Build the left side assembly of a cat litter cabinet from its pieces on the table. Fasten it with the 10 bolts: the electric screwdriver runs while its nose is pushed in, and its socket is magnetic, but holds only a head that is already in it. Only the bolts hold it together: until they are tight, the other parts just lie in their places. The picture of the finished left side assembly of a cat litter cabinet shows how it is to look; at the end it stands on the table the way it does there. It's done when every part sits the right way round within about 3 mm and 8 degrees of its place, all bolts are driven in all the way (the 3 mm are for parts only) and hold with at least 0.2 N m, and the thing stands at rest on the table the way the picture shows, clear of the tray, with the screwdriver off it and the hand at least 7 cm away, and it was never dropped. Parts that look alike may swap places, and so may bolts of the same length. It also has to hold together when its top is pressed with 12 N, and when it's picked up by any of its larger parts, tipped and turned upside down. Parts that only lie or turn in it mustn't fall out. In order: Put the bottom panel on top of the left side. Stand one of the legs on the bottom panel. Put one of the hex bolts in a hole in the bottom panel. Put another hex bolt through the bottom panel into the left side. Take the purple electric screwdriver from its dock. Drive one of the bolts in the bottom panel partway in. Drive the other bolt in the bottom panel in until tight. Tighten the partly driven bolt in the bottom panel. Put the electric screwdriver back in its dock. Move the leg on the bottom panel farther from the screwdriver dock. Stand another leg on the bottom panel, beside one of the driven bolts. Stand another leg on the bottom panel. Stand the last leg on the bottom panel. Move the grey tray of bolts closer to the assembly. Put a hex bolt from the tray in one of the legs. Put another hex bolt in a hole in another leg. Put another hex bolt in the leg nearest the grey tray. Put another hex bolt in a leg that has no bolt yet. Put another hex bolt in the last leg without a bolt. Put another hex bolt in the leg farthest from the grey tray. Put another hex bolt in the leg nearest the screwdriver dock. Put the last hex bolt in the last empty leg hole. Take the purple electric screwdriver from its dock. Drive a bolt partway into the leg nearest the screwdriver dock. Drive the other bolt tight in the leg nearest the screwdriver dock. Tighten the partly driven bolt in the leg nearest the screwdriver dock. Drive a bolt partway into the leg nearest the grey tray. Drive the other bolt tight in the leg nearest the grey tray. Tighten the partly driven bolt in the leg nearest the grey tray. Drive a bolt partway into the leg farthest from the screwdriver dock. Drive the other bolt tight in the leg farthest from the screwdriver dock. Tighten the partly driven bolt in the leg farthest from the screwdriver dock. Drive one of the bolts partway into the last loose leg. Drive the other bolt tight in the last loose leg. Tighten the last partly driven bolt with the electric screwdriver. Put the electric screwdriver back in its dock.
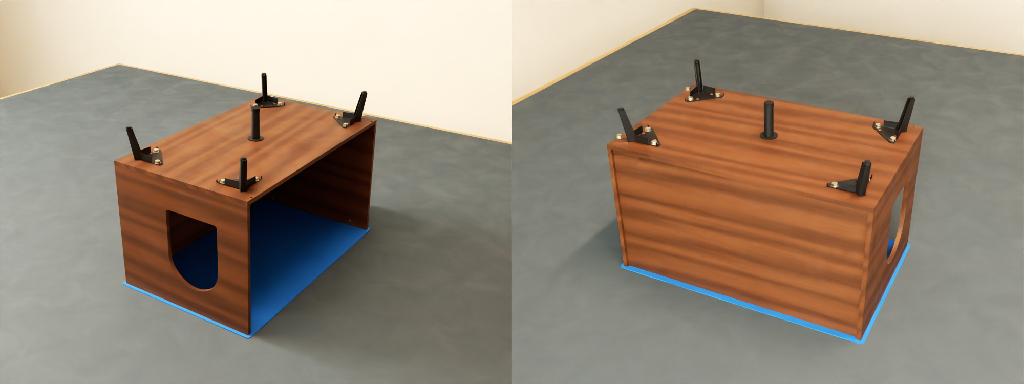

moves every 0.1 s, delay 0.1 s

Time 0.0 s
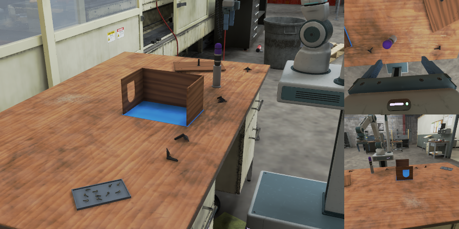C523 R572587716501600500535500594110e630488665

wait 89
R500501501500499500484
R497505507501494500500
R494510514502488500481
R491516523503482500500
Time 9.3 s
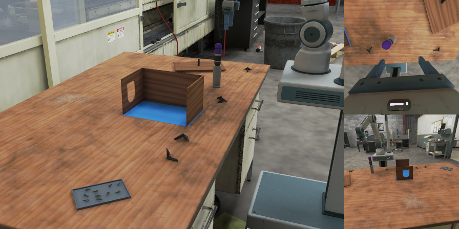C523 R571588718501600501530499595081e629488666

R490521529504477500484
R488524534505472500500
R486526537505469500485
R486527538506469499500
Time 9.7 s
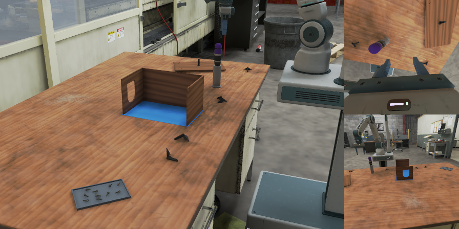C523 R567597730500600506496494600050e622492673

R486527538506469498487
R485526537506469498500
R485526538506469498500
R486527538506469497500
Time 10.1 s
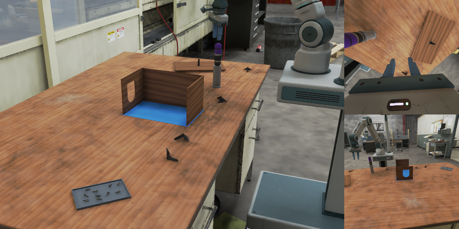C523 R560608746499599513454487588035e614499685

R487527537507469496500
R486526536507469496500
R486526537507469495500
R485526538507469495500
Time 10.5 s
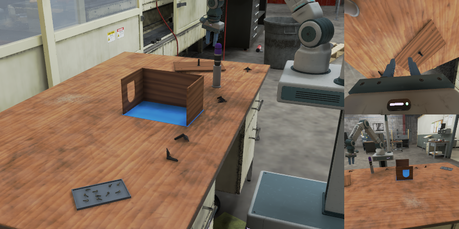C523 R554618762497598521420485558035e609509697

R485527538507470494500
R486525536507471494500
R487524534507472494500
R488521531506475494500
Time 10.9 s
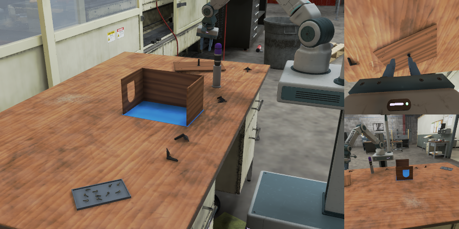C523 R548629777495596528402489519035e605521708

R489519528505478494500
R491516523505482495500
R493513519505485496500
R494510514504488497500
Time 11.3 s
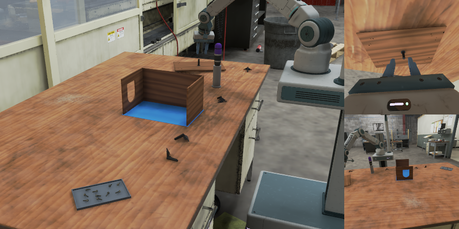C523 R544636786494594532400497492035e602533716

R495507511502491498500
R498504506501495499500
hold
R500500500
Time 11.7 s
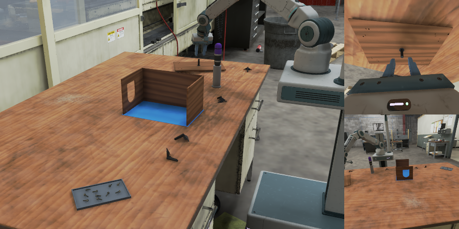C523 R542639791493594535402501479035e602538719

hold
hold
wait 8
R500501500
R499504501
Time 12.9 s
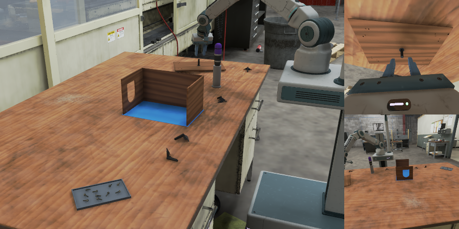C523 R542639791493593535402500479035e602538719

R499508502
R498514504
R498518505500500499500
R499519506
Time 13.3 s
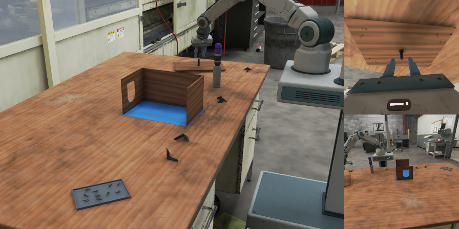C523 R542643792493593535402500479035e601540720

R498517506
R499515505
R499513504
R499509503
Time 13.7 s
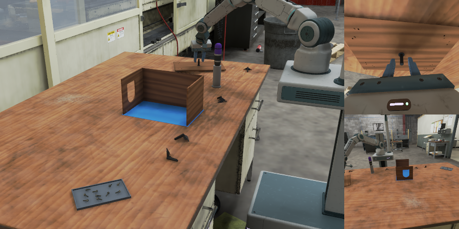C523 R541650794494594535402501479035e599547722

R499506502
R500503501
hold
hold
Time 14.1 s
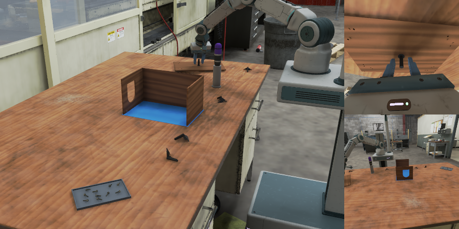C523 R541652795494594535402501479035e598550722

hold
hold
hold
R500500500500500500464
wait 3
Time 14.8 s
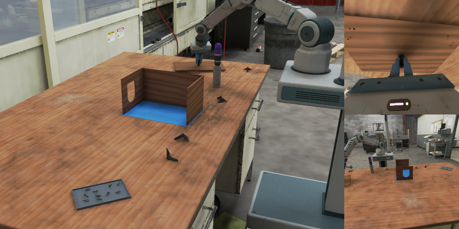C523 R541652795494594535402501479010e598550722

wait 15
R500499500
R500491500
R500481500
R499467498
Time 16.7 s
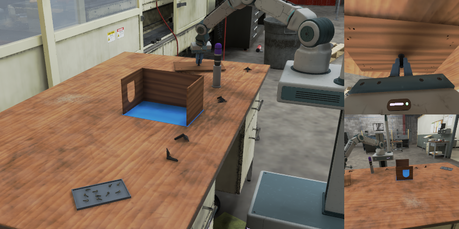C523 R541651795494594535402501479010e599549722

R499459496500502501500
R497453493499504502500
R496452488498507503500
R494454482497510503500
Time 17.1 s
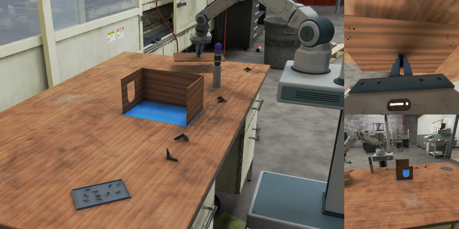C523 R540636794493594535402500481010e601539719

R492457477496513504500
R490460473495516505500
R490463470495518505500
R489464468495519505500
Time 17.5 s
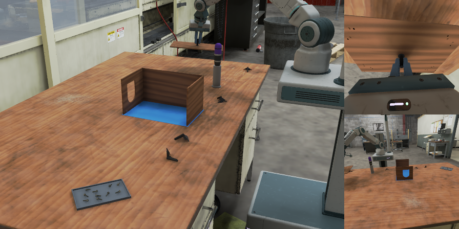C523 R538621787494595532400495496010e603528713

R489466465495520506500
R489467464494521506500
R488469463494522505500
R487471462494522505500
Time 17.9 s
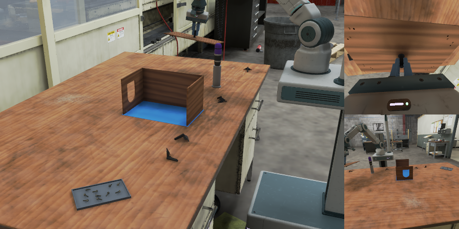C523 R534606774494596527404487524010e603519704

R486474461494522505500
R487474461493523505500
R487476461493523504500
R486477462494523504500
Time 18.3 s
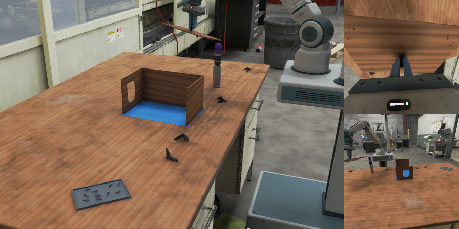C523 R528594756494598519420484558010e602512695

R486478461494523503500
R487480461494524503500
R487481461493524503500
R487482461493523503500
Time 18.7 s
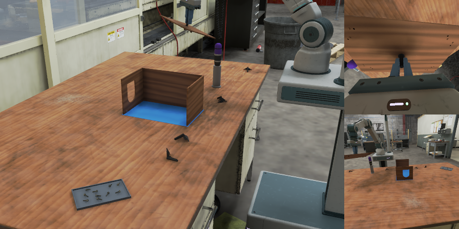C523 R524586742494599513441486579010e600508687

R487482461494523502500
R486484461494523501500
R486485460494523501500
R487487461493524501500
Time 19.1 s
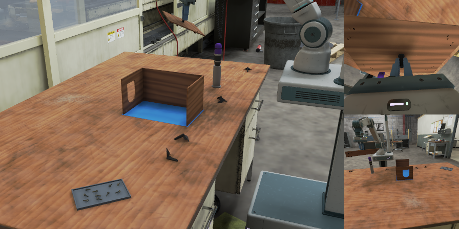C523 R519579726494600507471492595010e599506680

R488487462493524501500
R488488462494524500500
R487488462494523500500
R486489461494523500500
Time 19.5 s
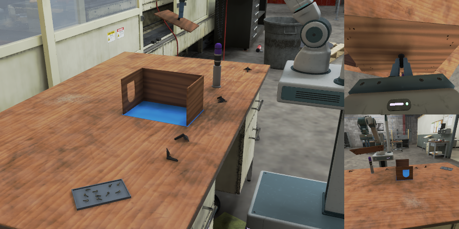C523 R513573708494600498508502600010e597505674

R486490463493523499500
R487492462493523498500
R487493461493524498500
R487493461494524498500
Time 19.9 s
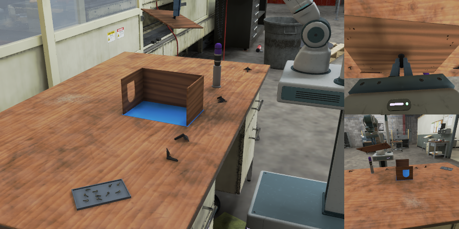C523 R507570692494599491540511591010e594506669

R487494461494523498500
R487497461494523498500
R488498461494523497500
R488499461493523496500
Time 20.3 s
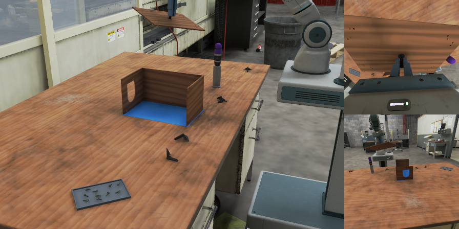C523 R502568675493599485568516571010e591507663

R487501461493523496500
R486503462493523496500
R486504461494523496500
R487507462494523495500
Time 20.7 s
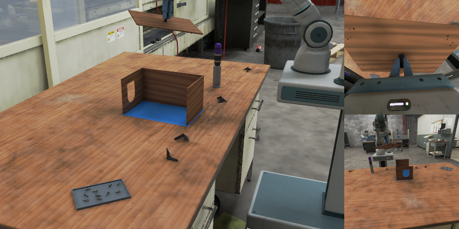C523 R496568659492597478588517543010e587509658

R487510461493523495500
R487516462493523494500
R487520463494523494500
R488527465494521494500
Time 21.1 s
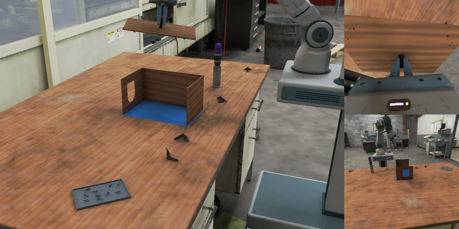C523 R490572643491596472599512511010e582513652

R490532468494518495500
R492539475495515496500
R493542481497511496500
R496543488498507497500
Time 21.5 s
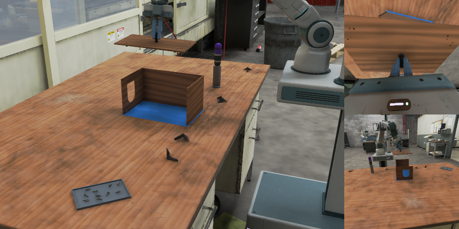C523 R485585630490594467599504484010e578518647

R498541493499504499500
R500535497
R500529499
R499523500500500500500
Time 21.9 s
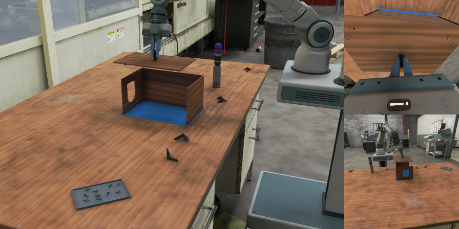C523 R484602626490594466597501477010e574523645

R500518501
R501510500
R501503500
hold
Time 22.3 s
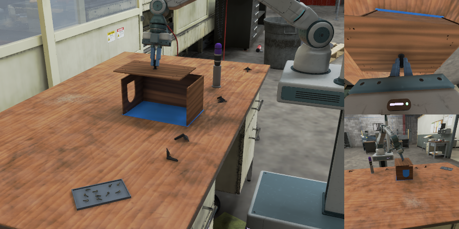C523 R484610626490594466597501476010e572526645

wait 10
R501500500
R502500499
R505501497
R509502495
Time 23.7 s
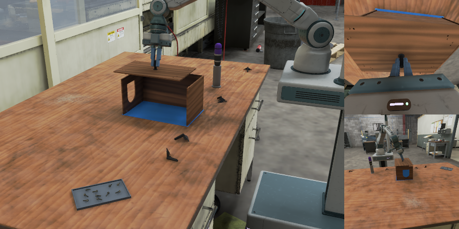C523 R484610626490594466597501477010e573525645

R512504494500501500500
R512505494
R510505495
R507505496
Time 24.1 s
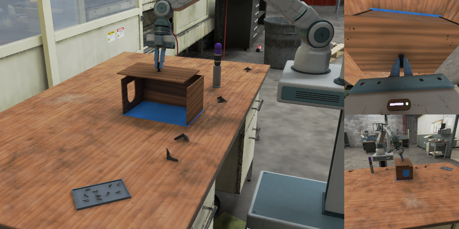C523 R488611624490594466597502476010e575522644

R504505498
R502504499
hold
hold
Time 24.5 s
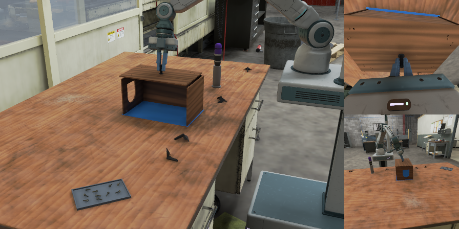C523 R490614623490594466597501476010e575521644

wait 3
R500500500
hold
R500501500
R500501501
R500502501
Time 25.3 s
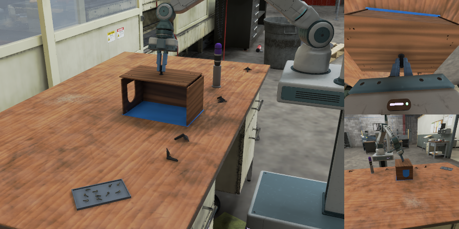C523 R490614623490594466597501476010e575522644

hold
R500501500
R500502500
hold
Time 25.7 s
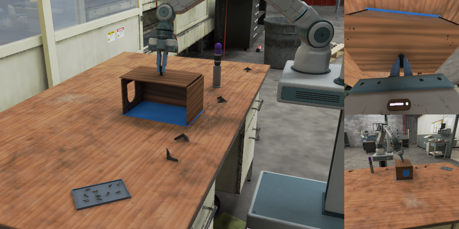C523 R490615623490594466597501476010e575522644

R500503500
R500499500
R500499500500500500500
hold
hold
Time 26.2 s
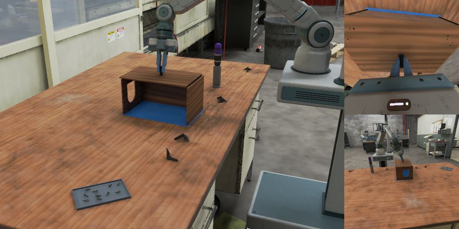C523 R490615623490594466597501476010e575522644

hold
hold
hold
R501500500
hold
hold
R500501500
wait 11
R500500500
R500499500
R501499499
R502498497
R503498496
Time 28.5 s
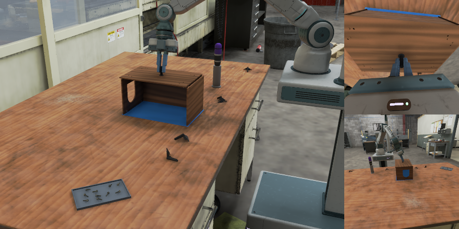C523 R490615623490594466597501476010e575522644

R503499496
R503500497
R502499497
hold
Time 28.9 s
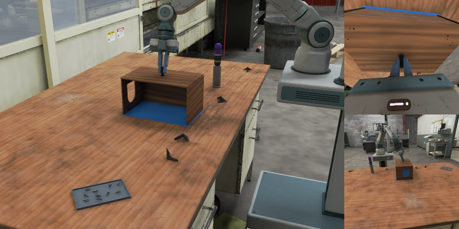C523 R492615621490594466597501476010e576521643

R501499499
hold
R500499500
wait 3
R500500500
R500501500
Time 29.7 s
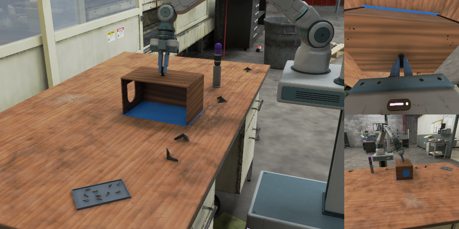C523 R492615621490594466597501476010e576521643

hold
R501501500
R501502500
R500499500
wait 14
R501498500
hold
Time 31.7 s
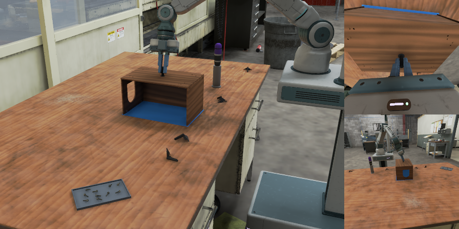C523 R492615620490594466597501476010e576521643

hold
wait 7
R500500501
R500501501
R500502500
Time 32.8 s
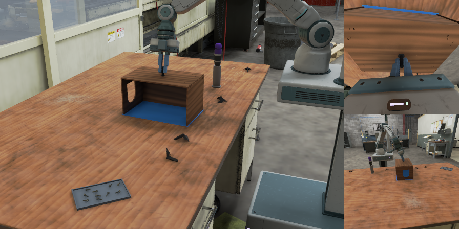C523 R492615620490594466597501476010e576521643

R500502500
R500499500
hold
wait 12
R501500500500500500522
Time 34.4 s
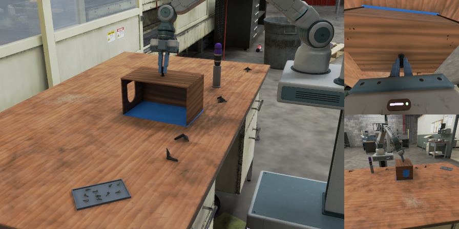C523 R492615620490594466597501476010e576521643

hold
hold
hold
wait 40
R500493500
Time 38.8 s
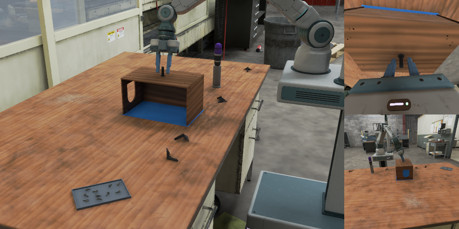C523 R492615620490594466597501476032e576521643

R500483500
R500470501
R500461503
R496459515499500503500
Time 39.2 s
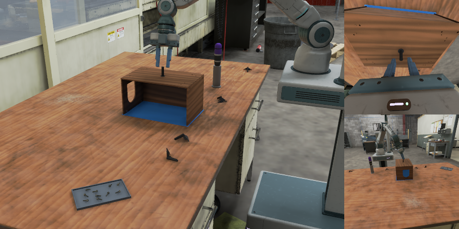C523 R492607621490594466597501476032e578519643

R492465531499501507500
R489477546499501510500
R489488552500501511500
R491497554501502511500
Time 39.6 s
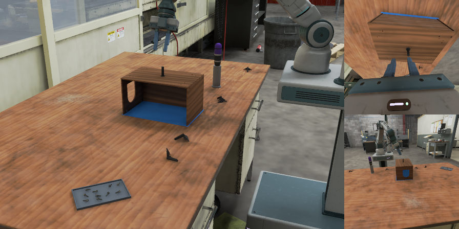C523 R489594634481592465596511475032e583513648

R494501556503503511500
R497503556504503510500
R500505556505502510500
R502507556506503509500
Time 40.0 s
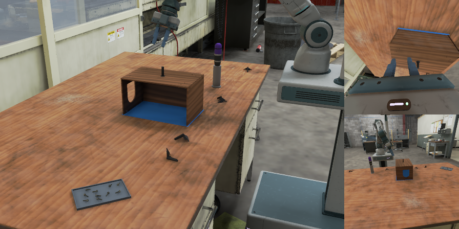C523 R486595656466589470593526472032e586510657

R505507556507503509500
R509507555508503508500
R512508555508504507503
R516508555509504506500
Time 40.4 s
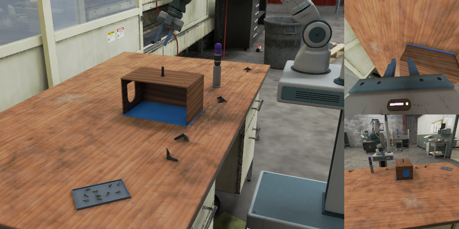C523 R489598679455587480588539472032e590508665

R518509554509504505500
R521509552510504504495
R524510551510504503494
R527510550511504502500
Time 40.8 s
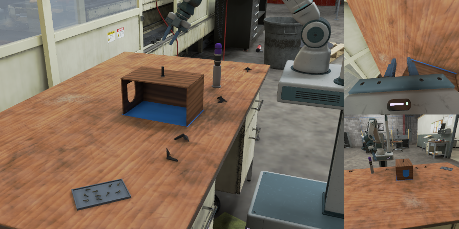C523 R497602701448585494583549473029e595506672

R529511549511504501500
R531511547512504500500
R533511546512504499500
R536510544512504498500
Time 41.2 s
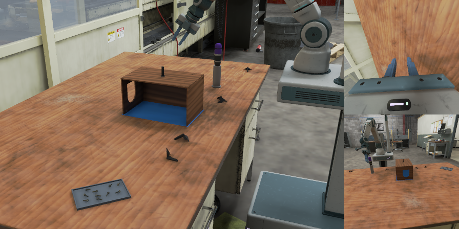C523 R509606721447584510581554477029e599504677

R538510542511504497503
R541511540511503496500
R543511538511503495495
R545511536511504494500
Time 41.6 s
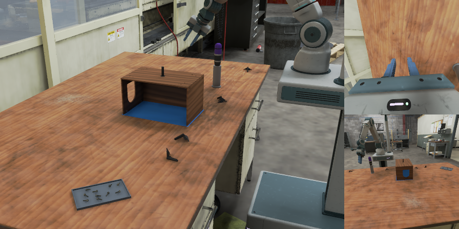C523 R525611738452584526582554481032e604503681

R546511534511504493500
R547511531510504492500
R549511528510503491500
R551511524509503490500
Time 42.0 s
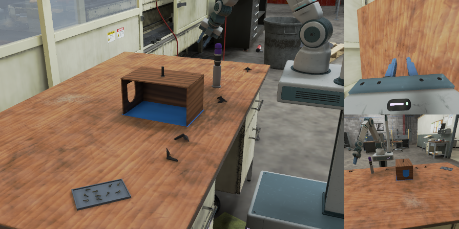C523 R543615751461583540586548485027e606502682

R553512522509503489500
R553513520508503489500
R554513519508503488500
R554514516507503487500
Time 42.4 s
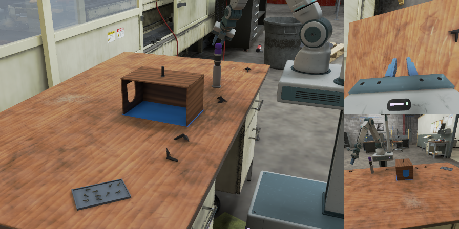C523 R565620760475582552592536486027e605502681

R555516513507503487500
R555518509506503486500
R555520507505503486500
R550523504503502486500
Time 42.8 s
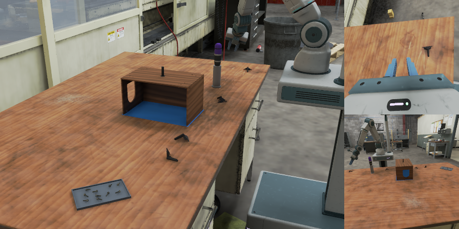C523 R587627765493580559597520485027e600505681

R547526503503502487500
R539529501502502489500
R529531499501501491500
R518531499501501494500
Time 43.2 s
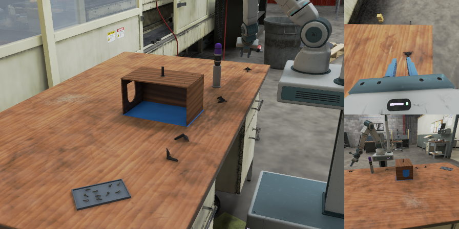C523 R605638766507578562599504483027e593513686

R510529499
R504524499500500499500
R503518500
R501511500
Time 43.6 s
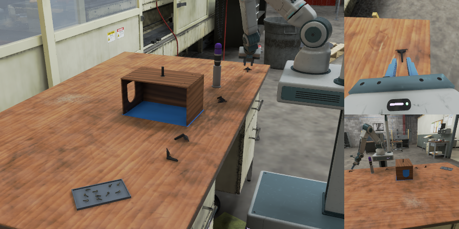C523 R609649766511577563599500483027e587523692

R500505500
hold
hold
hold
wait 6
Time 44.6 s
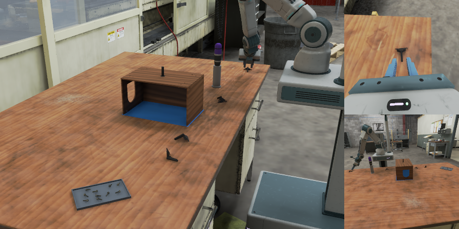C523 R609651766511577562599500483027e587525694

hold
R500501500
R500503501501500499500
R500507503501501499500
R501510505
R502511507501501500500
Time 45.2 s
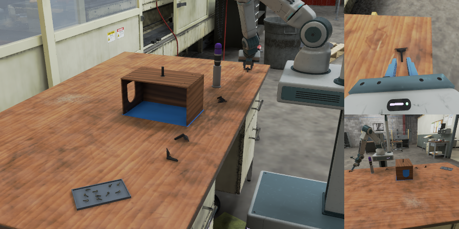C523 R609653766512577563598499483027e585527694

R502510509
R501509508
R501506506
R501503503
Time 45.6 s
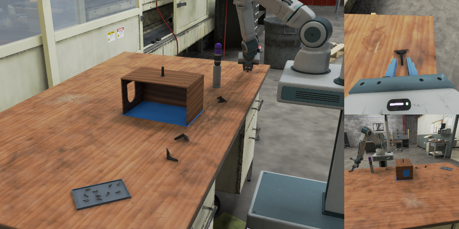C523 R610657770512576564598499482027e584532697

R500500502
R500500501
hold
hold
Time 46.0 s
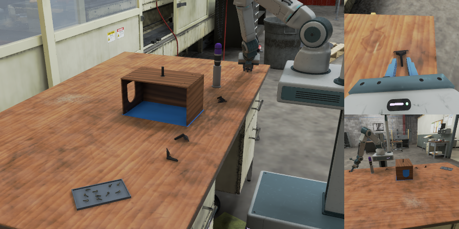C523 R610657770512576563598499482027e585532698

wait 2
R500501500
hold
R499502500
R499502500
hold
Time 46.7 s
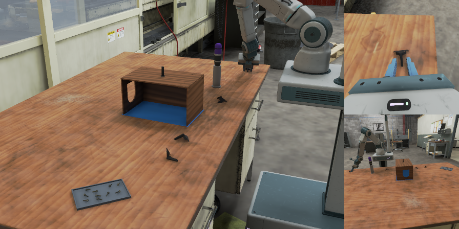C523 R610657770512576564598499482027e585533699

R500502500
R501502500
R501502500
R500500500
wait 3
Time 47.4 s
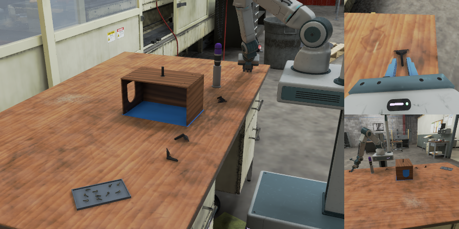C523 R610658770512576564598499482027e584533699

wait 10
R501500500500500500473
hold
hold
hold
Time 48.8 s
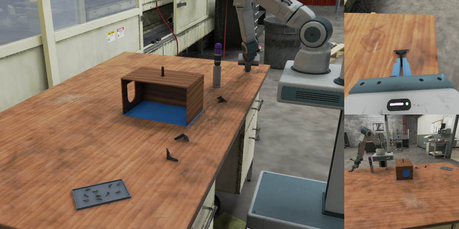C523 R610658770512576564598499482005e584533699

hold
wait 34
R500498500
R500489500
R499477499
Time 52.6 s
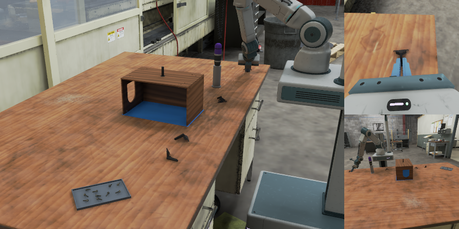C523 R610658770512576564598499482005e584533699

R498465498499500500500
R497458497
R495452494497500501500
R491450491495500502500
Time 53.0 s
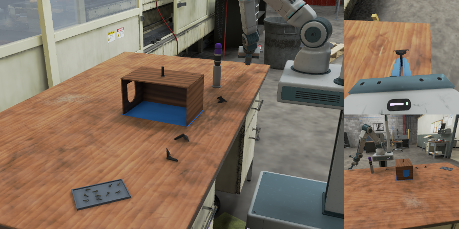C523 R609645770512577563598499482005e588523692

R487450486493501503500
R482452482491501504500
R476456477489500505500
R473459474487500505500
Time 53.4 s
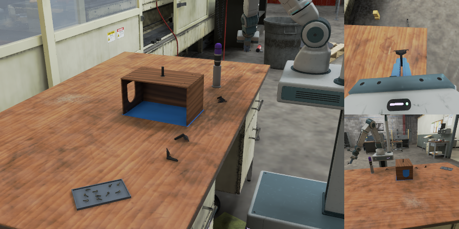C523 R604625764509583556598502482005e596507677

R470463470485501505500
R467466467484501506500
R465470465483501507500
R464472465482501507500
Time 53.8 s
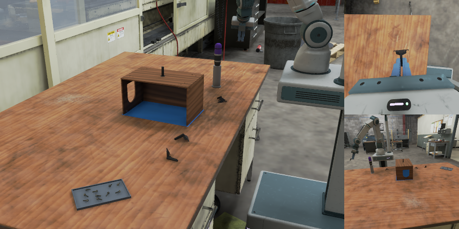C523 R592610752502592538598506480005e603498663

R463474464481501507500
R462477462480501507500
R461480460480501507500
R459481460480501507500
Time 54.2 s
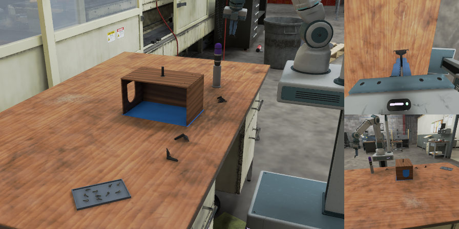C523 R578599737493599514597510477005e610494660

R459483459479501507500
R459484459479501508500
R458486458479501508500
R458487458478501507500
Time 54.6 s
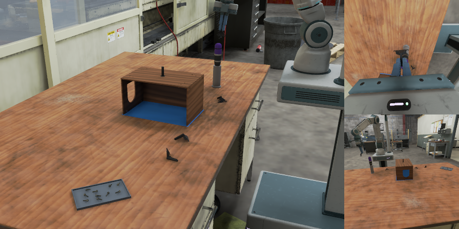C523 R561591720483598486595513472005e610494661

R457489458478501507500
R456490458478501507500
R456492457478501508500
R456493457478501507500
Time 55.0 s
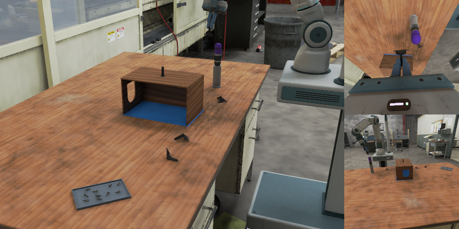C523 R544585703474587459594513467005e606496663

R457495458478501507500e479515506
R457495458478501507500
R458497458477501507500
R459499459477501507500
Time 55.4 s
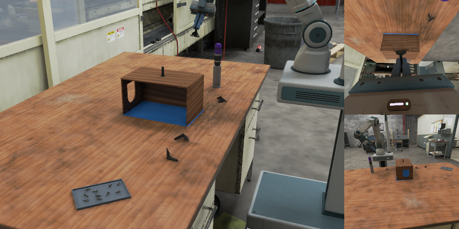C523 R527582686466569436592512463005e599502666

R458502460478501507500
R458505459478500506500
R458508460478500506500
R459512462478501506500e469532506
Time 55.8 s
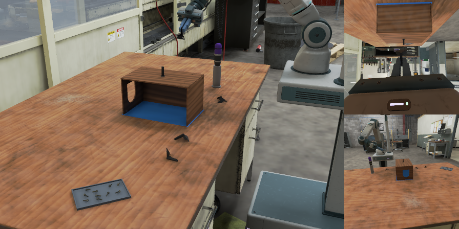C523 R510581669461543419591508460005e589510669

R462516463479501506500
R464520465480500505500
R469527471483500504500
R475532477486500504500
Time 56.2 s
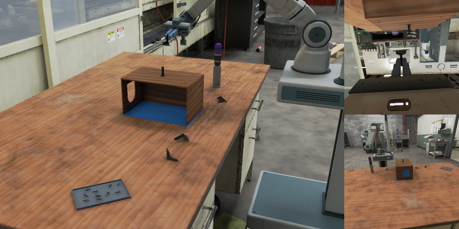C523 R495586654459515410591504459005e577523671

R483536484490501503500
R490536491494501501500
R496533497e487527501
R499529499
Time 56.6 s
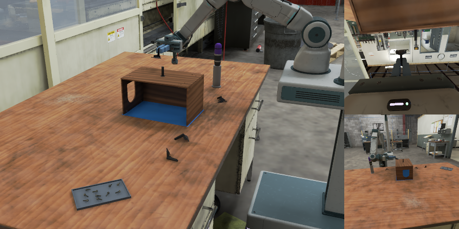C523 R487599647459499409591502459005e569539674

R499523500
R500517500
R500509501
hold
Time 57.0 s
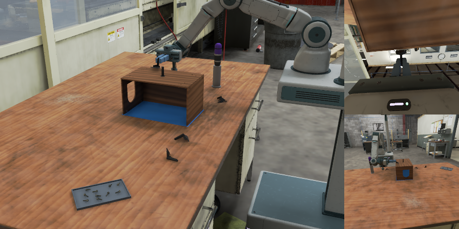C523 R487608647459499409591501459005e566546675

hold
hold
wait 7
R500501500
R500502500
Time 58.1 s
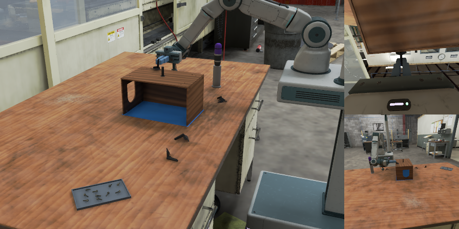C523 R487610647459499409591501459005e565547675

R500503500
R500503500
R500503500
R500503499
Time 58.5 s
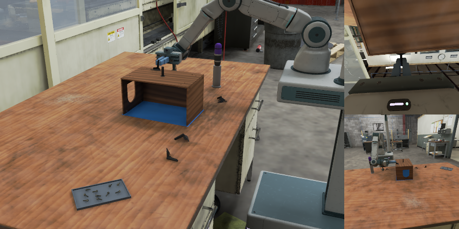C523 R487611647459499409591501459005e565548675

R500503499
R500500500
hold
hold
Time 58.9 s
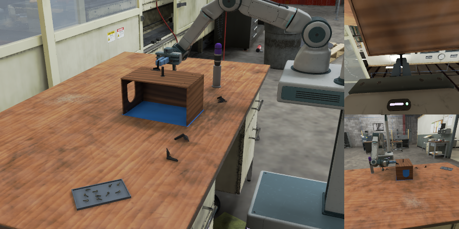C523 R487611647458499409591501458005e565548675

hold
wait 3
R500500500500500500515
hold
hold
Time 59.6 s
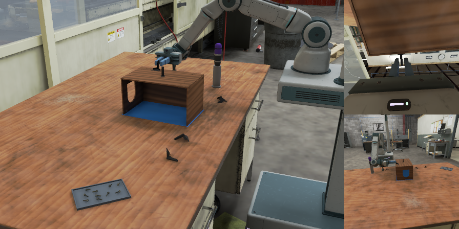C523 R487611647458499409591501458020e565548675

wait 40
R503500505
R507500514
R512493521
R517483523
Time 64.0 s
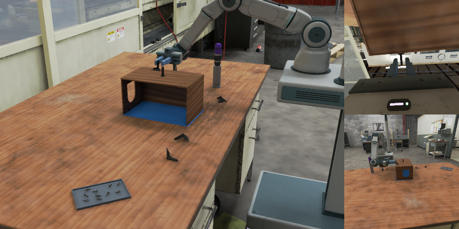C523 R488611649459499409591501459020e566548676

R520469515
R520459505
R518453496e519458490
R517455493
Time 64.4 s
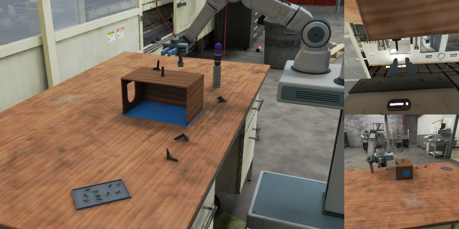C523 R495600656458499409591501458020e571537679

R515461494
R513466496
R510472497
R508477497
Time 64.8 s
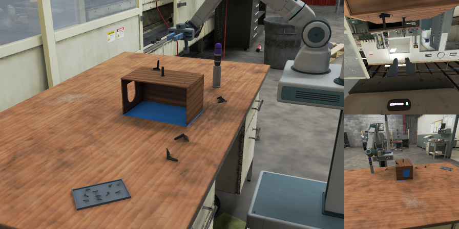C523 R502584654458499409591501458020e579523675

R505485498
hold
hold
hold
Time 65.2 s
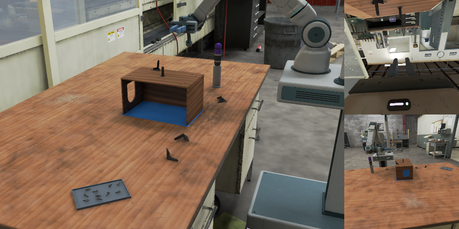C523 R504577653458499409591501458020e583518674

hold
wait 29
B500500502
R500500497500499500500 B499500507
R500500491500498500500 B498500515
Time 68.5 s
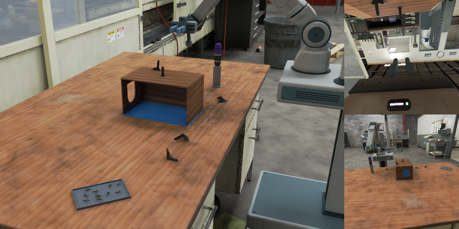C523 R504577653459499409591501459020e582518674

R500500483500497500500 B497500525
R500499478500496500500e497499488 B497500533
R501499476500496500500 B496500541
R501500477500496500500 B495500547
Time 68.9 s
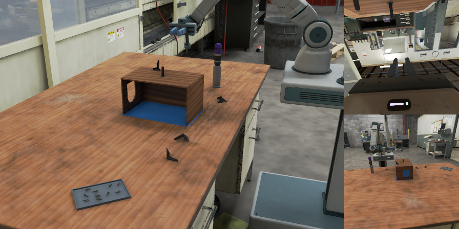C523 R505577637467499405595501467020e581518666

R502500479500497500500 B493500554
R503500481500497500500 B493500560
R504500482500497500500 B492500567
R505500483500497500500 B492499573
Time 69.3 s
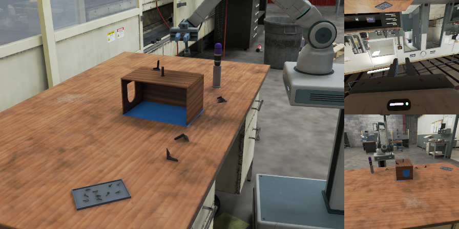C523 R510577609484499401599501484020e581518649

R505500484500497500500 B491499578
R506499485500497500500 B491499581
R505500488500497500500 B490499584
R506500491 B490499587
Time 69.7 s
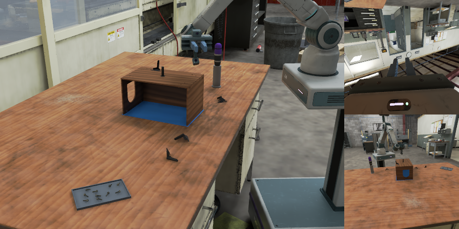C523 R529577566512499401599501512020e585518628

R506500493500499500500 B490499590
R505499494500499500500 B490499591
R503500496 B489499591
B489499590
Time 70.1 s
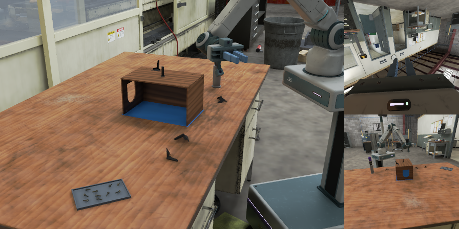C523 R559577531538499408592501538020e596518606

B490499589
R499500502 B490499587
R496500503 B490499584
R494499504500501500500 B491499581
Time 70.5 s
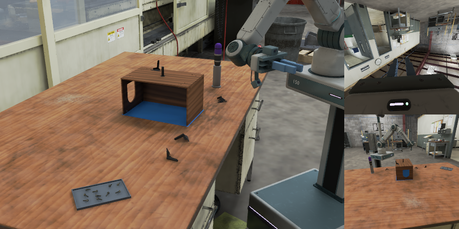C523 R590577509558499418582501558020e612518589

R492499504 B492499576
R490500505500502500500 B492499571
R488500506500502500500 B492499565
R487499506500503500500 B493499559
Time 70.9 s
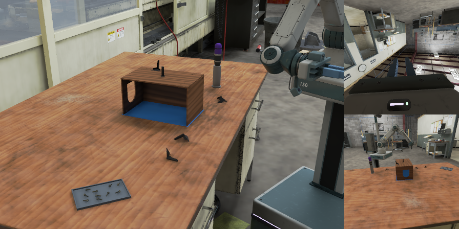C523 R626577495575499434566501575020e627518578

R485500505500503500500 B494499553
R483500505500503500500 B495499545
R481500506500503500500e496501502 B496500538
R480500505500504500500 B497500530
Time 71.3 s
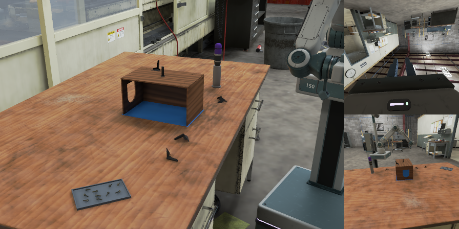C523 R646577491582499443557501582020e638518574

R480501505500504500500 B497500523
R479500505499504500500 B498500514
R478499506500504500500 B500500506
R479500505500503500500 B505500503
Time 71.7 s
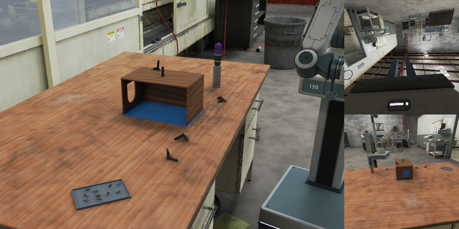C523 R650577492583499444556501583020e641518573

R486500503500502500500 B514500507
R497501500 B525500513
R507501496500499500500 B535500520
R513501496500497500500 B544501526
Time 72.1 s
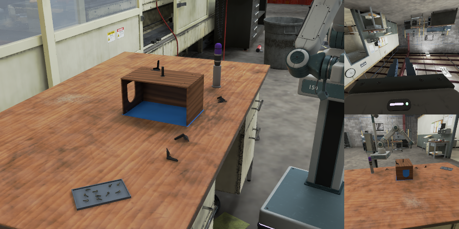C523 R643577489582499442558502582020e637518570

R515500497500497500500 B552501531
R514500497500497500500 B560502534
R510500497 B565502535
R508500498500498500500 B570503538
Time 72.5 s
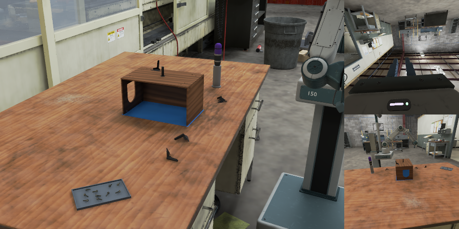C523 R651577468588499452548502588020e635518548

R506500500 B573503538
R505500500 B574503539
B573503538
B572503537
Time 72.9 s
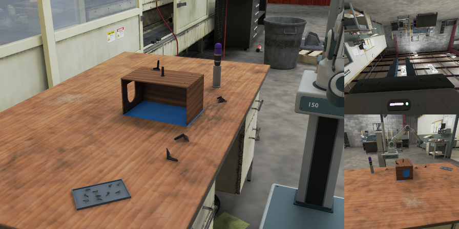C523 R658577440593499463537502593020e632518518

R499500500 B569503535
R497500500 B564502532
R494500500500501500500 B557502529
R492499500500502500500 B549502525
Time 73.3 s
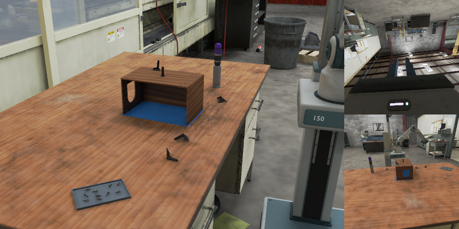C523 R666577414596499473527501596020e632518489

R491500500500502500500 B541501521
R490499500500502500500 B531501514
R487499499500502500500 B521501509
R487499499500503500500e498500500 B511501505
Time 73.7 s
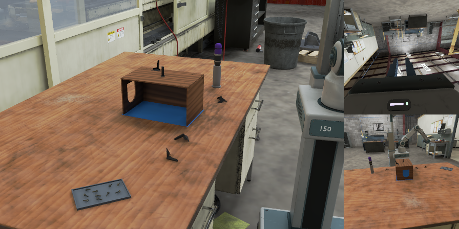C523 R668578398597499477523501597020e631518471

R487499500500503500500 B504501499
R486499500500503500500 B500501493
R483500499500503500500 B501501486
R482500498500503500500 B502500479
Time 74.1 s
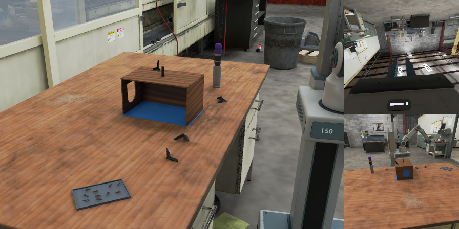C523 R662577395596499473527501596020e630518469

R481500498500503500500 B504500472
R480500499500503500500 B504500465
R481500500500503500500 B505500459
R482500500500503500500 B505500453
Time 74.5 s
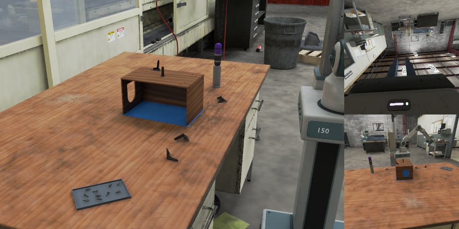C523 R643577393593499463537501593020e620518470

R483499501500503500500 B507500447
R484500502500503500500 B507500441
R484500503500503500500 B508500436
R484500504500503500500 B508500431
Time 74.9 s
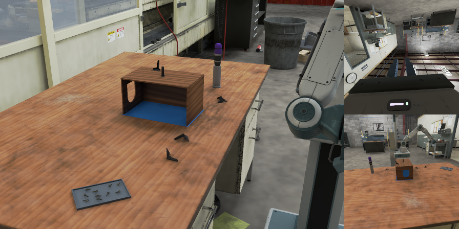C523 R612577393584500446554501584020e605518473

R486499504500503500500 B509500427
R487500504500503500500e498501500 B510500422
R488500505 B510500418
R489500505500502500500 B511500414
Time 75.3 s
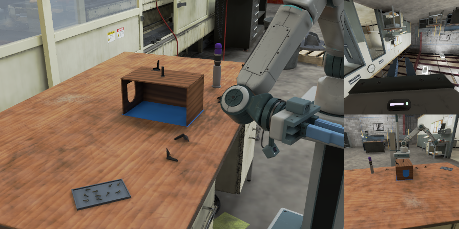C523 R575577402569500428572501569020e587518481

R489500506500502500500 B511500410
R492500506500502500500 B511499408
R494500505500502500500 B511499406
R496499505 B511499406
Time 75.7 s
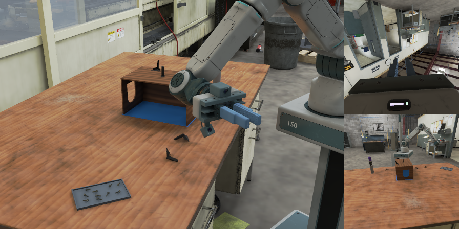C523 R535577423548500412588501548020e568518494

R497500503 B512499405
R498500502 B512499405
B512499405
B511499406
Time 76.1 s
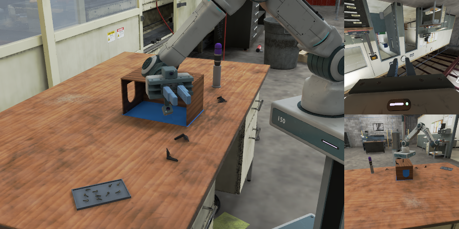C523 R506577448526500403597501526020e553518513

R501500500 B511499407
R501500498 B511499409
R502500496 B511499412
R502500494500499500500 B511499415
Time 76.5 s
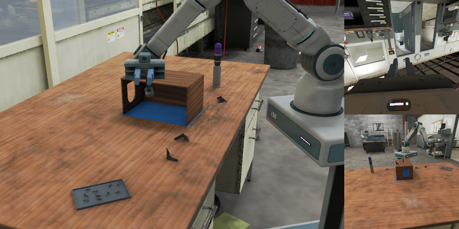C523 R480577488497500400600501497020e544518534

R503500493 B510500419
R502500491500498500500 B510500423
R502499490 B509500427
R502500490500498500500 B509500431
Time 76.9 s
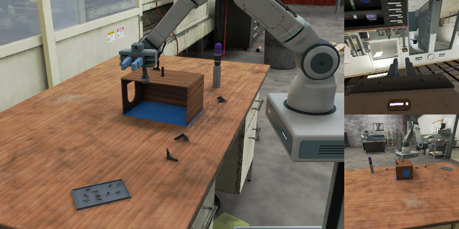C523 R468577520476499403597501476020e540518552

R501500489500498500500 B508500436
R501500487500497500500 B507500442
R500500485 B506500448
R501500485500497500500 B506500454
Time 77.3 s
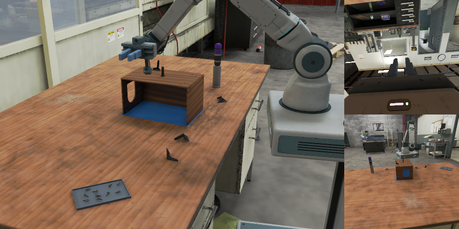C523 R463577545462499407593501462020e540518567

R500499484500497500500 B505500461
R499500483500497500500 B504500467
R499499481500497500500 B503500474
R499499481500497500500 B503500481
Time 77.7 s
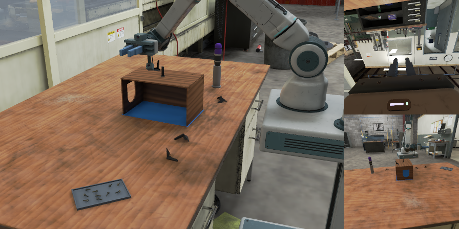C523 R462577558455499411589501455020e541518575

R498500481500497500500e496501490 B502500488
R498501480500496500500
R499500481500496500500
R499500485
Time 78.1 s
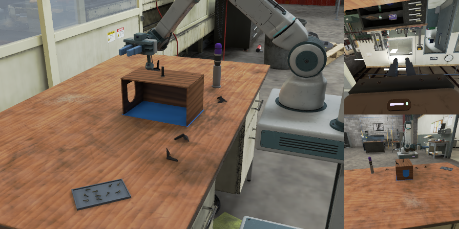C523 R461577557456499410590501456020e540518575

R500500491500499500500
R500500496
R500499498
hold
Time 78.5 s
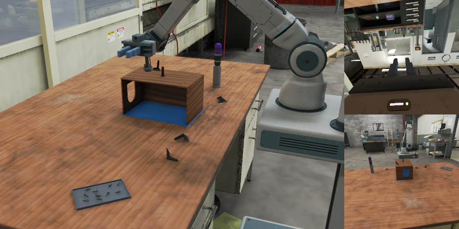C523 R461577553458499409591501458020e540518573

R500500501
hold
hold
hold
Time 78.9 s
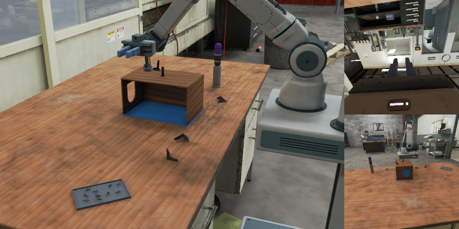C523 R461577553458499409591501458020e540518573

hold
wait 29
R500501498501500501515
R499505493505500503500
R498511487511499507516
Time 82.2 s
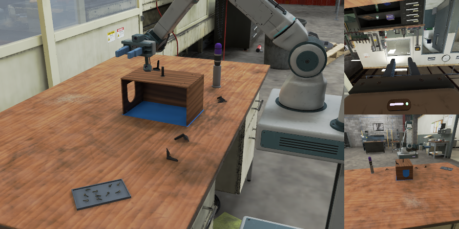C523 R461578552458500409591502458035e540518573

R497517479517498510500
R496522474521498513515
R496525470524496515500
R496527468526495516515
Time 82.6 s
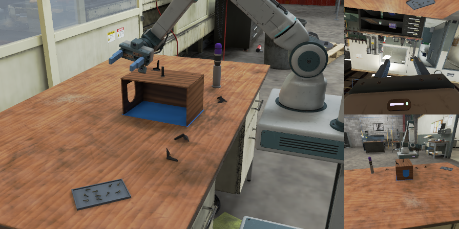C523 R460585543459516410590526464065e540516567

R496527468526493516500
R496527468526491516515
R496527469526489515500
R496527469526488514515e500498468
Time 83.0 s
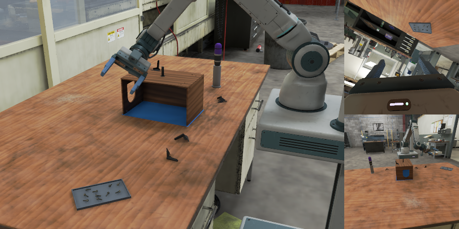C523 R458597530463539416583555489095e539514557

R496527470526487514500
R496528469526486513500
R496527470525485512500
R496526469524483511500
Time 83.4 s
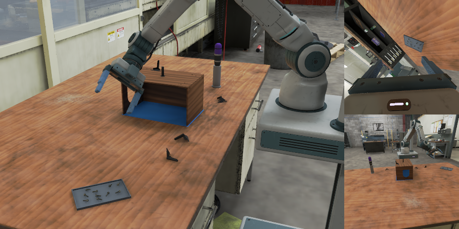C523 R457609518468561428570567526110e539514545

R496526470524482510500
R496526470523481509500
R497525470523480508500
R497525469522478507500e497517460
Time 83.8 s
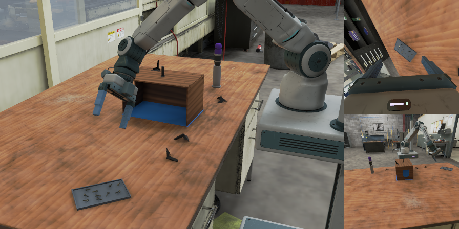C523 R455620506476579443549560563110e538517533

R497525469522477506500
R497525470521477504500
R497525471520477503500
R497524472520476502500
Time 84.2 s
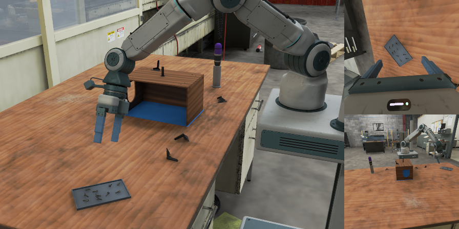C523 R454629495484590461523542588110e536526517

R498524472519476501500
R498522474517477499500
R498520477514479498500
R498518480513481498500
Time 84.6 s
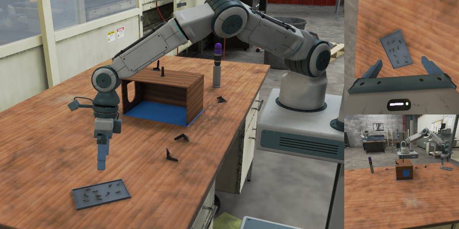C523 R453639483494598484487515598110e534539503

R499515482510484498500
R499512485508487497500
R498508489506490498500
R498506492505493498500
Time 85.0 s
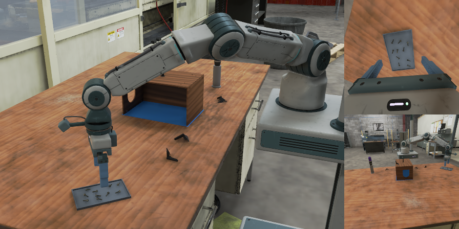C523 R452645477500600497467503594110e532553498

R499503495502496499500
hold
hold
hold
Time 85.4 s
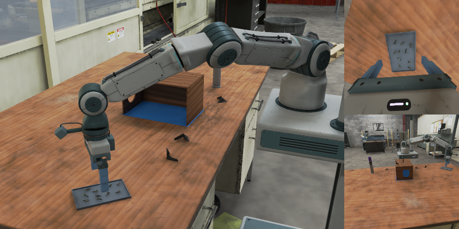C523 R452646475501600500462500592110e531558497

hold
hold
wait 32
R500500500500501500489
R501500500498505501500
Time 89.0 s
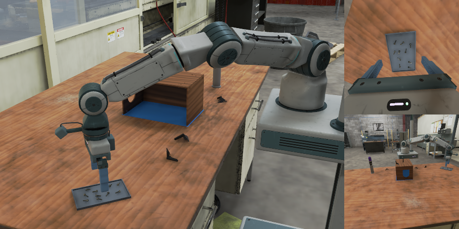C523 R452646475501600500462501593105e531558497

R501501500495510502490
R502501501492516502500
R502501501490521502489e505485501
R502501500488525501500
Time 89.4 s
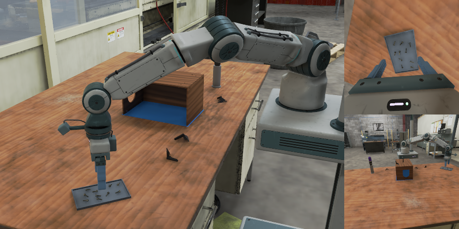C523 R452647475498600492478507597078e532554498

R502501500486527500489
R502501501485527499500
R503502501484527498489
R503502500484527497500
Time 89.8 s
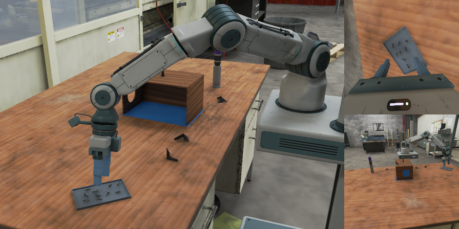C523 R453647475493597477510524597067e533548500

R502501501484526496494
R502501501483525494500e495490515
R502502501483525493500
R502502501482525492500
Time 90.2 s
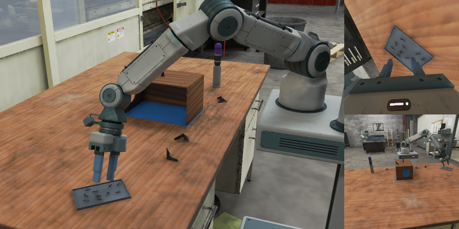C523 R454648474485589457549544575050e532542506

R503501501482524491500
R503500501481523490500
R503501501481522489500
R503502501481521487500
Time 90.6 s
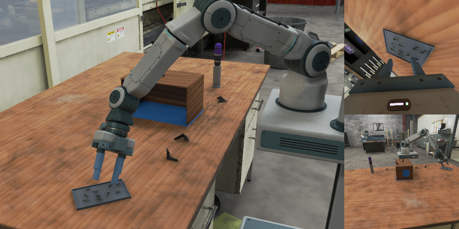C523 R455648474479578442576551541050e529539515

R503501501480520486500
R503501501480519486500e490507520
R502502502480518485500
R502502501481517485500
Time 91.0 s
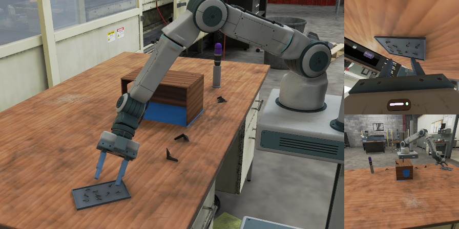C523 R455649474474565428591541504050e525541524

R502502501481515485500
R503502501482513486500
R502503502484511487500
R502503502487508489500
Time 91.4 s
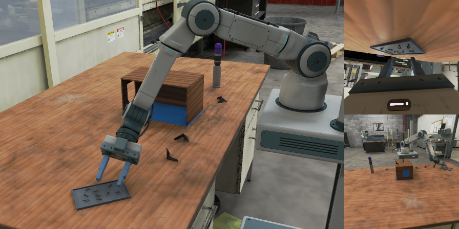C523 R456649475470551419595519477050e521545532

R502503501489506491500
R501504500492505493500
R501505500494504495500
hold
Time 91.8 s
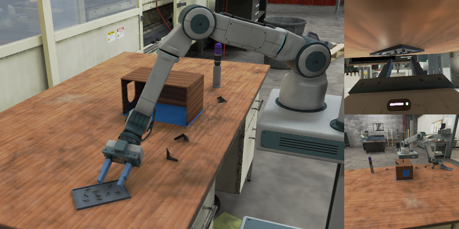C523 R456651475469543415594503467050e519550537

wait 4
R500500501
hold
hold
hold
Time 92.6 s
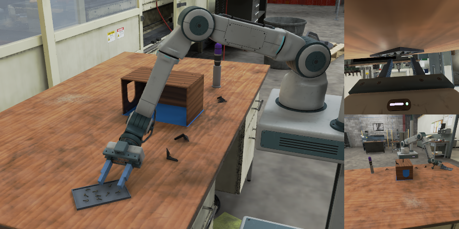C523 R456651475468542415594502466050e518551537

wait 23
R500500500500500500477
R499501499
R499502498500500500481
R499503497
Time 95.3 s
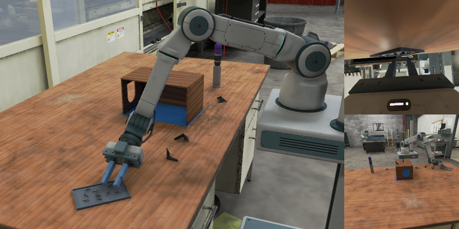C523 R456651475468542415594502466014e518551537

R498504497
R498504497
R499504497
R500503497
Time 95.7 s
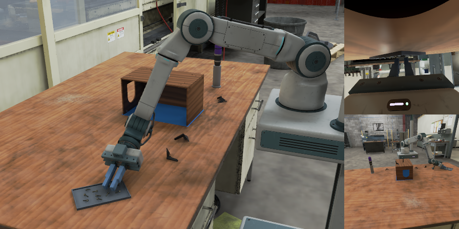C523 R456653474468542415594502466013e518553537

R500502498
R499501499
R500501499
R500502499
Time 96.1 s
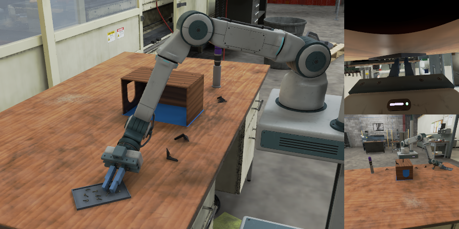C523 R455654473468542415594502466013e517554536

R500502499
hold
R500501499
R500502499
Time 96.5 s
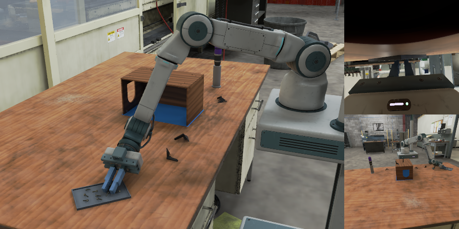C523 R455655473468542415594502466013e517555536

R499502499
R500500500
hold
hold
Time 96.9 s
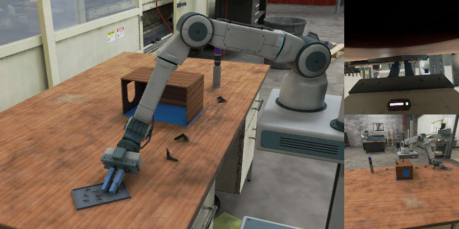C523 R455655472468541415594502466013e517555536

R500500501
hold
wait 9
R500500500500500500494
hold
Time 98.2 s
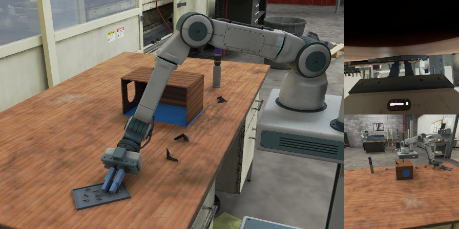C523 R455655473468542415594502466013e517555536

hold
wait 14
R500495500
R500486501
R503477508502499501500
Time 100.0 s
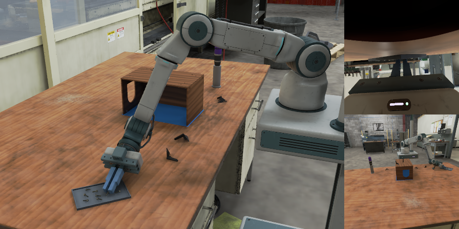C523 R455654473468541415594502466007e517555536

R510474520506498503500
R515475533511497505497
R519477542513496506500
R520480547515495507500e520459507
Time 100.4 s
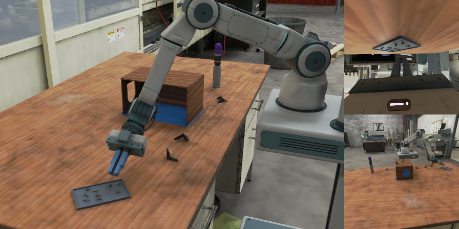C523 R460644482468549418595510469006e521542538

R521482549515494507500
R521482548515493506500
R521483549515493506500
R522484550515493506500
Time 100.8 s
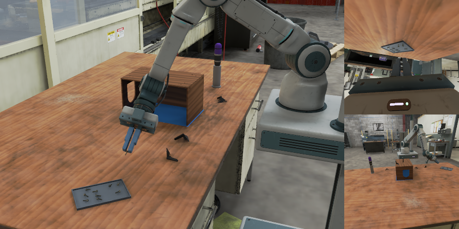C523 R468636501470561427595524480006e530526542

R522484550515493505500e523471505
R522484550515493505500
R523484548515492504500
R524485549515492504500
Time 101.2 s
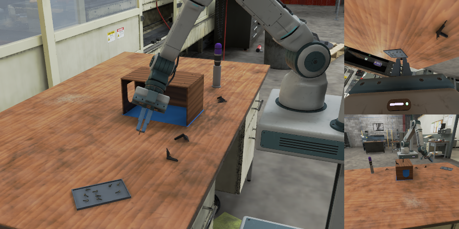C523 R477630521470573438594534495006e539514545

R523485550515492504500
R524486549514492504500
R524486549514492503500
R525486550514491502500e522483503
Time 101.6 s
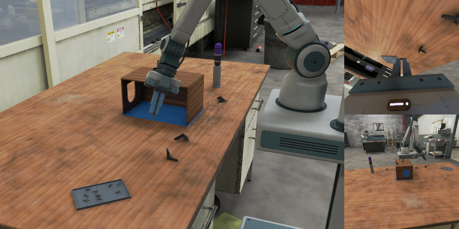C523 R487624540472582451591539512006e549505548

R524485550514491502500
R525485549514491502500
R526485550514491502500
R527486549514491501500
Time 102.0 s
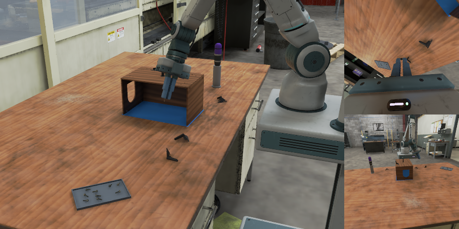C523 R497618561474590464588537531006e558498550

R526486548514491501500
R526487548514490500500
R527487549514490500500
R527487550514490499500
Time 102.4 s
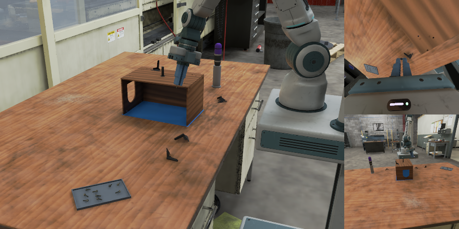C523 R508613580477595478582531549006e567494553

R528487550514490499500
R528488549514490499500e514494502
R529489548514490499500
R529491547514490498500
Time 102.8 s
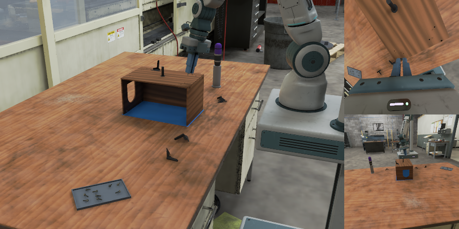C523 R520608600479598494574520564006e574491555

R528493546513491497500
R525498542512492497500
R522504536511493497500
R516513525508494498500
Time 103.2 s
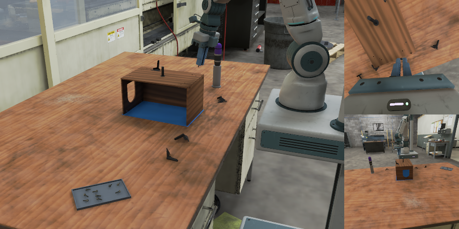C523 R531606618482598509566505575006e578489558

R509520513
R503522505502499500500
R500519501
R500512500
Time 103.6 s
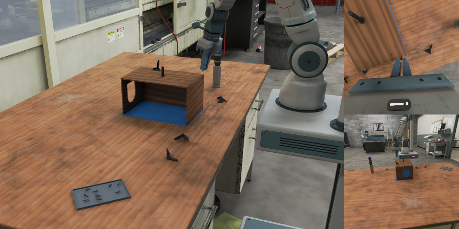C523 R534613624483598514562500578006e574491562

hold
hold
hold
hold
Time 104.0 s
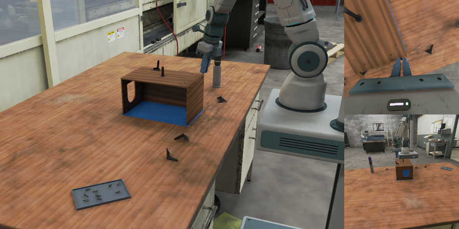C523 R534616624483598514562500578006e572492564

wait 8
R499501500
hold
R499502499499500500500
hold
R500502500
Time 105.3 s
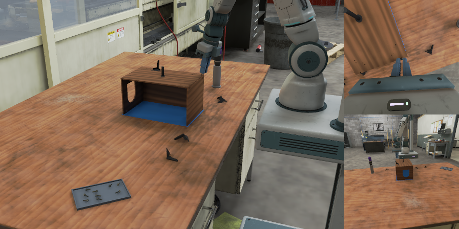C523 R534616623483598513562500578006e572492564

R500503500
R501503500
R501503500
R501503500
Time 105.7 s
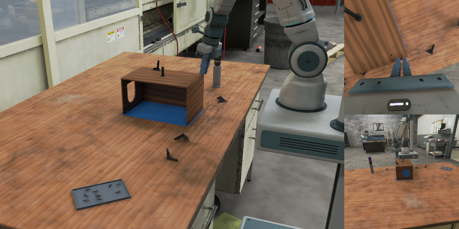C523 R534617623483598513562501578006e571493564

R500503500
R500503500
hold
hold
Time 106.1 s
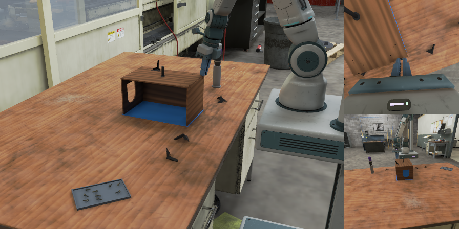C523 R534618623483598513562501578006e571493565

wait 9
R500501500500500499500
R500501501501500498500
hold
R501500500501500499500
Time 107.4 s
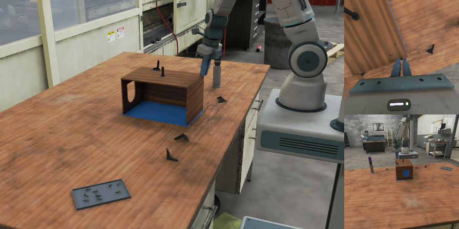C523 R534618624484598513562499578006e570493565

hold
hold
hold
hold
hold
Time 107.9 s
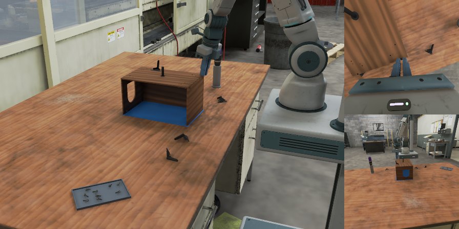C523 R534618623485598514562498578006e570493564

hold
hold
hold
R500500500500500500509
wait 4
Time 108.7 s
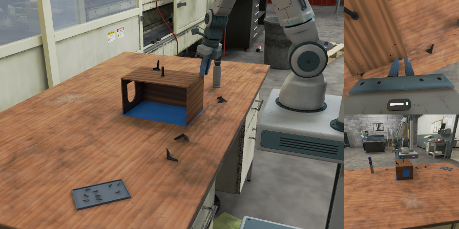C523 R534618624484598514562498578015e570493564

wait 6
R501498500
R501496500
R500494500
R500493500
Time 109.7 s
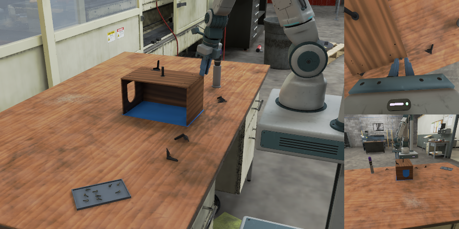C523 R534618624485598514562498578015e571493564

R500492500
R500491500500500500506
R500490500
R500491500
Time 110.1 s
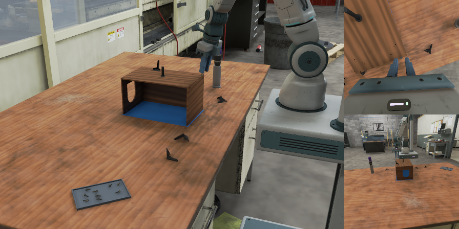C523 R534614624484598514562498578021e572492562

R500492500
R500494501
hold
hold
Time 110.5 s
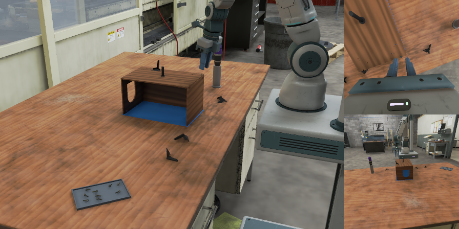C523 R534611624484598514562498578021e574491561

hold
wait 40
R500499500
R499491499
R498482496500501500500
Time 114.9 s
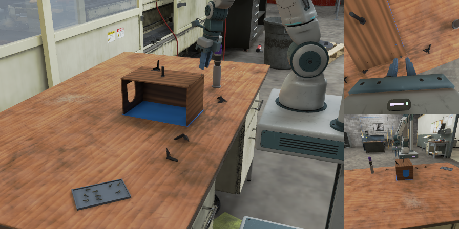C523 R534611624485598514562498578021e574491561

R491481486502506502500
R481486475504512505500
R473495464504516508500e506496473
R471502459504518510500
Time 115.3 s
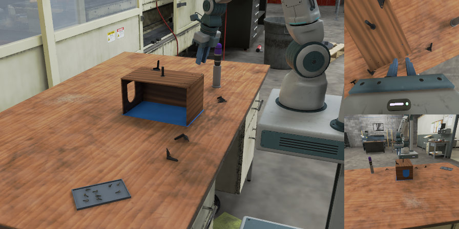C523 R529604617482596519571499571021e580489555

R470507457503518511500
R470509457501518512504
R470510457500517513500
R470511456499517514500
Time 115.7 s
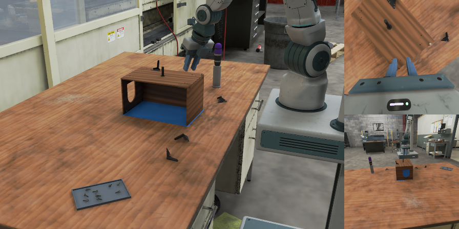C523 R517607599473592528585510551025e578489543

R470512455498516515500
R471512455496515516505
R472512455495514516500
R473512455494514516503
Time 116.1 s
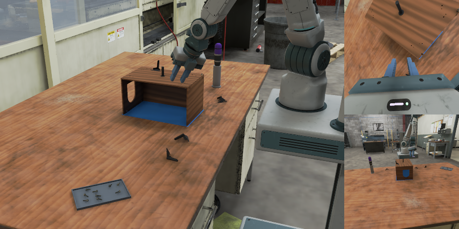C523 R504612581461586532591530530030e573492530

R473513454492514517500
R473513454490514517504
R474513455489513517500
R473513453488512517504
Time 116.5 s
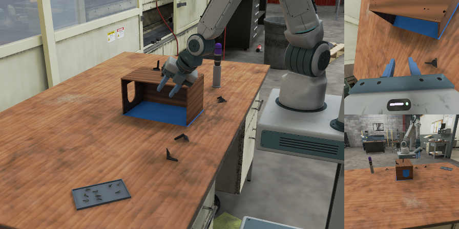C523 R493617562448579532585552508037e568496524

R474513453486512517500
R474513454484512516504
R475514453483511516500
R475515452482511516504
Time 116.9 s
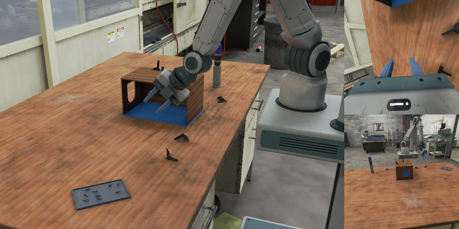C523 R482622544436572527570569482045e561501523

R476515452480511515500
R476515452479510515500e477522492
R475516453478510514500
R476518452476510513500
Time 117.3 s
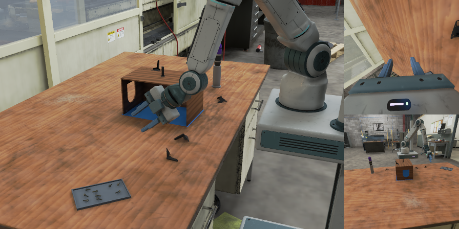C523 R471628524425563520549573452049e551508520

R476518453475510513500
R477518453474509512504
R478519453473509511500e475532493
R479519454473509510497
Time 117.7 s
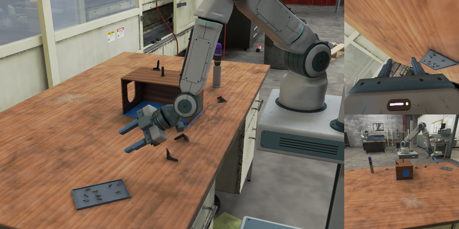C523 R462635505417555510529557423053e541520518

R481519456473508509500
R482518459474507508500
R484517465477506506500
R486516470480505505500
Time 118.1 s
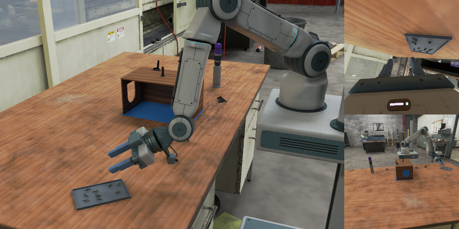C523 R454642488411546501513527405050e531533516

R488515475483504504500
R490514480485503503500
R494513486489502502500
R496511492494501501500
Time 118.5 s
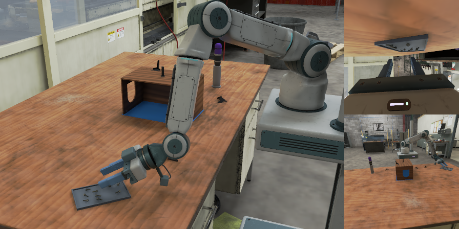C523 R449648479409542497507507400050e526545515

R499507496497500501500
hold
hold
hold
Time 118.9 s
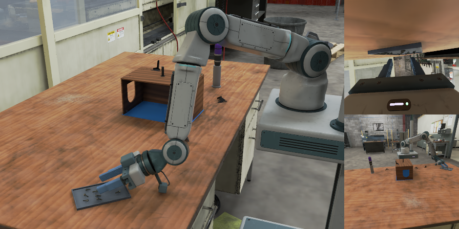C523 R448651477409540495506501400050e524549515

hold
R500500500
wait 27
R500500500500500500475
R499501500
R497502500500500500484
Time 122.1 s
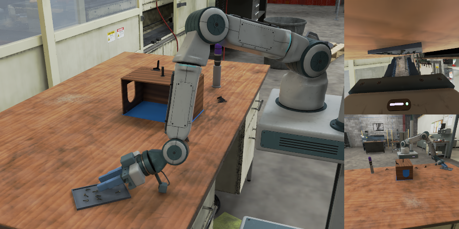C523 R448651477409540495506501400025e524549515

R496503500
R496503500e500503497
R497504500
R498504500
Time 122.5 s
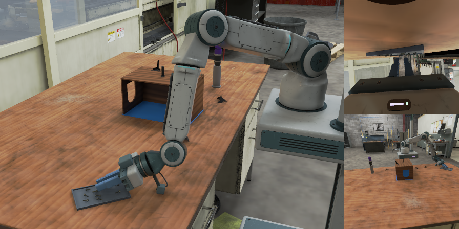C523 R447652477409540495506501400013e524551515

R498504500
R498503500
R498502500
hold
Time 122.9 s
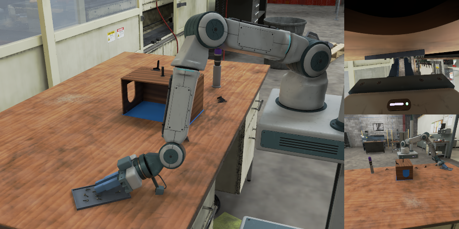C523 R446654476409540495506501400013e524552514

R499501500
R499501500
R499502500
hold
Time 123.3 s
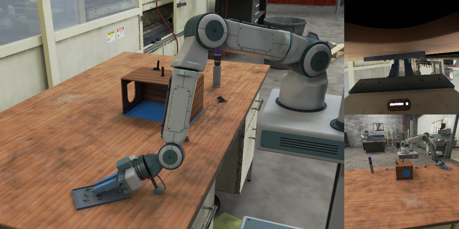C523 R446654476409540495506501400013e523553514

R499501500
R499501500
R499502500
hold
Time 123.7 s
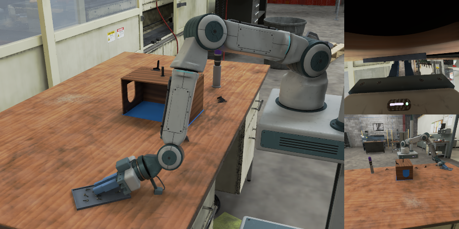C523 R445655476409540495506501400013e523553514

R499501501
R499502501
R500500500
R501500500
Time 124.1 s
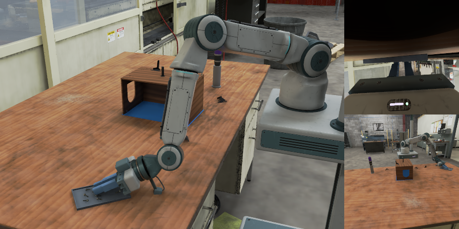C523 R445655477408540495506501400013e523554515

hold
hold
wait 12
R500500500500500499500
R501499500
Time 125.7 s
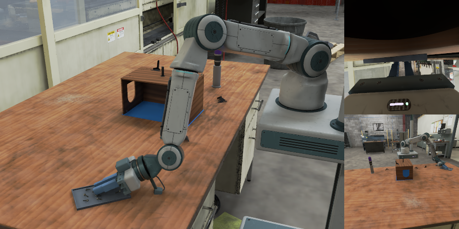C523 R445655476409540495506501400013e523554515

hold
hold
hold
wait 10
R500500500500500500494
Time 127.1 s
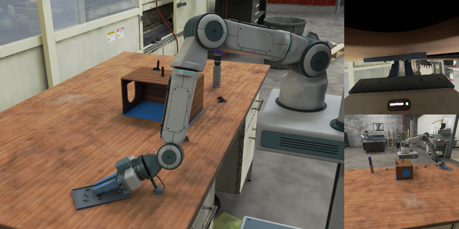C523 R445655476409541495506501400013e523553515

hold
hold
R500500500500500500497
hold
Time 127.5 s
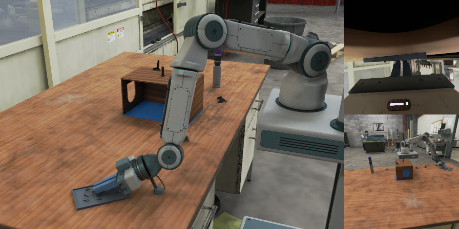C523 R445655476409541495506501400006e523553515

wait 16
R500499500
R500491501
R501482502501499500500
R507475512507496498500
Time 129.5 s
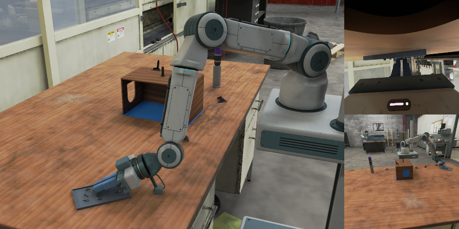C523 R445653477409541495506501400006e523552515

R515475523515493496500
R521476534522490494500
R524479540525488492500e521454508
R525481543526486491500
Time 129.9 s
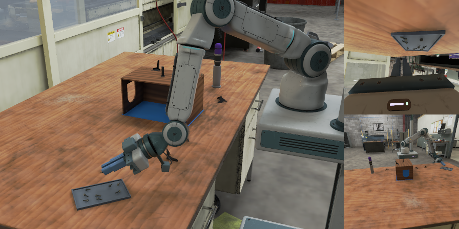C523 R452643486412548495518523404006e528538518

R525482543526485491500
R526484543525484491500
R526484543525483491500
R526485543524482491500e526468511
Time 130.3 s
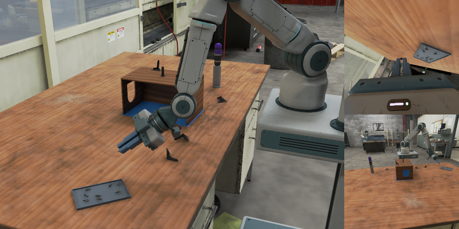C523 R462636503420560496541550424006e537521523

R526485542523481491500
R526485542523481491500
R526484543522481491500
R526484543521480490500
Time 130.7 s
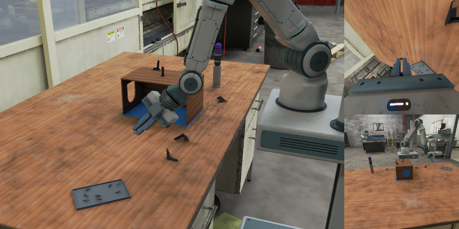C523 R473630520429570497564564457006e547509528

R526484543521479490500
R526484543520478490500
R526484542519477490500
R526485543518477490500
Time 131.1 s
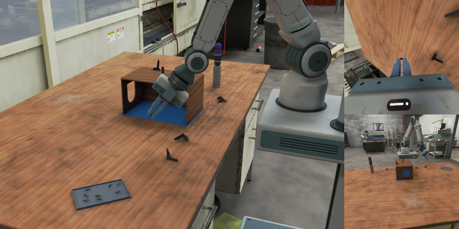C523 R484624537439580499580560497006e558499536

R527485542517477490500
R525486539515478491500
R523487536514480491500
R520489533512481492500
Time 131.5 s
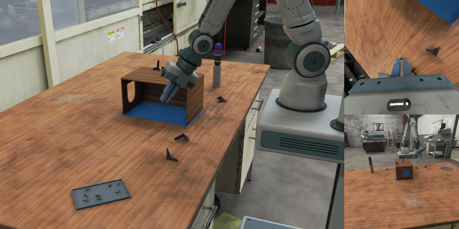C523 R495619553450587501581546536006e569492548

R518489530510482492500
R518490529509483493500
R518490530509483493500e520495521
R522490533510480491500
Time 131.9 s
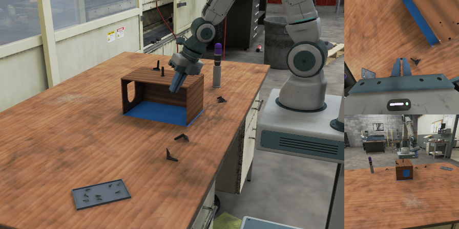C523 R503615566459591503573531561006e578490561

R524488537510477490500
R525488539510475490500
R524490537509476490500
R521493533508478491500
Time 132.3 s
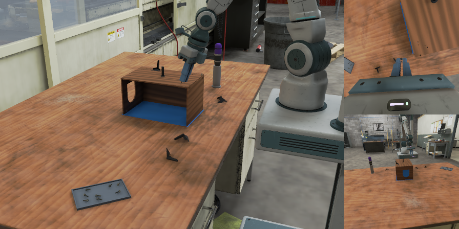C523 R513610581471596505552512585006e587488567

R518498528506482492500
R512508519504488495500
R506516510502494497500
R502518504
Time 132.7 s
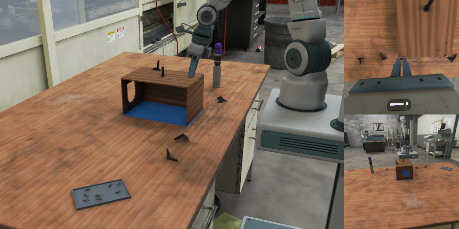C523 R520611591478597506533501595006e590488571

R501515501500499499500
R501508499
hold
hold
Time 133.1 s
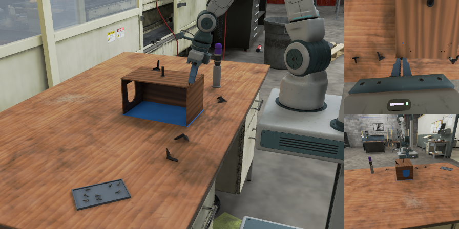C523 R520616591480598506531501595006e587490575

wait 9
R500500501
R500501501
hold
R500502500501500500500
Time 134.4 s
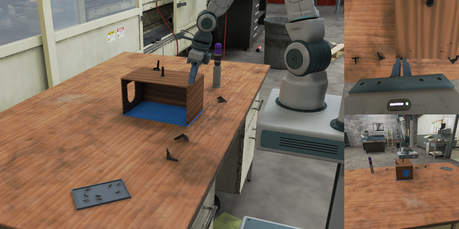C523 R520616592480598506531501595006e587490575

R500502501
R500502500
R500502501
R500503500
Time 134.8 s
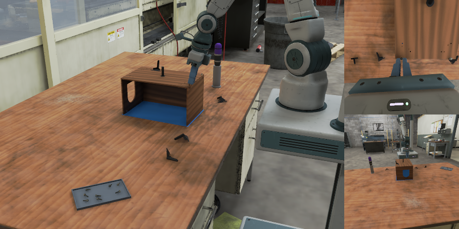C523 R520616592480598507531500595006e586490575

R500503500
R500503500
R500503500
R500503500
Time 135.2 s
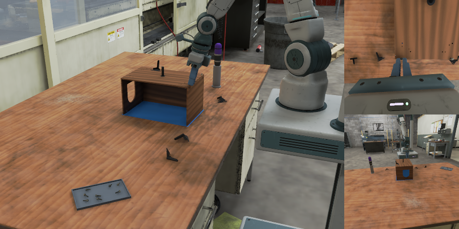C523 R520618592480598507531500595006e585491576

R500502500
R500502501
hold
hold
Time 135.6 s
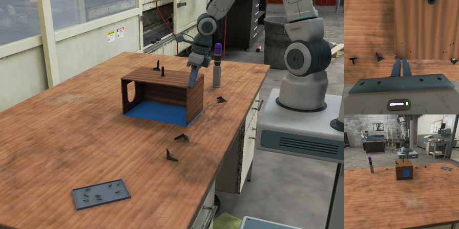C523 R520618592480598507531500595006e584491576

hold
hold
hold
hold
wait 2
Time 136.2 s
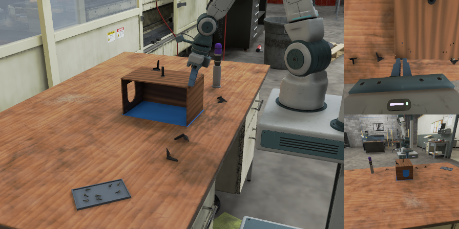C523 R520618592479598507531500595006e584491576

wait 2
R500501500
R501501500500501499500
R501500500500500498500
R501500500500500498500
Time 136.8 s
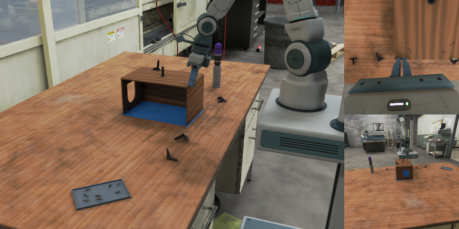C523 R520618592480598507532500595006e584491576

hold
hold
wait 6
R501501500500500499500
R502501500500500498500
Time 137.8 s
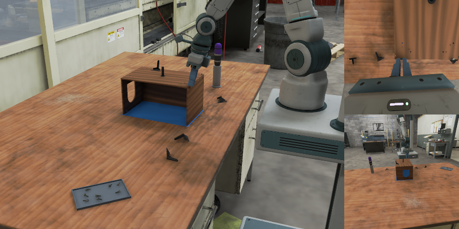C523 R520618592481598507532499595006e584491576

hold
R502501500500500498500
hold
hold
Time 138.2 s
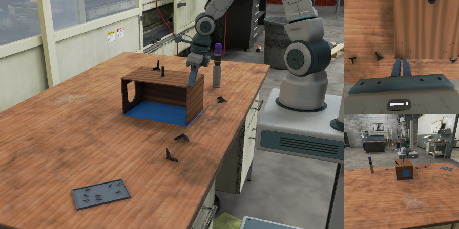C523 R520618592483598507531499595006e584491576

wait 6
R502501500500500499509
hold
hold
R500500500
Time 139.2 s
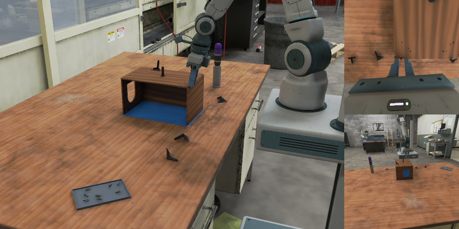C523 R521619592483598507531499595015e583491576

hold
hold
hold
hold
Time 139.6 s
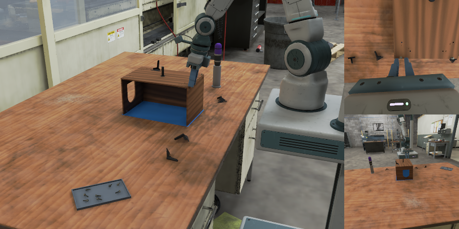C523 R521619592483598507531499595015e583491576

hold
hold
R500499500
R500498500
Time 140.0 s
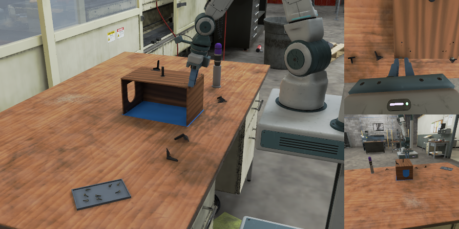C523 R521619592483598507531498595015e583491576

R500496500
R500495500
R500493500
R500492501
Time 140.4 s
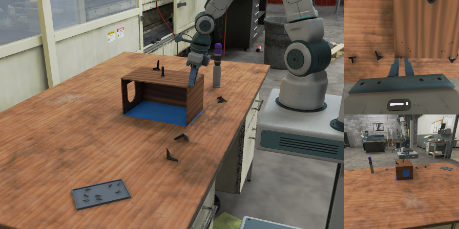C523 R520617592483598507531498595015e584491576

R500491501500500500506
R500490500
R500490500
R500492500
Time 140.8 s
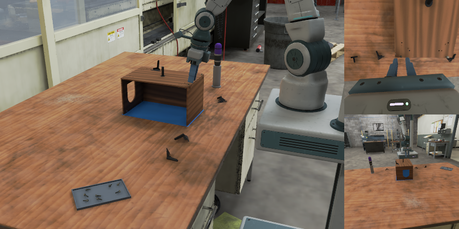C523 R520614592483598507531498595021e587490574

R500495500
R500497500
hold
hold
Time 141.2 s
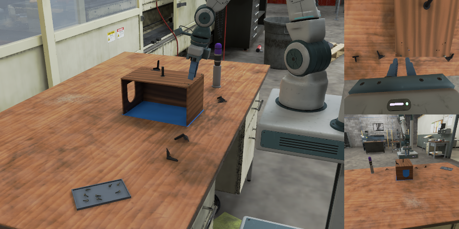C523 R520611592483598507531498595021e588489572

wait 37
R500499500
R501493502500501500500
R502486505
R506483517501504501500
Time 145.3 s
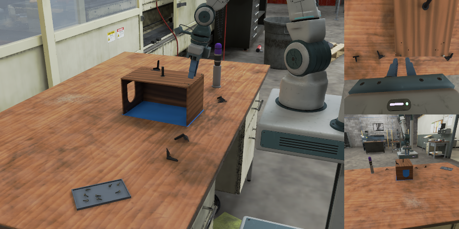C523 R521609593484598507532498595021e589489572

R511487531503508501500
R516492544504511501500
R518496549504512501506
R519498552504513502500
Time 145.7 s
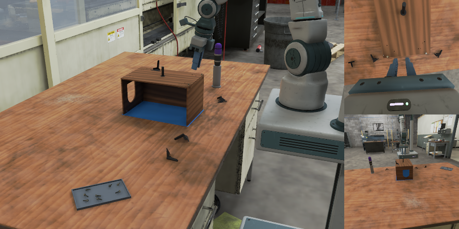C523 R526605606483598513543495590021e593487569

R519499552504513503509
R519499552505513503500
R519499552505513503508
R519499552505513503500
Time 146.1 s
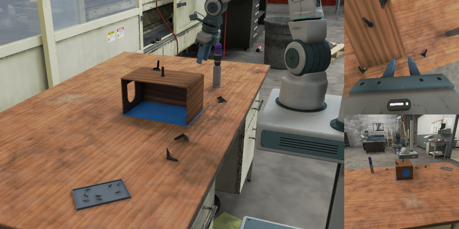C523 R533604627483596522558492581043e595488573

R519499553505513503508
R519499553504513503500
R519499553505513504508
R519500552505512504500
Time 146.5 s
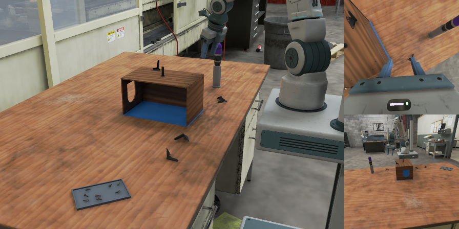C523 R541604648483594530573491568059e595490580

R519501551505512504503
R519500552505512505500e503510523
R520500552505512505500
R520499550504512506500
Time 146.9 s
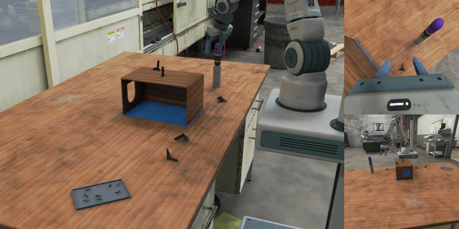C523 R549604669483591539584492554062e595493588

R518499548504511505500
R516499544504510505500
R514499539504509504500
R513500532504507504500
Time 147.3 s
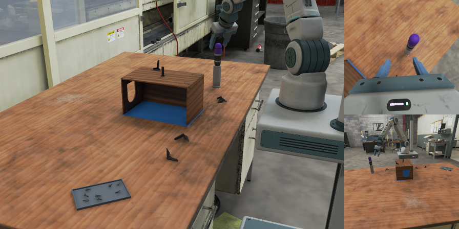C523 R556604688483587546591496541062e597498597

R510499527503506504500
R509500522502505503500
R506500517502504502500
R504500510
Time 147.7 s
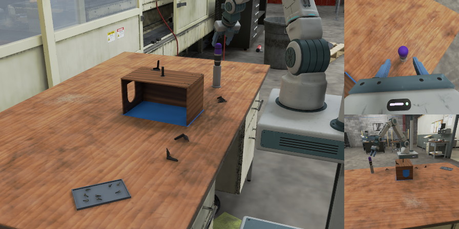C523 R560604698483585550594499534062e597502603

R501499504
hold
hold
hold
hold
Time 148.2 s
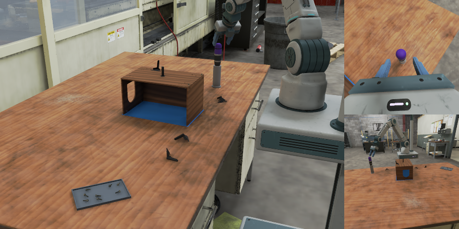C523 R561604700483584551595499532062e597502604

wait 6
R499503502
R498507504
R497513507
R496517509
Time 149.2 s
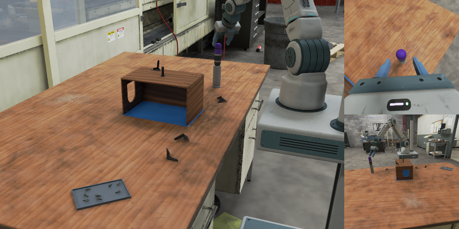C523 R560605701483584551595499532062e597503605

R496518511
R495517511
R496516510
R497515509
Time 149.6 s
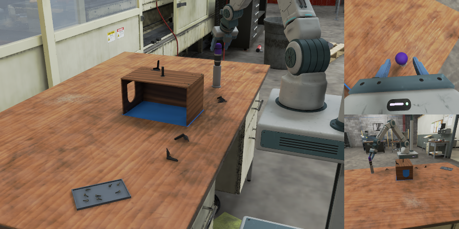C523 R559612705483584551595499532062e594508611

R498515509
R497514509
R497511507
R498508504
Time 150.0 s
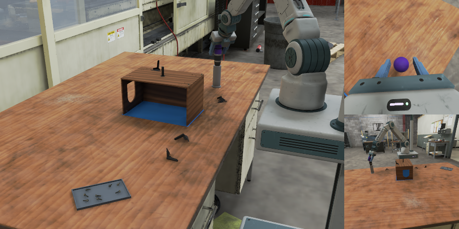C523 R558618709483584551595499532062e592513615

hold
R500501500
hold
R500500500
hold
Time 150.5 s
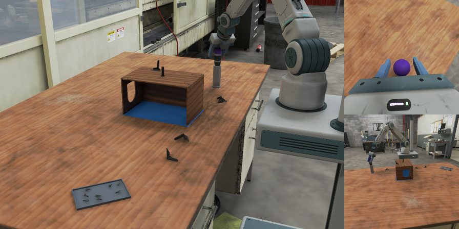C523 R557620710483584551595499532062e592514617

R500500500500501501460
R500500500500501501460
R500500500500500500460
R500500500500500500490
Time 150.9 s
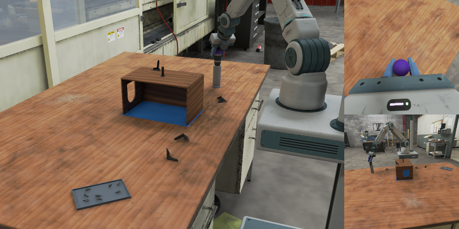C523 R557620710483584552595500531034e592514617

R500500500500500500490
R500500500500500500490
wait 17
R500496500
R500486500
R500473499
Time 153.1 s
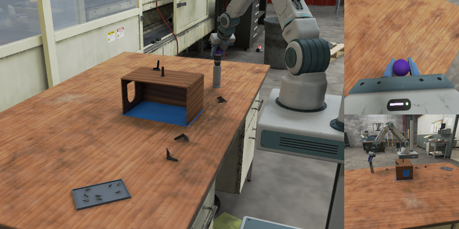C523 R557620710483584551595500532034e592514617

R500461499
R499454499
R500448501e515483485
R499446498
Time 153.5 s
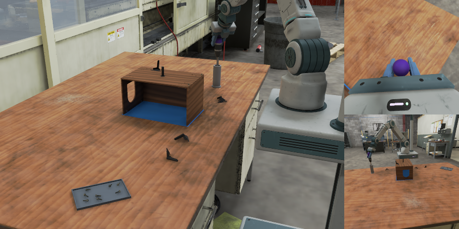C523 R557607710483584551595499531034e595509612

R499448493500501500500
R495456482500502500500
R490468467500504500500
R487478456500505500500
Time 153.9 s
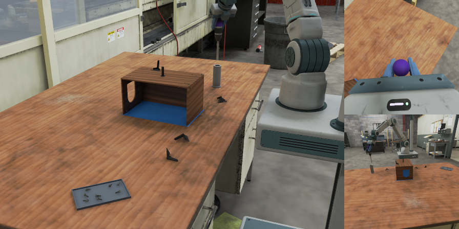C523 R556587707484584552595500530034e598501603

R486483451500506500500
R486485451500506500500
R486486451500506500500
R485487450500506500500
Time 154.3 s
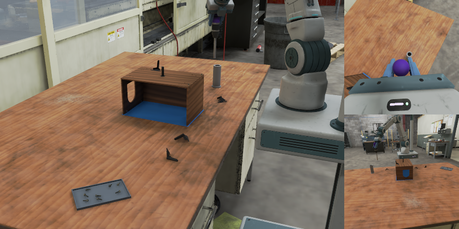C523 R550579686488584553598500522034e595492587

R485488450500507500500
R484488450500507500500
R484487450500506500500
R485487449501506500500
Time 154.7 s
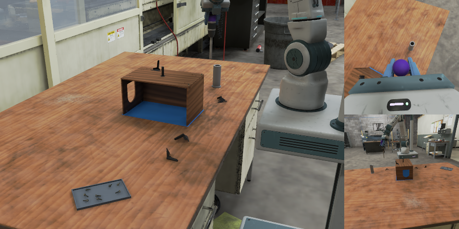C523 R543574666493584554599500513034e594487571

R486488449501506500500
R486490450500506500500
R486491452500506500500
R487493456500506501500
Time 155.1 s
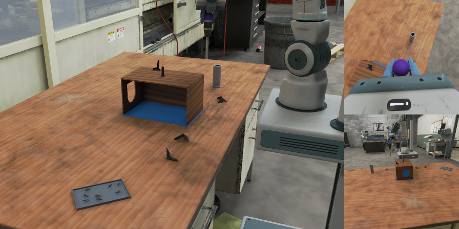C523 R538569645497583555600500504034e598485560

R487495460501505501500
R490500468501504500500
R493509479
R496516489
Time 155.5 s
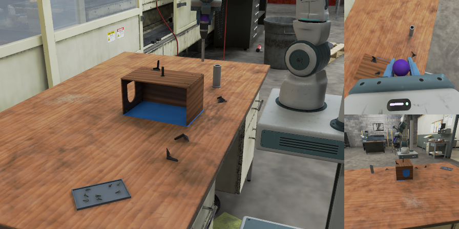C523 R533568630501582557600501498034e600484554

R498517495
R500512498
hold
hold
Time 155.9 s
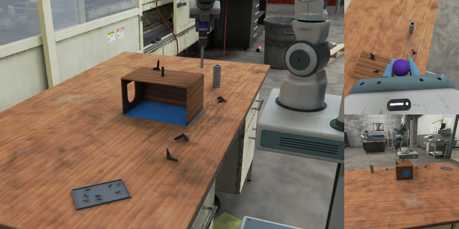C523 R532575628501582557600501498034e598484555

hold
R500499500
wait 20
R500502500
R501505499
R502507499
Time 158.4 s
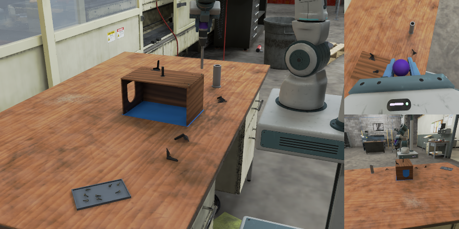C523 R532575628501582557600501498034e598484556

R502508499
R501507499
R501506499
R501503499
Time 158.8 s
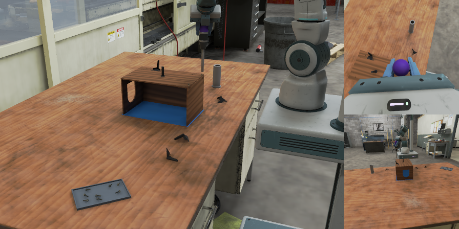C523 R533578628501582557600501498034e597484556

R501502500
R500501500
R500501500
hold
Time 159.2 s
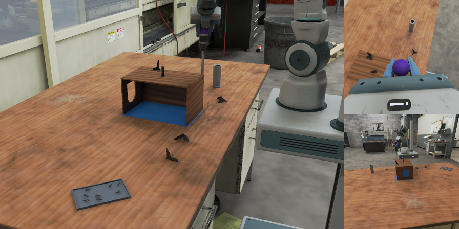C523 R533580628501582557600501498034e597485557

hold
hold
R500500500
hold
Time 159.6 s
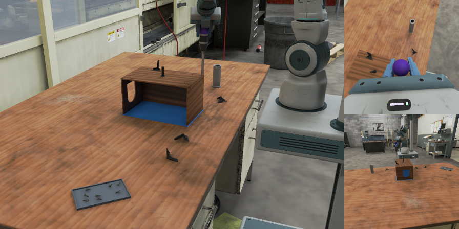C523 R533580628501583556600500498034e597485557

hold
hold
hold
hold
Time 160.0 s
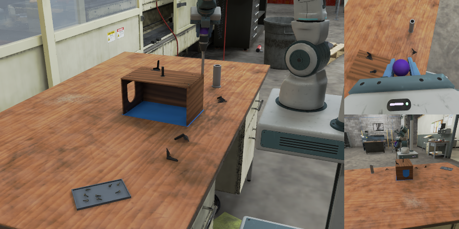C523 R533580628501582557600500498034e597485557

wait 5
R499501500
R499501499
R499502499
R499502499
R498501499
R498501498
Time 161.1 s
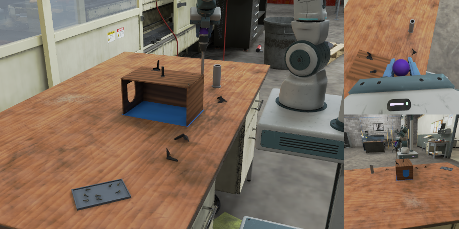C523 R533580628501582557600500498034e596485557

R498501498
hold
R498499499
hold
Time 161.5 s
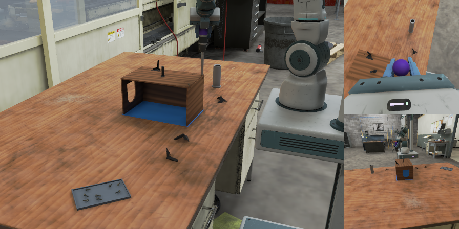C523 R532580627501582557600500498034e596485557

R500499500
hold
R502500501
hold
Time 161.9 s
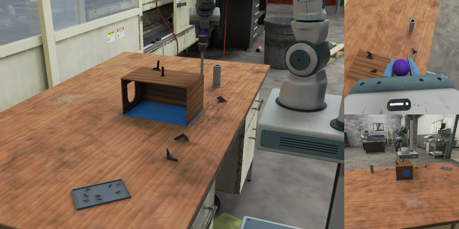C523 R532580627501582557600500498034e596485557

hold
hold
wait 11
R499501499
R499502499
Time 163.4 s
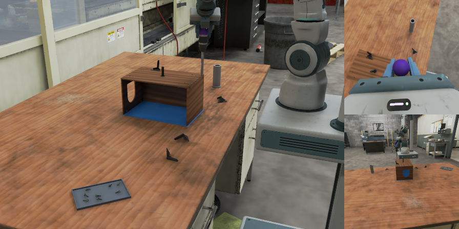C523 R533580628501582557600500498034e596485557

R499503500
R500504500
R500504501
R500505500
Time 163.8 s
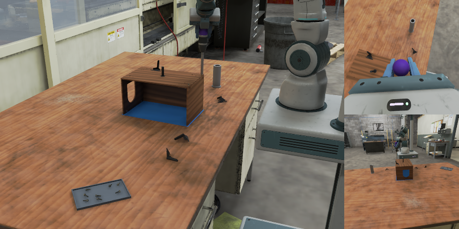C523 R532581627501582557600500498034e596485557

R500505500
hold
hold
hold
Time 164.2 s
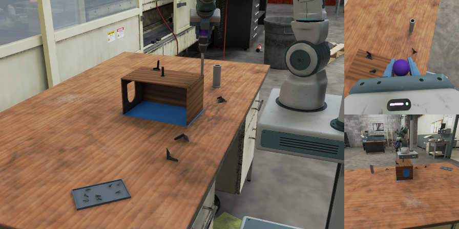C523 R533581627501582557600500498034e595485557

hold
R499504501499501501500
hold
hold
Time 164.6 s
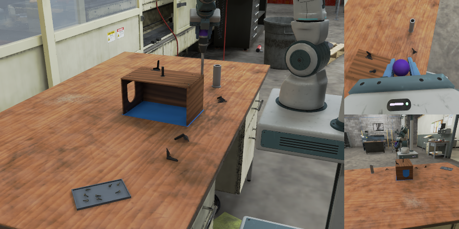C523 R533581627501582557600500498034e595485558

hold
hold
hold
hold
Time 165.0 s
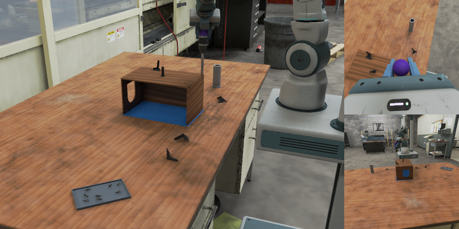C523 R533581628502582557600500497034e595485558

R499503500
hold
hold
hold
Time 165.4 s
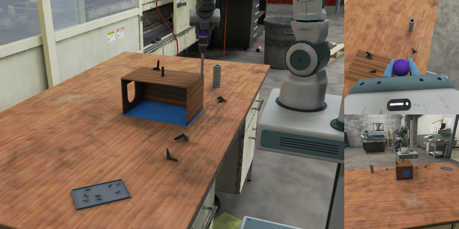C523 R533581628502582557600500497034e595485558

hold
hold
hold
hold
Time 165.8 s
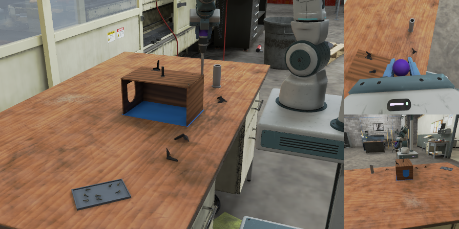C523 R533581628502582557600500497034e595485558

hold
hold
R499502500
R499501500
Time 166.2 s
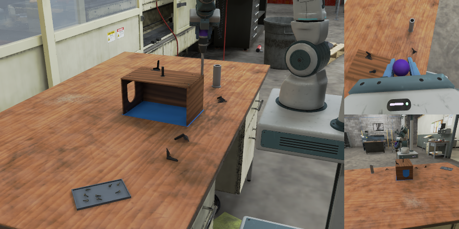C523 R533581628502582557600500497034e595485558

R499500500
R499499500
R499498500
R499497500
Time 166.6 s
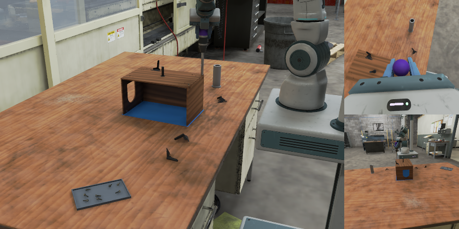C523 R533581628502582557600500497034e595485558

R499496500
R499494499
R499491499
R500485499
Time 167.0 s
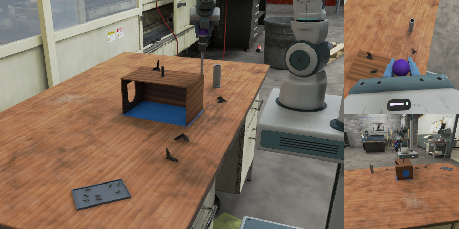C523 R532580628501583556600501497034e596485557

R498481493
R492481480
R486484467
R481487459499500499500
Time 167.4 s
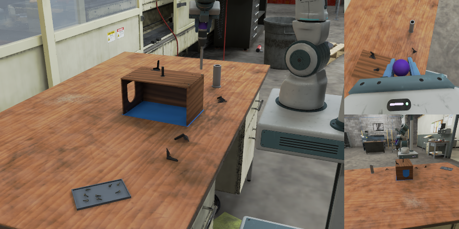C523 R531574624501583556600501497034e599484554

R480490458
R481492459
R483494462
R486497466
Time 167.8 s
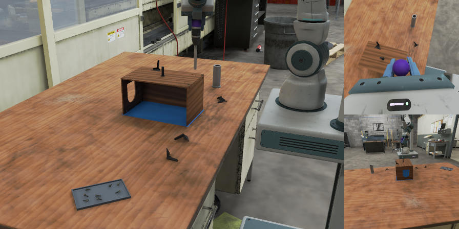C523 R523569608502583556600500497034e599484552

R489502474499500500500
R492509483
R495514491
R498514496
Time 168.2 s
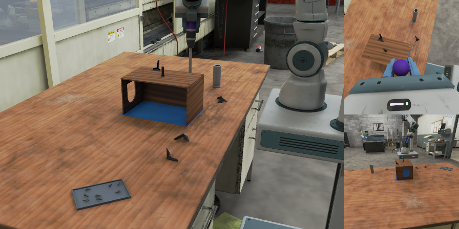C523 R518570597502584555600500497034e596484552

R500510499
R501505500
hold
hold
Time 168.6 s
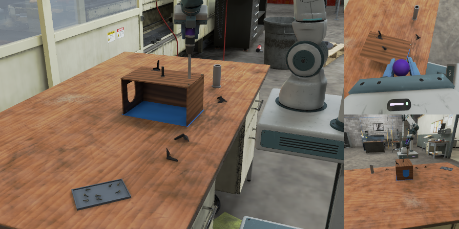C523 R518575596502584555600500497034e594485553

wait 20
R500501500
R499503499
R498506499
R498508499
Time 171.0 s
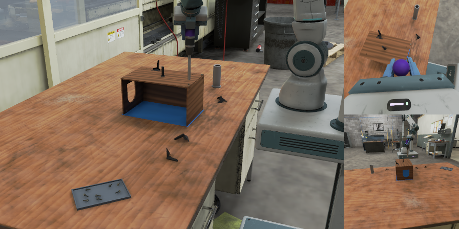C523 R518576596501584555600500497034e593485553

R499508500
R500506500
R500503500
R500502500
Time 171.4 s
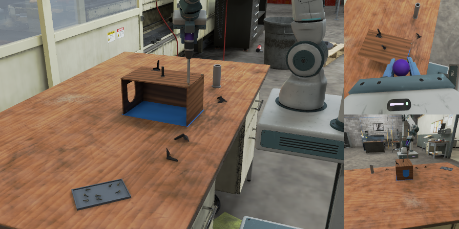C523 R517579596502584555600500497034e591485554

R500502500
hold
R500501499
hold
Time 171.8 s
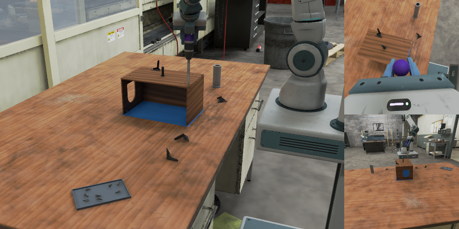C523 R517580596501584555600500497034e591485554

hold
hold
hold
hold
hold
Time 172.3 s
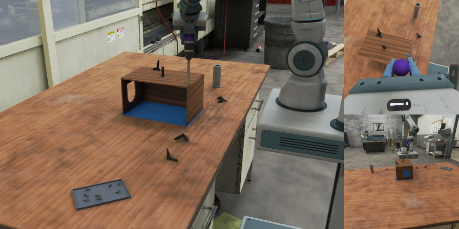C523 R517580596501583555600500497034e591485554

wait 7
R501501500
R501501501
R502501501
R502501501
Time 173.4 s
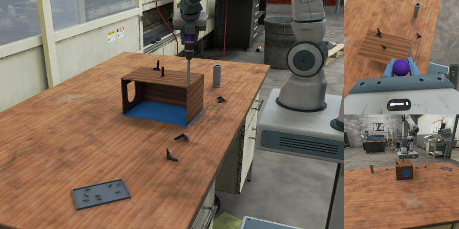C523 R517580596501583555600500497034e591485554

R502501501
hold
R502500501
R502501501
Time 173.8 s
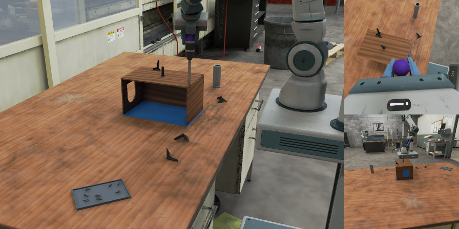C523 R518580596501584555600500497034e592485554

hold
hold
R500500500
R499500500
R498501500
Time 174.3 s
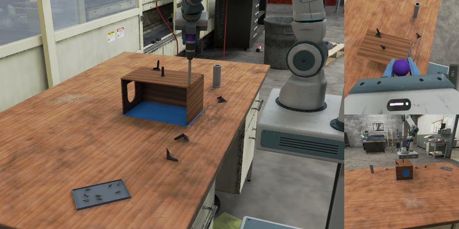C523 R518580596501584555600501497034e592485554

hold
hold
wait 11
R500501500
R500502500
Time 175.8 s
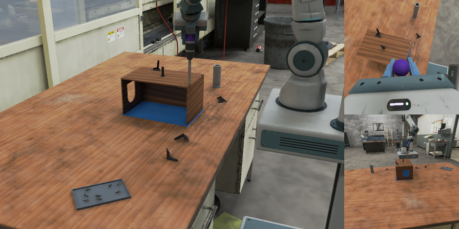C523 R518580596502584555600500497034e591485554

R500503500
hold
R500504500
R500504500
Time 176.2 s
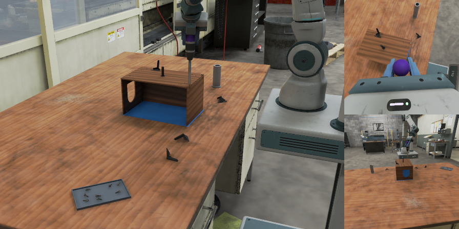C523 R518580596502583555600500497034e591485554

R500505500
R500505500
hold
hold
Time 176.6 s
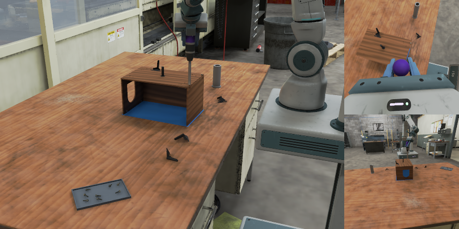C523 R518581596502583555600500497034e591485554

hold
hold
hold
hold
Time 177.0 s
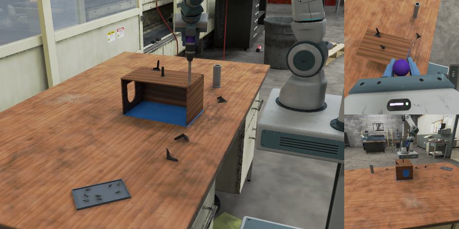C523 R518581596502583555600500497034e591485554

hold
hold
hold
hold
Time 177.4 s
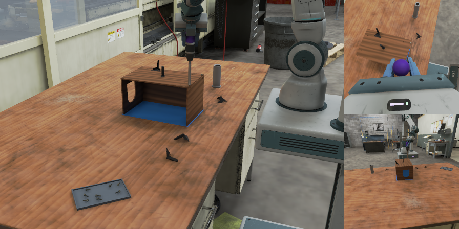C523 R518581596502583555600500497034e591485554

hold
hold
hold
hold
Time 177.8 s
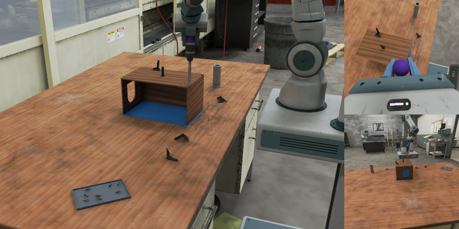C523 R518581596502583555600500497034e591485554

hold
hold
hold
hold
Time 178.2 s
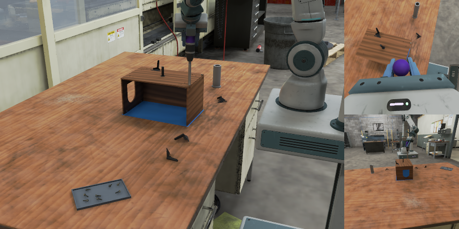C523 R518581596502583555600500497034e591485554

hold
hold
hold
R499503500
hold
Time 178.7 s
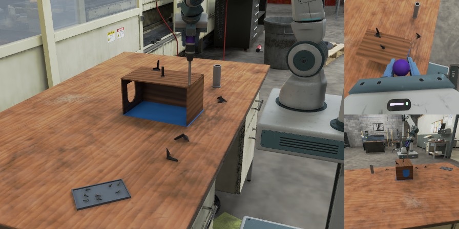C523 R518581596502583555600500497034e591485554

R500503500
R500504500
hold
hold
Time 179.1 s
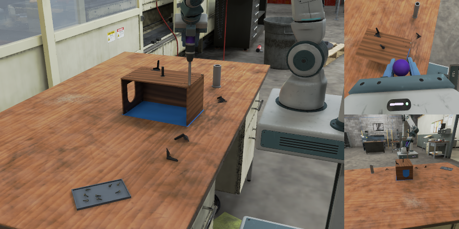C523 R518581596502583555600500497034e591485555

R500504500
R500504500e499501505
hold
R500505501
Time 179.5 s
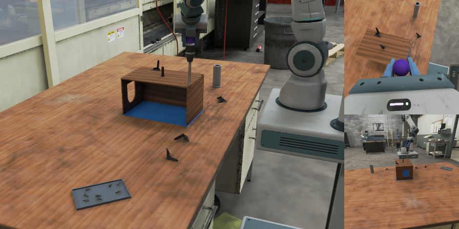C523 R518582596502583556600500497034e590485555

hold
R499505500
hold
hold
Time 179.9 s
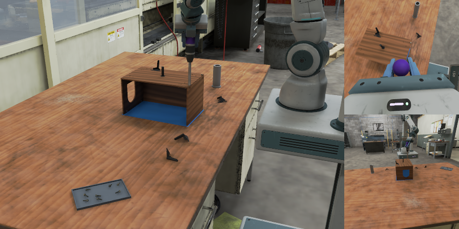C523 R518582596502583555600500497034e590486556

R500505500
hold
hold
hold
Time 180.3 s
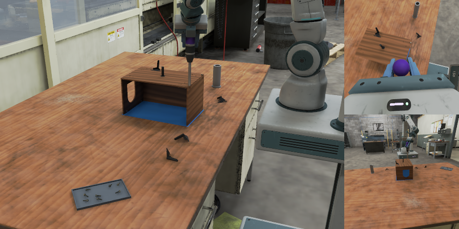C523 R518582596502583555600500497034e590486556

hold
hold
hold
hold
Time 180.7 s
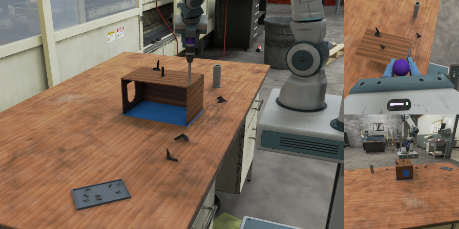C523 R518582596502583555600500497034e590486556

hold
hold
hold
hold
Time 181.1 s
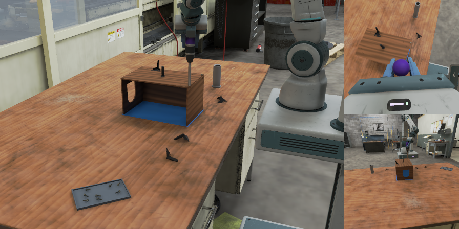C523 R518582596502583555600500497034e590486556

hold
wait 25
R500503500
R500501500
R500500500
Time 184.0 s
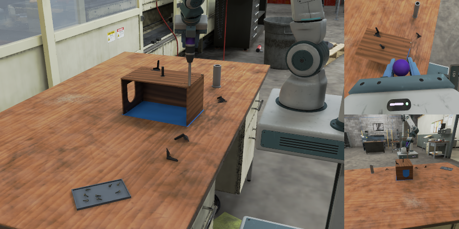C523 R518582596502583555600500497034e590486556

R500499500
R500499500
R500498500
R500498500
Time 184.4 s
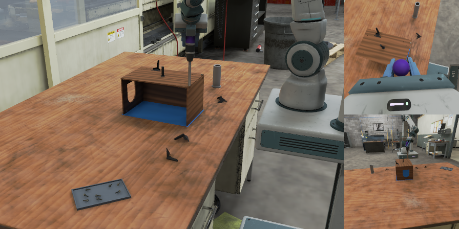C523 R518581596502583555600500497034e591485555

R500496500
R500488500
R501481502
R506480513
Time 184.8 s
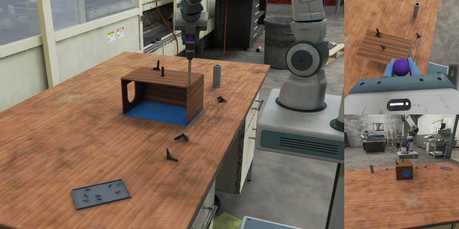C523 R518579596502584555600500497034e592485555

R512483526
R517487538
R519490543
R520493543
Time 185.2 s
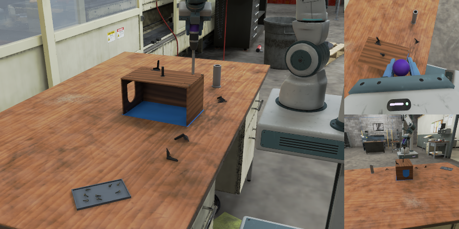C523 R522573605501584555600500497034e597484553

R519494541
R516496536
R513499531
R510506522
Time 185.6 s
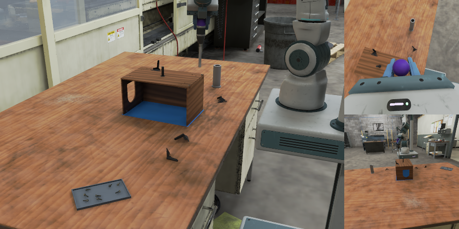C523 R530571623501584555600500497034e599484554

R507512514
R503515505
R501513501
R500508499
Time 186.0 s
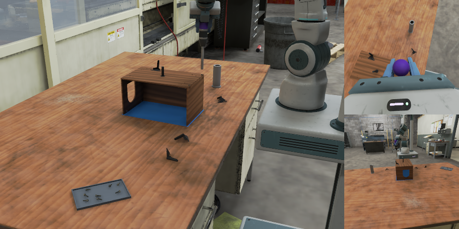C523 R533576628501584555600500497034e598484556

hold
hold
hold
hold
R500499500
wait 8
R500502500
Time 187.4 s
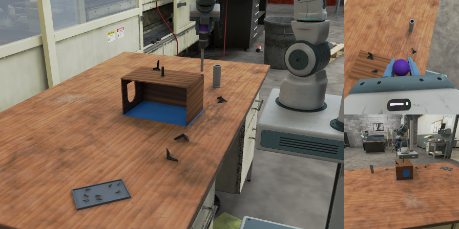C523 R533577628501584555600500497034e597485557

R500504500
R500505500
R500504500
R500503500
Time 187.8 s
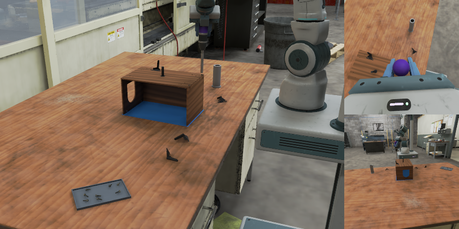C523 R532579628502584555600500497034e596485557

R500502500
R500501499
R501501499
R500501500
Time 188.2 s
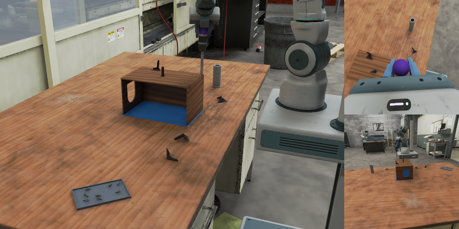C523 R532580628501584555600500497034e596485558

hold
R501501500500500499500
R502502500
R502502501
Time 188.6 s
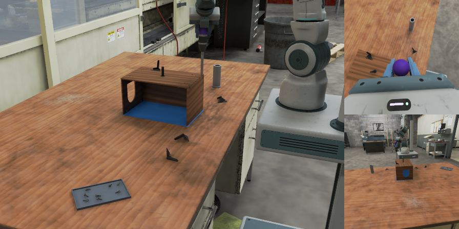C523 R533580628502584555600500497034e596485558

R500501502
R498501502
R497499500
R498499498
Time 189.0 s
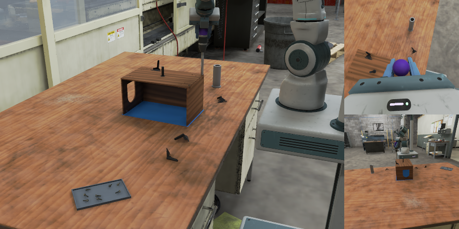C523 R532581629502584554600499497034e595485559

hold
R500500499
R501501500
R501502500
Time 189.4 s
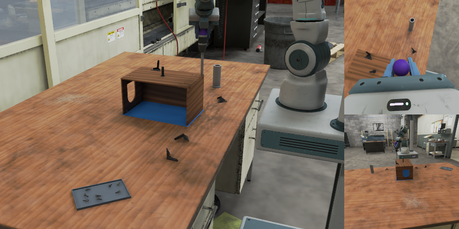C523 R532581628503583555600499497034e595485559

R501504500500500501500
hold
R500504501
hold
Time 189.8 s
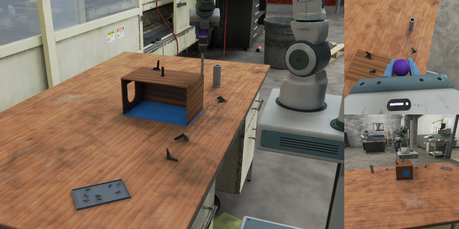C523 R533581628502583555600500497034e595485559

R500504501
hold
R500504500
R500504500
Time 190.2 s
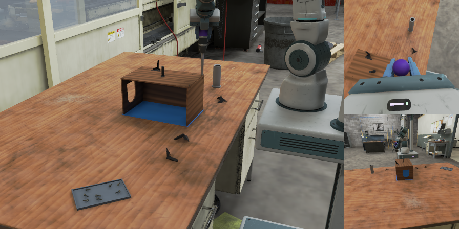C523 R533582628502583555600500497034e595485559

hold
R500504501
R500505501
hold
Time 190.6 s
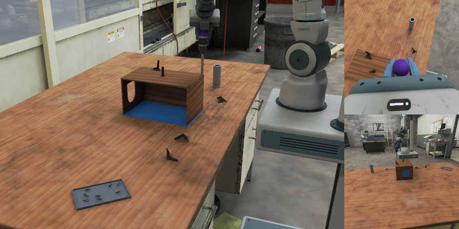C523 R533582628502583555600500497034e595485559

hold
hold
hold
hold
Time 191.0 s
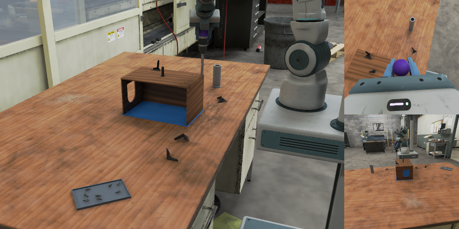C523 R533582628502583555600500497034e595485559

hold
hold
hold
hold
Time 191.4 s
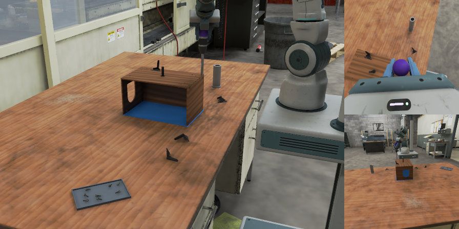C523 R533582628502583555600500497034e595485559

hold
hold
hold
hold
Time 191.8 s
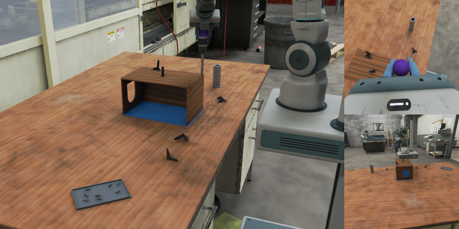C523 R533582628501583555600500498034e595485559

hold
hold
hold
hold
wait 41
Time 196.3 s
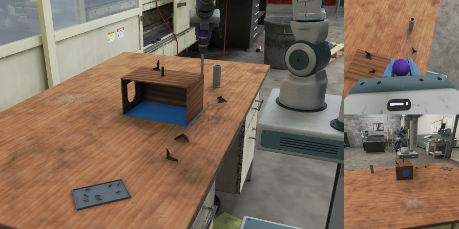C523 R533582628502583555600500497034e595485559

hold
hold
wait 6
R500502500
R500500500
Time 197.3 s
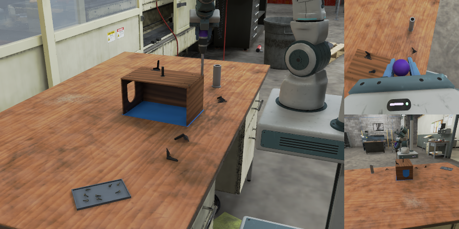C523 R533582628502583555600500497034e595485559

R500499500
R500499501
R500499501
R500498500
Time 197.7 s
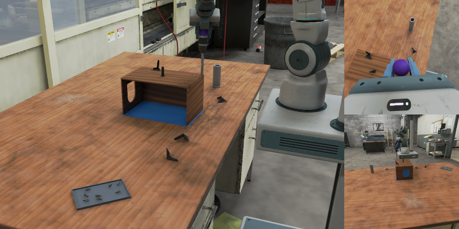C523 R533582628502583555600500497034e595485559

R500496500
R500492500
R500483501
R502480508500499500500
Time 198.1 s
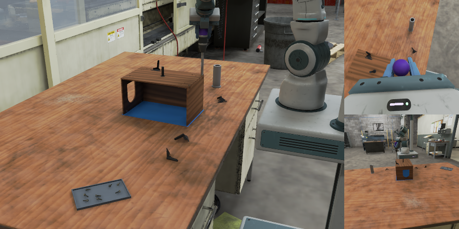C523 R532580628502584555600500497034e596485558

R507484524500497500500
R512492539500495500500
R516499549500494500500
R516502551500493500500
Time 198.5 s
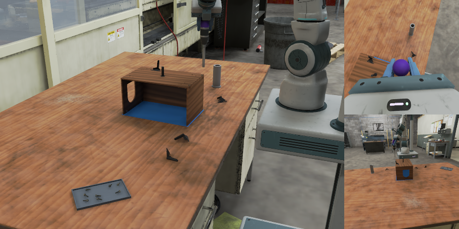C523 R535575637500584555600500501034e597485558

R516504552500493500500
R516505552500493500500
R516505553500494500500
R516505553500494500500
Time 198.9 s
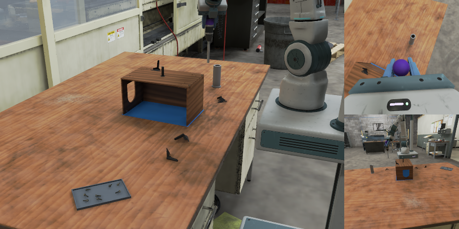C523 R541576658495584554599499510034e595486567

R515505553500493500500e500510535
R515506552500493500500
R516506552501493501500
R515506551501494501500
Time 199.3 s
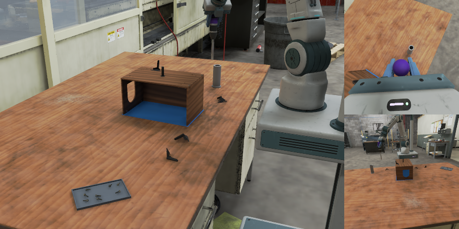C523 R548579680490584553598499519034e594490581

R514507549501494500500
R513508545501494500500
R512510540501495500500
R510512532501496500500
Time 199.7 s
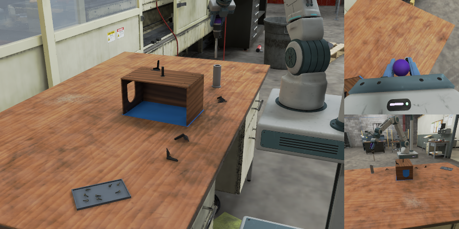C523 R554582700485584553596499528034e597497596

R506517520500497500500
R502519510
R500517503
R500513500
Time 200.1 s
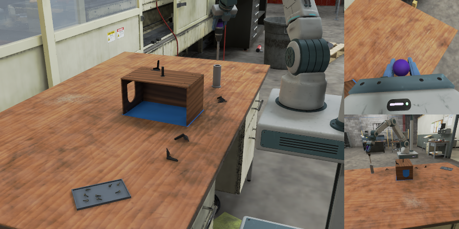C523 R557589710483583552595499532034e599503605

hold
hold
hold
R500499499
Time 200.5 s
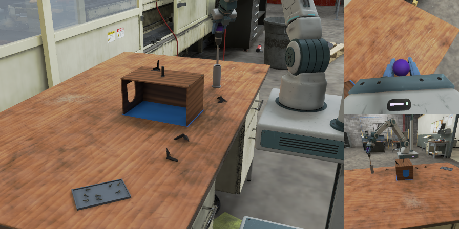C523 R557592710483583553595499532034e598504606

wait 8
R500500499
R500502499
R500506500
R500510500
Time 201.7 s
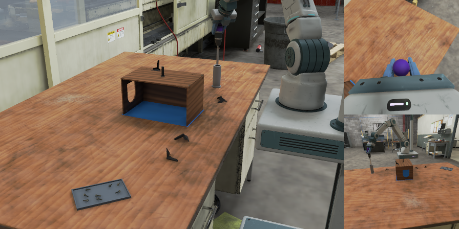C523 R557593710483583552595499532034e598504606

R501515500
R500518500
R500521499
R499522499
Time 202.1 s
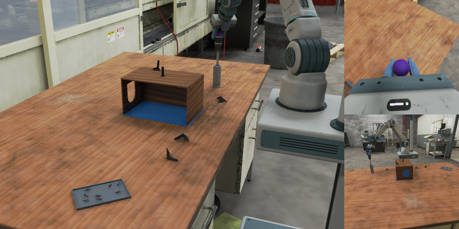C523 R557600710483583553595499532034e597506608

R500523499
R500523499
R500523499
R500522499
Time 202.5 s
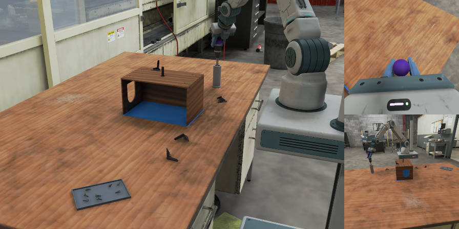C523 R557609710483583553595499532034e595509612

R500518500
R501512500
R500506499
hold
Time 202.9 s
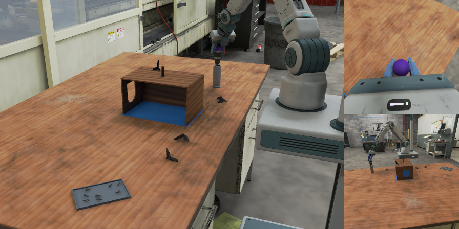C523 R557616710483583553595499532034e592512615

hold
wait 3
R500499500
R500501500
R500503500
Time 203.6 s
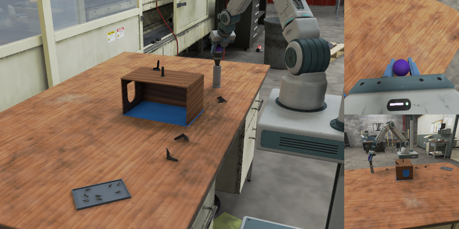C523 R557617710483583552595499532034e592512615

R500504500501500501500
R501504500
R501504499500500500500
R501504499
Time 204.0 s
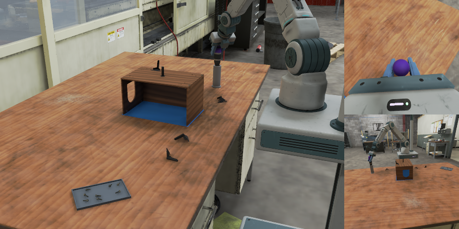C523 R557619710482583553595500532034e592513615

R500503499
R500503500
R500504499
R500499499
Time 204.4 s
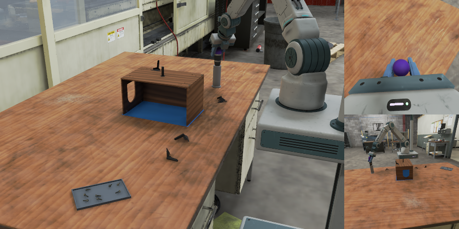C523 R557620710483583553595499532034e591514616

R500498499
hold
hold
hold
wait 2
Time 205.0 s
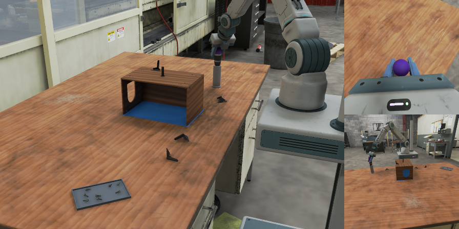C523 R557620710483583553595499532034e591514616

hold
R500499499500500500528
hold
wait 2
R500501500
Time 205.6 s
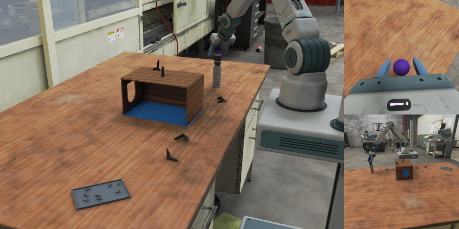C523 R557620710483583553595499532062e591514616

hold
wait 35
R501495497
R503487492
R505477485
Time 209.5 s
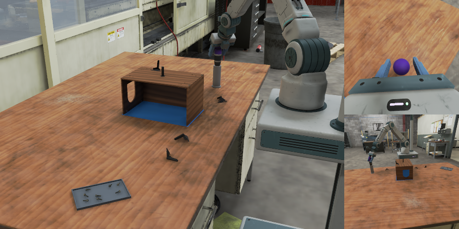C523 R557619709483583553595499532062e591513615

R507470480
R508464476
R508459474500500500495
R498464471497502501500
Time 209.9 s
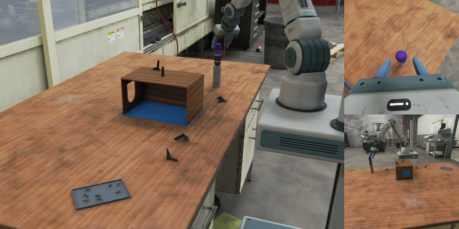C523 R560606701483583553595499532062e595504606

R483476468493506502488
R466489467490509502500
R457497469488510502481
R454501470488511502500
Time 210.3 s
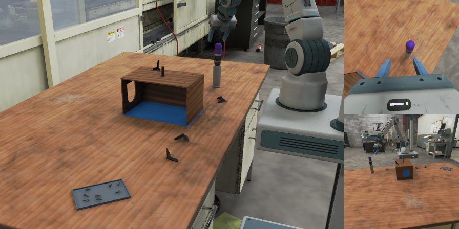C523 R552597688485587547597504523050e594497595

R454503472488512502493
R454504472488512502500
R454505472488512502493e478509504
R454505472489512501500
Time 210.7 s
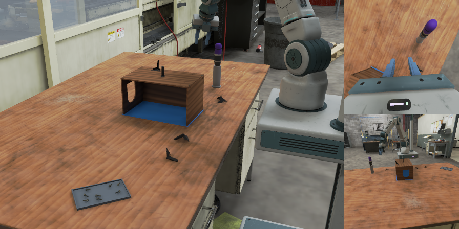C523 R533598676489594533599510506029e584499594

R455505472489512500497
R454505471489512500500
R455506472489513500500
R456507473489512499500
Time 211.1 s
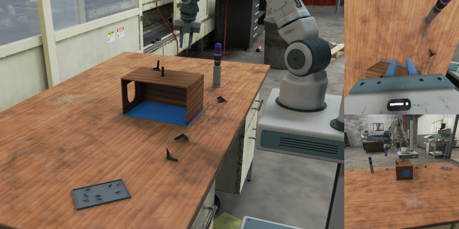C523 R514600664493598520599510487026e573503595

R458507474490511499500
R462507477491510499500
R466506480492510499500
R471506483494508499500
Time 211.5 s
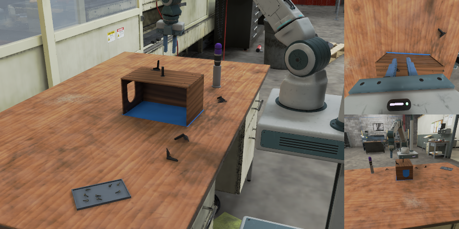C523 R498603654497600507595505470026e562511596

R476506485495507499500
R482506488496505499500
R487506492497504499500
R492505496498502500500
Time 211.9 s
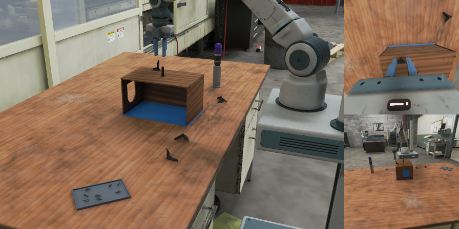C523 R488605649499600501592501461026e554517597

hold
hold
hold
hold
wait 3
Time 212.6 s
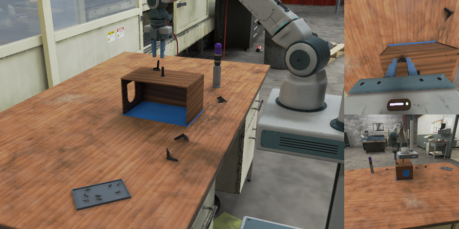C523 R487606648499600500592501460026e553519598

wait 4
R500501499
R500503499
R499505499
R499509499
R499512498500500499500
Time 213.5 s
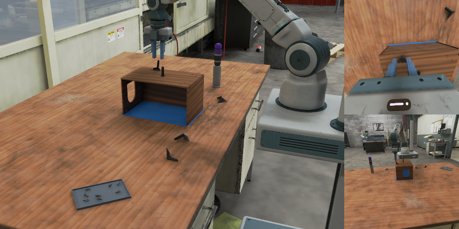C523 R487608648499600500592501460026e553519598

R500514498
R500513499
R500512500
R500510500
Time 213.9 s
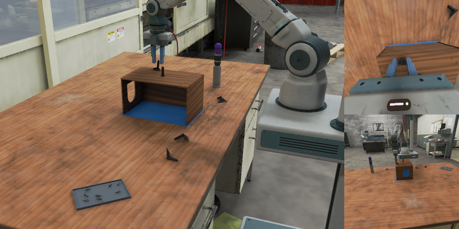C523 R487613647500600500592500460026e551521598

R500507499e501502504
R500504500
hold
R500501501
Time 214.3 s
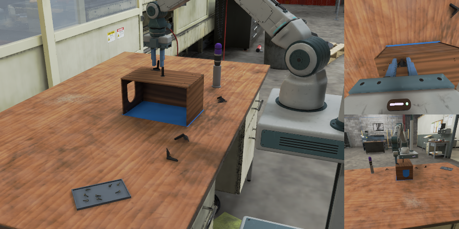C523 R487616647500600499592500460026e551522599

hold
hold
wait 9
R500500500500500500474
hold
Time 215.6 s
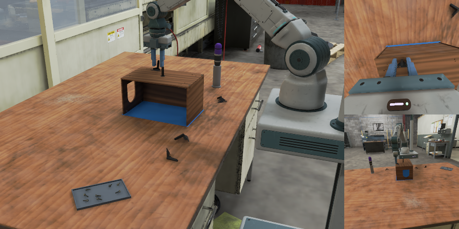C523 R487616647500600500592500460026e551522599

hold
hold
hold
hold
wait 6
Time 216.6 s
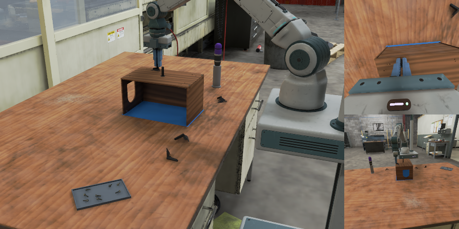C523 R486616647500600500592500460005e551522599

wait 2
R500497499
R500489499500499500500
R498481498500496500500
R494481495500488500500
R490487491500479500500
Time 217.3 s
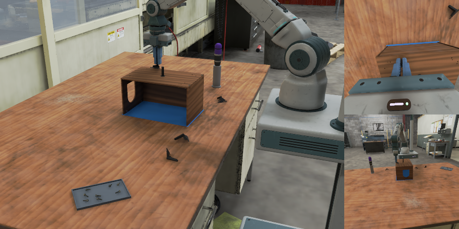C523 R486612647499600500593500462005e552521599

R486492488500472500500
R485494487500470500500
R485496486499469500500
R485497486499469500500
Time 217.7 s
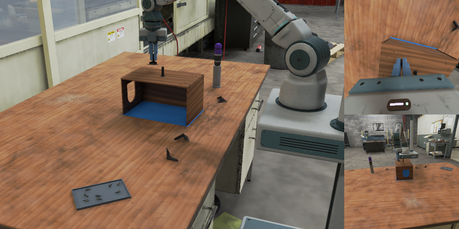C523 R482608643500600500600500496005e551521598

R486498487500469500500
R486498487500469500500
R486497486500469500500
R485497486500469500500
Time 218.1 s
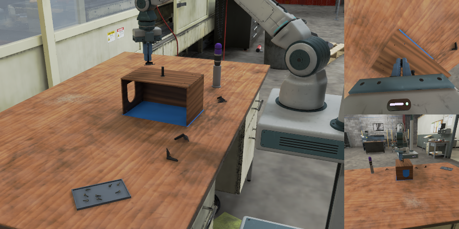C523 R476607637500600499592500539005e549523598

R485498486500469500500
R485498486500469500500
R486499486500468500500
R486498487500468500500e495509503
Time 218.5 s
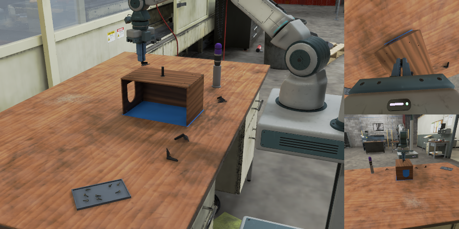C523 R471606632501600499566500575005e547525597

R486499487499469500500
R486499488499470500500
R485499487500469500500
R485499486500469500500
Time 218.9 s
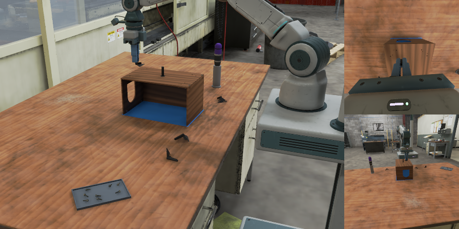C523 R465605628501600499528500596005e545529598

R486500487500470500500
R487501488500472500500
R488503488500475500500
R490506490500479500500
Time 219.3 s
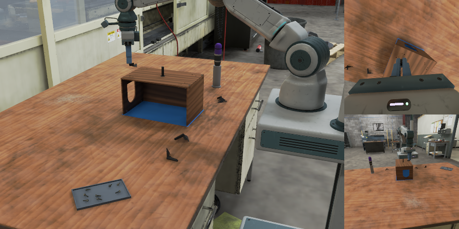C523 R460605623502600500491500600005e541533597

R493513494500485500500
R496519497500492500500
R498519499500497501500
R500515500
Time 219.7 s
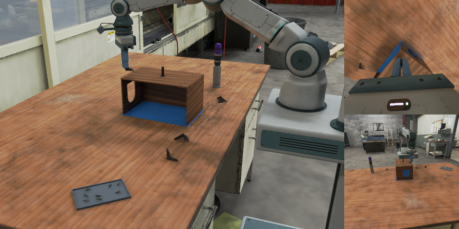C523 R456610620502600500464500593005e538536596

R501507500500500500500
hold
R500500500
hold
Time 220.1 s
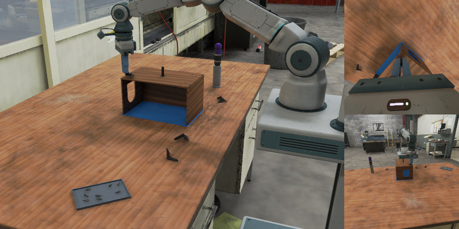C523 R456614620501600500463500593005e538537597

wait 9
R500501500500500501500
R501502500499500502500
R501502501499500502500
R501503501
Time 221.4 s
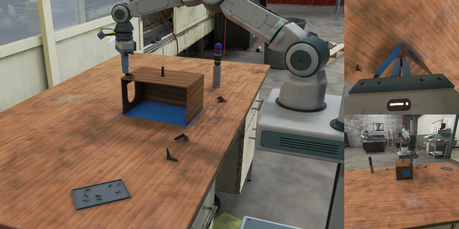C523 R456614620500600500463500593005e539537597

R500503500
R500504500
R500503500
R501503500
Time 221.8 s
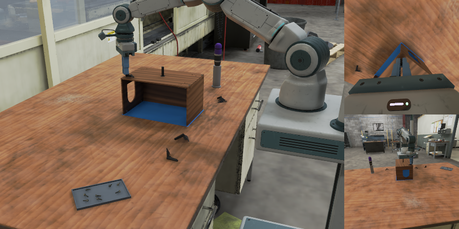C523 R456615620499600500463500593005e539537598

R500503500
R499503500
hold
R500503499
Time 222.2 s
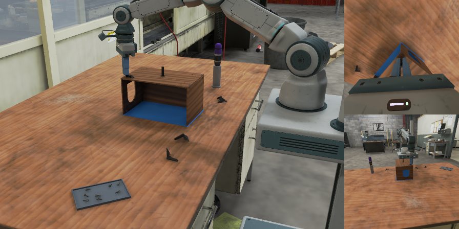C523 R456616620500600500463500593005e539537598

hold
R501503500
hold
hold
R501503501
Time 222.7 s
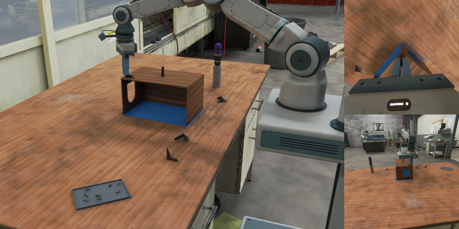C523 R456616620499600500463500593005e539537598

hold
R500503501
hold
hold
R500503500
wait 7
Re494491483
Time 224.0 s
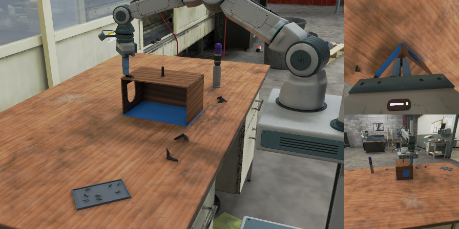C523 R456616620500600500463500593005e539537598

R500503500500500501517
hold
R501501502500500500500
hold
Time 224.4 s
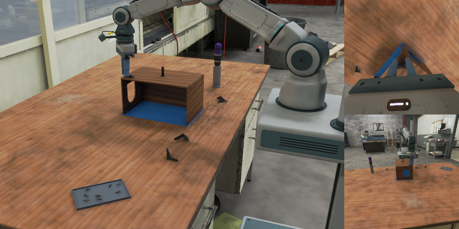C523 R456617620499600499463500593022e537535594

R500499499
hold
hold
hold
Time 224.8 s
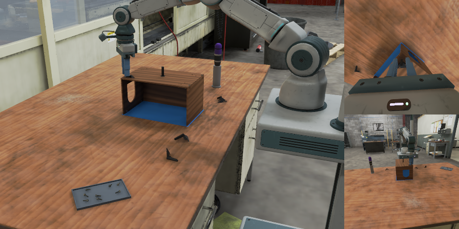C523 R456617620499600500463500593022e537535594

hold
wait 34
R500494500
R500485501
R502476499500503499500
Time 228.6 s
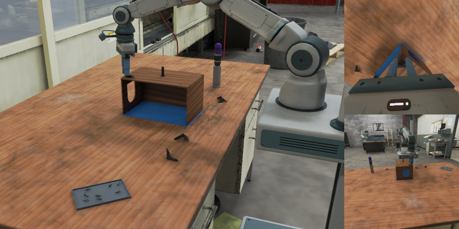C523 R456615620499600500463500593022e537534594

R505474494500509498500
R508479489501517496500
R512491484501525493500
R514503482502529492500
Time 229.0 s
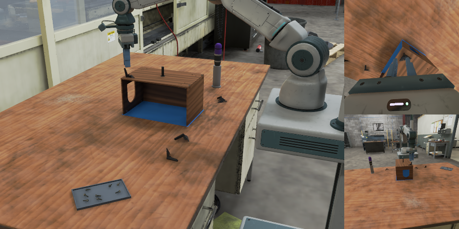C523 R459606617503600500479500598022e539530591

R514509481503531492500
R515509481504531492500
R515509480505530492500
R515510481506530492500
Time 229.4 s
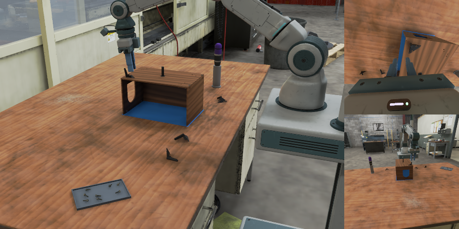C523 R465609609514599500522496597022e537527585

R514511481506530492500
R514512481507530493504
R515513481508530492500
R515512481509529493500
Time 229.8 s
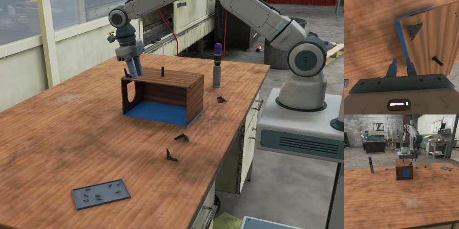C523 R470614601525597501559484579026e535526578

R514513481510529493500
R514513481511529493500
R514514481511529493500
R515514481512529493500
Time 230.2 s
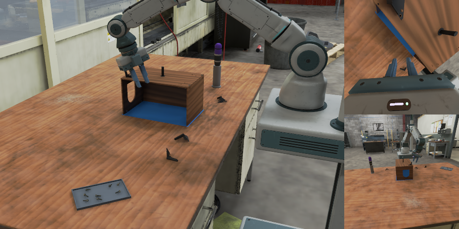C523 R476619593535594502583468546026e532527571

R515513481513528493503
R514513481514527493500
R514514481514527493496
R514514481515527493500e493509485
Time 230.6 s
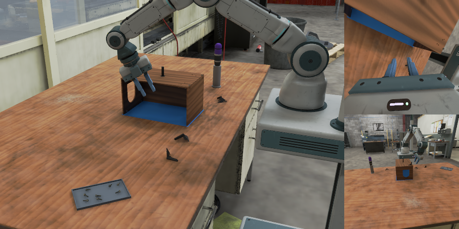C523 R481625585545589503589455504029e529529563

R514514481516527493500
R514514481517526494500
R514515480517526494500
R514515480518525494500
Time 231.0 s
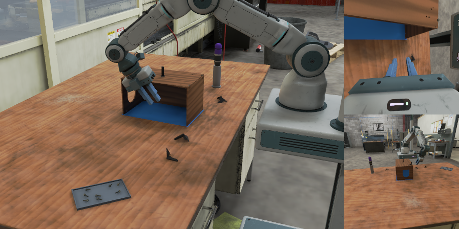C523 R487631577555584504578451461025e525533556

R514515482519525493500
R514516482520524493500
R514516481520523494500
R514516481520522494500
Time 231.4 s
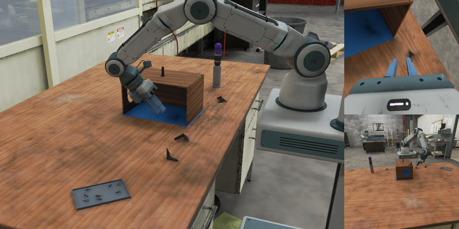C523 R492637569564577505554460426025e522539548

R513516483520521494500
R512516484520519495500
R510516485518517496500
R509514487515514496500
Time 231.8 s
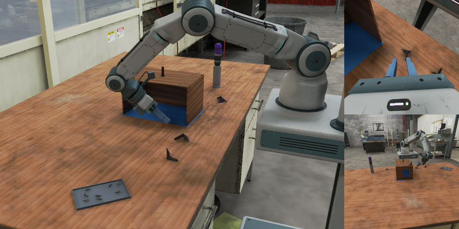C523 R497644562571570506527481406025e520545540

R508514490513512496500
R506514491510509497500
R505513494507506498500
R502510497504503499500
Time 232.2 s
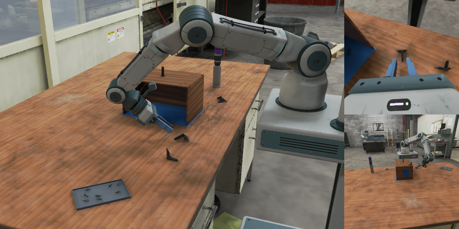C523 R500650558575566506511497401025e518552534

R501505499502501500500
R500501500
hold
hold
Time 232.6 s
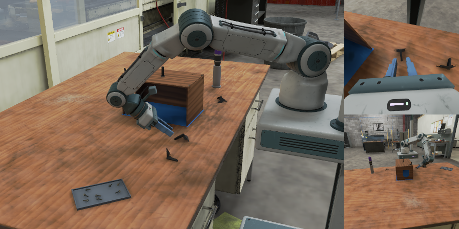C523 R500652558576565507509500400025e518554533

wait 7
R501500500
R503501500
R505503501
R508505501500499500500
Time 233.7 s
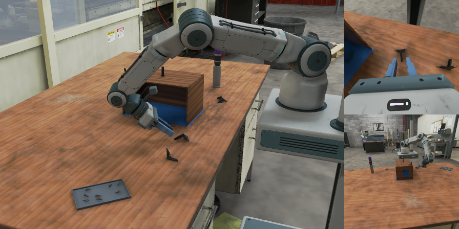C523 R501652558576565507509499400025e518554533

R510507502500498500500
R511508502
R511508502
R511507501
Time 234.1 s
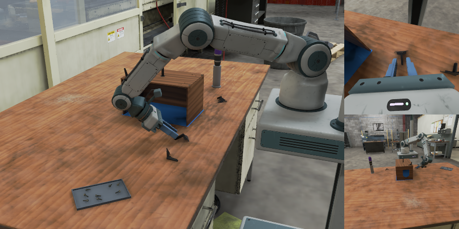C523 R505655559575565508511499401025e518554532

R509506500
R507504500
R504503501
hold
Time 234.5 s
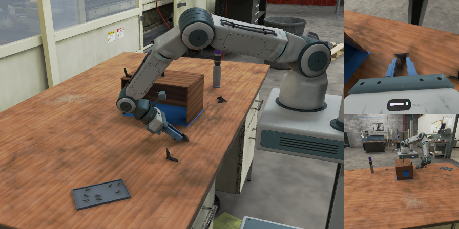C523 R508657559575565508511499401025e518553532

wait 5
R500501500
hold
R500502500
R500502500
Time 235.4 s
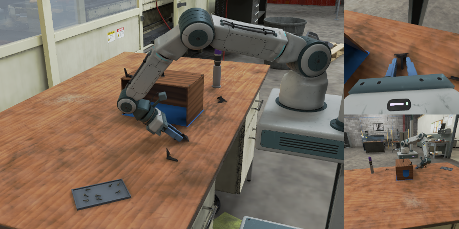C523 R508658559576565508511499401025e518554532

R500500500
hold
hold
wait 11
R500500500500500500475
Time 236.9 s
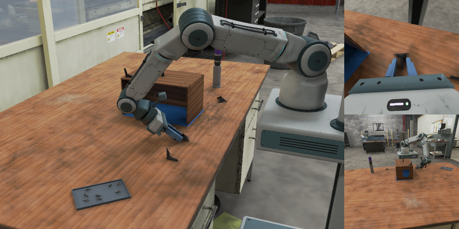C523 R508658559575565508511499401025e518554532

hold
hold
hold
hold
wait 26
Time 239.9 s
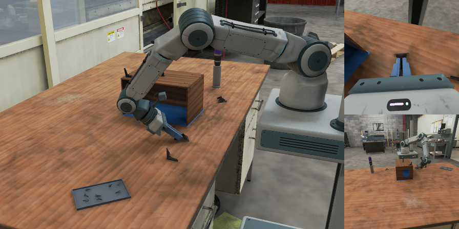C523 R508658559576565508511499401005e518554532

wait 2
R501498500
R501489500
R500477500
R499464501
R500456503499500502500
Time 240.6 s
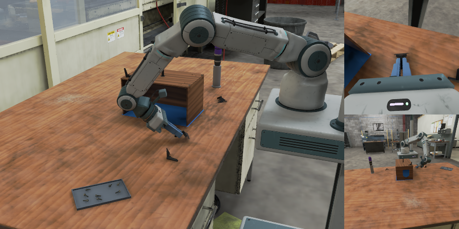C523 R509654559575565508511500401005e519550531

R501450507498500505500
R501448511497500509500
R501449515495500513500
R502451520494499517500
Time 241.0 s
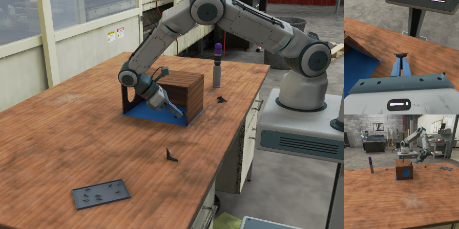C523 R509634562570571507511498401005e527533532

R503454525493499522500
R503458529492499526500
R503462533491499529500
R503466535491499530500
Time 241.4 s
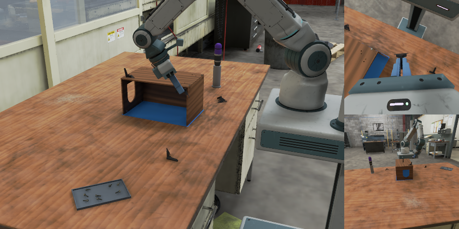C523 R509616571547588500514492401005e544510540

R505470535491499530500
R506474534491499531500
R506477534491499531500
R507479535492499531500
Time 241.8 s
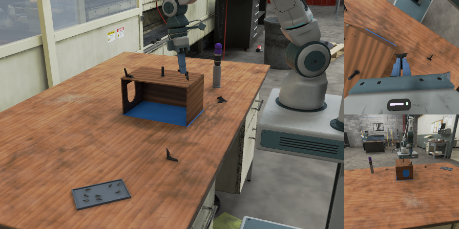C523 R511603585506599488520487403005e566493552

R508482534492499531500
R509484534493498531500
R510486533493498531500
R511488533493499531500
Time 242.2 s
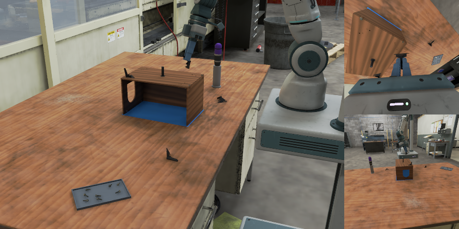C523 R514594599464591477528487405005e582488561

R512490532493499532500
R513493532494499532500
R514497532494500532500
R515503531494500532500
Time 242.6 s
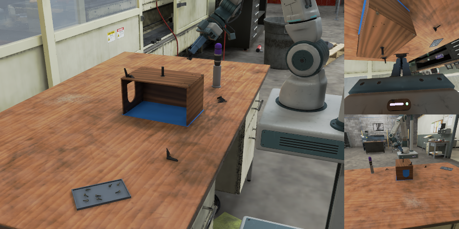C523 R519590611430565469534492406005e583490572

R516512529494500531500
R515521525495500528500
R511529517496500520500
R506533508498500512500
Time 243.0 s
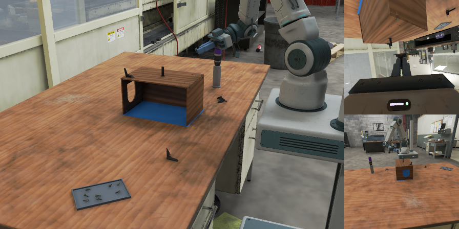C523 R526593623410528466535499406005e576503596

R502532502499500505500
R501529500
R500523499
R500517499
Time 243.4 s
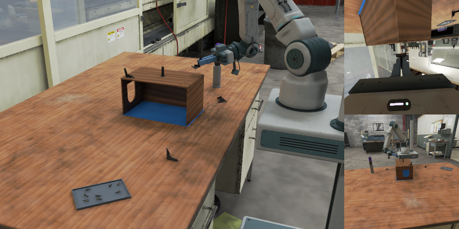C523 R528606626408517466535501406005e573516611

R500509499
R500503500
hold
hold
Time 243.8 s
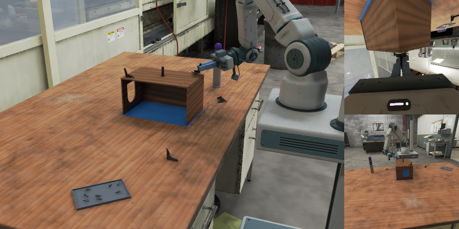C523 R528610626408518466535501406005e572519613

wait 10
R499500500
R498501500501500499500
R498502500501500498500
R499502500
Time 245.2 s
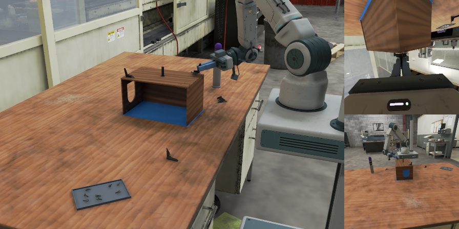C523 R527611626408519466535502406005e571519613

R500502500
R500502500
R500502500
R500502500
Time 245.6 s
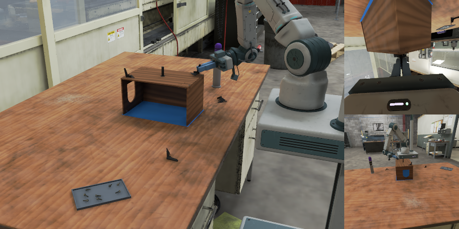C523 R527612626408520466535501406005e571519613

R500502500
R501501500
R501501500
R500502500
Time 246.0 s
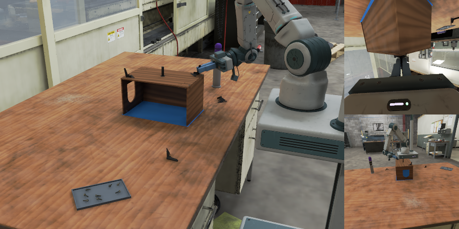C523 R527612626408520466535501406005e571520613

hold
R498503500
R498502500
hold
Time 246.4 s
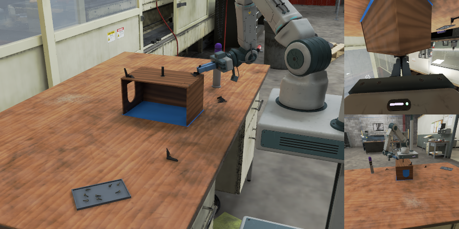C523 R527612626408519466535502406005e571521614

R500500500
R500501499
hold
R501502499
hold
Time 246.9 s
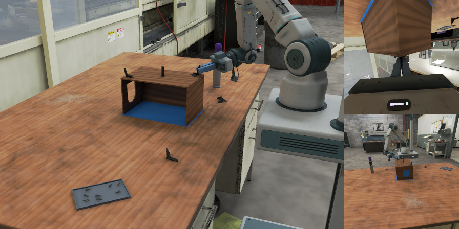C523 R527613626408519466535501406005e571521614

R501501500
R500502500
hold
hold
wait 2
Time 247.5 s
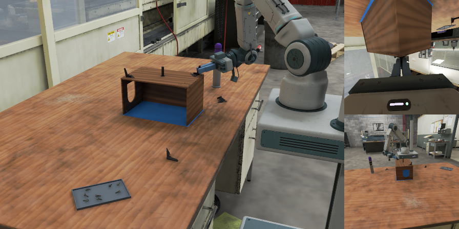C523 R527613626408519466535501406005e571521614

hold
hold
Re533493510
R500502500500500499517
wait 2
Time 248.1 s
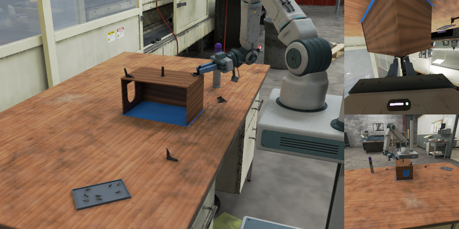C523 R528613626408519466535501406022e579519617

hold
hold
hold
hold
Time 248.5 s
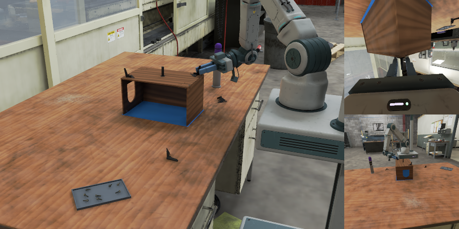C523 R527613626408520466535501406022e579519617

hold
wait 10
R502499501
R509498503
R516495506501500499500
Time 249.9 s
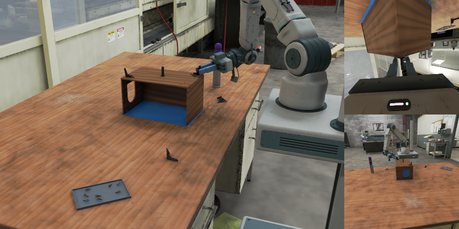C523 R527613626408520466535501406022e579519617

R518490507503500494500
R514485505504500488500
R505485501507499480500
R498488499509500474504
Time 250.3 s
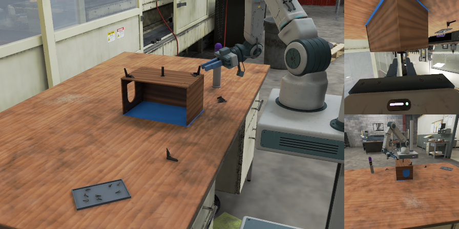C523 R533610628410528467535501406022e582513612

R494490498510500472500
R494491497510500472500
R495492498510500472500
R495493498510501472500
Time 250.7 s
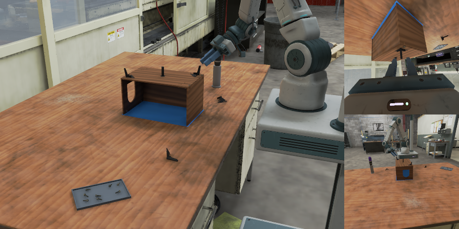C523 R532606627427562472536500407026e580499592

R495493499510501472500
R496493499510501473500
R496494500510501474500
R497496499509501476500
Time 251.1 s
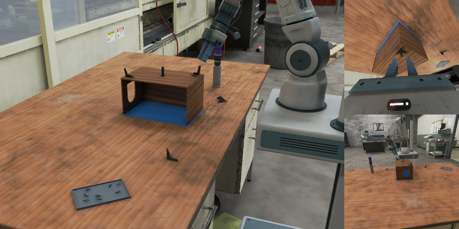C523 R530603627456588483535499406026e579493576

R497499499508501478500
R498501499507501480500
R498502500507500484500
R499504499506500487500
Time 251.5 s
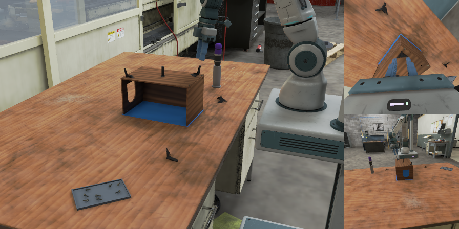C523 R529603627485599495533500406026e573493568

R500508500504500491500
R500510500502500494500
R500507500
hold
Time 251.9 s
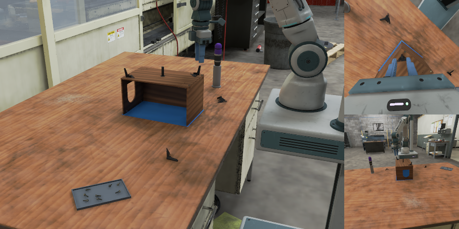C523 R528606627499600501533501406026e567495566

hold
hold
hold
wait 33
R499500500500500500503
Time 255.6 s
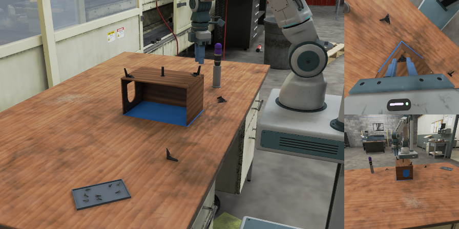C523 R528606626500600501533501406026e566495566

R498493497500498501500
R495486493500494502493
R491485485500487503500
R486492478501481505496
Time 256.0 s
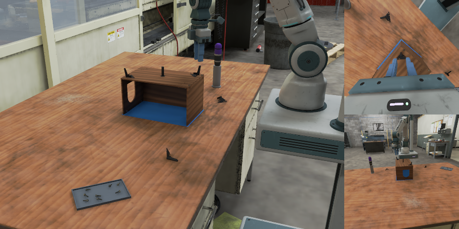C523 R527602625498600501539502408022e568494565

R482499471502475507500
R481503465503472508500
R480507462504471508500
R480509460505471508496
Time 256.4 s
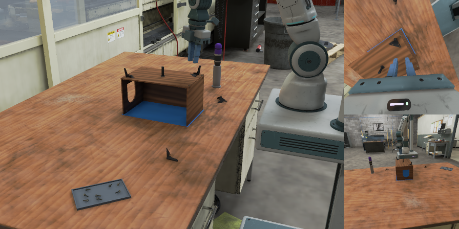C523 R520602612488599502568509427020e575491561

R481511459506471507500
R483512457507471507500
R484514456507472507500
R484514455508472508500
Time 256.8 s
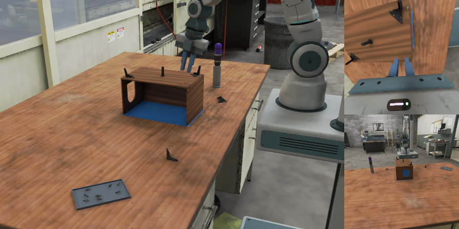C523 R514606597479598503588521457016e578489558

R486515454509472507500
R487516453510472507503
R489517452510472507500
R490518451511473507495
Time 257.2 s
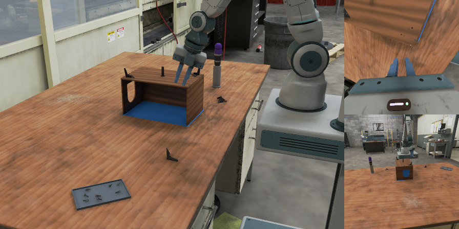C523 R507614576466594505594534502019e579489555

R492519452512473507500
R493519451513473507500
R495519452514474506500
R496520452514475506500
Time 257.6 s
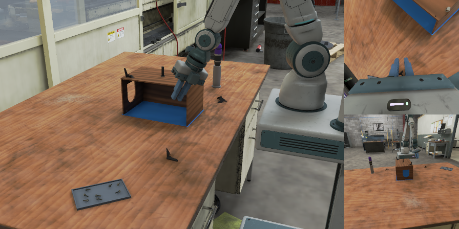C523 R504621557455589506582538543014e573490550

R498522453515475506500
R499524455516475506500
R501525458516476506500
R503525461516478506500
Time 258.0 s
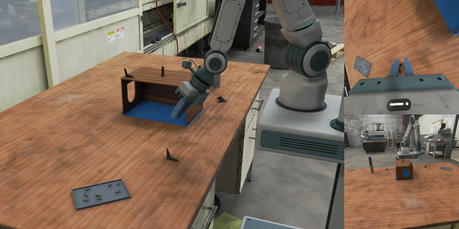C523 R503631538446584508558531576014e564496535

R504525467514482505500
R504524472512485504500
R502523479510488503500
R502522485507491502500
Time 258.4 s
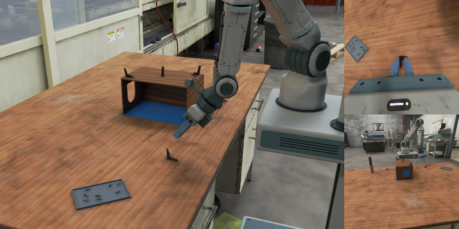C523 R505641526438578509535517592014e556506517

R501518491504495501500
R501515496502497501500
R500509499
hold
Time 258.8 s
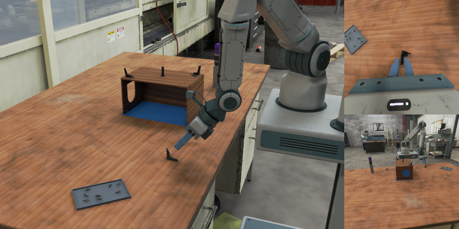C523 R505648523436576509528512595014e551514509

hold
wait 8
R500501500
R498503501
R495505501
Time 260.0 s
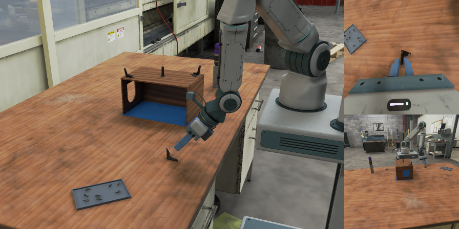C523 R505649523436577509528512595014e550515508

R492508502500500499500
R491509502
R491510502
R492509501
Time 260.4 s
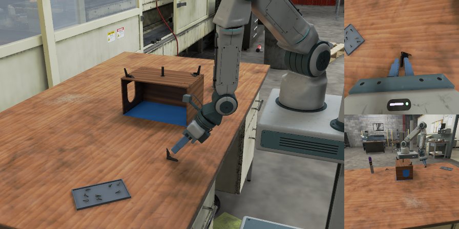C523 R502651523437577509528512595014e547518508

R493509501
R494507502
R496505501
R498503500
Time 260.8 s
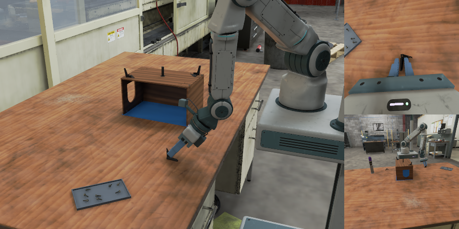C523 R500655524437577509528512595014e544522509

hold
hold
hold
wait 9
R500500500500501500486
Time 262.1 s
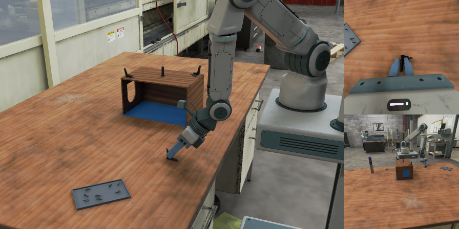C523 R499656524437577509528512595014e543522508

hold
R500500501500500500500
hold
hold
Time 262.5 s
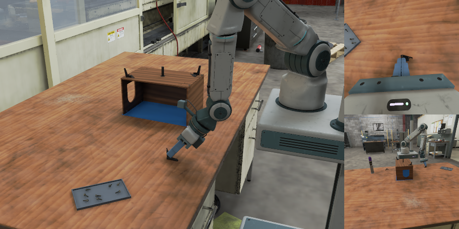C523 R499656524437577509529512595000e543522508

R500500500
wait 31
R500498500
R500489500
R500479502499501500500
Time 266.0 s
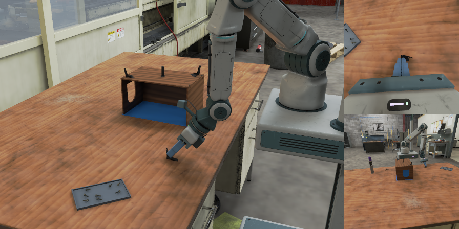C523 R499656524437577509529512595000e543522508

R499468508497505500500
R497462517495510500500
R495461529492517500500
R494465538490523500500
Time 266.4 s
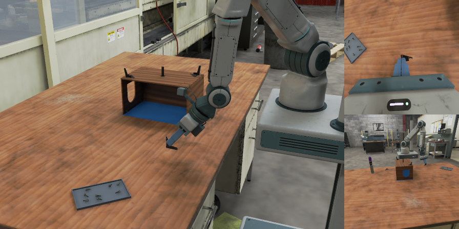C523 R498644527438577510535516592000e551511514

R492469543488526501500
R492472544487527501500
R492475544486528501500
R492477544486528502500
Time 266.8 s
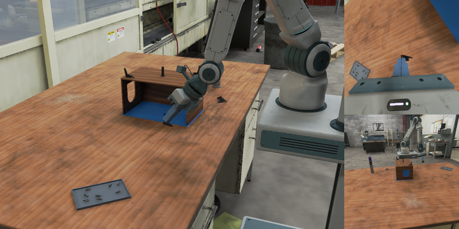C523 R496631543442579518563530572000e559501527

R492479543486527503500
R492480543485527503500
R492481543485527503500
R492482543486527504500
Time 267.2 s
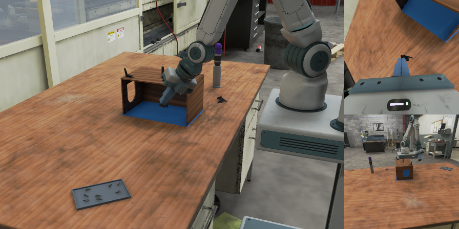C523 R492622560448582523583543535000e564496537

R492483543486527504500
R492485543485526505500
R492485542485526506500
R492485542485526506500
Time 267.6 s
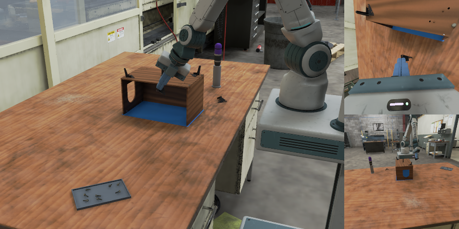C523 R489615577452584525586551493000e565494542

R492486541485526506500
R491487541485526507500
R491487542485525508500
R492487542485525509500
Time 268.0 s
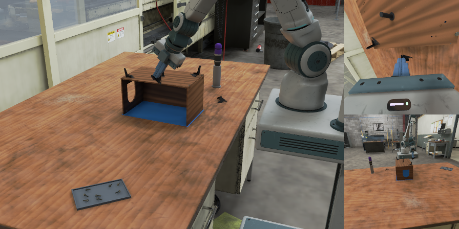C523 R485609594453585524570552452000e563496545

R492488541485525509500
R491489541485525510500
R490490541485525510500
R490491542485524511500
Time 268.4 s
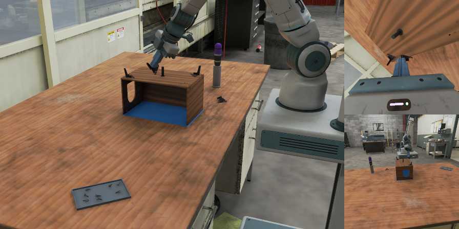C523 R481604611451584523541545421000e558498550

R490492542485524512500
R491492543486524513500
R490493542486524514500
R490496541486523514500
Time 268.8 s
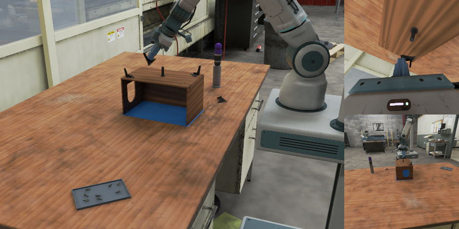C523 R477600629445580523504530405000e553502558

R490500541487522515500
R491505539489520514500
R492513531491516512500
R494521522493512509500
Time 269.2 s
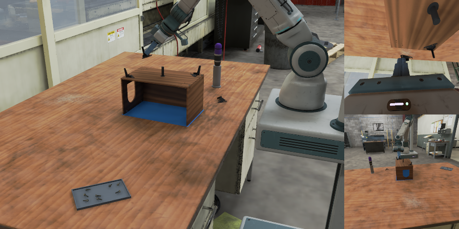C523 R473600646437573527470510405000e549507569

R497525512
R499525505499502502500
R500520500
R500515500
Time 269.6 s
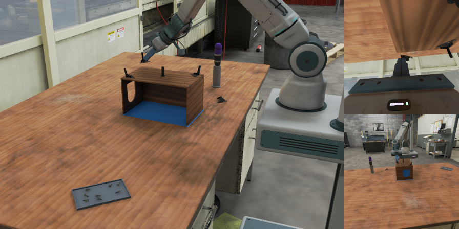C523 R472608652435570529460501408000e545513575

R501507500
hold
hold
R500500500
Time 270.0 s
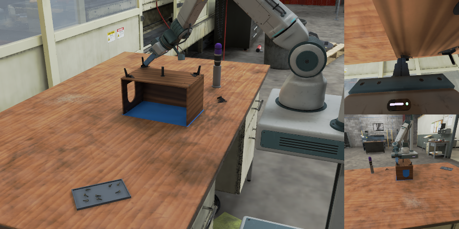C523 R472613652434570529460501408000e543515576

hold
hold
hold
hold
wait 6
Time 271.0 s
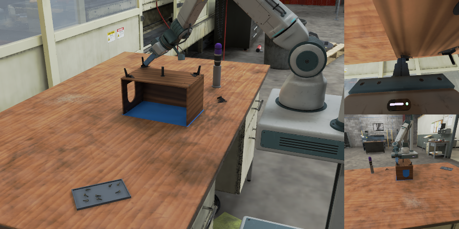C523 R472613652434570529460501408000e543515576

R500501500499500503500
R500501500499500505500
R501502501499500504500
R500502500500500502500
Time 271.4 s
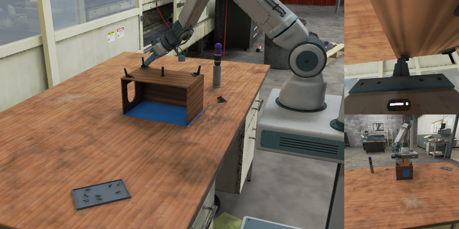C523 R472613652432568529460499408000e543516577

R500503500
R500503500
R500503500
R500503500
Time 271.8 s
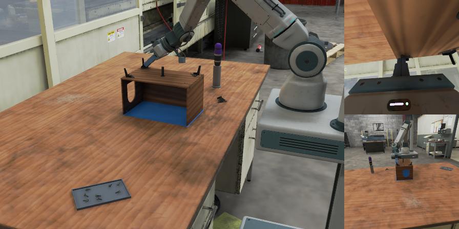C523 R472615652431566529460498408000e543516577

R499503500
R499503500
hold
hold
R499503499
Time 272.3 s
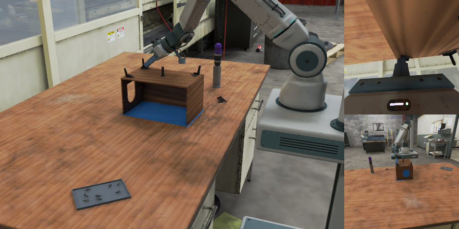C523 R472615652431566529460498409000e542517577

hold
R500503499
hold
hold
R501503500
hold
hold
R500503500
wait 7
Re522490526
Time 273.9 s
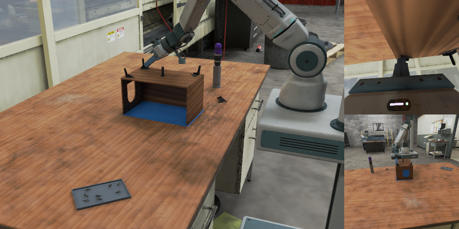C523 R472615652431566529460498408000e542517577

R500503500500500499514
R500503500499500500512
hold
hold
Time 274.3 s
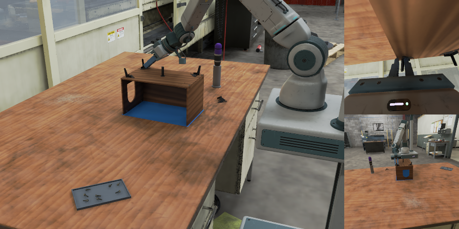C523 R472616653431566529459498409012e548514584

hold
hold
hold
hold
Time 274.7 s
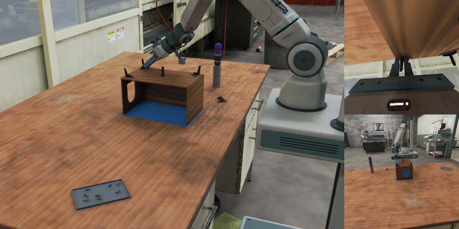C523 R472615652431566529460497409012e548514584

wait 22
R501500499
R507494497
R513488495501499499500
R512482496505494494500
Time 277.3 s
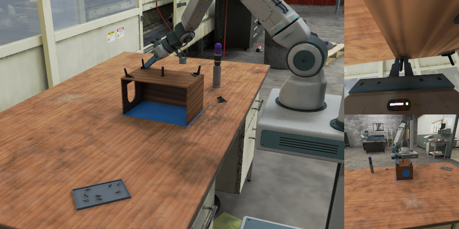C523 R473614651431566529460497409012e549513583

R506483498510488489500
R499487501513482485500
R497492501514479483504
R497494502514477483500
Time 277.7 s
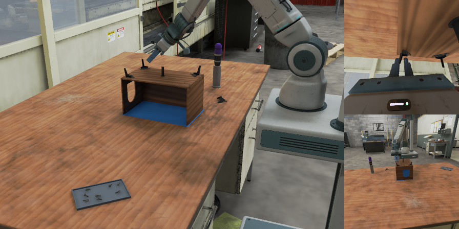C523 R476609650435572527474513404012e553509581

R497495501514476483500
R497496502513476483500
R497497501512476483500
R497497501511475484500
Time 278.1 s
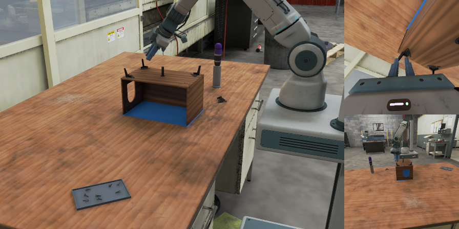C523 R474607651447582521516534408016e549511578

R497497502510474485505e487512497
R497497503509473485500
R496498502508473485500
R496497502507473486500
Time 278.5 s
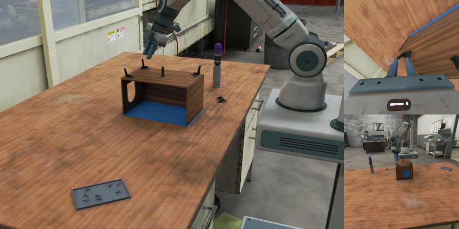C523 R473606651459590516556538427021e543515576

R497498502506472486505
R497498502505471486500
R497499501504471487500
R497499502503472488500
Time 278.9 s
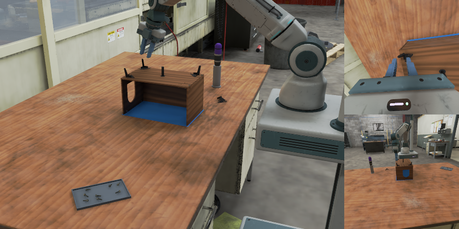C523 R472605652473596510586529458026e540521580

R497499501502471488500
R497499501502472489500
R497499502501473490500
R497499502500475491500
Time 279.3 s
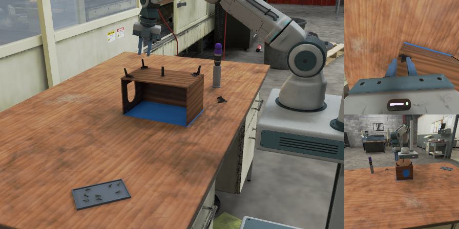C523 R471605652486599505599514497026e537527585

R498500502499478491500
R498501501498482493500
R498502501498485495500
R499503501499488496500
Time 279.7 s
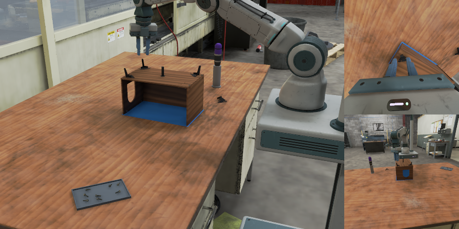C523 R471605653496600501597503526026e535535591

R499504500499492497500
R499503500499496499500
hold
hold
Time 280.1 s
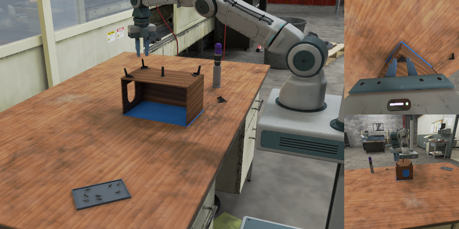C523 R471606653499600499594501535026e534540594

hold
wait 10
R500501500
R501504499
R501507499
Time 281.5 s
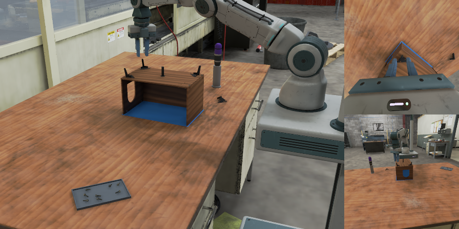C523 R471606653499600499594501535026e534540594

R501510499
R501512499500501499500
R500514499
R500513500
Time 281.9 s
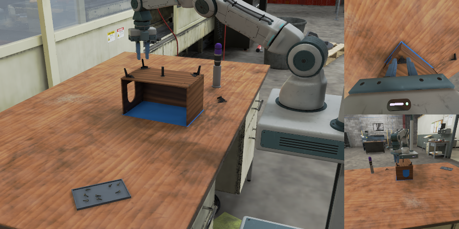C523 R471610653500600499594501535026e534541593

R500512500
R501509500
R500506500
hold
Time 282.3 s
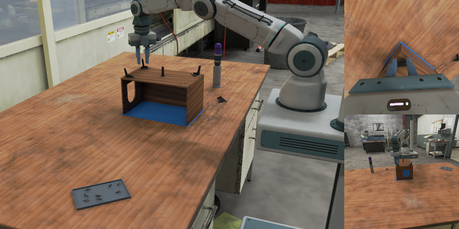C523 R471615653500600499594500534026e533542593

R500501500
hold
hold
hold
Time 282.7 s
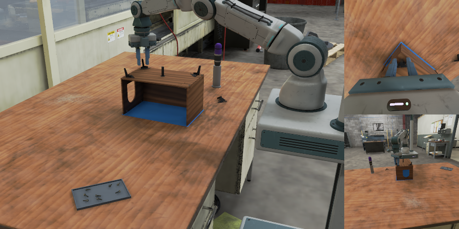C523 R471615653500600499594500534026e533542593

hold
hold
R500499500500500500474
hold
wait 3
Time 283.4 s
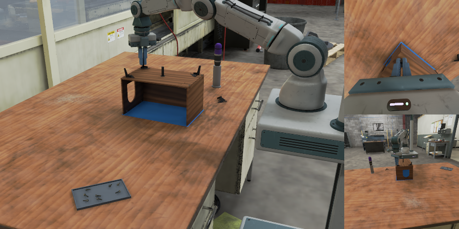C523 R471615653500600499594500534005e533542593

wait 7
R500499500501499501500
R500499499503499501500
R500499498504499502500
R500499498504499502500
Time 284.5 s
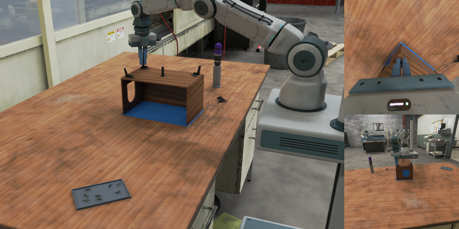C523 R471615653499600501594501535005e533541592

R501498499503498502500
R501499500502499501500
hold
hold
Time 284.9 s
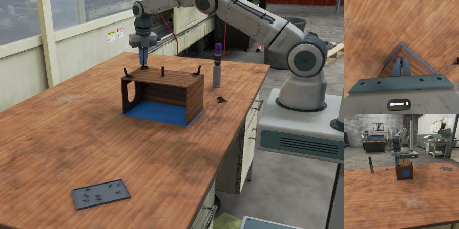C523 R471615652497600505593501537005e533537589

hold
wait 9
R500501500502500500500
R500502500503500500500
R500502499
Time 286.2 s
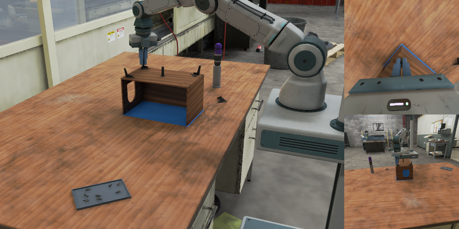C523 R471615652497600507593501537005e533536588

R501503500
R500503500
R500504500
hold
hold
R500503501
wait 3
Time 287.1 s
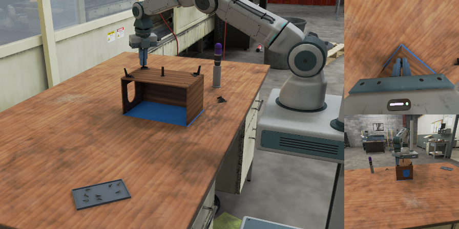C523 R471615652497600508593500537005e533536588

R500503500
R500503499
hold
R501503499
R501503500
R501503500500500500500
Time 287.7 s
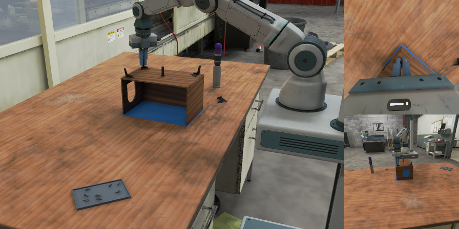C523 R471615652497600508593500537005e533536587

R501503501
hold
hold
hold
R500503500
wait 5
Re507495509
R500503500500500500517
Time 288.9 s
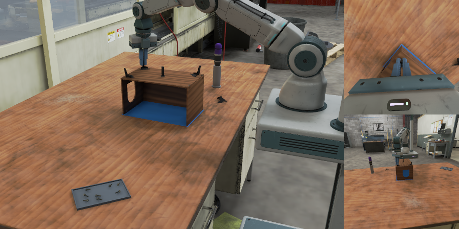C523 R471615652497600508593500537005e533536587

hold
hold
hold
hold
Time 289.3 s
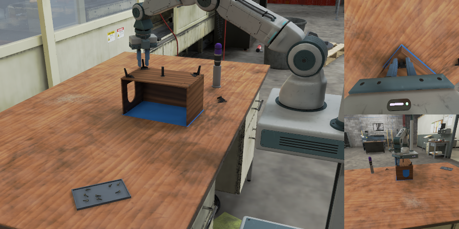C523 R471616652497600508593500537022e535535590

hold
hold
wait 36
R501494500
R501485499
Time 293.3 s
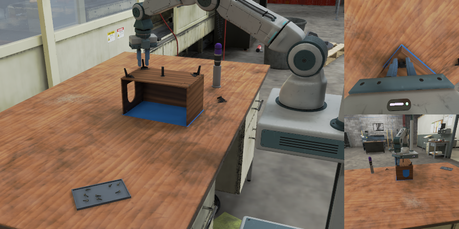C523 R471616652497600508593500537022e535535590

R504476499500503500500
R509474499499509501500
R517481500497517501500
R523494502496524500500
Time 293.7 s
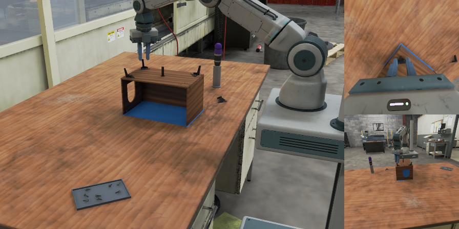C523 R472610652497600508594500534022e537530588

R527506504495528500500
R528511504496530500500
R529511504496531500500
R528512503496531499500
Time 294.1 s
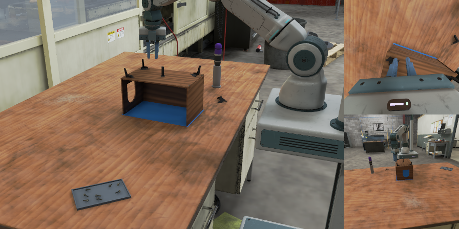C523 R481608652498600503600502501022e540526588

R528515504496530498500
R528515504496530498504
R528515504496530498500
R528515504496530497500
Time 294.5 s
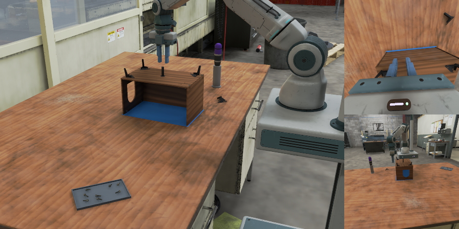C523 R493614654500600498589499454026e541525588

R529515505496530496500
R528516504497530496500
R528516504497530496500
R528516503497530496503
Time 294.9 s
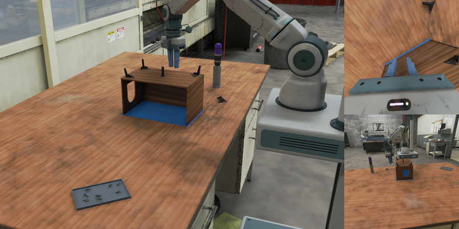C523 R505620656502600492561493421026e541525590

R528515504497530495500
R528515503498530495497
R528516503498530494500
R528516504498529494500
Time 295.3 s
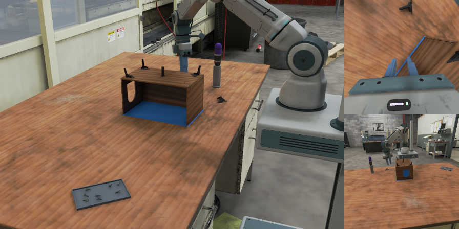C523 R515627657503599487523487404029e541528593

R528516505498529493500
R528516505498529493500e496515508
R528517504498530492500
R527516504498530492500
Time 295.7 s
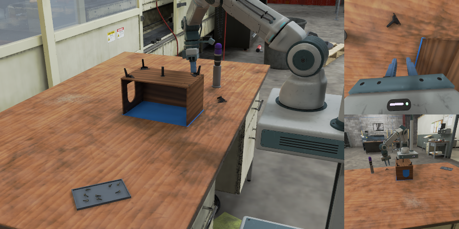C523 R527633660506598482480484403026e540532596

R527516504498529492500
R528516505499528492500
R527516504499528491500
R526515503499527491500
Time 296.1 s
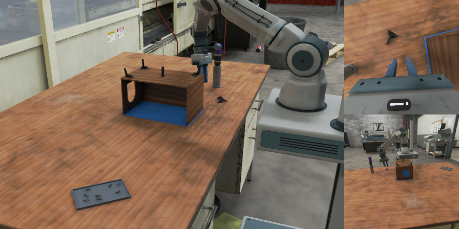C523 R537639661508597477445485418026e539539600

R524514503499524492500
R522512503500521493500
R518510503500518493500
R514509502500516494500
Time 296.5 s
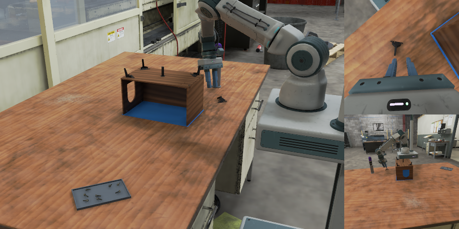C523 R548646663510595472416493446026e540544604

R512508502500513495500
R510506502500509496500
R506503501500505498500
R502501500500502499500
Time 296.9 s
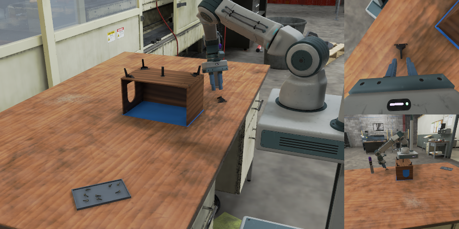C523 R554649664512595470407500463026e540548607

hold
hold
hold
hold
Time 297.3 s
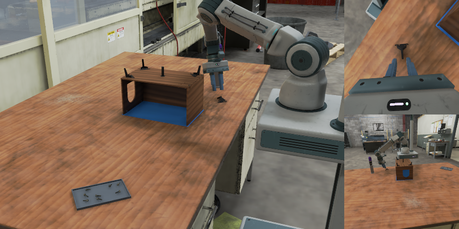C523 R554650664512595470407501464026e540549607

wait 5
R500501500
R500503499
R500506497
R500509496500499500500
R500511495
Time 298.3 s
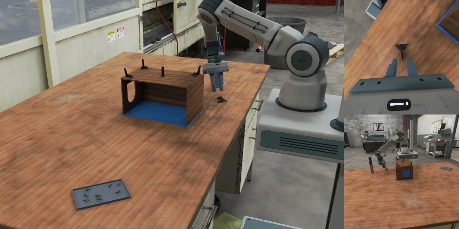C523 R554651664512594470407500464026e539549607

R501511495501499499500
R501511495
R501510496
R501509497
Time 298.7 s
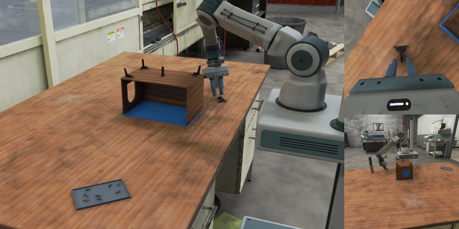C523 R554655662513595471407502463026e538551606

R501506498
R501503498
hold
R500500500
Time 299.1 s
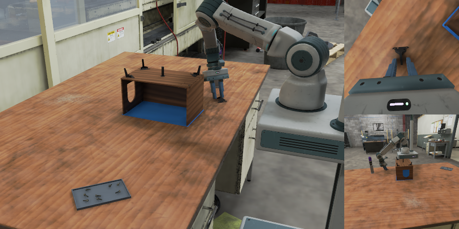C523 R555658661513595470407502463026e538552606

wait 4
R500501500
R500502500
R500502500
R500502500
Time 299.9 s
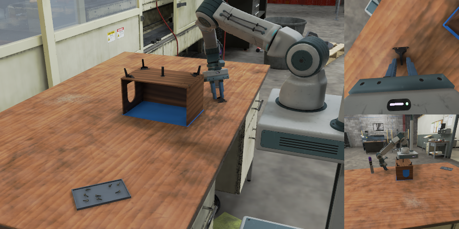C523 R555658661513595471407502463026e538552606

R500500500
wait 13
R500500500500500500474
hold
hold
hold
hold
hold
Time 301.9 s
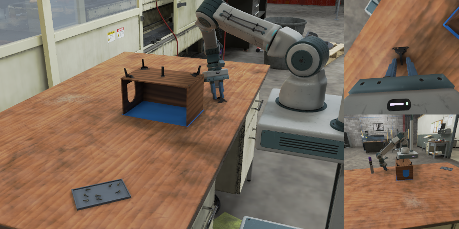C523 R555659661513595471407501463014e538552606

hold
hold
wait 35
R500497500
R501487500
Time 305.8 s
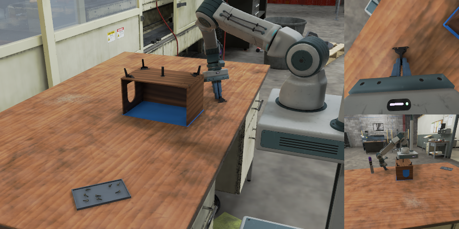C523 R555659661513595471407502463005e538552606

R501476499
R500464498499499500500
R500456495498497499500
R501450490497493498500
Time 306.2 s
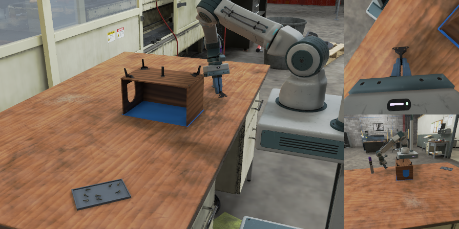C523 R555650661513595470407501463005e538547604

R503449483494487497500
R505450474491481495500
R508455468488477493500
R510461466487474493500
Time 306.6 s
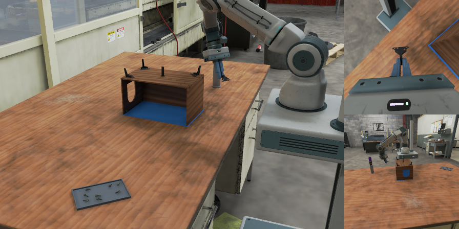C523 R556630654522592467415501448005e539534596

R511468467485473493500
R512472469484472492500
R512475471484473492500
R512477473483473492500
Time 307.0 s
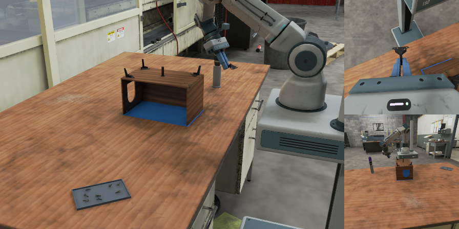C523 R559617642541583463436497424005e538526585

R512478474482474492500
R512479477482474491500
R511479479482475491500
R510479482482476491500
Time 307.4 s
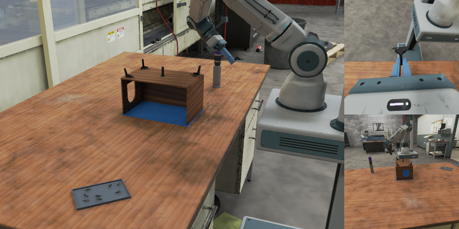C523 R565607630566567465471480407005e538522576

R510479484481476491500
R509480486481476490500
R508481488481477489500
R507481491481478489500
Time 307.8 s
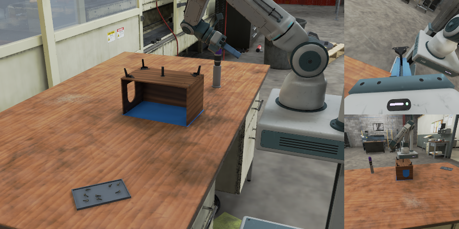C523 R570598622583550476499457410005e538518568

R506481493480478488500
R505481494480479488500
R502481495480479487500
R500482497480480486500
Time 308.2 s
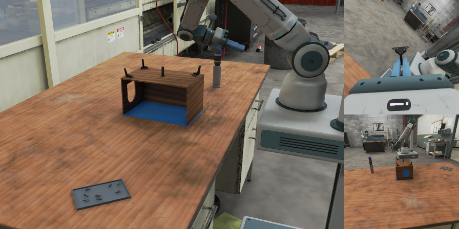C523 R572590619595531493516433428005e539515561

R498483498481480485500
R495485499481481484500
R493485500481481483500
R491486501481481482500
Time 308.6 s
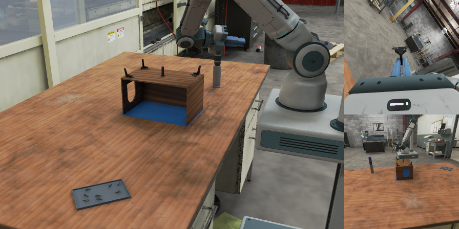C523 R572583618598512514517413454005e540513555

R489487501482482482500
R487489501483483481500
R484491501483483480500
R481492500484483479500
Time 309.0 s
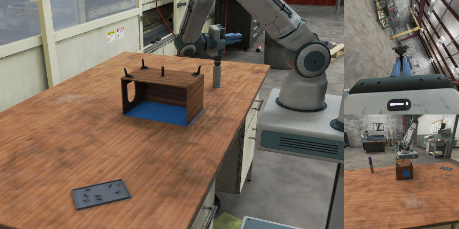C523 R568577618592494538501402481005e541512550

R479493499484483478500
R477495498485483477500
R475497498486484477500
R473499496488484476500
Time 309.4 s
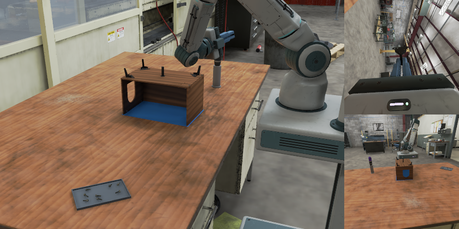C523 R560574619576479562473404501005e541512545

R472501494489484475500
R470504492490484475500
R468506491491484474500
R467508489492484474500
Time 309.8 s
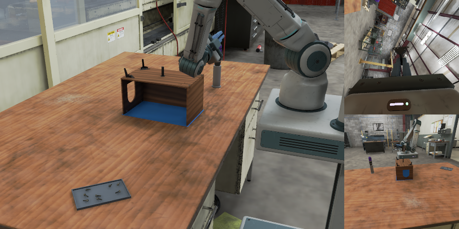C523 R548574617551469581441419506005e540513539

R467511486493484473500
R467514482495484473500
R466517479497484473500
R465521477498484473500
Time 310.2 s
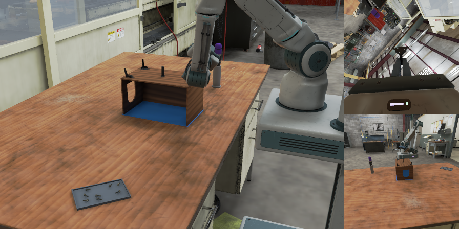C523 R534578611518465592415447497005e538516533

R466525475499484473500
R469529473500485475500
R474532473501486478500
R480533478501488482500
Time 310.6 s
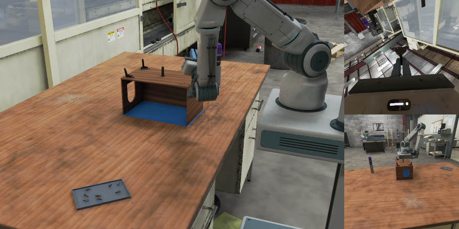C523 R521586603488465593405477480005e535524525

R486533485501492487500
R493530492501496493500
R497527496
R499521499
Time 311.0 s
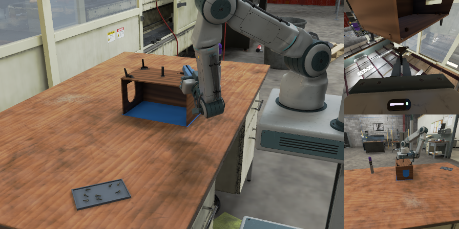C523 R513601594467469589406501466005e529535519

R500515501
R501508501
hold
R500500500
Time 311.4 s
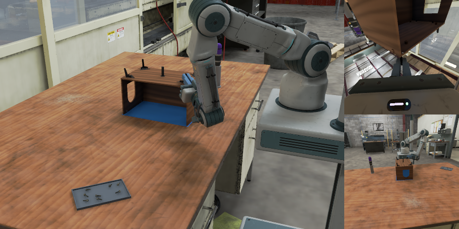C523 R513608594467469589406501465005e526542518

hold
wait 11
R500501500499500499500
R499502501498500499500
hold
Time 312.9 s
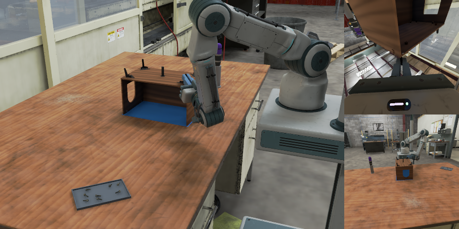C523 R513608594467470589406501465005e526542518

R500502501
R500502500
R500502500
hold
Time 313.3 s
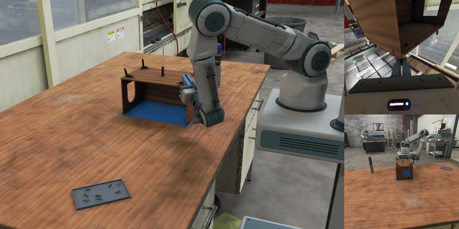C523 R513609594467471590406501465005e526542519

R500502500
hold
R501502499
R501503500
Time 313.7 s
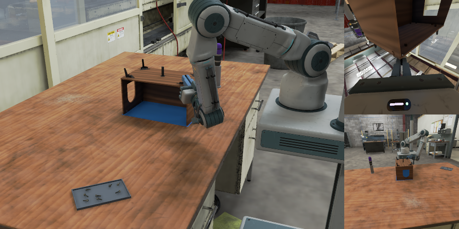C523 R513609594467470589406501465005e526543519

R501502500
R500501501
hold
R499502501
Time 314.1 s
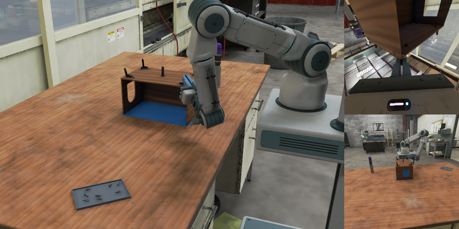C523 R513609594467470589406501465005e526543518

hold
hold
R498501501
hold
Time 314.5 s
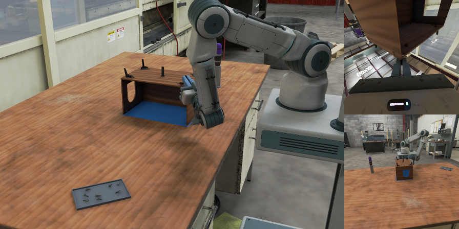C523 R513610594467470589406501465005e525543518

R498502500
R499502500
hold
hold
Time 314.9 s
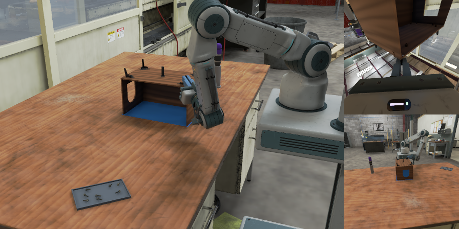C523 R513610594467470589406501466005e525543518

R499502501
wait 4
Re505502485
R499502501498499499517
hold
hold
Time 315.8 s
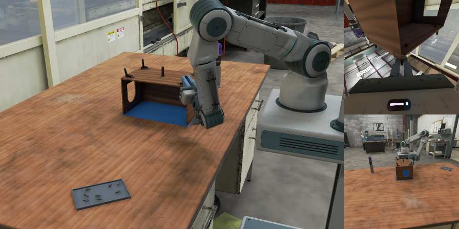C523 R513610594467470589406501465010e527544515

R500499500500500500500
hold
R500500500
hold
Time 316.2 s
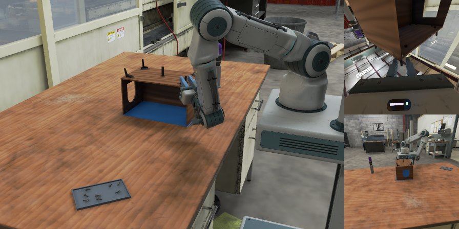C523 R513610594466471590406501465022e527544515

hold
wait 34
R502501496
R505504488
R506507477498500501500
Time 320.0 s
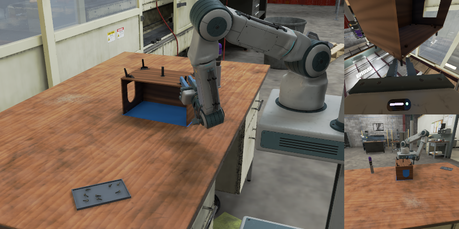C523 R513610594466471590406501465022e527544514

R503511467494499502500
R495513461488498504500
R484515458481498506500
R476515456475498508503
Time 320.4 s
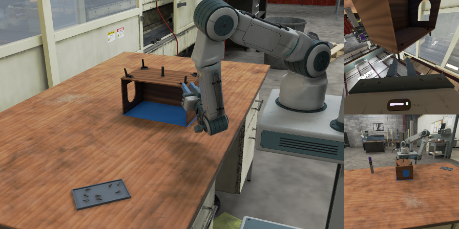C523 R514614582465477591407496464022e530542509

R472515455473499509500
R472515455472500510515
R471515456472501510500
R472515457472503510515
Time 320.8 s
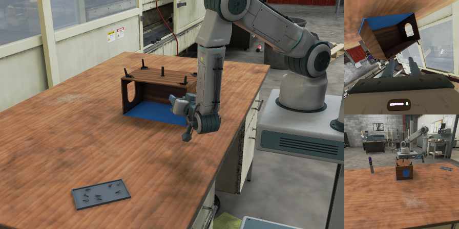C523 R503620564465507594409472468040e537530510

R472515456472504509500
R471515455472506508514
R471515455472507508500
R471514455472508508515
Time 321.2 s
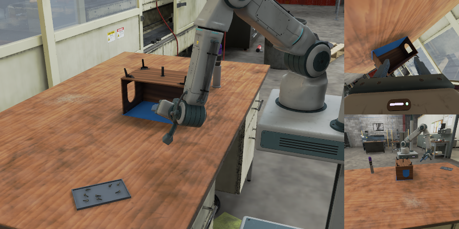C523 R492627546468538587413451489069e539524514

R472515455472509507500
R472514454473511506515
R471514453473513505500
R471513453474514504511
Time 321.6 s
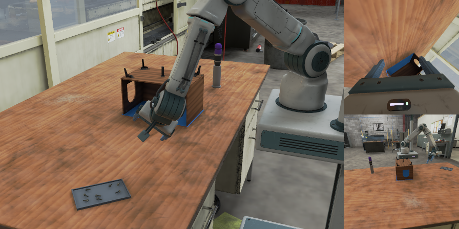C523 R482632530472562573419444517098e537524518

R472513453474515503500e483516513
R473513453474515502500
R473513454475516501500
R473513454476516500500
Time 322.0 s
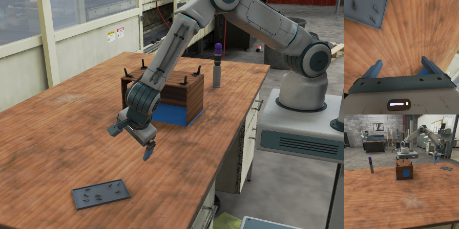C523 R469638508482586548431454556110e531530522

R474512456477516498500
R477511461480515497500
R480509465482514497500
R483508469485512497500
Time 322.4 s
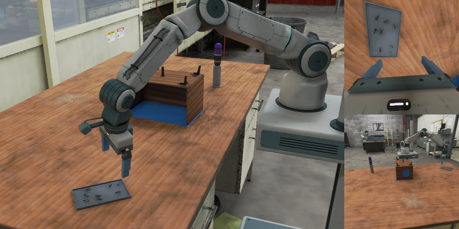C523 R459643490491597522446477581110e524542524

R486507475487511497500
R489506479490508497500
R491504483492506498500
R494502488495504498500
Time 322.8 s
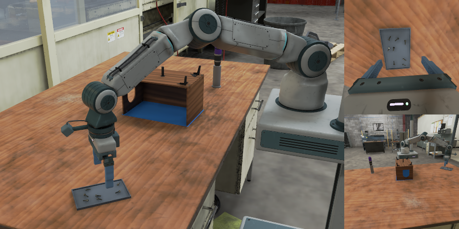C523 R453646479498600504459495591110e520553523

hold
hold
hold
hold
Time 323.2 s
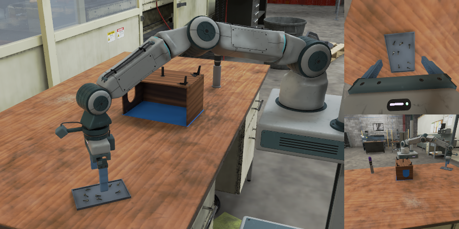C523 R451646476499600500462500592110e520557522

hold
hold
hold
hold
R500500500
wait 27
R500503500
R501506500
R501512500
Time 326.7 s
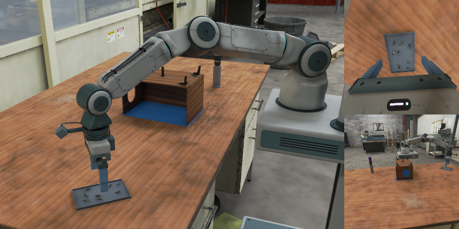C523 R451647476499600500462500592110e519557522

R501516500
R501518500500500499500
R501516500
R500513500
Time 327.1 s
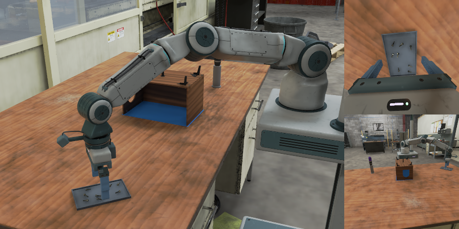C523 R451653476500600500462500592110e519561521

R500511500
R500508500
R500505500
hold
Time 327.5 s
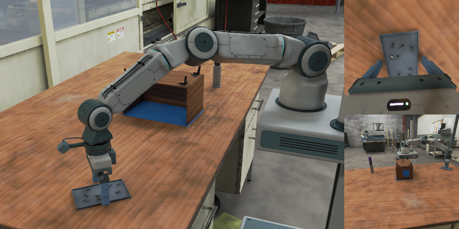C523 R451657476500600500462500592110e519564521

R500501500
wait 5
R500501500
R500502500
R500503500
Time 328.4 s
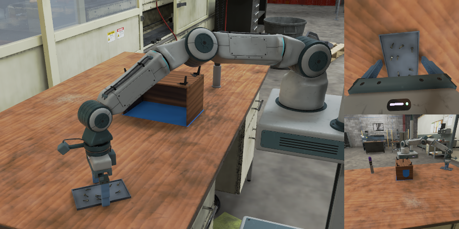C523 R451658476500600500462500592110e518565520

R500503500
hold
R500502500
hold
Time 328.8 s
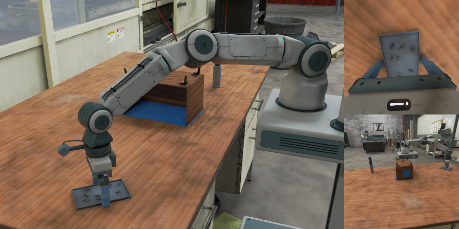C523 R451659476500600500462500592110e518566520

R500500500
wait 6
R500500500500500500460
R500500500500500500460
R500500501500501500460
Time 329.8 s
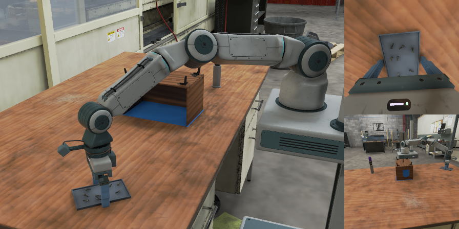C523 R451659476500600500462500592095e518566520

R500500500500501500490
R500500500500500500490
R500500500500500500490
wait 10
R500497500
R501488500
R503478502500502500500
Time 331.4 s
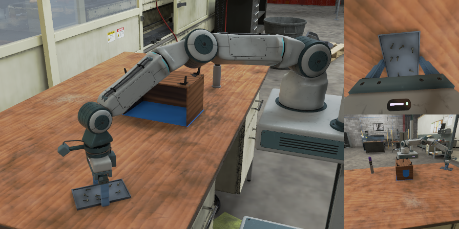C523 R451659476501600500462500592096e518566520

R509472507500508501500
R516473512500514500500
R522481516500518500500
R524488517500520500500
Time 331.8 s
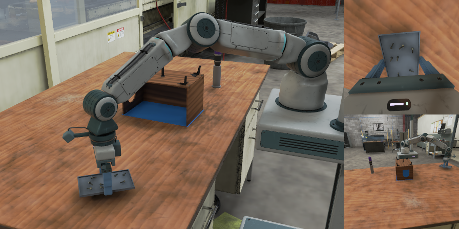C523 R456650478500600500475500597096e520555524

R525494518500520500500
R524495517500520500500
R524495518500520500500
R525495517500520500500
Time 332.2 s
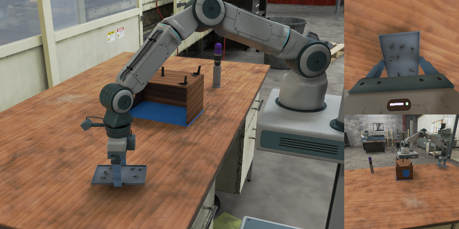C523 R466649485500600500503500600096e523541528

R525495518500520500500
R525496517500520499500
R524496517500519499500
R524497517500519500500
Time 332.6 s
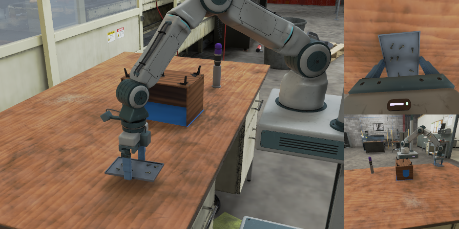C523 R476649492500600499532501595096e528531530

R524496517500520500500
R525496517500520500500
R525497518501520500500
R525498518501520500500
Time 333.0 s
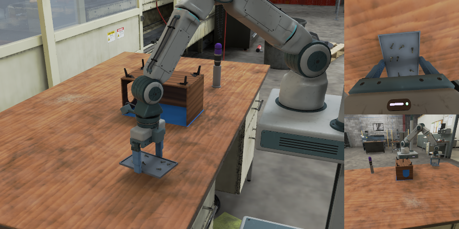C523 R485649498500600499557501582096e533524530

R525498517500520500500
R524497517500519500500e510487503
R525498517500519500500
R524499517500519500500
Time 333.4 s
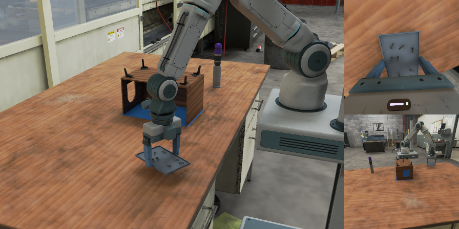C523 R495649505500600500578501563096e538518530

R524502516500519500500
R519504514500516500500
R515510510500511499500
R509514506501507499500
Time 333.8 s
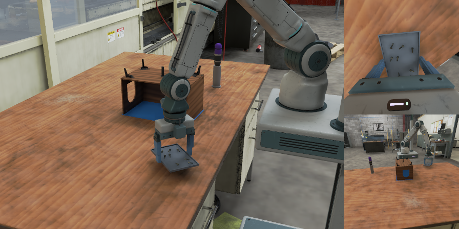C523 R503651511499600499591501542096e541514530

R505515503
R502512501
hold
hold
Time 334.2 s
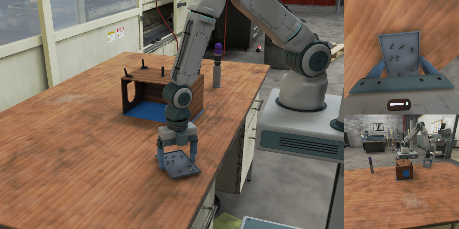C523 R505657512500600500593500538096e538518527

hold
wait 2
R500498500
R500498500499500501500
R500499500
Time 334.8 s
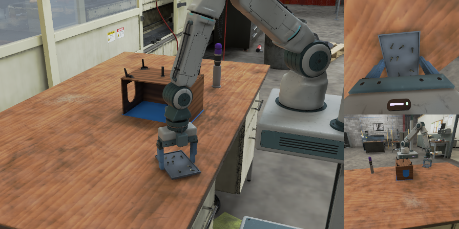C523 R505658512500600500592500538096e538518527

R500499500
R501500500
hold
R501499501
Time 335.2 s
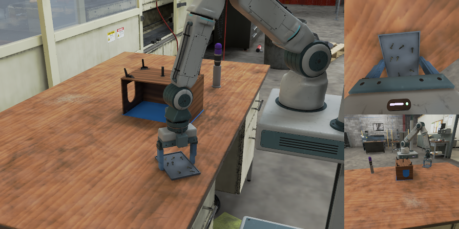C523 R505659512499600499592501538096e537519527

R500500501
R500501501
R500497500
hold
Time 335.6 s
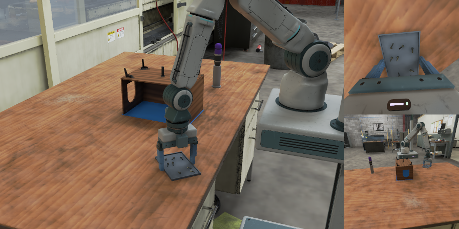C523 R505659512500600500592500538096e537519527

hold
hold
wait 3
R500500501500500500514
hold
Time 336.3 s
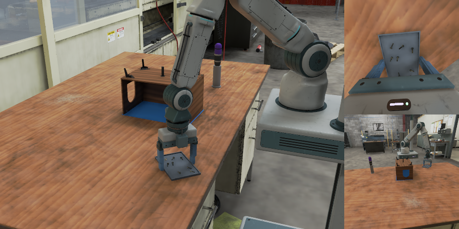C523 R505659512499600499592501538096e537519527

hold
hold
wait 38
R500498500
R500490500
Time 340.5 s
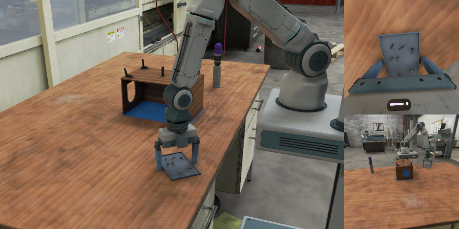C523 R505659512499600499592501538110e537519527

R500482500499500499500
R502482499498495494500
R503488499497489488493
R503494497494484483500
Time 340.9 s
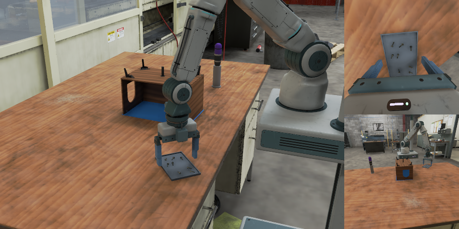C523 R506654512502600498592499540110e539516531

R505497497492482479485
R506499497490481478500
R506499496488482478485
R505499496486482479500
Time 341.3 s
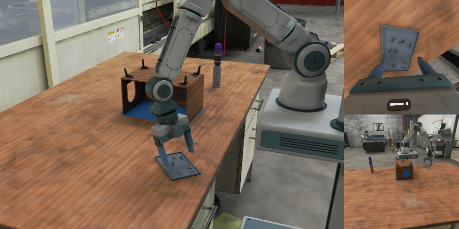C523 R508652511530595493576481562088e531523543

R505498497485483479485
R505498497484484479500
R505498496483485480492
R505499497483486481500
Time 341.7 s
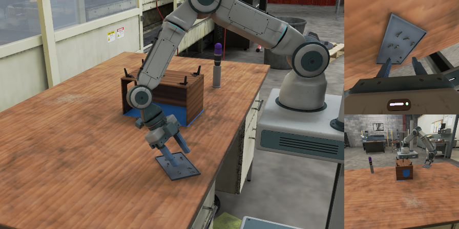C523 R510650510558580485552477582058e523538552

R504499498483488482500
R504500498484490484500
R503500498485492487500
R503501498488493489500
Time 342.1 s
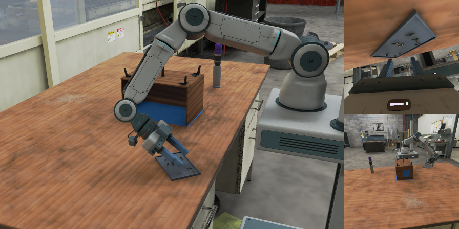C523 R511650509579559481532488594050e517555556

R502501498490495490500
R501504498492496492500
R501505499494498495500
hold
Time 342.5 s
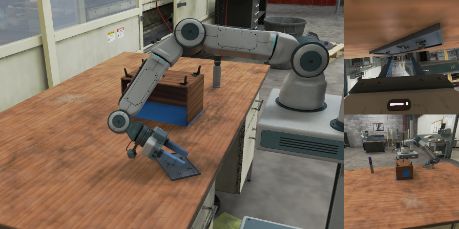C523 R512650508587544480523499597050e514566556

R500501500499500499500
hold
hold
hold
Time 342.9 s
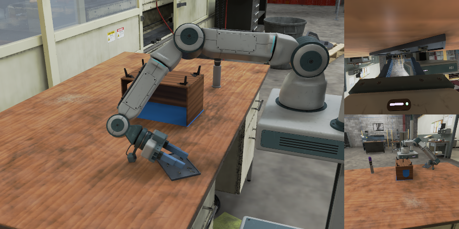C523 R512651508589541479522501597050e514569556

hold
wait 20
R501500500500500500477e500502504
R502501500500501500500
R502503501500503500485
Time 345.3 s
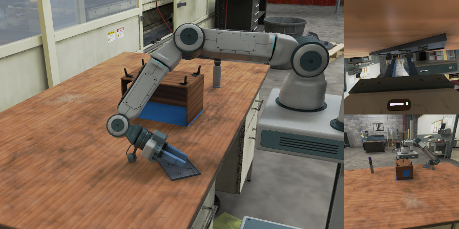C523 R512651508589541479523501597027e514569557

R503504500
R503505500500502501500
R503505499
R503504500
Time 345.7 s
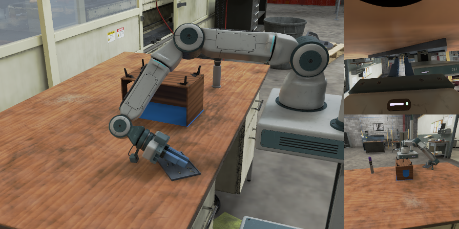C523 R513652508588542477525501597014e514569559

R502503500
R502502500
R501502500
hold
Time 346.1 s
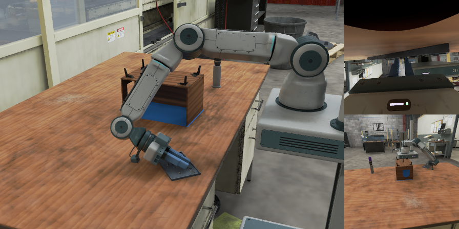C523 R514654508588542476526501597014e514569559

R501501500
R502501500
R502502500
R501502500
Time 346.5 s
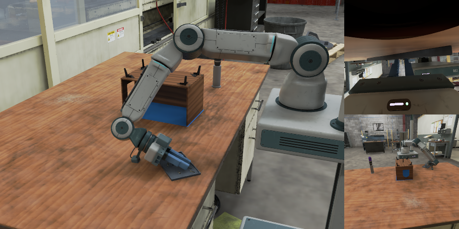C523 R515654508588542476526501597014e514569559

R501502500
R500500500
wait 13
R500500500500500500493
hold
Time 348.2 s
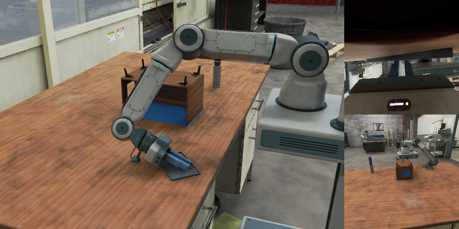C523 R515655508588542476526501597014e514570559

hold
hold
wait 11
R500500500500500500507
hold
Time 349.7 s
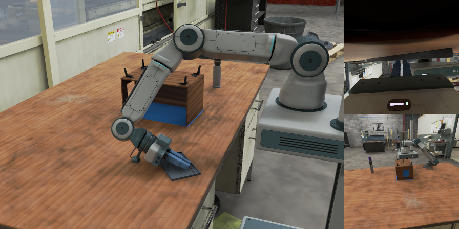C523 R515655508588542476526501597006e514570559

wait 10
R501500500
hold
R501499500
hold
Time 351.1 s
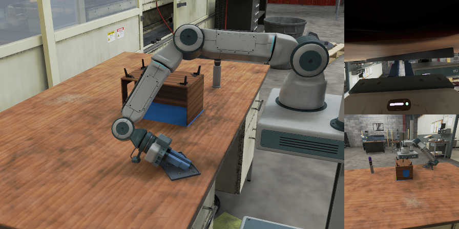C523 R515655508588542476526501597013e514570559

hold
R500500500499500499500
hold
R500500500500500500500
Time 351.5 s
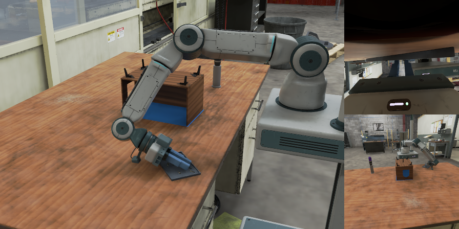C523 R515655508588541476526502597013e514570559

hold
hold
hold
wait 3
R500500500500500500494
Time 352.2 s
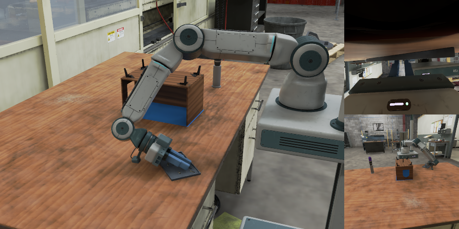C523 R515655508588542476526501597013e514570559

hold
hold
R501500501500500500497
hold
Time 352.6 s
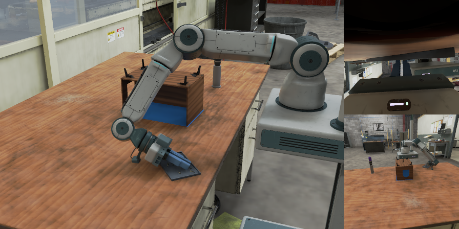C523 R515655508588542476526501597006e514570559

hold
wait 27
R500493500
R499483500
R497474508503501501500
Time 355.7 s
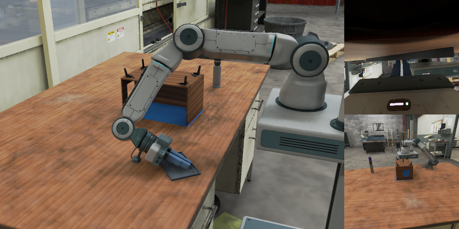C523 R515654508588541476526501597006e514569559

R495470520508503503500
R492469534512504505500
R490471543516506507500
R488474548518507507500
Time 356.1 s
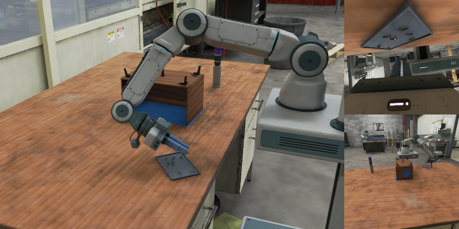C523 R513643515585547477529493595006e517556563

R487477550518508508500
R486478550518508508500e518465513
R486478549518509509500
R486478550518509509500
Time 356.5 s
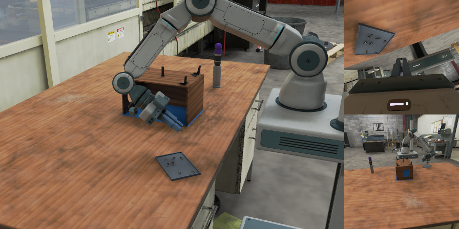C523 R508633535577561482541474587006e524539568

R486479551517510509500
R486480552517511509500
R486480552516511510500
R486480552516511510500
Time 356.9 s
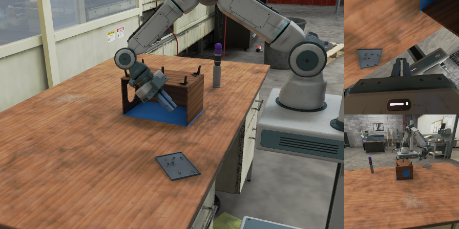C523 R503625555566574488557461572006e532527571

R486481552516512511500
R486482553515513511500
R486481553514513511500e515486510
R486481553514514512500
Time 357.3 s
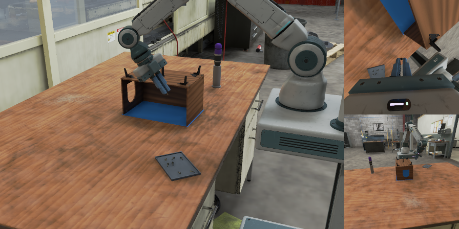C523 R497617576553585495574457551006e538519574

R486482553514514512500
R486483552513514512500
R486483553512515513500
R485484554512515514500
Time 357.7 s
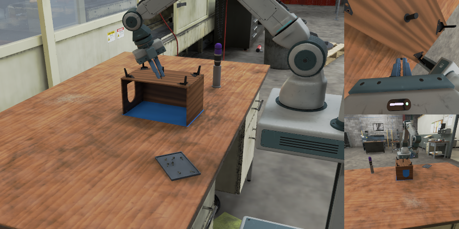C523 R491610597538592503589463527006e544515577

R485485554511515514500
R484486553510515514500
R484488554510516514500
R485491554509516515500
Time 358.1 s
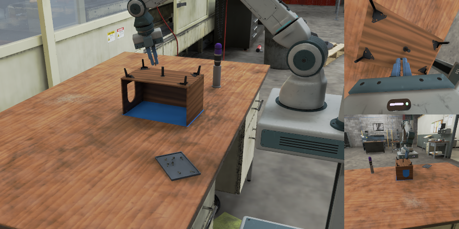C523 R484604619521597511598479502006e547514581

R485496553508516515500
R487504547507514513500
R489514536505511511500
R492522523503507508500e498511513
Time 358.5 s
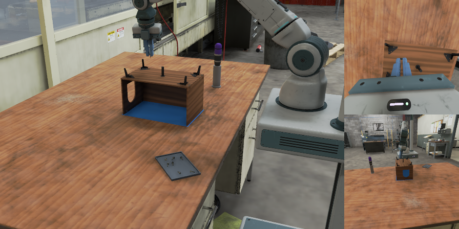C523 R478602640505598519598499479006e547517587

R496525511
R499524503
R500519500
R500512499
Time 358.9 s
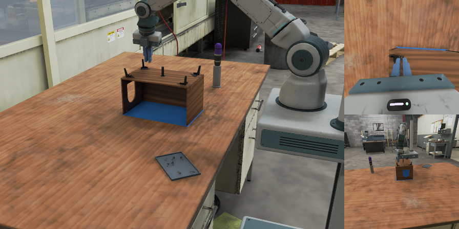C523 R476611647500598521596506473006e545521591

hold
hold
hold
hold
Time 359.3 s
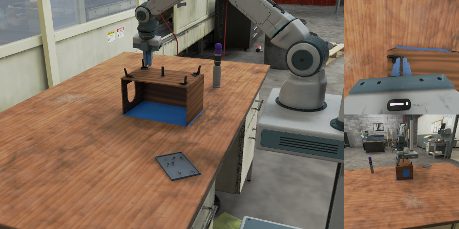C523 R476615646499598521596506473006e544522591

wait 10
R500501500
R500502500
R500502500
R500502500
hold
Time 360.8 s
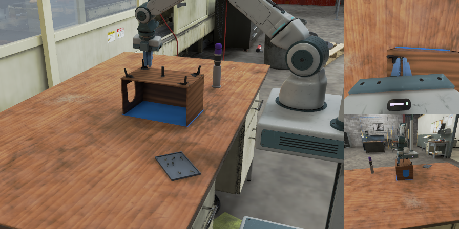C523 R476615647499598521596506473006e544522591

R500502499499500500500
hold
R500502500
R500503500
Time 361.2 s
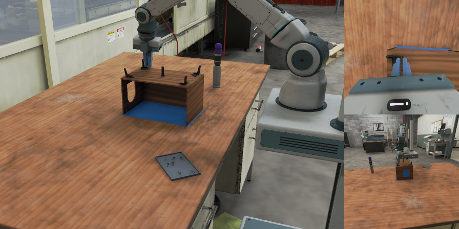C523 R476616646499598521596506473006e544523591

R500503500
R500503500
R500503501
R500503501
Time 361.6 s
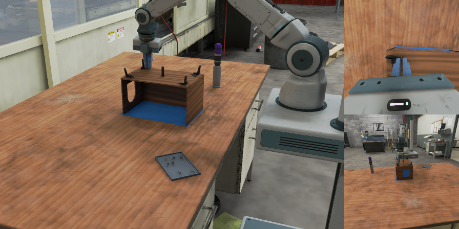C523 R476617646499598521596506473006e544523591

R500503500
R500503500
R500503500
hold
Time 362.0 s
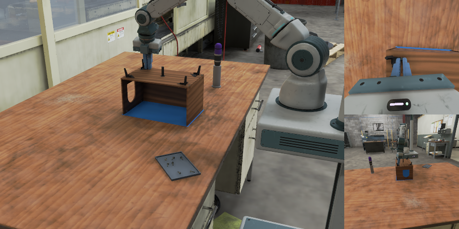C523 R476618646499598521596506473006e544524592

hold
hold
hold
hold
hold
R500501500
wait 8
R501501500499500499500
R501501500499500498500
hold
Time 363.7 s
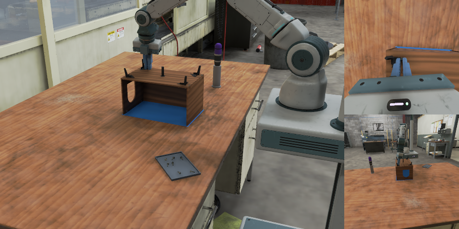C523 R476618646500598520596506473006e543524592

hold
hold
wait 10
R501501500499500499500
R502501499498500498500
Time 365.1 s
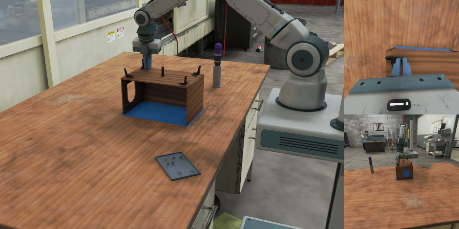C523 R476618646501598520596505473006e543525592

hold
hold
R502501499500500499500
hold
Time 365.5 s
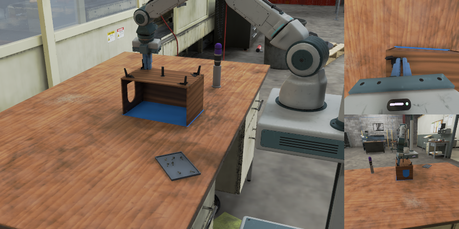C523 R476618646502598519596503474006e543525592

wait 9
R501501500500501500500
hold
R501501500501500501500
hold
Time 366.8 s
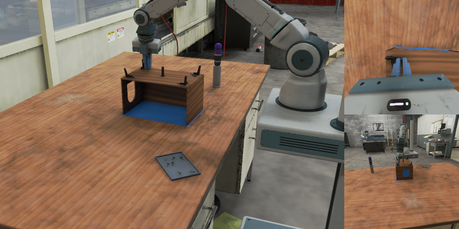C523 R476618646502598519596504473006e543525592

R501501500500500500500
hold
hold
hold
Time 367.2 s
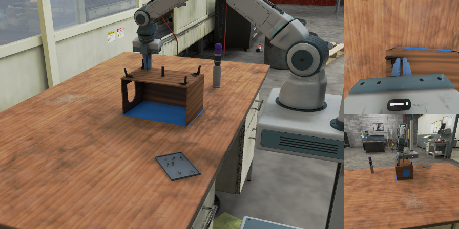C523 R476618646501598520596505473006e543525592

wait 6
R501501500500500499509
hold
hold
hold
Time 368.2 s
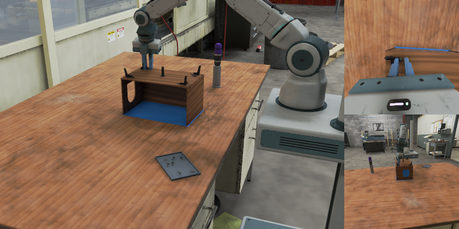C523 R476618646502598520596504474015e543525592

hold
hold
hold
hold
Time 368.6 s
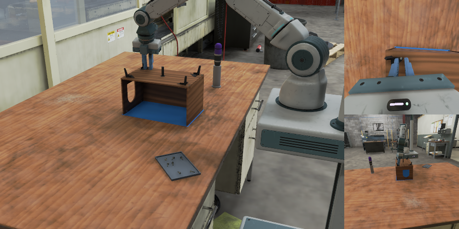C523 R476618646502598520596504473015e543525592

R501500500
R501498500
R500497500
R500494500
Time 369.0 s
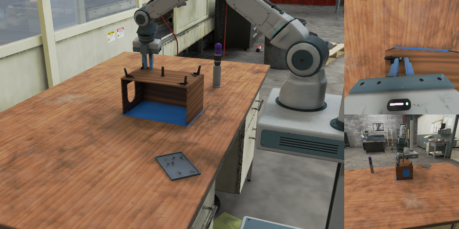C523 R477618646502598520596504473015e543525592

R500492500
R500490500
R500490500500500500506
R500491500
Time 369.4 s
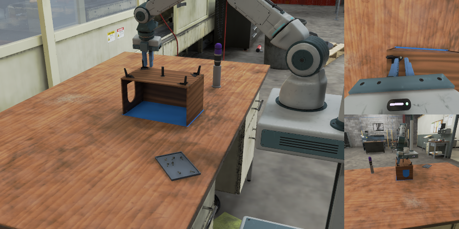C523 R476615646502598520596504473015e543524591

R500491500
R500492500
R500494501
hold
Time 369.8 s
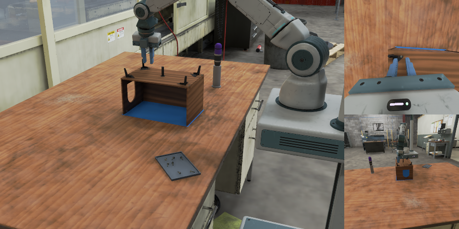C523 R476612646502598520596504474021e544522591

R500499500
hold
hold
hold
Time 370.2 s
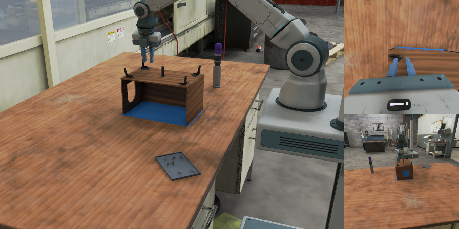C523 R476611647502598520596504473021e544522591

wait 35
R500496500
R500488499
R501480494500496500500
R503477484502488499500
R506480473504480498500
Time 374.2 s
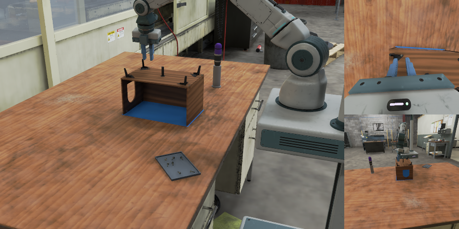C523 R476608646502598520596504474021e545520590

R507488464506474497500
R508496461506471496500
R508502460507470495500e517477479
R509505459507470495500
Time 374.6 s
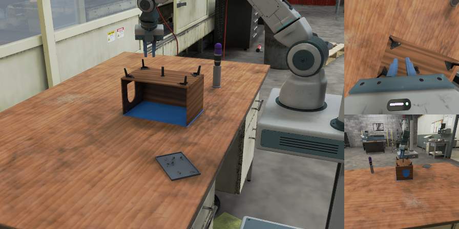C523 R479602633497596527600500509021e552509581

R508507458508471494500
R508508459508471493505
R507510459509471493500
R509510459509472492500
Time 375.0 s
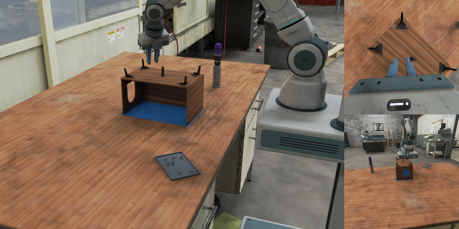C523 R483604617492593535587489548026e557502572

R509511459509472491500
R508511460510472491504
R509512460511473490500
R509512460511474490504
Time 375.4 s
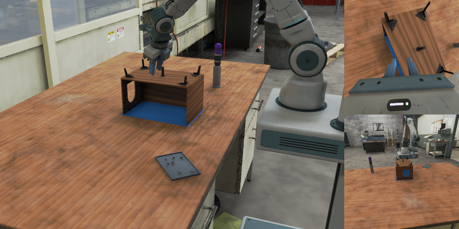C523 R487609601487589543560472575030e559498563

R509513460511474489500
R509514460511474488503
R509514459512474488500
R508514459513474488504e491505481
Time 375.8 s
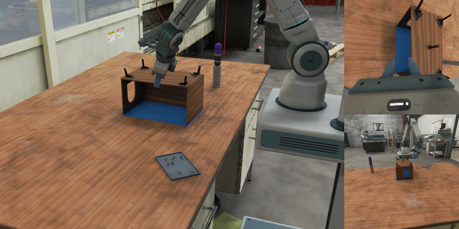C523 R490614585482584551524453585037e558498553

R508514460513475487500
R508514461513476486503
R509515460514477486500
R509515459514477485504
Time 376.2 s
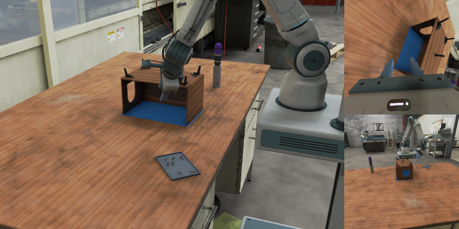C523 R493619569477578559484437576044e554500545

R509516459514477485500
R509516460515478484500
R509516459515478484500
R508515459516479483500
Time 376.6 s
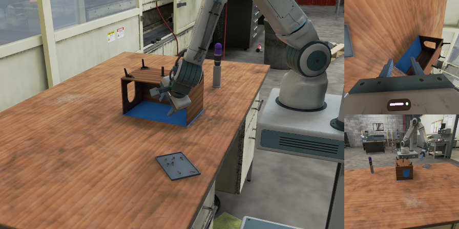C523 R497625552473570566449431552048e548506534

R508515459516480483500
R509517459516481483505
R509518459516481482500
R509518460517481482497
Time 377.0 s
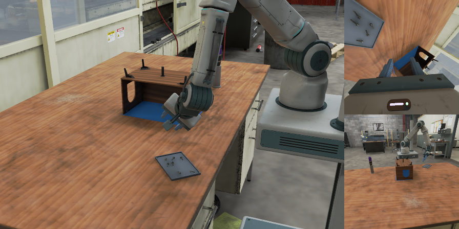C523 R500631536468562572423439518053e542515522

R508518460517482482500
R508518460517483482500
R508518461516485482500
R508518464516486482500
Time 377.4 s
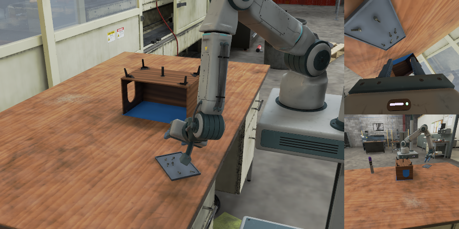C523 R503638519464552577409461484050e539528508

R507518468514488484500
R506516472512489486500
R505515477510491489500
R504514482508493491500
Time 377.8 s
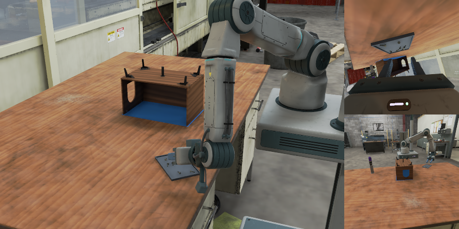C523 R505645505461545580408488462050e538541497

R503513488506496494500
R502510493503498497500
R501506497501499499500
hold
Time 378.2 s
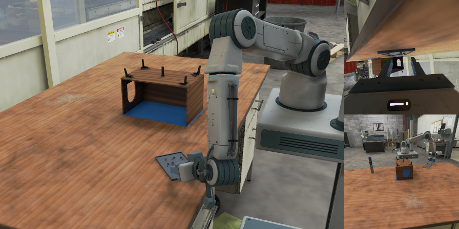C523 R506650499460541582410501456050e538548491

hold
hold
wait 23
R500500501500500500474
R499501502500502500500
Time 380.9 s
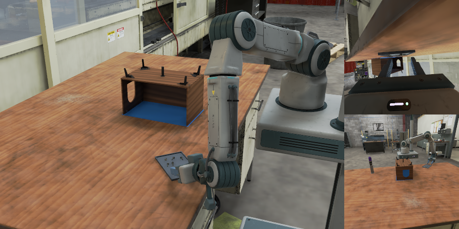C523 R506651499460542582410501455050e538549491

R499503502500502500465
R499504503500502500500
R499504503e495505503
R498504504500501500500
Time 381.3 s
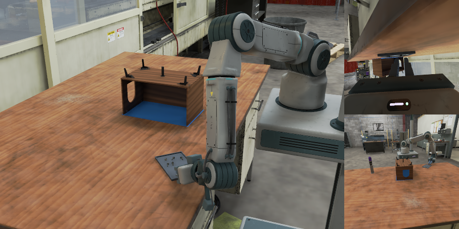C523 R506652500462542582410501457014e538550491

R498504503
R500504502
R500502501
R500502501
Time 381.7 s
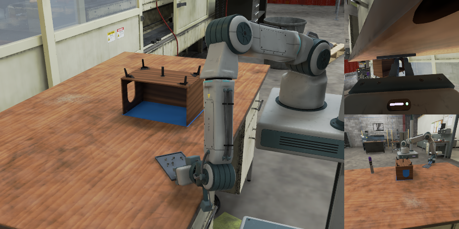C523 R505654501462541583409501458014e536551492

R499501501
R500501501
R500501501
R500502502
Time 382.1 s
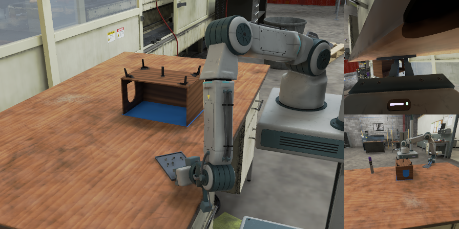C523 R505654501462541583409501458014e536552492

hold
R499501501
R499502501
R500500500
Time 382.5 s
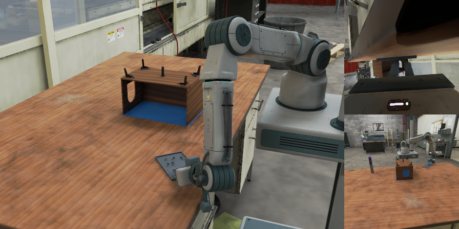C523 R505655502462541583409501458014e536552492

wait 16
R501499500
hold
hold
R500500500
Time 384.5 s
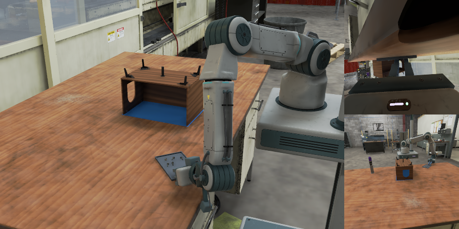C523 R505655502462542583409501458014e536552492

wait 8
R500500500500500500493
hold
hold
hold
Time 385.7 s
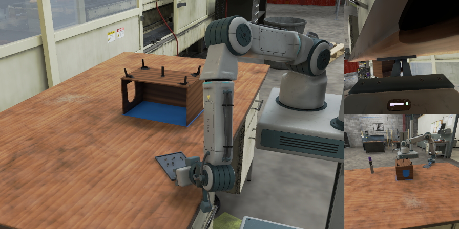C523 R505655502462541583409501458006e536552492

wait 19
R500498500
R500489500
R500480503499500499500
R498473513496499496500
R495471524493498492497
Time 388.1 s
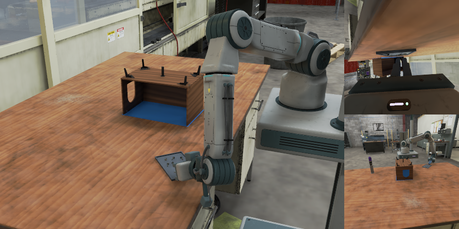C523 R505649502463543582409501458006e537548493

R493470534490498489500
R494471539488497488500
R495473542487497487504
R495474543487496487500
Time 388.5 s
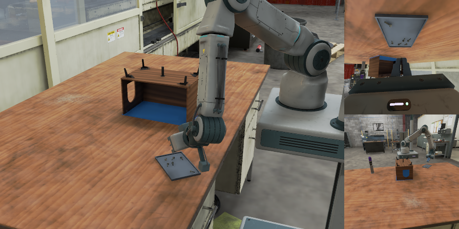C523 R503638516467559573412508453006e537529510

R496476544487496488500
R497476544487495488500
R499477545487495488500
R500477545486495489500
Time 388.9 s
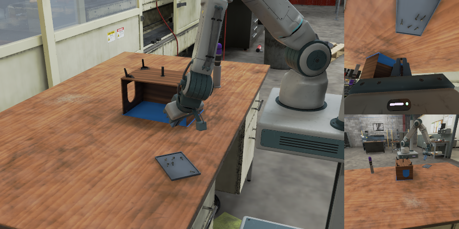C523 R501628534474577559417514446006e543510533

R501478546486495489500
R501477546486495489500
R502478546486494489500
R504478545486494490500e533486542
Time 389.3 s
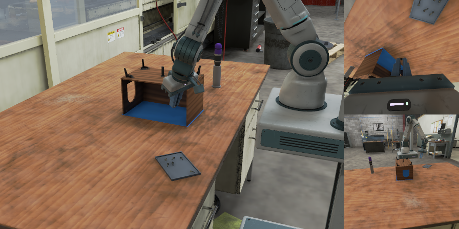C523 R501621550482588543423515438006e557498553

R506479545486494490500
R507479546486494490500
R508479547485493490500
R510480547484493491500
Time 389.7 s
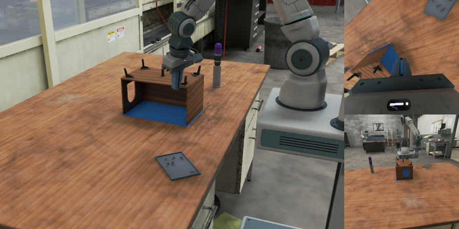C523 R504611570494597522431511428006e570493569

R513482547483492491500
R514484545483492491500
R514487544483492491500
R514493540484493492500
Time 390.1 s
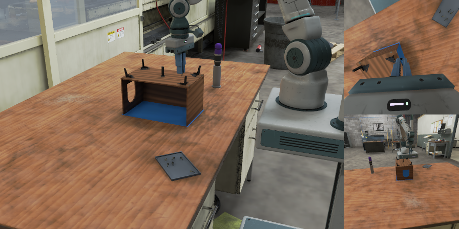C523 R509604589505600498440501420006e579495584

R512506532487494494500
R509518523490496496500
R505524512495498497500
R502524505
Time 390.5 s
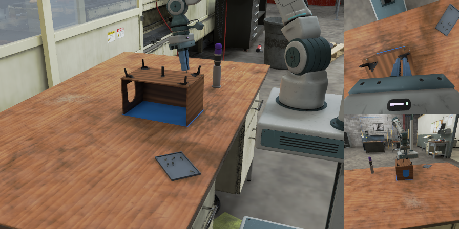C523 R513607601513597482445491417006e580502599

R500520500
R500516500
hold
R500503500
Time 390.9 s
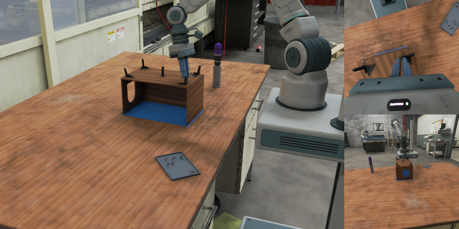C523 R514615601514597481446492416006e577506603

hold
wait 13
R499501500
hold
R499502501
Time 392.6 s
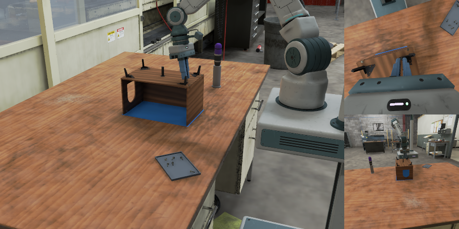C523 R514615601514597482446492417006e577507603

hold
R500502501
R500502501
R500503500
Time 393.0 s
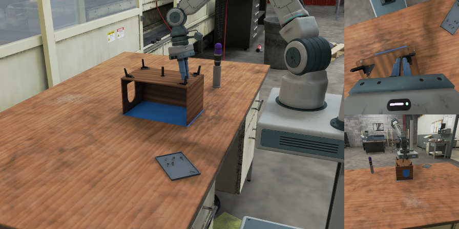C523 R513616602514597482446492417006e577507603

R500503500
R500504500
R500500500
hold
hold
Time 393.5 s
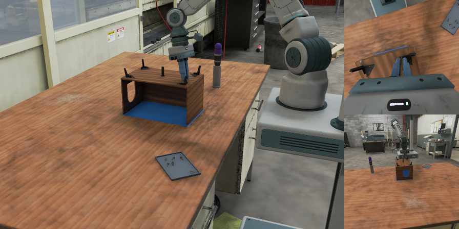C523 R513616602514597482446492417006e576507604

hold
hold
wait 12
R501499500
hold
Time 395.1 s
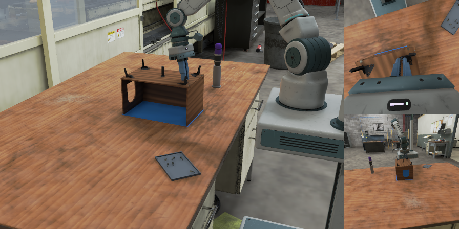C523 R513616602514597482446492417006e576507604

hold
hold
R499501500
R500502500
R500503500
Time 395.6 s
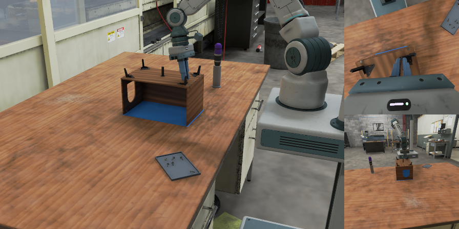C523 R513616602514597482446492417006e577507604

hold
R500502500
R500502500
R500503500
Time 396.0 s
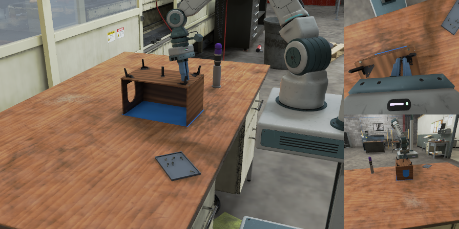C523 R513617602514597482446492417006e576508604

R500503500
hold
R500501500
hold
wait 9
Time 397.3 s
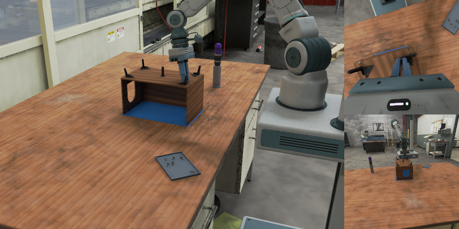C523 R513618602514597482446492417006e576508604

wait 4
R500501499499500500500
hold
R500500500499500499500
R500500500
hold
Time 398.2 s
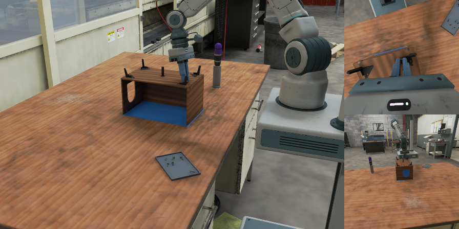C523 R513618602515597480445491417006e576508605

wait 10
R500500500500500501500
R499501500501500502500
R499501500501500502500
hold
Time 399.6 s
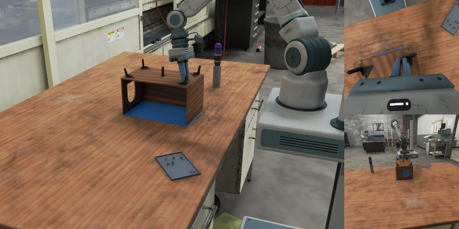C523 R513618601514597481446491417006e576508605

hold
hold
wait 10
R499501500500500501515
R499501500500500501509
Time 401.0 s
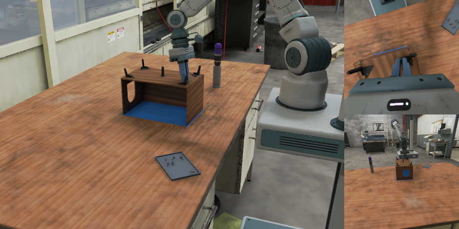C523 R513618601513597481446491416011e576508604

hold
hold
hold
hold
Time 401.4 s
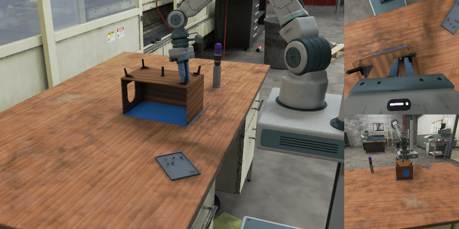C523 R513618601512597481446491416015e576508604

hold
hold
hold
R500500500
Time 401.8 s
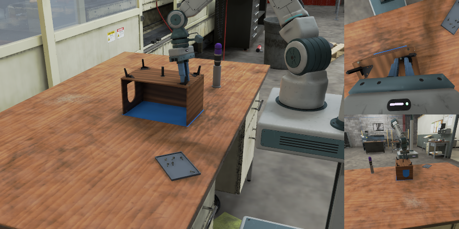C523 R513618601512597481446491416015e576508604

hold
R500498500
R500496500
R500493500
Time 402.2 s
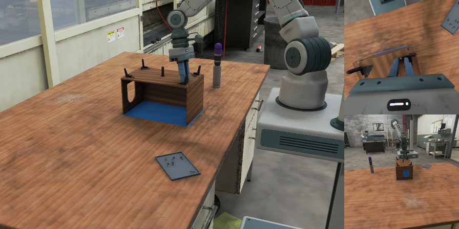C523 R513618601512597481446491416015e577508604

R500492500
R500491500
R500490500500500500506
R500490500
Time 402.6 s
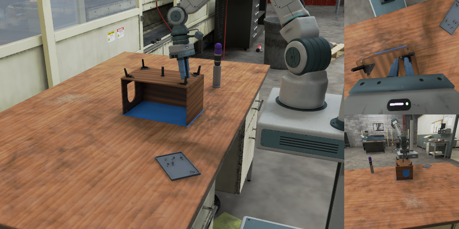C523 R513614602512597481446491416015e578506603

R500492500
R500494500
R500495501
hold
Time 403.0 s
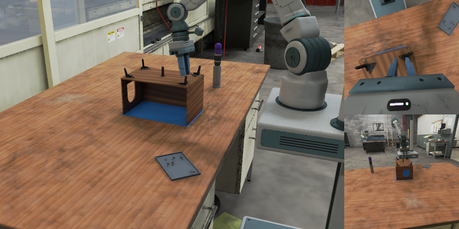C523 R513611601512597481446491416021e579505602

hold
hold
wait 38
R500495499
R500486499
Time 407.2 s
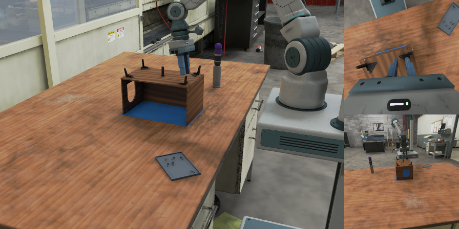C523 R513611602512597481446491417021e579505602

R498479494503502499500
R496478484508507498500
R493486471515511497500
R491501461520515497500
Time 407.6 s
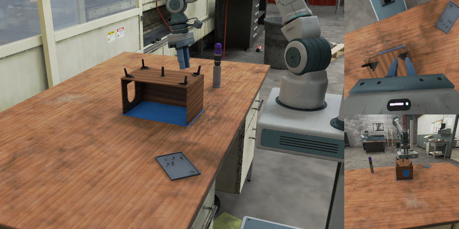C523 R512604599513598485442495418021e580501596

R491514456522517497504
R490521457522517498500
R491524459523517500506
R491525459523516501500
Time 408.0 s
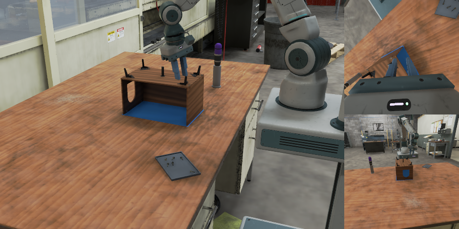C523 R508609581517598514425522438031e570497580

R491527459522516502505
R490527460522515504500
R490528460522515505506
R490528459522514506500
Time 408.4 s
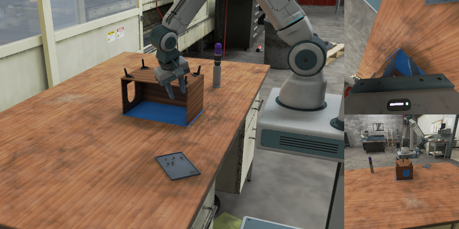C523 R505619565520590539413534465042e554502566

R491529460521514506505
R491529461521513507500
R491529461521512508503
R491529460522511509500
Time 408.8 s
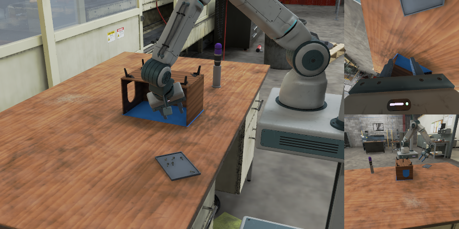C523 R501631549522577560406533493050e537516548

R491528461521510509500
R492527463520509509500
R492525466518508509500
R493522469516506509500
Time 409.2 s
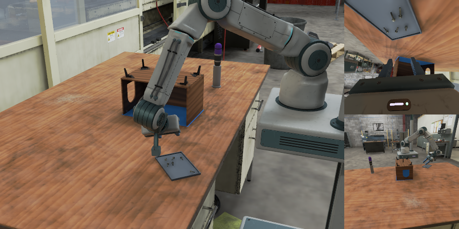C523 R498642533524559577403520514050e526535526

R495518473514505508500
R496515478512503507500
R497513483510503505500
R497511487507502504500
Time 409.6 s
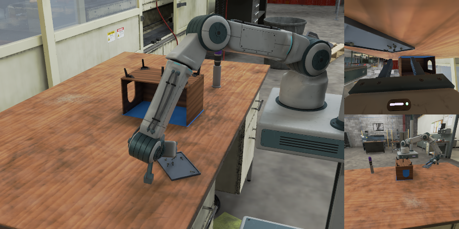C523 R495648523523546586403506523050e525553510

R498508491505501503500
hold
hold
hold
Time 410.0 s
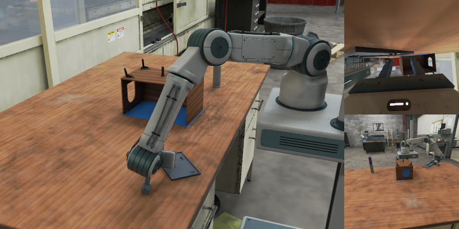C523 R495651520523541588403501525050e525561505

R500500500
hold
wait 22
R500500501500499500477
R501501501500495500500
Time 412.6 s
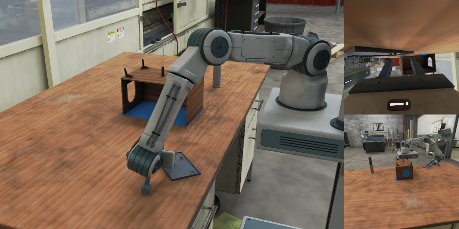C523 R495651520523541588403501525050e525561505

R501502502500493500481
R501503502500494500500
R501504503500496500500
R501505503
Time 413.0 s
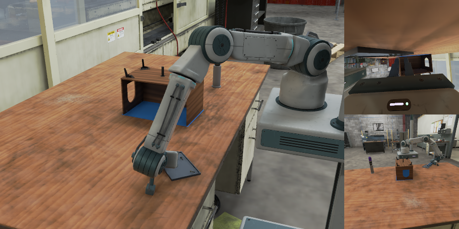C523 R495652520517541589402501518013e526559504

R501504503
R500503502
R500502502
R500502501
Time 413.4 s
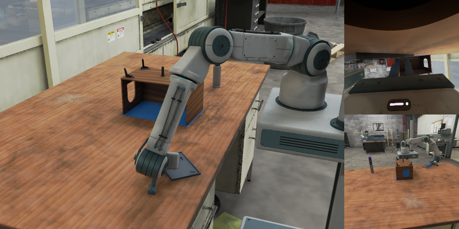C523 R495653521515541590401501516013e526560504

hold
R500501501
R500501501
R500502502
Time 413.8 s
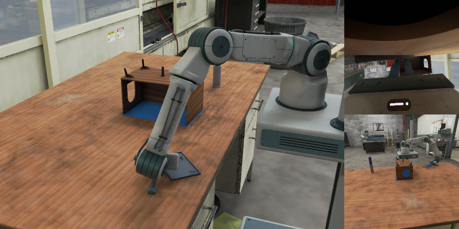C523 R495654522516541590401501516013e526560504

hold
R501501501
R501502501
R500500500
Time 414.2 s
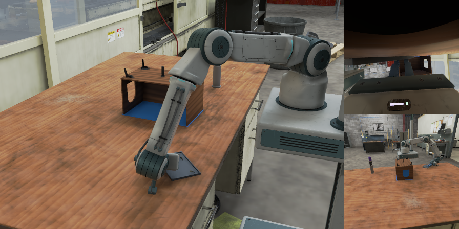C523 R495655522516541590401501516013e526560504

hold
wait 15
R501499501
hold
hold
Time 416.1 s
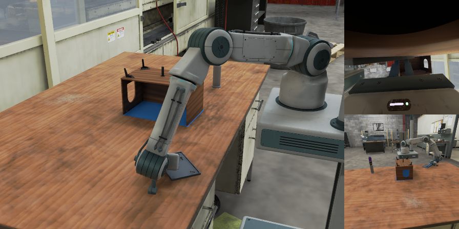C523 R495655522516541590401501516013e526560504

hold
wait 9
R500500500500500500494
hold
R500500500500500500497
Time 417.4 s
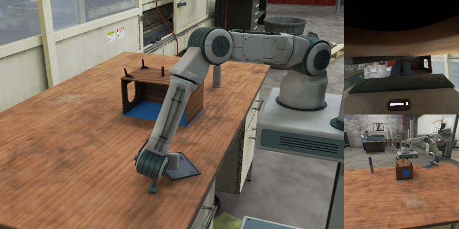C523 R495655522516541590401501516006e526560504

hold
hold
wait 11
R500497501
R500488501
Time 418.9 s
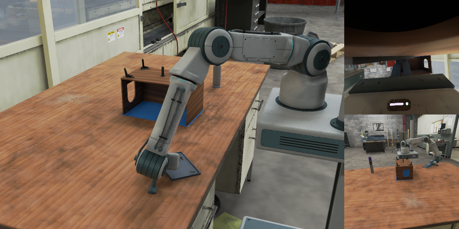C523 R495655522516541590401501516006e526560504

R501479505498500501500
R502473514493500502500
R503472525488501503500
R505472535484501503500
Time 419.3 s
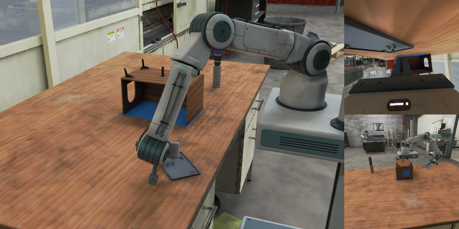C523 R496646526514547587401500516006e527551507

R506474540481502503500
R507475541480502504500
R507476541480502504500
R507476541480502504500
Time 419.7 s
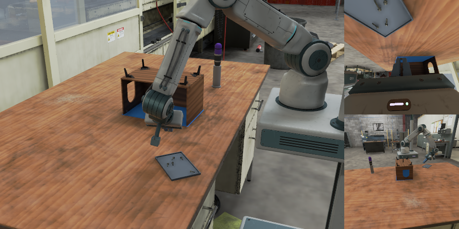C523 R498637540513566574402500518006e531527526

R507476541479502504500
R507476541479502504500
R507476540480502503500
R506476540480503503500
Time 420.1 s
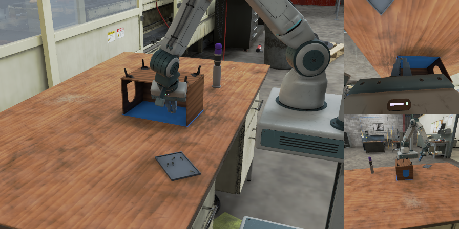C523 R501628556510585552402500520006e544508547

R505477541479503503500
R505477542479503503500
R506478542479502503500
R506478541479502503500
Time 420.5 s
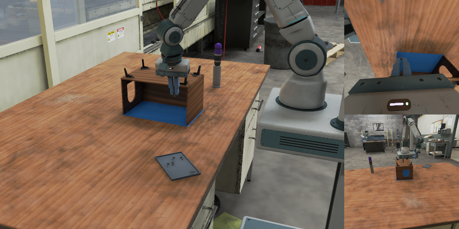C523 R504618575507597522403502524006e559498565

R507478541479502503500
R507479539479502503500
R506483537480502502500
R505490533482502502500
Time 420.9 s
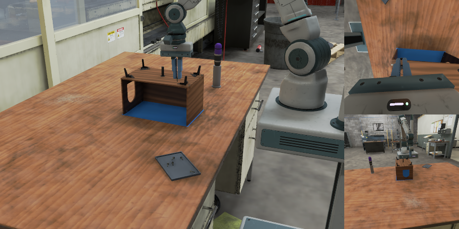C523 R506609591503600493404505526006e572496580

R504500527486502501500
R503511516492501501500
R501518506
R500519501
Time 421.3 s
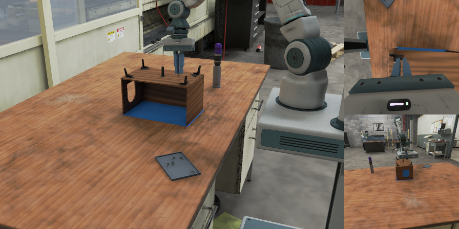C523 R508610600501597477404507527006e576500592

R500514500
hold
R500502500500500500500
hold
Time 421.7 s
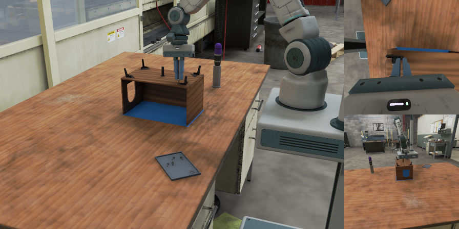C523 R508615600501597477404507527006e574502595

R500500500
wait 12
R500501499
R501502499500500499500
R501502499
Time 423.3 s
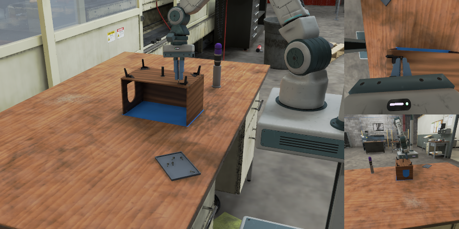C523 R508615600501597477404507527006e573502595

R500502500
R500502500
R500503500
R500503500
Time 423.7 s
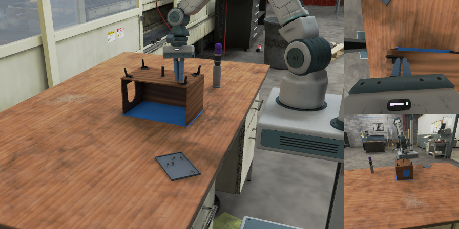C523 R508616600502597477404508527006e573503595

R500503500
R500502500
R500502500
R500503500
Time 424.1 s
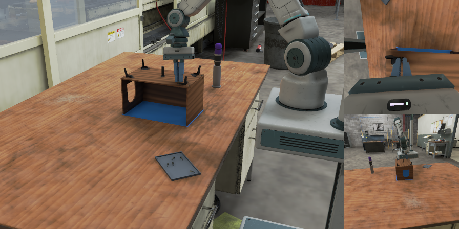C523 R508618600502597477404508527006e572503595

R500503500
hold
hold
hold
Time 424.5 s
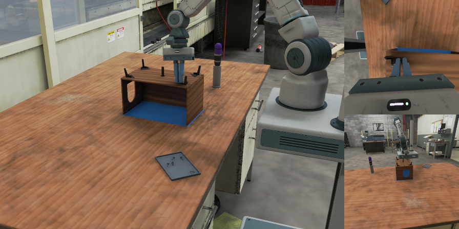C523 R508618600502597476404508527006e572504596

hold
hold
hold
hold
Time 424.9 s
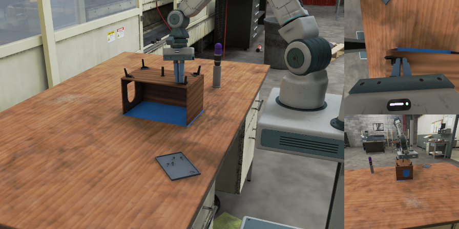C523 R508618600502597476404508527006e572504596

hold
hold
hold
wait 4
R499501500501500501500
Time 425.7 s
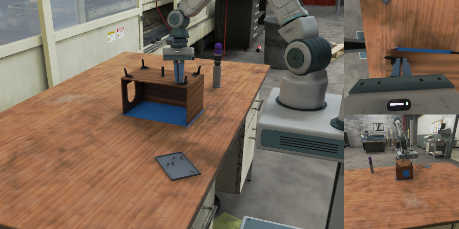C523 R508618600502597476404508527006e572504596

R499501500502500501500
hold
hold
hold
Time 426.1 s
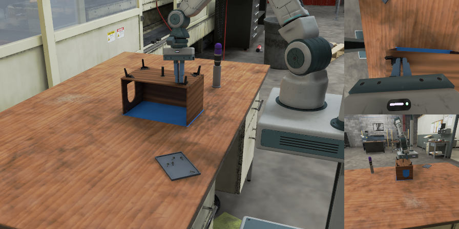C523 R508618600501598478404507527006e572503595

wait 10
R499501501501500500500
R499501501502500501500
hold
hold
hold
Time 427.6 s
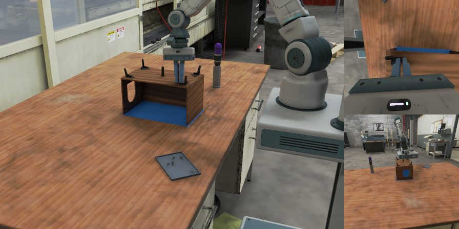C523 R508618600501598479404506527006e572503594

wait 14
R500501501500500500500
R500501501500500499500
hold
hold
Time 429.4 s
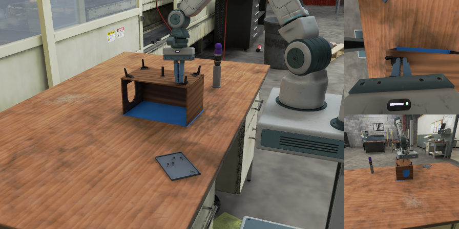C523 R508618600501598479404507527006e572503594

hold
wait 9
R500501501500500500509
hold
hold
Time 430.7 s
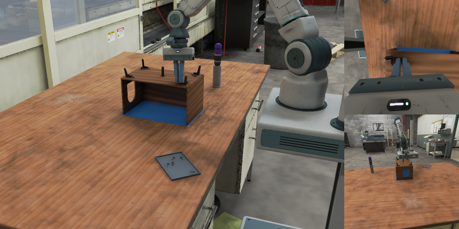C523 R508618600502598479404508527014e572503594

hold
hold
hold
hold
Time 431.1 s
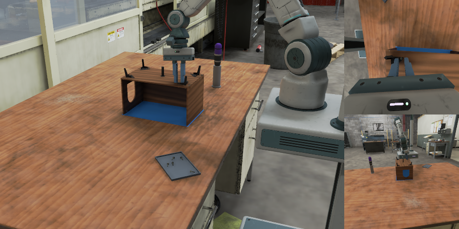C523 R508618600502598479404507527015e572503595

hold
R500500500
hold
R500499500
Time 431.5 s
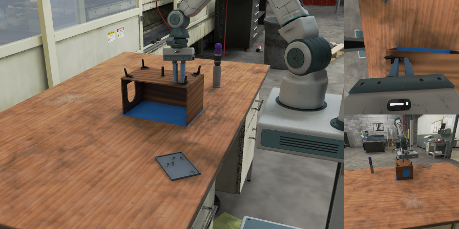C523 R508618600502598479404507527015e572503595

R500497500
R500495500
R500493500
R500492500
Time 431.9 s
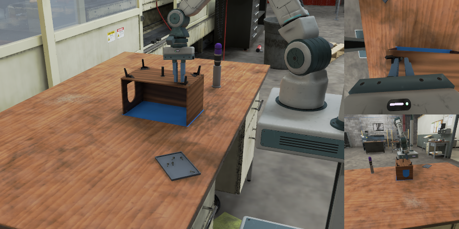C523 R508617600502598479404508527015e572503594

R500491500
R500490500500500500506
R500490500
R500492500
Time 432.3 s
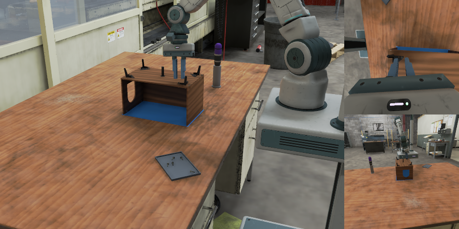C523 R508614600502598479404507527021e574501593

R500494500
R500496500
hold
hold
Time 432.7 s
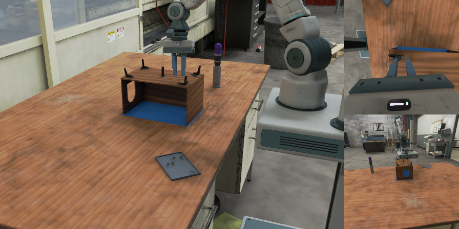C523 R508611600502598479404507527021e575500592

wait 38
R500498499
R499491495500502498500
R499489488501505495500
R498499474501511488500
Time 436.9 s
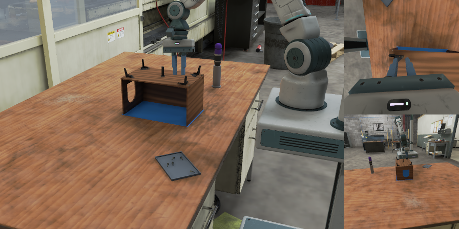C523 R508610599502598479404508528021e575500591

R498512461502516483500
R498521453503519479500
R500524450504519479506
R501525450505519479500
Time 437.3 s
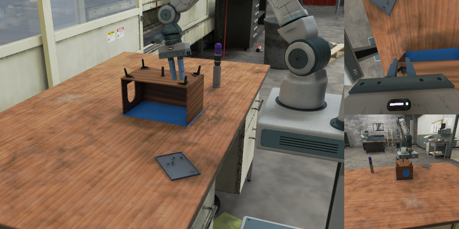C523 R508613585519596479415526546021e565502585

R501525450507519479506
R501525450508518479500
R501525449509518479506
R502525450509517480500
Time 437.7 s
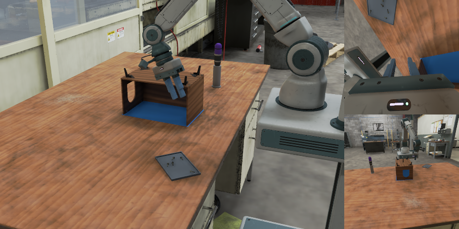C523 R508623565541589479441543569033e549510578

R503525450510517480506
R503524450512516480500
R503524451513515480505
R504524450513514480500
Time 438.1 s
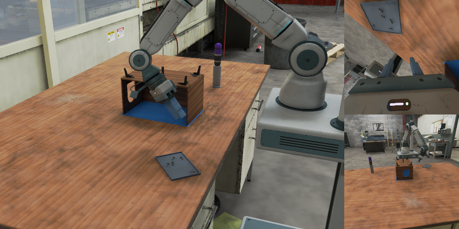C523 R509632544560577479473544585045e533523567

R505523450514513480500
R505523452515512480500
R505522455515511482500
R506521460513510484500
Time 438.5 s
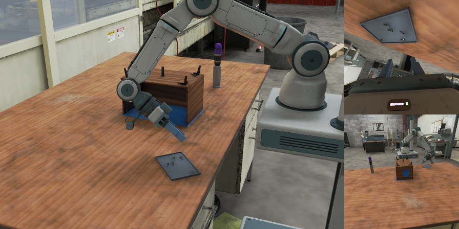C523 R511641524576562481500530596050e522539553

R506518465512508486500
R505515470511506487500
R504512475509505490500
R503509481507504492500
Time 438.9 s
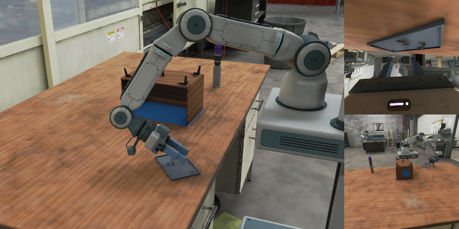C523 R513649509586548481516510598050e516555541

R503506487505502495500
R502503493502501497500
hold
hold
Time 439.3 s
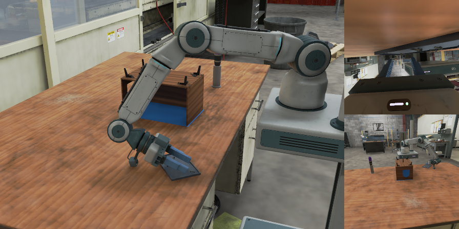C523 R514651503589542482520501598050e515562536

hold
hold
hold
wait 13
R500500500500500500473
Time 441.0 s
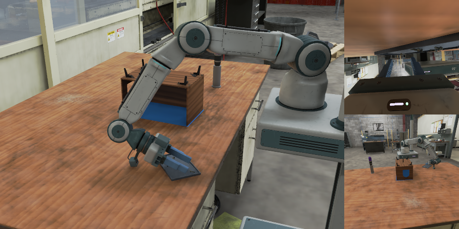C523 R514651503589542481520502598050e515562537

R500501500
R501502500500500500478
R503503500
R504503499
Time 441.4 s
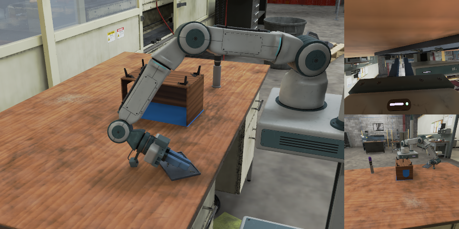C523 R514652503589542481520502598014e515562537

R503504499
R503504500
R502504500
R502502500
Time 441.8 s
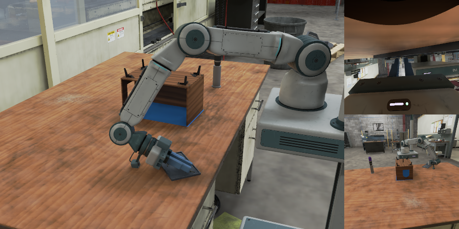C523 R516653503589542481520502598014e515562536

R502502500
hold
R501501500
R501501499
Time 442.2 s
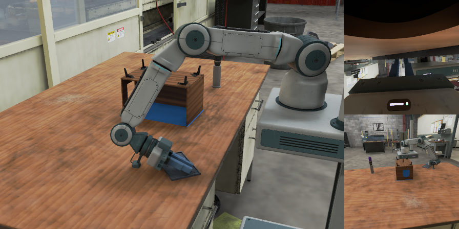C523 R516654502589542481520502598014e515563536

hold
R501501500
R501502500
R501502500
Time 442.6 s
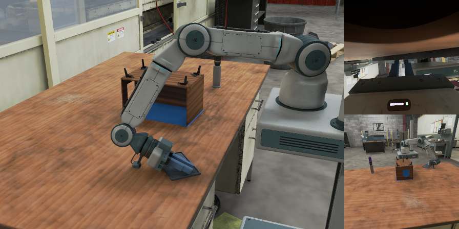C523 R517655502589542481520502598014e515563536

R501502500
R500500500
hold
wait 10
R500500501500500500493
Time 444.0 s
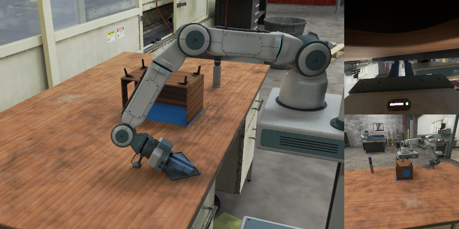C523 R517655502589542481520502598014e515563536

hold
hold
R500500500
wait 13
R500499500
R500492500
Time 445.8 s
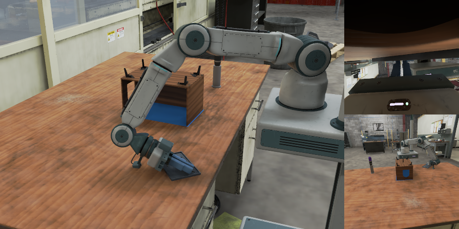C523 R517655502589541481520502598006e515563536

R499483501500501501500
R495476512501501504500
R490475525501500508497
R484476537502500511500
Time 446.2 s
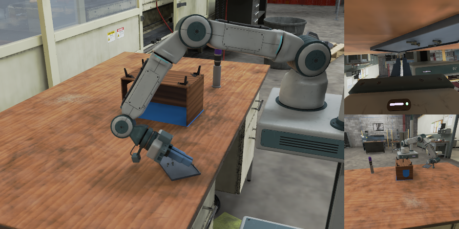C523 R516648505587545481521501598006e516557538

R482478543502500513500
R481480546502500514500
R480482548502500515500
R479482548502500515500
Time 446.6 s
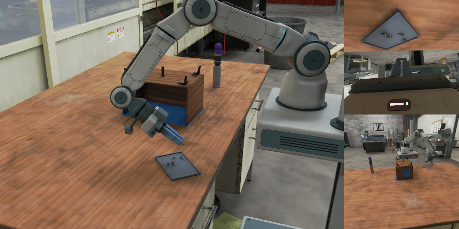C523 R509639523577561482521503598006e520542546

R479482547502499515500
R479482547502499515500
R479482548502500515500
R479482550502500515500
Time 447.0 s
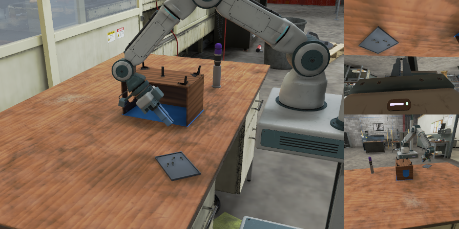C523 R501633539565574484519504598006e527530554

R478482550502500516500
R478482549502500516500
R478482548502500515500
R478483549503500515500
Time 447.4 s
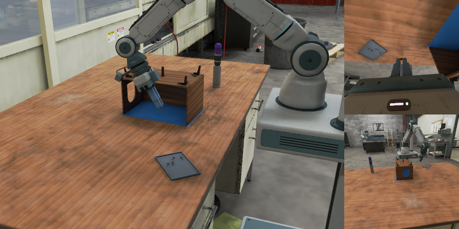C523 R491625562545588486519506598006e533521562

R477483549503500515500
R477483549502500516500
R477483549502500516500
R478484549503500516500
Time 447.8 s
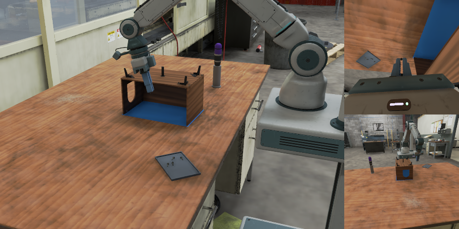C523 R482619582525596489517507598006e539516569

R477484548503500515500
R477484549502500515500
R476485549502500516500
R477486548503500516500
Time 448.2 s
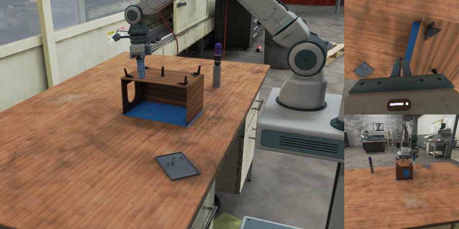C523 R473612602504600492516507599006e543515577

R479487546503500515500
R481491542502500513500
R483496538502500512500
R487506526501499509500
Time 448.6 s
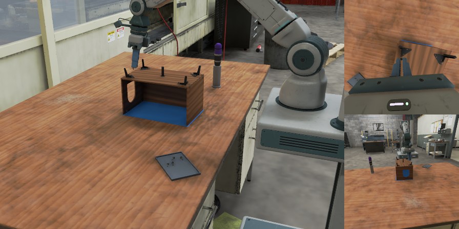C523 R464608620484599496514507599006e546516585

R493516513501500505500
R497520505
R499518501
R500510500
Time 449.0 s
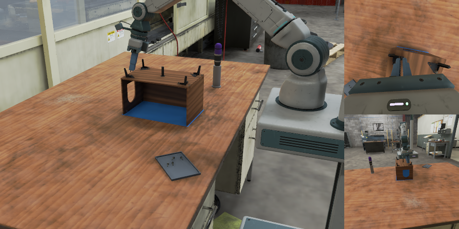C523 R461614626478598497514506599006e545520590

hold
hold
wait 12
R500501500
R501502499499500501500
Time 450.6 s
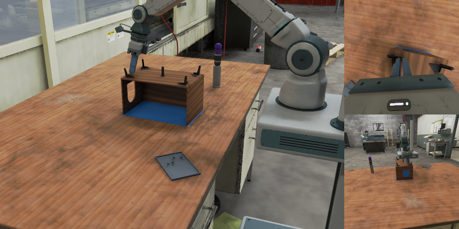C523 R461616626478598497514506599006e545521590

R501502499
R501502500
R500502500
R500503500
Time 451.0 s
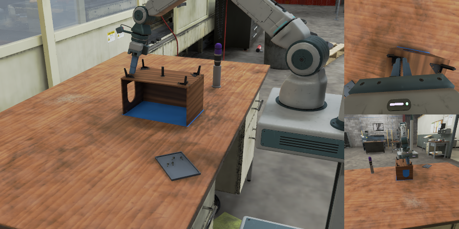C523 R462617625477597496514507599006e545521591

R500503500
R500503500
R500503500
R500502500
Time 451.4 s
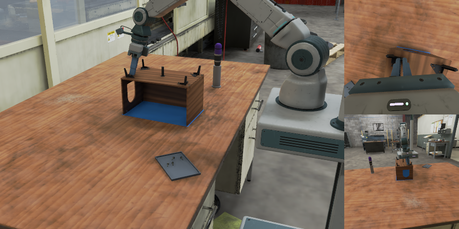C523 R462618625477597496514507599006e545521591

R500502500
R500502500
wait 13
R500501500500500499500
R501501501501500498500
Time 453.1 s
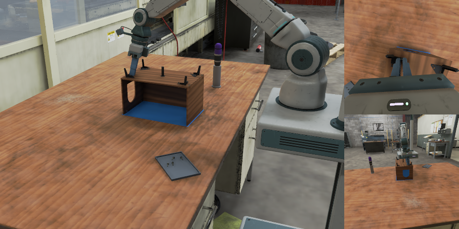C523 R462618625477597496514507599006e545522591

hold
R500500500501500499500
hold
hold
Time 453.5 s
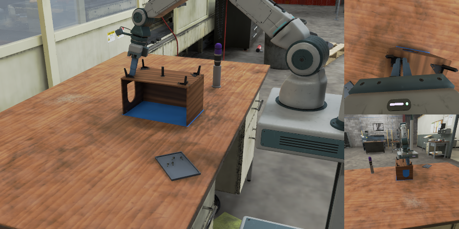C523 R462618625479598497514506599006e544522590

hold
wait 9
R501500500500500500509
hold
hold
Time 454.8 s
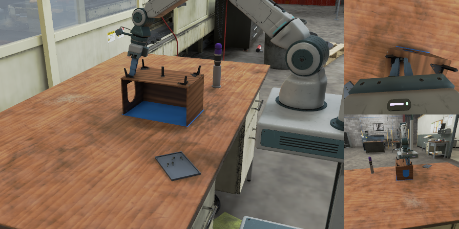C523 R462618626479598497514506599015e544522590

hold
hold
hold
hold
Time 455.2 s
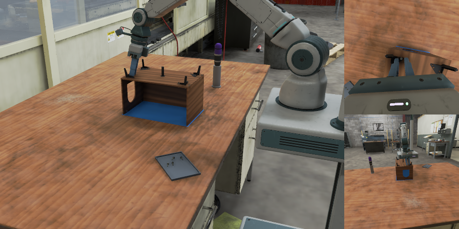C523 R462618626479598497514506599015e544522590

hold
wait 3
R500498500
R500496500
R500494500
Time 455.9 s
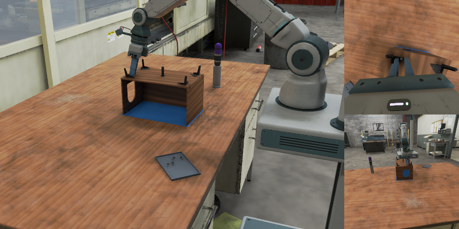C523 R462618626479598497514506599015e544522590

R500493500
R500491500
R500490500500500500506
R500490500
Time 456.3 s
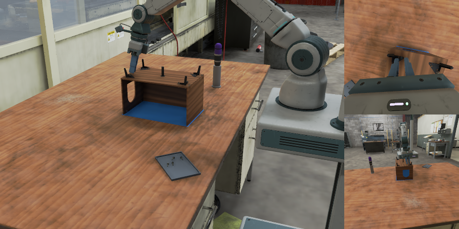C523 R462615626479598497514506599017e545521590

R500491500
R500493500
R500494500
hold
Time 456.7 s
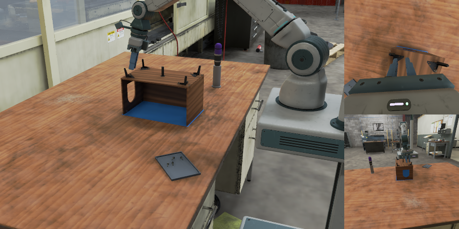C523 R462612625479598497514506599021e546519589

hold
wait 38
R500498499
R501491497499501500500
R504484492497504500500
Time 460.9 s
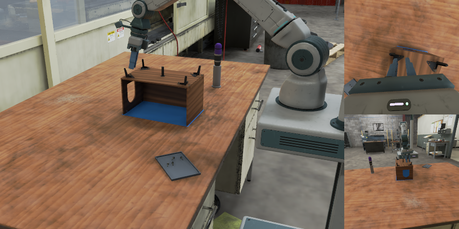C523 R462611626479598497514506599021e546519589

R509484480492511501500
R514489467487517502500
R518494457483521502500
R519497454481523501504
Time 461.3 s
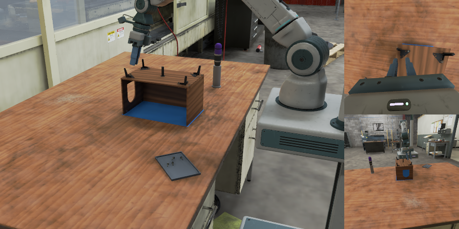C523 R465606618476597490527516595021e550513587

R520500452479523500500
R521502453479523499500
R521503453479522497500
R520504453479522496507
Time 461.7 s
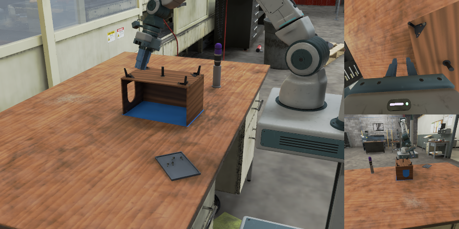C523 R473605598470591473555540574025e559505583

R520506452478521495500
R520507452478521495505
R520508452477520494500
R520509453477520493505
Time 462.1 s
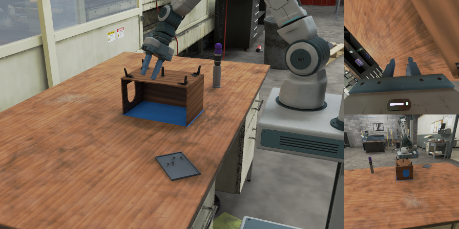C523 R481607578464583457575553539037e564501582

R520511454477519491500
R520513453477518490504
R520516454476516490500
R520519455476516490504
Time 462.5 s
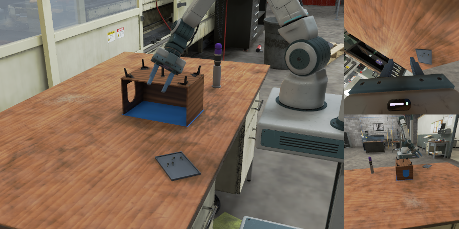C523 R488611559459571443587550500046e566500584

R520522456476515489500
R519526456477513488500
R517530459479511488500
R516534462481510489500
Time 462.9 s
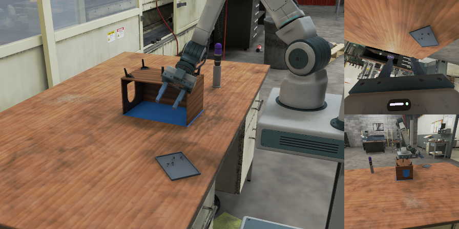C523 R496620541455556431589530467050e561508593

R514536468483508491500
R511538475486506492500
R508537483490505494500
R505535489494503496500
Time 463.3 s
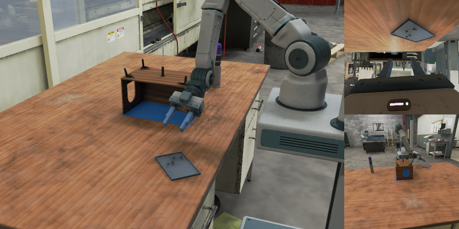C523 R501634527454545423587508452050e549527603

R503531494497501498500
R501527497
R501521499499501500500
R501516500
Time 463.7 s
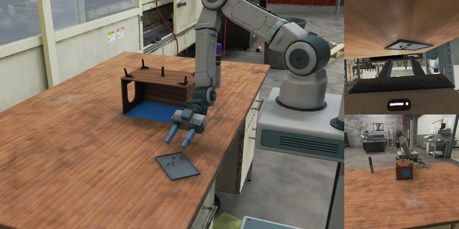C523 R503647524453542422586502449050e542543606

R500509500
hold
hold
hold
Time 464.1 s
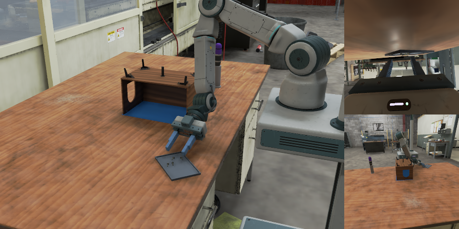C523 R503651524453541422586502449050e540548607

hold
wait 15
R500500500500500500479
R500500499
R499501499500502500478
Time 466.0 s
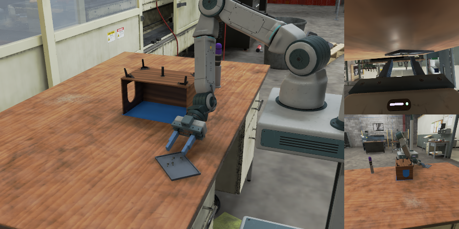C523 R503651524453541422586502449035e540547607

R498503498
R498504497500502499500
R498504497500502500500
R498504497
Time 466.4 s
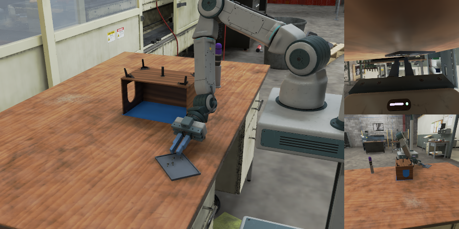C523 R502652523451542423585501447013e539549606

R499504498
R499503499
R499502499
R499502499
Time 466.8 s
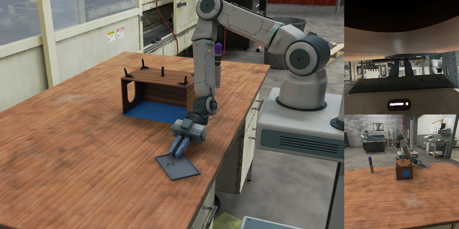C523 R502654522450541424584501446013e538550606

hold
R499502499
hold
R499502499
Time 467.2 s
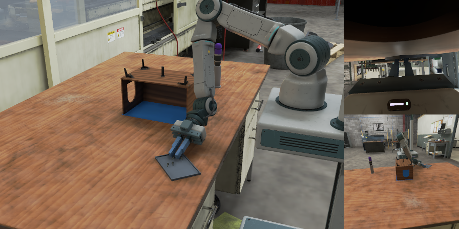C523 R501654522450541424584501446013e537551606

hold
R500502499
R500500500
hold
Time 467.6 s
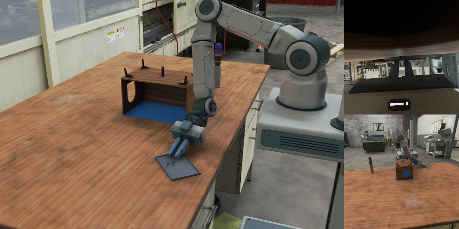C523 R501655521450541424584501446013e537552606

hold
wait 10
R500500500500500500494
hold
hold
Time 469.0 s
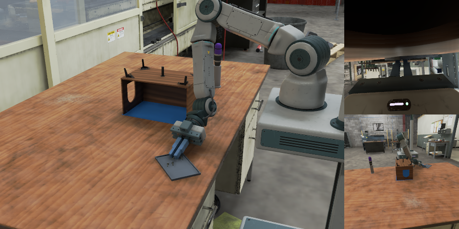C523 R501655522450541424584501446006e537552606

R500500500500500500497
hold
hold
hold
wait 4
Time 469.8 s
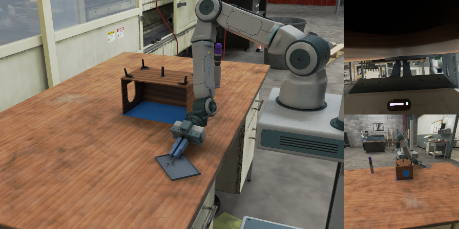C523 R501655522450541424584501446006e537552606

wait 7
R500499500
R500491500
R500481500501500499500
R500469504502500499500
R500461510503500497500
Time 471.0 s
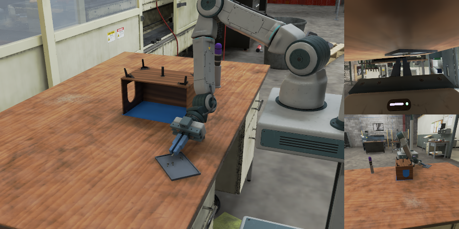C523 R501650522450542424584501446006e538548605

R500458521506500495500
R500458530509500493500
R501462537511500491500
R501466541512500490500
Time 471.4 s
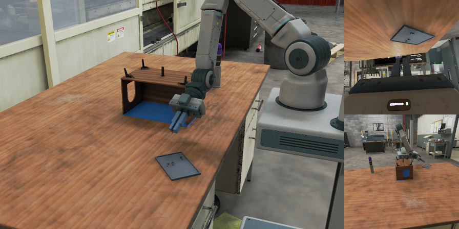C523 R501633531454553429584500446006e550525601

R502469544512500489500
R502471546513500489500
R504472548513500488500
R504473549513500488500
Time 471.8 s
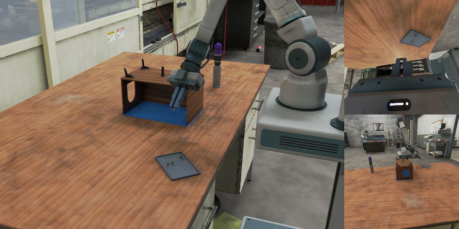C523 R502621549463571440583498445006e565504589

R506475550514500488500
R507476551514500488500
R508477552515500488500
R509478553515501488500
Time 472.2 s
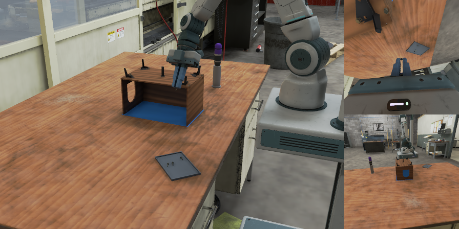C523 R504610569475586455582495444006e572494575

R511480553515501488500
R513481553515500487500
R514482554516500487500
R515484554516501487500
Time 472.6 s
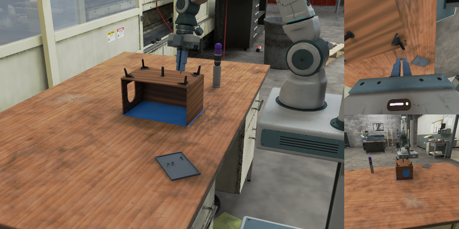C523 R509602591490596475581493441006e574492570

R516487555517501486500
R517491556517500486500
R518499554517500486500
R518509549516501487500
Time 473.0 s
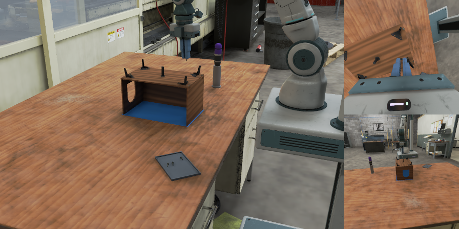C523 R515597613507600498579493439006e572493570

R514521535512500490500
R508530521507500494500
R505533509503500497500
R502530503
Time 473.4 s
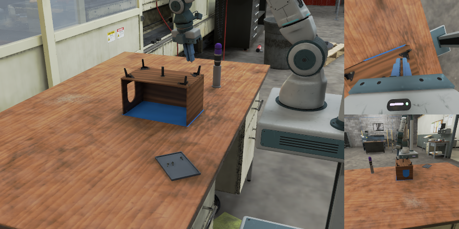C523 R520606626518598512577493437006e565497572

R501524500
R500518499
R500510500
hold
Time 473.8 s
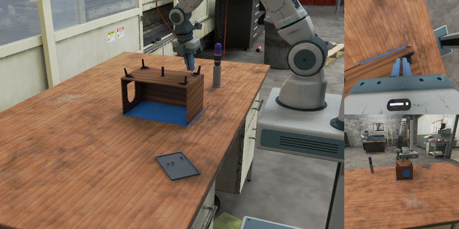C523 R521615627519597512577493437006e560500575

hold
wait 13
R500501500501500500500
hold
R500502500
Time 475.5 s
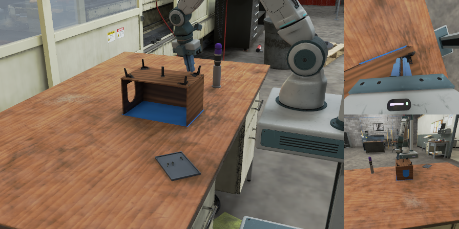C523 R521615627519597513577494437006e559501575

hold
R500502500
R499502500
R499503500
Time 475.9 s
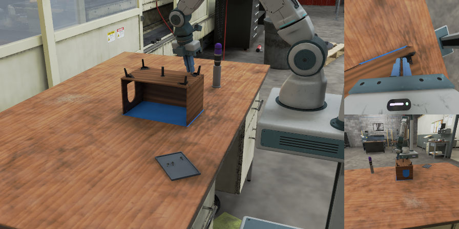C523 R521616627519597513577494437006e559501575

R500503500
R500503500
R500503500
R500503501
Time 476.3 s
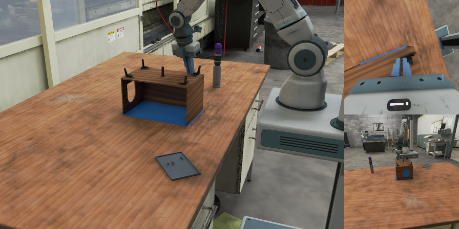C523 R520617627519597513577494437006e558502575

R501503500
R500502500
R500502500
Re502500503
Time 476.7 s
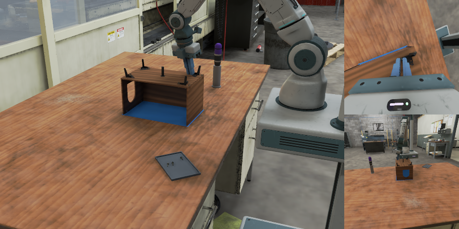C523 R521618627519597513577493437006e558502575

hold
hold
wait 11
R499501500500500501500
R499501500500500502500
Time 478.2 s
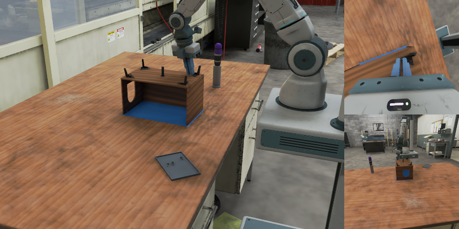C523 R521618627519597513577494437006e558502576

hold
hold
hold
hold
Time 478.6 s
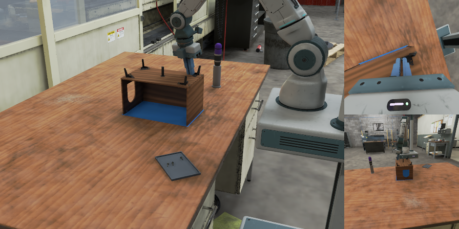C523 R521618627518598513577495437006e559502576

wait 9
R499501500500499501509
hold
hold
hold
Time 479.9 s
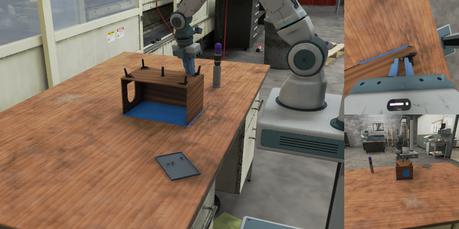C523 R520618627517598513578495437015e559502576

hold
hold
hold
hold
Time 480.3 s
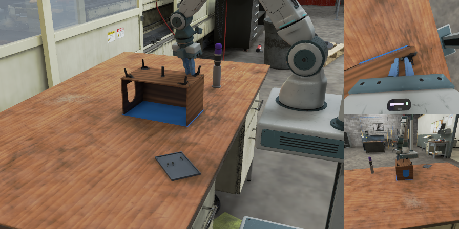C523 R520618627517598513578495437015e559502576

hold
R500500500
R500499500
R500498500
R500496500
R500494500
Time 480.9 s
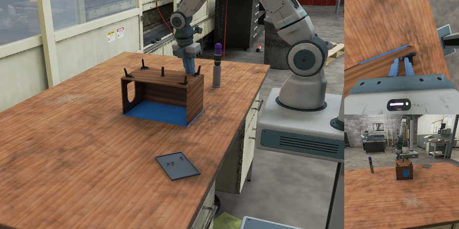C523 R520618627517598513578495437015e559501576

R500491501
R500490501
R500490500500500500506
R500491500
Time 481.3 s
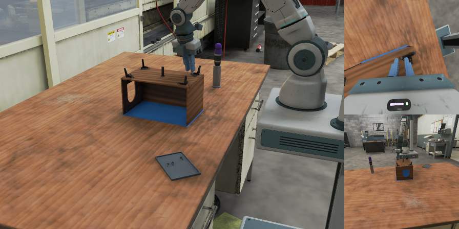C523 R520614627517598513578495437017e561500575

R500492500
R500493500
R500495500
hold
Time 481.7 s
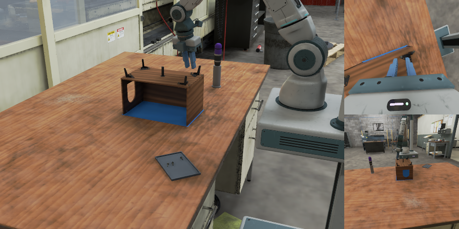C523 R520611627517598513578495437021e562499574

hold
hold
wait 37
R500494500
R500484499
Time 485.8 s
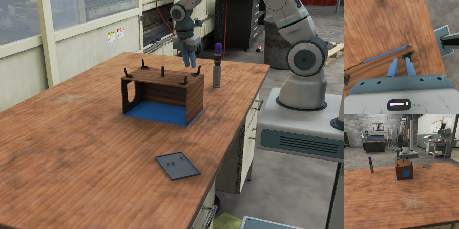C523 R520611627517598513578495437021e563499574

R498476491497498499500
R495472480492495498500
R490479466486491497500
R487491453481487496506
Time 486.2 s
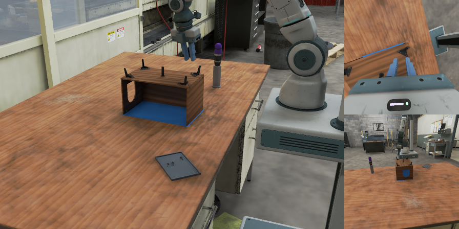C523 R519601621518598507581490442021e566496572

R486503446478485496500
R487510444477485497500
R489515445477486498500
R490517445477486499507
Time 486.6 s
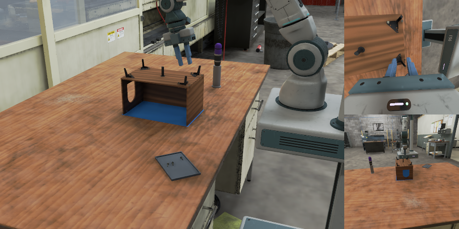C523 R514602603523596486588474462027e564498573

R490518446477487500500
R491519447478488501505
R492521448478489502500e484516515
R494522448479489503505
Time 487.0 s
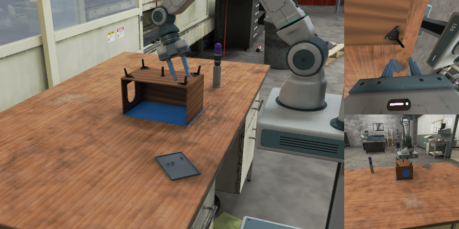C523 R510609578529587460593465492039e558503576

R495523449479490504500
R496524449479490504505
R496526450479491505500
R497527452479492505500
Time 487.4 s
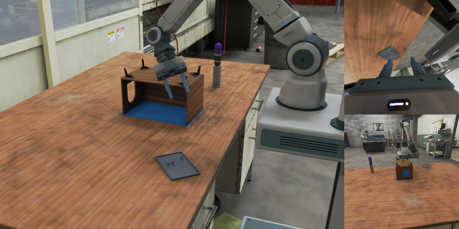C523 R508618557532574440595471515049e550511582

R498528454480493506500
R499529455480493506500
R499531458482494506500
R500532463483495506504
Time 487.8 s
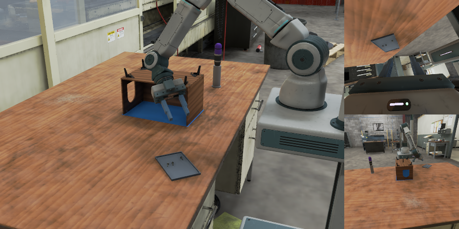C523 R508630539534557425594485532049e541524588

R500531469486497505500
R501530474489497504497
R500528481492498503500
R500525487494499503500
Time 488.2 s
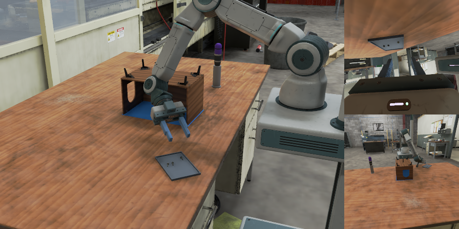C523 R508642527535545418592498539050e533541592

R500521494
R500517498499500501500
R500512499e498512504
hold
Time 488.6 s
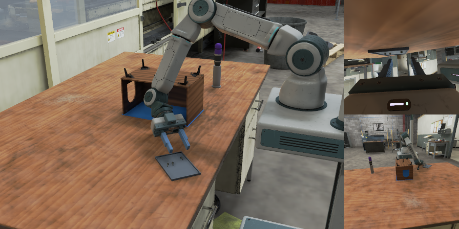C523 R508650524535542416592501539050e529551593

hold
hold
hold
hold
hold
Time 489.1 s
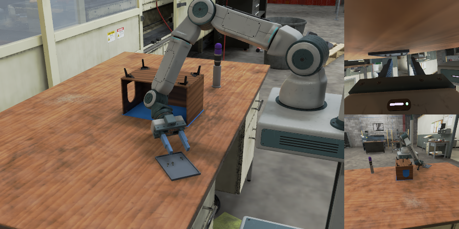C523 R508651524535542416592501539050e529552594

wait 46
R501500500500500500474
R501501499500499500500
R501502499500498500469
R501504498500497500500
R502504498
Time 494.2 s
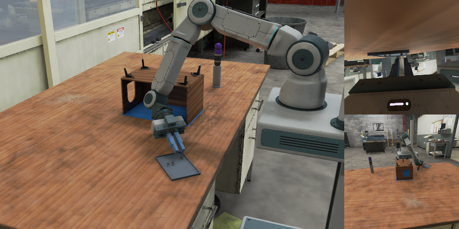C523 R508651524536542417591501540011e529553594

R502503497
R501502498
R501502499
R500502499
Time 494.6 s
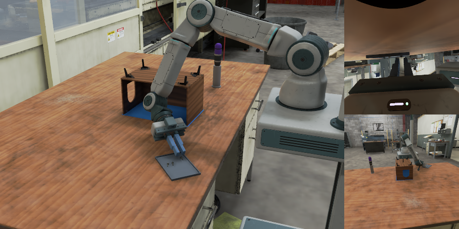C523 R509653523537542417591501542011e528554593

hold
R500501499
R501501499
R501502499
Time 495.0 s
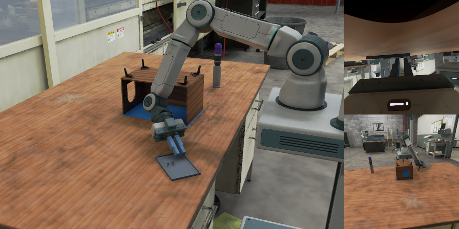C523 R509653523537542417591501542011e528554593

hold
R500502499
hold
R500500500
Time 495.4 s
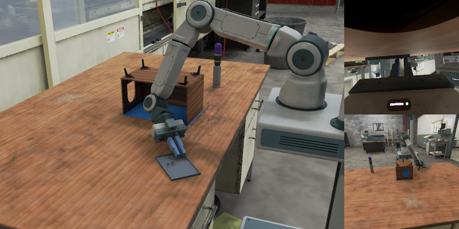C523 R509654522537542417591501542011e528555593

hold
hold
hold
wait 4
R500500500500499500503
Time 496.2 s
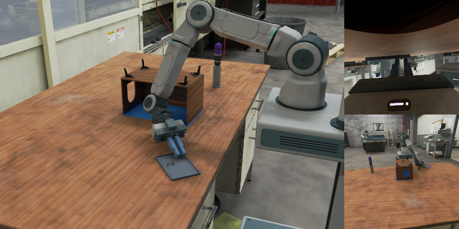C523 R509654522537542417591501542011e528555593

hold
R501500500500500500495
hold
hold
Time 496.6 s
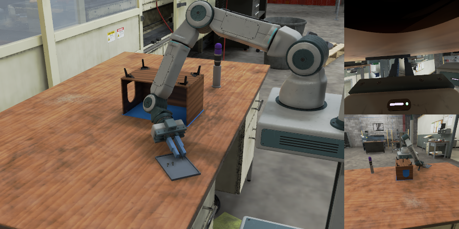C523 R509654522538542418591502542014e527555593

R500500500500500500504
hold
hold
hold
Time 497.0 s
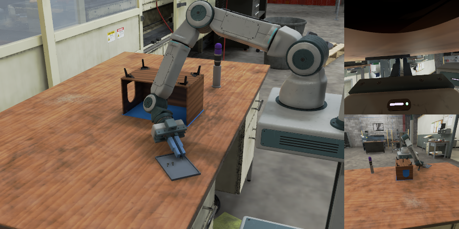C523 R509654522538542417591502542008e527555593

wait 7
R500501499
hold
R501502499
hold
R501501499
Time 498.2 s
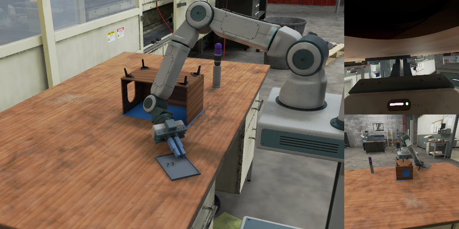C523 R509655522538542417591502542008e527555593

R500501499
R501501499
R500500500
hold
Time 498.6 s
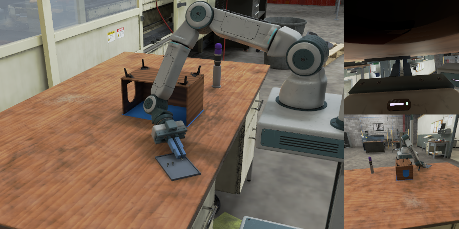C523 R509655522538542417591502542008e527556593

hold
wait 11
R500500500500500500503
R500500500500500500503
R500500500500500500496
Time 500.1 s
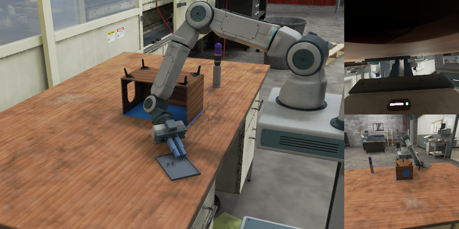C523 R509655522538542417591502542011e527555593

hold
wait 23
R500499500
R500491500
R500481501
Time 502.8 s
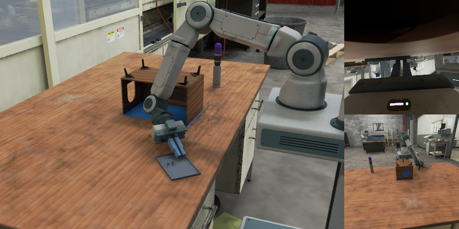C523 R509655522538542417591501542006e527555593

R498471507502499502500
R495466516504499504497
R491465528507499506500
R488468538509498508500
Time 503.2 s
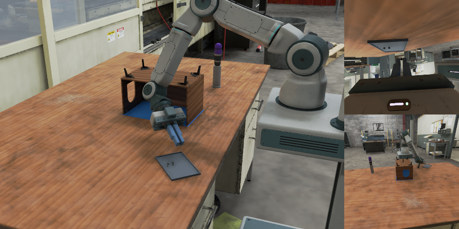C523 R508643526537547419590503543006e531545592

R486471544511497509500
R486474546512497510500
R485476547513497510500
R484477548513497510500
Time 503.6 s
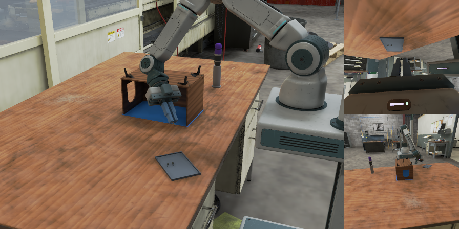C523 R502631544532563429588508547006e539529591

R484478549513497510500
R484478549513496510500
R485479550513496510500
R484479550513496510500
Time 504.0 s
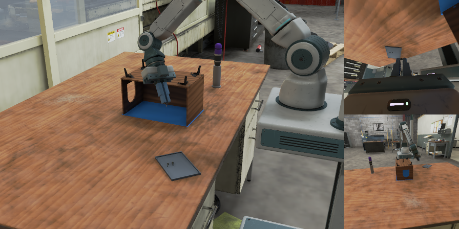C523 R496623564525579444584511553006e546519589

R484480551514496509500
R484480550514495509500
R483481551514495509500
R483481552514495509500
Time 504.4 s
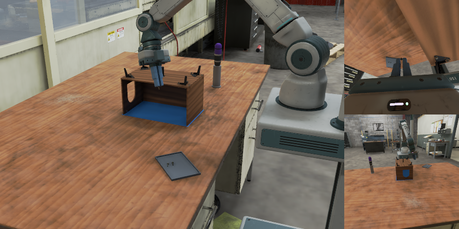C523 R490615584516591461579511560006e550514588

R483482553515496509500
R483482553515495509500
R483484553516495509500
R483485554516495508500e502501505
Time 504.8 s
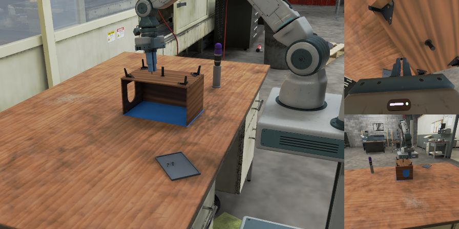C523 R483607606507598481574508567006e552512588

R483487555516495508500
R482489556516495508500
R482493554516495508500
R483498549515495507500
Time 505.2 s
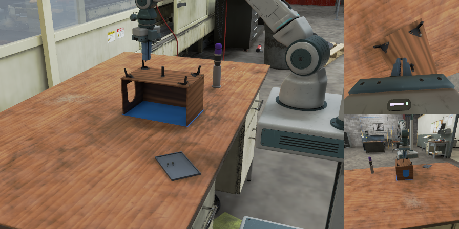C523 R476602629496600504568500573006e552513590

R486509540512496506500
R489518530509497504500
R494525517506499503500
R498525507
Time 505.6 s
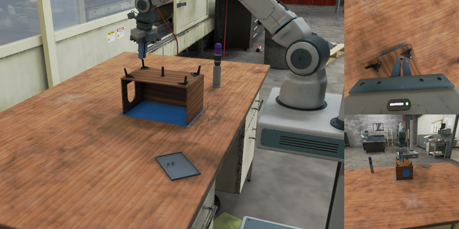C523 R471607644489598518565493576006e549518593

R500522500
R500517500
R500511499
hold
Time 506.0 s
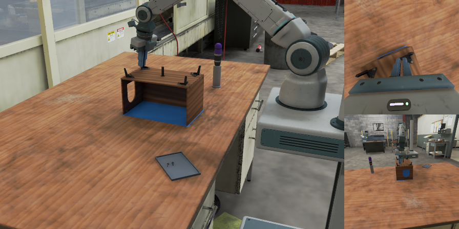C523 R470615645488597520565493576006e547521594

hold
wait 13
R500501500500499500500
hold
R501502500
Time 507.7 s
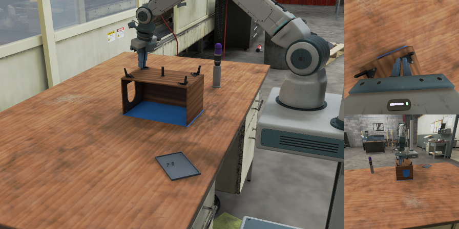C523 R470615645488597520565493576006e547521594

R501502500
R501503500
R500503500
R500503500
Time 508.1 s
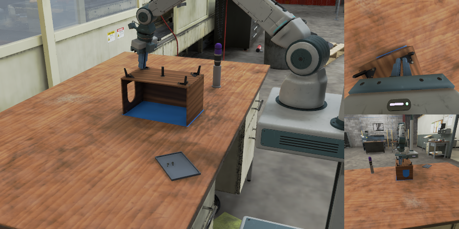C523 R471616645487597520564493576006e547521594

R500503500
R500503500
R500503500
R500502500
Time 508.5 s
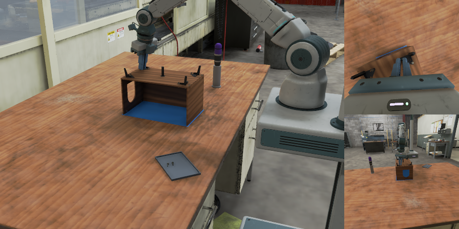C523 R471618645488597520564493576006e547522594

R500502500
hold
hold
hold
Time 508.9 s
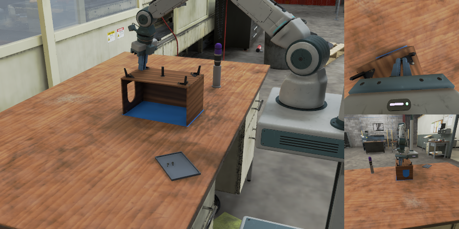C523 R470618645487597520564493576006e546522594

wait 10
R501500500499500499500
R501501500499500498500
R501501499499500498500
R501501499499500499500
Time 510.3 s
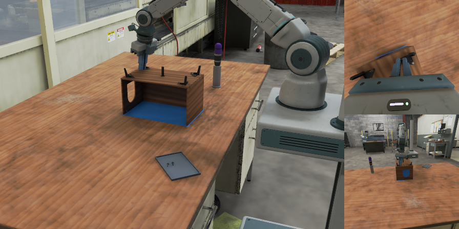C523 R471618645488597519564493576006e546523595

hold
hold
hold
hold
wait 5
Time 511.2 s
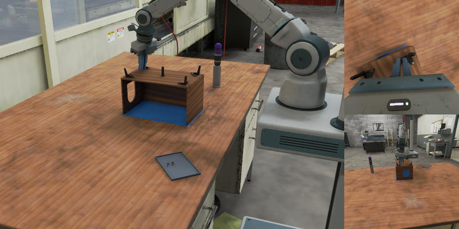C523 R471618645489598518564493576006e546523595

hold
hold
hold
R501501500500500500500
R500501500500500501500
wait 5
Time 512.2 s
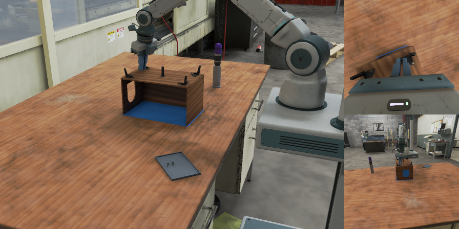C523 R470618645488597519564493576006e546522595

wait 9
R500501500500500500509
hold
hold
hold
hold
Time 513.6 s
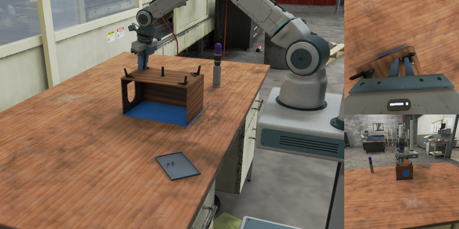C523 R471618645488597519564493576015e546523595

hold
hold
hold
hold
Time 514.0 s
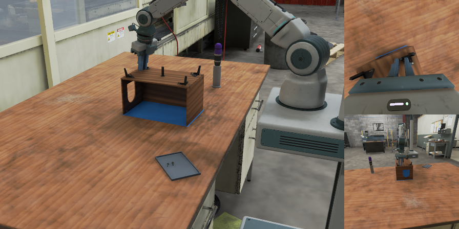C523 R471618645488597519564493576015e546523595

R500500499
R500499500
R500498500
R500495500
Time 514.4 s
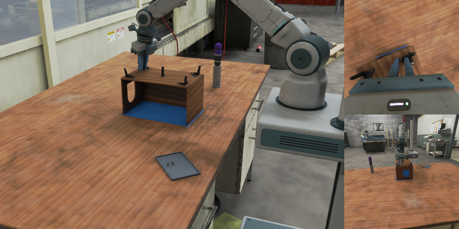C523 R471618645488597519564493576015e546522595

R500492500
R500491500
R500491501
R500491501500500500506
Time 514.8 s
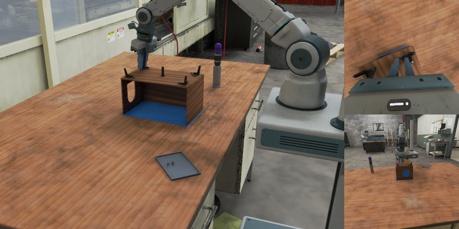C523 R470616645488597519564493576015e547521594

R500491500
R500492500
R500493500
hold
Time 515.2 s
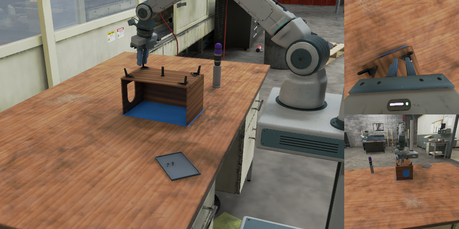C523 R470612645488597519564493576021e548520594

R500498500
hold
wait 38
R501493499
R501483497499500500500
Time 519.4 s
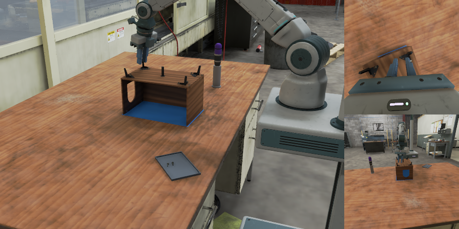C523 R470611645488597519564493576021e548520594

R504479483494501497500
R509483466488502493500
R513492451482503489500
R517499444479504487504
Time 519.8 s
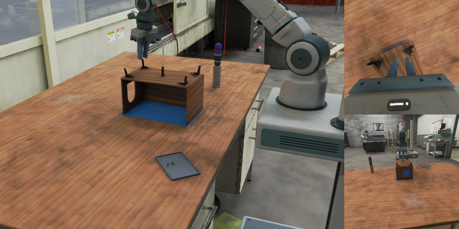C523 R472605638492599511565497576021e550517592

R518506441478505486500
R517509440478505486500
R517511439479505486500
R517512440480506487507e495508504
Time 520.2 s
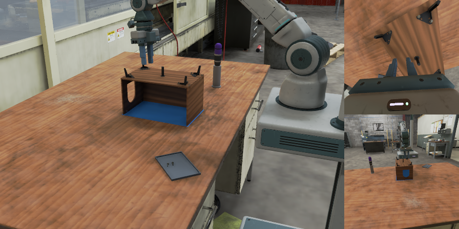C523 R479605615509598482570506571025e548518592

R516513440481507487500
R516514442481508487505
R515515442482508487500
R515516443483508488505
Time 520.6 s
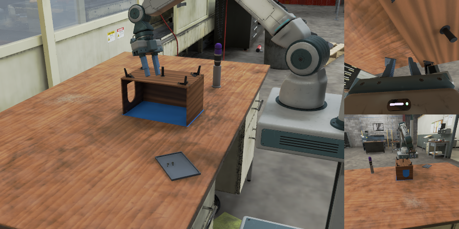C523 R485610591523587456578511562037e546521592

R515516443485509488500
R514517444486509489504
R513518445486510490500
R512519447487510491504
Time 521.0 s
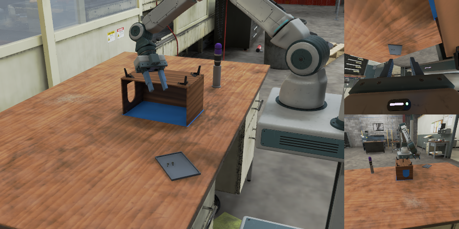C523 R491616568530571436586510550046e543524592

R513520448489511492500
R512521449490511492500
R511523450491511494500
R510525451491511495500
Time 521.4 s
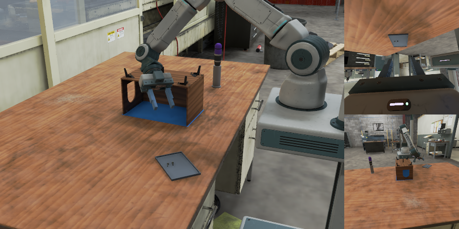C523 R496624546527556421593506536050e541528593

R510527453493511496500
R509528456494511496500e491524509
R507529462495510497500
R506529469496508499500
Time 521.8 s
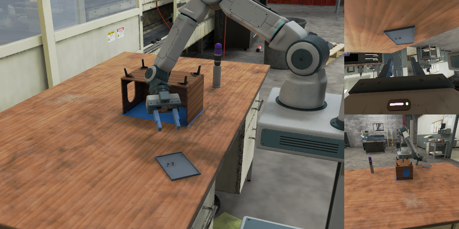C523 R499635527517545413598502521050e537536595

R504528478498506500500
R503526485499504500500
R502522491
R501518495500501500500
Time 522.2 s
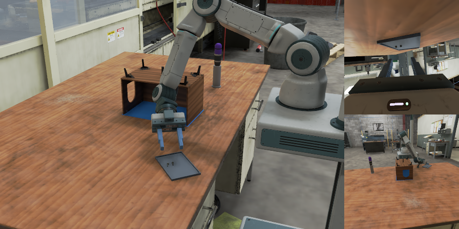C523 R501646517510542410599501512050e533547598

R500512499
hold
hold
hold
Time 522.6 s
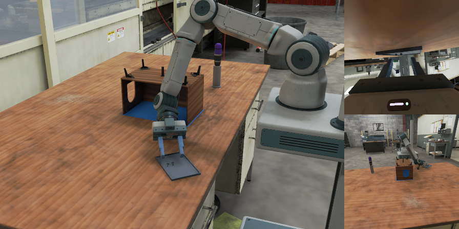C523 R501651516509541409599501511050e531552598

hold
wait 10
R500500500500500500469
R500501500500501500500
R500502499500501500468
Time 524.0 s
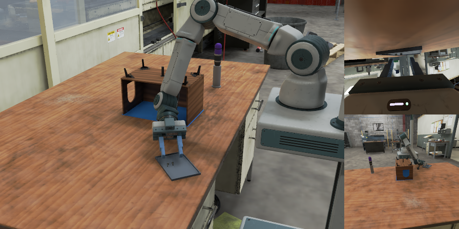C523 R501651516509542410599501511029e531552598

R500503499
R500504498
R501505498
R501504497
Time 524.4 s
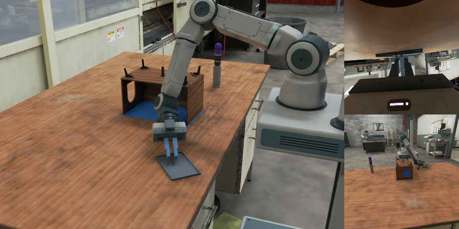C523 R501653515509542409599501510013e531553598

R500503498
R500502498
R500502499
R501501499
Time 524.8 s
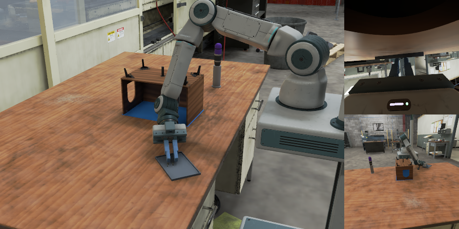C523 R501654514509542409599501510013e531554598

R500501499
R500501499
R500502499
R500502499
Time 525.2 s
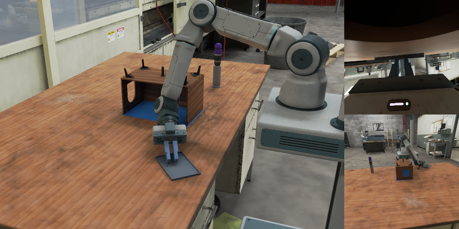C523 R501654514509542409599501510013e530555598

hold
R500500500
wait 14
R500500499
R500499498
hold
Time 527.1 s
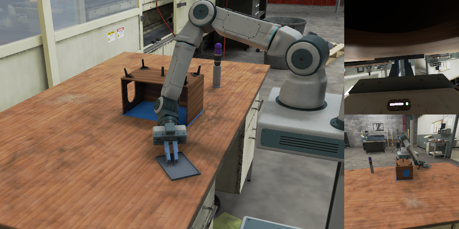C523 R501655514509542409599501510013e530555598

hold
R500500500
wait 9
R500500500500500500494
hold
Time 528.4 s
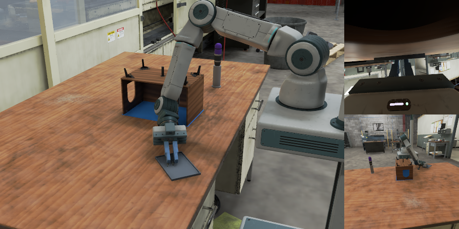C523 R501655513509542409599501510013e530555598

hold
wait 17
R500495500
R501486500
R501474504501501498500
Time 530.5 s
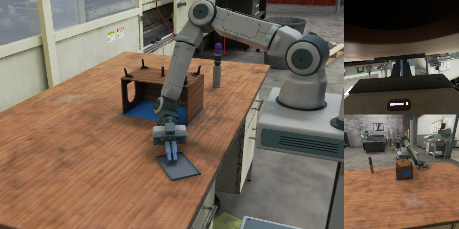C523 R501654513509542409599501510006e530555597

R501465512504503494500
R501461522508505489497
R502461531512507484500
R503463539515509481500
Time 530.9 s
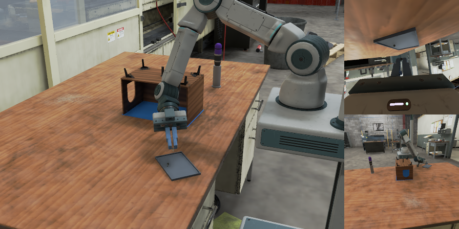C523 R502642518508546412600493506006e535540595

R504465544516511480500
R505468547517512480500
R505470548517513480500
R505472549518515480500
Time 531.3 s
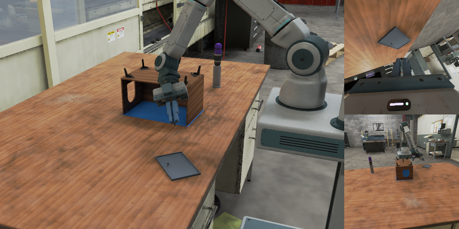C523 R503627535510561422594468487006e544518585

R506473550518516480500
R508474551519516481500
R509475552519517482500
R510476552520518484500
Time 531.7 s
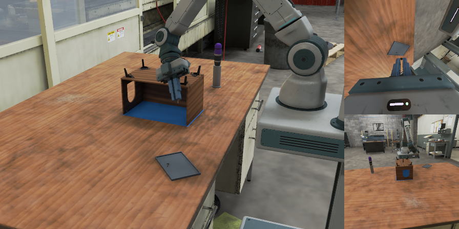C523 R505616555513576436576451457006e553506577

R511477554520519485500
R512478554520520486500
R513480554521521486500
R514482552521522487500
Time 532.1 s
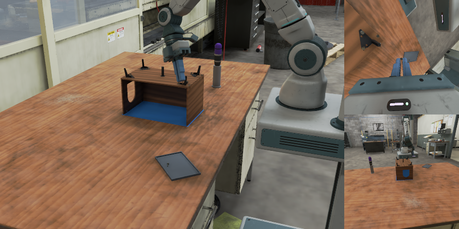C523 R509607576516588455550453427006e560499571

R514483551521522489500
R514484551521522491500
R515487551522523492500
R515493549522523493500
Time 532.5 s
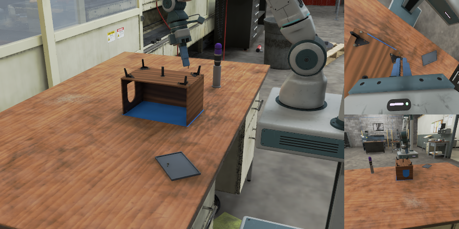C523 R515600597519595476517472405006e563496568

R516500547521522495500e500500499
R514511540518519496500
R511524529514514498500
R506532517509508499500
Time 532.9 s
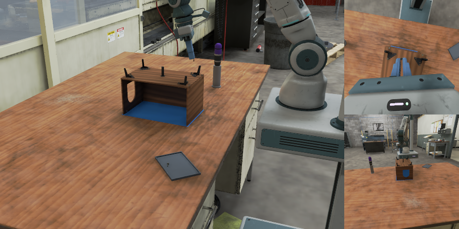C523 R521600616522598496485500401006e563496567

R503531508
R501526503
R500520500
R500514499
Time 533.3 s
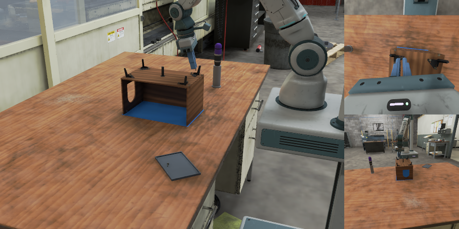C523 R523611621523597502478507403006e557500569

hold
R500502500
hold
hold
hold
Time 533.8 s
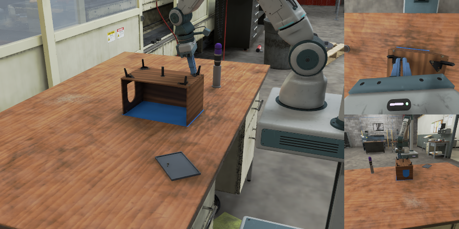C523 R523615621523597502478507403006e556502570

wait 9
R499501500
R499502500
R499502500
R500502500
R500502500501501500500
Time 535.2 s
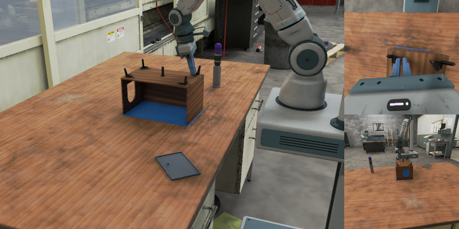C523 R522616621523597502478507403006e555502570

R500502500
R499502500
R500503500
R500503500
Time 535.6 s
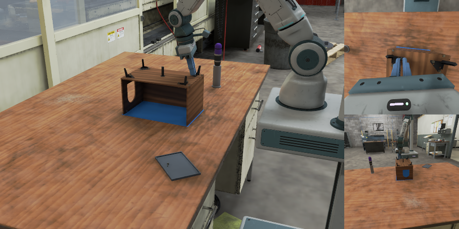C523 R522617621523597503477508403006e554502570

R500503500
R500503501
R500503501
R500502500
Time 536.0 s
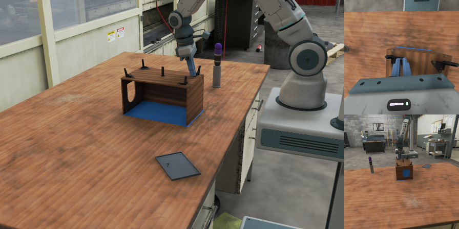C523 R522618621523597503477508403006e554503570

hold
hold
hold
hold
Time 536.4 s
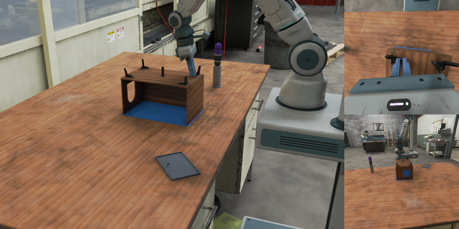C523 R522618621523597503477508403006e554503570

hold
hold
hold
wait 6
R500501500499500499500
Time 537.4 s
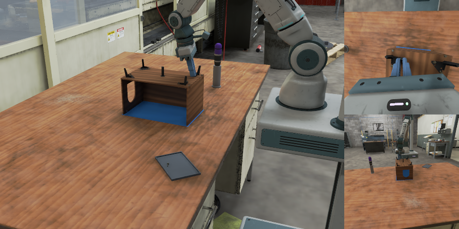C523 R522618621523597503477508403006e554503570

R501501499498500499500
hold
R500500500499500500500
hold
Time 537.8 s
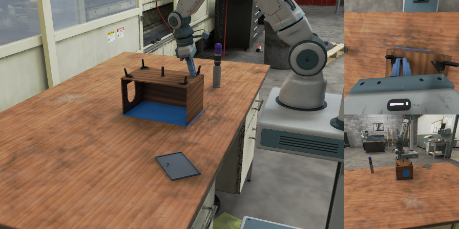C523 R522618621524597502478507403006e553503571

hold
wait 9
R500500500500500500509
hold
hold
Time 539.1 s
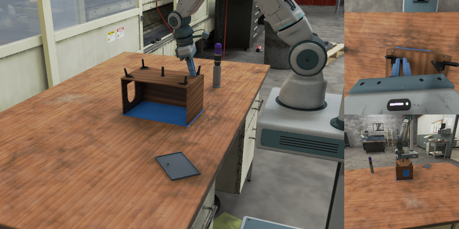C523 R522618621524597501478507403015e553504571

hold
hold
hold
hold
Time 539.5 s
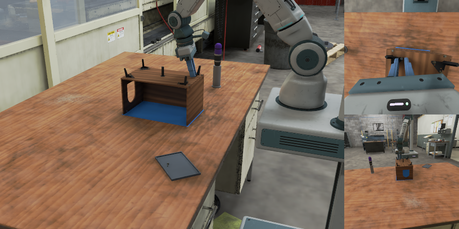C523 R522618621524597501478507403015e553504571

hold
hold
hold
R500499500
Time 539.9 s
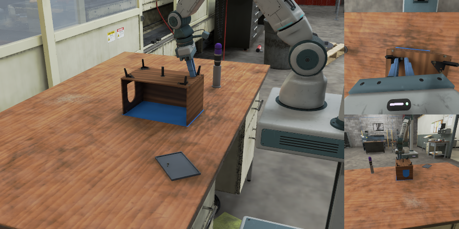C523 R522618621524597501478507403015e553504571

R500498500
R500496500
R500494500
R500493500
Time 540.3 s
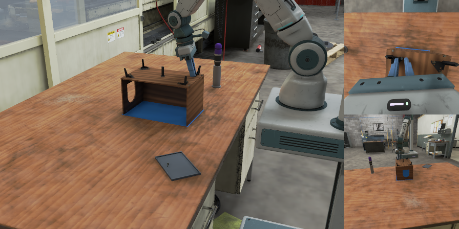C523 R522618621524597501478507403015e554503571

R500491500
R500490500500500500506
R500490500
R500492500
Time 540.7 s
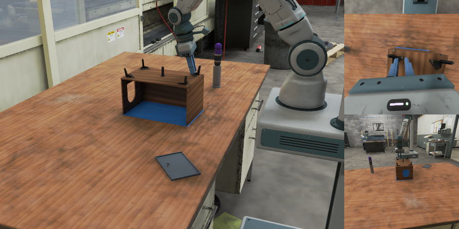C523 R522614621524597501477507403021e555502570

R500493500
R500495500
R500497500
hold
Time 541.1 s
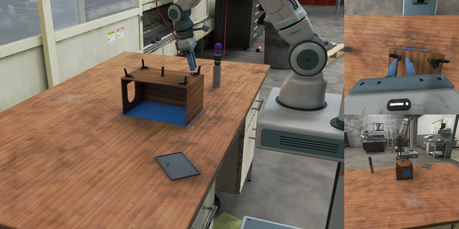C523 R522611621524597501477507403021e556501569

hold
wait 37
R500495500
R500485500
R498476493497497501500
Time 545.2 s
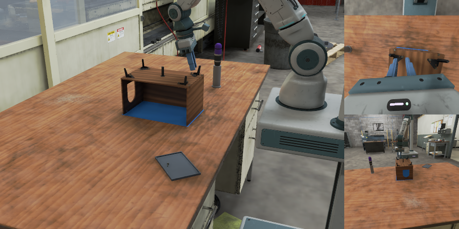C523 R522611621524597501477507403021e557501569

R495471483492492502500
R490475470487487504500
R486484459483483506500
R484495452480480508504
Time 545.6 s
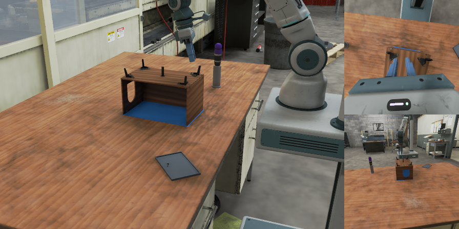C523 R520600614521598494487497401021e563496567

R484501450480479509500
R484506449480479510500
R484509448480480512500
R484512448480480513507e498503509
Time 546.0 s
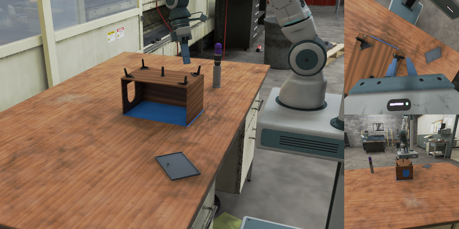C523 R514599594514595473518471406025e565495567

R485514448481480515500
R486516448481481516505
R487517447482482517500
R488518448483483517505
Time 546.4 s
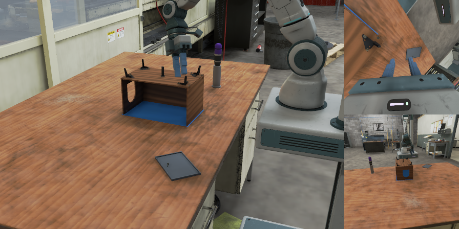C523 R508604573507587452549455426037e564497570

R489519449483483518500
R490521449484484519504
R490524451484486520500
R491526451485487521504
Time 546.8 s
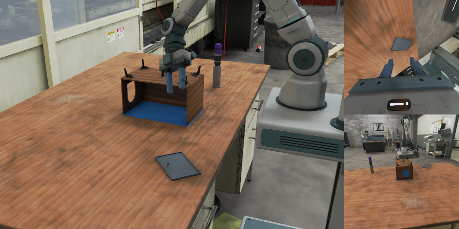C523 R503611552501575434576457451046e558501575

R491528453486488521500
R492530455487489521500
R494533458487490520500
R495536462488491519500e473550532
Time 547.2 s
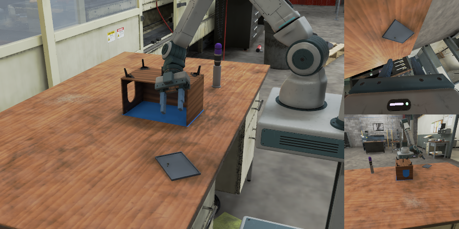C523 R500622532494560420593474474050e549512583

R495537466490493517500
R496537473492495514500
R497535480494497511500
R498532487496498507500
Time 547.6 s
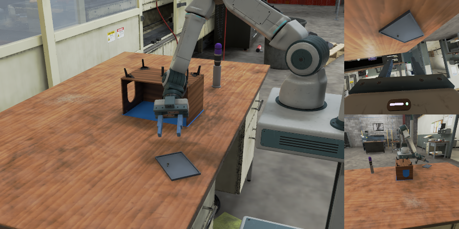C523 R498636518491546412599494487050e539532594

R499528492498499504500
R500524496499499502500
R501520498
R500513500500500501500
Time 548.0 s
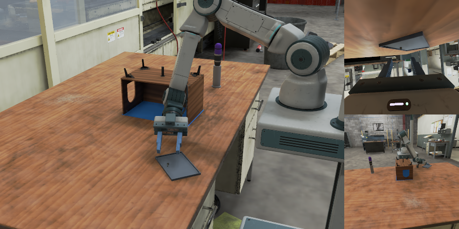C523 R498648514490542410599501490050e534546598

R500506500
hold
hold
hold
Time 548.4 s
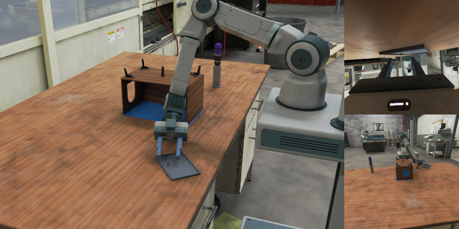C523 R498651514490541410599502490050e533550599

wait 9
R500500500500500500471
R500501499500501500500
R500503498500502500478
R500504497
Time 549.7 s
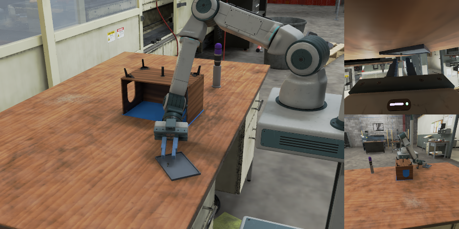C523 R498651514490542410599502489021e533550599

R500504497
R499504497
R499504497
R500503498
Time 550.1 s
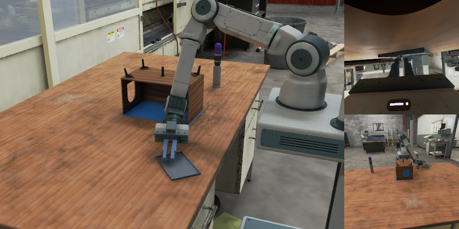C523 R498653513488542410599502488013e532552599

R500502498
R500502499
hold
R500501499
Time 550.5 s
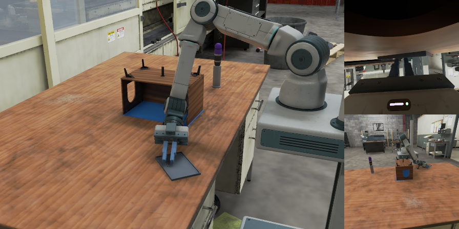C523 R497654512488541410599502488013e532553599

R500501499
R500502499
hold
R500502499
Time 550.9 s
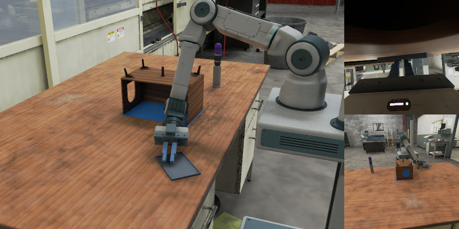C523 R497655512488541410599502488013e531554599

R500500500
hold
hold
hold
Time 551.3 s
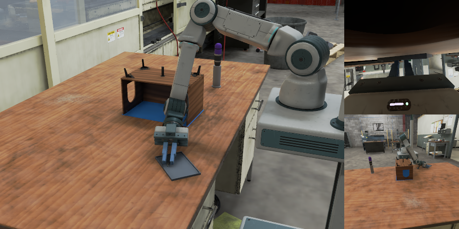C523 R497655512488541410599502488013e531554599

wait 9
R500500500500500500494
hold
R500500500500500500497
hold
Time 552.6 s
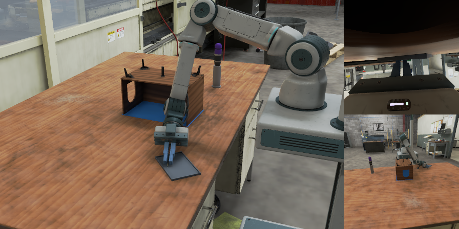C523 R497655512488541410599502488006e531554599

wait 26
R500496500
R500487501
R498478506502499503500
R495475517506495511500
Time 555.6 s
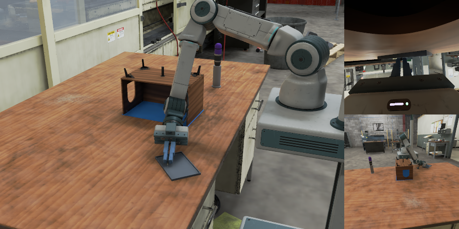C523 R497653512488541410599502488006e532552599

R490475528510491518500
R488478536513488522500
R487480539514487524500
R487482541514486524500
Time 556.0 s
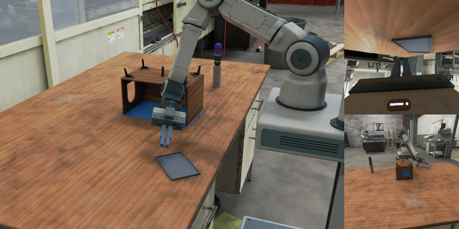C523 R494643522488550414597524500006e538538598

R486483542514485524500
R486483541515483523500
R487483541515482522500
R487483541515482521500
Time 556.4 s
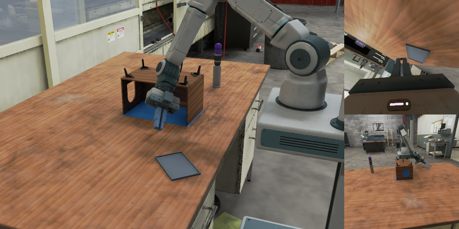C523 R489636539486562423581551527006e545527597

R487483541515482520500
R486483541516481520500
R486483541516480519500
R487484541516479518500
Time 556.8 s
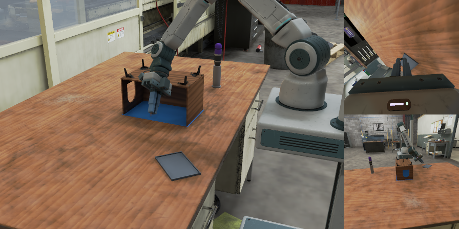C523 R484630556485574434553562558006e550520596

R487484541516478517500
R487484541516478516500
R486484541516477515500
R486484541516477514500
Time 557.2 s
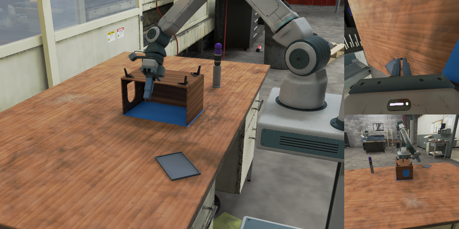C523 R479624571484582446521557580006e554516595

R487484542516476513500
R487484542516476513500
R487484541516476512500
R487485540516475511500
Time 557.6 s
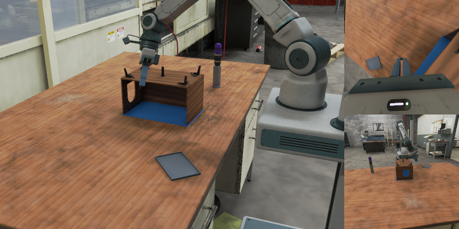C523 R473617590483591461478535591006e555515596

R487486540517475509500
R488487540516476508500
R488488537515477507500
R489491534514479505500
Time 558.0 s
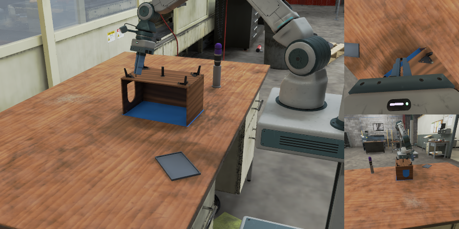C523 R468611607481595476444509582006e555517598

R491497527512483504500
R494508518508489503500
R497515510504494502500
R499518504
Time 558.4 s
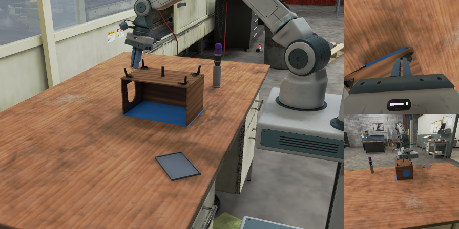C523 R464610619480597487426493566006e554520600

R499514501
R500508500
hold
hold
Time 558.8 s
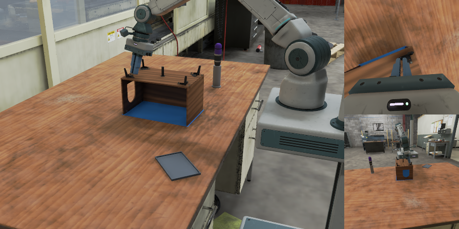C523 R463615620479597488424492565006e552522601

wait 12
R500500499
R500501499
R500502499500499499500
R500503500
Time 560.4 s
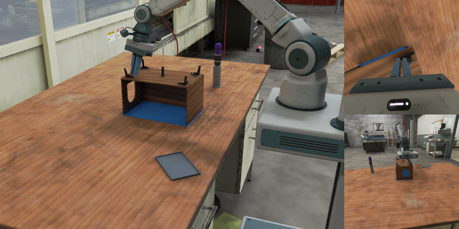C523 R464616620479597488424492565006e552522601

R500503500
R501503500
R501503500
R500504500
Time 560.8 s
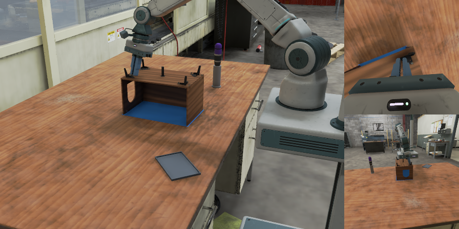C523 R464617620480597488424493564006e552523601

R500504500
R500503500
R500502500
hold
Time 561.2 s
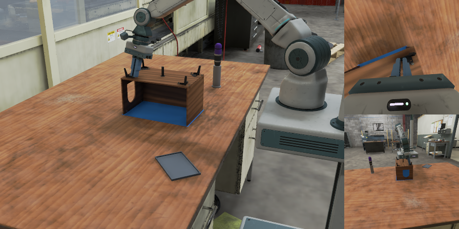C523 R464618620480597488424493564006e551523602

hold
R500501500
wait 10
R500501499499500500500
R500501499498500499500
hold
hold
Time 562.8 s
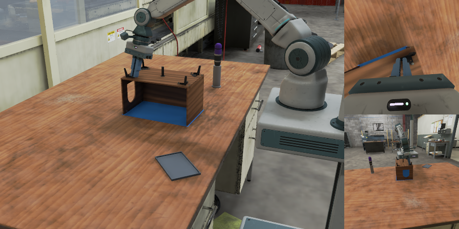C523 R464618620480597487424494565006e551524602

hold
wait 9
R500501499500500500509
hold
hold
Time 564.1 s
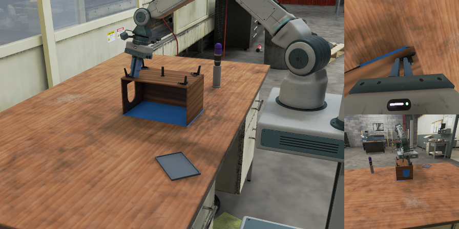C523 R464618620481597486424494565015e551524602

hold
hold
hold
hold
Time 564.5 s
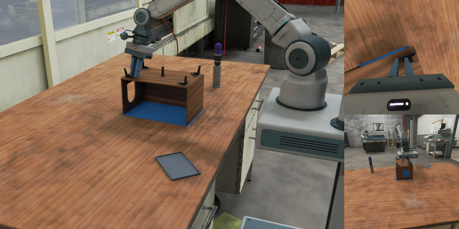C523 R464618620481597486424494565015e551524602

hold
hold
hold
R500500499
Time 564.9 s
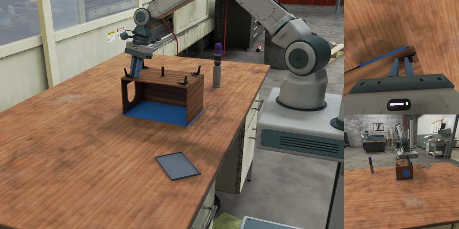C523 R464618620481597486424494565015e551524602

R500499499
R500497499
R500494500
R500492500
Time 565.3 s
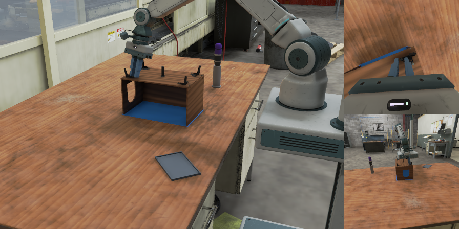C523 R464618619481597486424494564015e551524602

R500491500
R500491500500500500506
R500490500
R500491500
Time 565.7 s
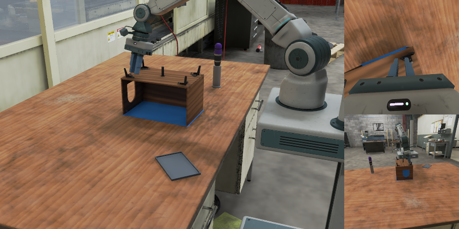C523 R464614619481597486424494564021e552522601

R500492500
R500494500
hold
hold
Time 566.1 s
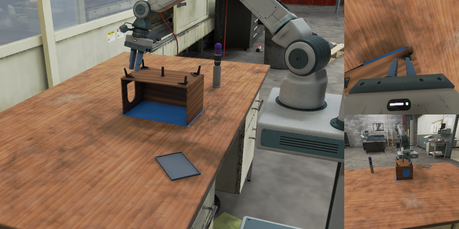C523 R464611619481597486424494564021e553521601

hold
hold
hold
hold
hold
hold
hold
hold
hold
R500499500
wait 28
R500499500
R502491502500502500500
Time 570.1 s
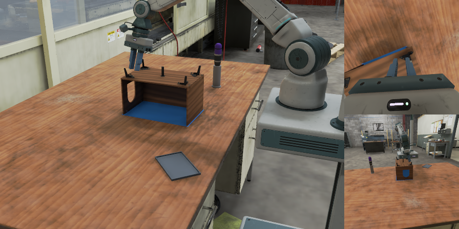C523 R464611619481597486424494565021e553521601

R506483505500504499500
R517481515501511498500
R528484524502518498500
R537487532503524498500
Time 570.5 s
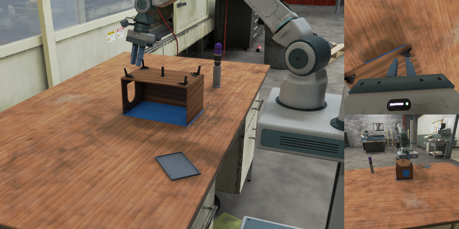C523 R467606622481597488428495570021e555518599

R542489535504526498504
R543491536504527498500
R544492537503527499507
R544493537503527500500
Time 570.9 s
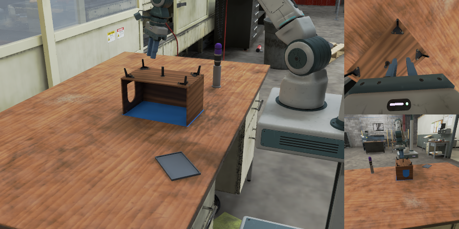C523 R483601635481598499457492590025e565508596

R543494538504528501507
R542494537504528502500
R543494536504527503508
R544494537504527504500
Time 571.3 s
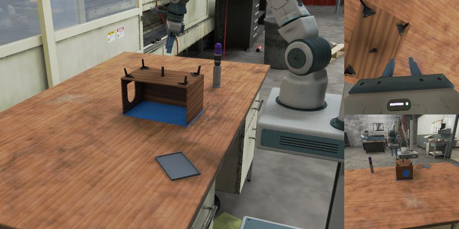C523 R501599650482598511495487599039e572502593

R543494537504527504507
R543495537504527505500
R544496537504527506507
R544497537504527507500
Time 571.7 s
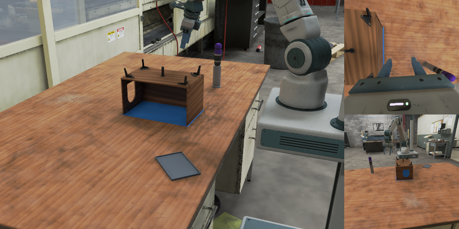C523 R518596664482596523533483593054e578498591

R543498537504527508500
R543499537504526509500
R543500537504526510500
R542501536504525510500
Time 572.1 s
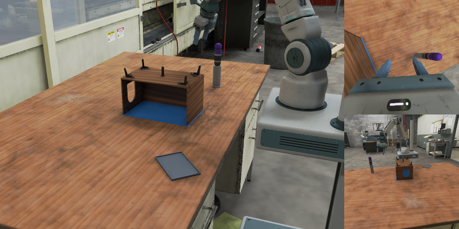C523 R536596679482592535566485573061e583497591

R539503533504523510504
R535506530504520509500
R531508526503517509497
R524511520503514507500
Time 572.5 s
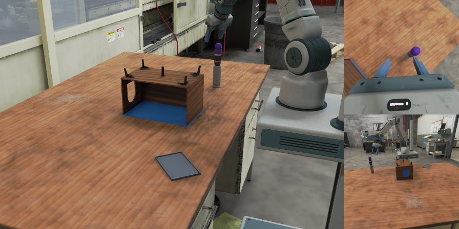C523 R550597691483588544586492550065e586498595

R519513515502510506500
R511514509501506503500
R506513505501503502500
R501509502
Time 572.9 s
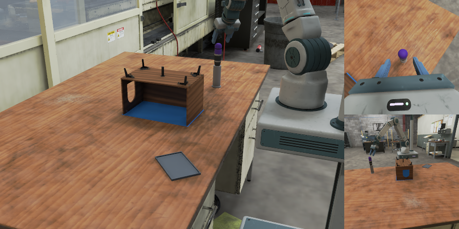C523 R560601699483585550594499533062e588501600

hold
hold
hold
hold
hold
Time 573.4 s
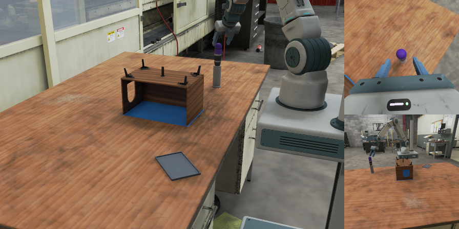C523 R560604700483584551595500532062e588501601

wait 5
R500503502
R499507504
R497513508
R495517510
R495518511
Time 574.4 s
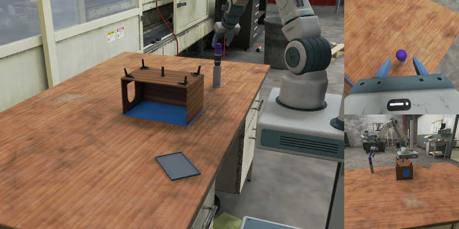C523 R560607701483584551595500532062e588503604

R496517511
R497516510
R497516509
R497516509
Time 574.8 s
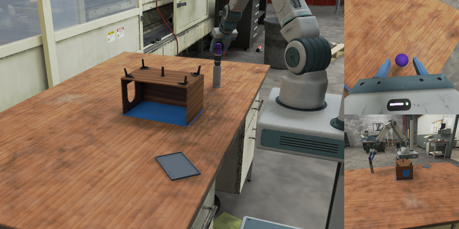C523 R558614706483584551595500532062e586508610

R498514509
R498511507
R499507504
R499503502
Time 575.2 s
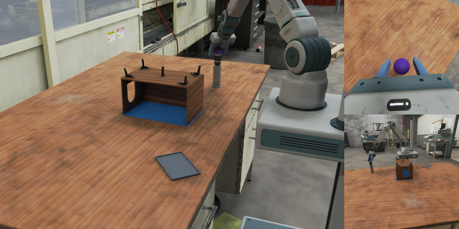C523 R557620709483584551595500532062e585513614

hold
hold
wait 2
R500500500500500500460
R500500500500500500460
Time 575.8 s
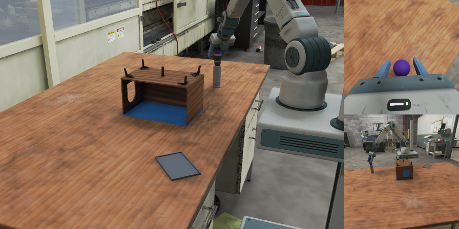C523 R557621710483584551595500532062e584514615

R500500500500500500460
R499500499500500500490
R499500499500500500490
R499500499499500500490
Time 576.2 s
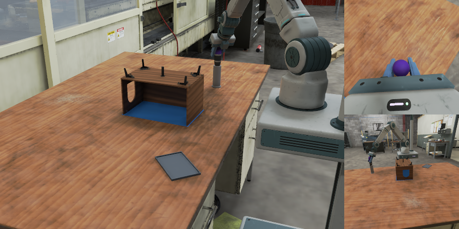C523 R557621710483584551595499532034e584514615

hold
hold
R500500499
hold
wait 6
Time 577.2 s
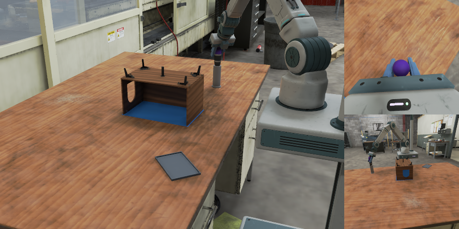C523 R557621710483584551595499532034e584514615

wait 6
R499497499
R499488499
R499476499
R500462500
R501455501
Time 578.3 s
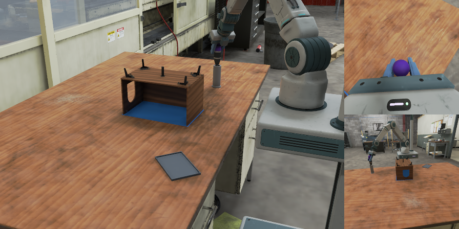C523 R557615710483585551595500532034e584512613

R500449501
R499447499501500500500
R498447494
R495453486500501500500
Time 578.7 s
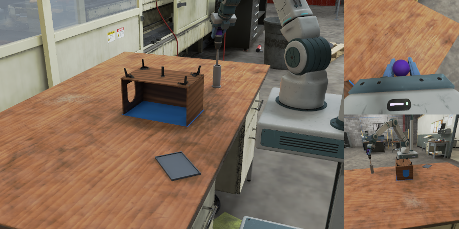C523 R557595709483584551595500532034e586505605

R488465472500502500500
R482476459500503500500
R479482453501503500500
R479484452500503500500
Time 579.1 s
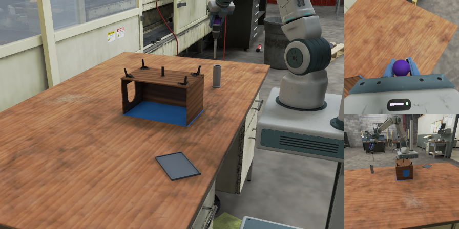C523 R551582697485584552596500529034e585497592

R479486452500503500500
R479486453500503500500
R479487452500503500500
R479487452500503500500
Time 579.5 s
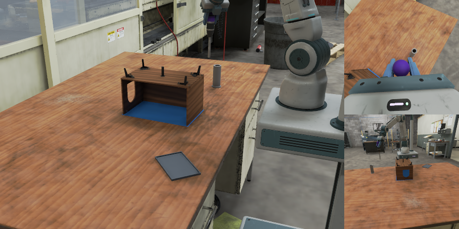C523 R543576678486584553597500525034e584490576

R479488452500503500500
R478487451500503500500
R479488451500503500500
R479489452500503500500
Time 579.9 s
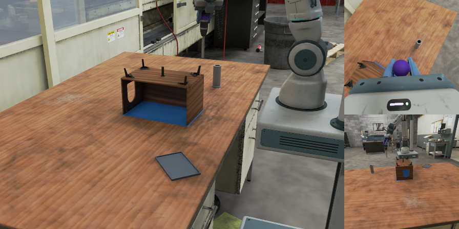C523 R534571658489584553598500521034e587486563

R480491455500503500500
R480492458500503500500
R483494462500503500500
R486499467
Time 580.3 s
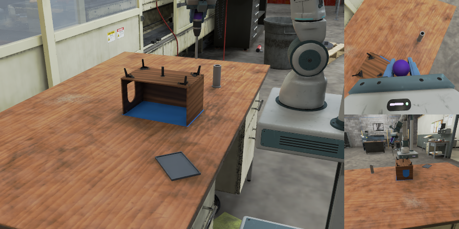C523 R526568640491584554599500517034e592484556

R490507477500501501500
R494514487
R497516495
R499513498
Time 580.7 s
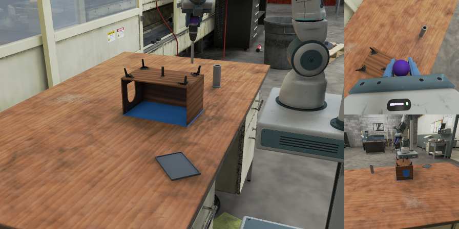C523 R522571632491583554599501515034e593484555

R500507499
hold
R500499500
hold
hold
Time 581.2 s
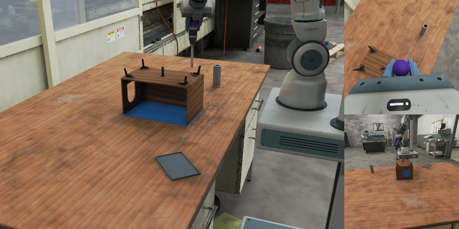C523 R522574632491584554599501515034e591485555

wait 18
R500501500
R500503501
R499506501499500499500
R499507502
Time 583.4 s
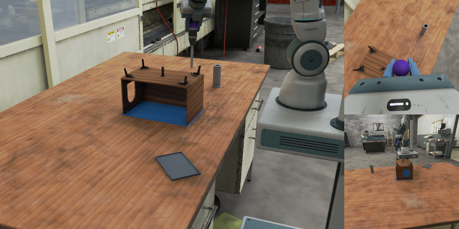C523 R522575632491584554599501515034e590485555

R499507502
R499507501
R500505500
R499503500
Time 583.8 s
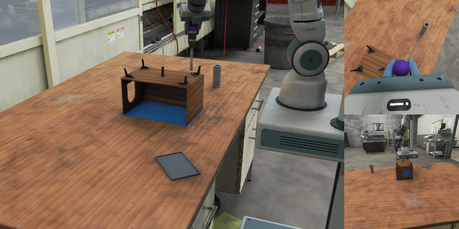C523 R521578633492584553599500515034e588485556

R500501500499500500500
R500501500
R500501500
R500501500
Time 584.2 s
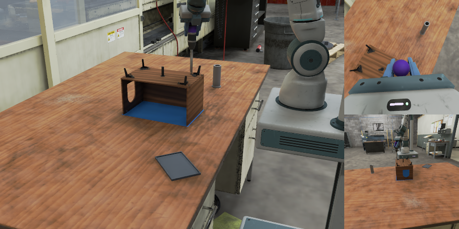C523 R521579633492585553599500515034e587486556

hold
hold
hold
hold
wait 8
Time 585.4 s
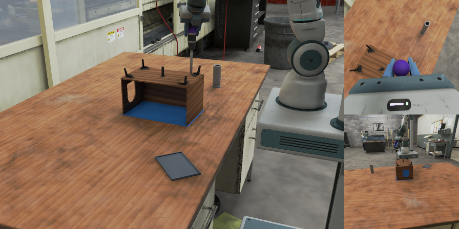C523 R521580633492585553599500515034e586486556

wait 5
R501501499
R501501498
R501501498
R501501498500500499500
R501501498
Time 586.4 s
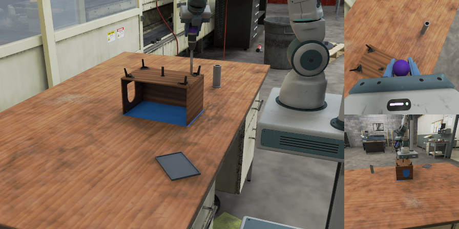C523 R521580632491584553599500515034e587485556

R501501498
R501501498
R501501498
hold
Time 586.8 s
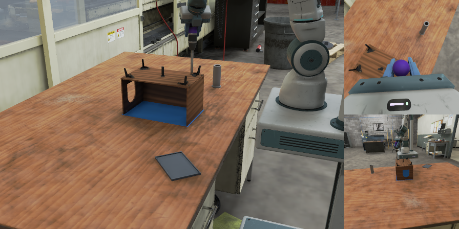C523 R522580632492584554599500515034e587485555

R500501499
R500501501
hold
R500501501
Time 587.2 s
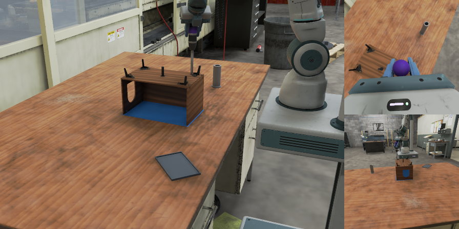C523 R522580632492584554599500515034e587485555

hold
hold
hold
hold
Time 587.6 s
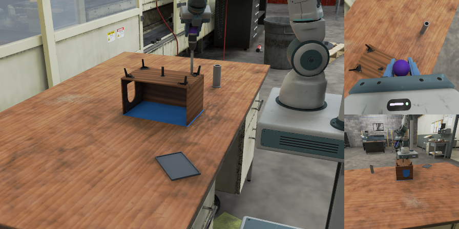C523 R522580632492584553599500516034e587485556

hold
hold
hold
hold
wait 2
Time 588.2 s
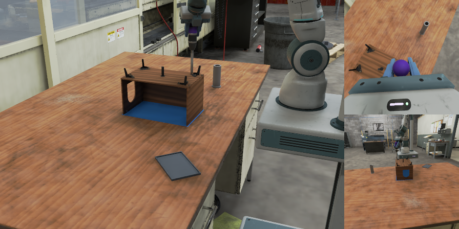C523 R522580632492584553599500516034e587485556

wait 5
R500502500
R501503499
R501503499
R500504499
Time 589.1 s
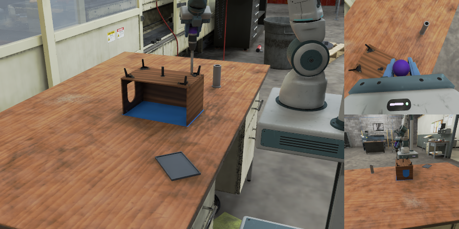C523 R522580632492584554599500515034e587485556

R500505500
R500505500
R500505500
hold
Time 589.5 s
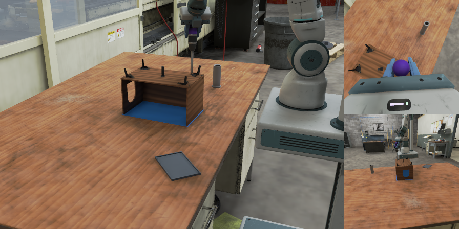C523 R522581632492584554599500515034e586486556

R500505500
hold
hold
hold
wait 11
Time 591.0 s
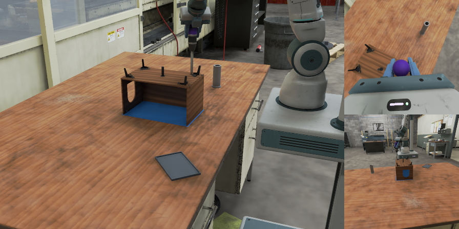C523 R522581632492584554599500516034e586486556

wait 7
R501504499
R501502499
R500501499
R500500499
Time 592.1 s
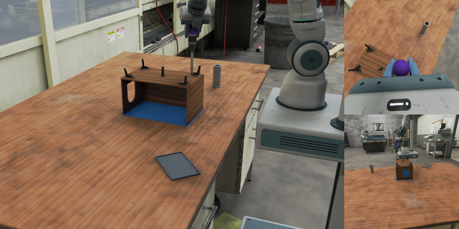C523 R522581632492584554599500516034e586486556

R500500500
R500499500
hold
R501500499
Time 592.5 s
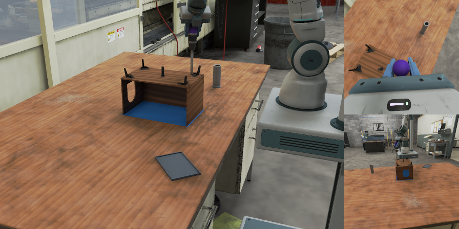C523 R522580632492584554599500515034e587486556

hold
R501500498
hold
hold
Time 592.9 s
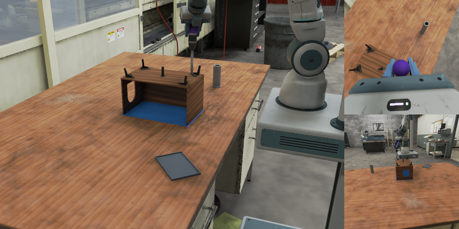C523 R522580632492584554599500515034e587485555

R500501500
R500501501
hold
hold
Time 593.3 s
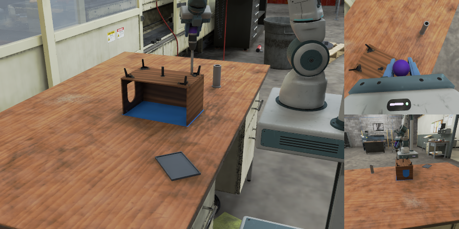C523 R522580632492584553599500516034e587485556

hold
hold
hold
hold
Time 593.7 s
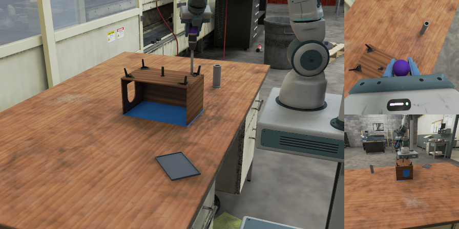C523 R522580632492584553599500515034e587485556

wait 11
R500501500
R500503500
R500504500
R500504500
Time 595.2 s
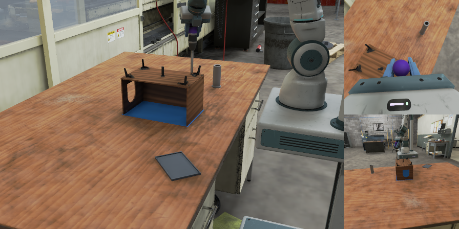C523 R522580632492584553599500515034e587485556

R500504500
R500505500
R500505500
R500505500
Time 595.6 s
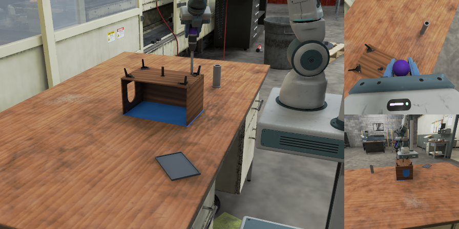C523 R522581632492584554599500515034e586486556

R500505500
hold
hold
hold
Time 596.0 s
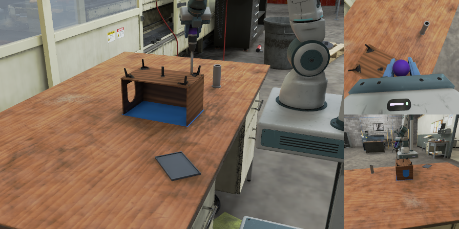C523 R522581632492584554599500515034e586486556

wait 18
R501503499
R501502499
R501500499
R500500500
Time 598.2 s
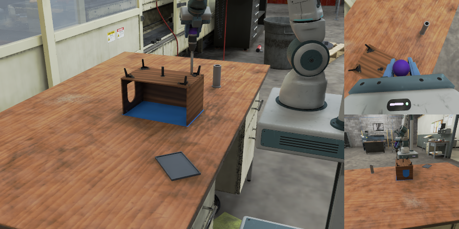C523 R522581632492584554599500516034e587486556

R500500500
R500500500
hold
R501500499
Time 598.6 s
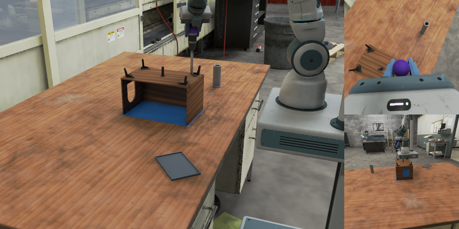C523 R522580632492584554599500515034e587486556

R501500498
R502500497
hold
hold
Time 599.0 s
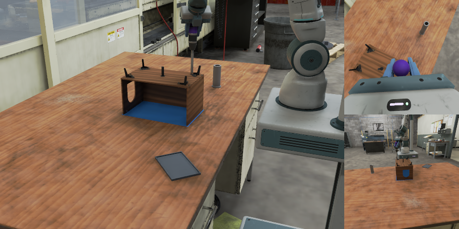C523 R522580632492584554599500515034e587485555

R499501501
R499501502
R499501502
hold
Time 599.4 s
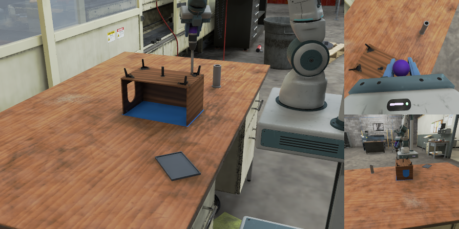C523 R522580632492584553599499516034e587485556

hold
hold
hold
hold
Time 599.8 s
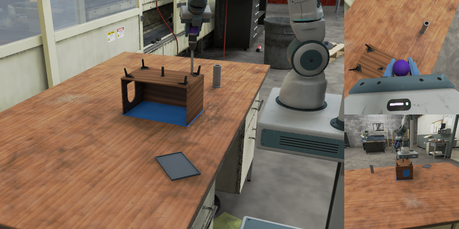C523 R522580632492584553599500515034e587485556

hold
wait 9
R500502501
R500503501
R500504500
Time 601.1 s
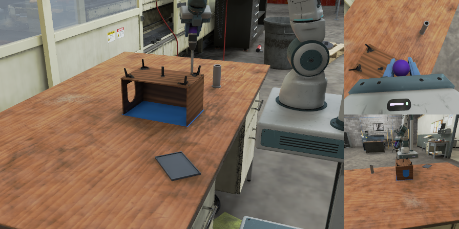C523 R522580632492584553599500516034e587485556

R500504500
R500504500
R500505501
R500505501
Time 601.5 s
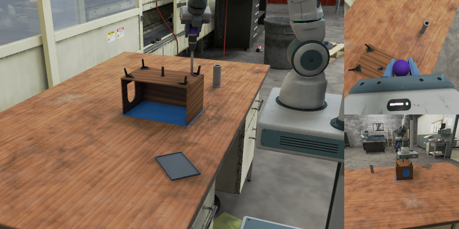C523 R522580632492584553599500516034e586486556

R500506500
hold
hold
hold
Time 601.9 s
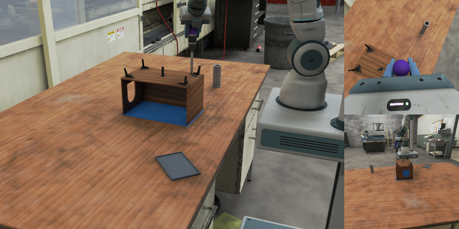C523 R522581632492584554599500515034e586486556

hold
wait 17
R500504501
hold
R500503501
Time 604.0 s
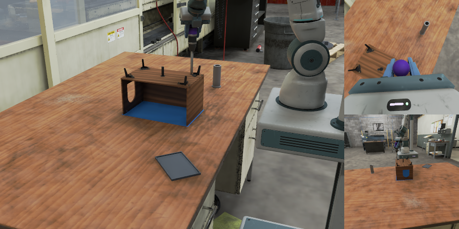C523 R522581632492584554599500516034e586486556

R500502501
hold
R500501501
R500501501
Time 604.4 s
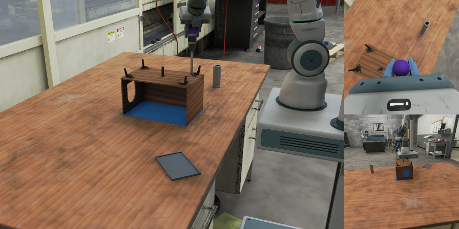C523 R521581632492584553599500516034e586486556

R500500501
R500500501
R500500500
R500499500
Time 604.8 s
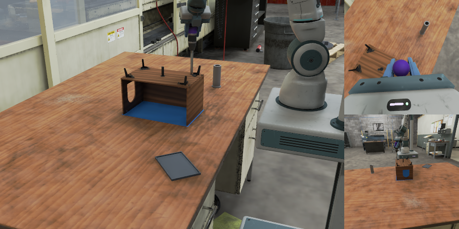C523 R521580633492584553599500515034e586486556

hold
R500499501
R500498501
R500497500
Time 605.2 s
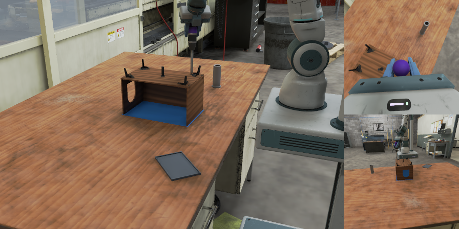C523 R521580633492585553599500515034e587486556

R500496500
R500493499
R500490499
R500488498
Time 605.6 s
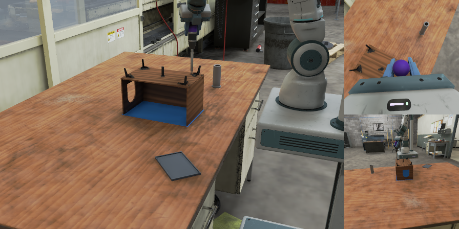C523 R521578633492584553599500515034e587485556

R501489498
R500493499
hold
R500499500
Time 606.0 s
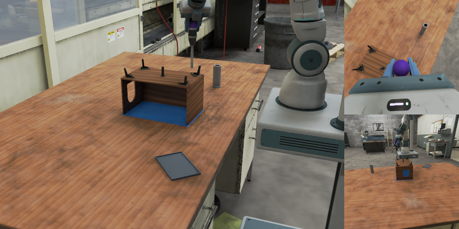C523 R522575632492584553599500515034e590485555

hold
hold
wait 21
R500501500
R500504501
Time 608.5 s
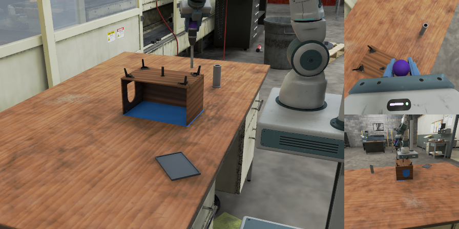C523 R522575632492584553599500515034e589485555

R500506502
R500507502
R500506501
R500506501
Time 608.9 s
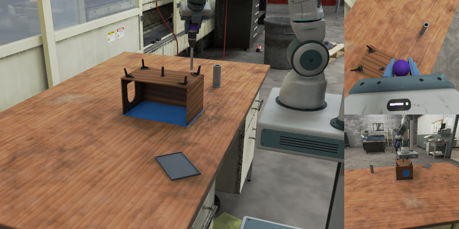C523 R521578633492584553599500515034e588485556

R500504500
R500502500
R500501500
R500501500
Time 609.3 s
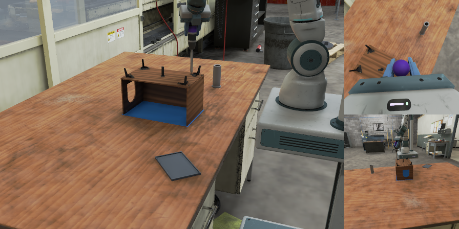C523 R521579633492584553599499515034e587486556

R500501500
R500501499
hold
hold
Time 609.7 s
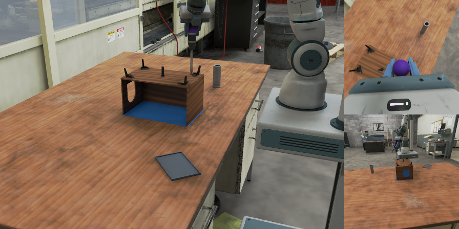C523 R521580633492584553599500515034e586486556

hold
hold
hold
hold
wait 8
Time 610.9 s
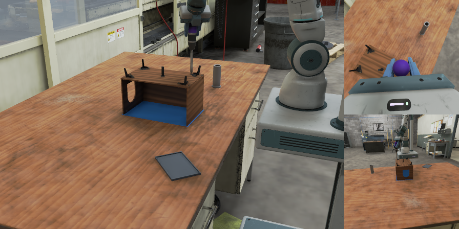C523 R521580633492584553599500515034e586486556

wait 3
R501501499
hold
R501501498
R501501498
R501501498
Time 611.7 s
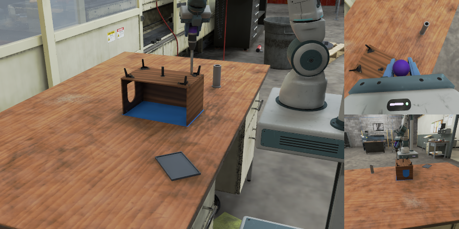C523 R522580632492584553599500515034e587486556

R501500498
R501500498
R501500498
hold
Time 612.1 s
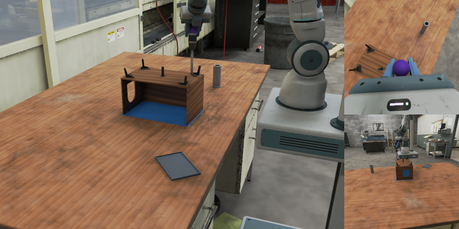C523 R522580632492584554599500515034e587485556

hold
R500501500
R500501501
hold
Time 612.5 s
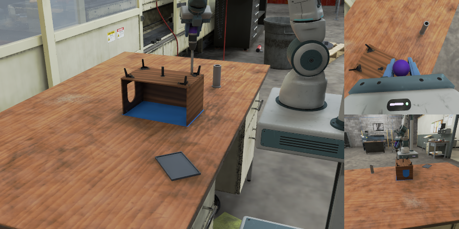C523 R522580632492584554599500515034e587485556

R500501501
hold
hold
hold
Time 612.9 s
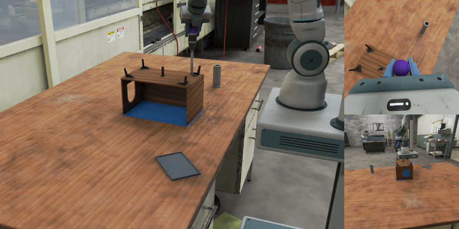C523 R522580632492584553599500515034e587485556

hold
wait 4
R500500500
hold
hold
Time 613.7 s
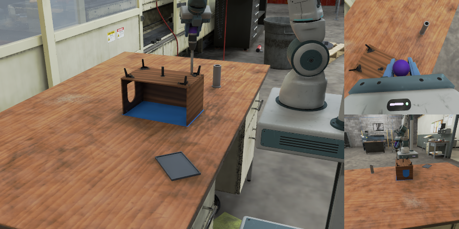C523 R522580632492584553599500515034e587485556

hold
hold
hold
hold
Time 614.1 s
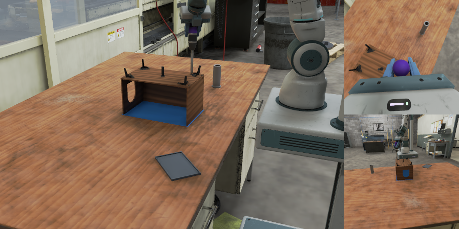C523 R522580632492584553599500515034e587485556

hold
R501500499
hold
R501500498
hold
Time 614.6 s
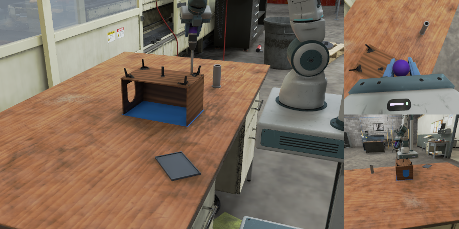C523 R522580632492584553599500515034e587485556

hold
hold
hold
R500501501
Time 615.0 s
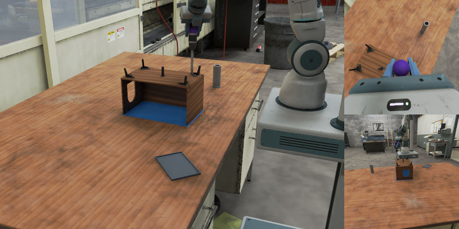C523 R522580632492584553599500515034e587485556

hold
hold
hold
hold
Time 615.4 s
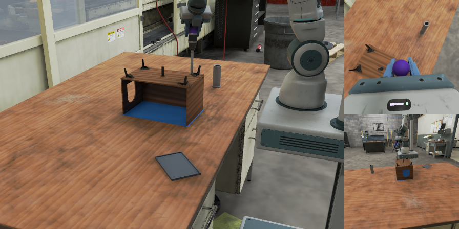C523 R522580632492584553599500515034e587485556

hold
hold
hold
hold
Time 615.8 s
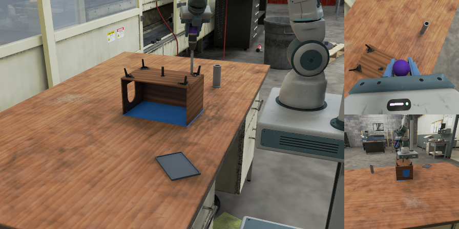C523 R522580632492584553599500515034e587485556

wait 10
R500500500
hold
R500500499
R501500498
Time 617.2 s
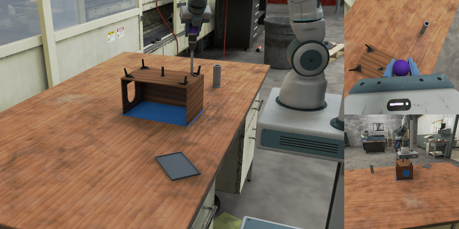C523 R522580632492584553599500515034e587485556

R502500497
hold
hold
R499501501
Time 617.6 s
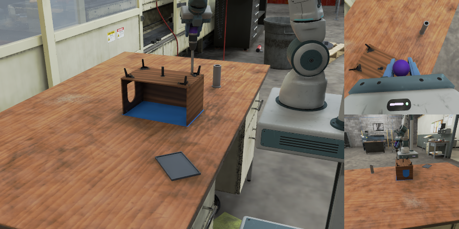C523 R522580631492584553599500515034e588485555

R499500502
R499500502
hold
hold
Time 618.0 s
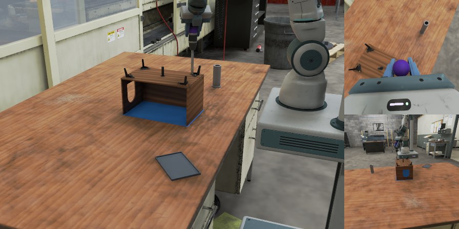C523 R522580632492584553599500515034e587485556

R500500500
hold
hold
hold
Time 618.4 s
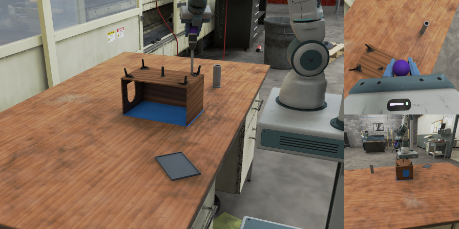C523 R522580632492584553599500515034e587485556

hold
hold
hold
hold
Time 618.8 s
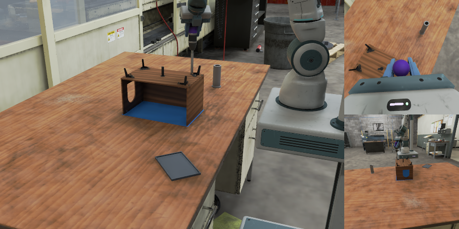C523 R522580632492584553599500515034e587485556

hold
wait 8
R500501502
hold
R498501501
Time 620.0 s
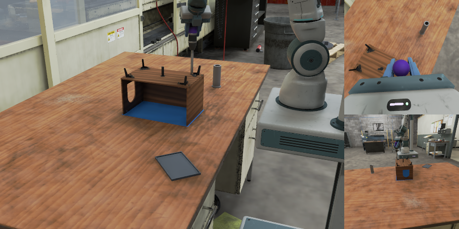C523 R522580632492584553599500515034e587485556

R498500499
R498500497
R500500496
R502500497
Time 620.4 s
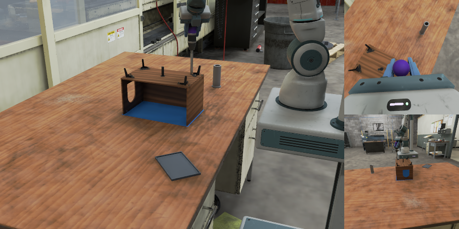C523 R521580632493584554599499515034e586486556

R504501499
R503501501
hold
R500502501
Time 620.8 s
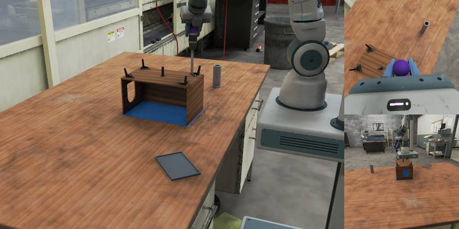C523 R522580632491584553599500515034e588485555

R499503500
hold
R500504500
R500504500
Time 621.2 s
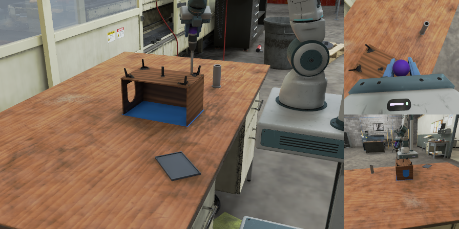C523 R522580632492584554599500515034e587485556

R501505499
R501505499
hold
hold
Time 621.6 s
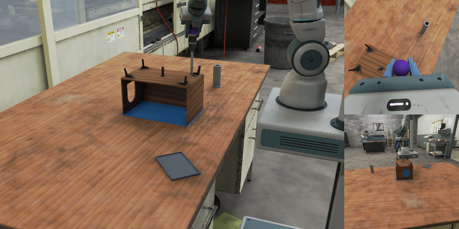C523 R522581632491584554599500516034e587486556

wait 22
R500504500
R499503501
hold
R499502501
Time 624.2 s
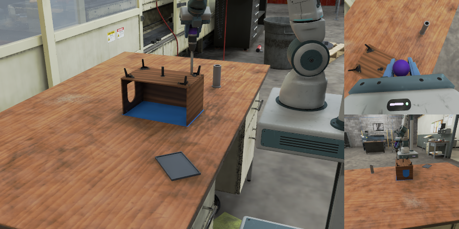C523 R522581632492584554599500515034e586486556

hold
R500501501
R500501500
R500500500
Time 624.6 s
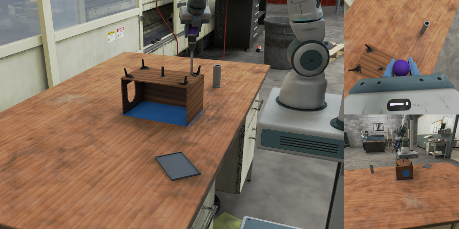C523 R521580632492584553599499516034e586486556

R500500500
R500500501
R500499501
hold
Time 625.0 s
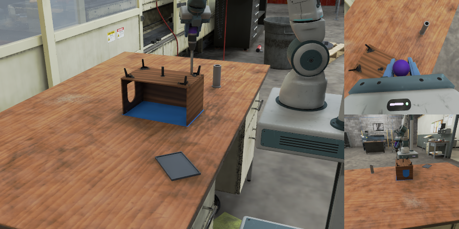C523 R521580632492584553599499516034e586486556

R500499500
R500498500
R500497500
R500496500
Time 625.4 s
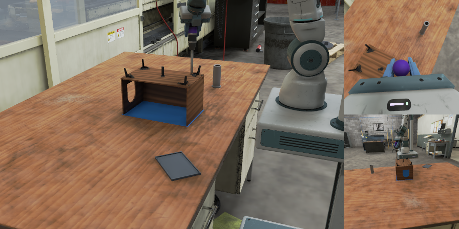C523 R521580632492584553599499515034e587486556

R500493499
R500490499
R500488499
R501489499
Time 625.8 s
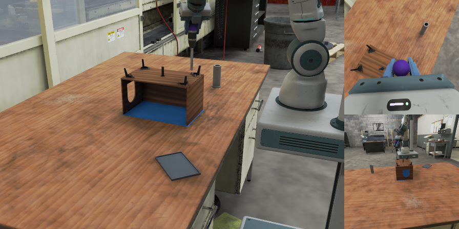C523 R521577632492584553599500515034e588485556

R501492499
hold
R500499500
hold
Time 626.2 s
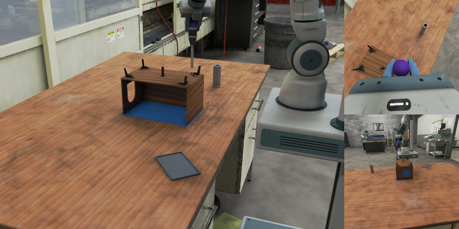C523 R522574632492584553599500515034e590485555

hold
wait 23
R500501500
R500503501
R499506501
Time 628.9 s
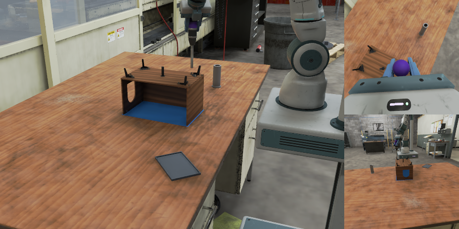C523 R522575632492584553599500515034e589485555

R499507501
R499507501
R500506502
R500505501
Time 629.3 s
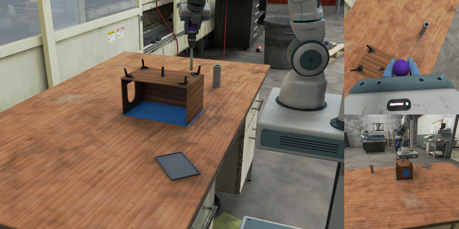C523 R521578633492584553599500515034e587485556

R500503500
R500502499
hold
R500501500
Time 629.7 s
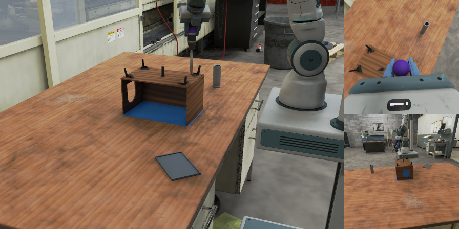C523 R521580633492584553599500515034e586486556

R500502500
hold
hold
hold
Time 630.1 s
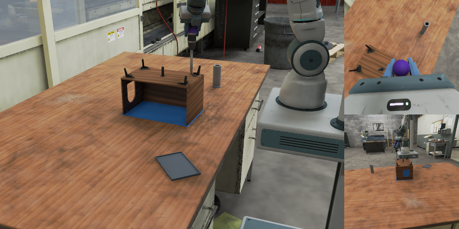C523 R521580633492584553599500515034e586486556

hold
hold
hold
hold
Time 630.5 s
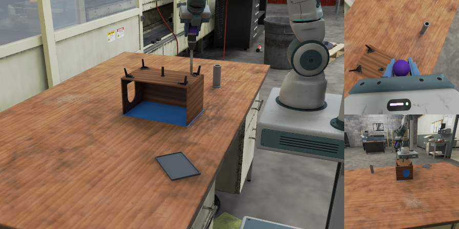C523 R521580633492584553599500515034e586486556

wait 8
R500501499
R501501498
hold
R501501498
R501501498
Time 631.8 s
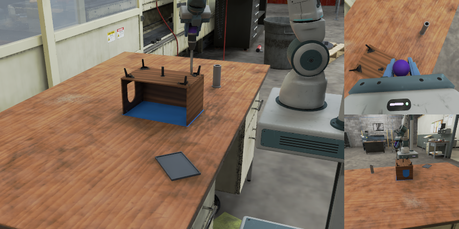C523 R521580633492584553599500516034e587486556

hold
R501501498
hold
hold
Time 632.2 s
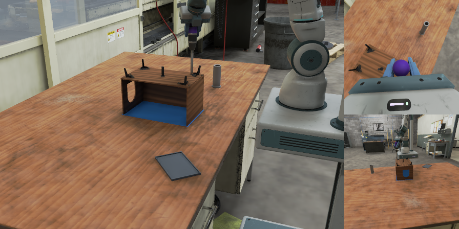C523 R522580632492584554599499515034e587485556

hold
hold
R500500501
hold
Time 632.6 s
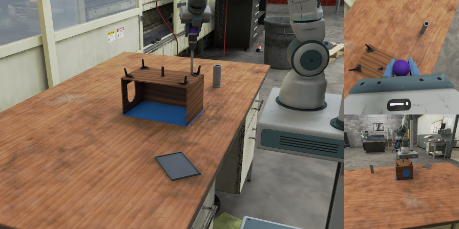C523 R522580632492584554599500515034e587485556

hold
R500500500
hold
hold
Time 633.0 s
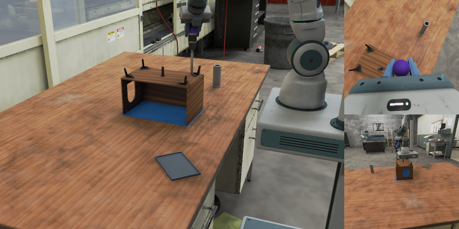C523 R522580632492584553599500515034e587485556

hold
hold
hold
hold
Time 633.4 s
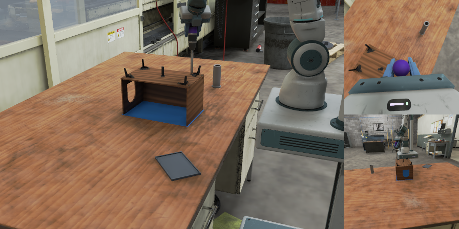C523 R522580632492584553599500515034e587485556

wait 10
R500500499
hold
R501500498
hold
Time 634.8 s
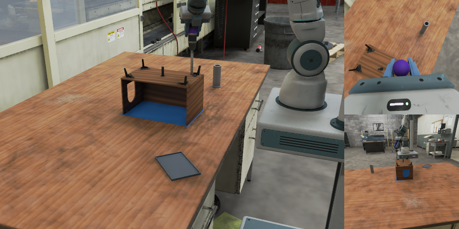C523 R522580632492584553599499515034e587485556

hold
hold
R500500500
R500500501
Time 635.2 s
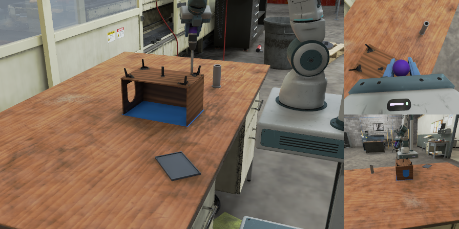C523 R522580632492584554599500515034e587485556

hold
hold
hold
hold
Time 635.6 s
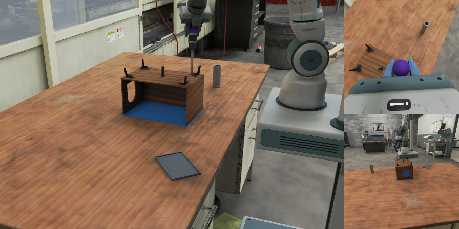C523 R522580632492584553599500515034e587485556

hold
hold
hold
hold
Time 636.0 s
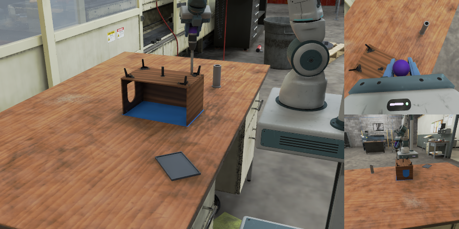C523 R522580632492584553599500515034e587485556

hold
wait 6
R500500500
R500500501
hold
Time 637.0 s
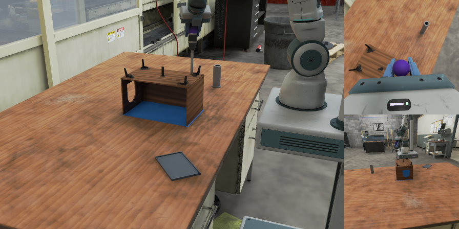C523 R522580632492584553599500515034e587485556

R499500500
R498500498
R499500497
R500500497
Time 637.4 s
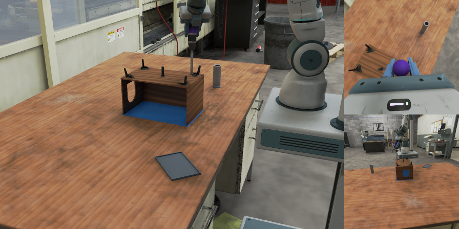C523 R521580632492584554599499515034e586486556

R503500497
R503500499
R503501501
hold
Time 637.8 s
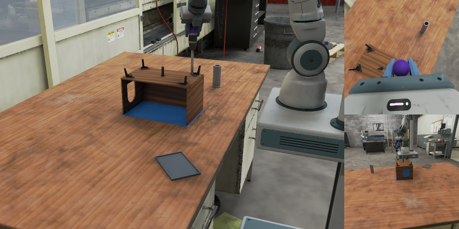C523 R522580632492584554599500515034e588485555

R499501501
R499502500
R499503500
R500504500
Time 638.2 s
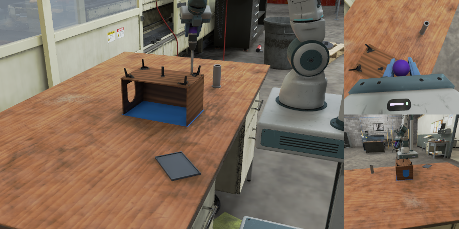C523 R522580632492584553599500515034e587485556

R500504500
R500505500
hold
R501504500
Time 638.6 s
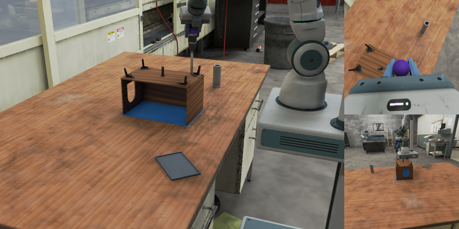C523 R522581632492584554599500515034e586486556

R501504500
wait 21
R500504501
R499503501
hold
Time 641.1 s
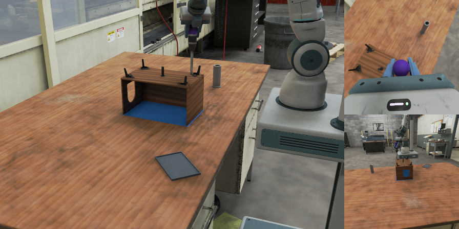C523 R521581632492584554599500515034e586486556

R500502500
R500501500
hold
R500501500
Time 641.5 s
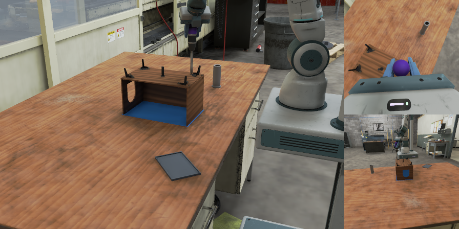C523 R521580632492584553599500515034e586486556

R500500500
hold
R500500501
R500499500
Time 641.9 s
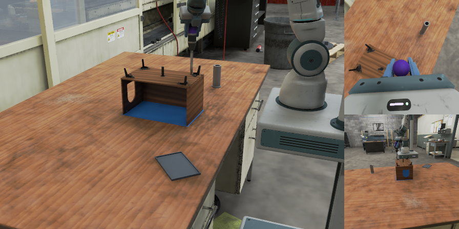C523 R521580632492584553599499516034e586486556

R500499500
R500498500
hold
R500497500
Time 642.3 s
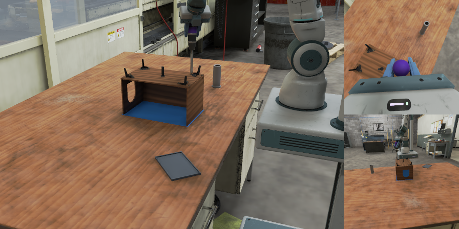C523 R521580632492584553599499515034e587486556

R500494500
R501490499
R501488499
R502489499
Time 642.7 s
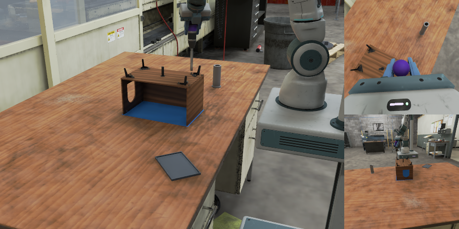C523 R521577632492584553599500515034e588485556

R501492500
hold
R500498500
hold
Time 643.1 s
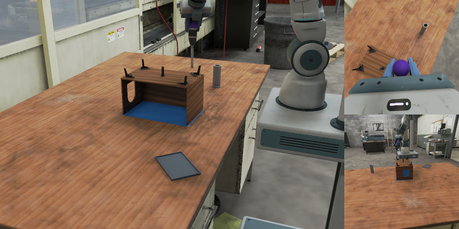C523 R522575632492584553599500515034e590485555

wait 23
R500500500
R500502500
R500505501
R499506501
R499507501
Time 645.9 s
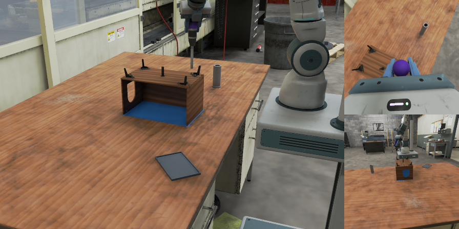C523 R521576632492584553599500515034e589485555

R499506501
R500505501
R500503500
R500502500
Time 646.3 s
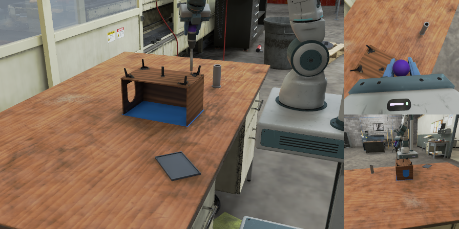C523 R521579633492584553599499515034e587485556

R500502499
hold
R500501499
R500502500
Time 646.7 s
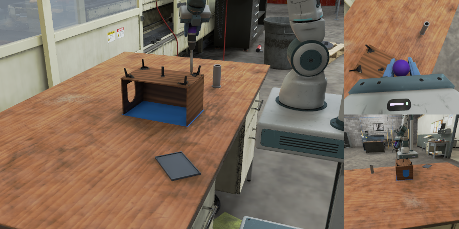C523 R521580633492584553599499515034e586486556

hold
hold
hold
hold
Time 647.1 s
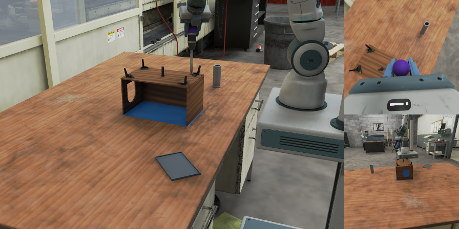C523 R521580633492584553599499515034e586486556

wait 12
R500501499
R501501499
R502501498
hold
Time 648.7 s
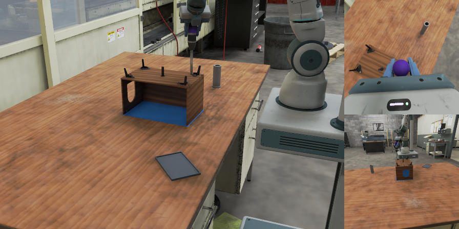C523 R521580633492584553599499516034e586486556

R501501498
R501501499
R501501499
hold
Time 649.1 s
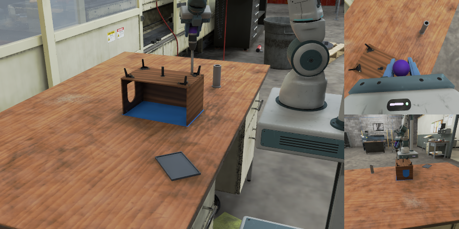C523 R522580632492585553599499515034e587485556

hold
hold
R499500501
R499501502
hold
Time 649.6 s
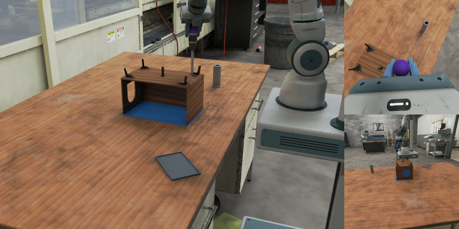C523 R522580632492585553599499515034e587485556

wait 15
R500500502
R500500503
R499500503
R497500502
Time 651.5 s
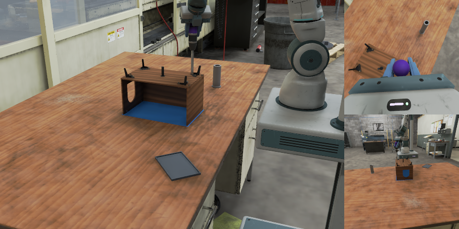C523 R522580632492585552599500515034e587485556

R497500500
R498500499
R500501498
R502501499
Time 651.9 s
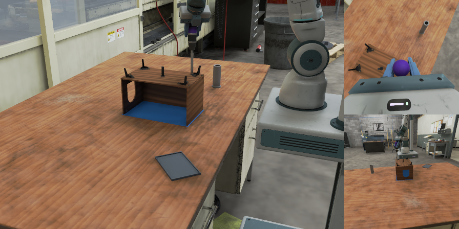C523 R521580632493585553599499515034e586486556

R502501500
R502501502
hold
R499501502
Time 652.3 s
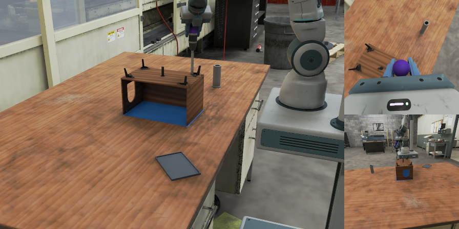C523 R522580632492585553599500516034e587485556

hold
R498502501
R499503501
R499504501
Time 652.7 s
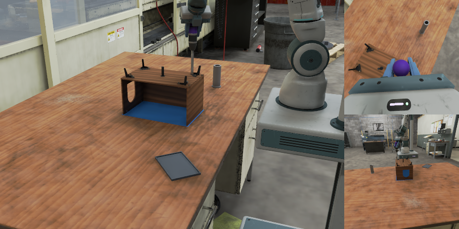C523 R522580632492585552599499515034e587485556

R500504501
R500504501
R499504501
hold
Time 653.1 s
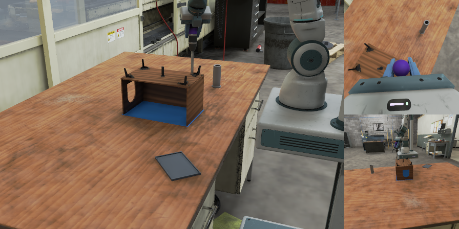C523 R522581632492585553599500515034e587486556

hold
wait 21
R500502500
hold
hold
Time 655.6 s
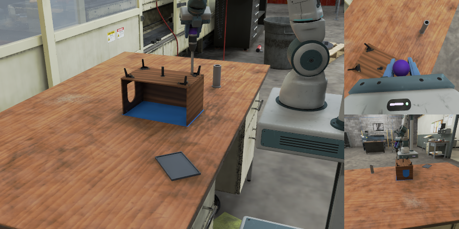C523 R522581632492585553599499515034e586486556

R501503501
hold
R501503502
R500503503
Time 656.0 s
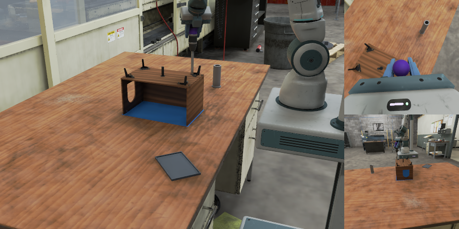C523 R522581632492584553599500516034e587485556

R499503503
R498503503
R497502501
R497502500
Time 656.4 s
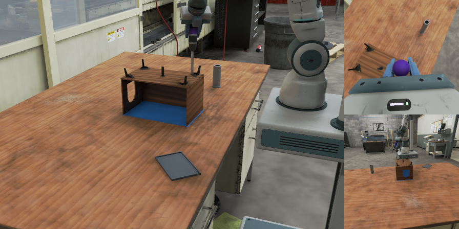C523 R522581632492585552599500515034e586486556

R498502499
R499503499
R501503499
R502503500
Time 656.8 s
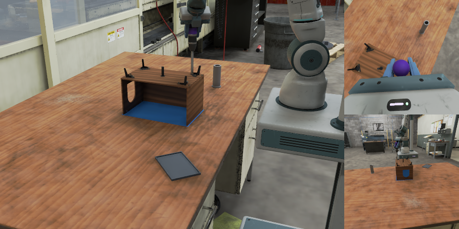C523 R522581631493584553599499515034e586486556

hold
R501503502
R500503502
R499503502
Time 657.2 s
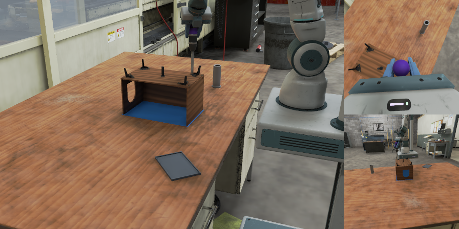C523 R522581631492584553599500515034e587485556

hold
hold
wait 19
R500503500
R500502499
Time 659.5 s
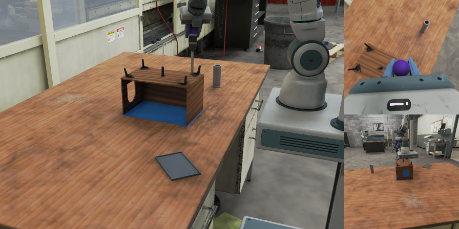C523 R522581632492585553599500515034e587486556

hold
R500501500
hold
R500501500
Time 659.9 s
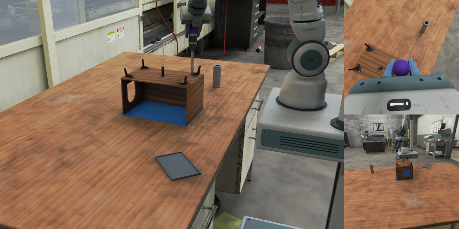C523 R522580631492584553599500515034e587485556

R500500500
hold
R500500500
R500500500
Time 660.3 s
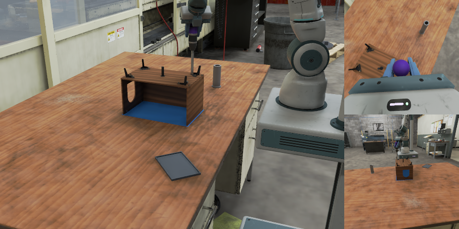C523 R522580631492584553599500515034e587485556

R500499500
hold
R500498500
R500497500
R500495500
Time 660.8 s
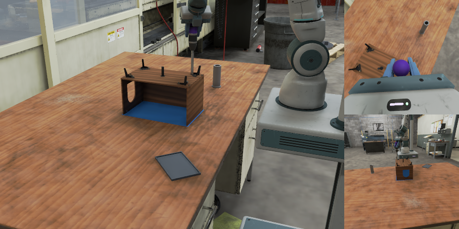C523 R522580631492584553599500515034e588485556

R500492501
R500489501
R500488501
R500490501
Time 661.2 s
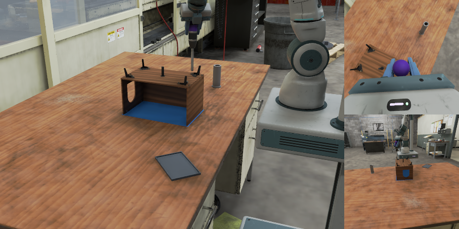C523 R522577632492584553599499515034e589485555

R500494501
hold
hold
hold
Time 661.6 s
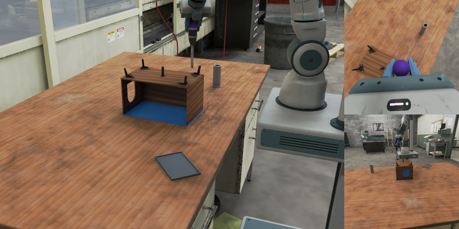C523 R522575632492584553599500515034e590485555

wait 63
R501499499
R501500497502500501500
R501501494503500501500
R501502491505501501500
R501503490506500501500
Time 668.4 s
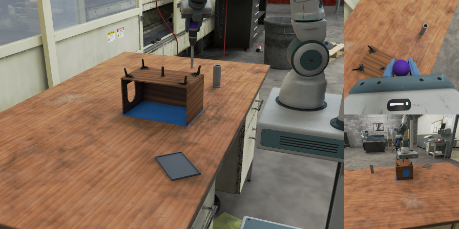C523 R522575632491583554599500515034e591485555

R502504489507500501500
R502503489506500501500
R501501491505500501500
R500501494
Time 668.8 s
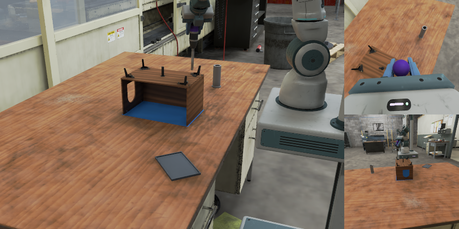C523 R523577627491578562599500515034e592484553

R500500497501500500500
R500500499
hold
hold
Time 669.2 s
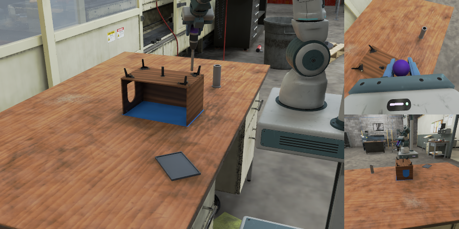C523 R522577625490576564599500515034e593484553

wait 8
R500499500501500500500
hold
R501500500
R501501501
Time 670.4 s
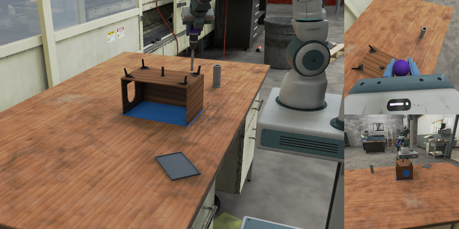C523 R522577626490576565599500515034e593484553

R501502502
R501503502
R501503501
R500502501
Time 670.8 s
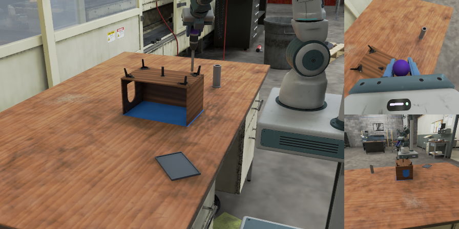C523 R523578626490576565599500515034e592484553

R500501500
R500501500
hold
R500501500
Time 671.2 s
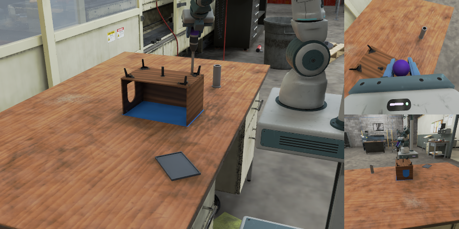C523 R523579626490576564599500515034e591484553

hold
hold
hold
hold
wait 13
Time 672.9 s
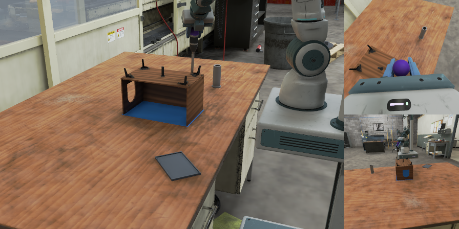C523 R523580626490576565599500515034e591484553

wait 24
R500500499
hold
hold
hold
R500500500
R500501500
R500502500
R500503500
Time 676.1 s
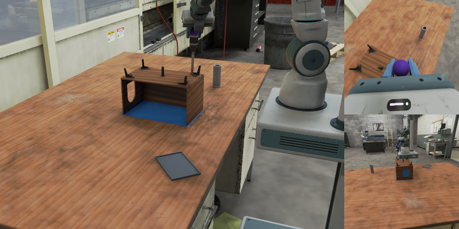C523 R523580626490576565599500515034e591484553

R500504501
hold
R500504501
hold
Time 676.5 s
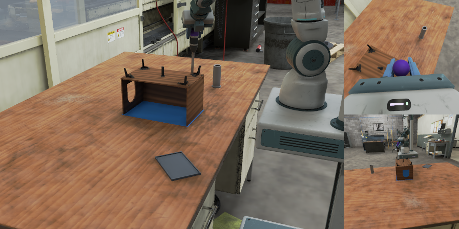C523 R523580626490576565599500515034e591484553

hold
hold
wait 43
R500501501
R500501501499500500500
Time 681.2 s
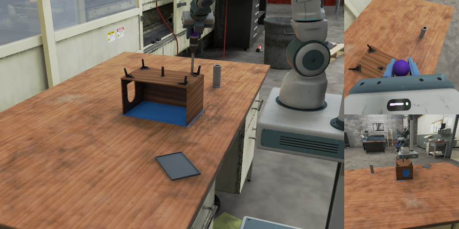C523 R523581626490576565599500515034e590485553

R500500502
R500500502499500500500
R499501504497500500500
R499501506496500499500
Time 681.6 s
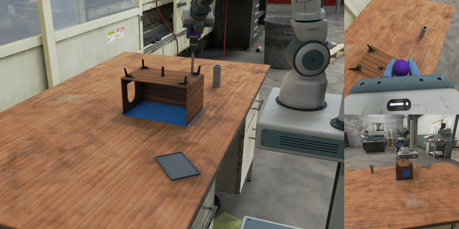C523 R523580627490576564599500515034e591485553

R499501506496500499500
R499501506496500500500
R499501506496500500500
R498502507496500499500
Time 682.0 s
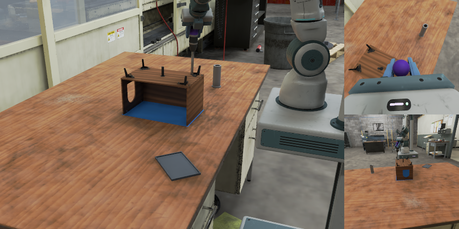C523 R522580629491580559599500515034e589485554

R498502506496500499500
R499501506496500500500
R499501505497500500500
R499501504498500500500
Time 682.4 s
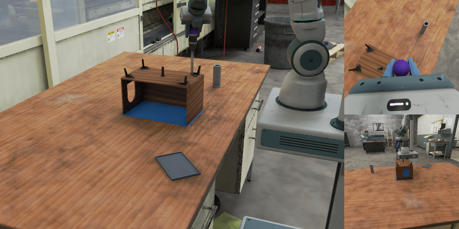C523 R522580631492584554599500515034e588485555

R499502502499500500500
R500501501
hold
hold
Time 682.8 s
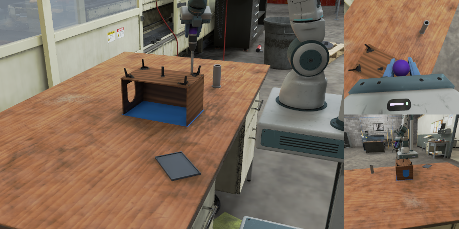C523 R522580632492585553599500515034e587486556

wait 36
R500502500
R500503500
R500503500
R500504500
R500504500
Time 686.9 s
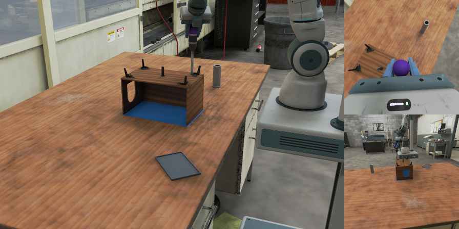C523 R522581632492584553599500515034e587486556

R500504500
R500504500
hold
hold
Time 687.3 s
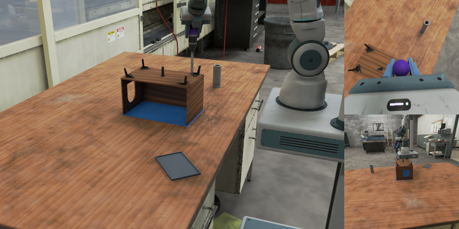C523 R522581632492584553599500515034e587486556

hold
hold
hold
hold
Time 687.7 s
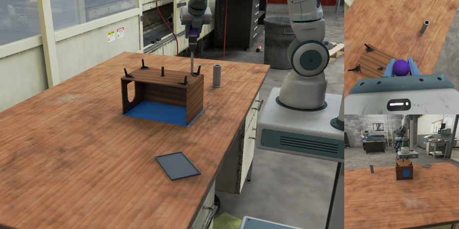C523 R522581632492584553599500515034e586486556

hold
hold
hold
hold
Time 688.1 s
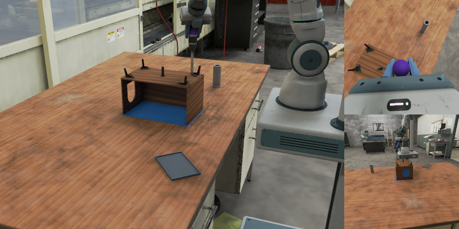C523 R522581632492584553599500515034e586486556

hold
hold
hold
hold
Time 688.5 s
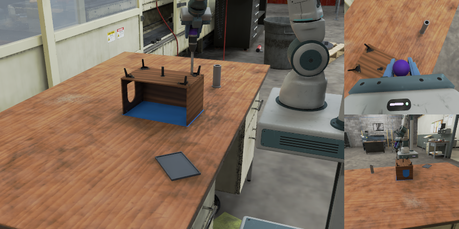C523 R522581632492584553599500515034e586486556

hold
hold
hold
hold
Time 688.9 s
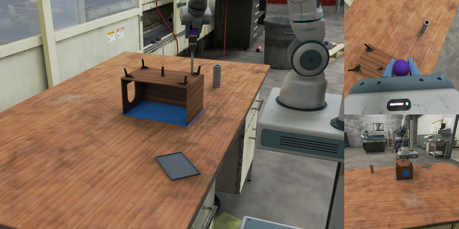C523 R522581632492584553599500515034e586486556

hold
hold
hold
hold
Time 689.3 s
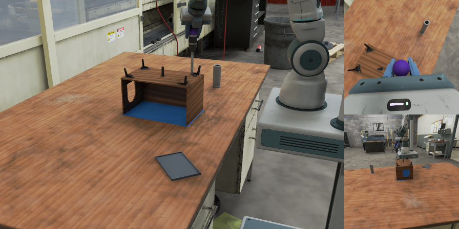C523 R522581632492584553599500515034e586486556

hold
hold
hold
hold
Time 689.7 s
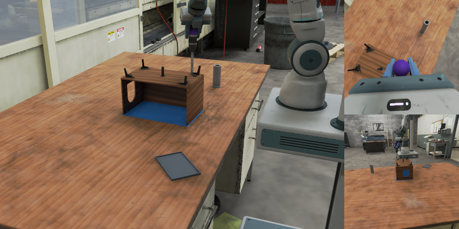C523 R522582632492584553599500515034e586486556

hold
hold
hold
hold
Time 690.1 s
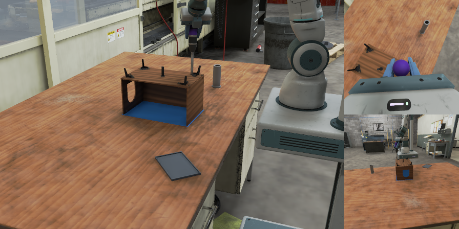C523 R522582632492584553599500515034e586486556

hold
hold
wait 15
R500500500
R500499500
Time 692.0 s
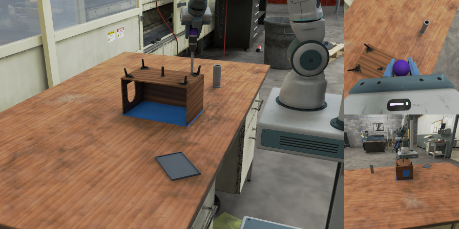C523 R522582632492584553599500515034e586486556

R500498500
R500497500
R500495500
R500494500
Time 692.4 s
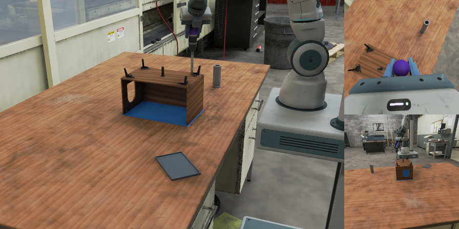C523 R522581632492584553599500515034e587486556

R500494500
R500495500
R500494499
R501493497
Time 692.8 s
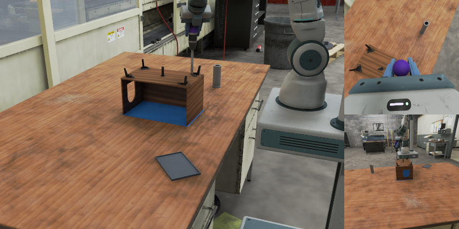C523 R522579632492584553599500515034e588485556

R503491493
R504491488
R506492484
R506495484
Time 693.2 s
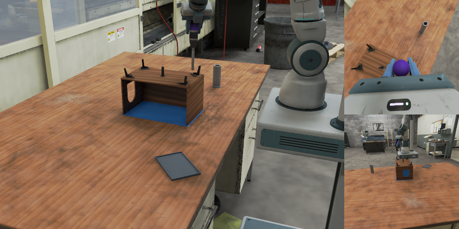C523 R523576630492584553599500515034e591484555

R505496488
R503497492
hold
hold
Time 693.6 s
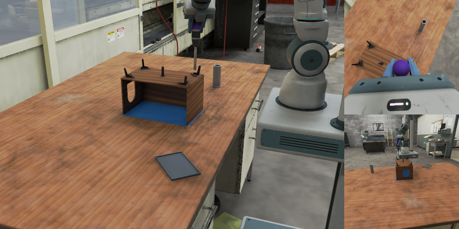C523 R525575625492584553599500515034e596484554

hold
hold
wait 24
R500501497502500500500
R500502494503500500500
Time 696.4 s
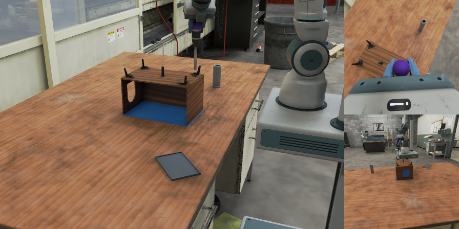C523 R525575624492584553599500515034e596484554

R500504490505500500500
R500505489506500500500
R500505490506500500500
R501503493505500500500
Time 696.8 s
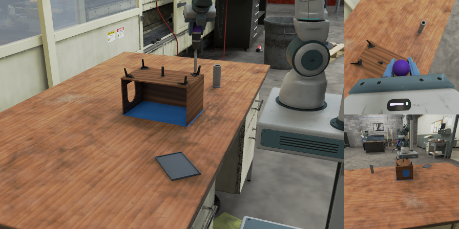C523 R525577621492581558599499515034e596484553

hold
hold
hold
hold
hold
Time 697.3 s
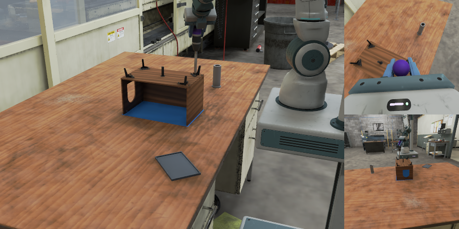C523 R525578620492578562599498515034e596484552

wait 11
R500500500
R500502501
R501504501
R501504501
hold
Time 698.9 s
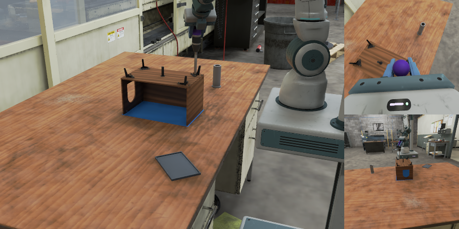C523 R525579620492578562599498515034e596484552

R500501500
R500501500
R500501500
R500501500
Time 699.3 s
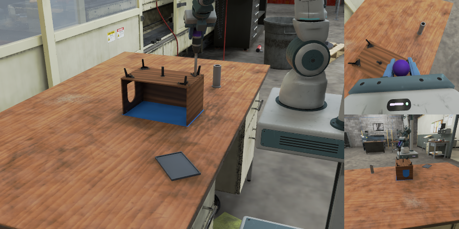C523 R525580620492578562599498515034e595484553

hold
hold
hold
hold
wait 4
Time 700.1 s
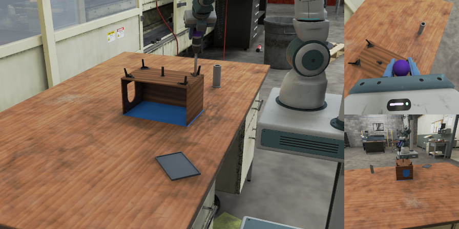C523 R525580620492578562599498515034e595484553

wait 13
R500502501
R500503501
R500503501
R500503501
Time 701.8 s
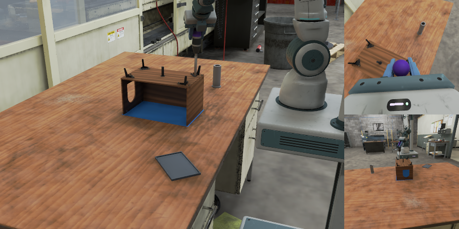C523 R525580620492578562599498515034e595484553

R500503501
R500503501
R500503501
hold
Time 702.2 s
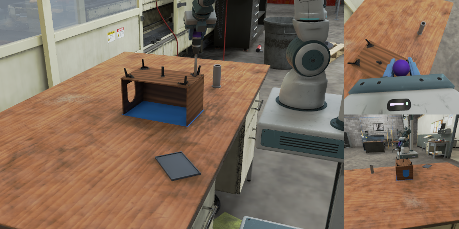C523 R525580620492578562599498515034e594484553

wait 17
R500501500
R500500500
R500499501499500500500
R500500503498500500500
R500500505496500500500
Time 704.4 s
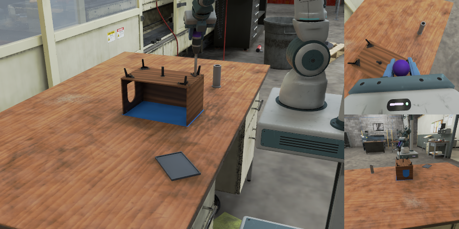C523 R525580620492579561599499515034e595484553

R500500507496500500500
R500501507495500500500
R500501507495500500500
R499501506496500500500
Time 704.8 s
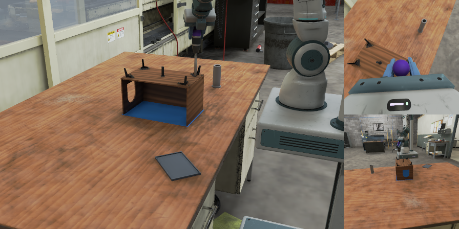C523 R525580623492582556599500515034e594484553

R499501505497500500500
hold
R500501502
hold
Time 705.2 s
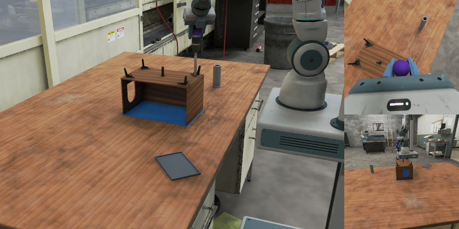C523 R525580624492585553599500515034e593484554

hold
hold
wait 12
R500502501
R500503501
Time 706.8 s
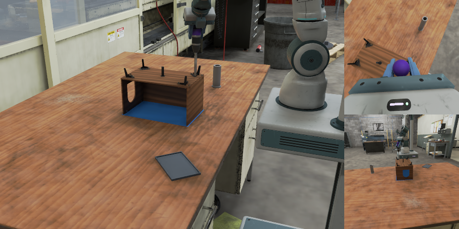C523 R525580624492585553599500515034e593484554

R500503501
R500503501
R500504500
hold
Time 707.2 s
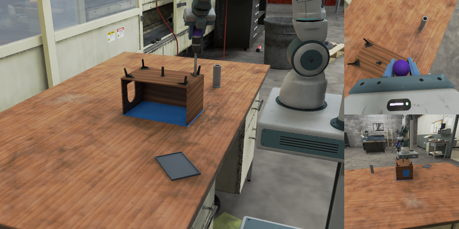C523 R525581624492584553599500515034e593484554

hold
hold
hold
hold
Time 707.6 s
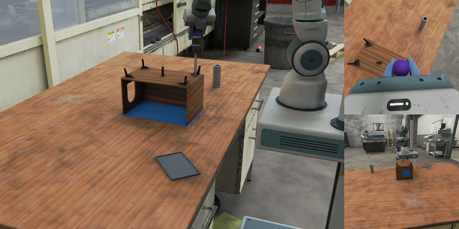C523 R525581624492584553599500515034e593484554

hold
hold
hold
hold
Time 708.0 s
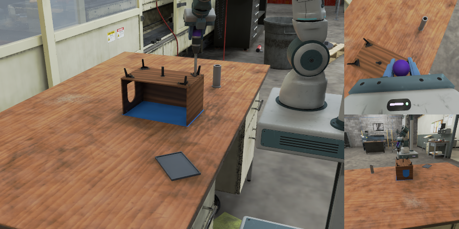C523 R525581624492584553599500515034e593484554

hold
hold
hold
hold
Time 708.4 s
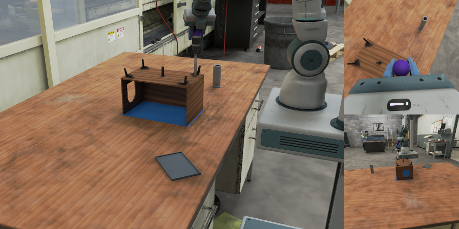C523 R525581624492584553599500515034e593484554

hold
hold
hold
hold
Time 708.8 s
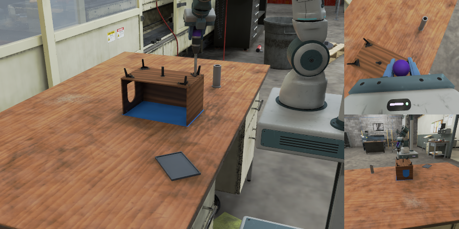C523 R525581624492584553599500515034e593484554

hold
hold
hold
hold
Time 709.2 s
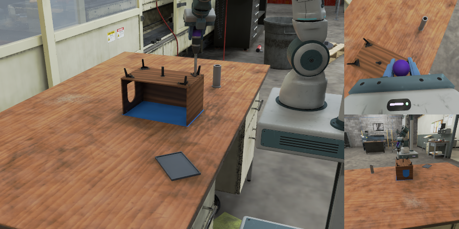C523 R525581624492584553599500515034e592484554

hold
hold
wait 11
R500502501
R500503501
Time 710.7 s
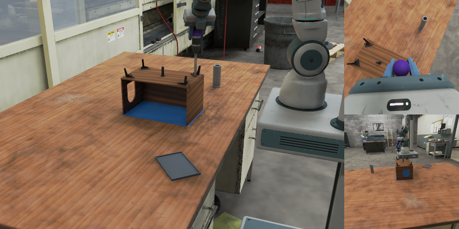C523 R525581624492584553599500515034e592484554

hold
R500503500
R501503500
R501504501
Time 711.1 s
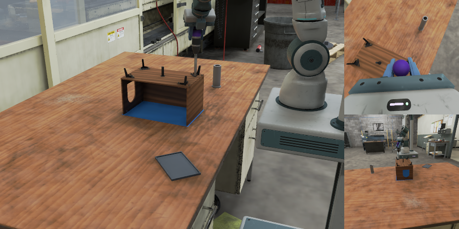C523 R525582624492584553599500515034e592484554

hold
R500504501
hold
R500504500
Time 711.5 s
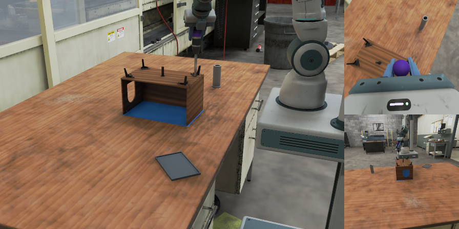C523 R525582624492584553599500515034e592484554

hold
R500504501
R500504501
R500505501
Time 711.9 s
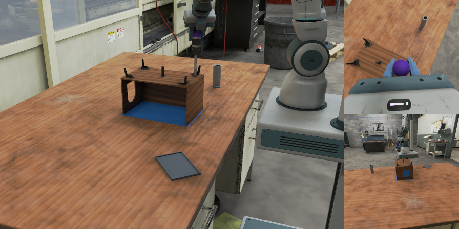C523 R525582624492584553599500515034e592484554

hold
hold
hold
hold
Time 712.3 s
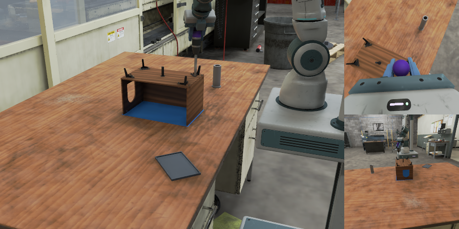C523 R525582624492584553599500515034e592484554

hold
hold
hold
hold
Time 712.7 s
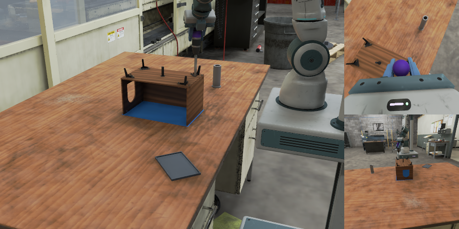C523 R525582624492584553599500515034e592484554

hold
hold
hold
hold
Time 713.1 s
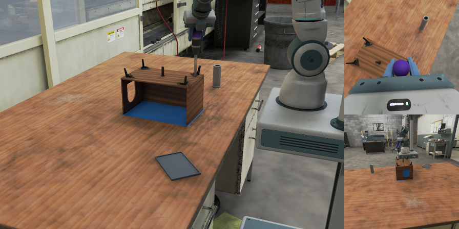C523 R525583624491584553599500516034e592484554

hold
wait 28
R501502500
R501501501
R501500501
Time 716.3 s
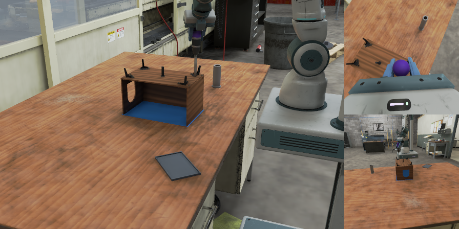C523 R525582624492584553599500515034e592484554

R500499501
R500498500
R500498500
R501497500
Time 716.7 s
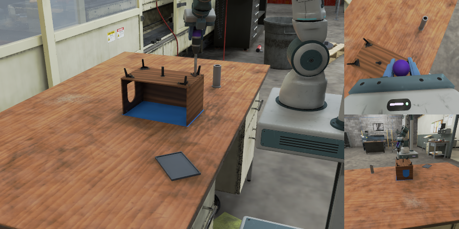C523 R525582624492584553599500515034e593484554

R501496500
R501494500
R500492500
R499491502
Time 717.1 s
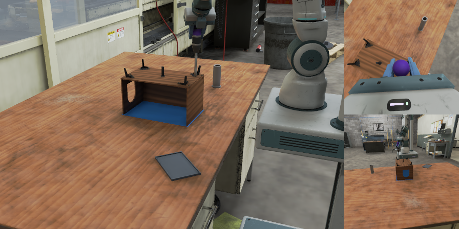C523 R525580624492584553599500515034e593484554

R498491504
R497494509
R495497512
R493499514
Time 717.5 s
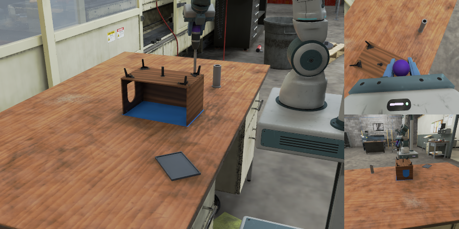C523 R524577627492584553599500515034e593484554

R494500513
R496499510
R498500507
R499499503
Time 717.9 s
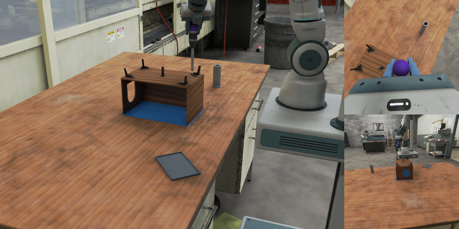C523 R522578632492584553599500515034e589485556

hold
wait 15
R500501499
R501504499
R501505499
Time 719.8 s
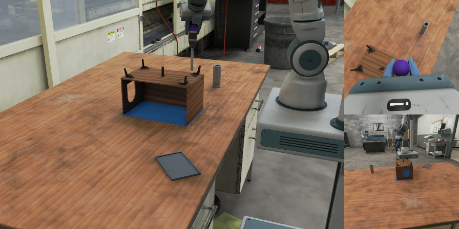C523 R522578632492584553599500515034e589485556

R501504500
R500503500
R500503500
hold
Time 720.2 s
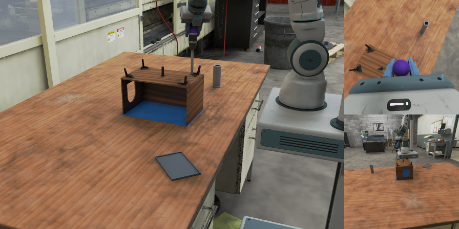C523 R522580632492584553599500515034e588485556

R500501499
R500501500
R501501501
R501501502
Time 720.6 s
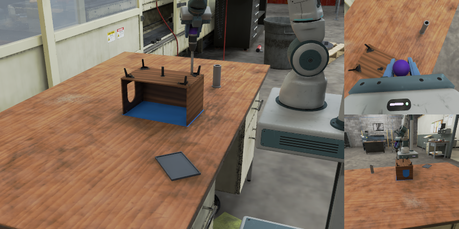C523 R522581632492584553599500515034e587485556

R499501501
R498501500
R498501498
R499501497
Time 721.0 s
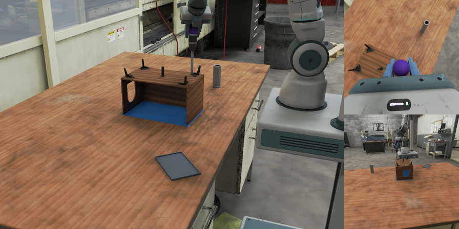C523 R522581632492585553599500515034e587486556

R501501498
R502501499
R501502500
R500503501
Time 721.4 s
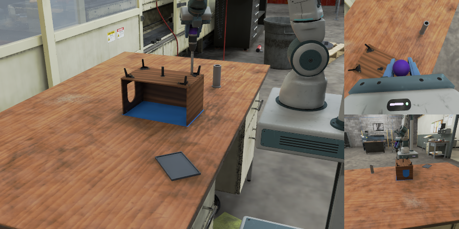C523 R522581632492584554599500515034e587485556

R500504501
R500504500
R500504500
R500504500
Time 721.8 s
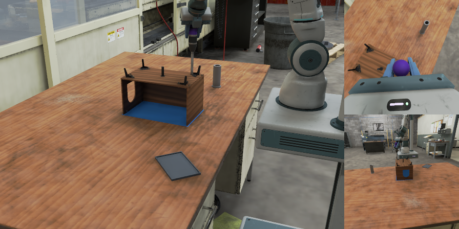C523 R522581632492584553599500515034e587485556

R500504500
hold
hold
R500503500
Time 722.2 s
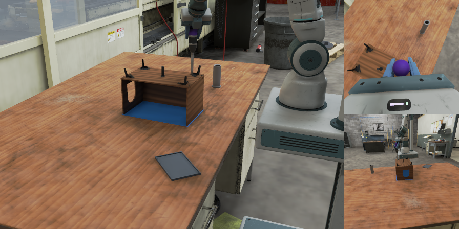C523 R522582632492584554599500515034e587486556

R500504500
hold
R500504500
R500504500
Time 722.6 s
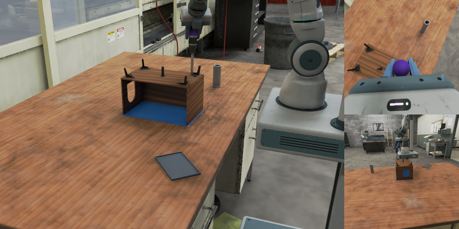C523 R522582632492584554599500515034e586486556

hold
R500504500
hold
R500504500
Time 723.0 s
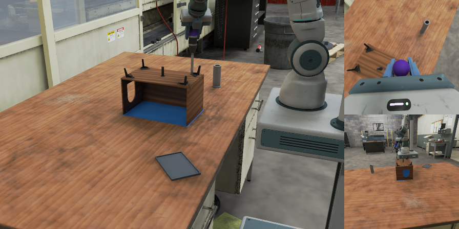C523 R522582632492584554599500515034e586486556

hold
hold
hold
hold
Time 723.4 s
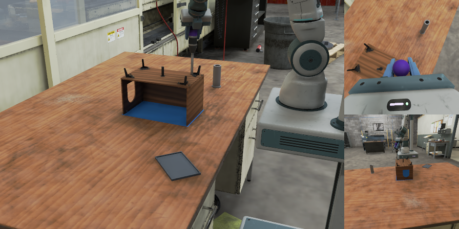C523 R522582632492584554599500515034e586486556

hold
hold
hold
hold
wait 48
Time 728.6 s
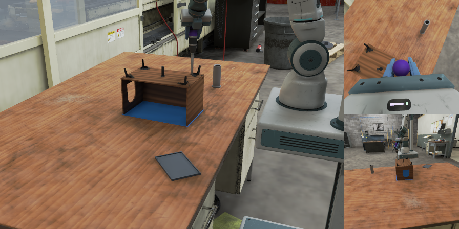C523 R522582632492584554599500515034e586486556

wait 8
R500502500
R500501500
R500499500
R500499500
R500498500
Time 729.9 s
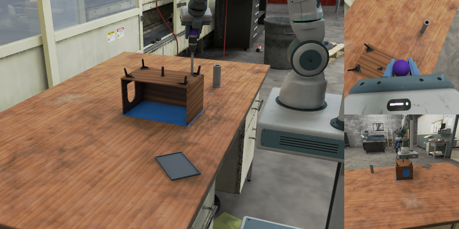C523 R522582632492584554599500515034e587486556

R500498500
R500497500
R500493499
R500484498
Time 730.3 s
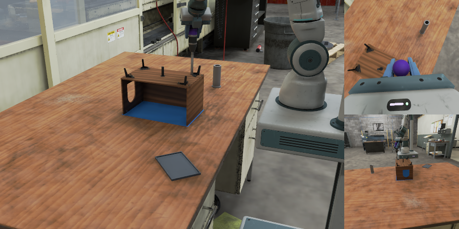C523 R522581632492584553599500515034e587486556

R499479491
R495479478
R491482464
R489485457
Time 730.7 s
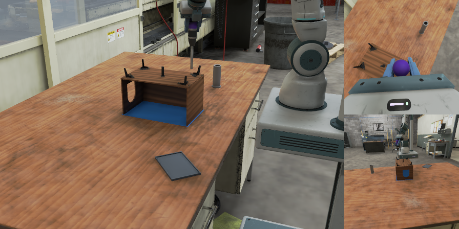C523 R521574626492584553599500515034e592484555

R490488457
R491491460
R492496466
R494504475
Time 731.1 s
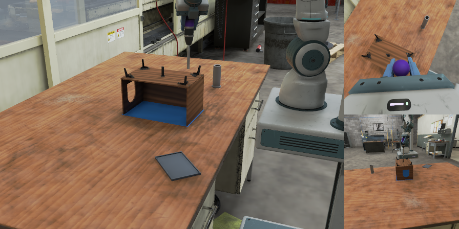C523 R517569609492584553599500515034e596484552

R497510485
R499513493
R500512498499500500500
hold
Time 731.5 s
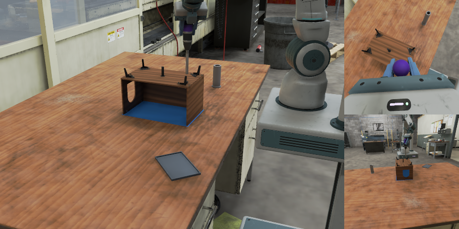C523 R515573604492584553599500515034e595484551

hold
hold
hold
hold
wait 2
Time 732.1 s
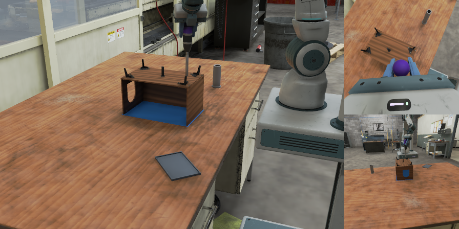C523 R515575604492585553599500515034e594484551

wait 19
R501502499
R502505499
R502508499
R502508500
R502507500
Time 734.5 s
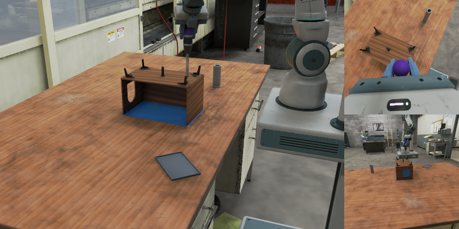C523 R516577604492585553599500515034e594484551

R502505500
R501503500
R501502500
R500502499
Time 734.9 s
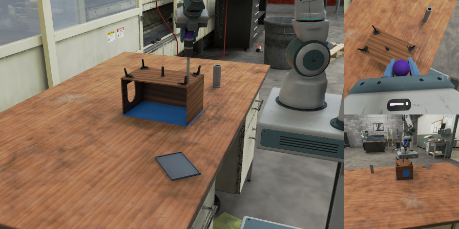C523 R516579604492585553599500515034e593484551

hold
R500501499
hold
hold
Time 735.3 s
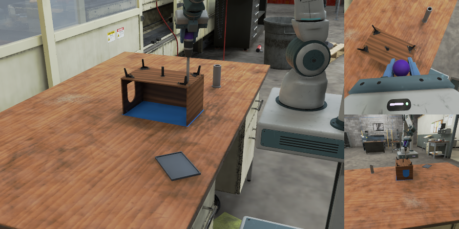C523 R516580603492585553599500515034e593484551

hold
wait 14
R499501500
hold
R498501501
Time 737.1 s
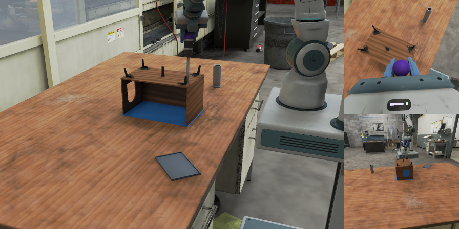C523 R516580603492584553599500515034e593484551

R498501500
R498501500
R498501500
hold
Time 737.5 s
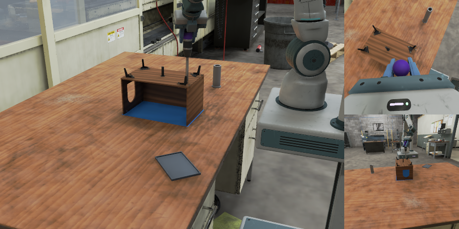C523 R515580604492584553599500515034e592484551

hold
hold
R501501500
R502501500
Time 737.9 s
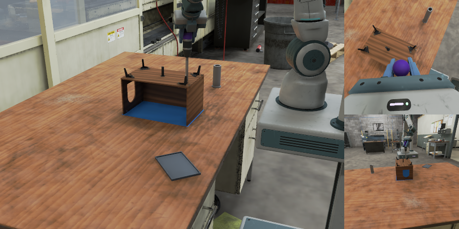C523 R515580604492584553599500515034e591484551

hold
hold
hold
hold
hold
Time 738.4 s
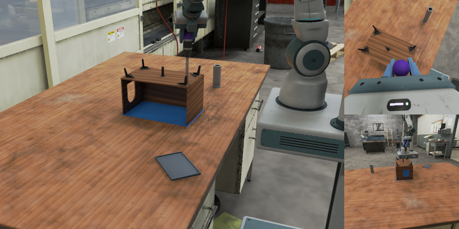C523 R516580604491584553599501515034e592484551

hold
hold
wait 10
R501502499
R501503499
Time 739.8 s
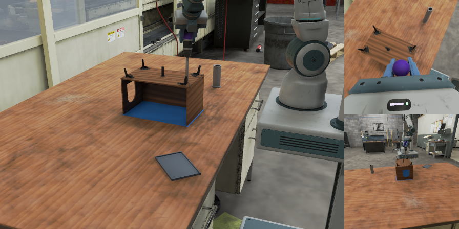C523 R516580604491584553599501515034e592484551

R500504499
R500504500
R500505500
R501505500
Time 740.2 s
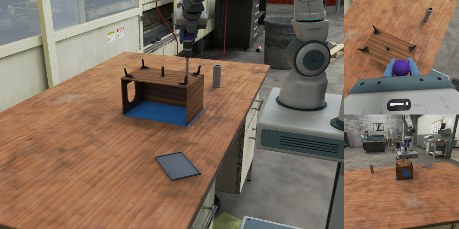C523 R516580604492584553599500515034e592484551

R501505500
R500505500
hold
hold
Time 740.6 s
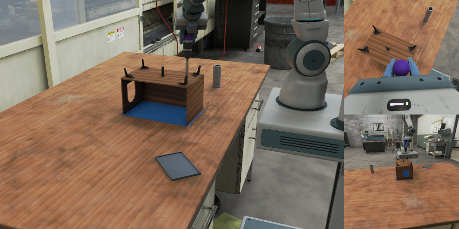C523 R516581604491584553599501515034e591484551

hold
hold
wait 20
R500504501
R499504501
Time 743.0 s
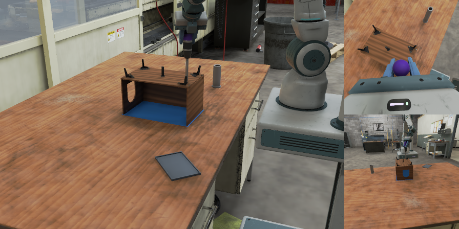C523 R515581604491584553599501515034e591484551

R499503501
R499502501
hold
R500501500
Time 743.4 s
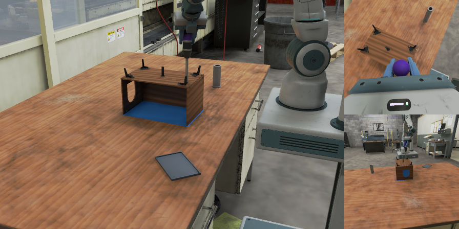C523 R515581604492584553599500515034e591484551

R501501500
R501500500
hold
R500500500
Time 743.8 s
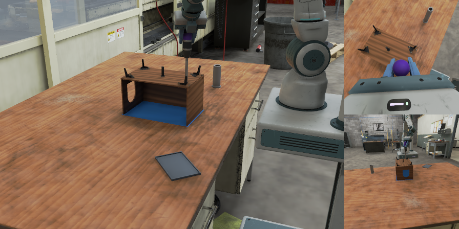C523 R515580604491584553599500515034e591484551

R500500500
R500499500
R501499500
R501498500
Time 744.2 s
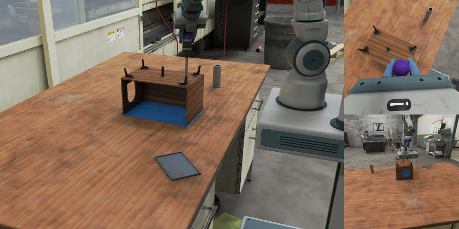C523 R515580604492584553599500515034e591484551

R500497499
R500493499
R501489499
R501487500
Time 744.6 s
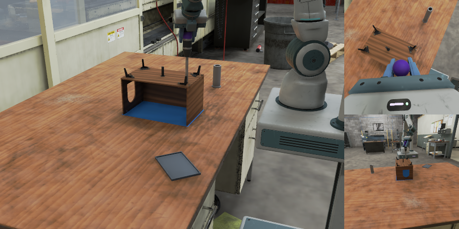C523 R515579604492585553599500515034e592484551

R501489500
R500493500
hold
hold
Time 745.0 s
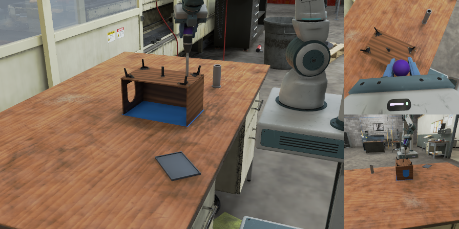C523 R515575604492585553599500515034e594484551

hold
hold
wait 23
R501500499
R503502497
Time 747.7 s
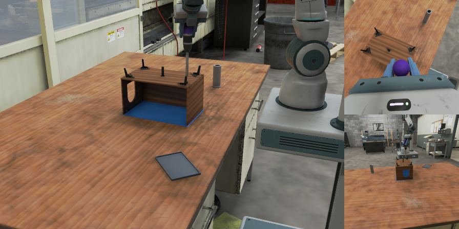C523 R515575604492585553599500515034e594484551

R504505495
R506508493
R505509494
R503508496
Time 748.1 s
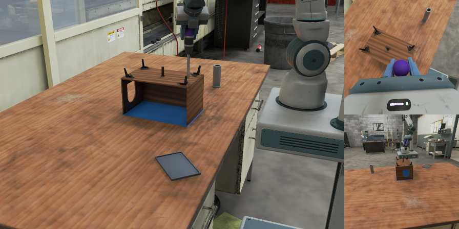C523 R517577602492585553599500515034e595484551

R501506498
R500505500
R500504500
hold
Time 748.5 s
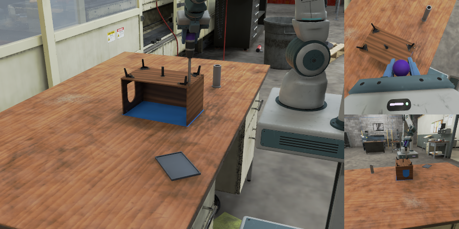C523 R518580601492585553599500515034e594484551

R499500500
R499499501
hold
R499499501
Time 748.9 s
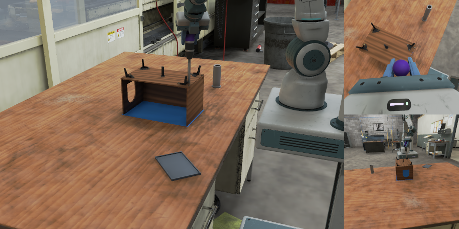C523 R517581601492585553599500515034e593484551

R499499500
hold
R499500500
hold
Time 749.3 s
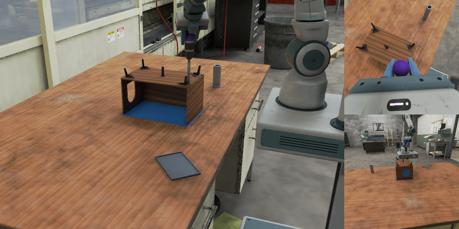C523 R517581602492585552599500515034e593484551

R498499501
hold
hold
hold
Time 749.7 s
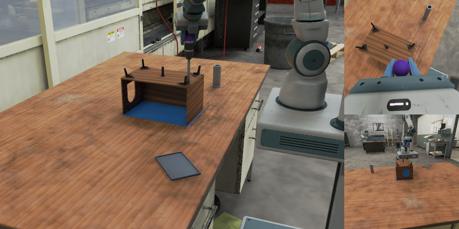C523 R517581602493585552599499515034e592484551

R500499500
R501499499
R502499499
R502499499
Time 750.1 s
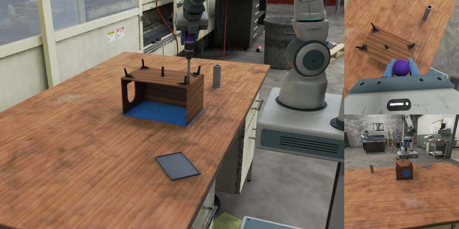C523 R517581602493585552599499515034e592484551

R502498499
R502496499
R502494499
R501492500
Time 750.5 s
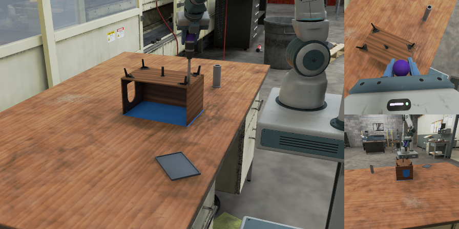C523 R517581601492585553599500515034e594484551

R499491501
R497490504
R495490505
R495491506
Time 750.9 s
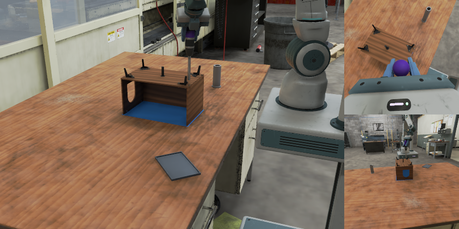C523 R517577602492585553599500515034e595484551

R496493504
hold
hold
hold
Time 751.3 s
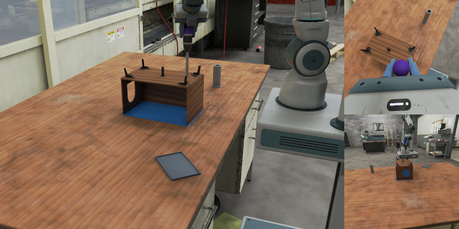C523 R515575604492585553599500515034e595484551

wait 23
R500500500
R500502500
R499504500
R499506500
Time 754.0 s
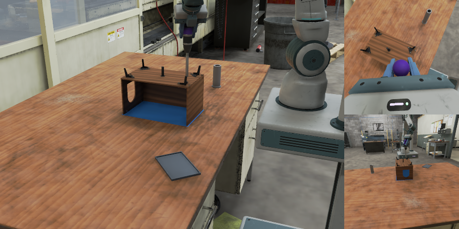C523 R515576604492585553599500515034e594484551

R499507499
R499506499
R499505499
R499503500
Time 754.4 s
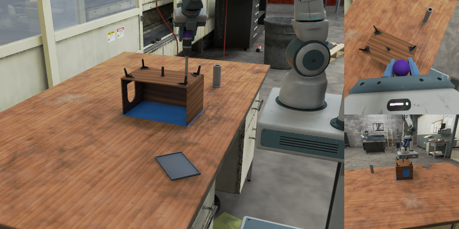C523 R515578603492585553599500515034e592484551

R500502500
R500501500
R501501499
R501501499
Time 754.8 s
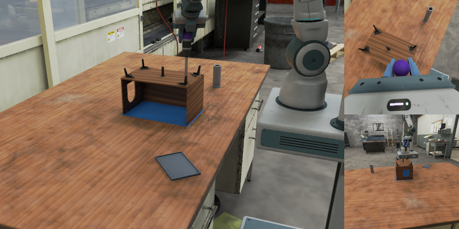C523 R515580603492585553599500515034e591484551

R500502499
R500502500
hold
hold
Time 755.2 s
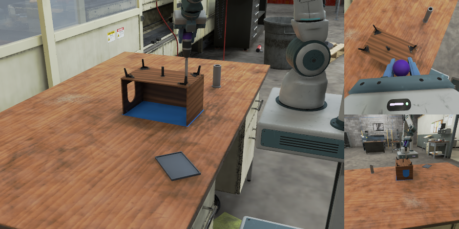C523 R515580603492584553599500515034e591484551

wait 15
R501501501
R502501501
hold
R502501501
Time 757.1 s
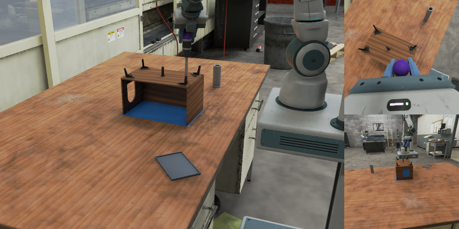C523 R515580603492585553599500515034e592484551

R503501501
R503501501
R503501501
hold
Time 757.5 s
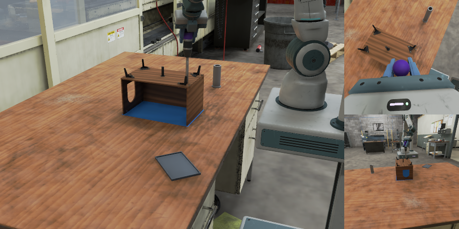C523 R516580604492585553599500515034e592484551

hold
R500499499
R498499499
hold
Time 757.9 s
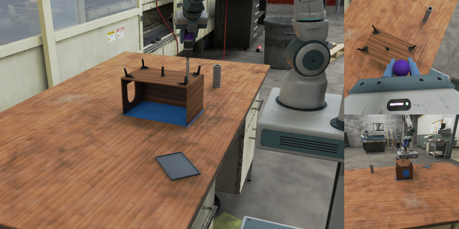C523 R516580604492585553599500515034e592484551

hold
hold
R500499500
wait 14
R500500500
R501501500
R501502500
R500503500
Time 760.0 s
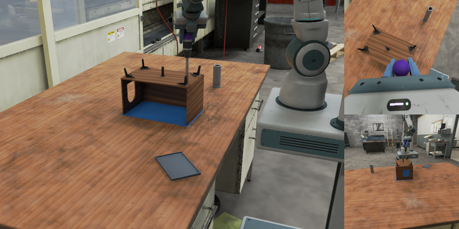C523 R515580604492585553599500515034e592484551

R500504500
R500504500
R500504500
R500504500
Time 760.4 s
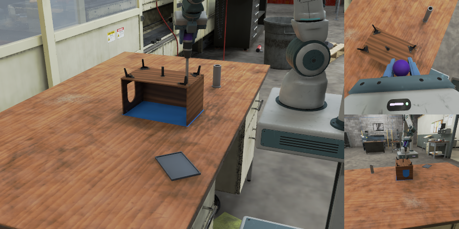C523 R515581604492585553599500515034e591484551

hold
hold
hold
hold
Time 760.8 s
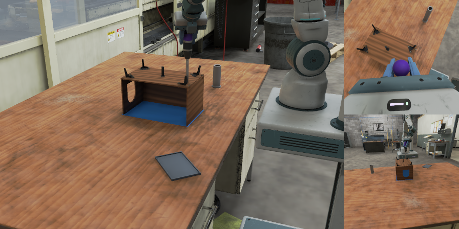C523 R516581604492584553599500515034e591484551

hold
hold
hold
hold
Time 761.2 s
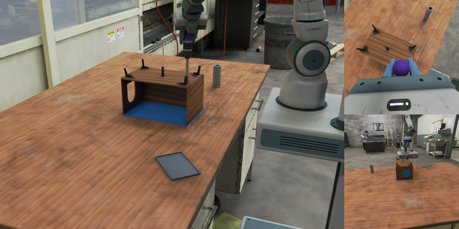C523 R516581604492585553599500515034e591484551

hold
hold
hold
hold
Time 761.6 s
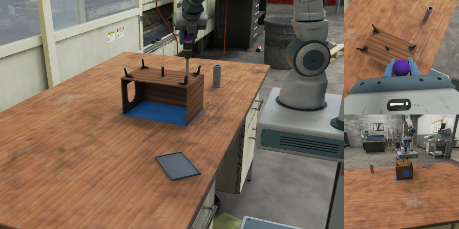C523 R516581604492585553599500515034e591484551

hold
hold
hold
hold
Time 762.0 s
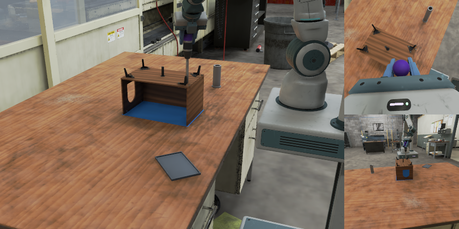C523 R516581604492585553599500515034e591484551

hold
hold
hold
hold
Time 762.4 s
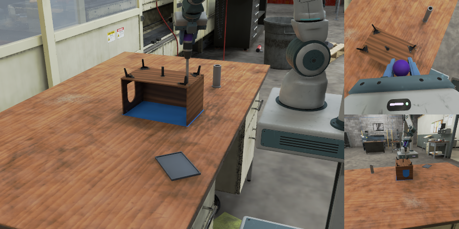C523 R516581604492585553599500515034e591484551

hold
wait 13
R500500500
R500499500
R500498500
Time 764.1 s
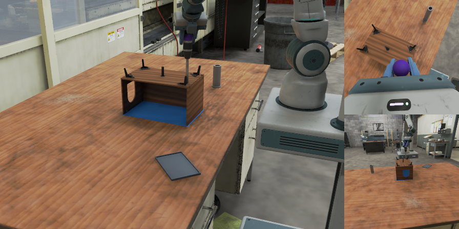C523 R516581604492585553599500515034e591484551

R500497500
R500496500
R500494500
R500494499
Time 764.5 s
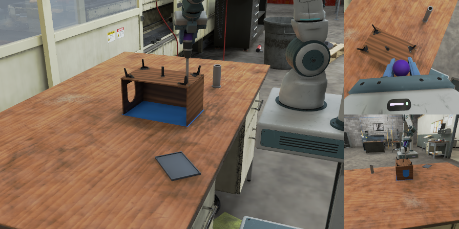C523 R515580604492585553599500515034e592484551

R499493499
R497492498
R493491497
R489492496
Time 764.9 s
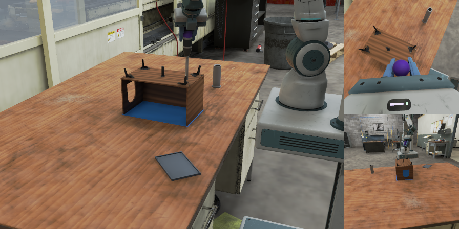C523 R515578603492585553599500515034e593484551

R487494495
R486495495
R488496495
R491497497
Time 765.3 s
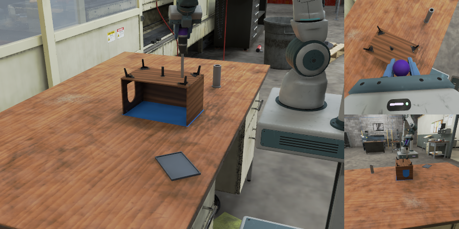C523 R510575602492585553599500515034e590485551

R495498498
hold
hold
hold
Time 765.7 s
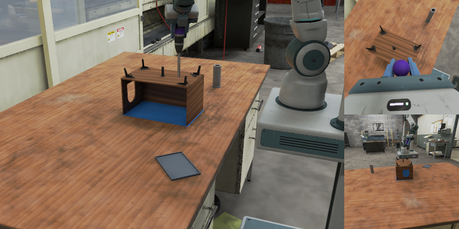C523 R508575601492585553599500515034e588485551

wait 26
R500501499
R500504499
R499507499
R499508499
R499507499
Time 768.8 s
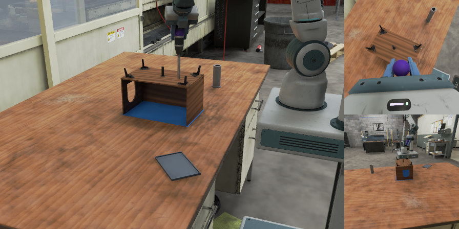C523 R507576601492585553599500515034e587485551

R500505499
R500504500
R500503500
R500502500
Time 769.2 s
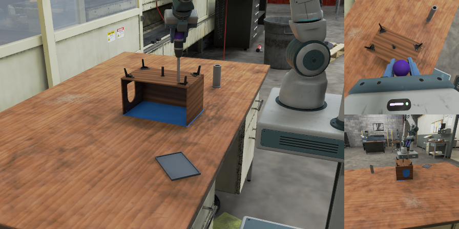C523 R507579600492585553599500515034e586486550

R500501499
hold
R500501500
hold
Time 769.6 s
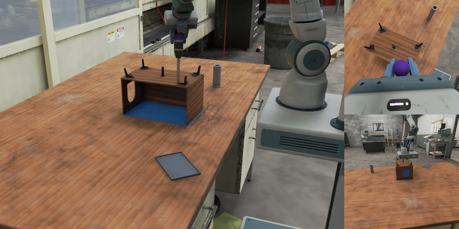C523 R507580600492584553599500515034e585486550

hold
hold
hold
hold
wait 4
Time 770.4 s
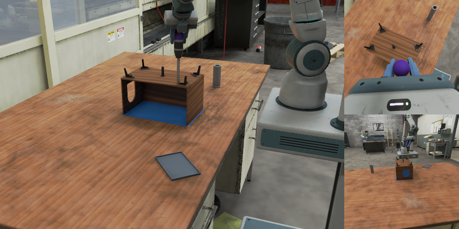C523 R507580600492585553599500515034e585486550

hold
hold
hold
hold
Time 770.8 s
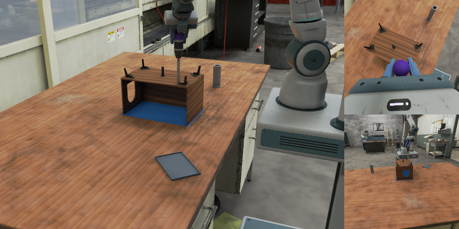C523 R507580600492584553599500515034e585486550

hold
hold
hold
R501501500
hold
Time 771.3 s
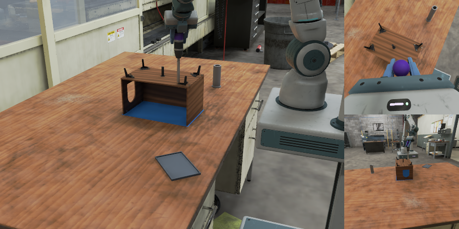C523 R507580600492584553599500515034e585486550

R502501501
hold
R502501501
R502501501
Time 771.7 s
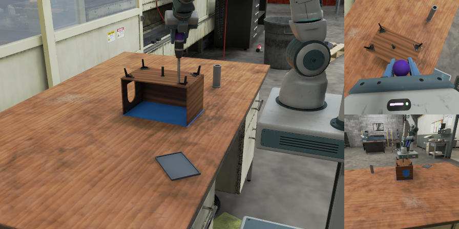C523 R508580601492585553599500515034e586486551

hold
R502501502
hold
hold
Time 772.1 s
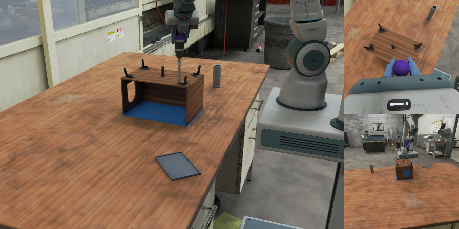C523 R508580601491585553599501515034e586485551

R499501499
hold
R498501499
hold
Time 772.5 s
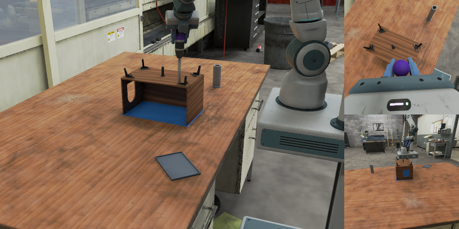C523 R508580601492584553599500515034e586485551

hold
hold
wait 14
R500502500
R500503500
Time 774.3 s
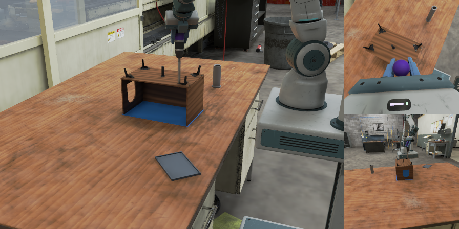C523 R508580601492584553599500515034e585486551

R500504500
R500504500
R500504500
R500505499
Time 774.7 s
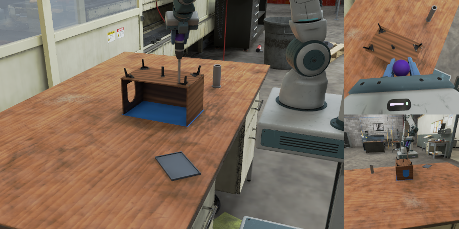C523 R508581601492585553599500515034e585486551

R500504500
hold
hold
hold
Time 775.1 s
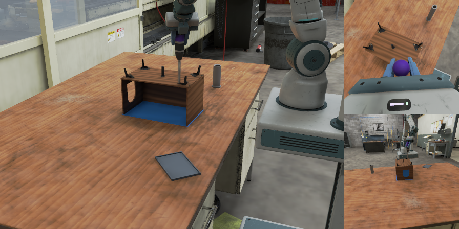C523 R508581601492584553599500515034e585486551

hold
hold
hold
hold
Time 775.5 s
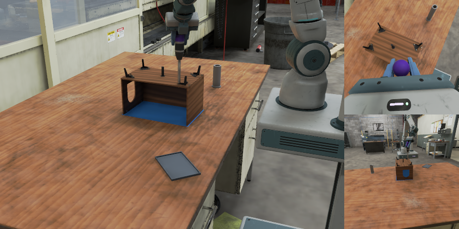C523 R508581601492585553599500515034e585486551

hold
hold
hold
hold
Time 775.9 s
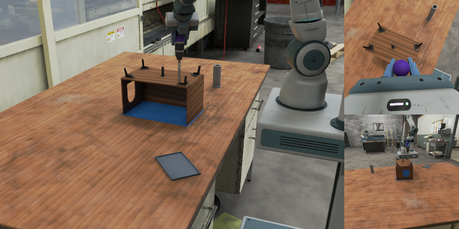C523 R508581601492585553599500515034e585486551

hold
hold
hold
hold
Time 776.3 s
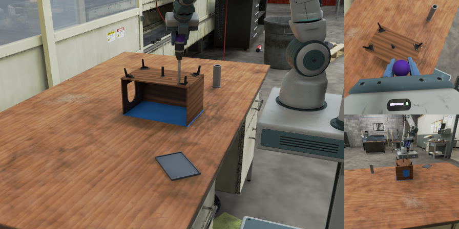C523 R508581601492585553599500515034e585486551

hold
hold
hold
hold
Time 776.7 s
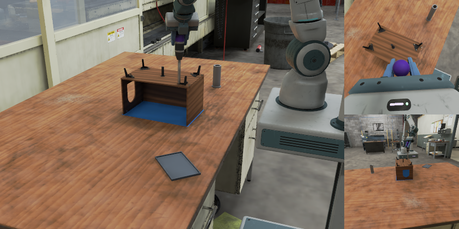C523 R508581601492585553599500515034e585486551

hold
hold
hold
hold
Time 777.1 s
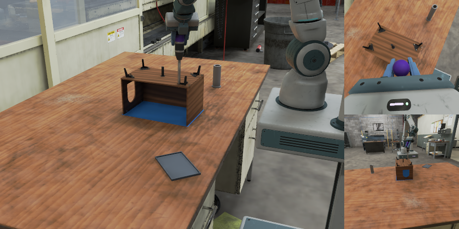C523 R508581601492585553599500515034e585486551

hold
R499502500
R499503500
hold
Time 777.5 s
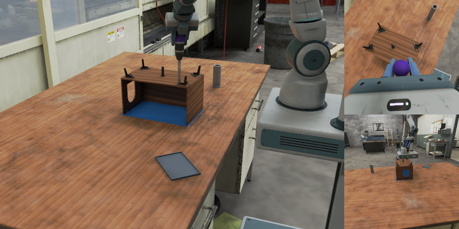C523 R508581601492585553599500515034e585486551

R500503500
R500503500
hold
R499504500
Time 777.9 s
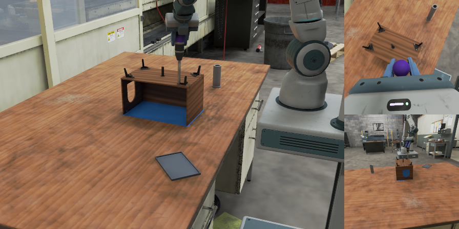C523 R508582601492584553599500515034e585486551

hold
R500504500
R500504500
hold
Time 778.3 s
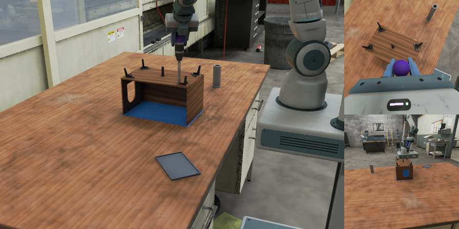C523 R508582601492584553599500515034e584486551

R500504500
hold
R499505500
hold
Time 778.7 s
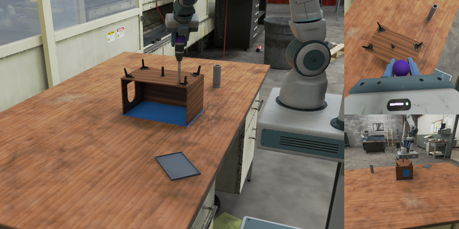C523 R508582601492584553599500515034e584486550

hold
hold
R500504500
hold
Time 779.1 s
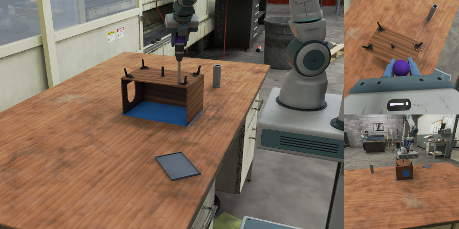C523 R508582601492584553599500515034e584486551

hold
hold
hold
hold
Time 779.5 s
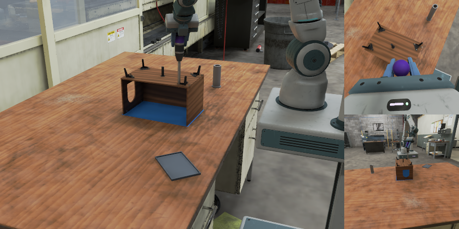C523 R508582600492584553599500515034e584486550

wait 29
R500502500
R500501500
R500499500
R500499500
R499498500
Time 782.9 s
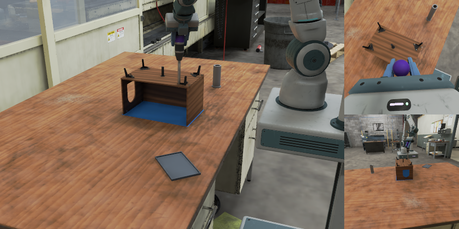C523 R508582601492584553599500515034e585486550

R499498500
R500497500
R500495500
R500493500
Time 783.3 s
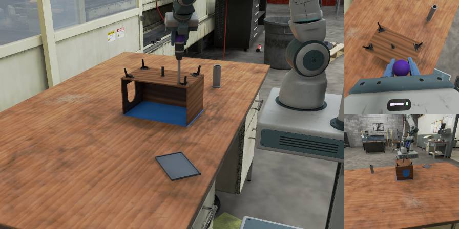C523 R508581601492585553599500515034e585486551

R501492500
R503492500
R506491502
R510493504
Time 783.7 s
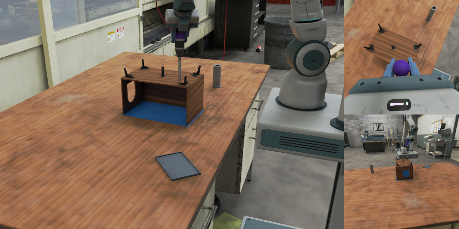C523 R508579601492585553599500515034e587485551

R513497505
R514499505
R513500505
R509500504
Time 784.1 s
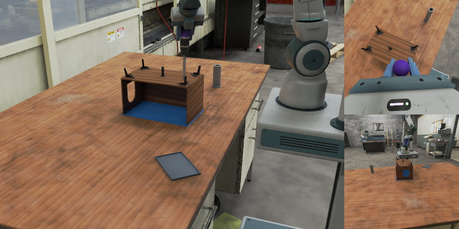C523 R513577603492585553599500515034e591484551

R506501502
hold
R501499500
hold
hold
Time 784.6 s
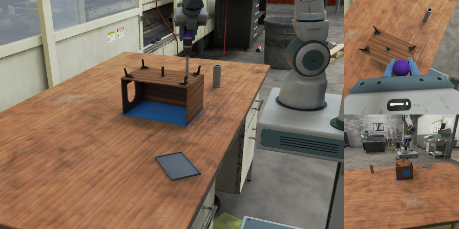C523 R515578604492585553599500515034e593484551

R500499500
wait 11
R500501500
R500503500
R501505500
R501504500
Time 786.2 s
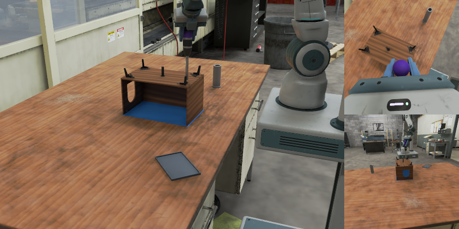C523 R515579604492585553599500515034e593484551

R501503500
R500502500
R500502500
R500502500
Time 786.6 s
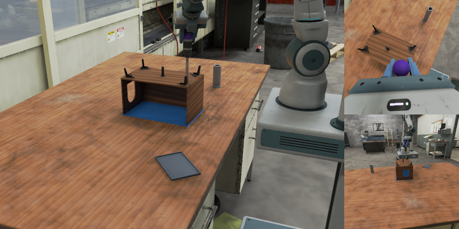C523 R515580604492585553599500515034e592484551

R501501500
R502502500
R503503500
R502502501
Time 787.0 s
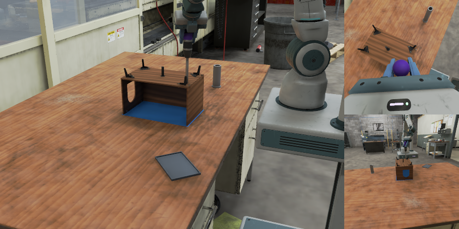C523 R516580604491585553599501515034e592484551

R500502502
R498502502
R497502501
R497501499
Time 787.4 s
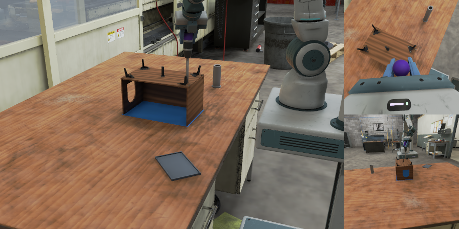C523 R516581604492585552599500515034e592484551

R499501498
R500502499
R501503500
R501504500
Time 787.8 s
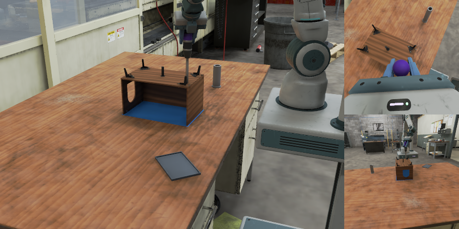C523 R515581604492584553599500515034e591484551

R501505500
R500505500
hold
hold
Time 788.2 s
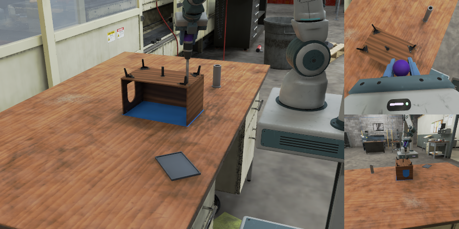C523 R516582604492584553599500515034e591484551

R500504500
hold
R500504500
R500504501
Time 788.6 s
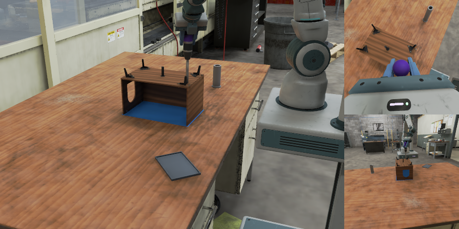C523 R516582604492584553599500515034e591484551

hold
R500504501
R500505500
hold
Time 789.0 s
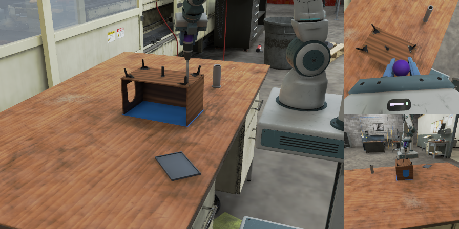C523 R516582604492585553599500515034e591484551

hold
hold
R500505501
hold
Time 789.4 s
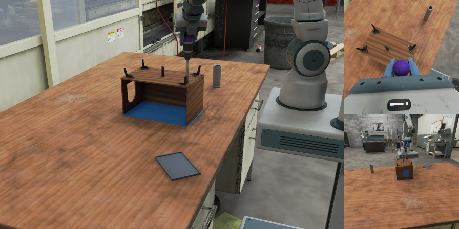C523 R516582604492584553599500515034e591484551

hold
hold
hold
hold
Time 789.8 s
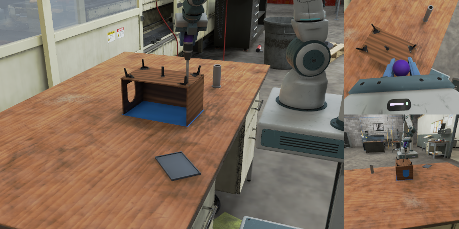C523 R516582604492585553599500515034e591484551

hold
hold
hold
hold
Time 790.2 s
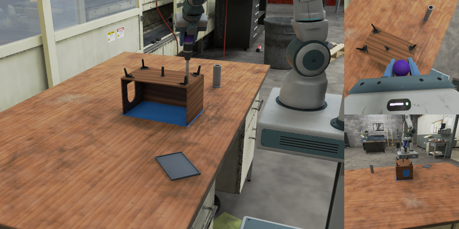C523 R516582604492585553599500515034e591484551

hold
hold
R500504500
hold
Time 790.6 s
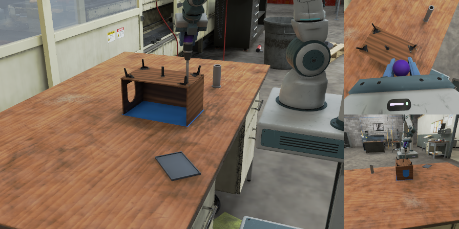C523 R516582604491585553599500516034e591484551

hold
hold
hold
hold
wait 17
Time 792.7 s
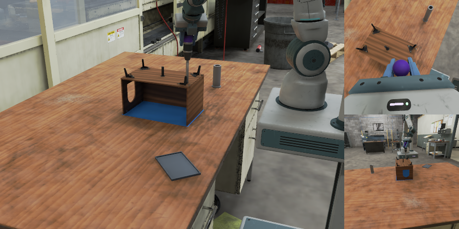C523 R516582604492584553599500515034e590484551

hold
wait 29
R500503500
R500502500
R500500500
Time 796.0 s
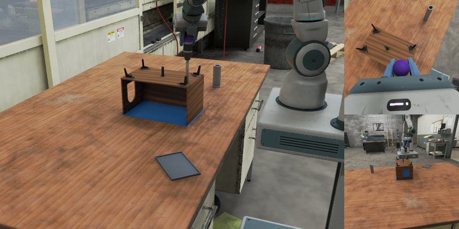C523 R516582604492584553599500515034e590484551

R500499501
R500499501
R500498500
R500498500
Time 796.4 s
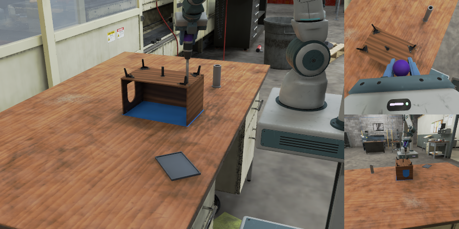C523 R516582604492585552599500515034e591484551

R500497500
R500491500
R499483500
R493478501500497500500
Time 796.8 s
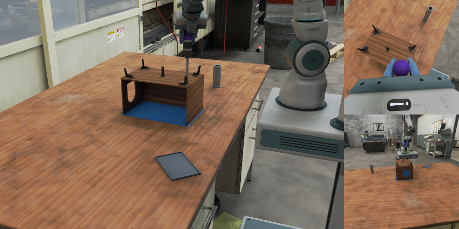C523 R515579604492585552599500515034e592484551

R480479505499493499500
R467483510498488499500
R456488514498484499500
R450490515499482500500
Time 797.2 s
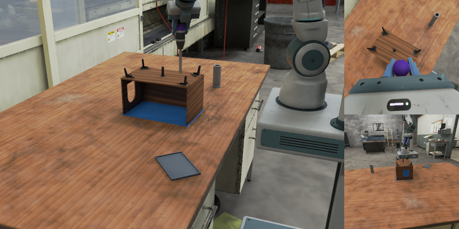C523 R506572606487586550596499527034e591484552

R448491515499482501500
R448492515500482501500
R449493515500481501500
R450494515501481501500
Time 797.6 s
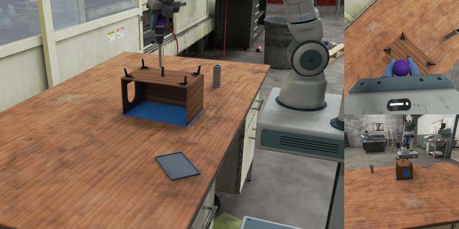C523 R488569612477586545588500547034e578488555

R452495513501483502500
R456497512501484502500
R461499510502486502500
R470504509502489501500
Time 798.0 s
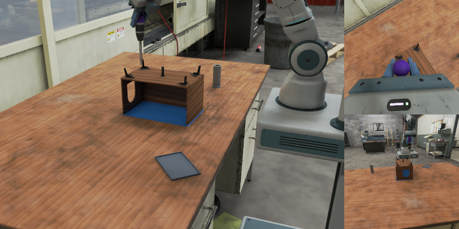C523 R467567619464585538573500569034e567493562

R481511504501493501500
R491516502
R498516500
R501511500
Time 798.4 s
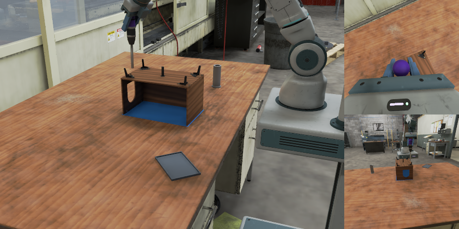C523 R460572621460585536567500575034e561498566

hold
hold
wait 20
R501500499
R502501498501499501500
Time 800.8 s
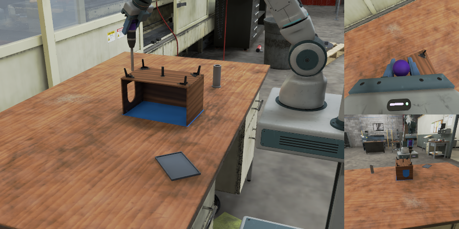C523 R460575620460584536567500575034e560498566

R504502497502499503500
R507503495503500504500
R509504493504500505500
R508504493503500504500
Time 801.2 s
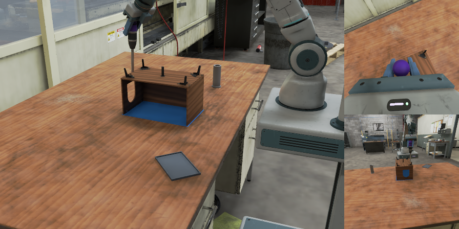C523 R461576620457582538566500575034e562497564

R507503494502500504500
R504502497501500502500
hold
hold
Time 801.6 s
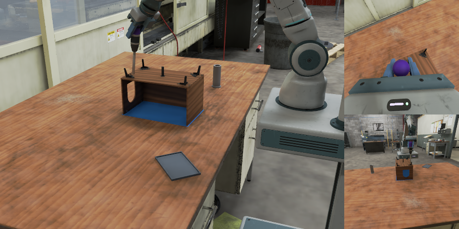C523 R464578617453578540566501575034e564495560

hold
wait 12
R500502501
R500503501501500500500
R500503501
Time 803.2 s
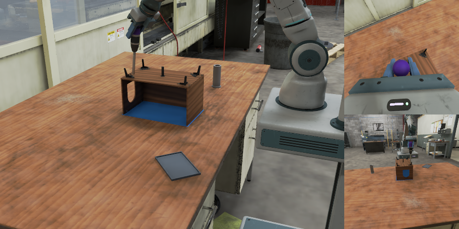C523 R464578617453579540566501575034e564495560

R500501500
R500501500
R500502500
hold
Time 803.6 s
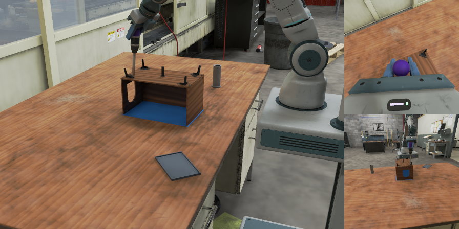C523 R463579618453578541566500575034e563495560

hold
R501500500
hold
hold
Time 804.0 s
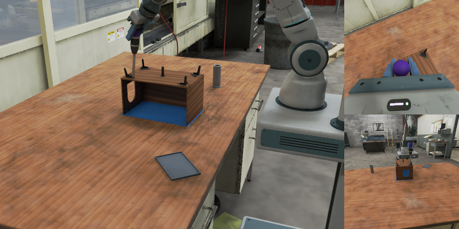C523 R463580618453578541566500575034e563495560

R500500500
hold
hold
hold
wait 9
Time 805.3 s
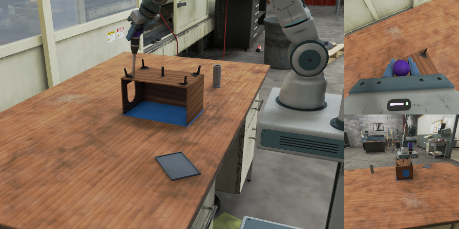C523 R464580617453578541566500575034e563495560

R500500499
hold
hold
R501500500
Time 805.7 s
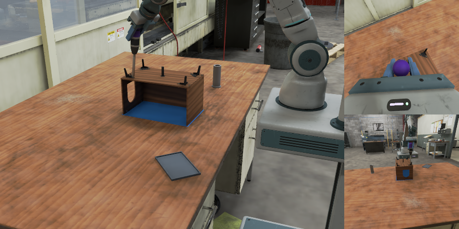C523 R463580617453578541566500575034e563495560

R501501500
R500501500
R500502501
R500503501
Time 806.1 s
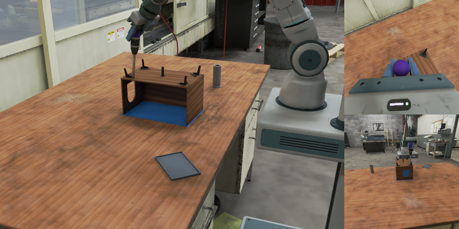C523 R463580617453578541566500575034e563495560

hold
R500503500
hold
hold
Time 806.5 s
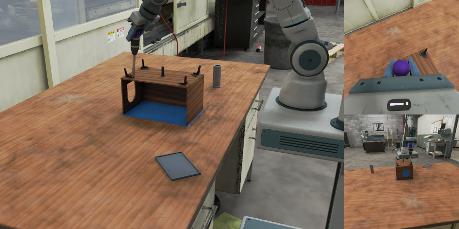C523 R463580617453578541566500575034e563495560

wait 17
R500502501
R499501501
R499501502499500499500
R498501502499500498500
R497501503498500498500
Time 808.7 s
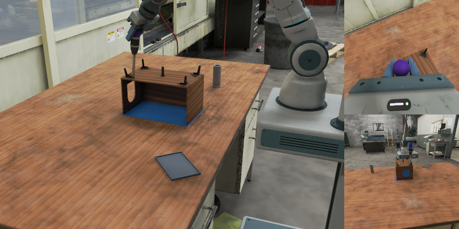C523 R463580618453579540566500575034e563495561

R495502504497500497500
R495502504497500496500
R494502504497500496500
R495502503498500497500
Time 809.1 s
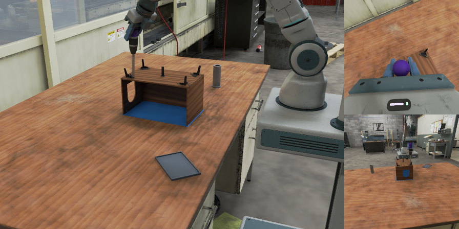C523 R461580619457582538566500575034e561497564

R496501503498500497500
hold
R499501501
R500501500
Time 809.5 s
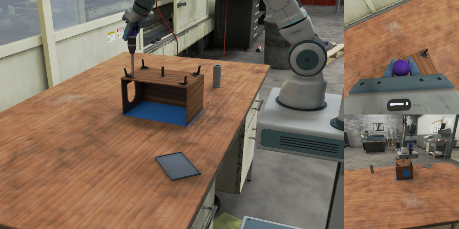C523 R460580620460584536566500575034e559499566

hold
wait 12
R500503500
hold
R500504500
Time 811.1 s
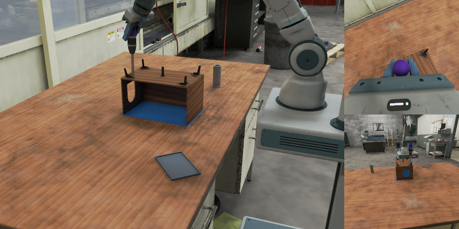C523 R460581620460584536566500575034e559499566

R500504500
R500505500
hold
hold
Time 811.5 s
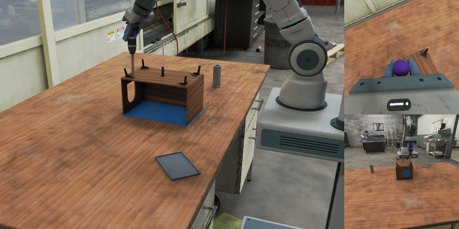C523 R460581620459584536566500575034e558499566

hold
hold
hold
hold
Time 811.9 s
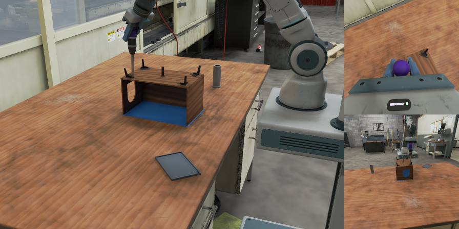C523 R460581620459584536566500575034e558499566

hold
hold
hold
hold
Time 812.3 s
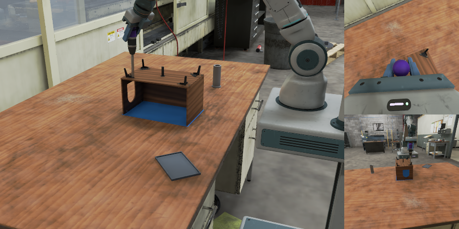C523 R460581620459584536566500575034e558499566

hold
hold
hold
hold
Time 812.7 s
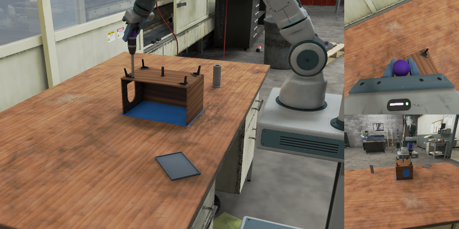C523 R460581620459584536566500575034e558499566

hold
hold
hold
hold
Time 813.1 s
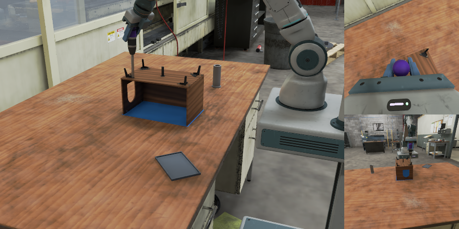C523 R460581620459584536566500575034e558499566

hold
hold
hold
hold
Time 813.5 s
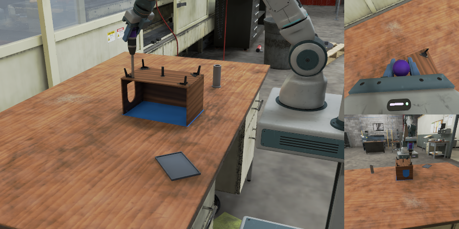C523 R460581620459584536566500575034e558499566

R500501500
R500500500
R500499500
R500498500
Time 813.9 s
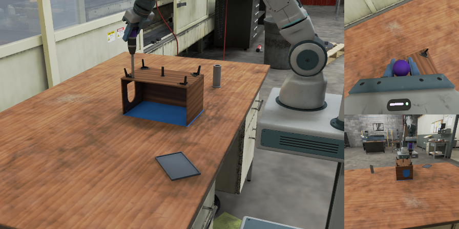C523 R460581620460584536566500575034e558499566

R500497500
R500495500
R500493500
R500491500
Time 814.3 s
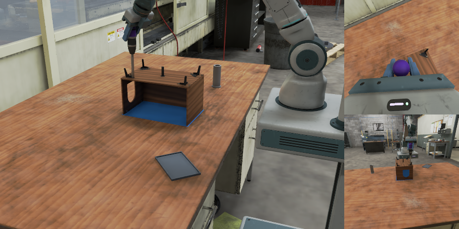C523 R460580620460584536566499575034e559499566

R500491502
R499491505
R497491509
R495493513
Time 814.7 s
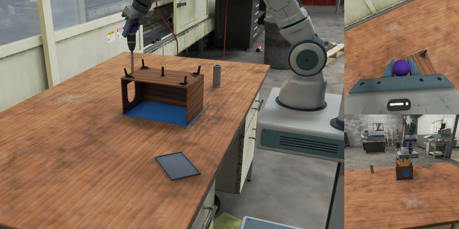C523 R460577621460584536566500575034e559498566

R495495514
R495495513
R497495509
R498497506
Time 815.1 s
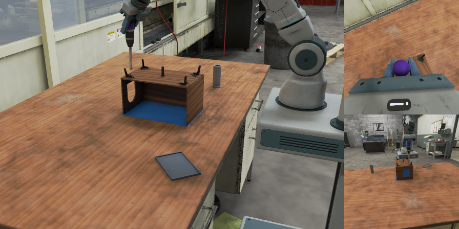C523 R457575627460584536566500575034e558500569

R499499503
R500499501
hold
hold
hold
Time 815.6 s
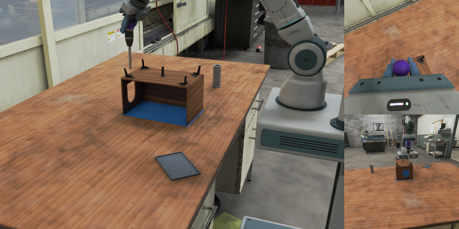C523 R457575628460584536566500575034e557501570

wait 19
R501500500
R501503501
R501506501
R500508502
R500507501
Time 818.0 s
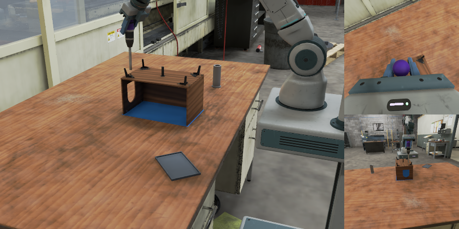C523 R457576628460584536566499575034e557501570

R501506501
R501504500
R501503500
hold
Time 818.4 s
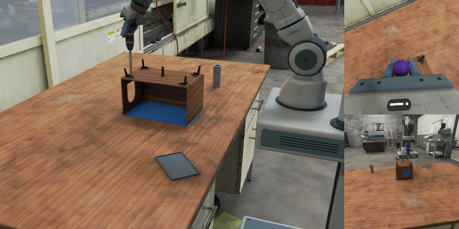C523 R457579629460584536566499575034e556502571

R500501500
R500501500
hold
hold
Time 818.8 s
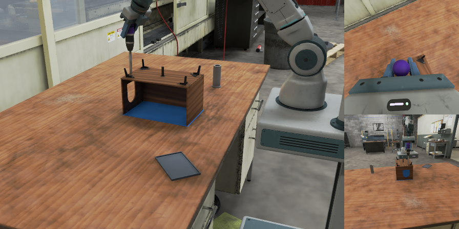C523 R457580629460584536566499575034e556502571

hold
hold
hold
hold
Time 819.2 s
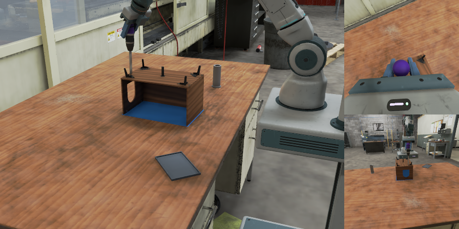C523 R457580628460584536566500575034e556502571

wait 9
R499501500
R499501499
hold
R500501498
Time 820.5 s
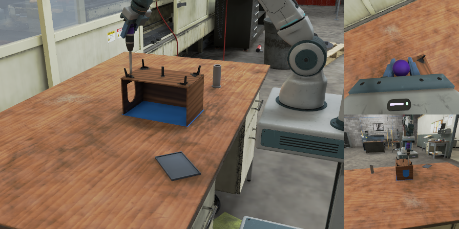C523 R457580628460584536566499575034e556502571

hold
R499501498
R499501498
R499501497
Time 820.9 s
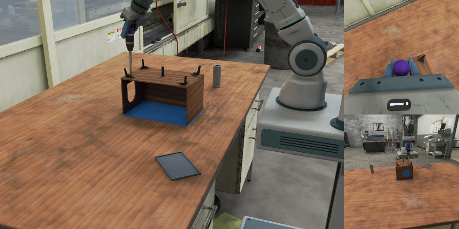C523 R457580628460584536566499575034e556502570

hold
hold
R500500500
R500500502
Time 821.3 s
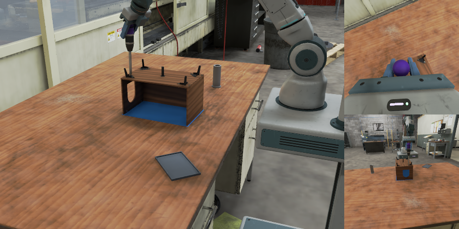C523 R457580627460584537566499575034e556502570

hold
hold
hold
hold
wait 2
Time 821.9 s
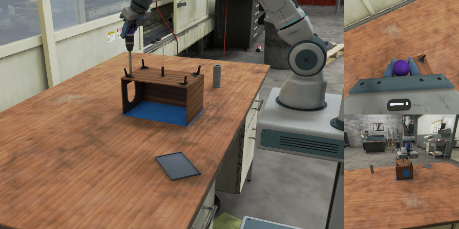C523 R457580628460584536566500575034e556502570

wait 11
R500501500
R500502500
R500503499
R500504499
R500505500
R500505500
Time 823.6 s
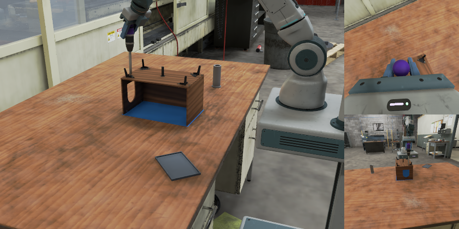C523 R457580628460584536566499575034e556502570

R500506500
R500505500
R500505500
hold
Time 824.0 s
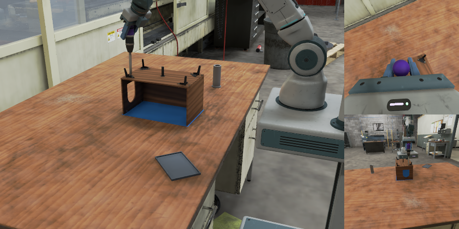C523 R457581628459584536566499575034e555502570

hold
hold
hold
hold
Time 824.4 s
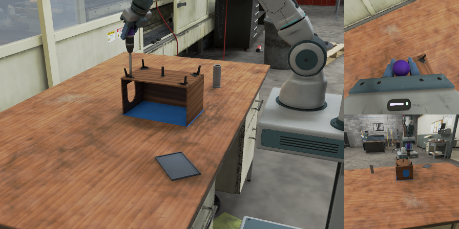C523 R457581628459584536566500575034e555502570

hold
hold
hold
hold
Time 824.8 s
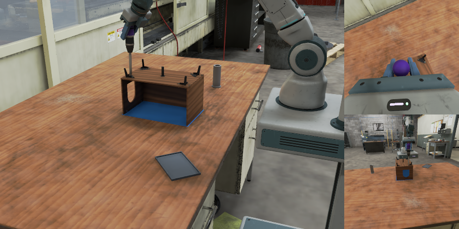C523 R457581628459584536566500575034e555502570

hold
hold
hold
hold
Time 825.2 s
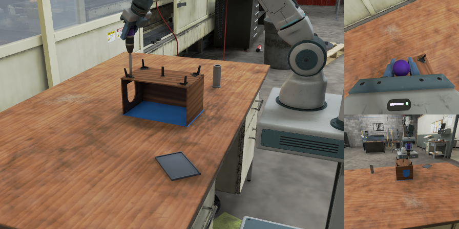C523 R457581628459584536566500575034e555502570

hold
hold
hold
hold
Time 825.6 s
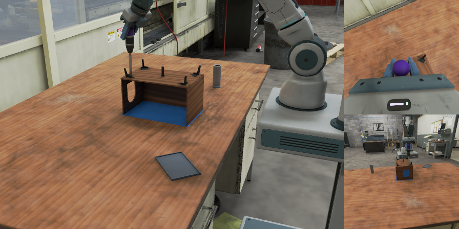C523 R457581628459584536566500575034e555502570

hold
hold
hold
hold
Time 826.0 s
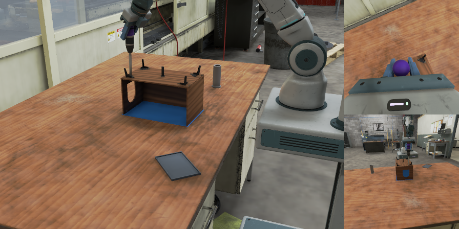C523 R457581628459584536566500575034e555502570

hold
R500504500
hold
R500504500
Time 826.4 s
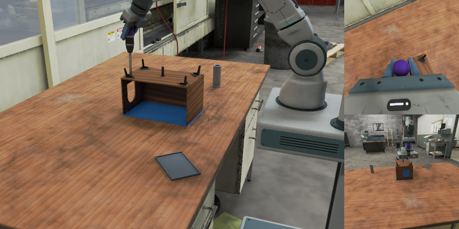C523 R457581628459584536566500575034e555502570

R500504500
hold
R500505500
hold
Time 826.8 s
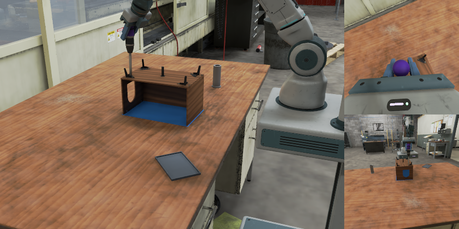C523 R457582628459584536566500575034e555502570

R500505500
R500505500
hold
R500505500
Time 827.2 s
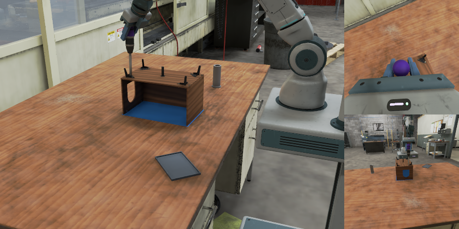C523 R457582628459584536566500575034e555502570

hold
R500505500
hold
hold
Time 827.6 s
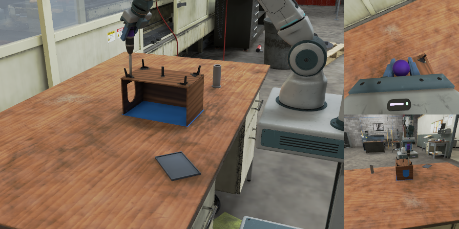C523 R457582628459584536566500575034e555502570

hold
hold
hold
hold
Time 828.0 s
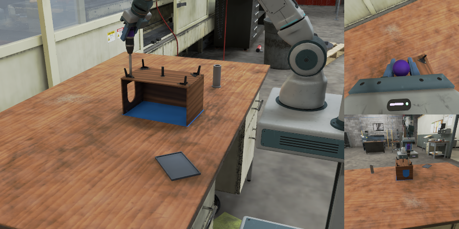C523 R457582628459584536565499576034e555502571

hold
hold
hold
hold
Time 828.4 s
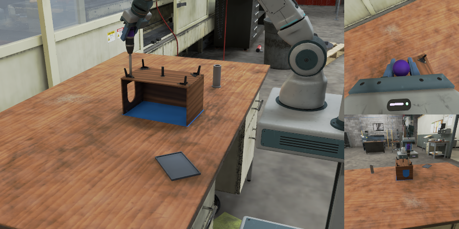C523 R457582628459584536566500575034e555502570

hold
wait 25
R500503500
R500501500
R500500500
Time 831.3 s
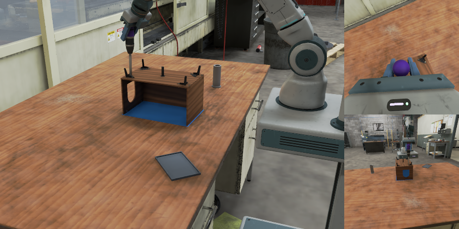C523 R457582628459584536566500575034e555502570

R500499500
R500499500
R500498500
R500497500
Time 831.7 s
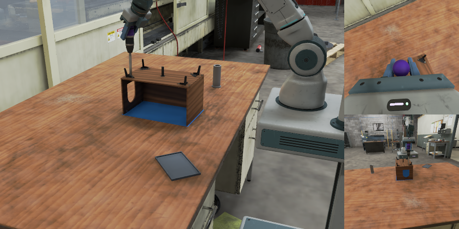C523 R457581628459584536566500575034e555502570

R500495500
R500493499
R501491499
R502491497
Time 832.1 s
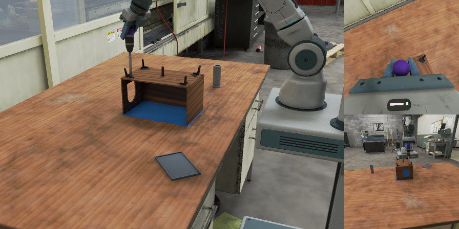C523 R457580628460584536566499575034e555502571

R502491495
R504493491
R506496488
R506498486
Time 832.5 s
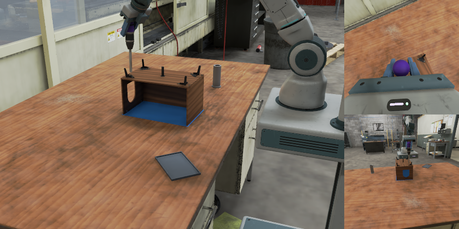C523 R458577626460584536566500575034e557501569

R505499487
R503499490
R502500494
R501500497
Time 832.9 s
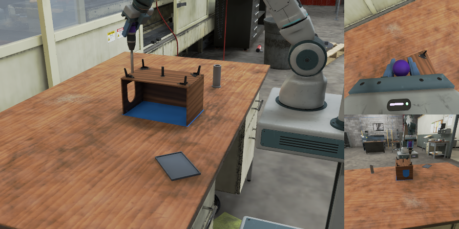C523 R460577621460584536566500575034e559498566

hold
hold
hold
hold
hold
hold
R501499500
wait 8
R500502500
R500504499
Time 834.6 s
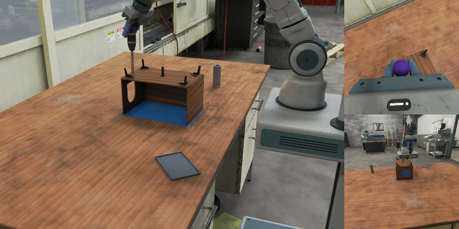C523 R460577620460584536566500575034e559498566

R501505499
R501504499
R501503500
R500502500
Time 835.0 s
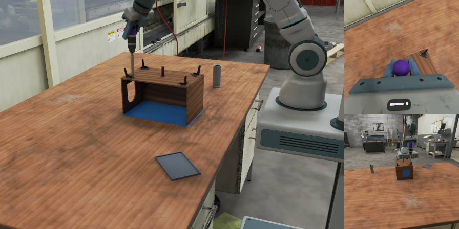C523 R460579620460584536566500575034e559499566

R501501500
R501501499
hold
R500501498
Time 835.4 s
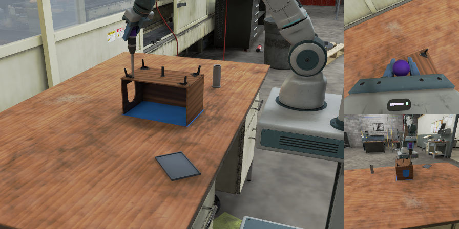C523 R460580620460584536566500575034e559499566

R501501498
R502501499
R503499500
R502499502
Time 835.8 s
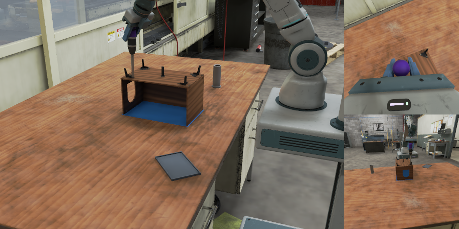C523 R460581620459584536566499575034e559499565

R500499502
R499499502
R499500500
R500500499
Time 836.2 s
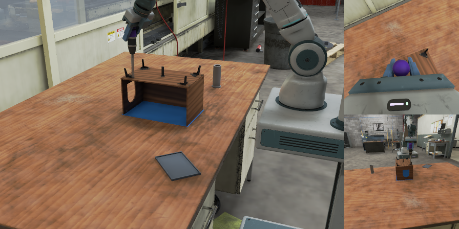C523 R460581620460584535566500575034e558499566

R500501498
R500502499
R500503500
R500504500
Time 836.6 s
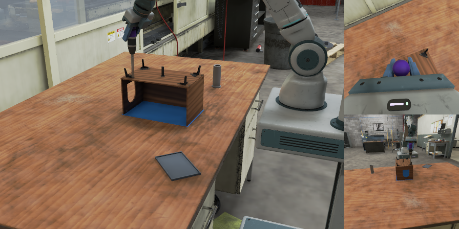C523 R460581620460584536566499575034e558499565

R500504500
R500504500
R500504500
R500505500
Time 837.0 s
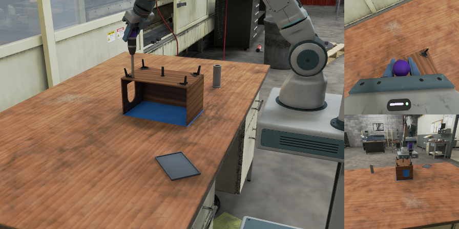C523 R460581620460584536566499575034e558499566

hold
hold
R500505500
hold
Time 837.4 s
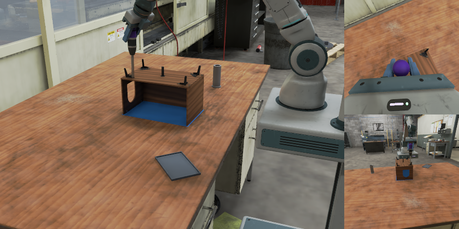C523 R460582620459584536566499575034e558499566

R500505500
R500505500
R500506500
hold
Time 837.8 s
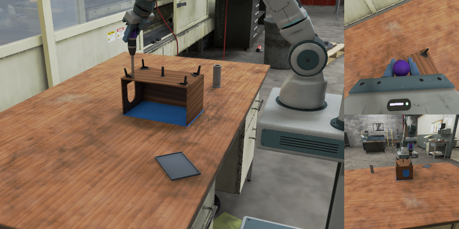C523 R460582620459584536566499575034e558499566

hold
hold
hold
hold
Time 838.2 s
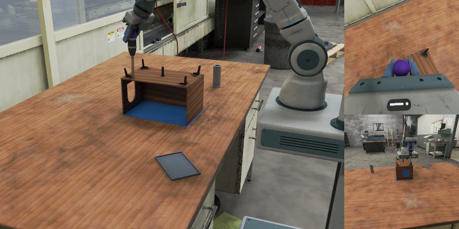C523 R460582620459584536566499575034e558499566

hold
hold
hold
hold
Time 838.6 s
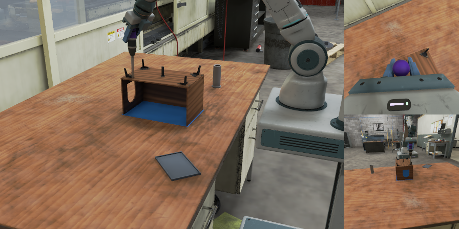C523 R460582620459584536566499575034e558499565

hold
hold
hold
hold
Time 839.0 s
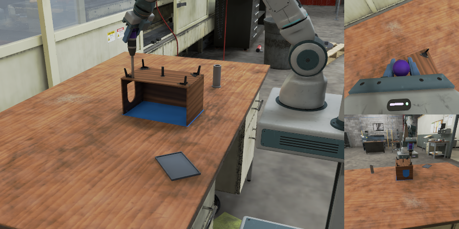C523 R460582620459584536565499576034e558499566

R500505500499501499500
hold
hold
hold
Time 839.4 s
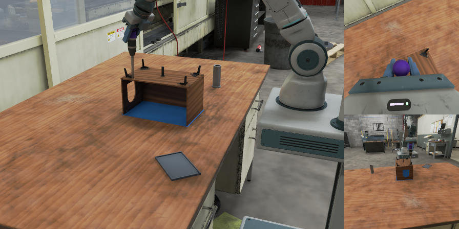C523 R460582620460584536566500575034e558499566

hold
hold
hold
hold
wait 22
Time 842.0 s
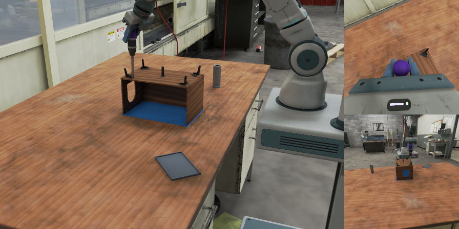C523 R460582620460584536566500575034e558499566

hold
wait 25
R500504500
R500503500
R500502500
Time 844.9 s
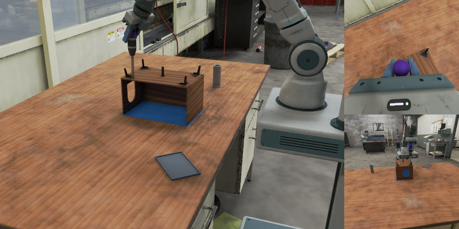C523 R460582620460584536566500575034e558499566

R500501499
R500500499
R500499499
R500498500
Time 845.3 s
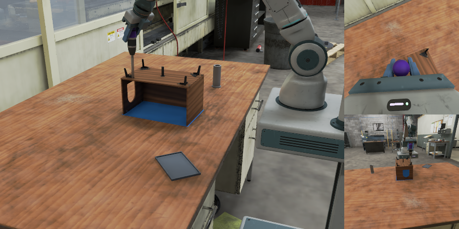C523 R460582620460584536566499575034e558499565

R501497500
R501494500
R501486501
R502478506
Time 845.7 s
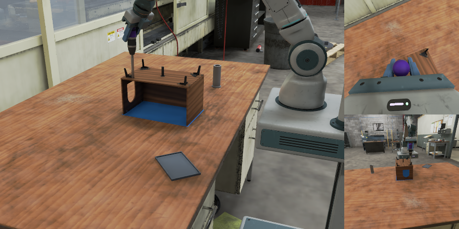C523 R460581620460584536566500575034e558499566

R505479520
R508482534
R510486543500500501500
R509487545
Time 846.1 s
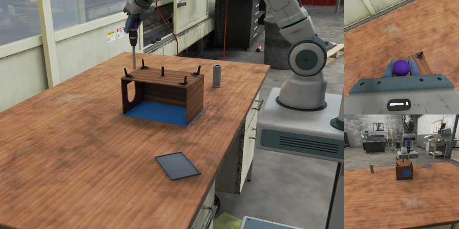C523 R462573627460585536566500575034e560498569

R509490541
R508494536501500500500
R506501526
R504509516
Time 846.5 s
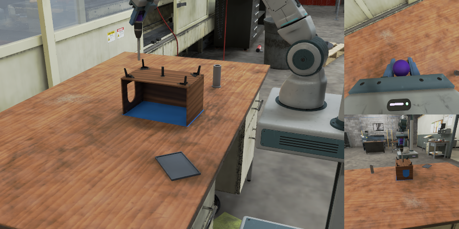C523 R465569644460584536566500575034e561500577

R502513508
R501512502
R501507500
hold
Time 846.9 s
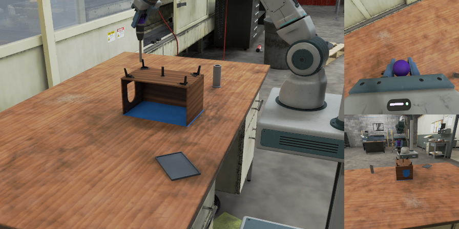C523 R466574649460584536566499575034e560502580

hold
hold
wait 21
R499500498501500499500
R496502497502500497500
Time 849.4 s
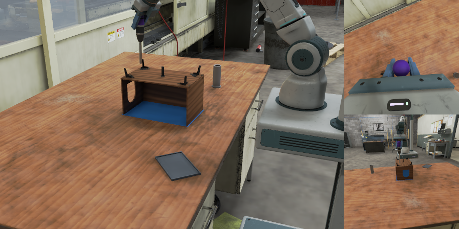C523 R466575649460584536566499575034e560502580

R492505494503500495500
R490506493504500494500
R491505494504500494500
R494504495503500495500
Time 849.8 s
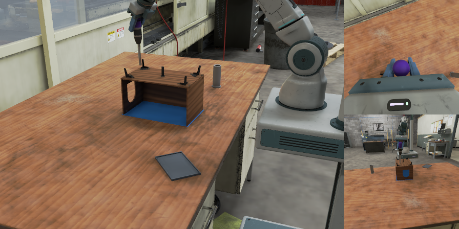C523 R463577646466585540566491575034e556504578

R497501498
R499500499
hold
hold
hold
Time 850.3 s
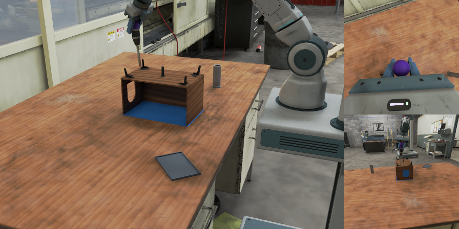C523 R462578646469585542566488574034e553506577

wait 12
R501501500
R501503500
R501503500
R501502500
R501501500
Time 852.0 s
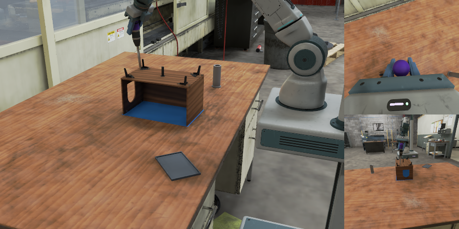C523 R462579646469585542566488574034e553506577

R501501500
R500501500
hold
R501500500
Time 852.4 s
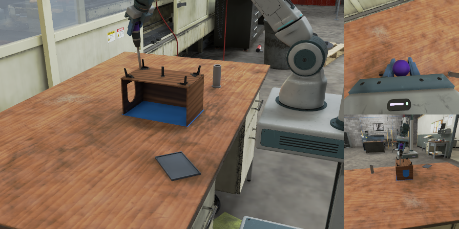C523 R462580646469585542566488574034e553506577

hold
hold
hold
R500500500
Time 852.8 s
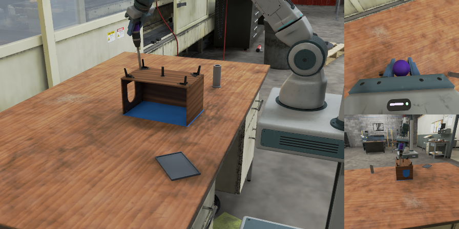C523 R462580646468585542566488574034e553506577

hold
hold
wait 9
R501500500
hold
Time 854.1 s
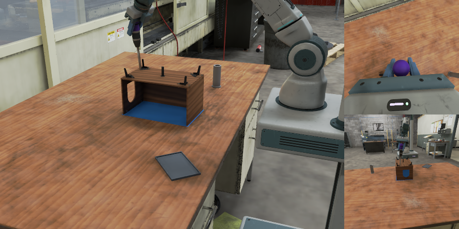C523 R462580646468585542566488574034e553506577

hold
R501501500
R501502500
R501503500
R501504500
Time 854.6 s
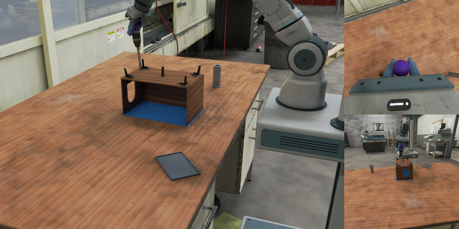C523 R462580646468585542566488574034e553506577

R501505500
hold
hold
hold
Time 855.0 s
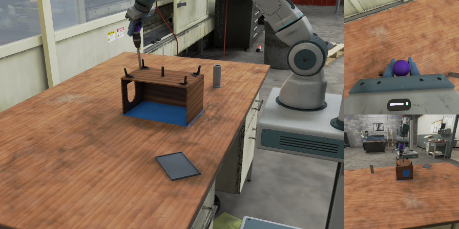C523 R462581646468585542566488574034e553506576

hold
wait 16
R500502500
R500501501
R501500502499500500500
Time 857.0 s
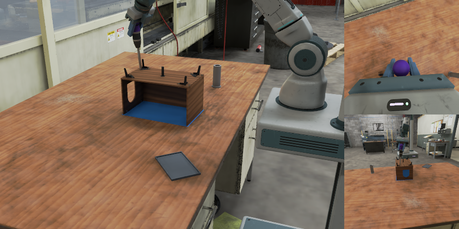C523 R463581646468585542566488574034e553506576

R503500503498500502500
R505500504497500503500
R505500504497500504500
R506500504497500504500
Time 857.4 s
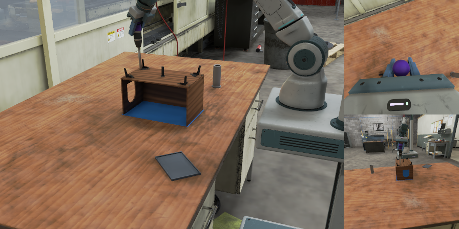C523 R464580647465585539566492575034e554505578

R506500504497500504500
R505500504498500504500
R504501503498500502500
R502501502499500501500
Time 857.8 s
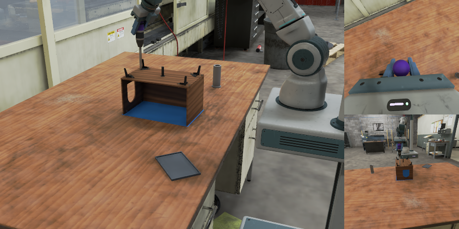C523 R466580648460584536566499575034e558504580

hold
hold
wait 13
R501503500
R501504500
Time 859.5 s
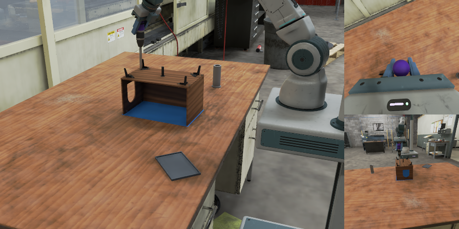C523 R466580649460584536566500575034e559503581

hold
R500504501
R500505501
hold
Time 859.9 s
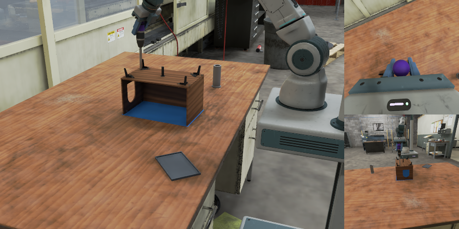C523 R466581649459584536566500575034e559503581

hold
hold
hold
hold
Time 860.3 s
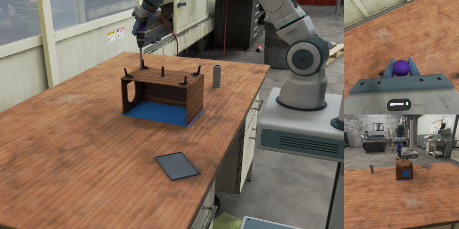C523 R466581649460584536566500575034e559503581

hold
hold
hold
hold
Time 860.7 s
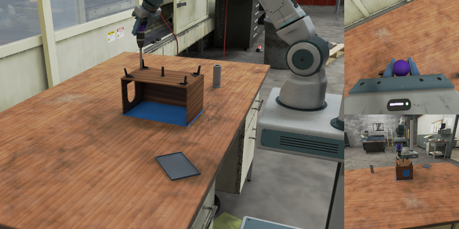C523 R466581649460584536566500575034e559503581

hold
hold
hold
hold
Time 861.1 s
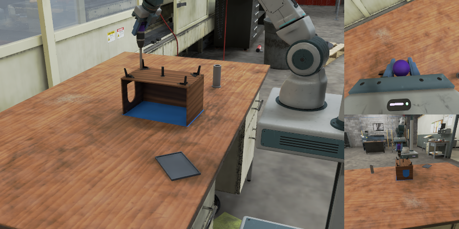C523 R466581649460584536566500575034e559503581

hold
hold
hold
hold
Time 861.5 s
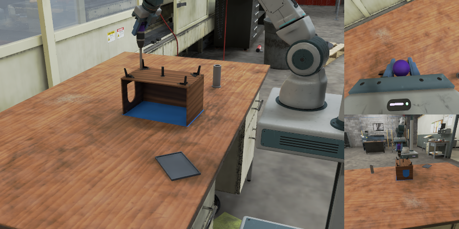C523 R466581649460584536566500575034e559503581

hold
hold
hold
hold
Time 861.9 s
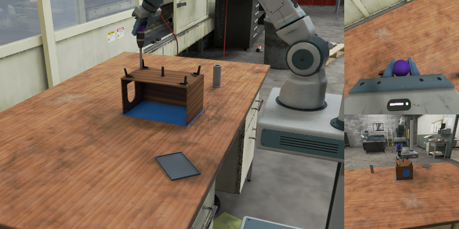C523 R466581649460584536566500575034e559503581

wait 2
R500502500
R500500500
R500499500
R500498500
R500497500
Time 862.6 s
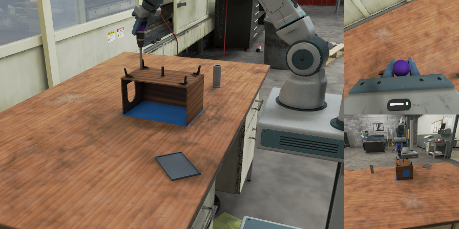C523 R466581649460584536566500575034e559503581

R500496500
R501493500
R501490500
R504489501
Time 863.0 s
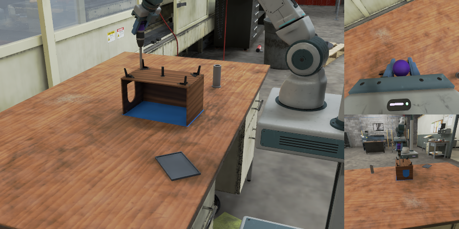C523 R466580649460585536566500575034e559503581

R508489503
R513490505
R516491506
R515494505
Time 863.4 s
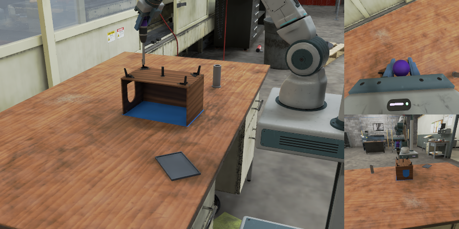C523 R470576650460584536566500575034e562501580

R511496504
R507498502
hold
hold
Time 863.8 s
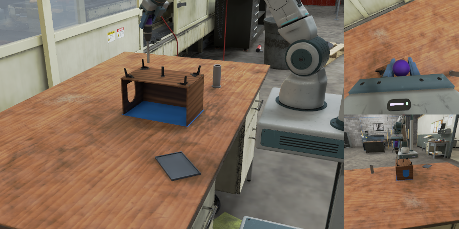C523 R474575651460584536566500575034e565500581

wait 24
R501502500
R501504500
R502506501
R502506501
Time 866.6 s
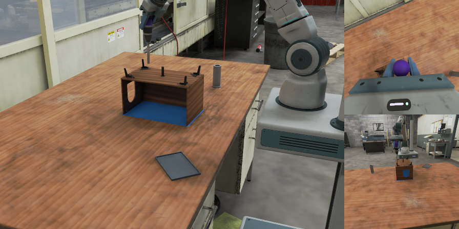C523 R474576652460584536566500575034e565500581

R502507501
R501506501
R501504501
R501502500
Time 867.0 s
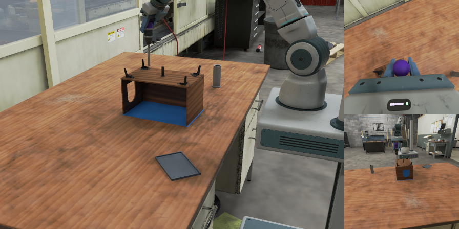C523 R475579652460584536566500575034e565500581

R501501499
R500501499
R500501500
R500501500
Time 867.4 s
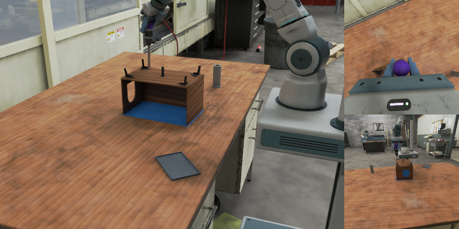C523 R475580652460584536566500575034e564500581

hold
hold
hold
hold
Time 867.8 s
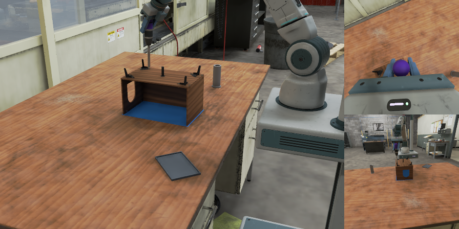C523 R475580652460584536566500575034e564500581

hold
hold
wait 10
R500501499
R499501498
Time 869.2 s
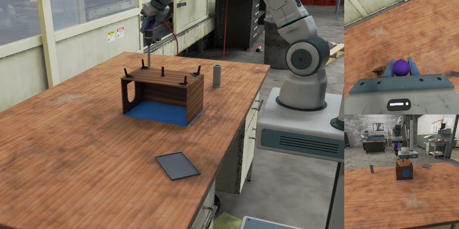C523 R475580652460584536566500575034e565500581

hold
R498501498
hold
R499501498
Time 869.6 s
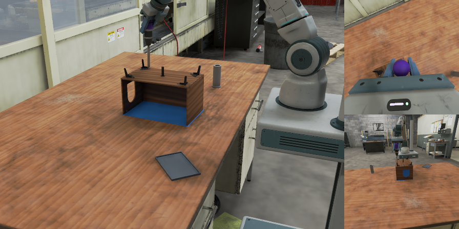C523 R474580652460584536566500575034e564500581

R499501498
hold
hold
R500501500
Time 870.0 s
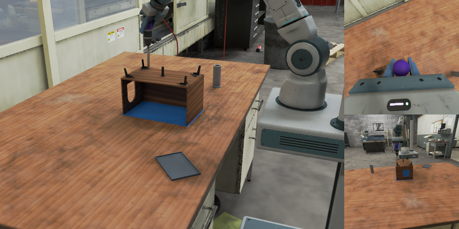C523 R474580651460584537566499575034e564500581

R501501502
hold
hold
hold
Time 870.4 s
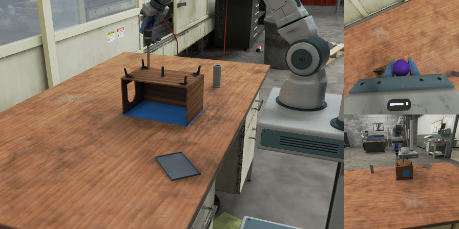C523 R474580652460584536566500575034e564500581

hold
hold
hold
hold
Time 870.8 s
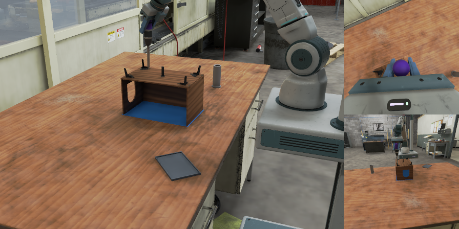C523 R474580652460584536566500575034e564500581

hold
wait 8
R500502499
R500503499
R500503499
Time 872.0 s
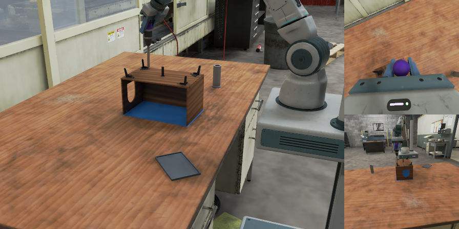C523 R474580652460584536566499575034e564500581

R500504499
R500505499
R500506499
R500506499
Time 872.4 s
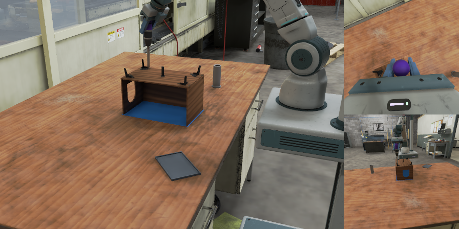C523 R474580652460584537566499575034e564500581

hold
hold
R500505499
hold
hold
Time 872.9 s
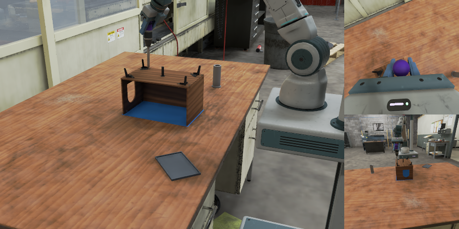C523 R474581652460584537566499575034e564500581

hold
hold
hold
hold
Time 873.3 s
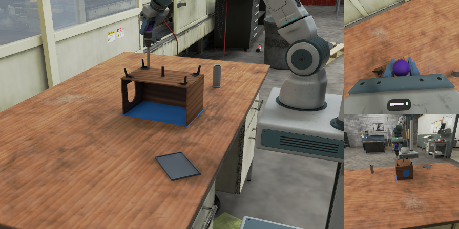C523 R474581651460584536566499575034e564500581

hold
hold
hold
hold
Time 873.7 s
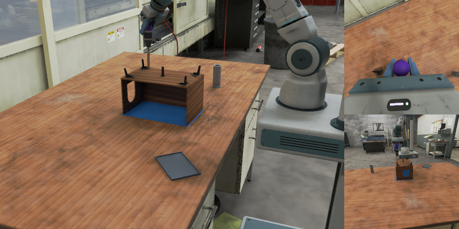C523 R474581651460584536566499575034e564500581

hold
hold
hold
hold
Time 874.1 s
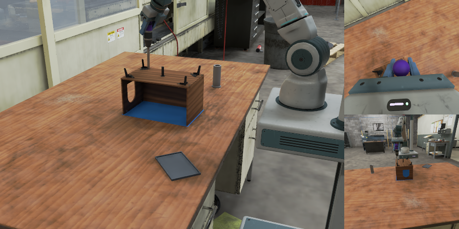C523 R474581651460584536566499575034e564500581

hold
hold
hold
hold
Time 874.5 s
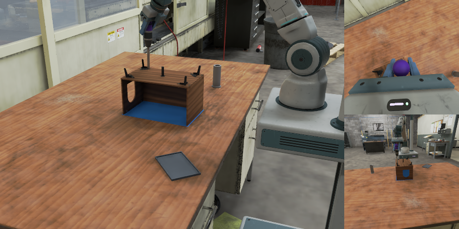C523 R474581651460584536566499575034e564500581

hold
hold
R500504500
hold
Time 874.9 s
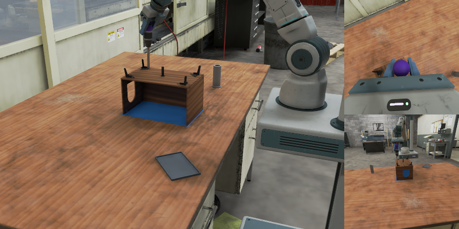C523 R474581651460584536566500575034e564500581

R500504500
R500504500
R500505500
hold
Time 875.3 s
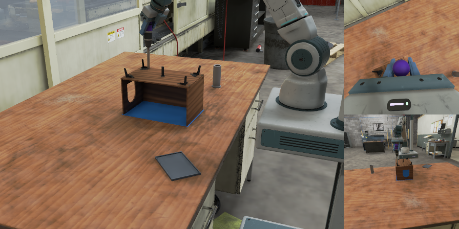C523 R474581651460584536566500575034e564501581

R500505500
hold
R500505500
hold
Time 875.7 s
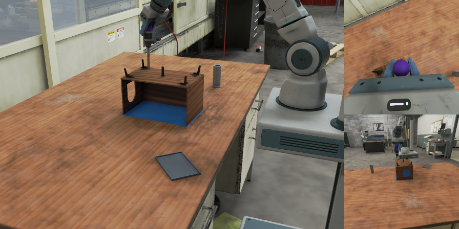C523 R474582651460584536566500575034e564501581

R500506500
hold
hold
R500506500
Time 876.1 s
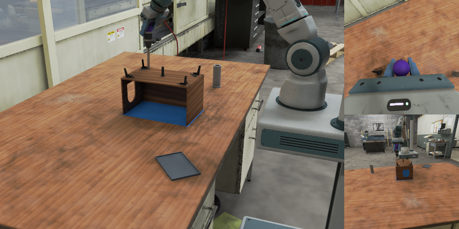C523 R474582651460584536566500575034e564501581

hold
hold
hold
hold
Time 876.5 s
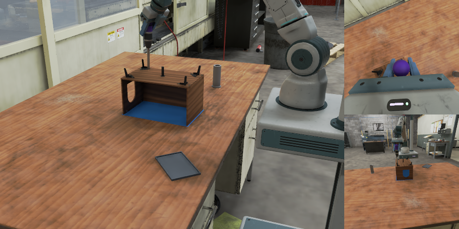C523 R474582651460584536566500575034e564501581

hold
hold
hold
hold
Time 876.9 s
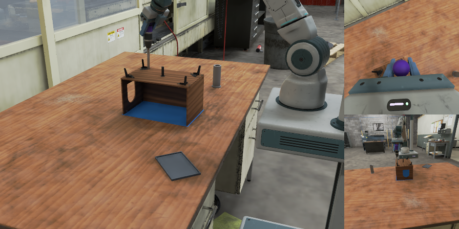C523 R474582651460584536566500575034e564501581

hold
hold
hold
hold
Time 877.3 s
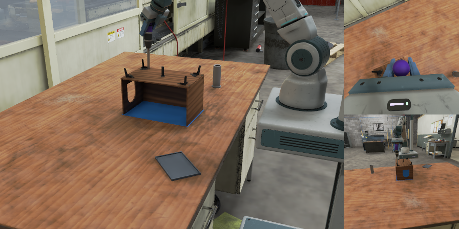C523 R474582651460584536566500575034e564501581

hold
hold
hold
hold
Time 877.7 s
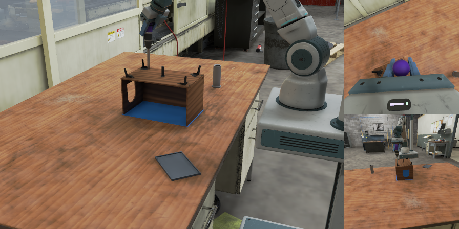C523 R474582651460584536566500575034e564501581

hold
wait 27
R500503500
R500502500
R500500500
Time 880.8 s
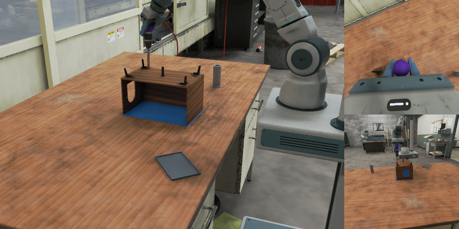C523 R474582651460584536566500575034e564501581

R500500500
R500499500
R500499500
R500498500
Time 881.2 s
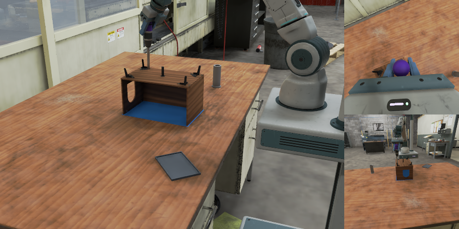C523 R474581651460584536566500575034e564501581

R500496500
R501494500
R501491500
R499489499
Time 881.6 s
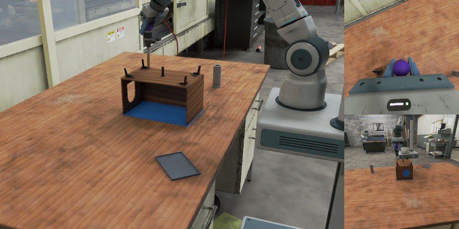C523 R474581652460585536566500575034e564501581

R496490498
R491493496
R488495495
R486498494
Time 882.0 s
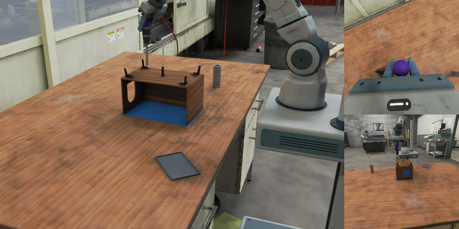C523 R472577650460585536566500575034e564500581

R486500495
R489500496501500501500
R493500497
R497499499
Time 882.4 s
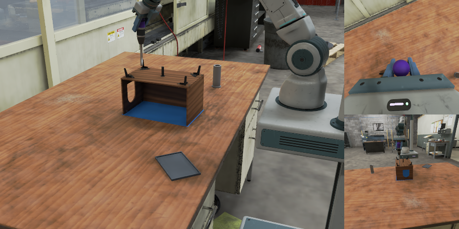C523 R467578649460584536566499575034e560502580

hold
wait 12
R501500500
R501502499
R501504499
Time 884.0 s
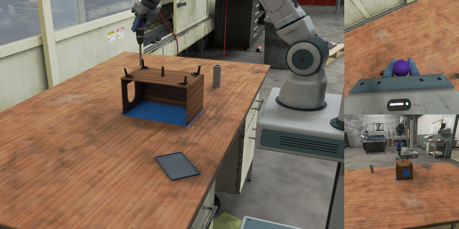C523 R466578649460584536566499575034e560503580

R501504499
R501503499
R501502499
R501501499
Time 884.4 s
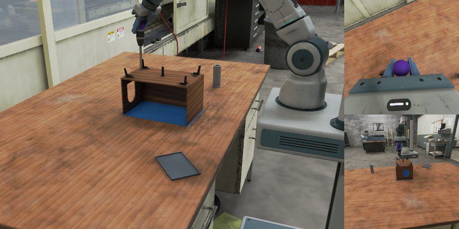C523 R466579648460584536566499575034e559503580

R500501499
R500501500
R499501500
R498501500
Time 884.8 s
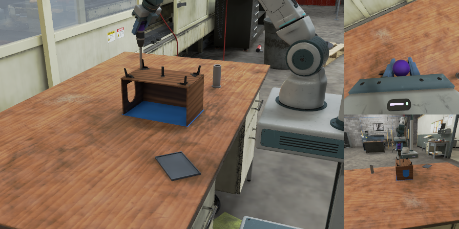C523 R466580648460584536566499575034e559503580

R499500499
R500499497
R502499497
R503499498
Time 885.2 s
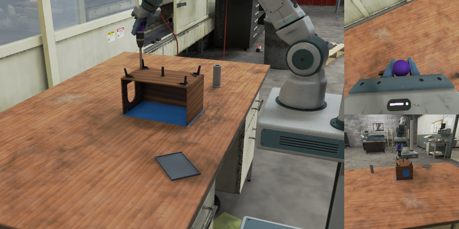C523 R466581648460584537566499575034e559503580

R503499501
R502499502
R501500502
R499500500
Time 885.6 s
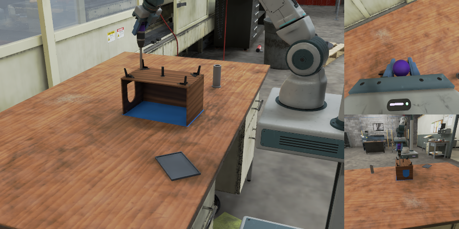C523 R467581648459584536566500575034e560503580

R499501499
R499502499
R500503499
R500504500
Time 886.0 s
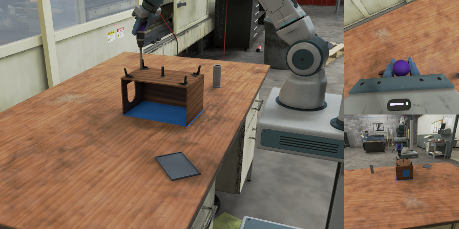C523 R466581648460584537566499575034e559503580

R500504500
R500504500
R500504500
R500505500
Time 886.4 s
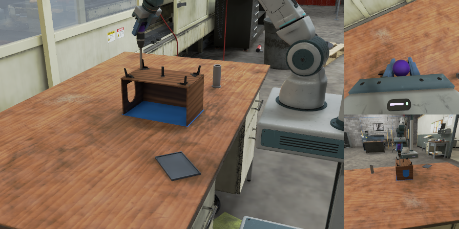C523 R467581648460584537566499575034e559503580

hold
R500505500
hold
R500505500
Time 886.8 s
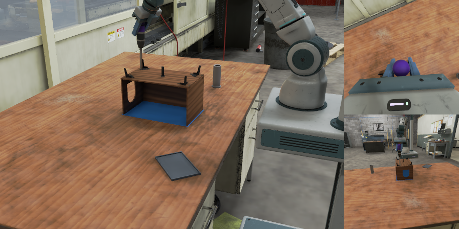C523 R467581648459584537566499575034e559503580

hold
R500506500
hold
hold
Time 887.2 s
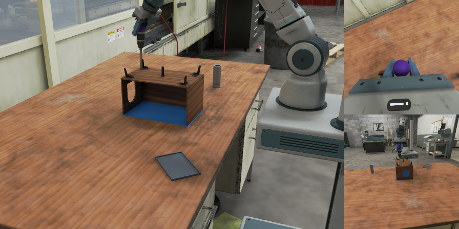C523 R467582648459584537566499575034e559503580

hold
hold
hold
hold
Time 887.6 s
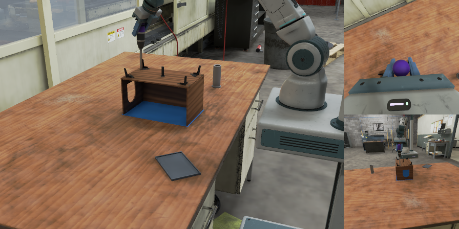C523 R467582648459584537566499575034e559503580

hold
R500505500
hold
hold
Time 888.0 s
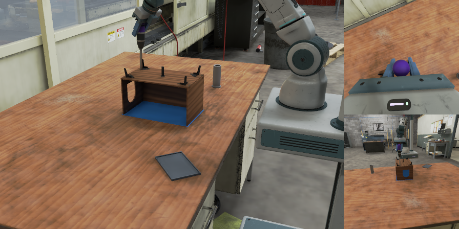C523 R467582648459584537566499575034e559503580

hold
hold
hold
hold
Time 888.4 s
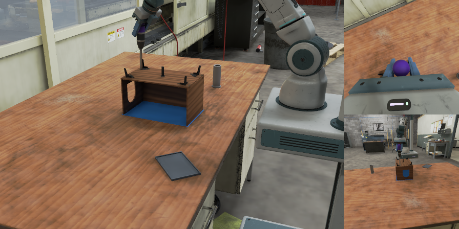C523 R467582648459584537566499575034e559503580

hold
R500505500
hold
hold
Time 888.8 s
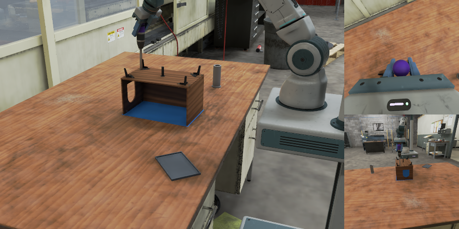C523 R467582648459584537566499575034e559503580

hold
hold
hold
hold
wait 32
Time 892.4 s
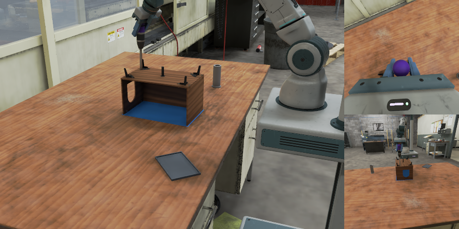C523 R467582648459584537566499575034e559503580

hold
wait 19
R500504500
R500503500
R500501500
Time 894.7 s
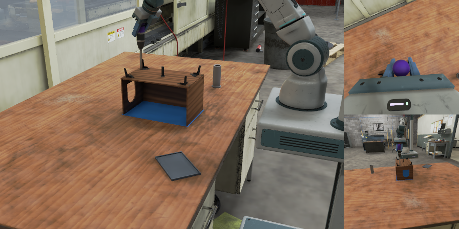C523 R467582648459584537566499575034e559503580

R500500500
R500500500
R500499500
R500498500
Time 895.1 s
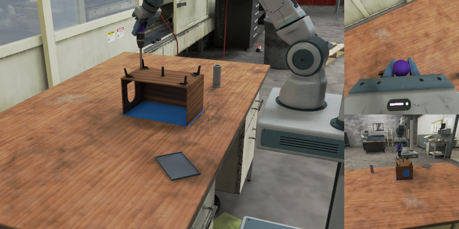C523 R466581648460584537566499575034e559503580

R500497500
R500491500
R500482500
R503471501
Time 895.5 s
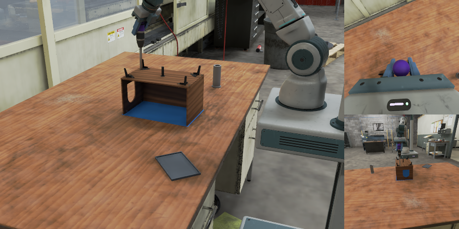C523 R466581648460584536566499575034e559503580

R508464504500501500500
R517462511499503500500
R530468520499505500500
R540478527499507499500
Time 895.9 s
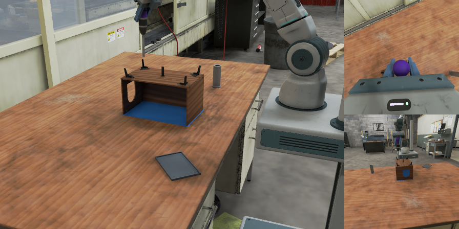C523 R469568650460584537567500574034e563500579

R545488531500507499500
R545496531500507500500
R547502532500508500500
R547504532500508499500
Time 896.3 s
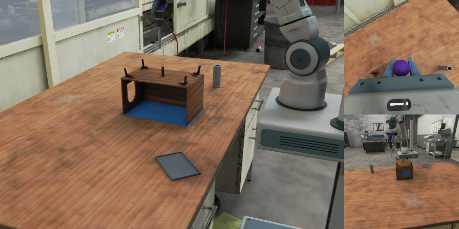C523 R489562663465585540575500566034e571496580

R547506531500508499500
R546508530500508500500
R546510531500508500500
R546511531500508500500
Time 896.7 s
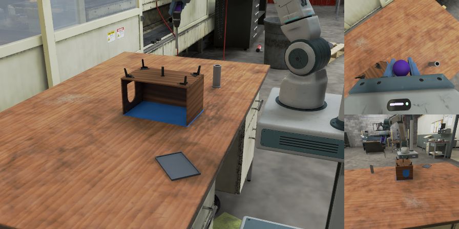C523 R508565676470585544582500557034e577495582

R546512531500507500500
R546513531500507500500
R545514531500507500500
R544515530500508500500
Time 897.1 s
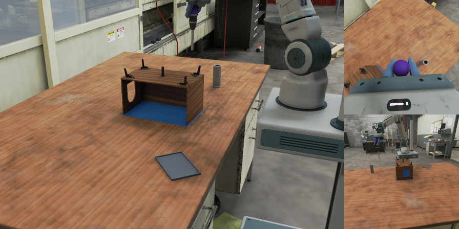C523 R526570689474585546587500549034e582495587

R544516530501508500500
R543517529501507500500
R541518528501507500500
R537518525501506500500
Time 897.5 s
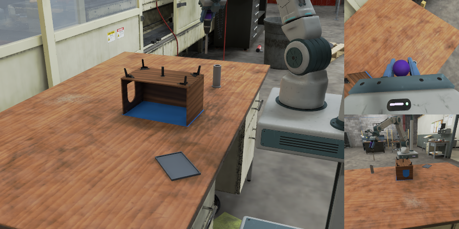C523 R544578701479584549592500539034e585497593

R533517521501505500500e511507517
R526518516500504500500
R517519510500503500500
R508520504
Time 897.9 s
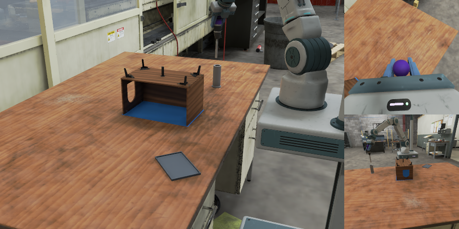C523 R556585709483584551594499533034e589500600

R503517500
R501512500
hold
hold
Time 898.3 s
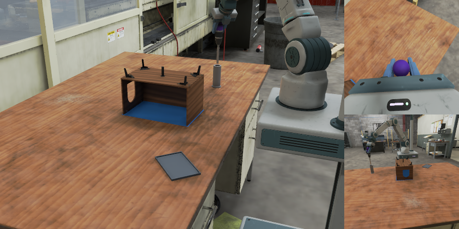C523 R557592710483584551595499532034e589503603

hold
R501498499
hold
hold
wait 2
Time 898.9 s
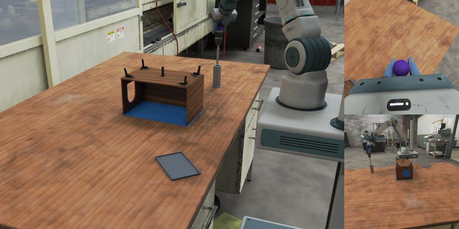C523 R557592709483584551595499532034e589503603

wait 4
R500500500
R500502500
R500504499
R500508499
R500512499499500500500
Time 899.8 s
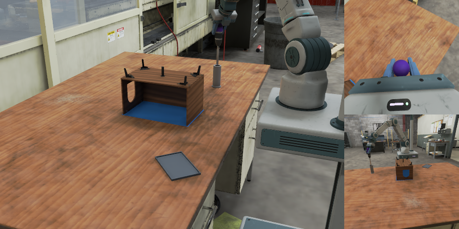C523 R557593710483584552595499532034e588503604

R500517500
R500520500
R500522499
R500523499
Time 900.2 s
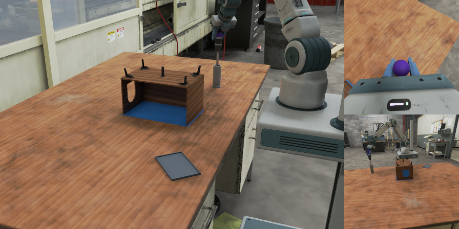C523 R557601710483584551595499532034e588505606

R500523499
R500523499
R500522499
R500520499
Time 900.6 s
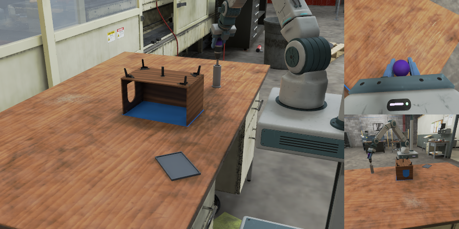C523 R557611709483584551595500532034e587509610

R500515500
R500510499
hold
hold
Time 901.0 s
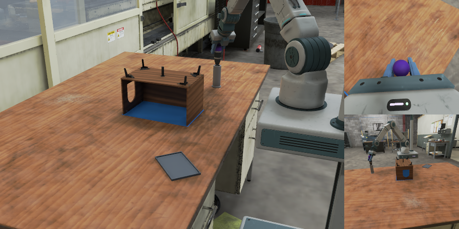C523 R557617709483584551595500532034e586512613

R501499500
hold
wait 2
R500500499
R500502499
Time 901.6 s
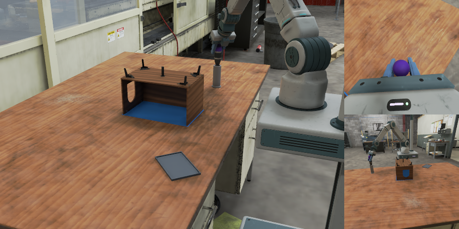C523 R557617710483584551595499532034e586512613

R500504499
R500504500
R500504500
R500503500
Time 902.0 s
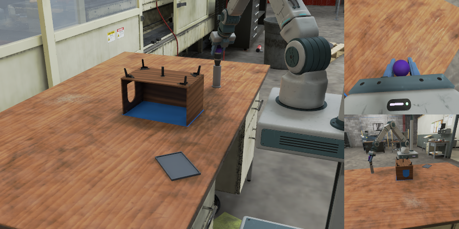C523 R557618709483585551595499532034e586513614

R500503500
R500503499
R500499500
R500498499
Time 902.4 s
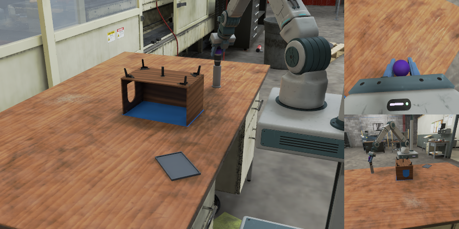C523 R557620710483584551595499532034e586513615

hold
R500498499
hold
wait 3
R500500499500500500528
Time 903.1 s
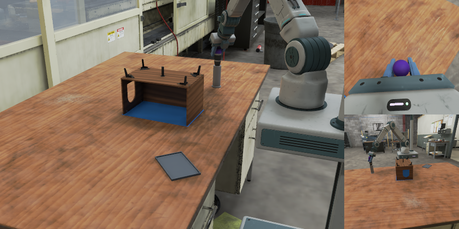C523 R557620710483584551595499532034e586513615

hold
hold
hold
hold
hold
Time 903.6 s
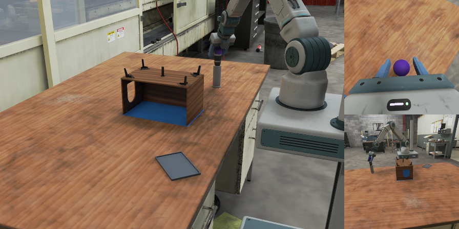C523 R557620709483584551595499532062e586513615

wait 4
R500499500
R501496498
R502492495
R504485491
R505478487
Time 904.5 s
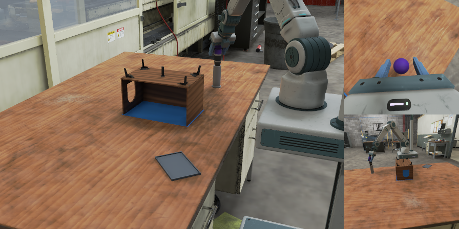C523 R558618708483584551595499532062e586512614

R505471483
R505468481
R505470482
R505475485
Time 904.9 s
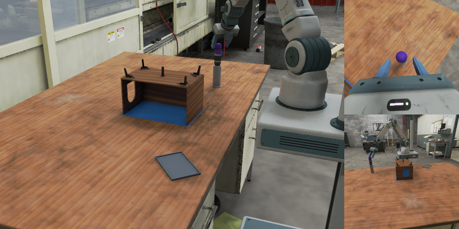C523 R560606701483584551595499532062e589504605

R503483489
R502489493
hold
hold
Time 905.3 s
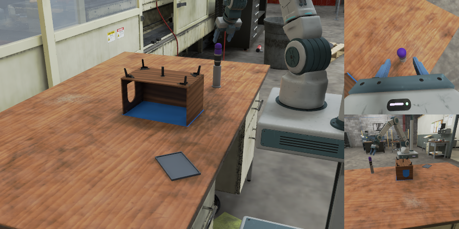C523 R561600698483584551595499532062e591499599

hold
hold
hold
hold
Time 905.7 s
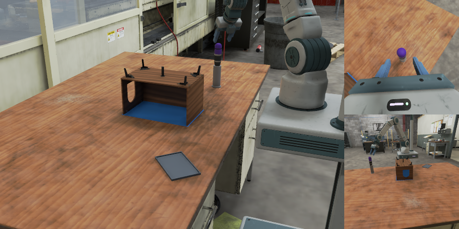C523 R561600697483584551595499532062e591499598

hold
hold
hold
hold
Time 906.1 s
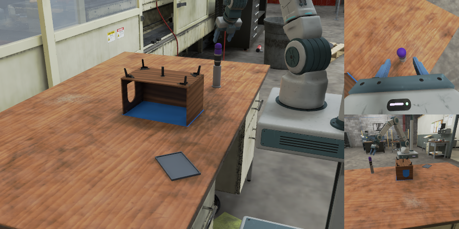C523 R561600697483584551595499532062e591499598

done
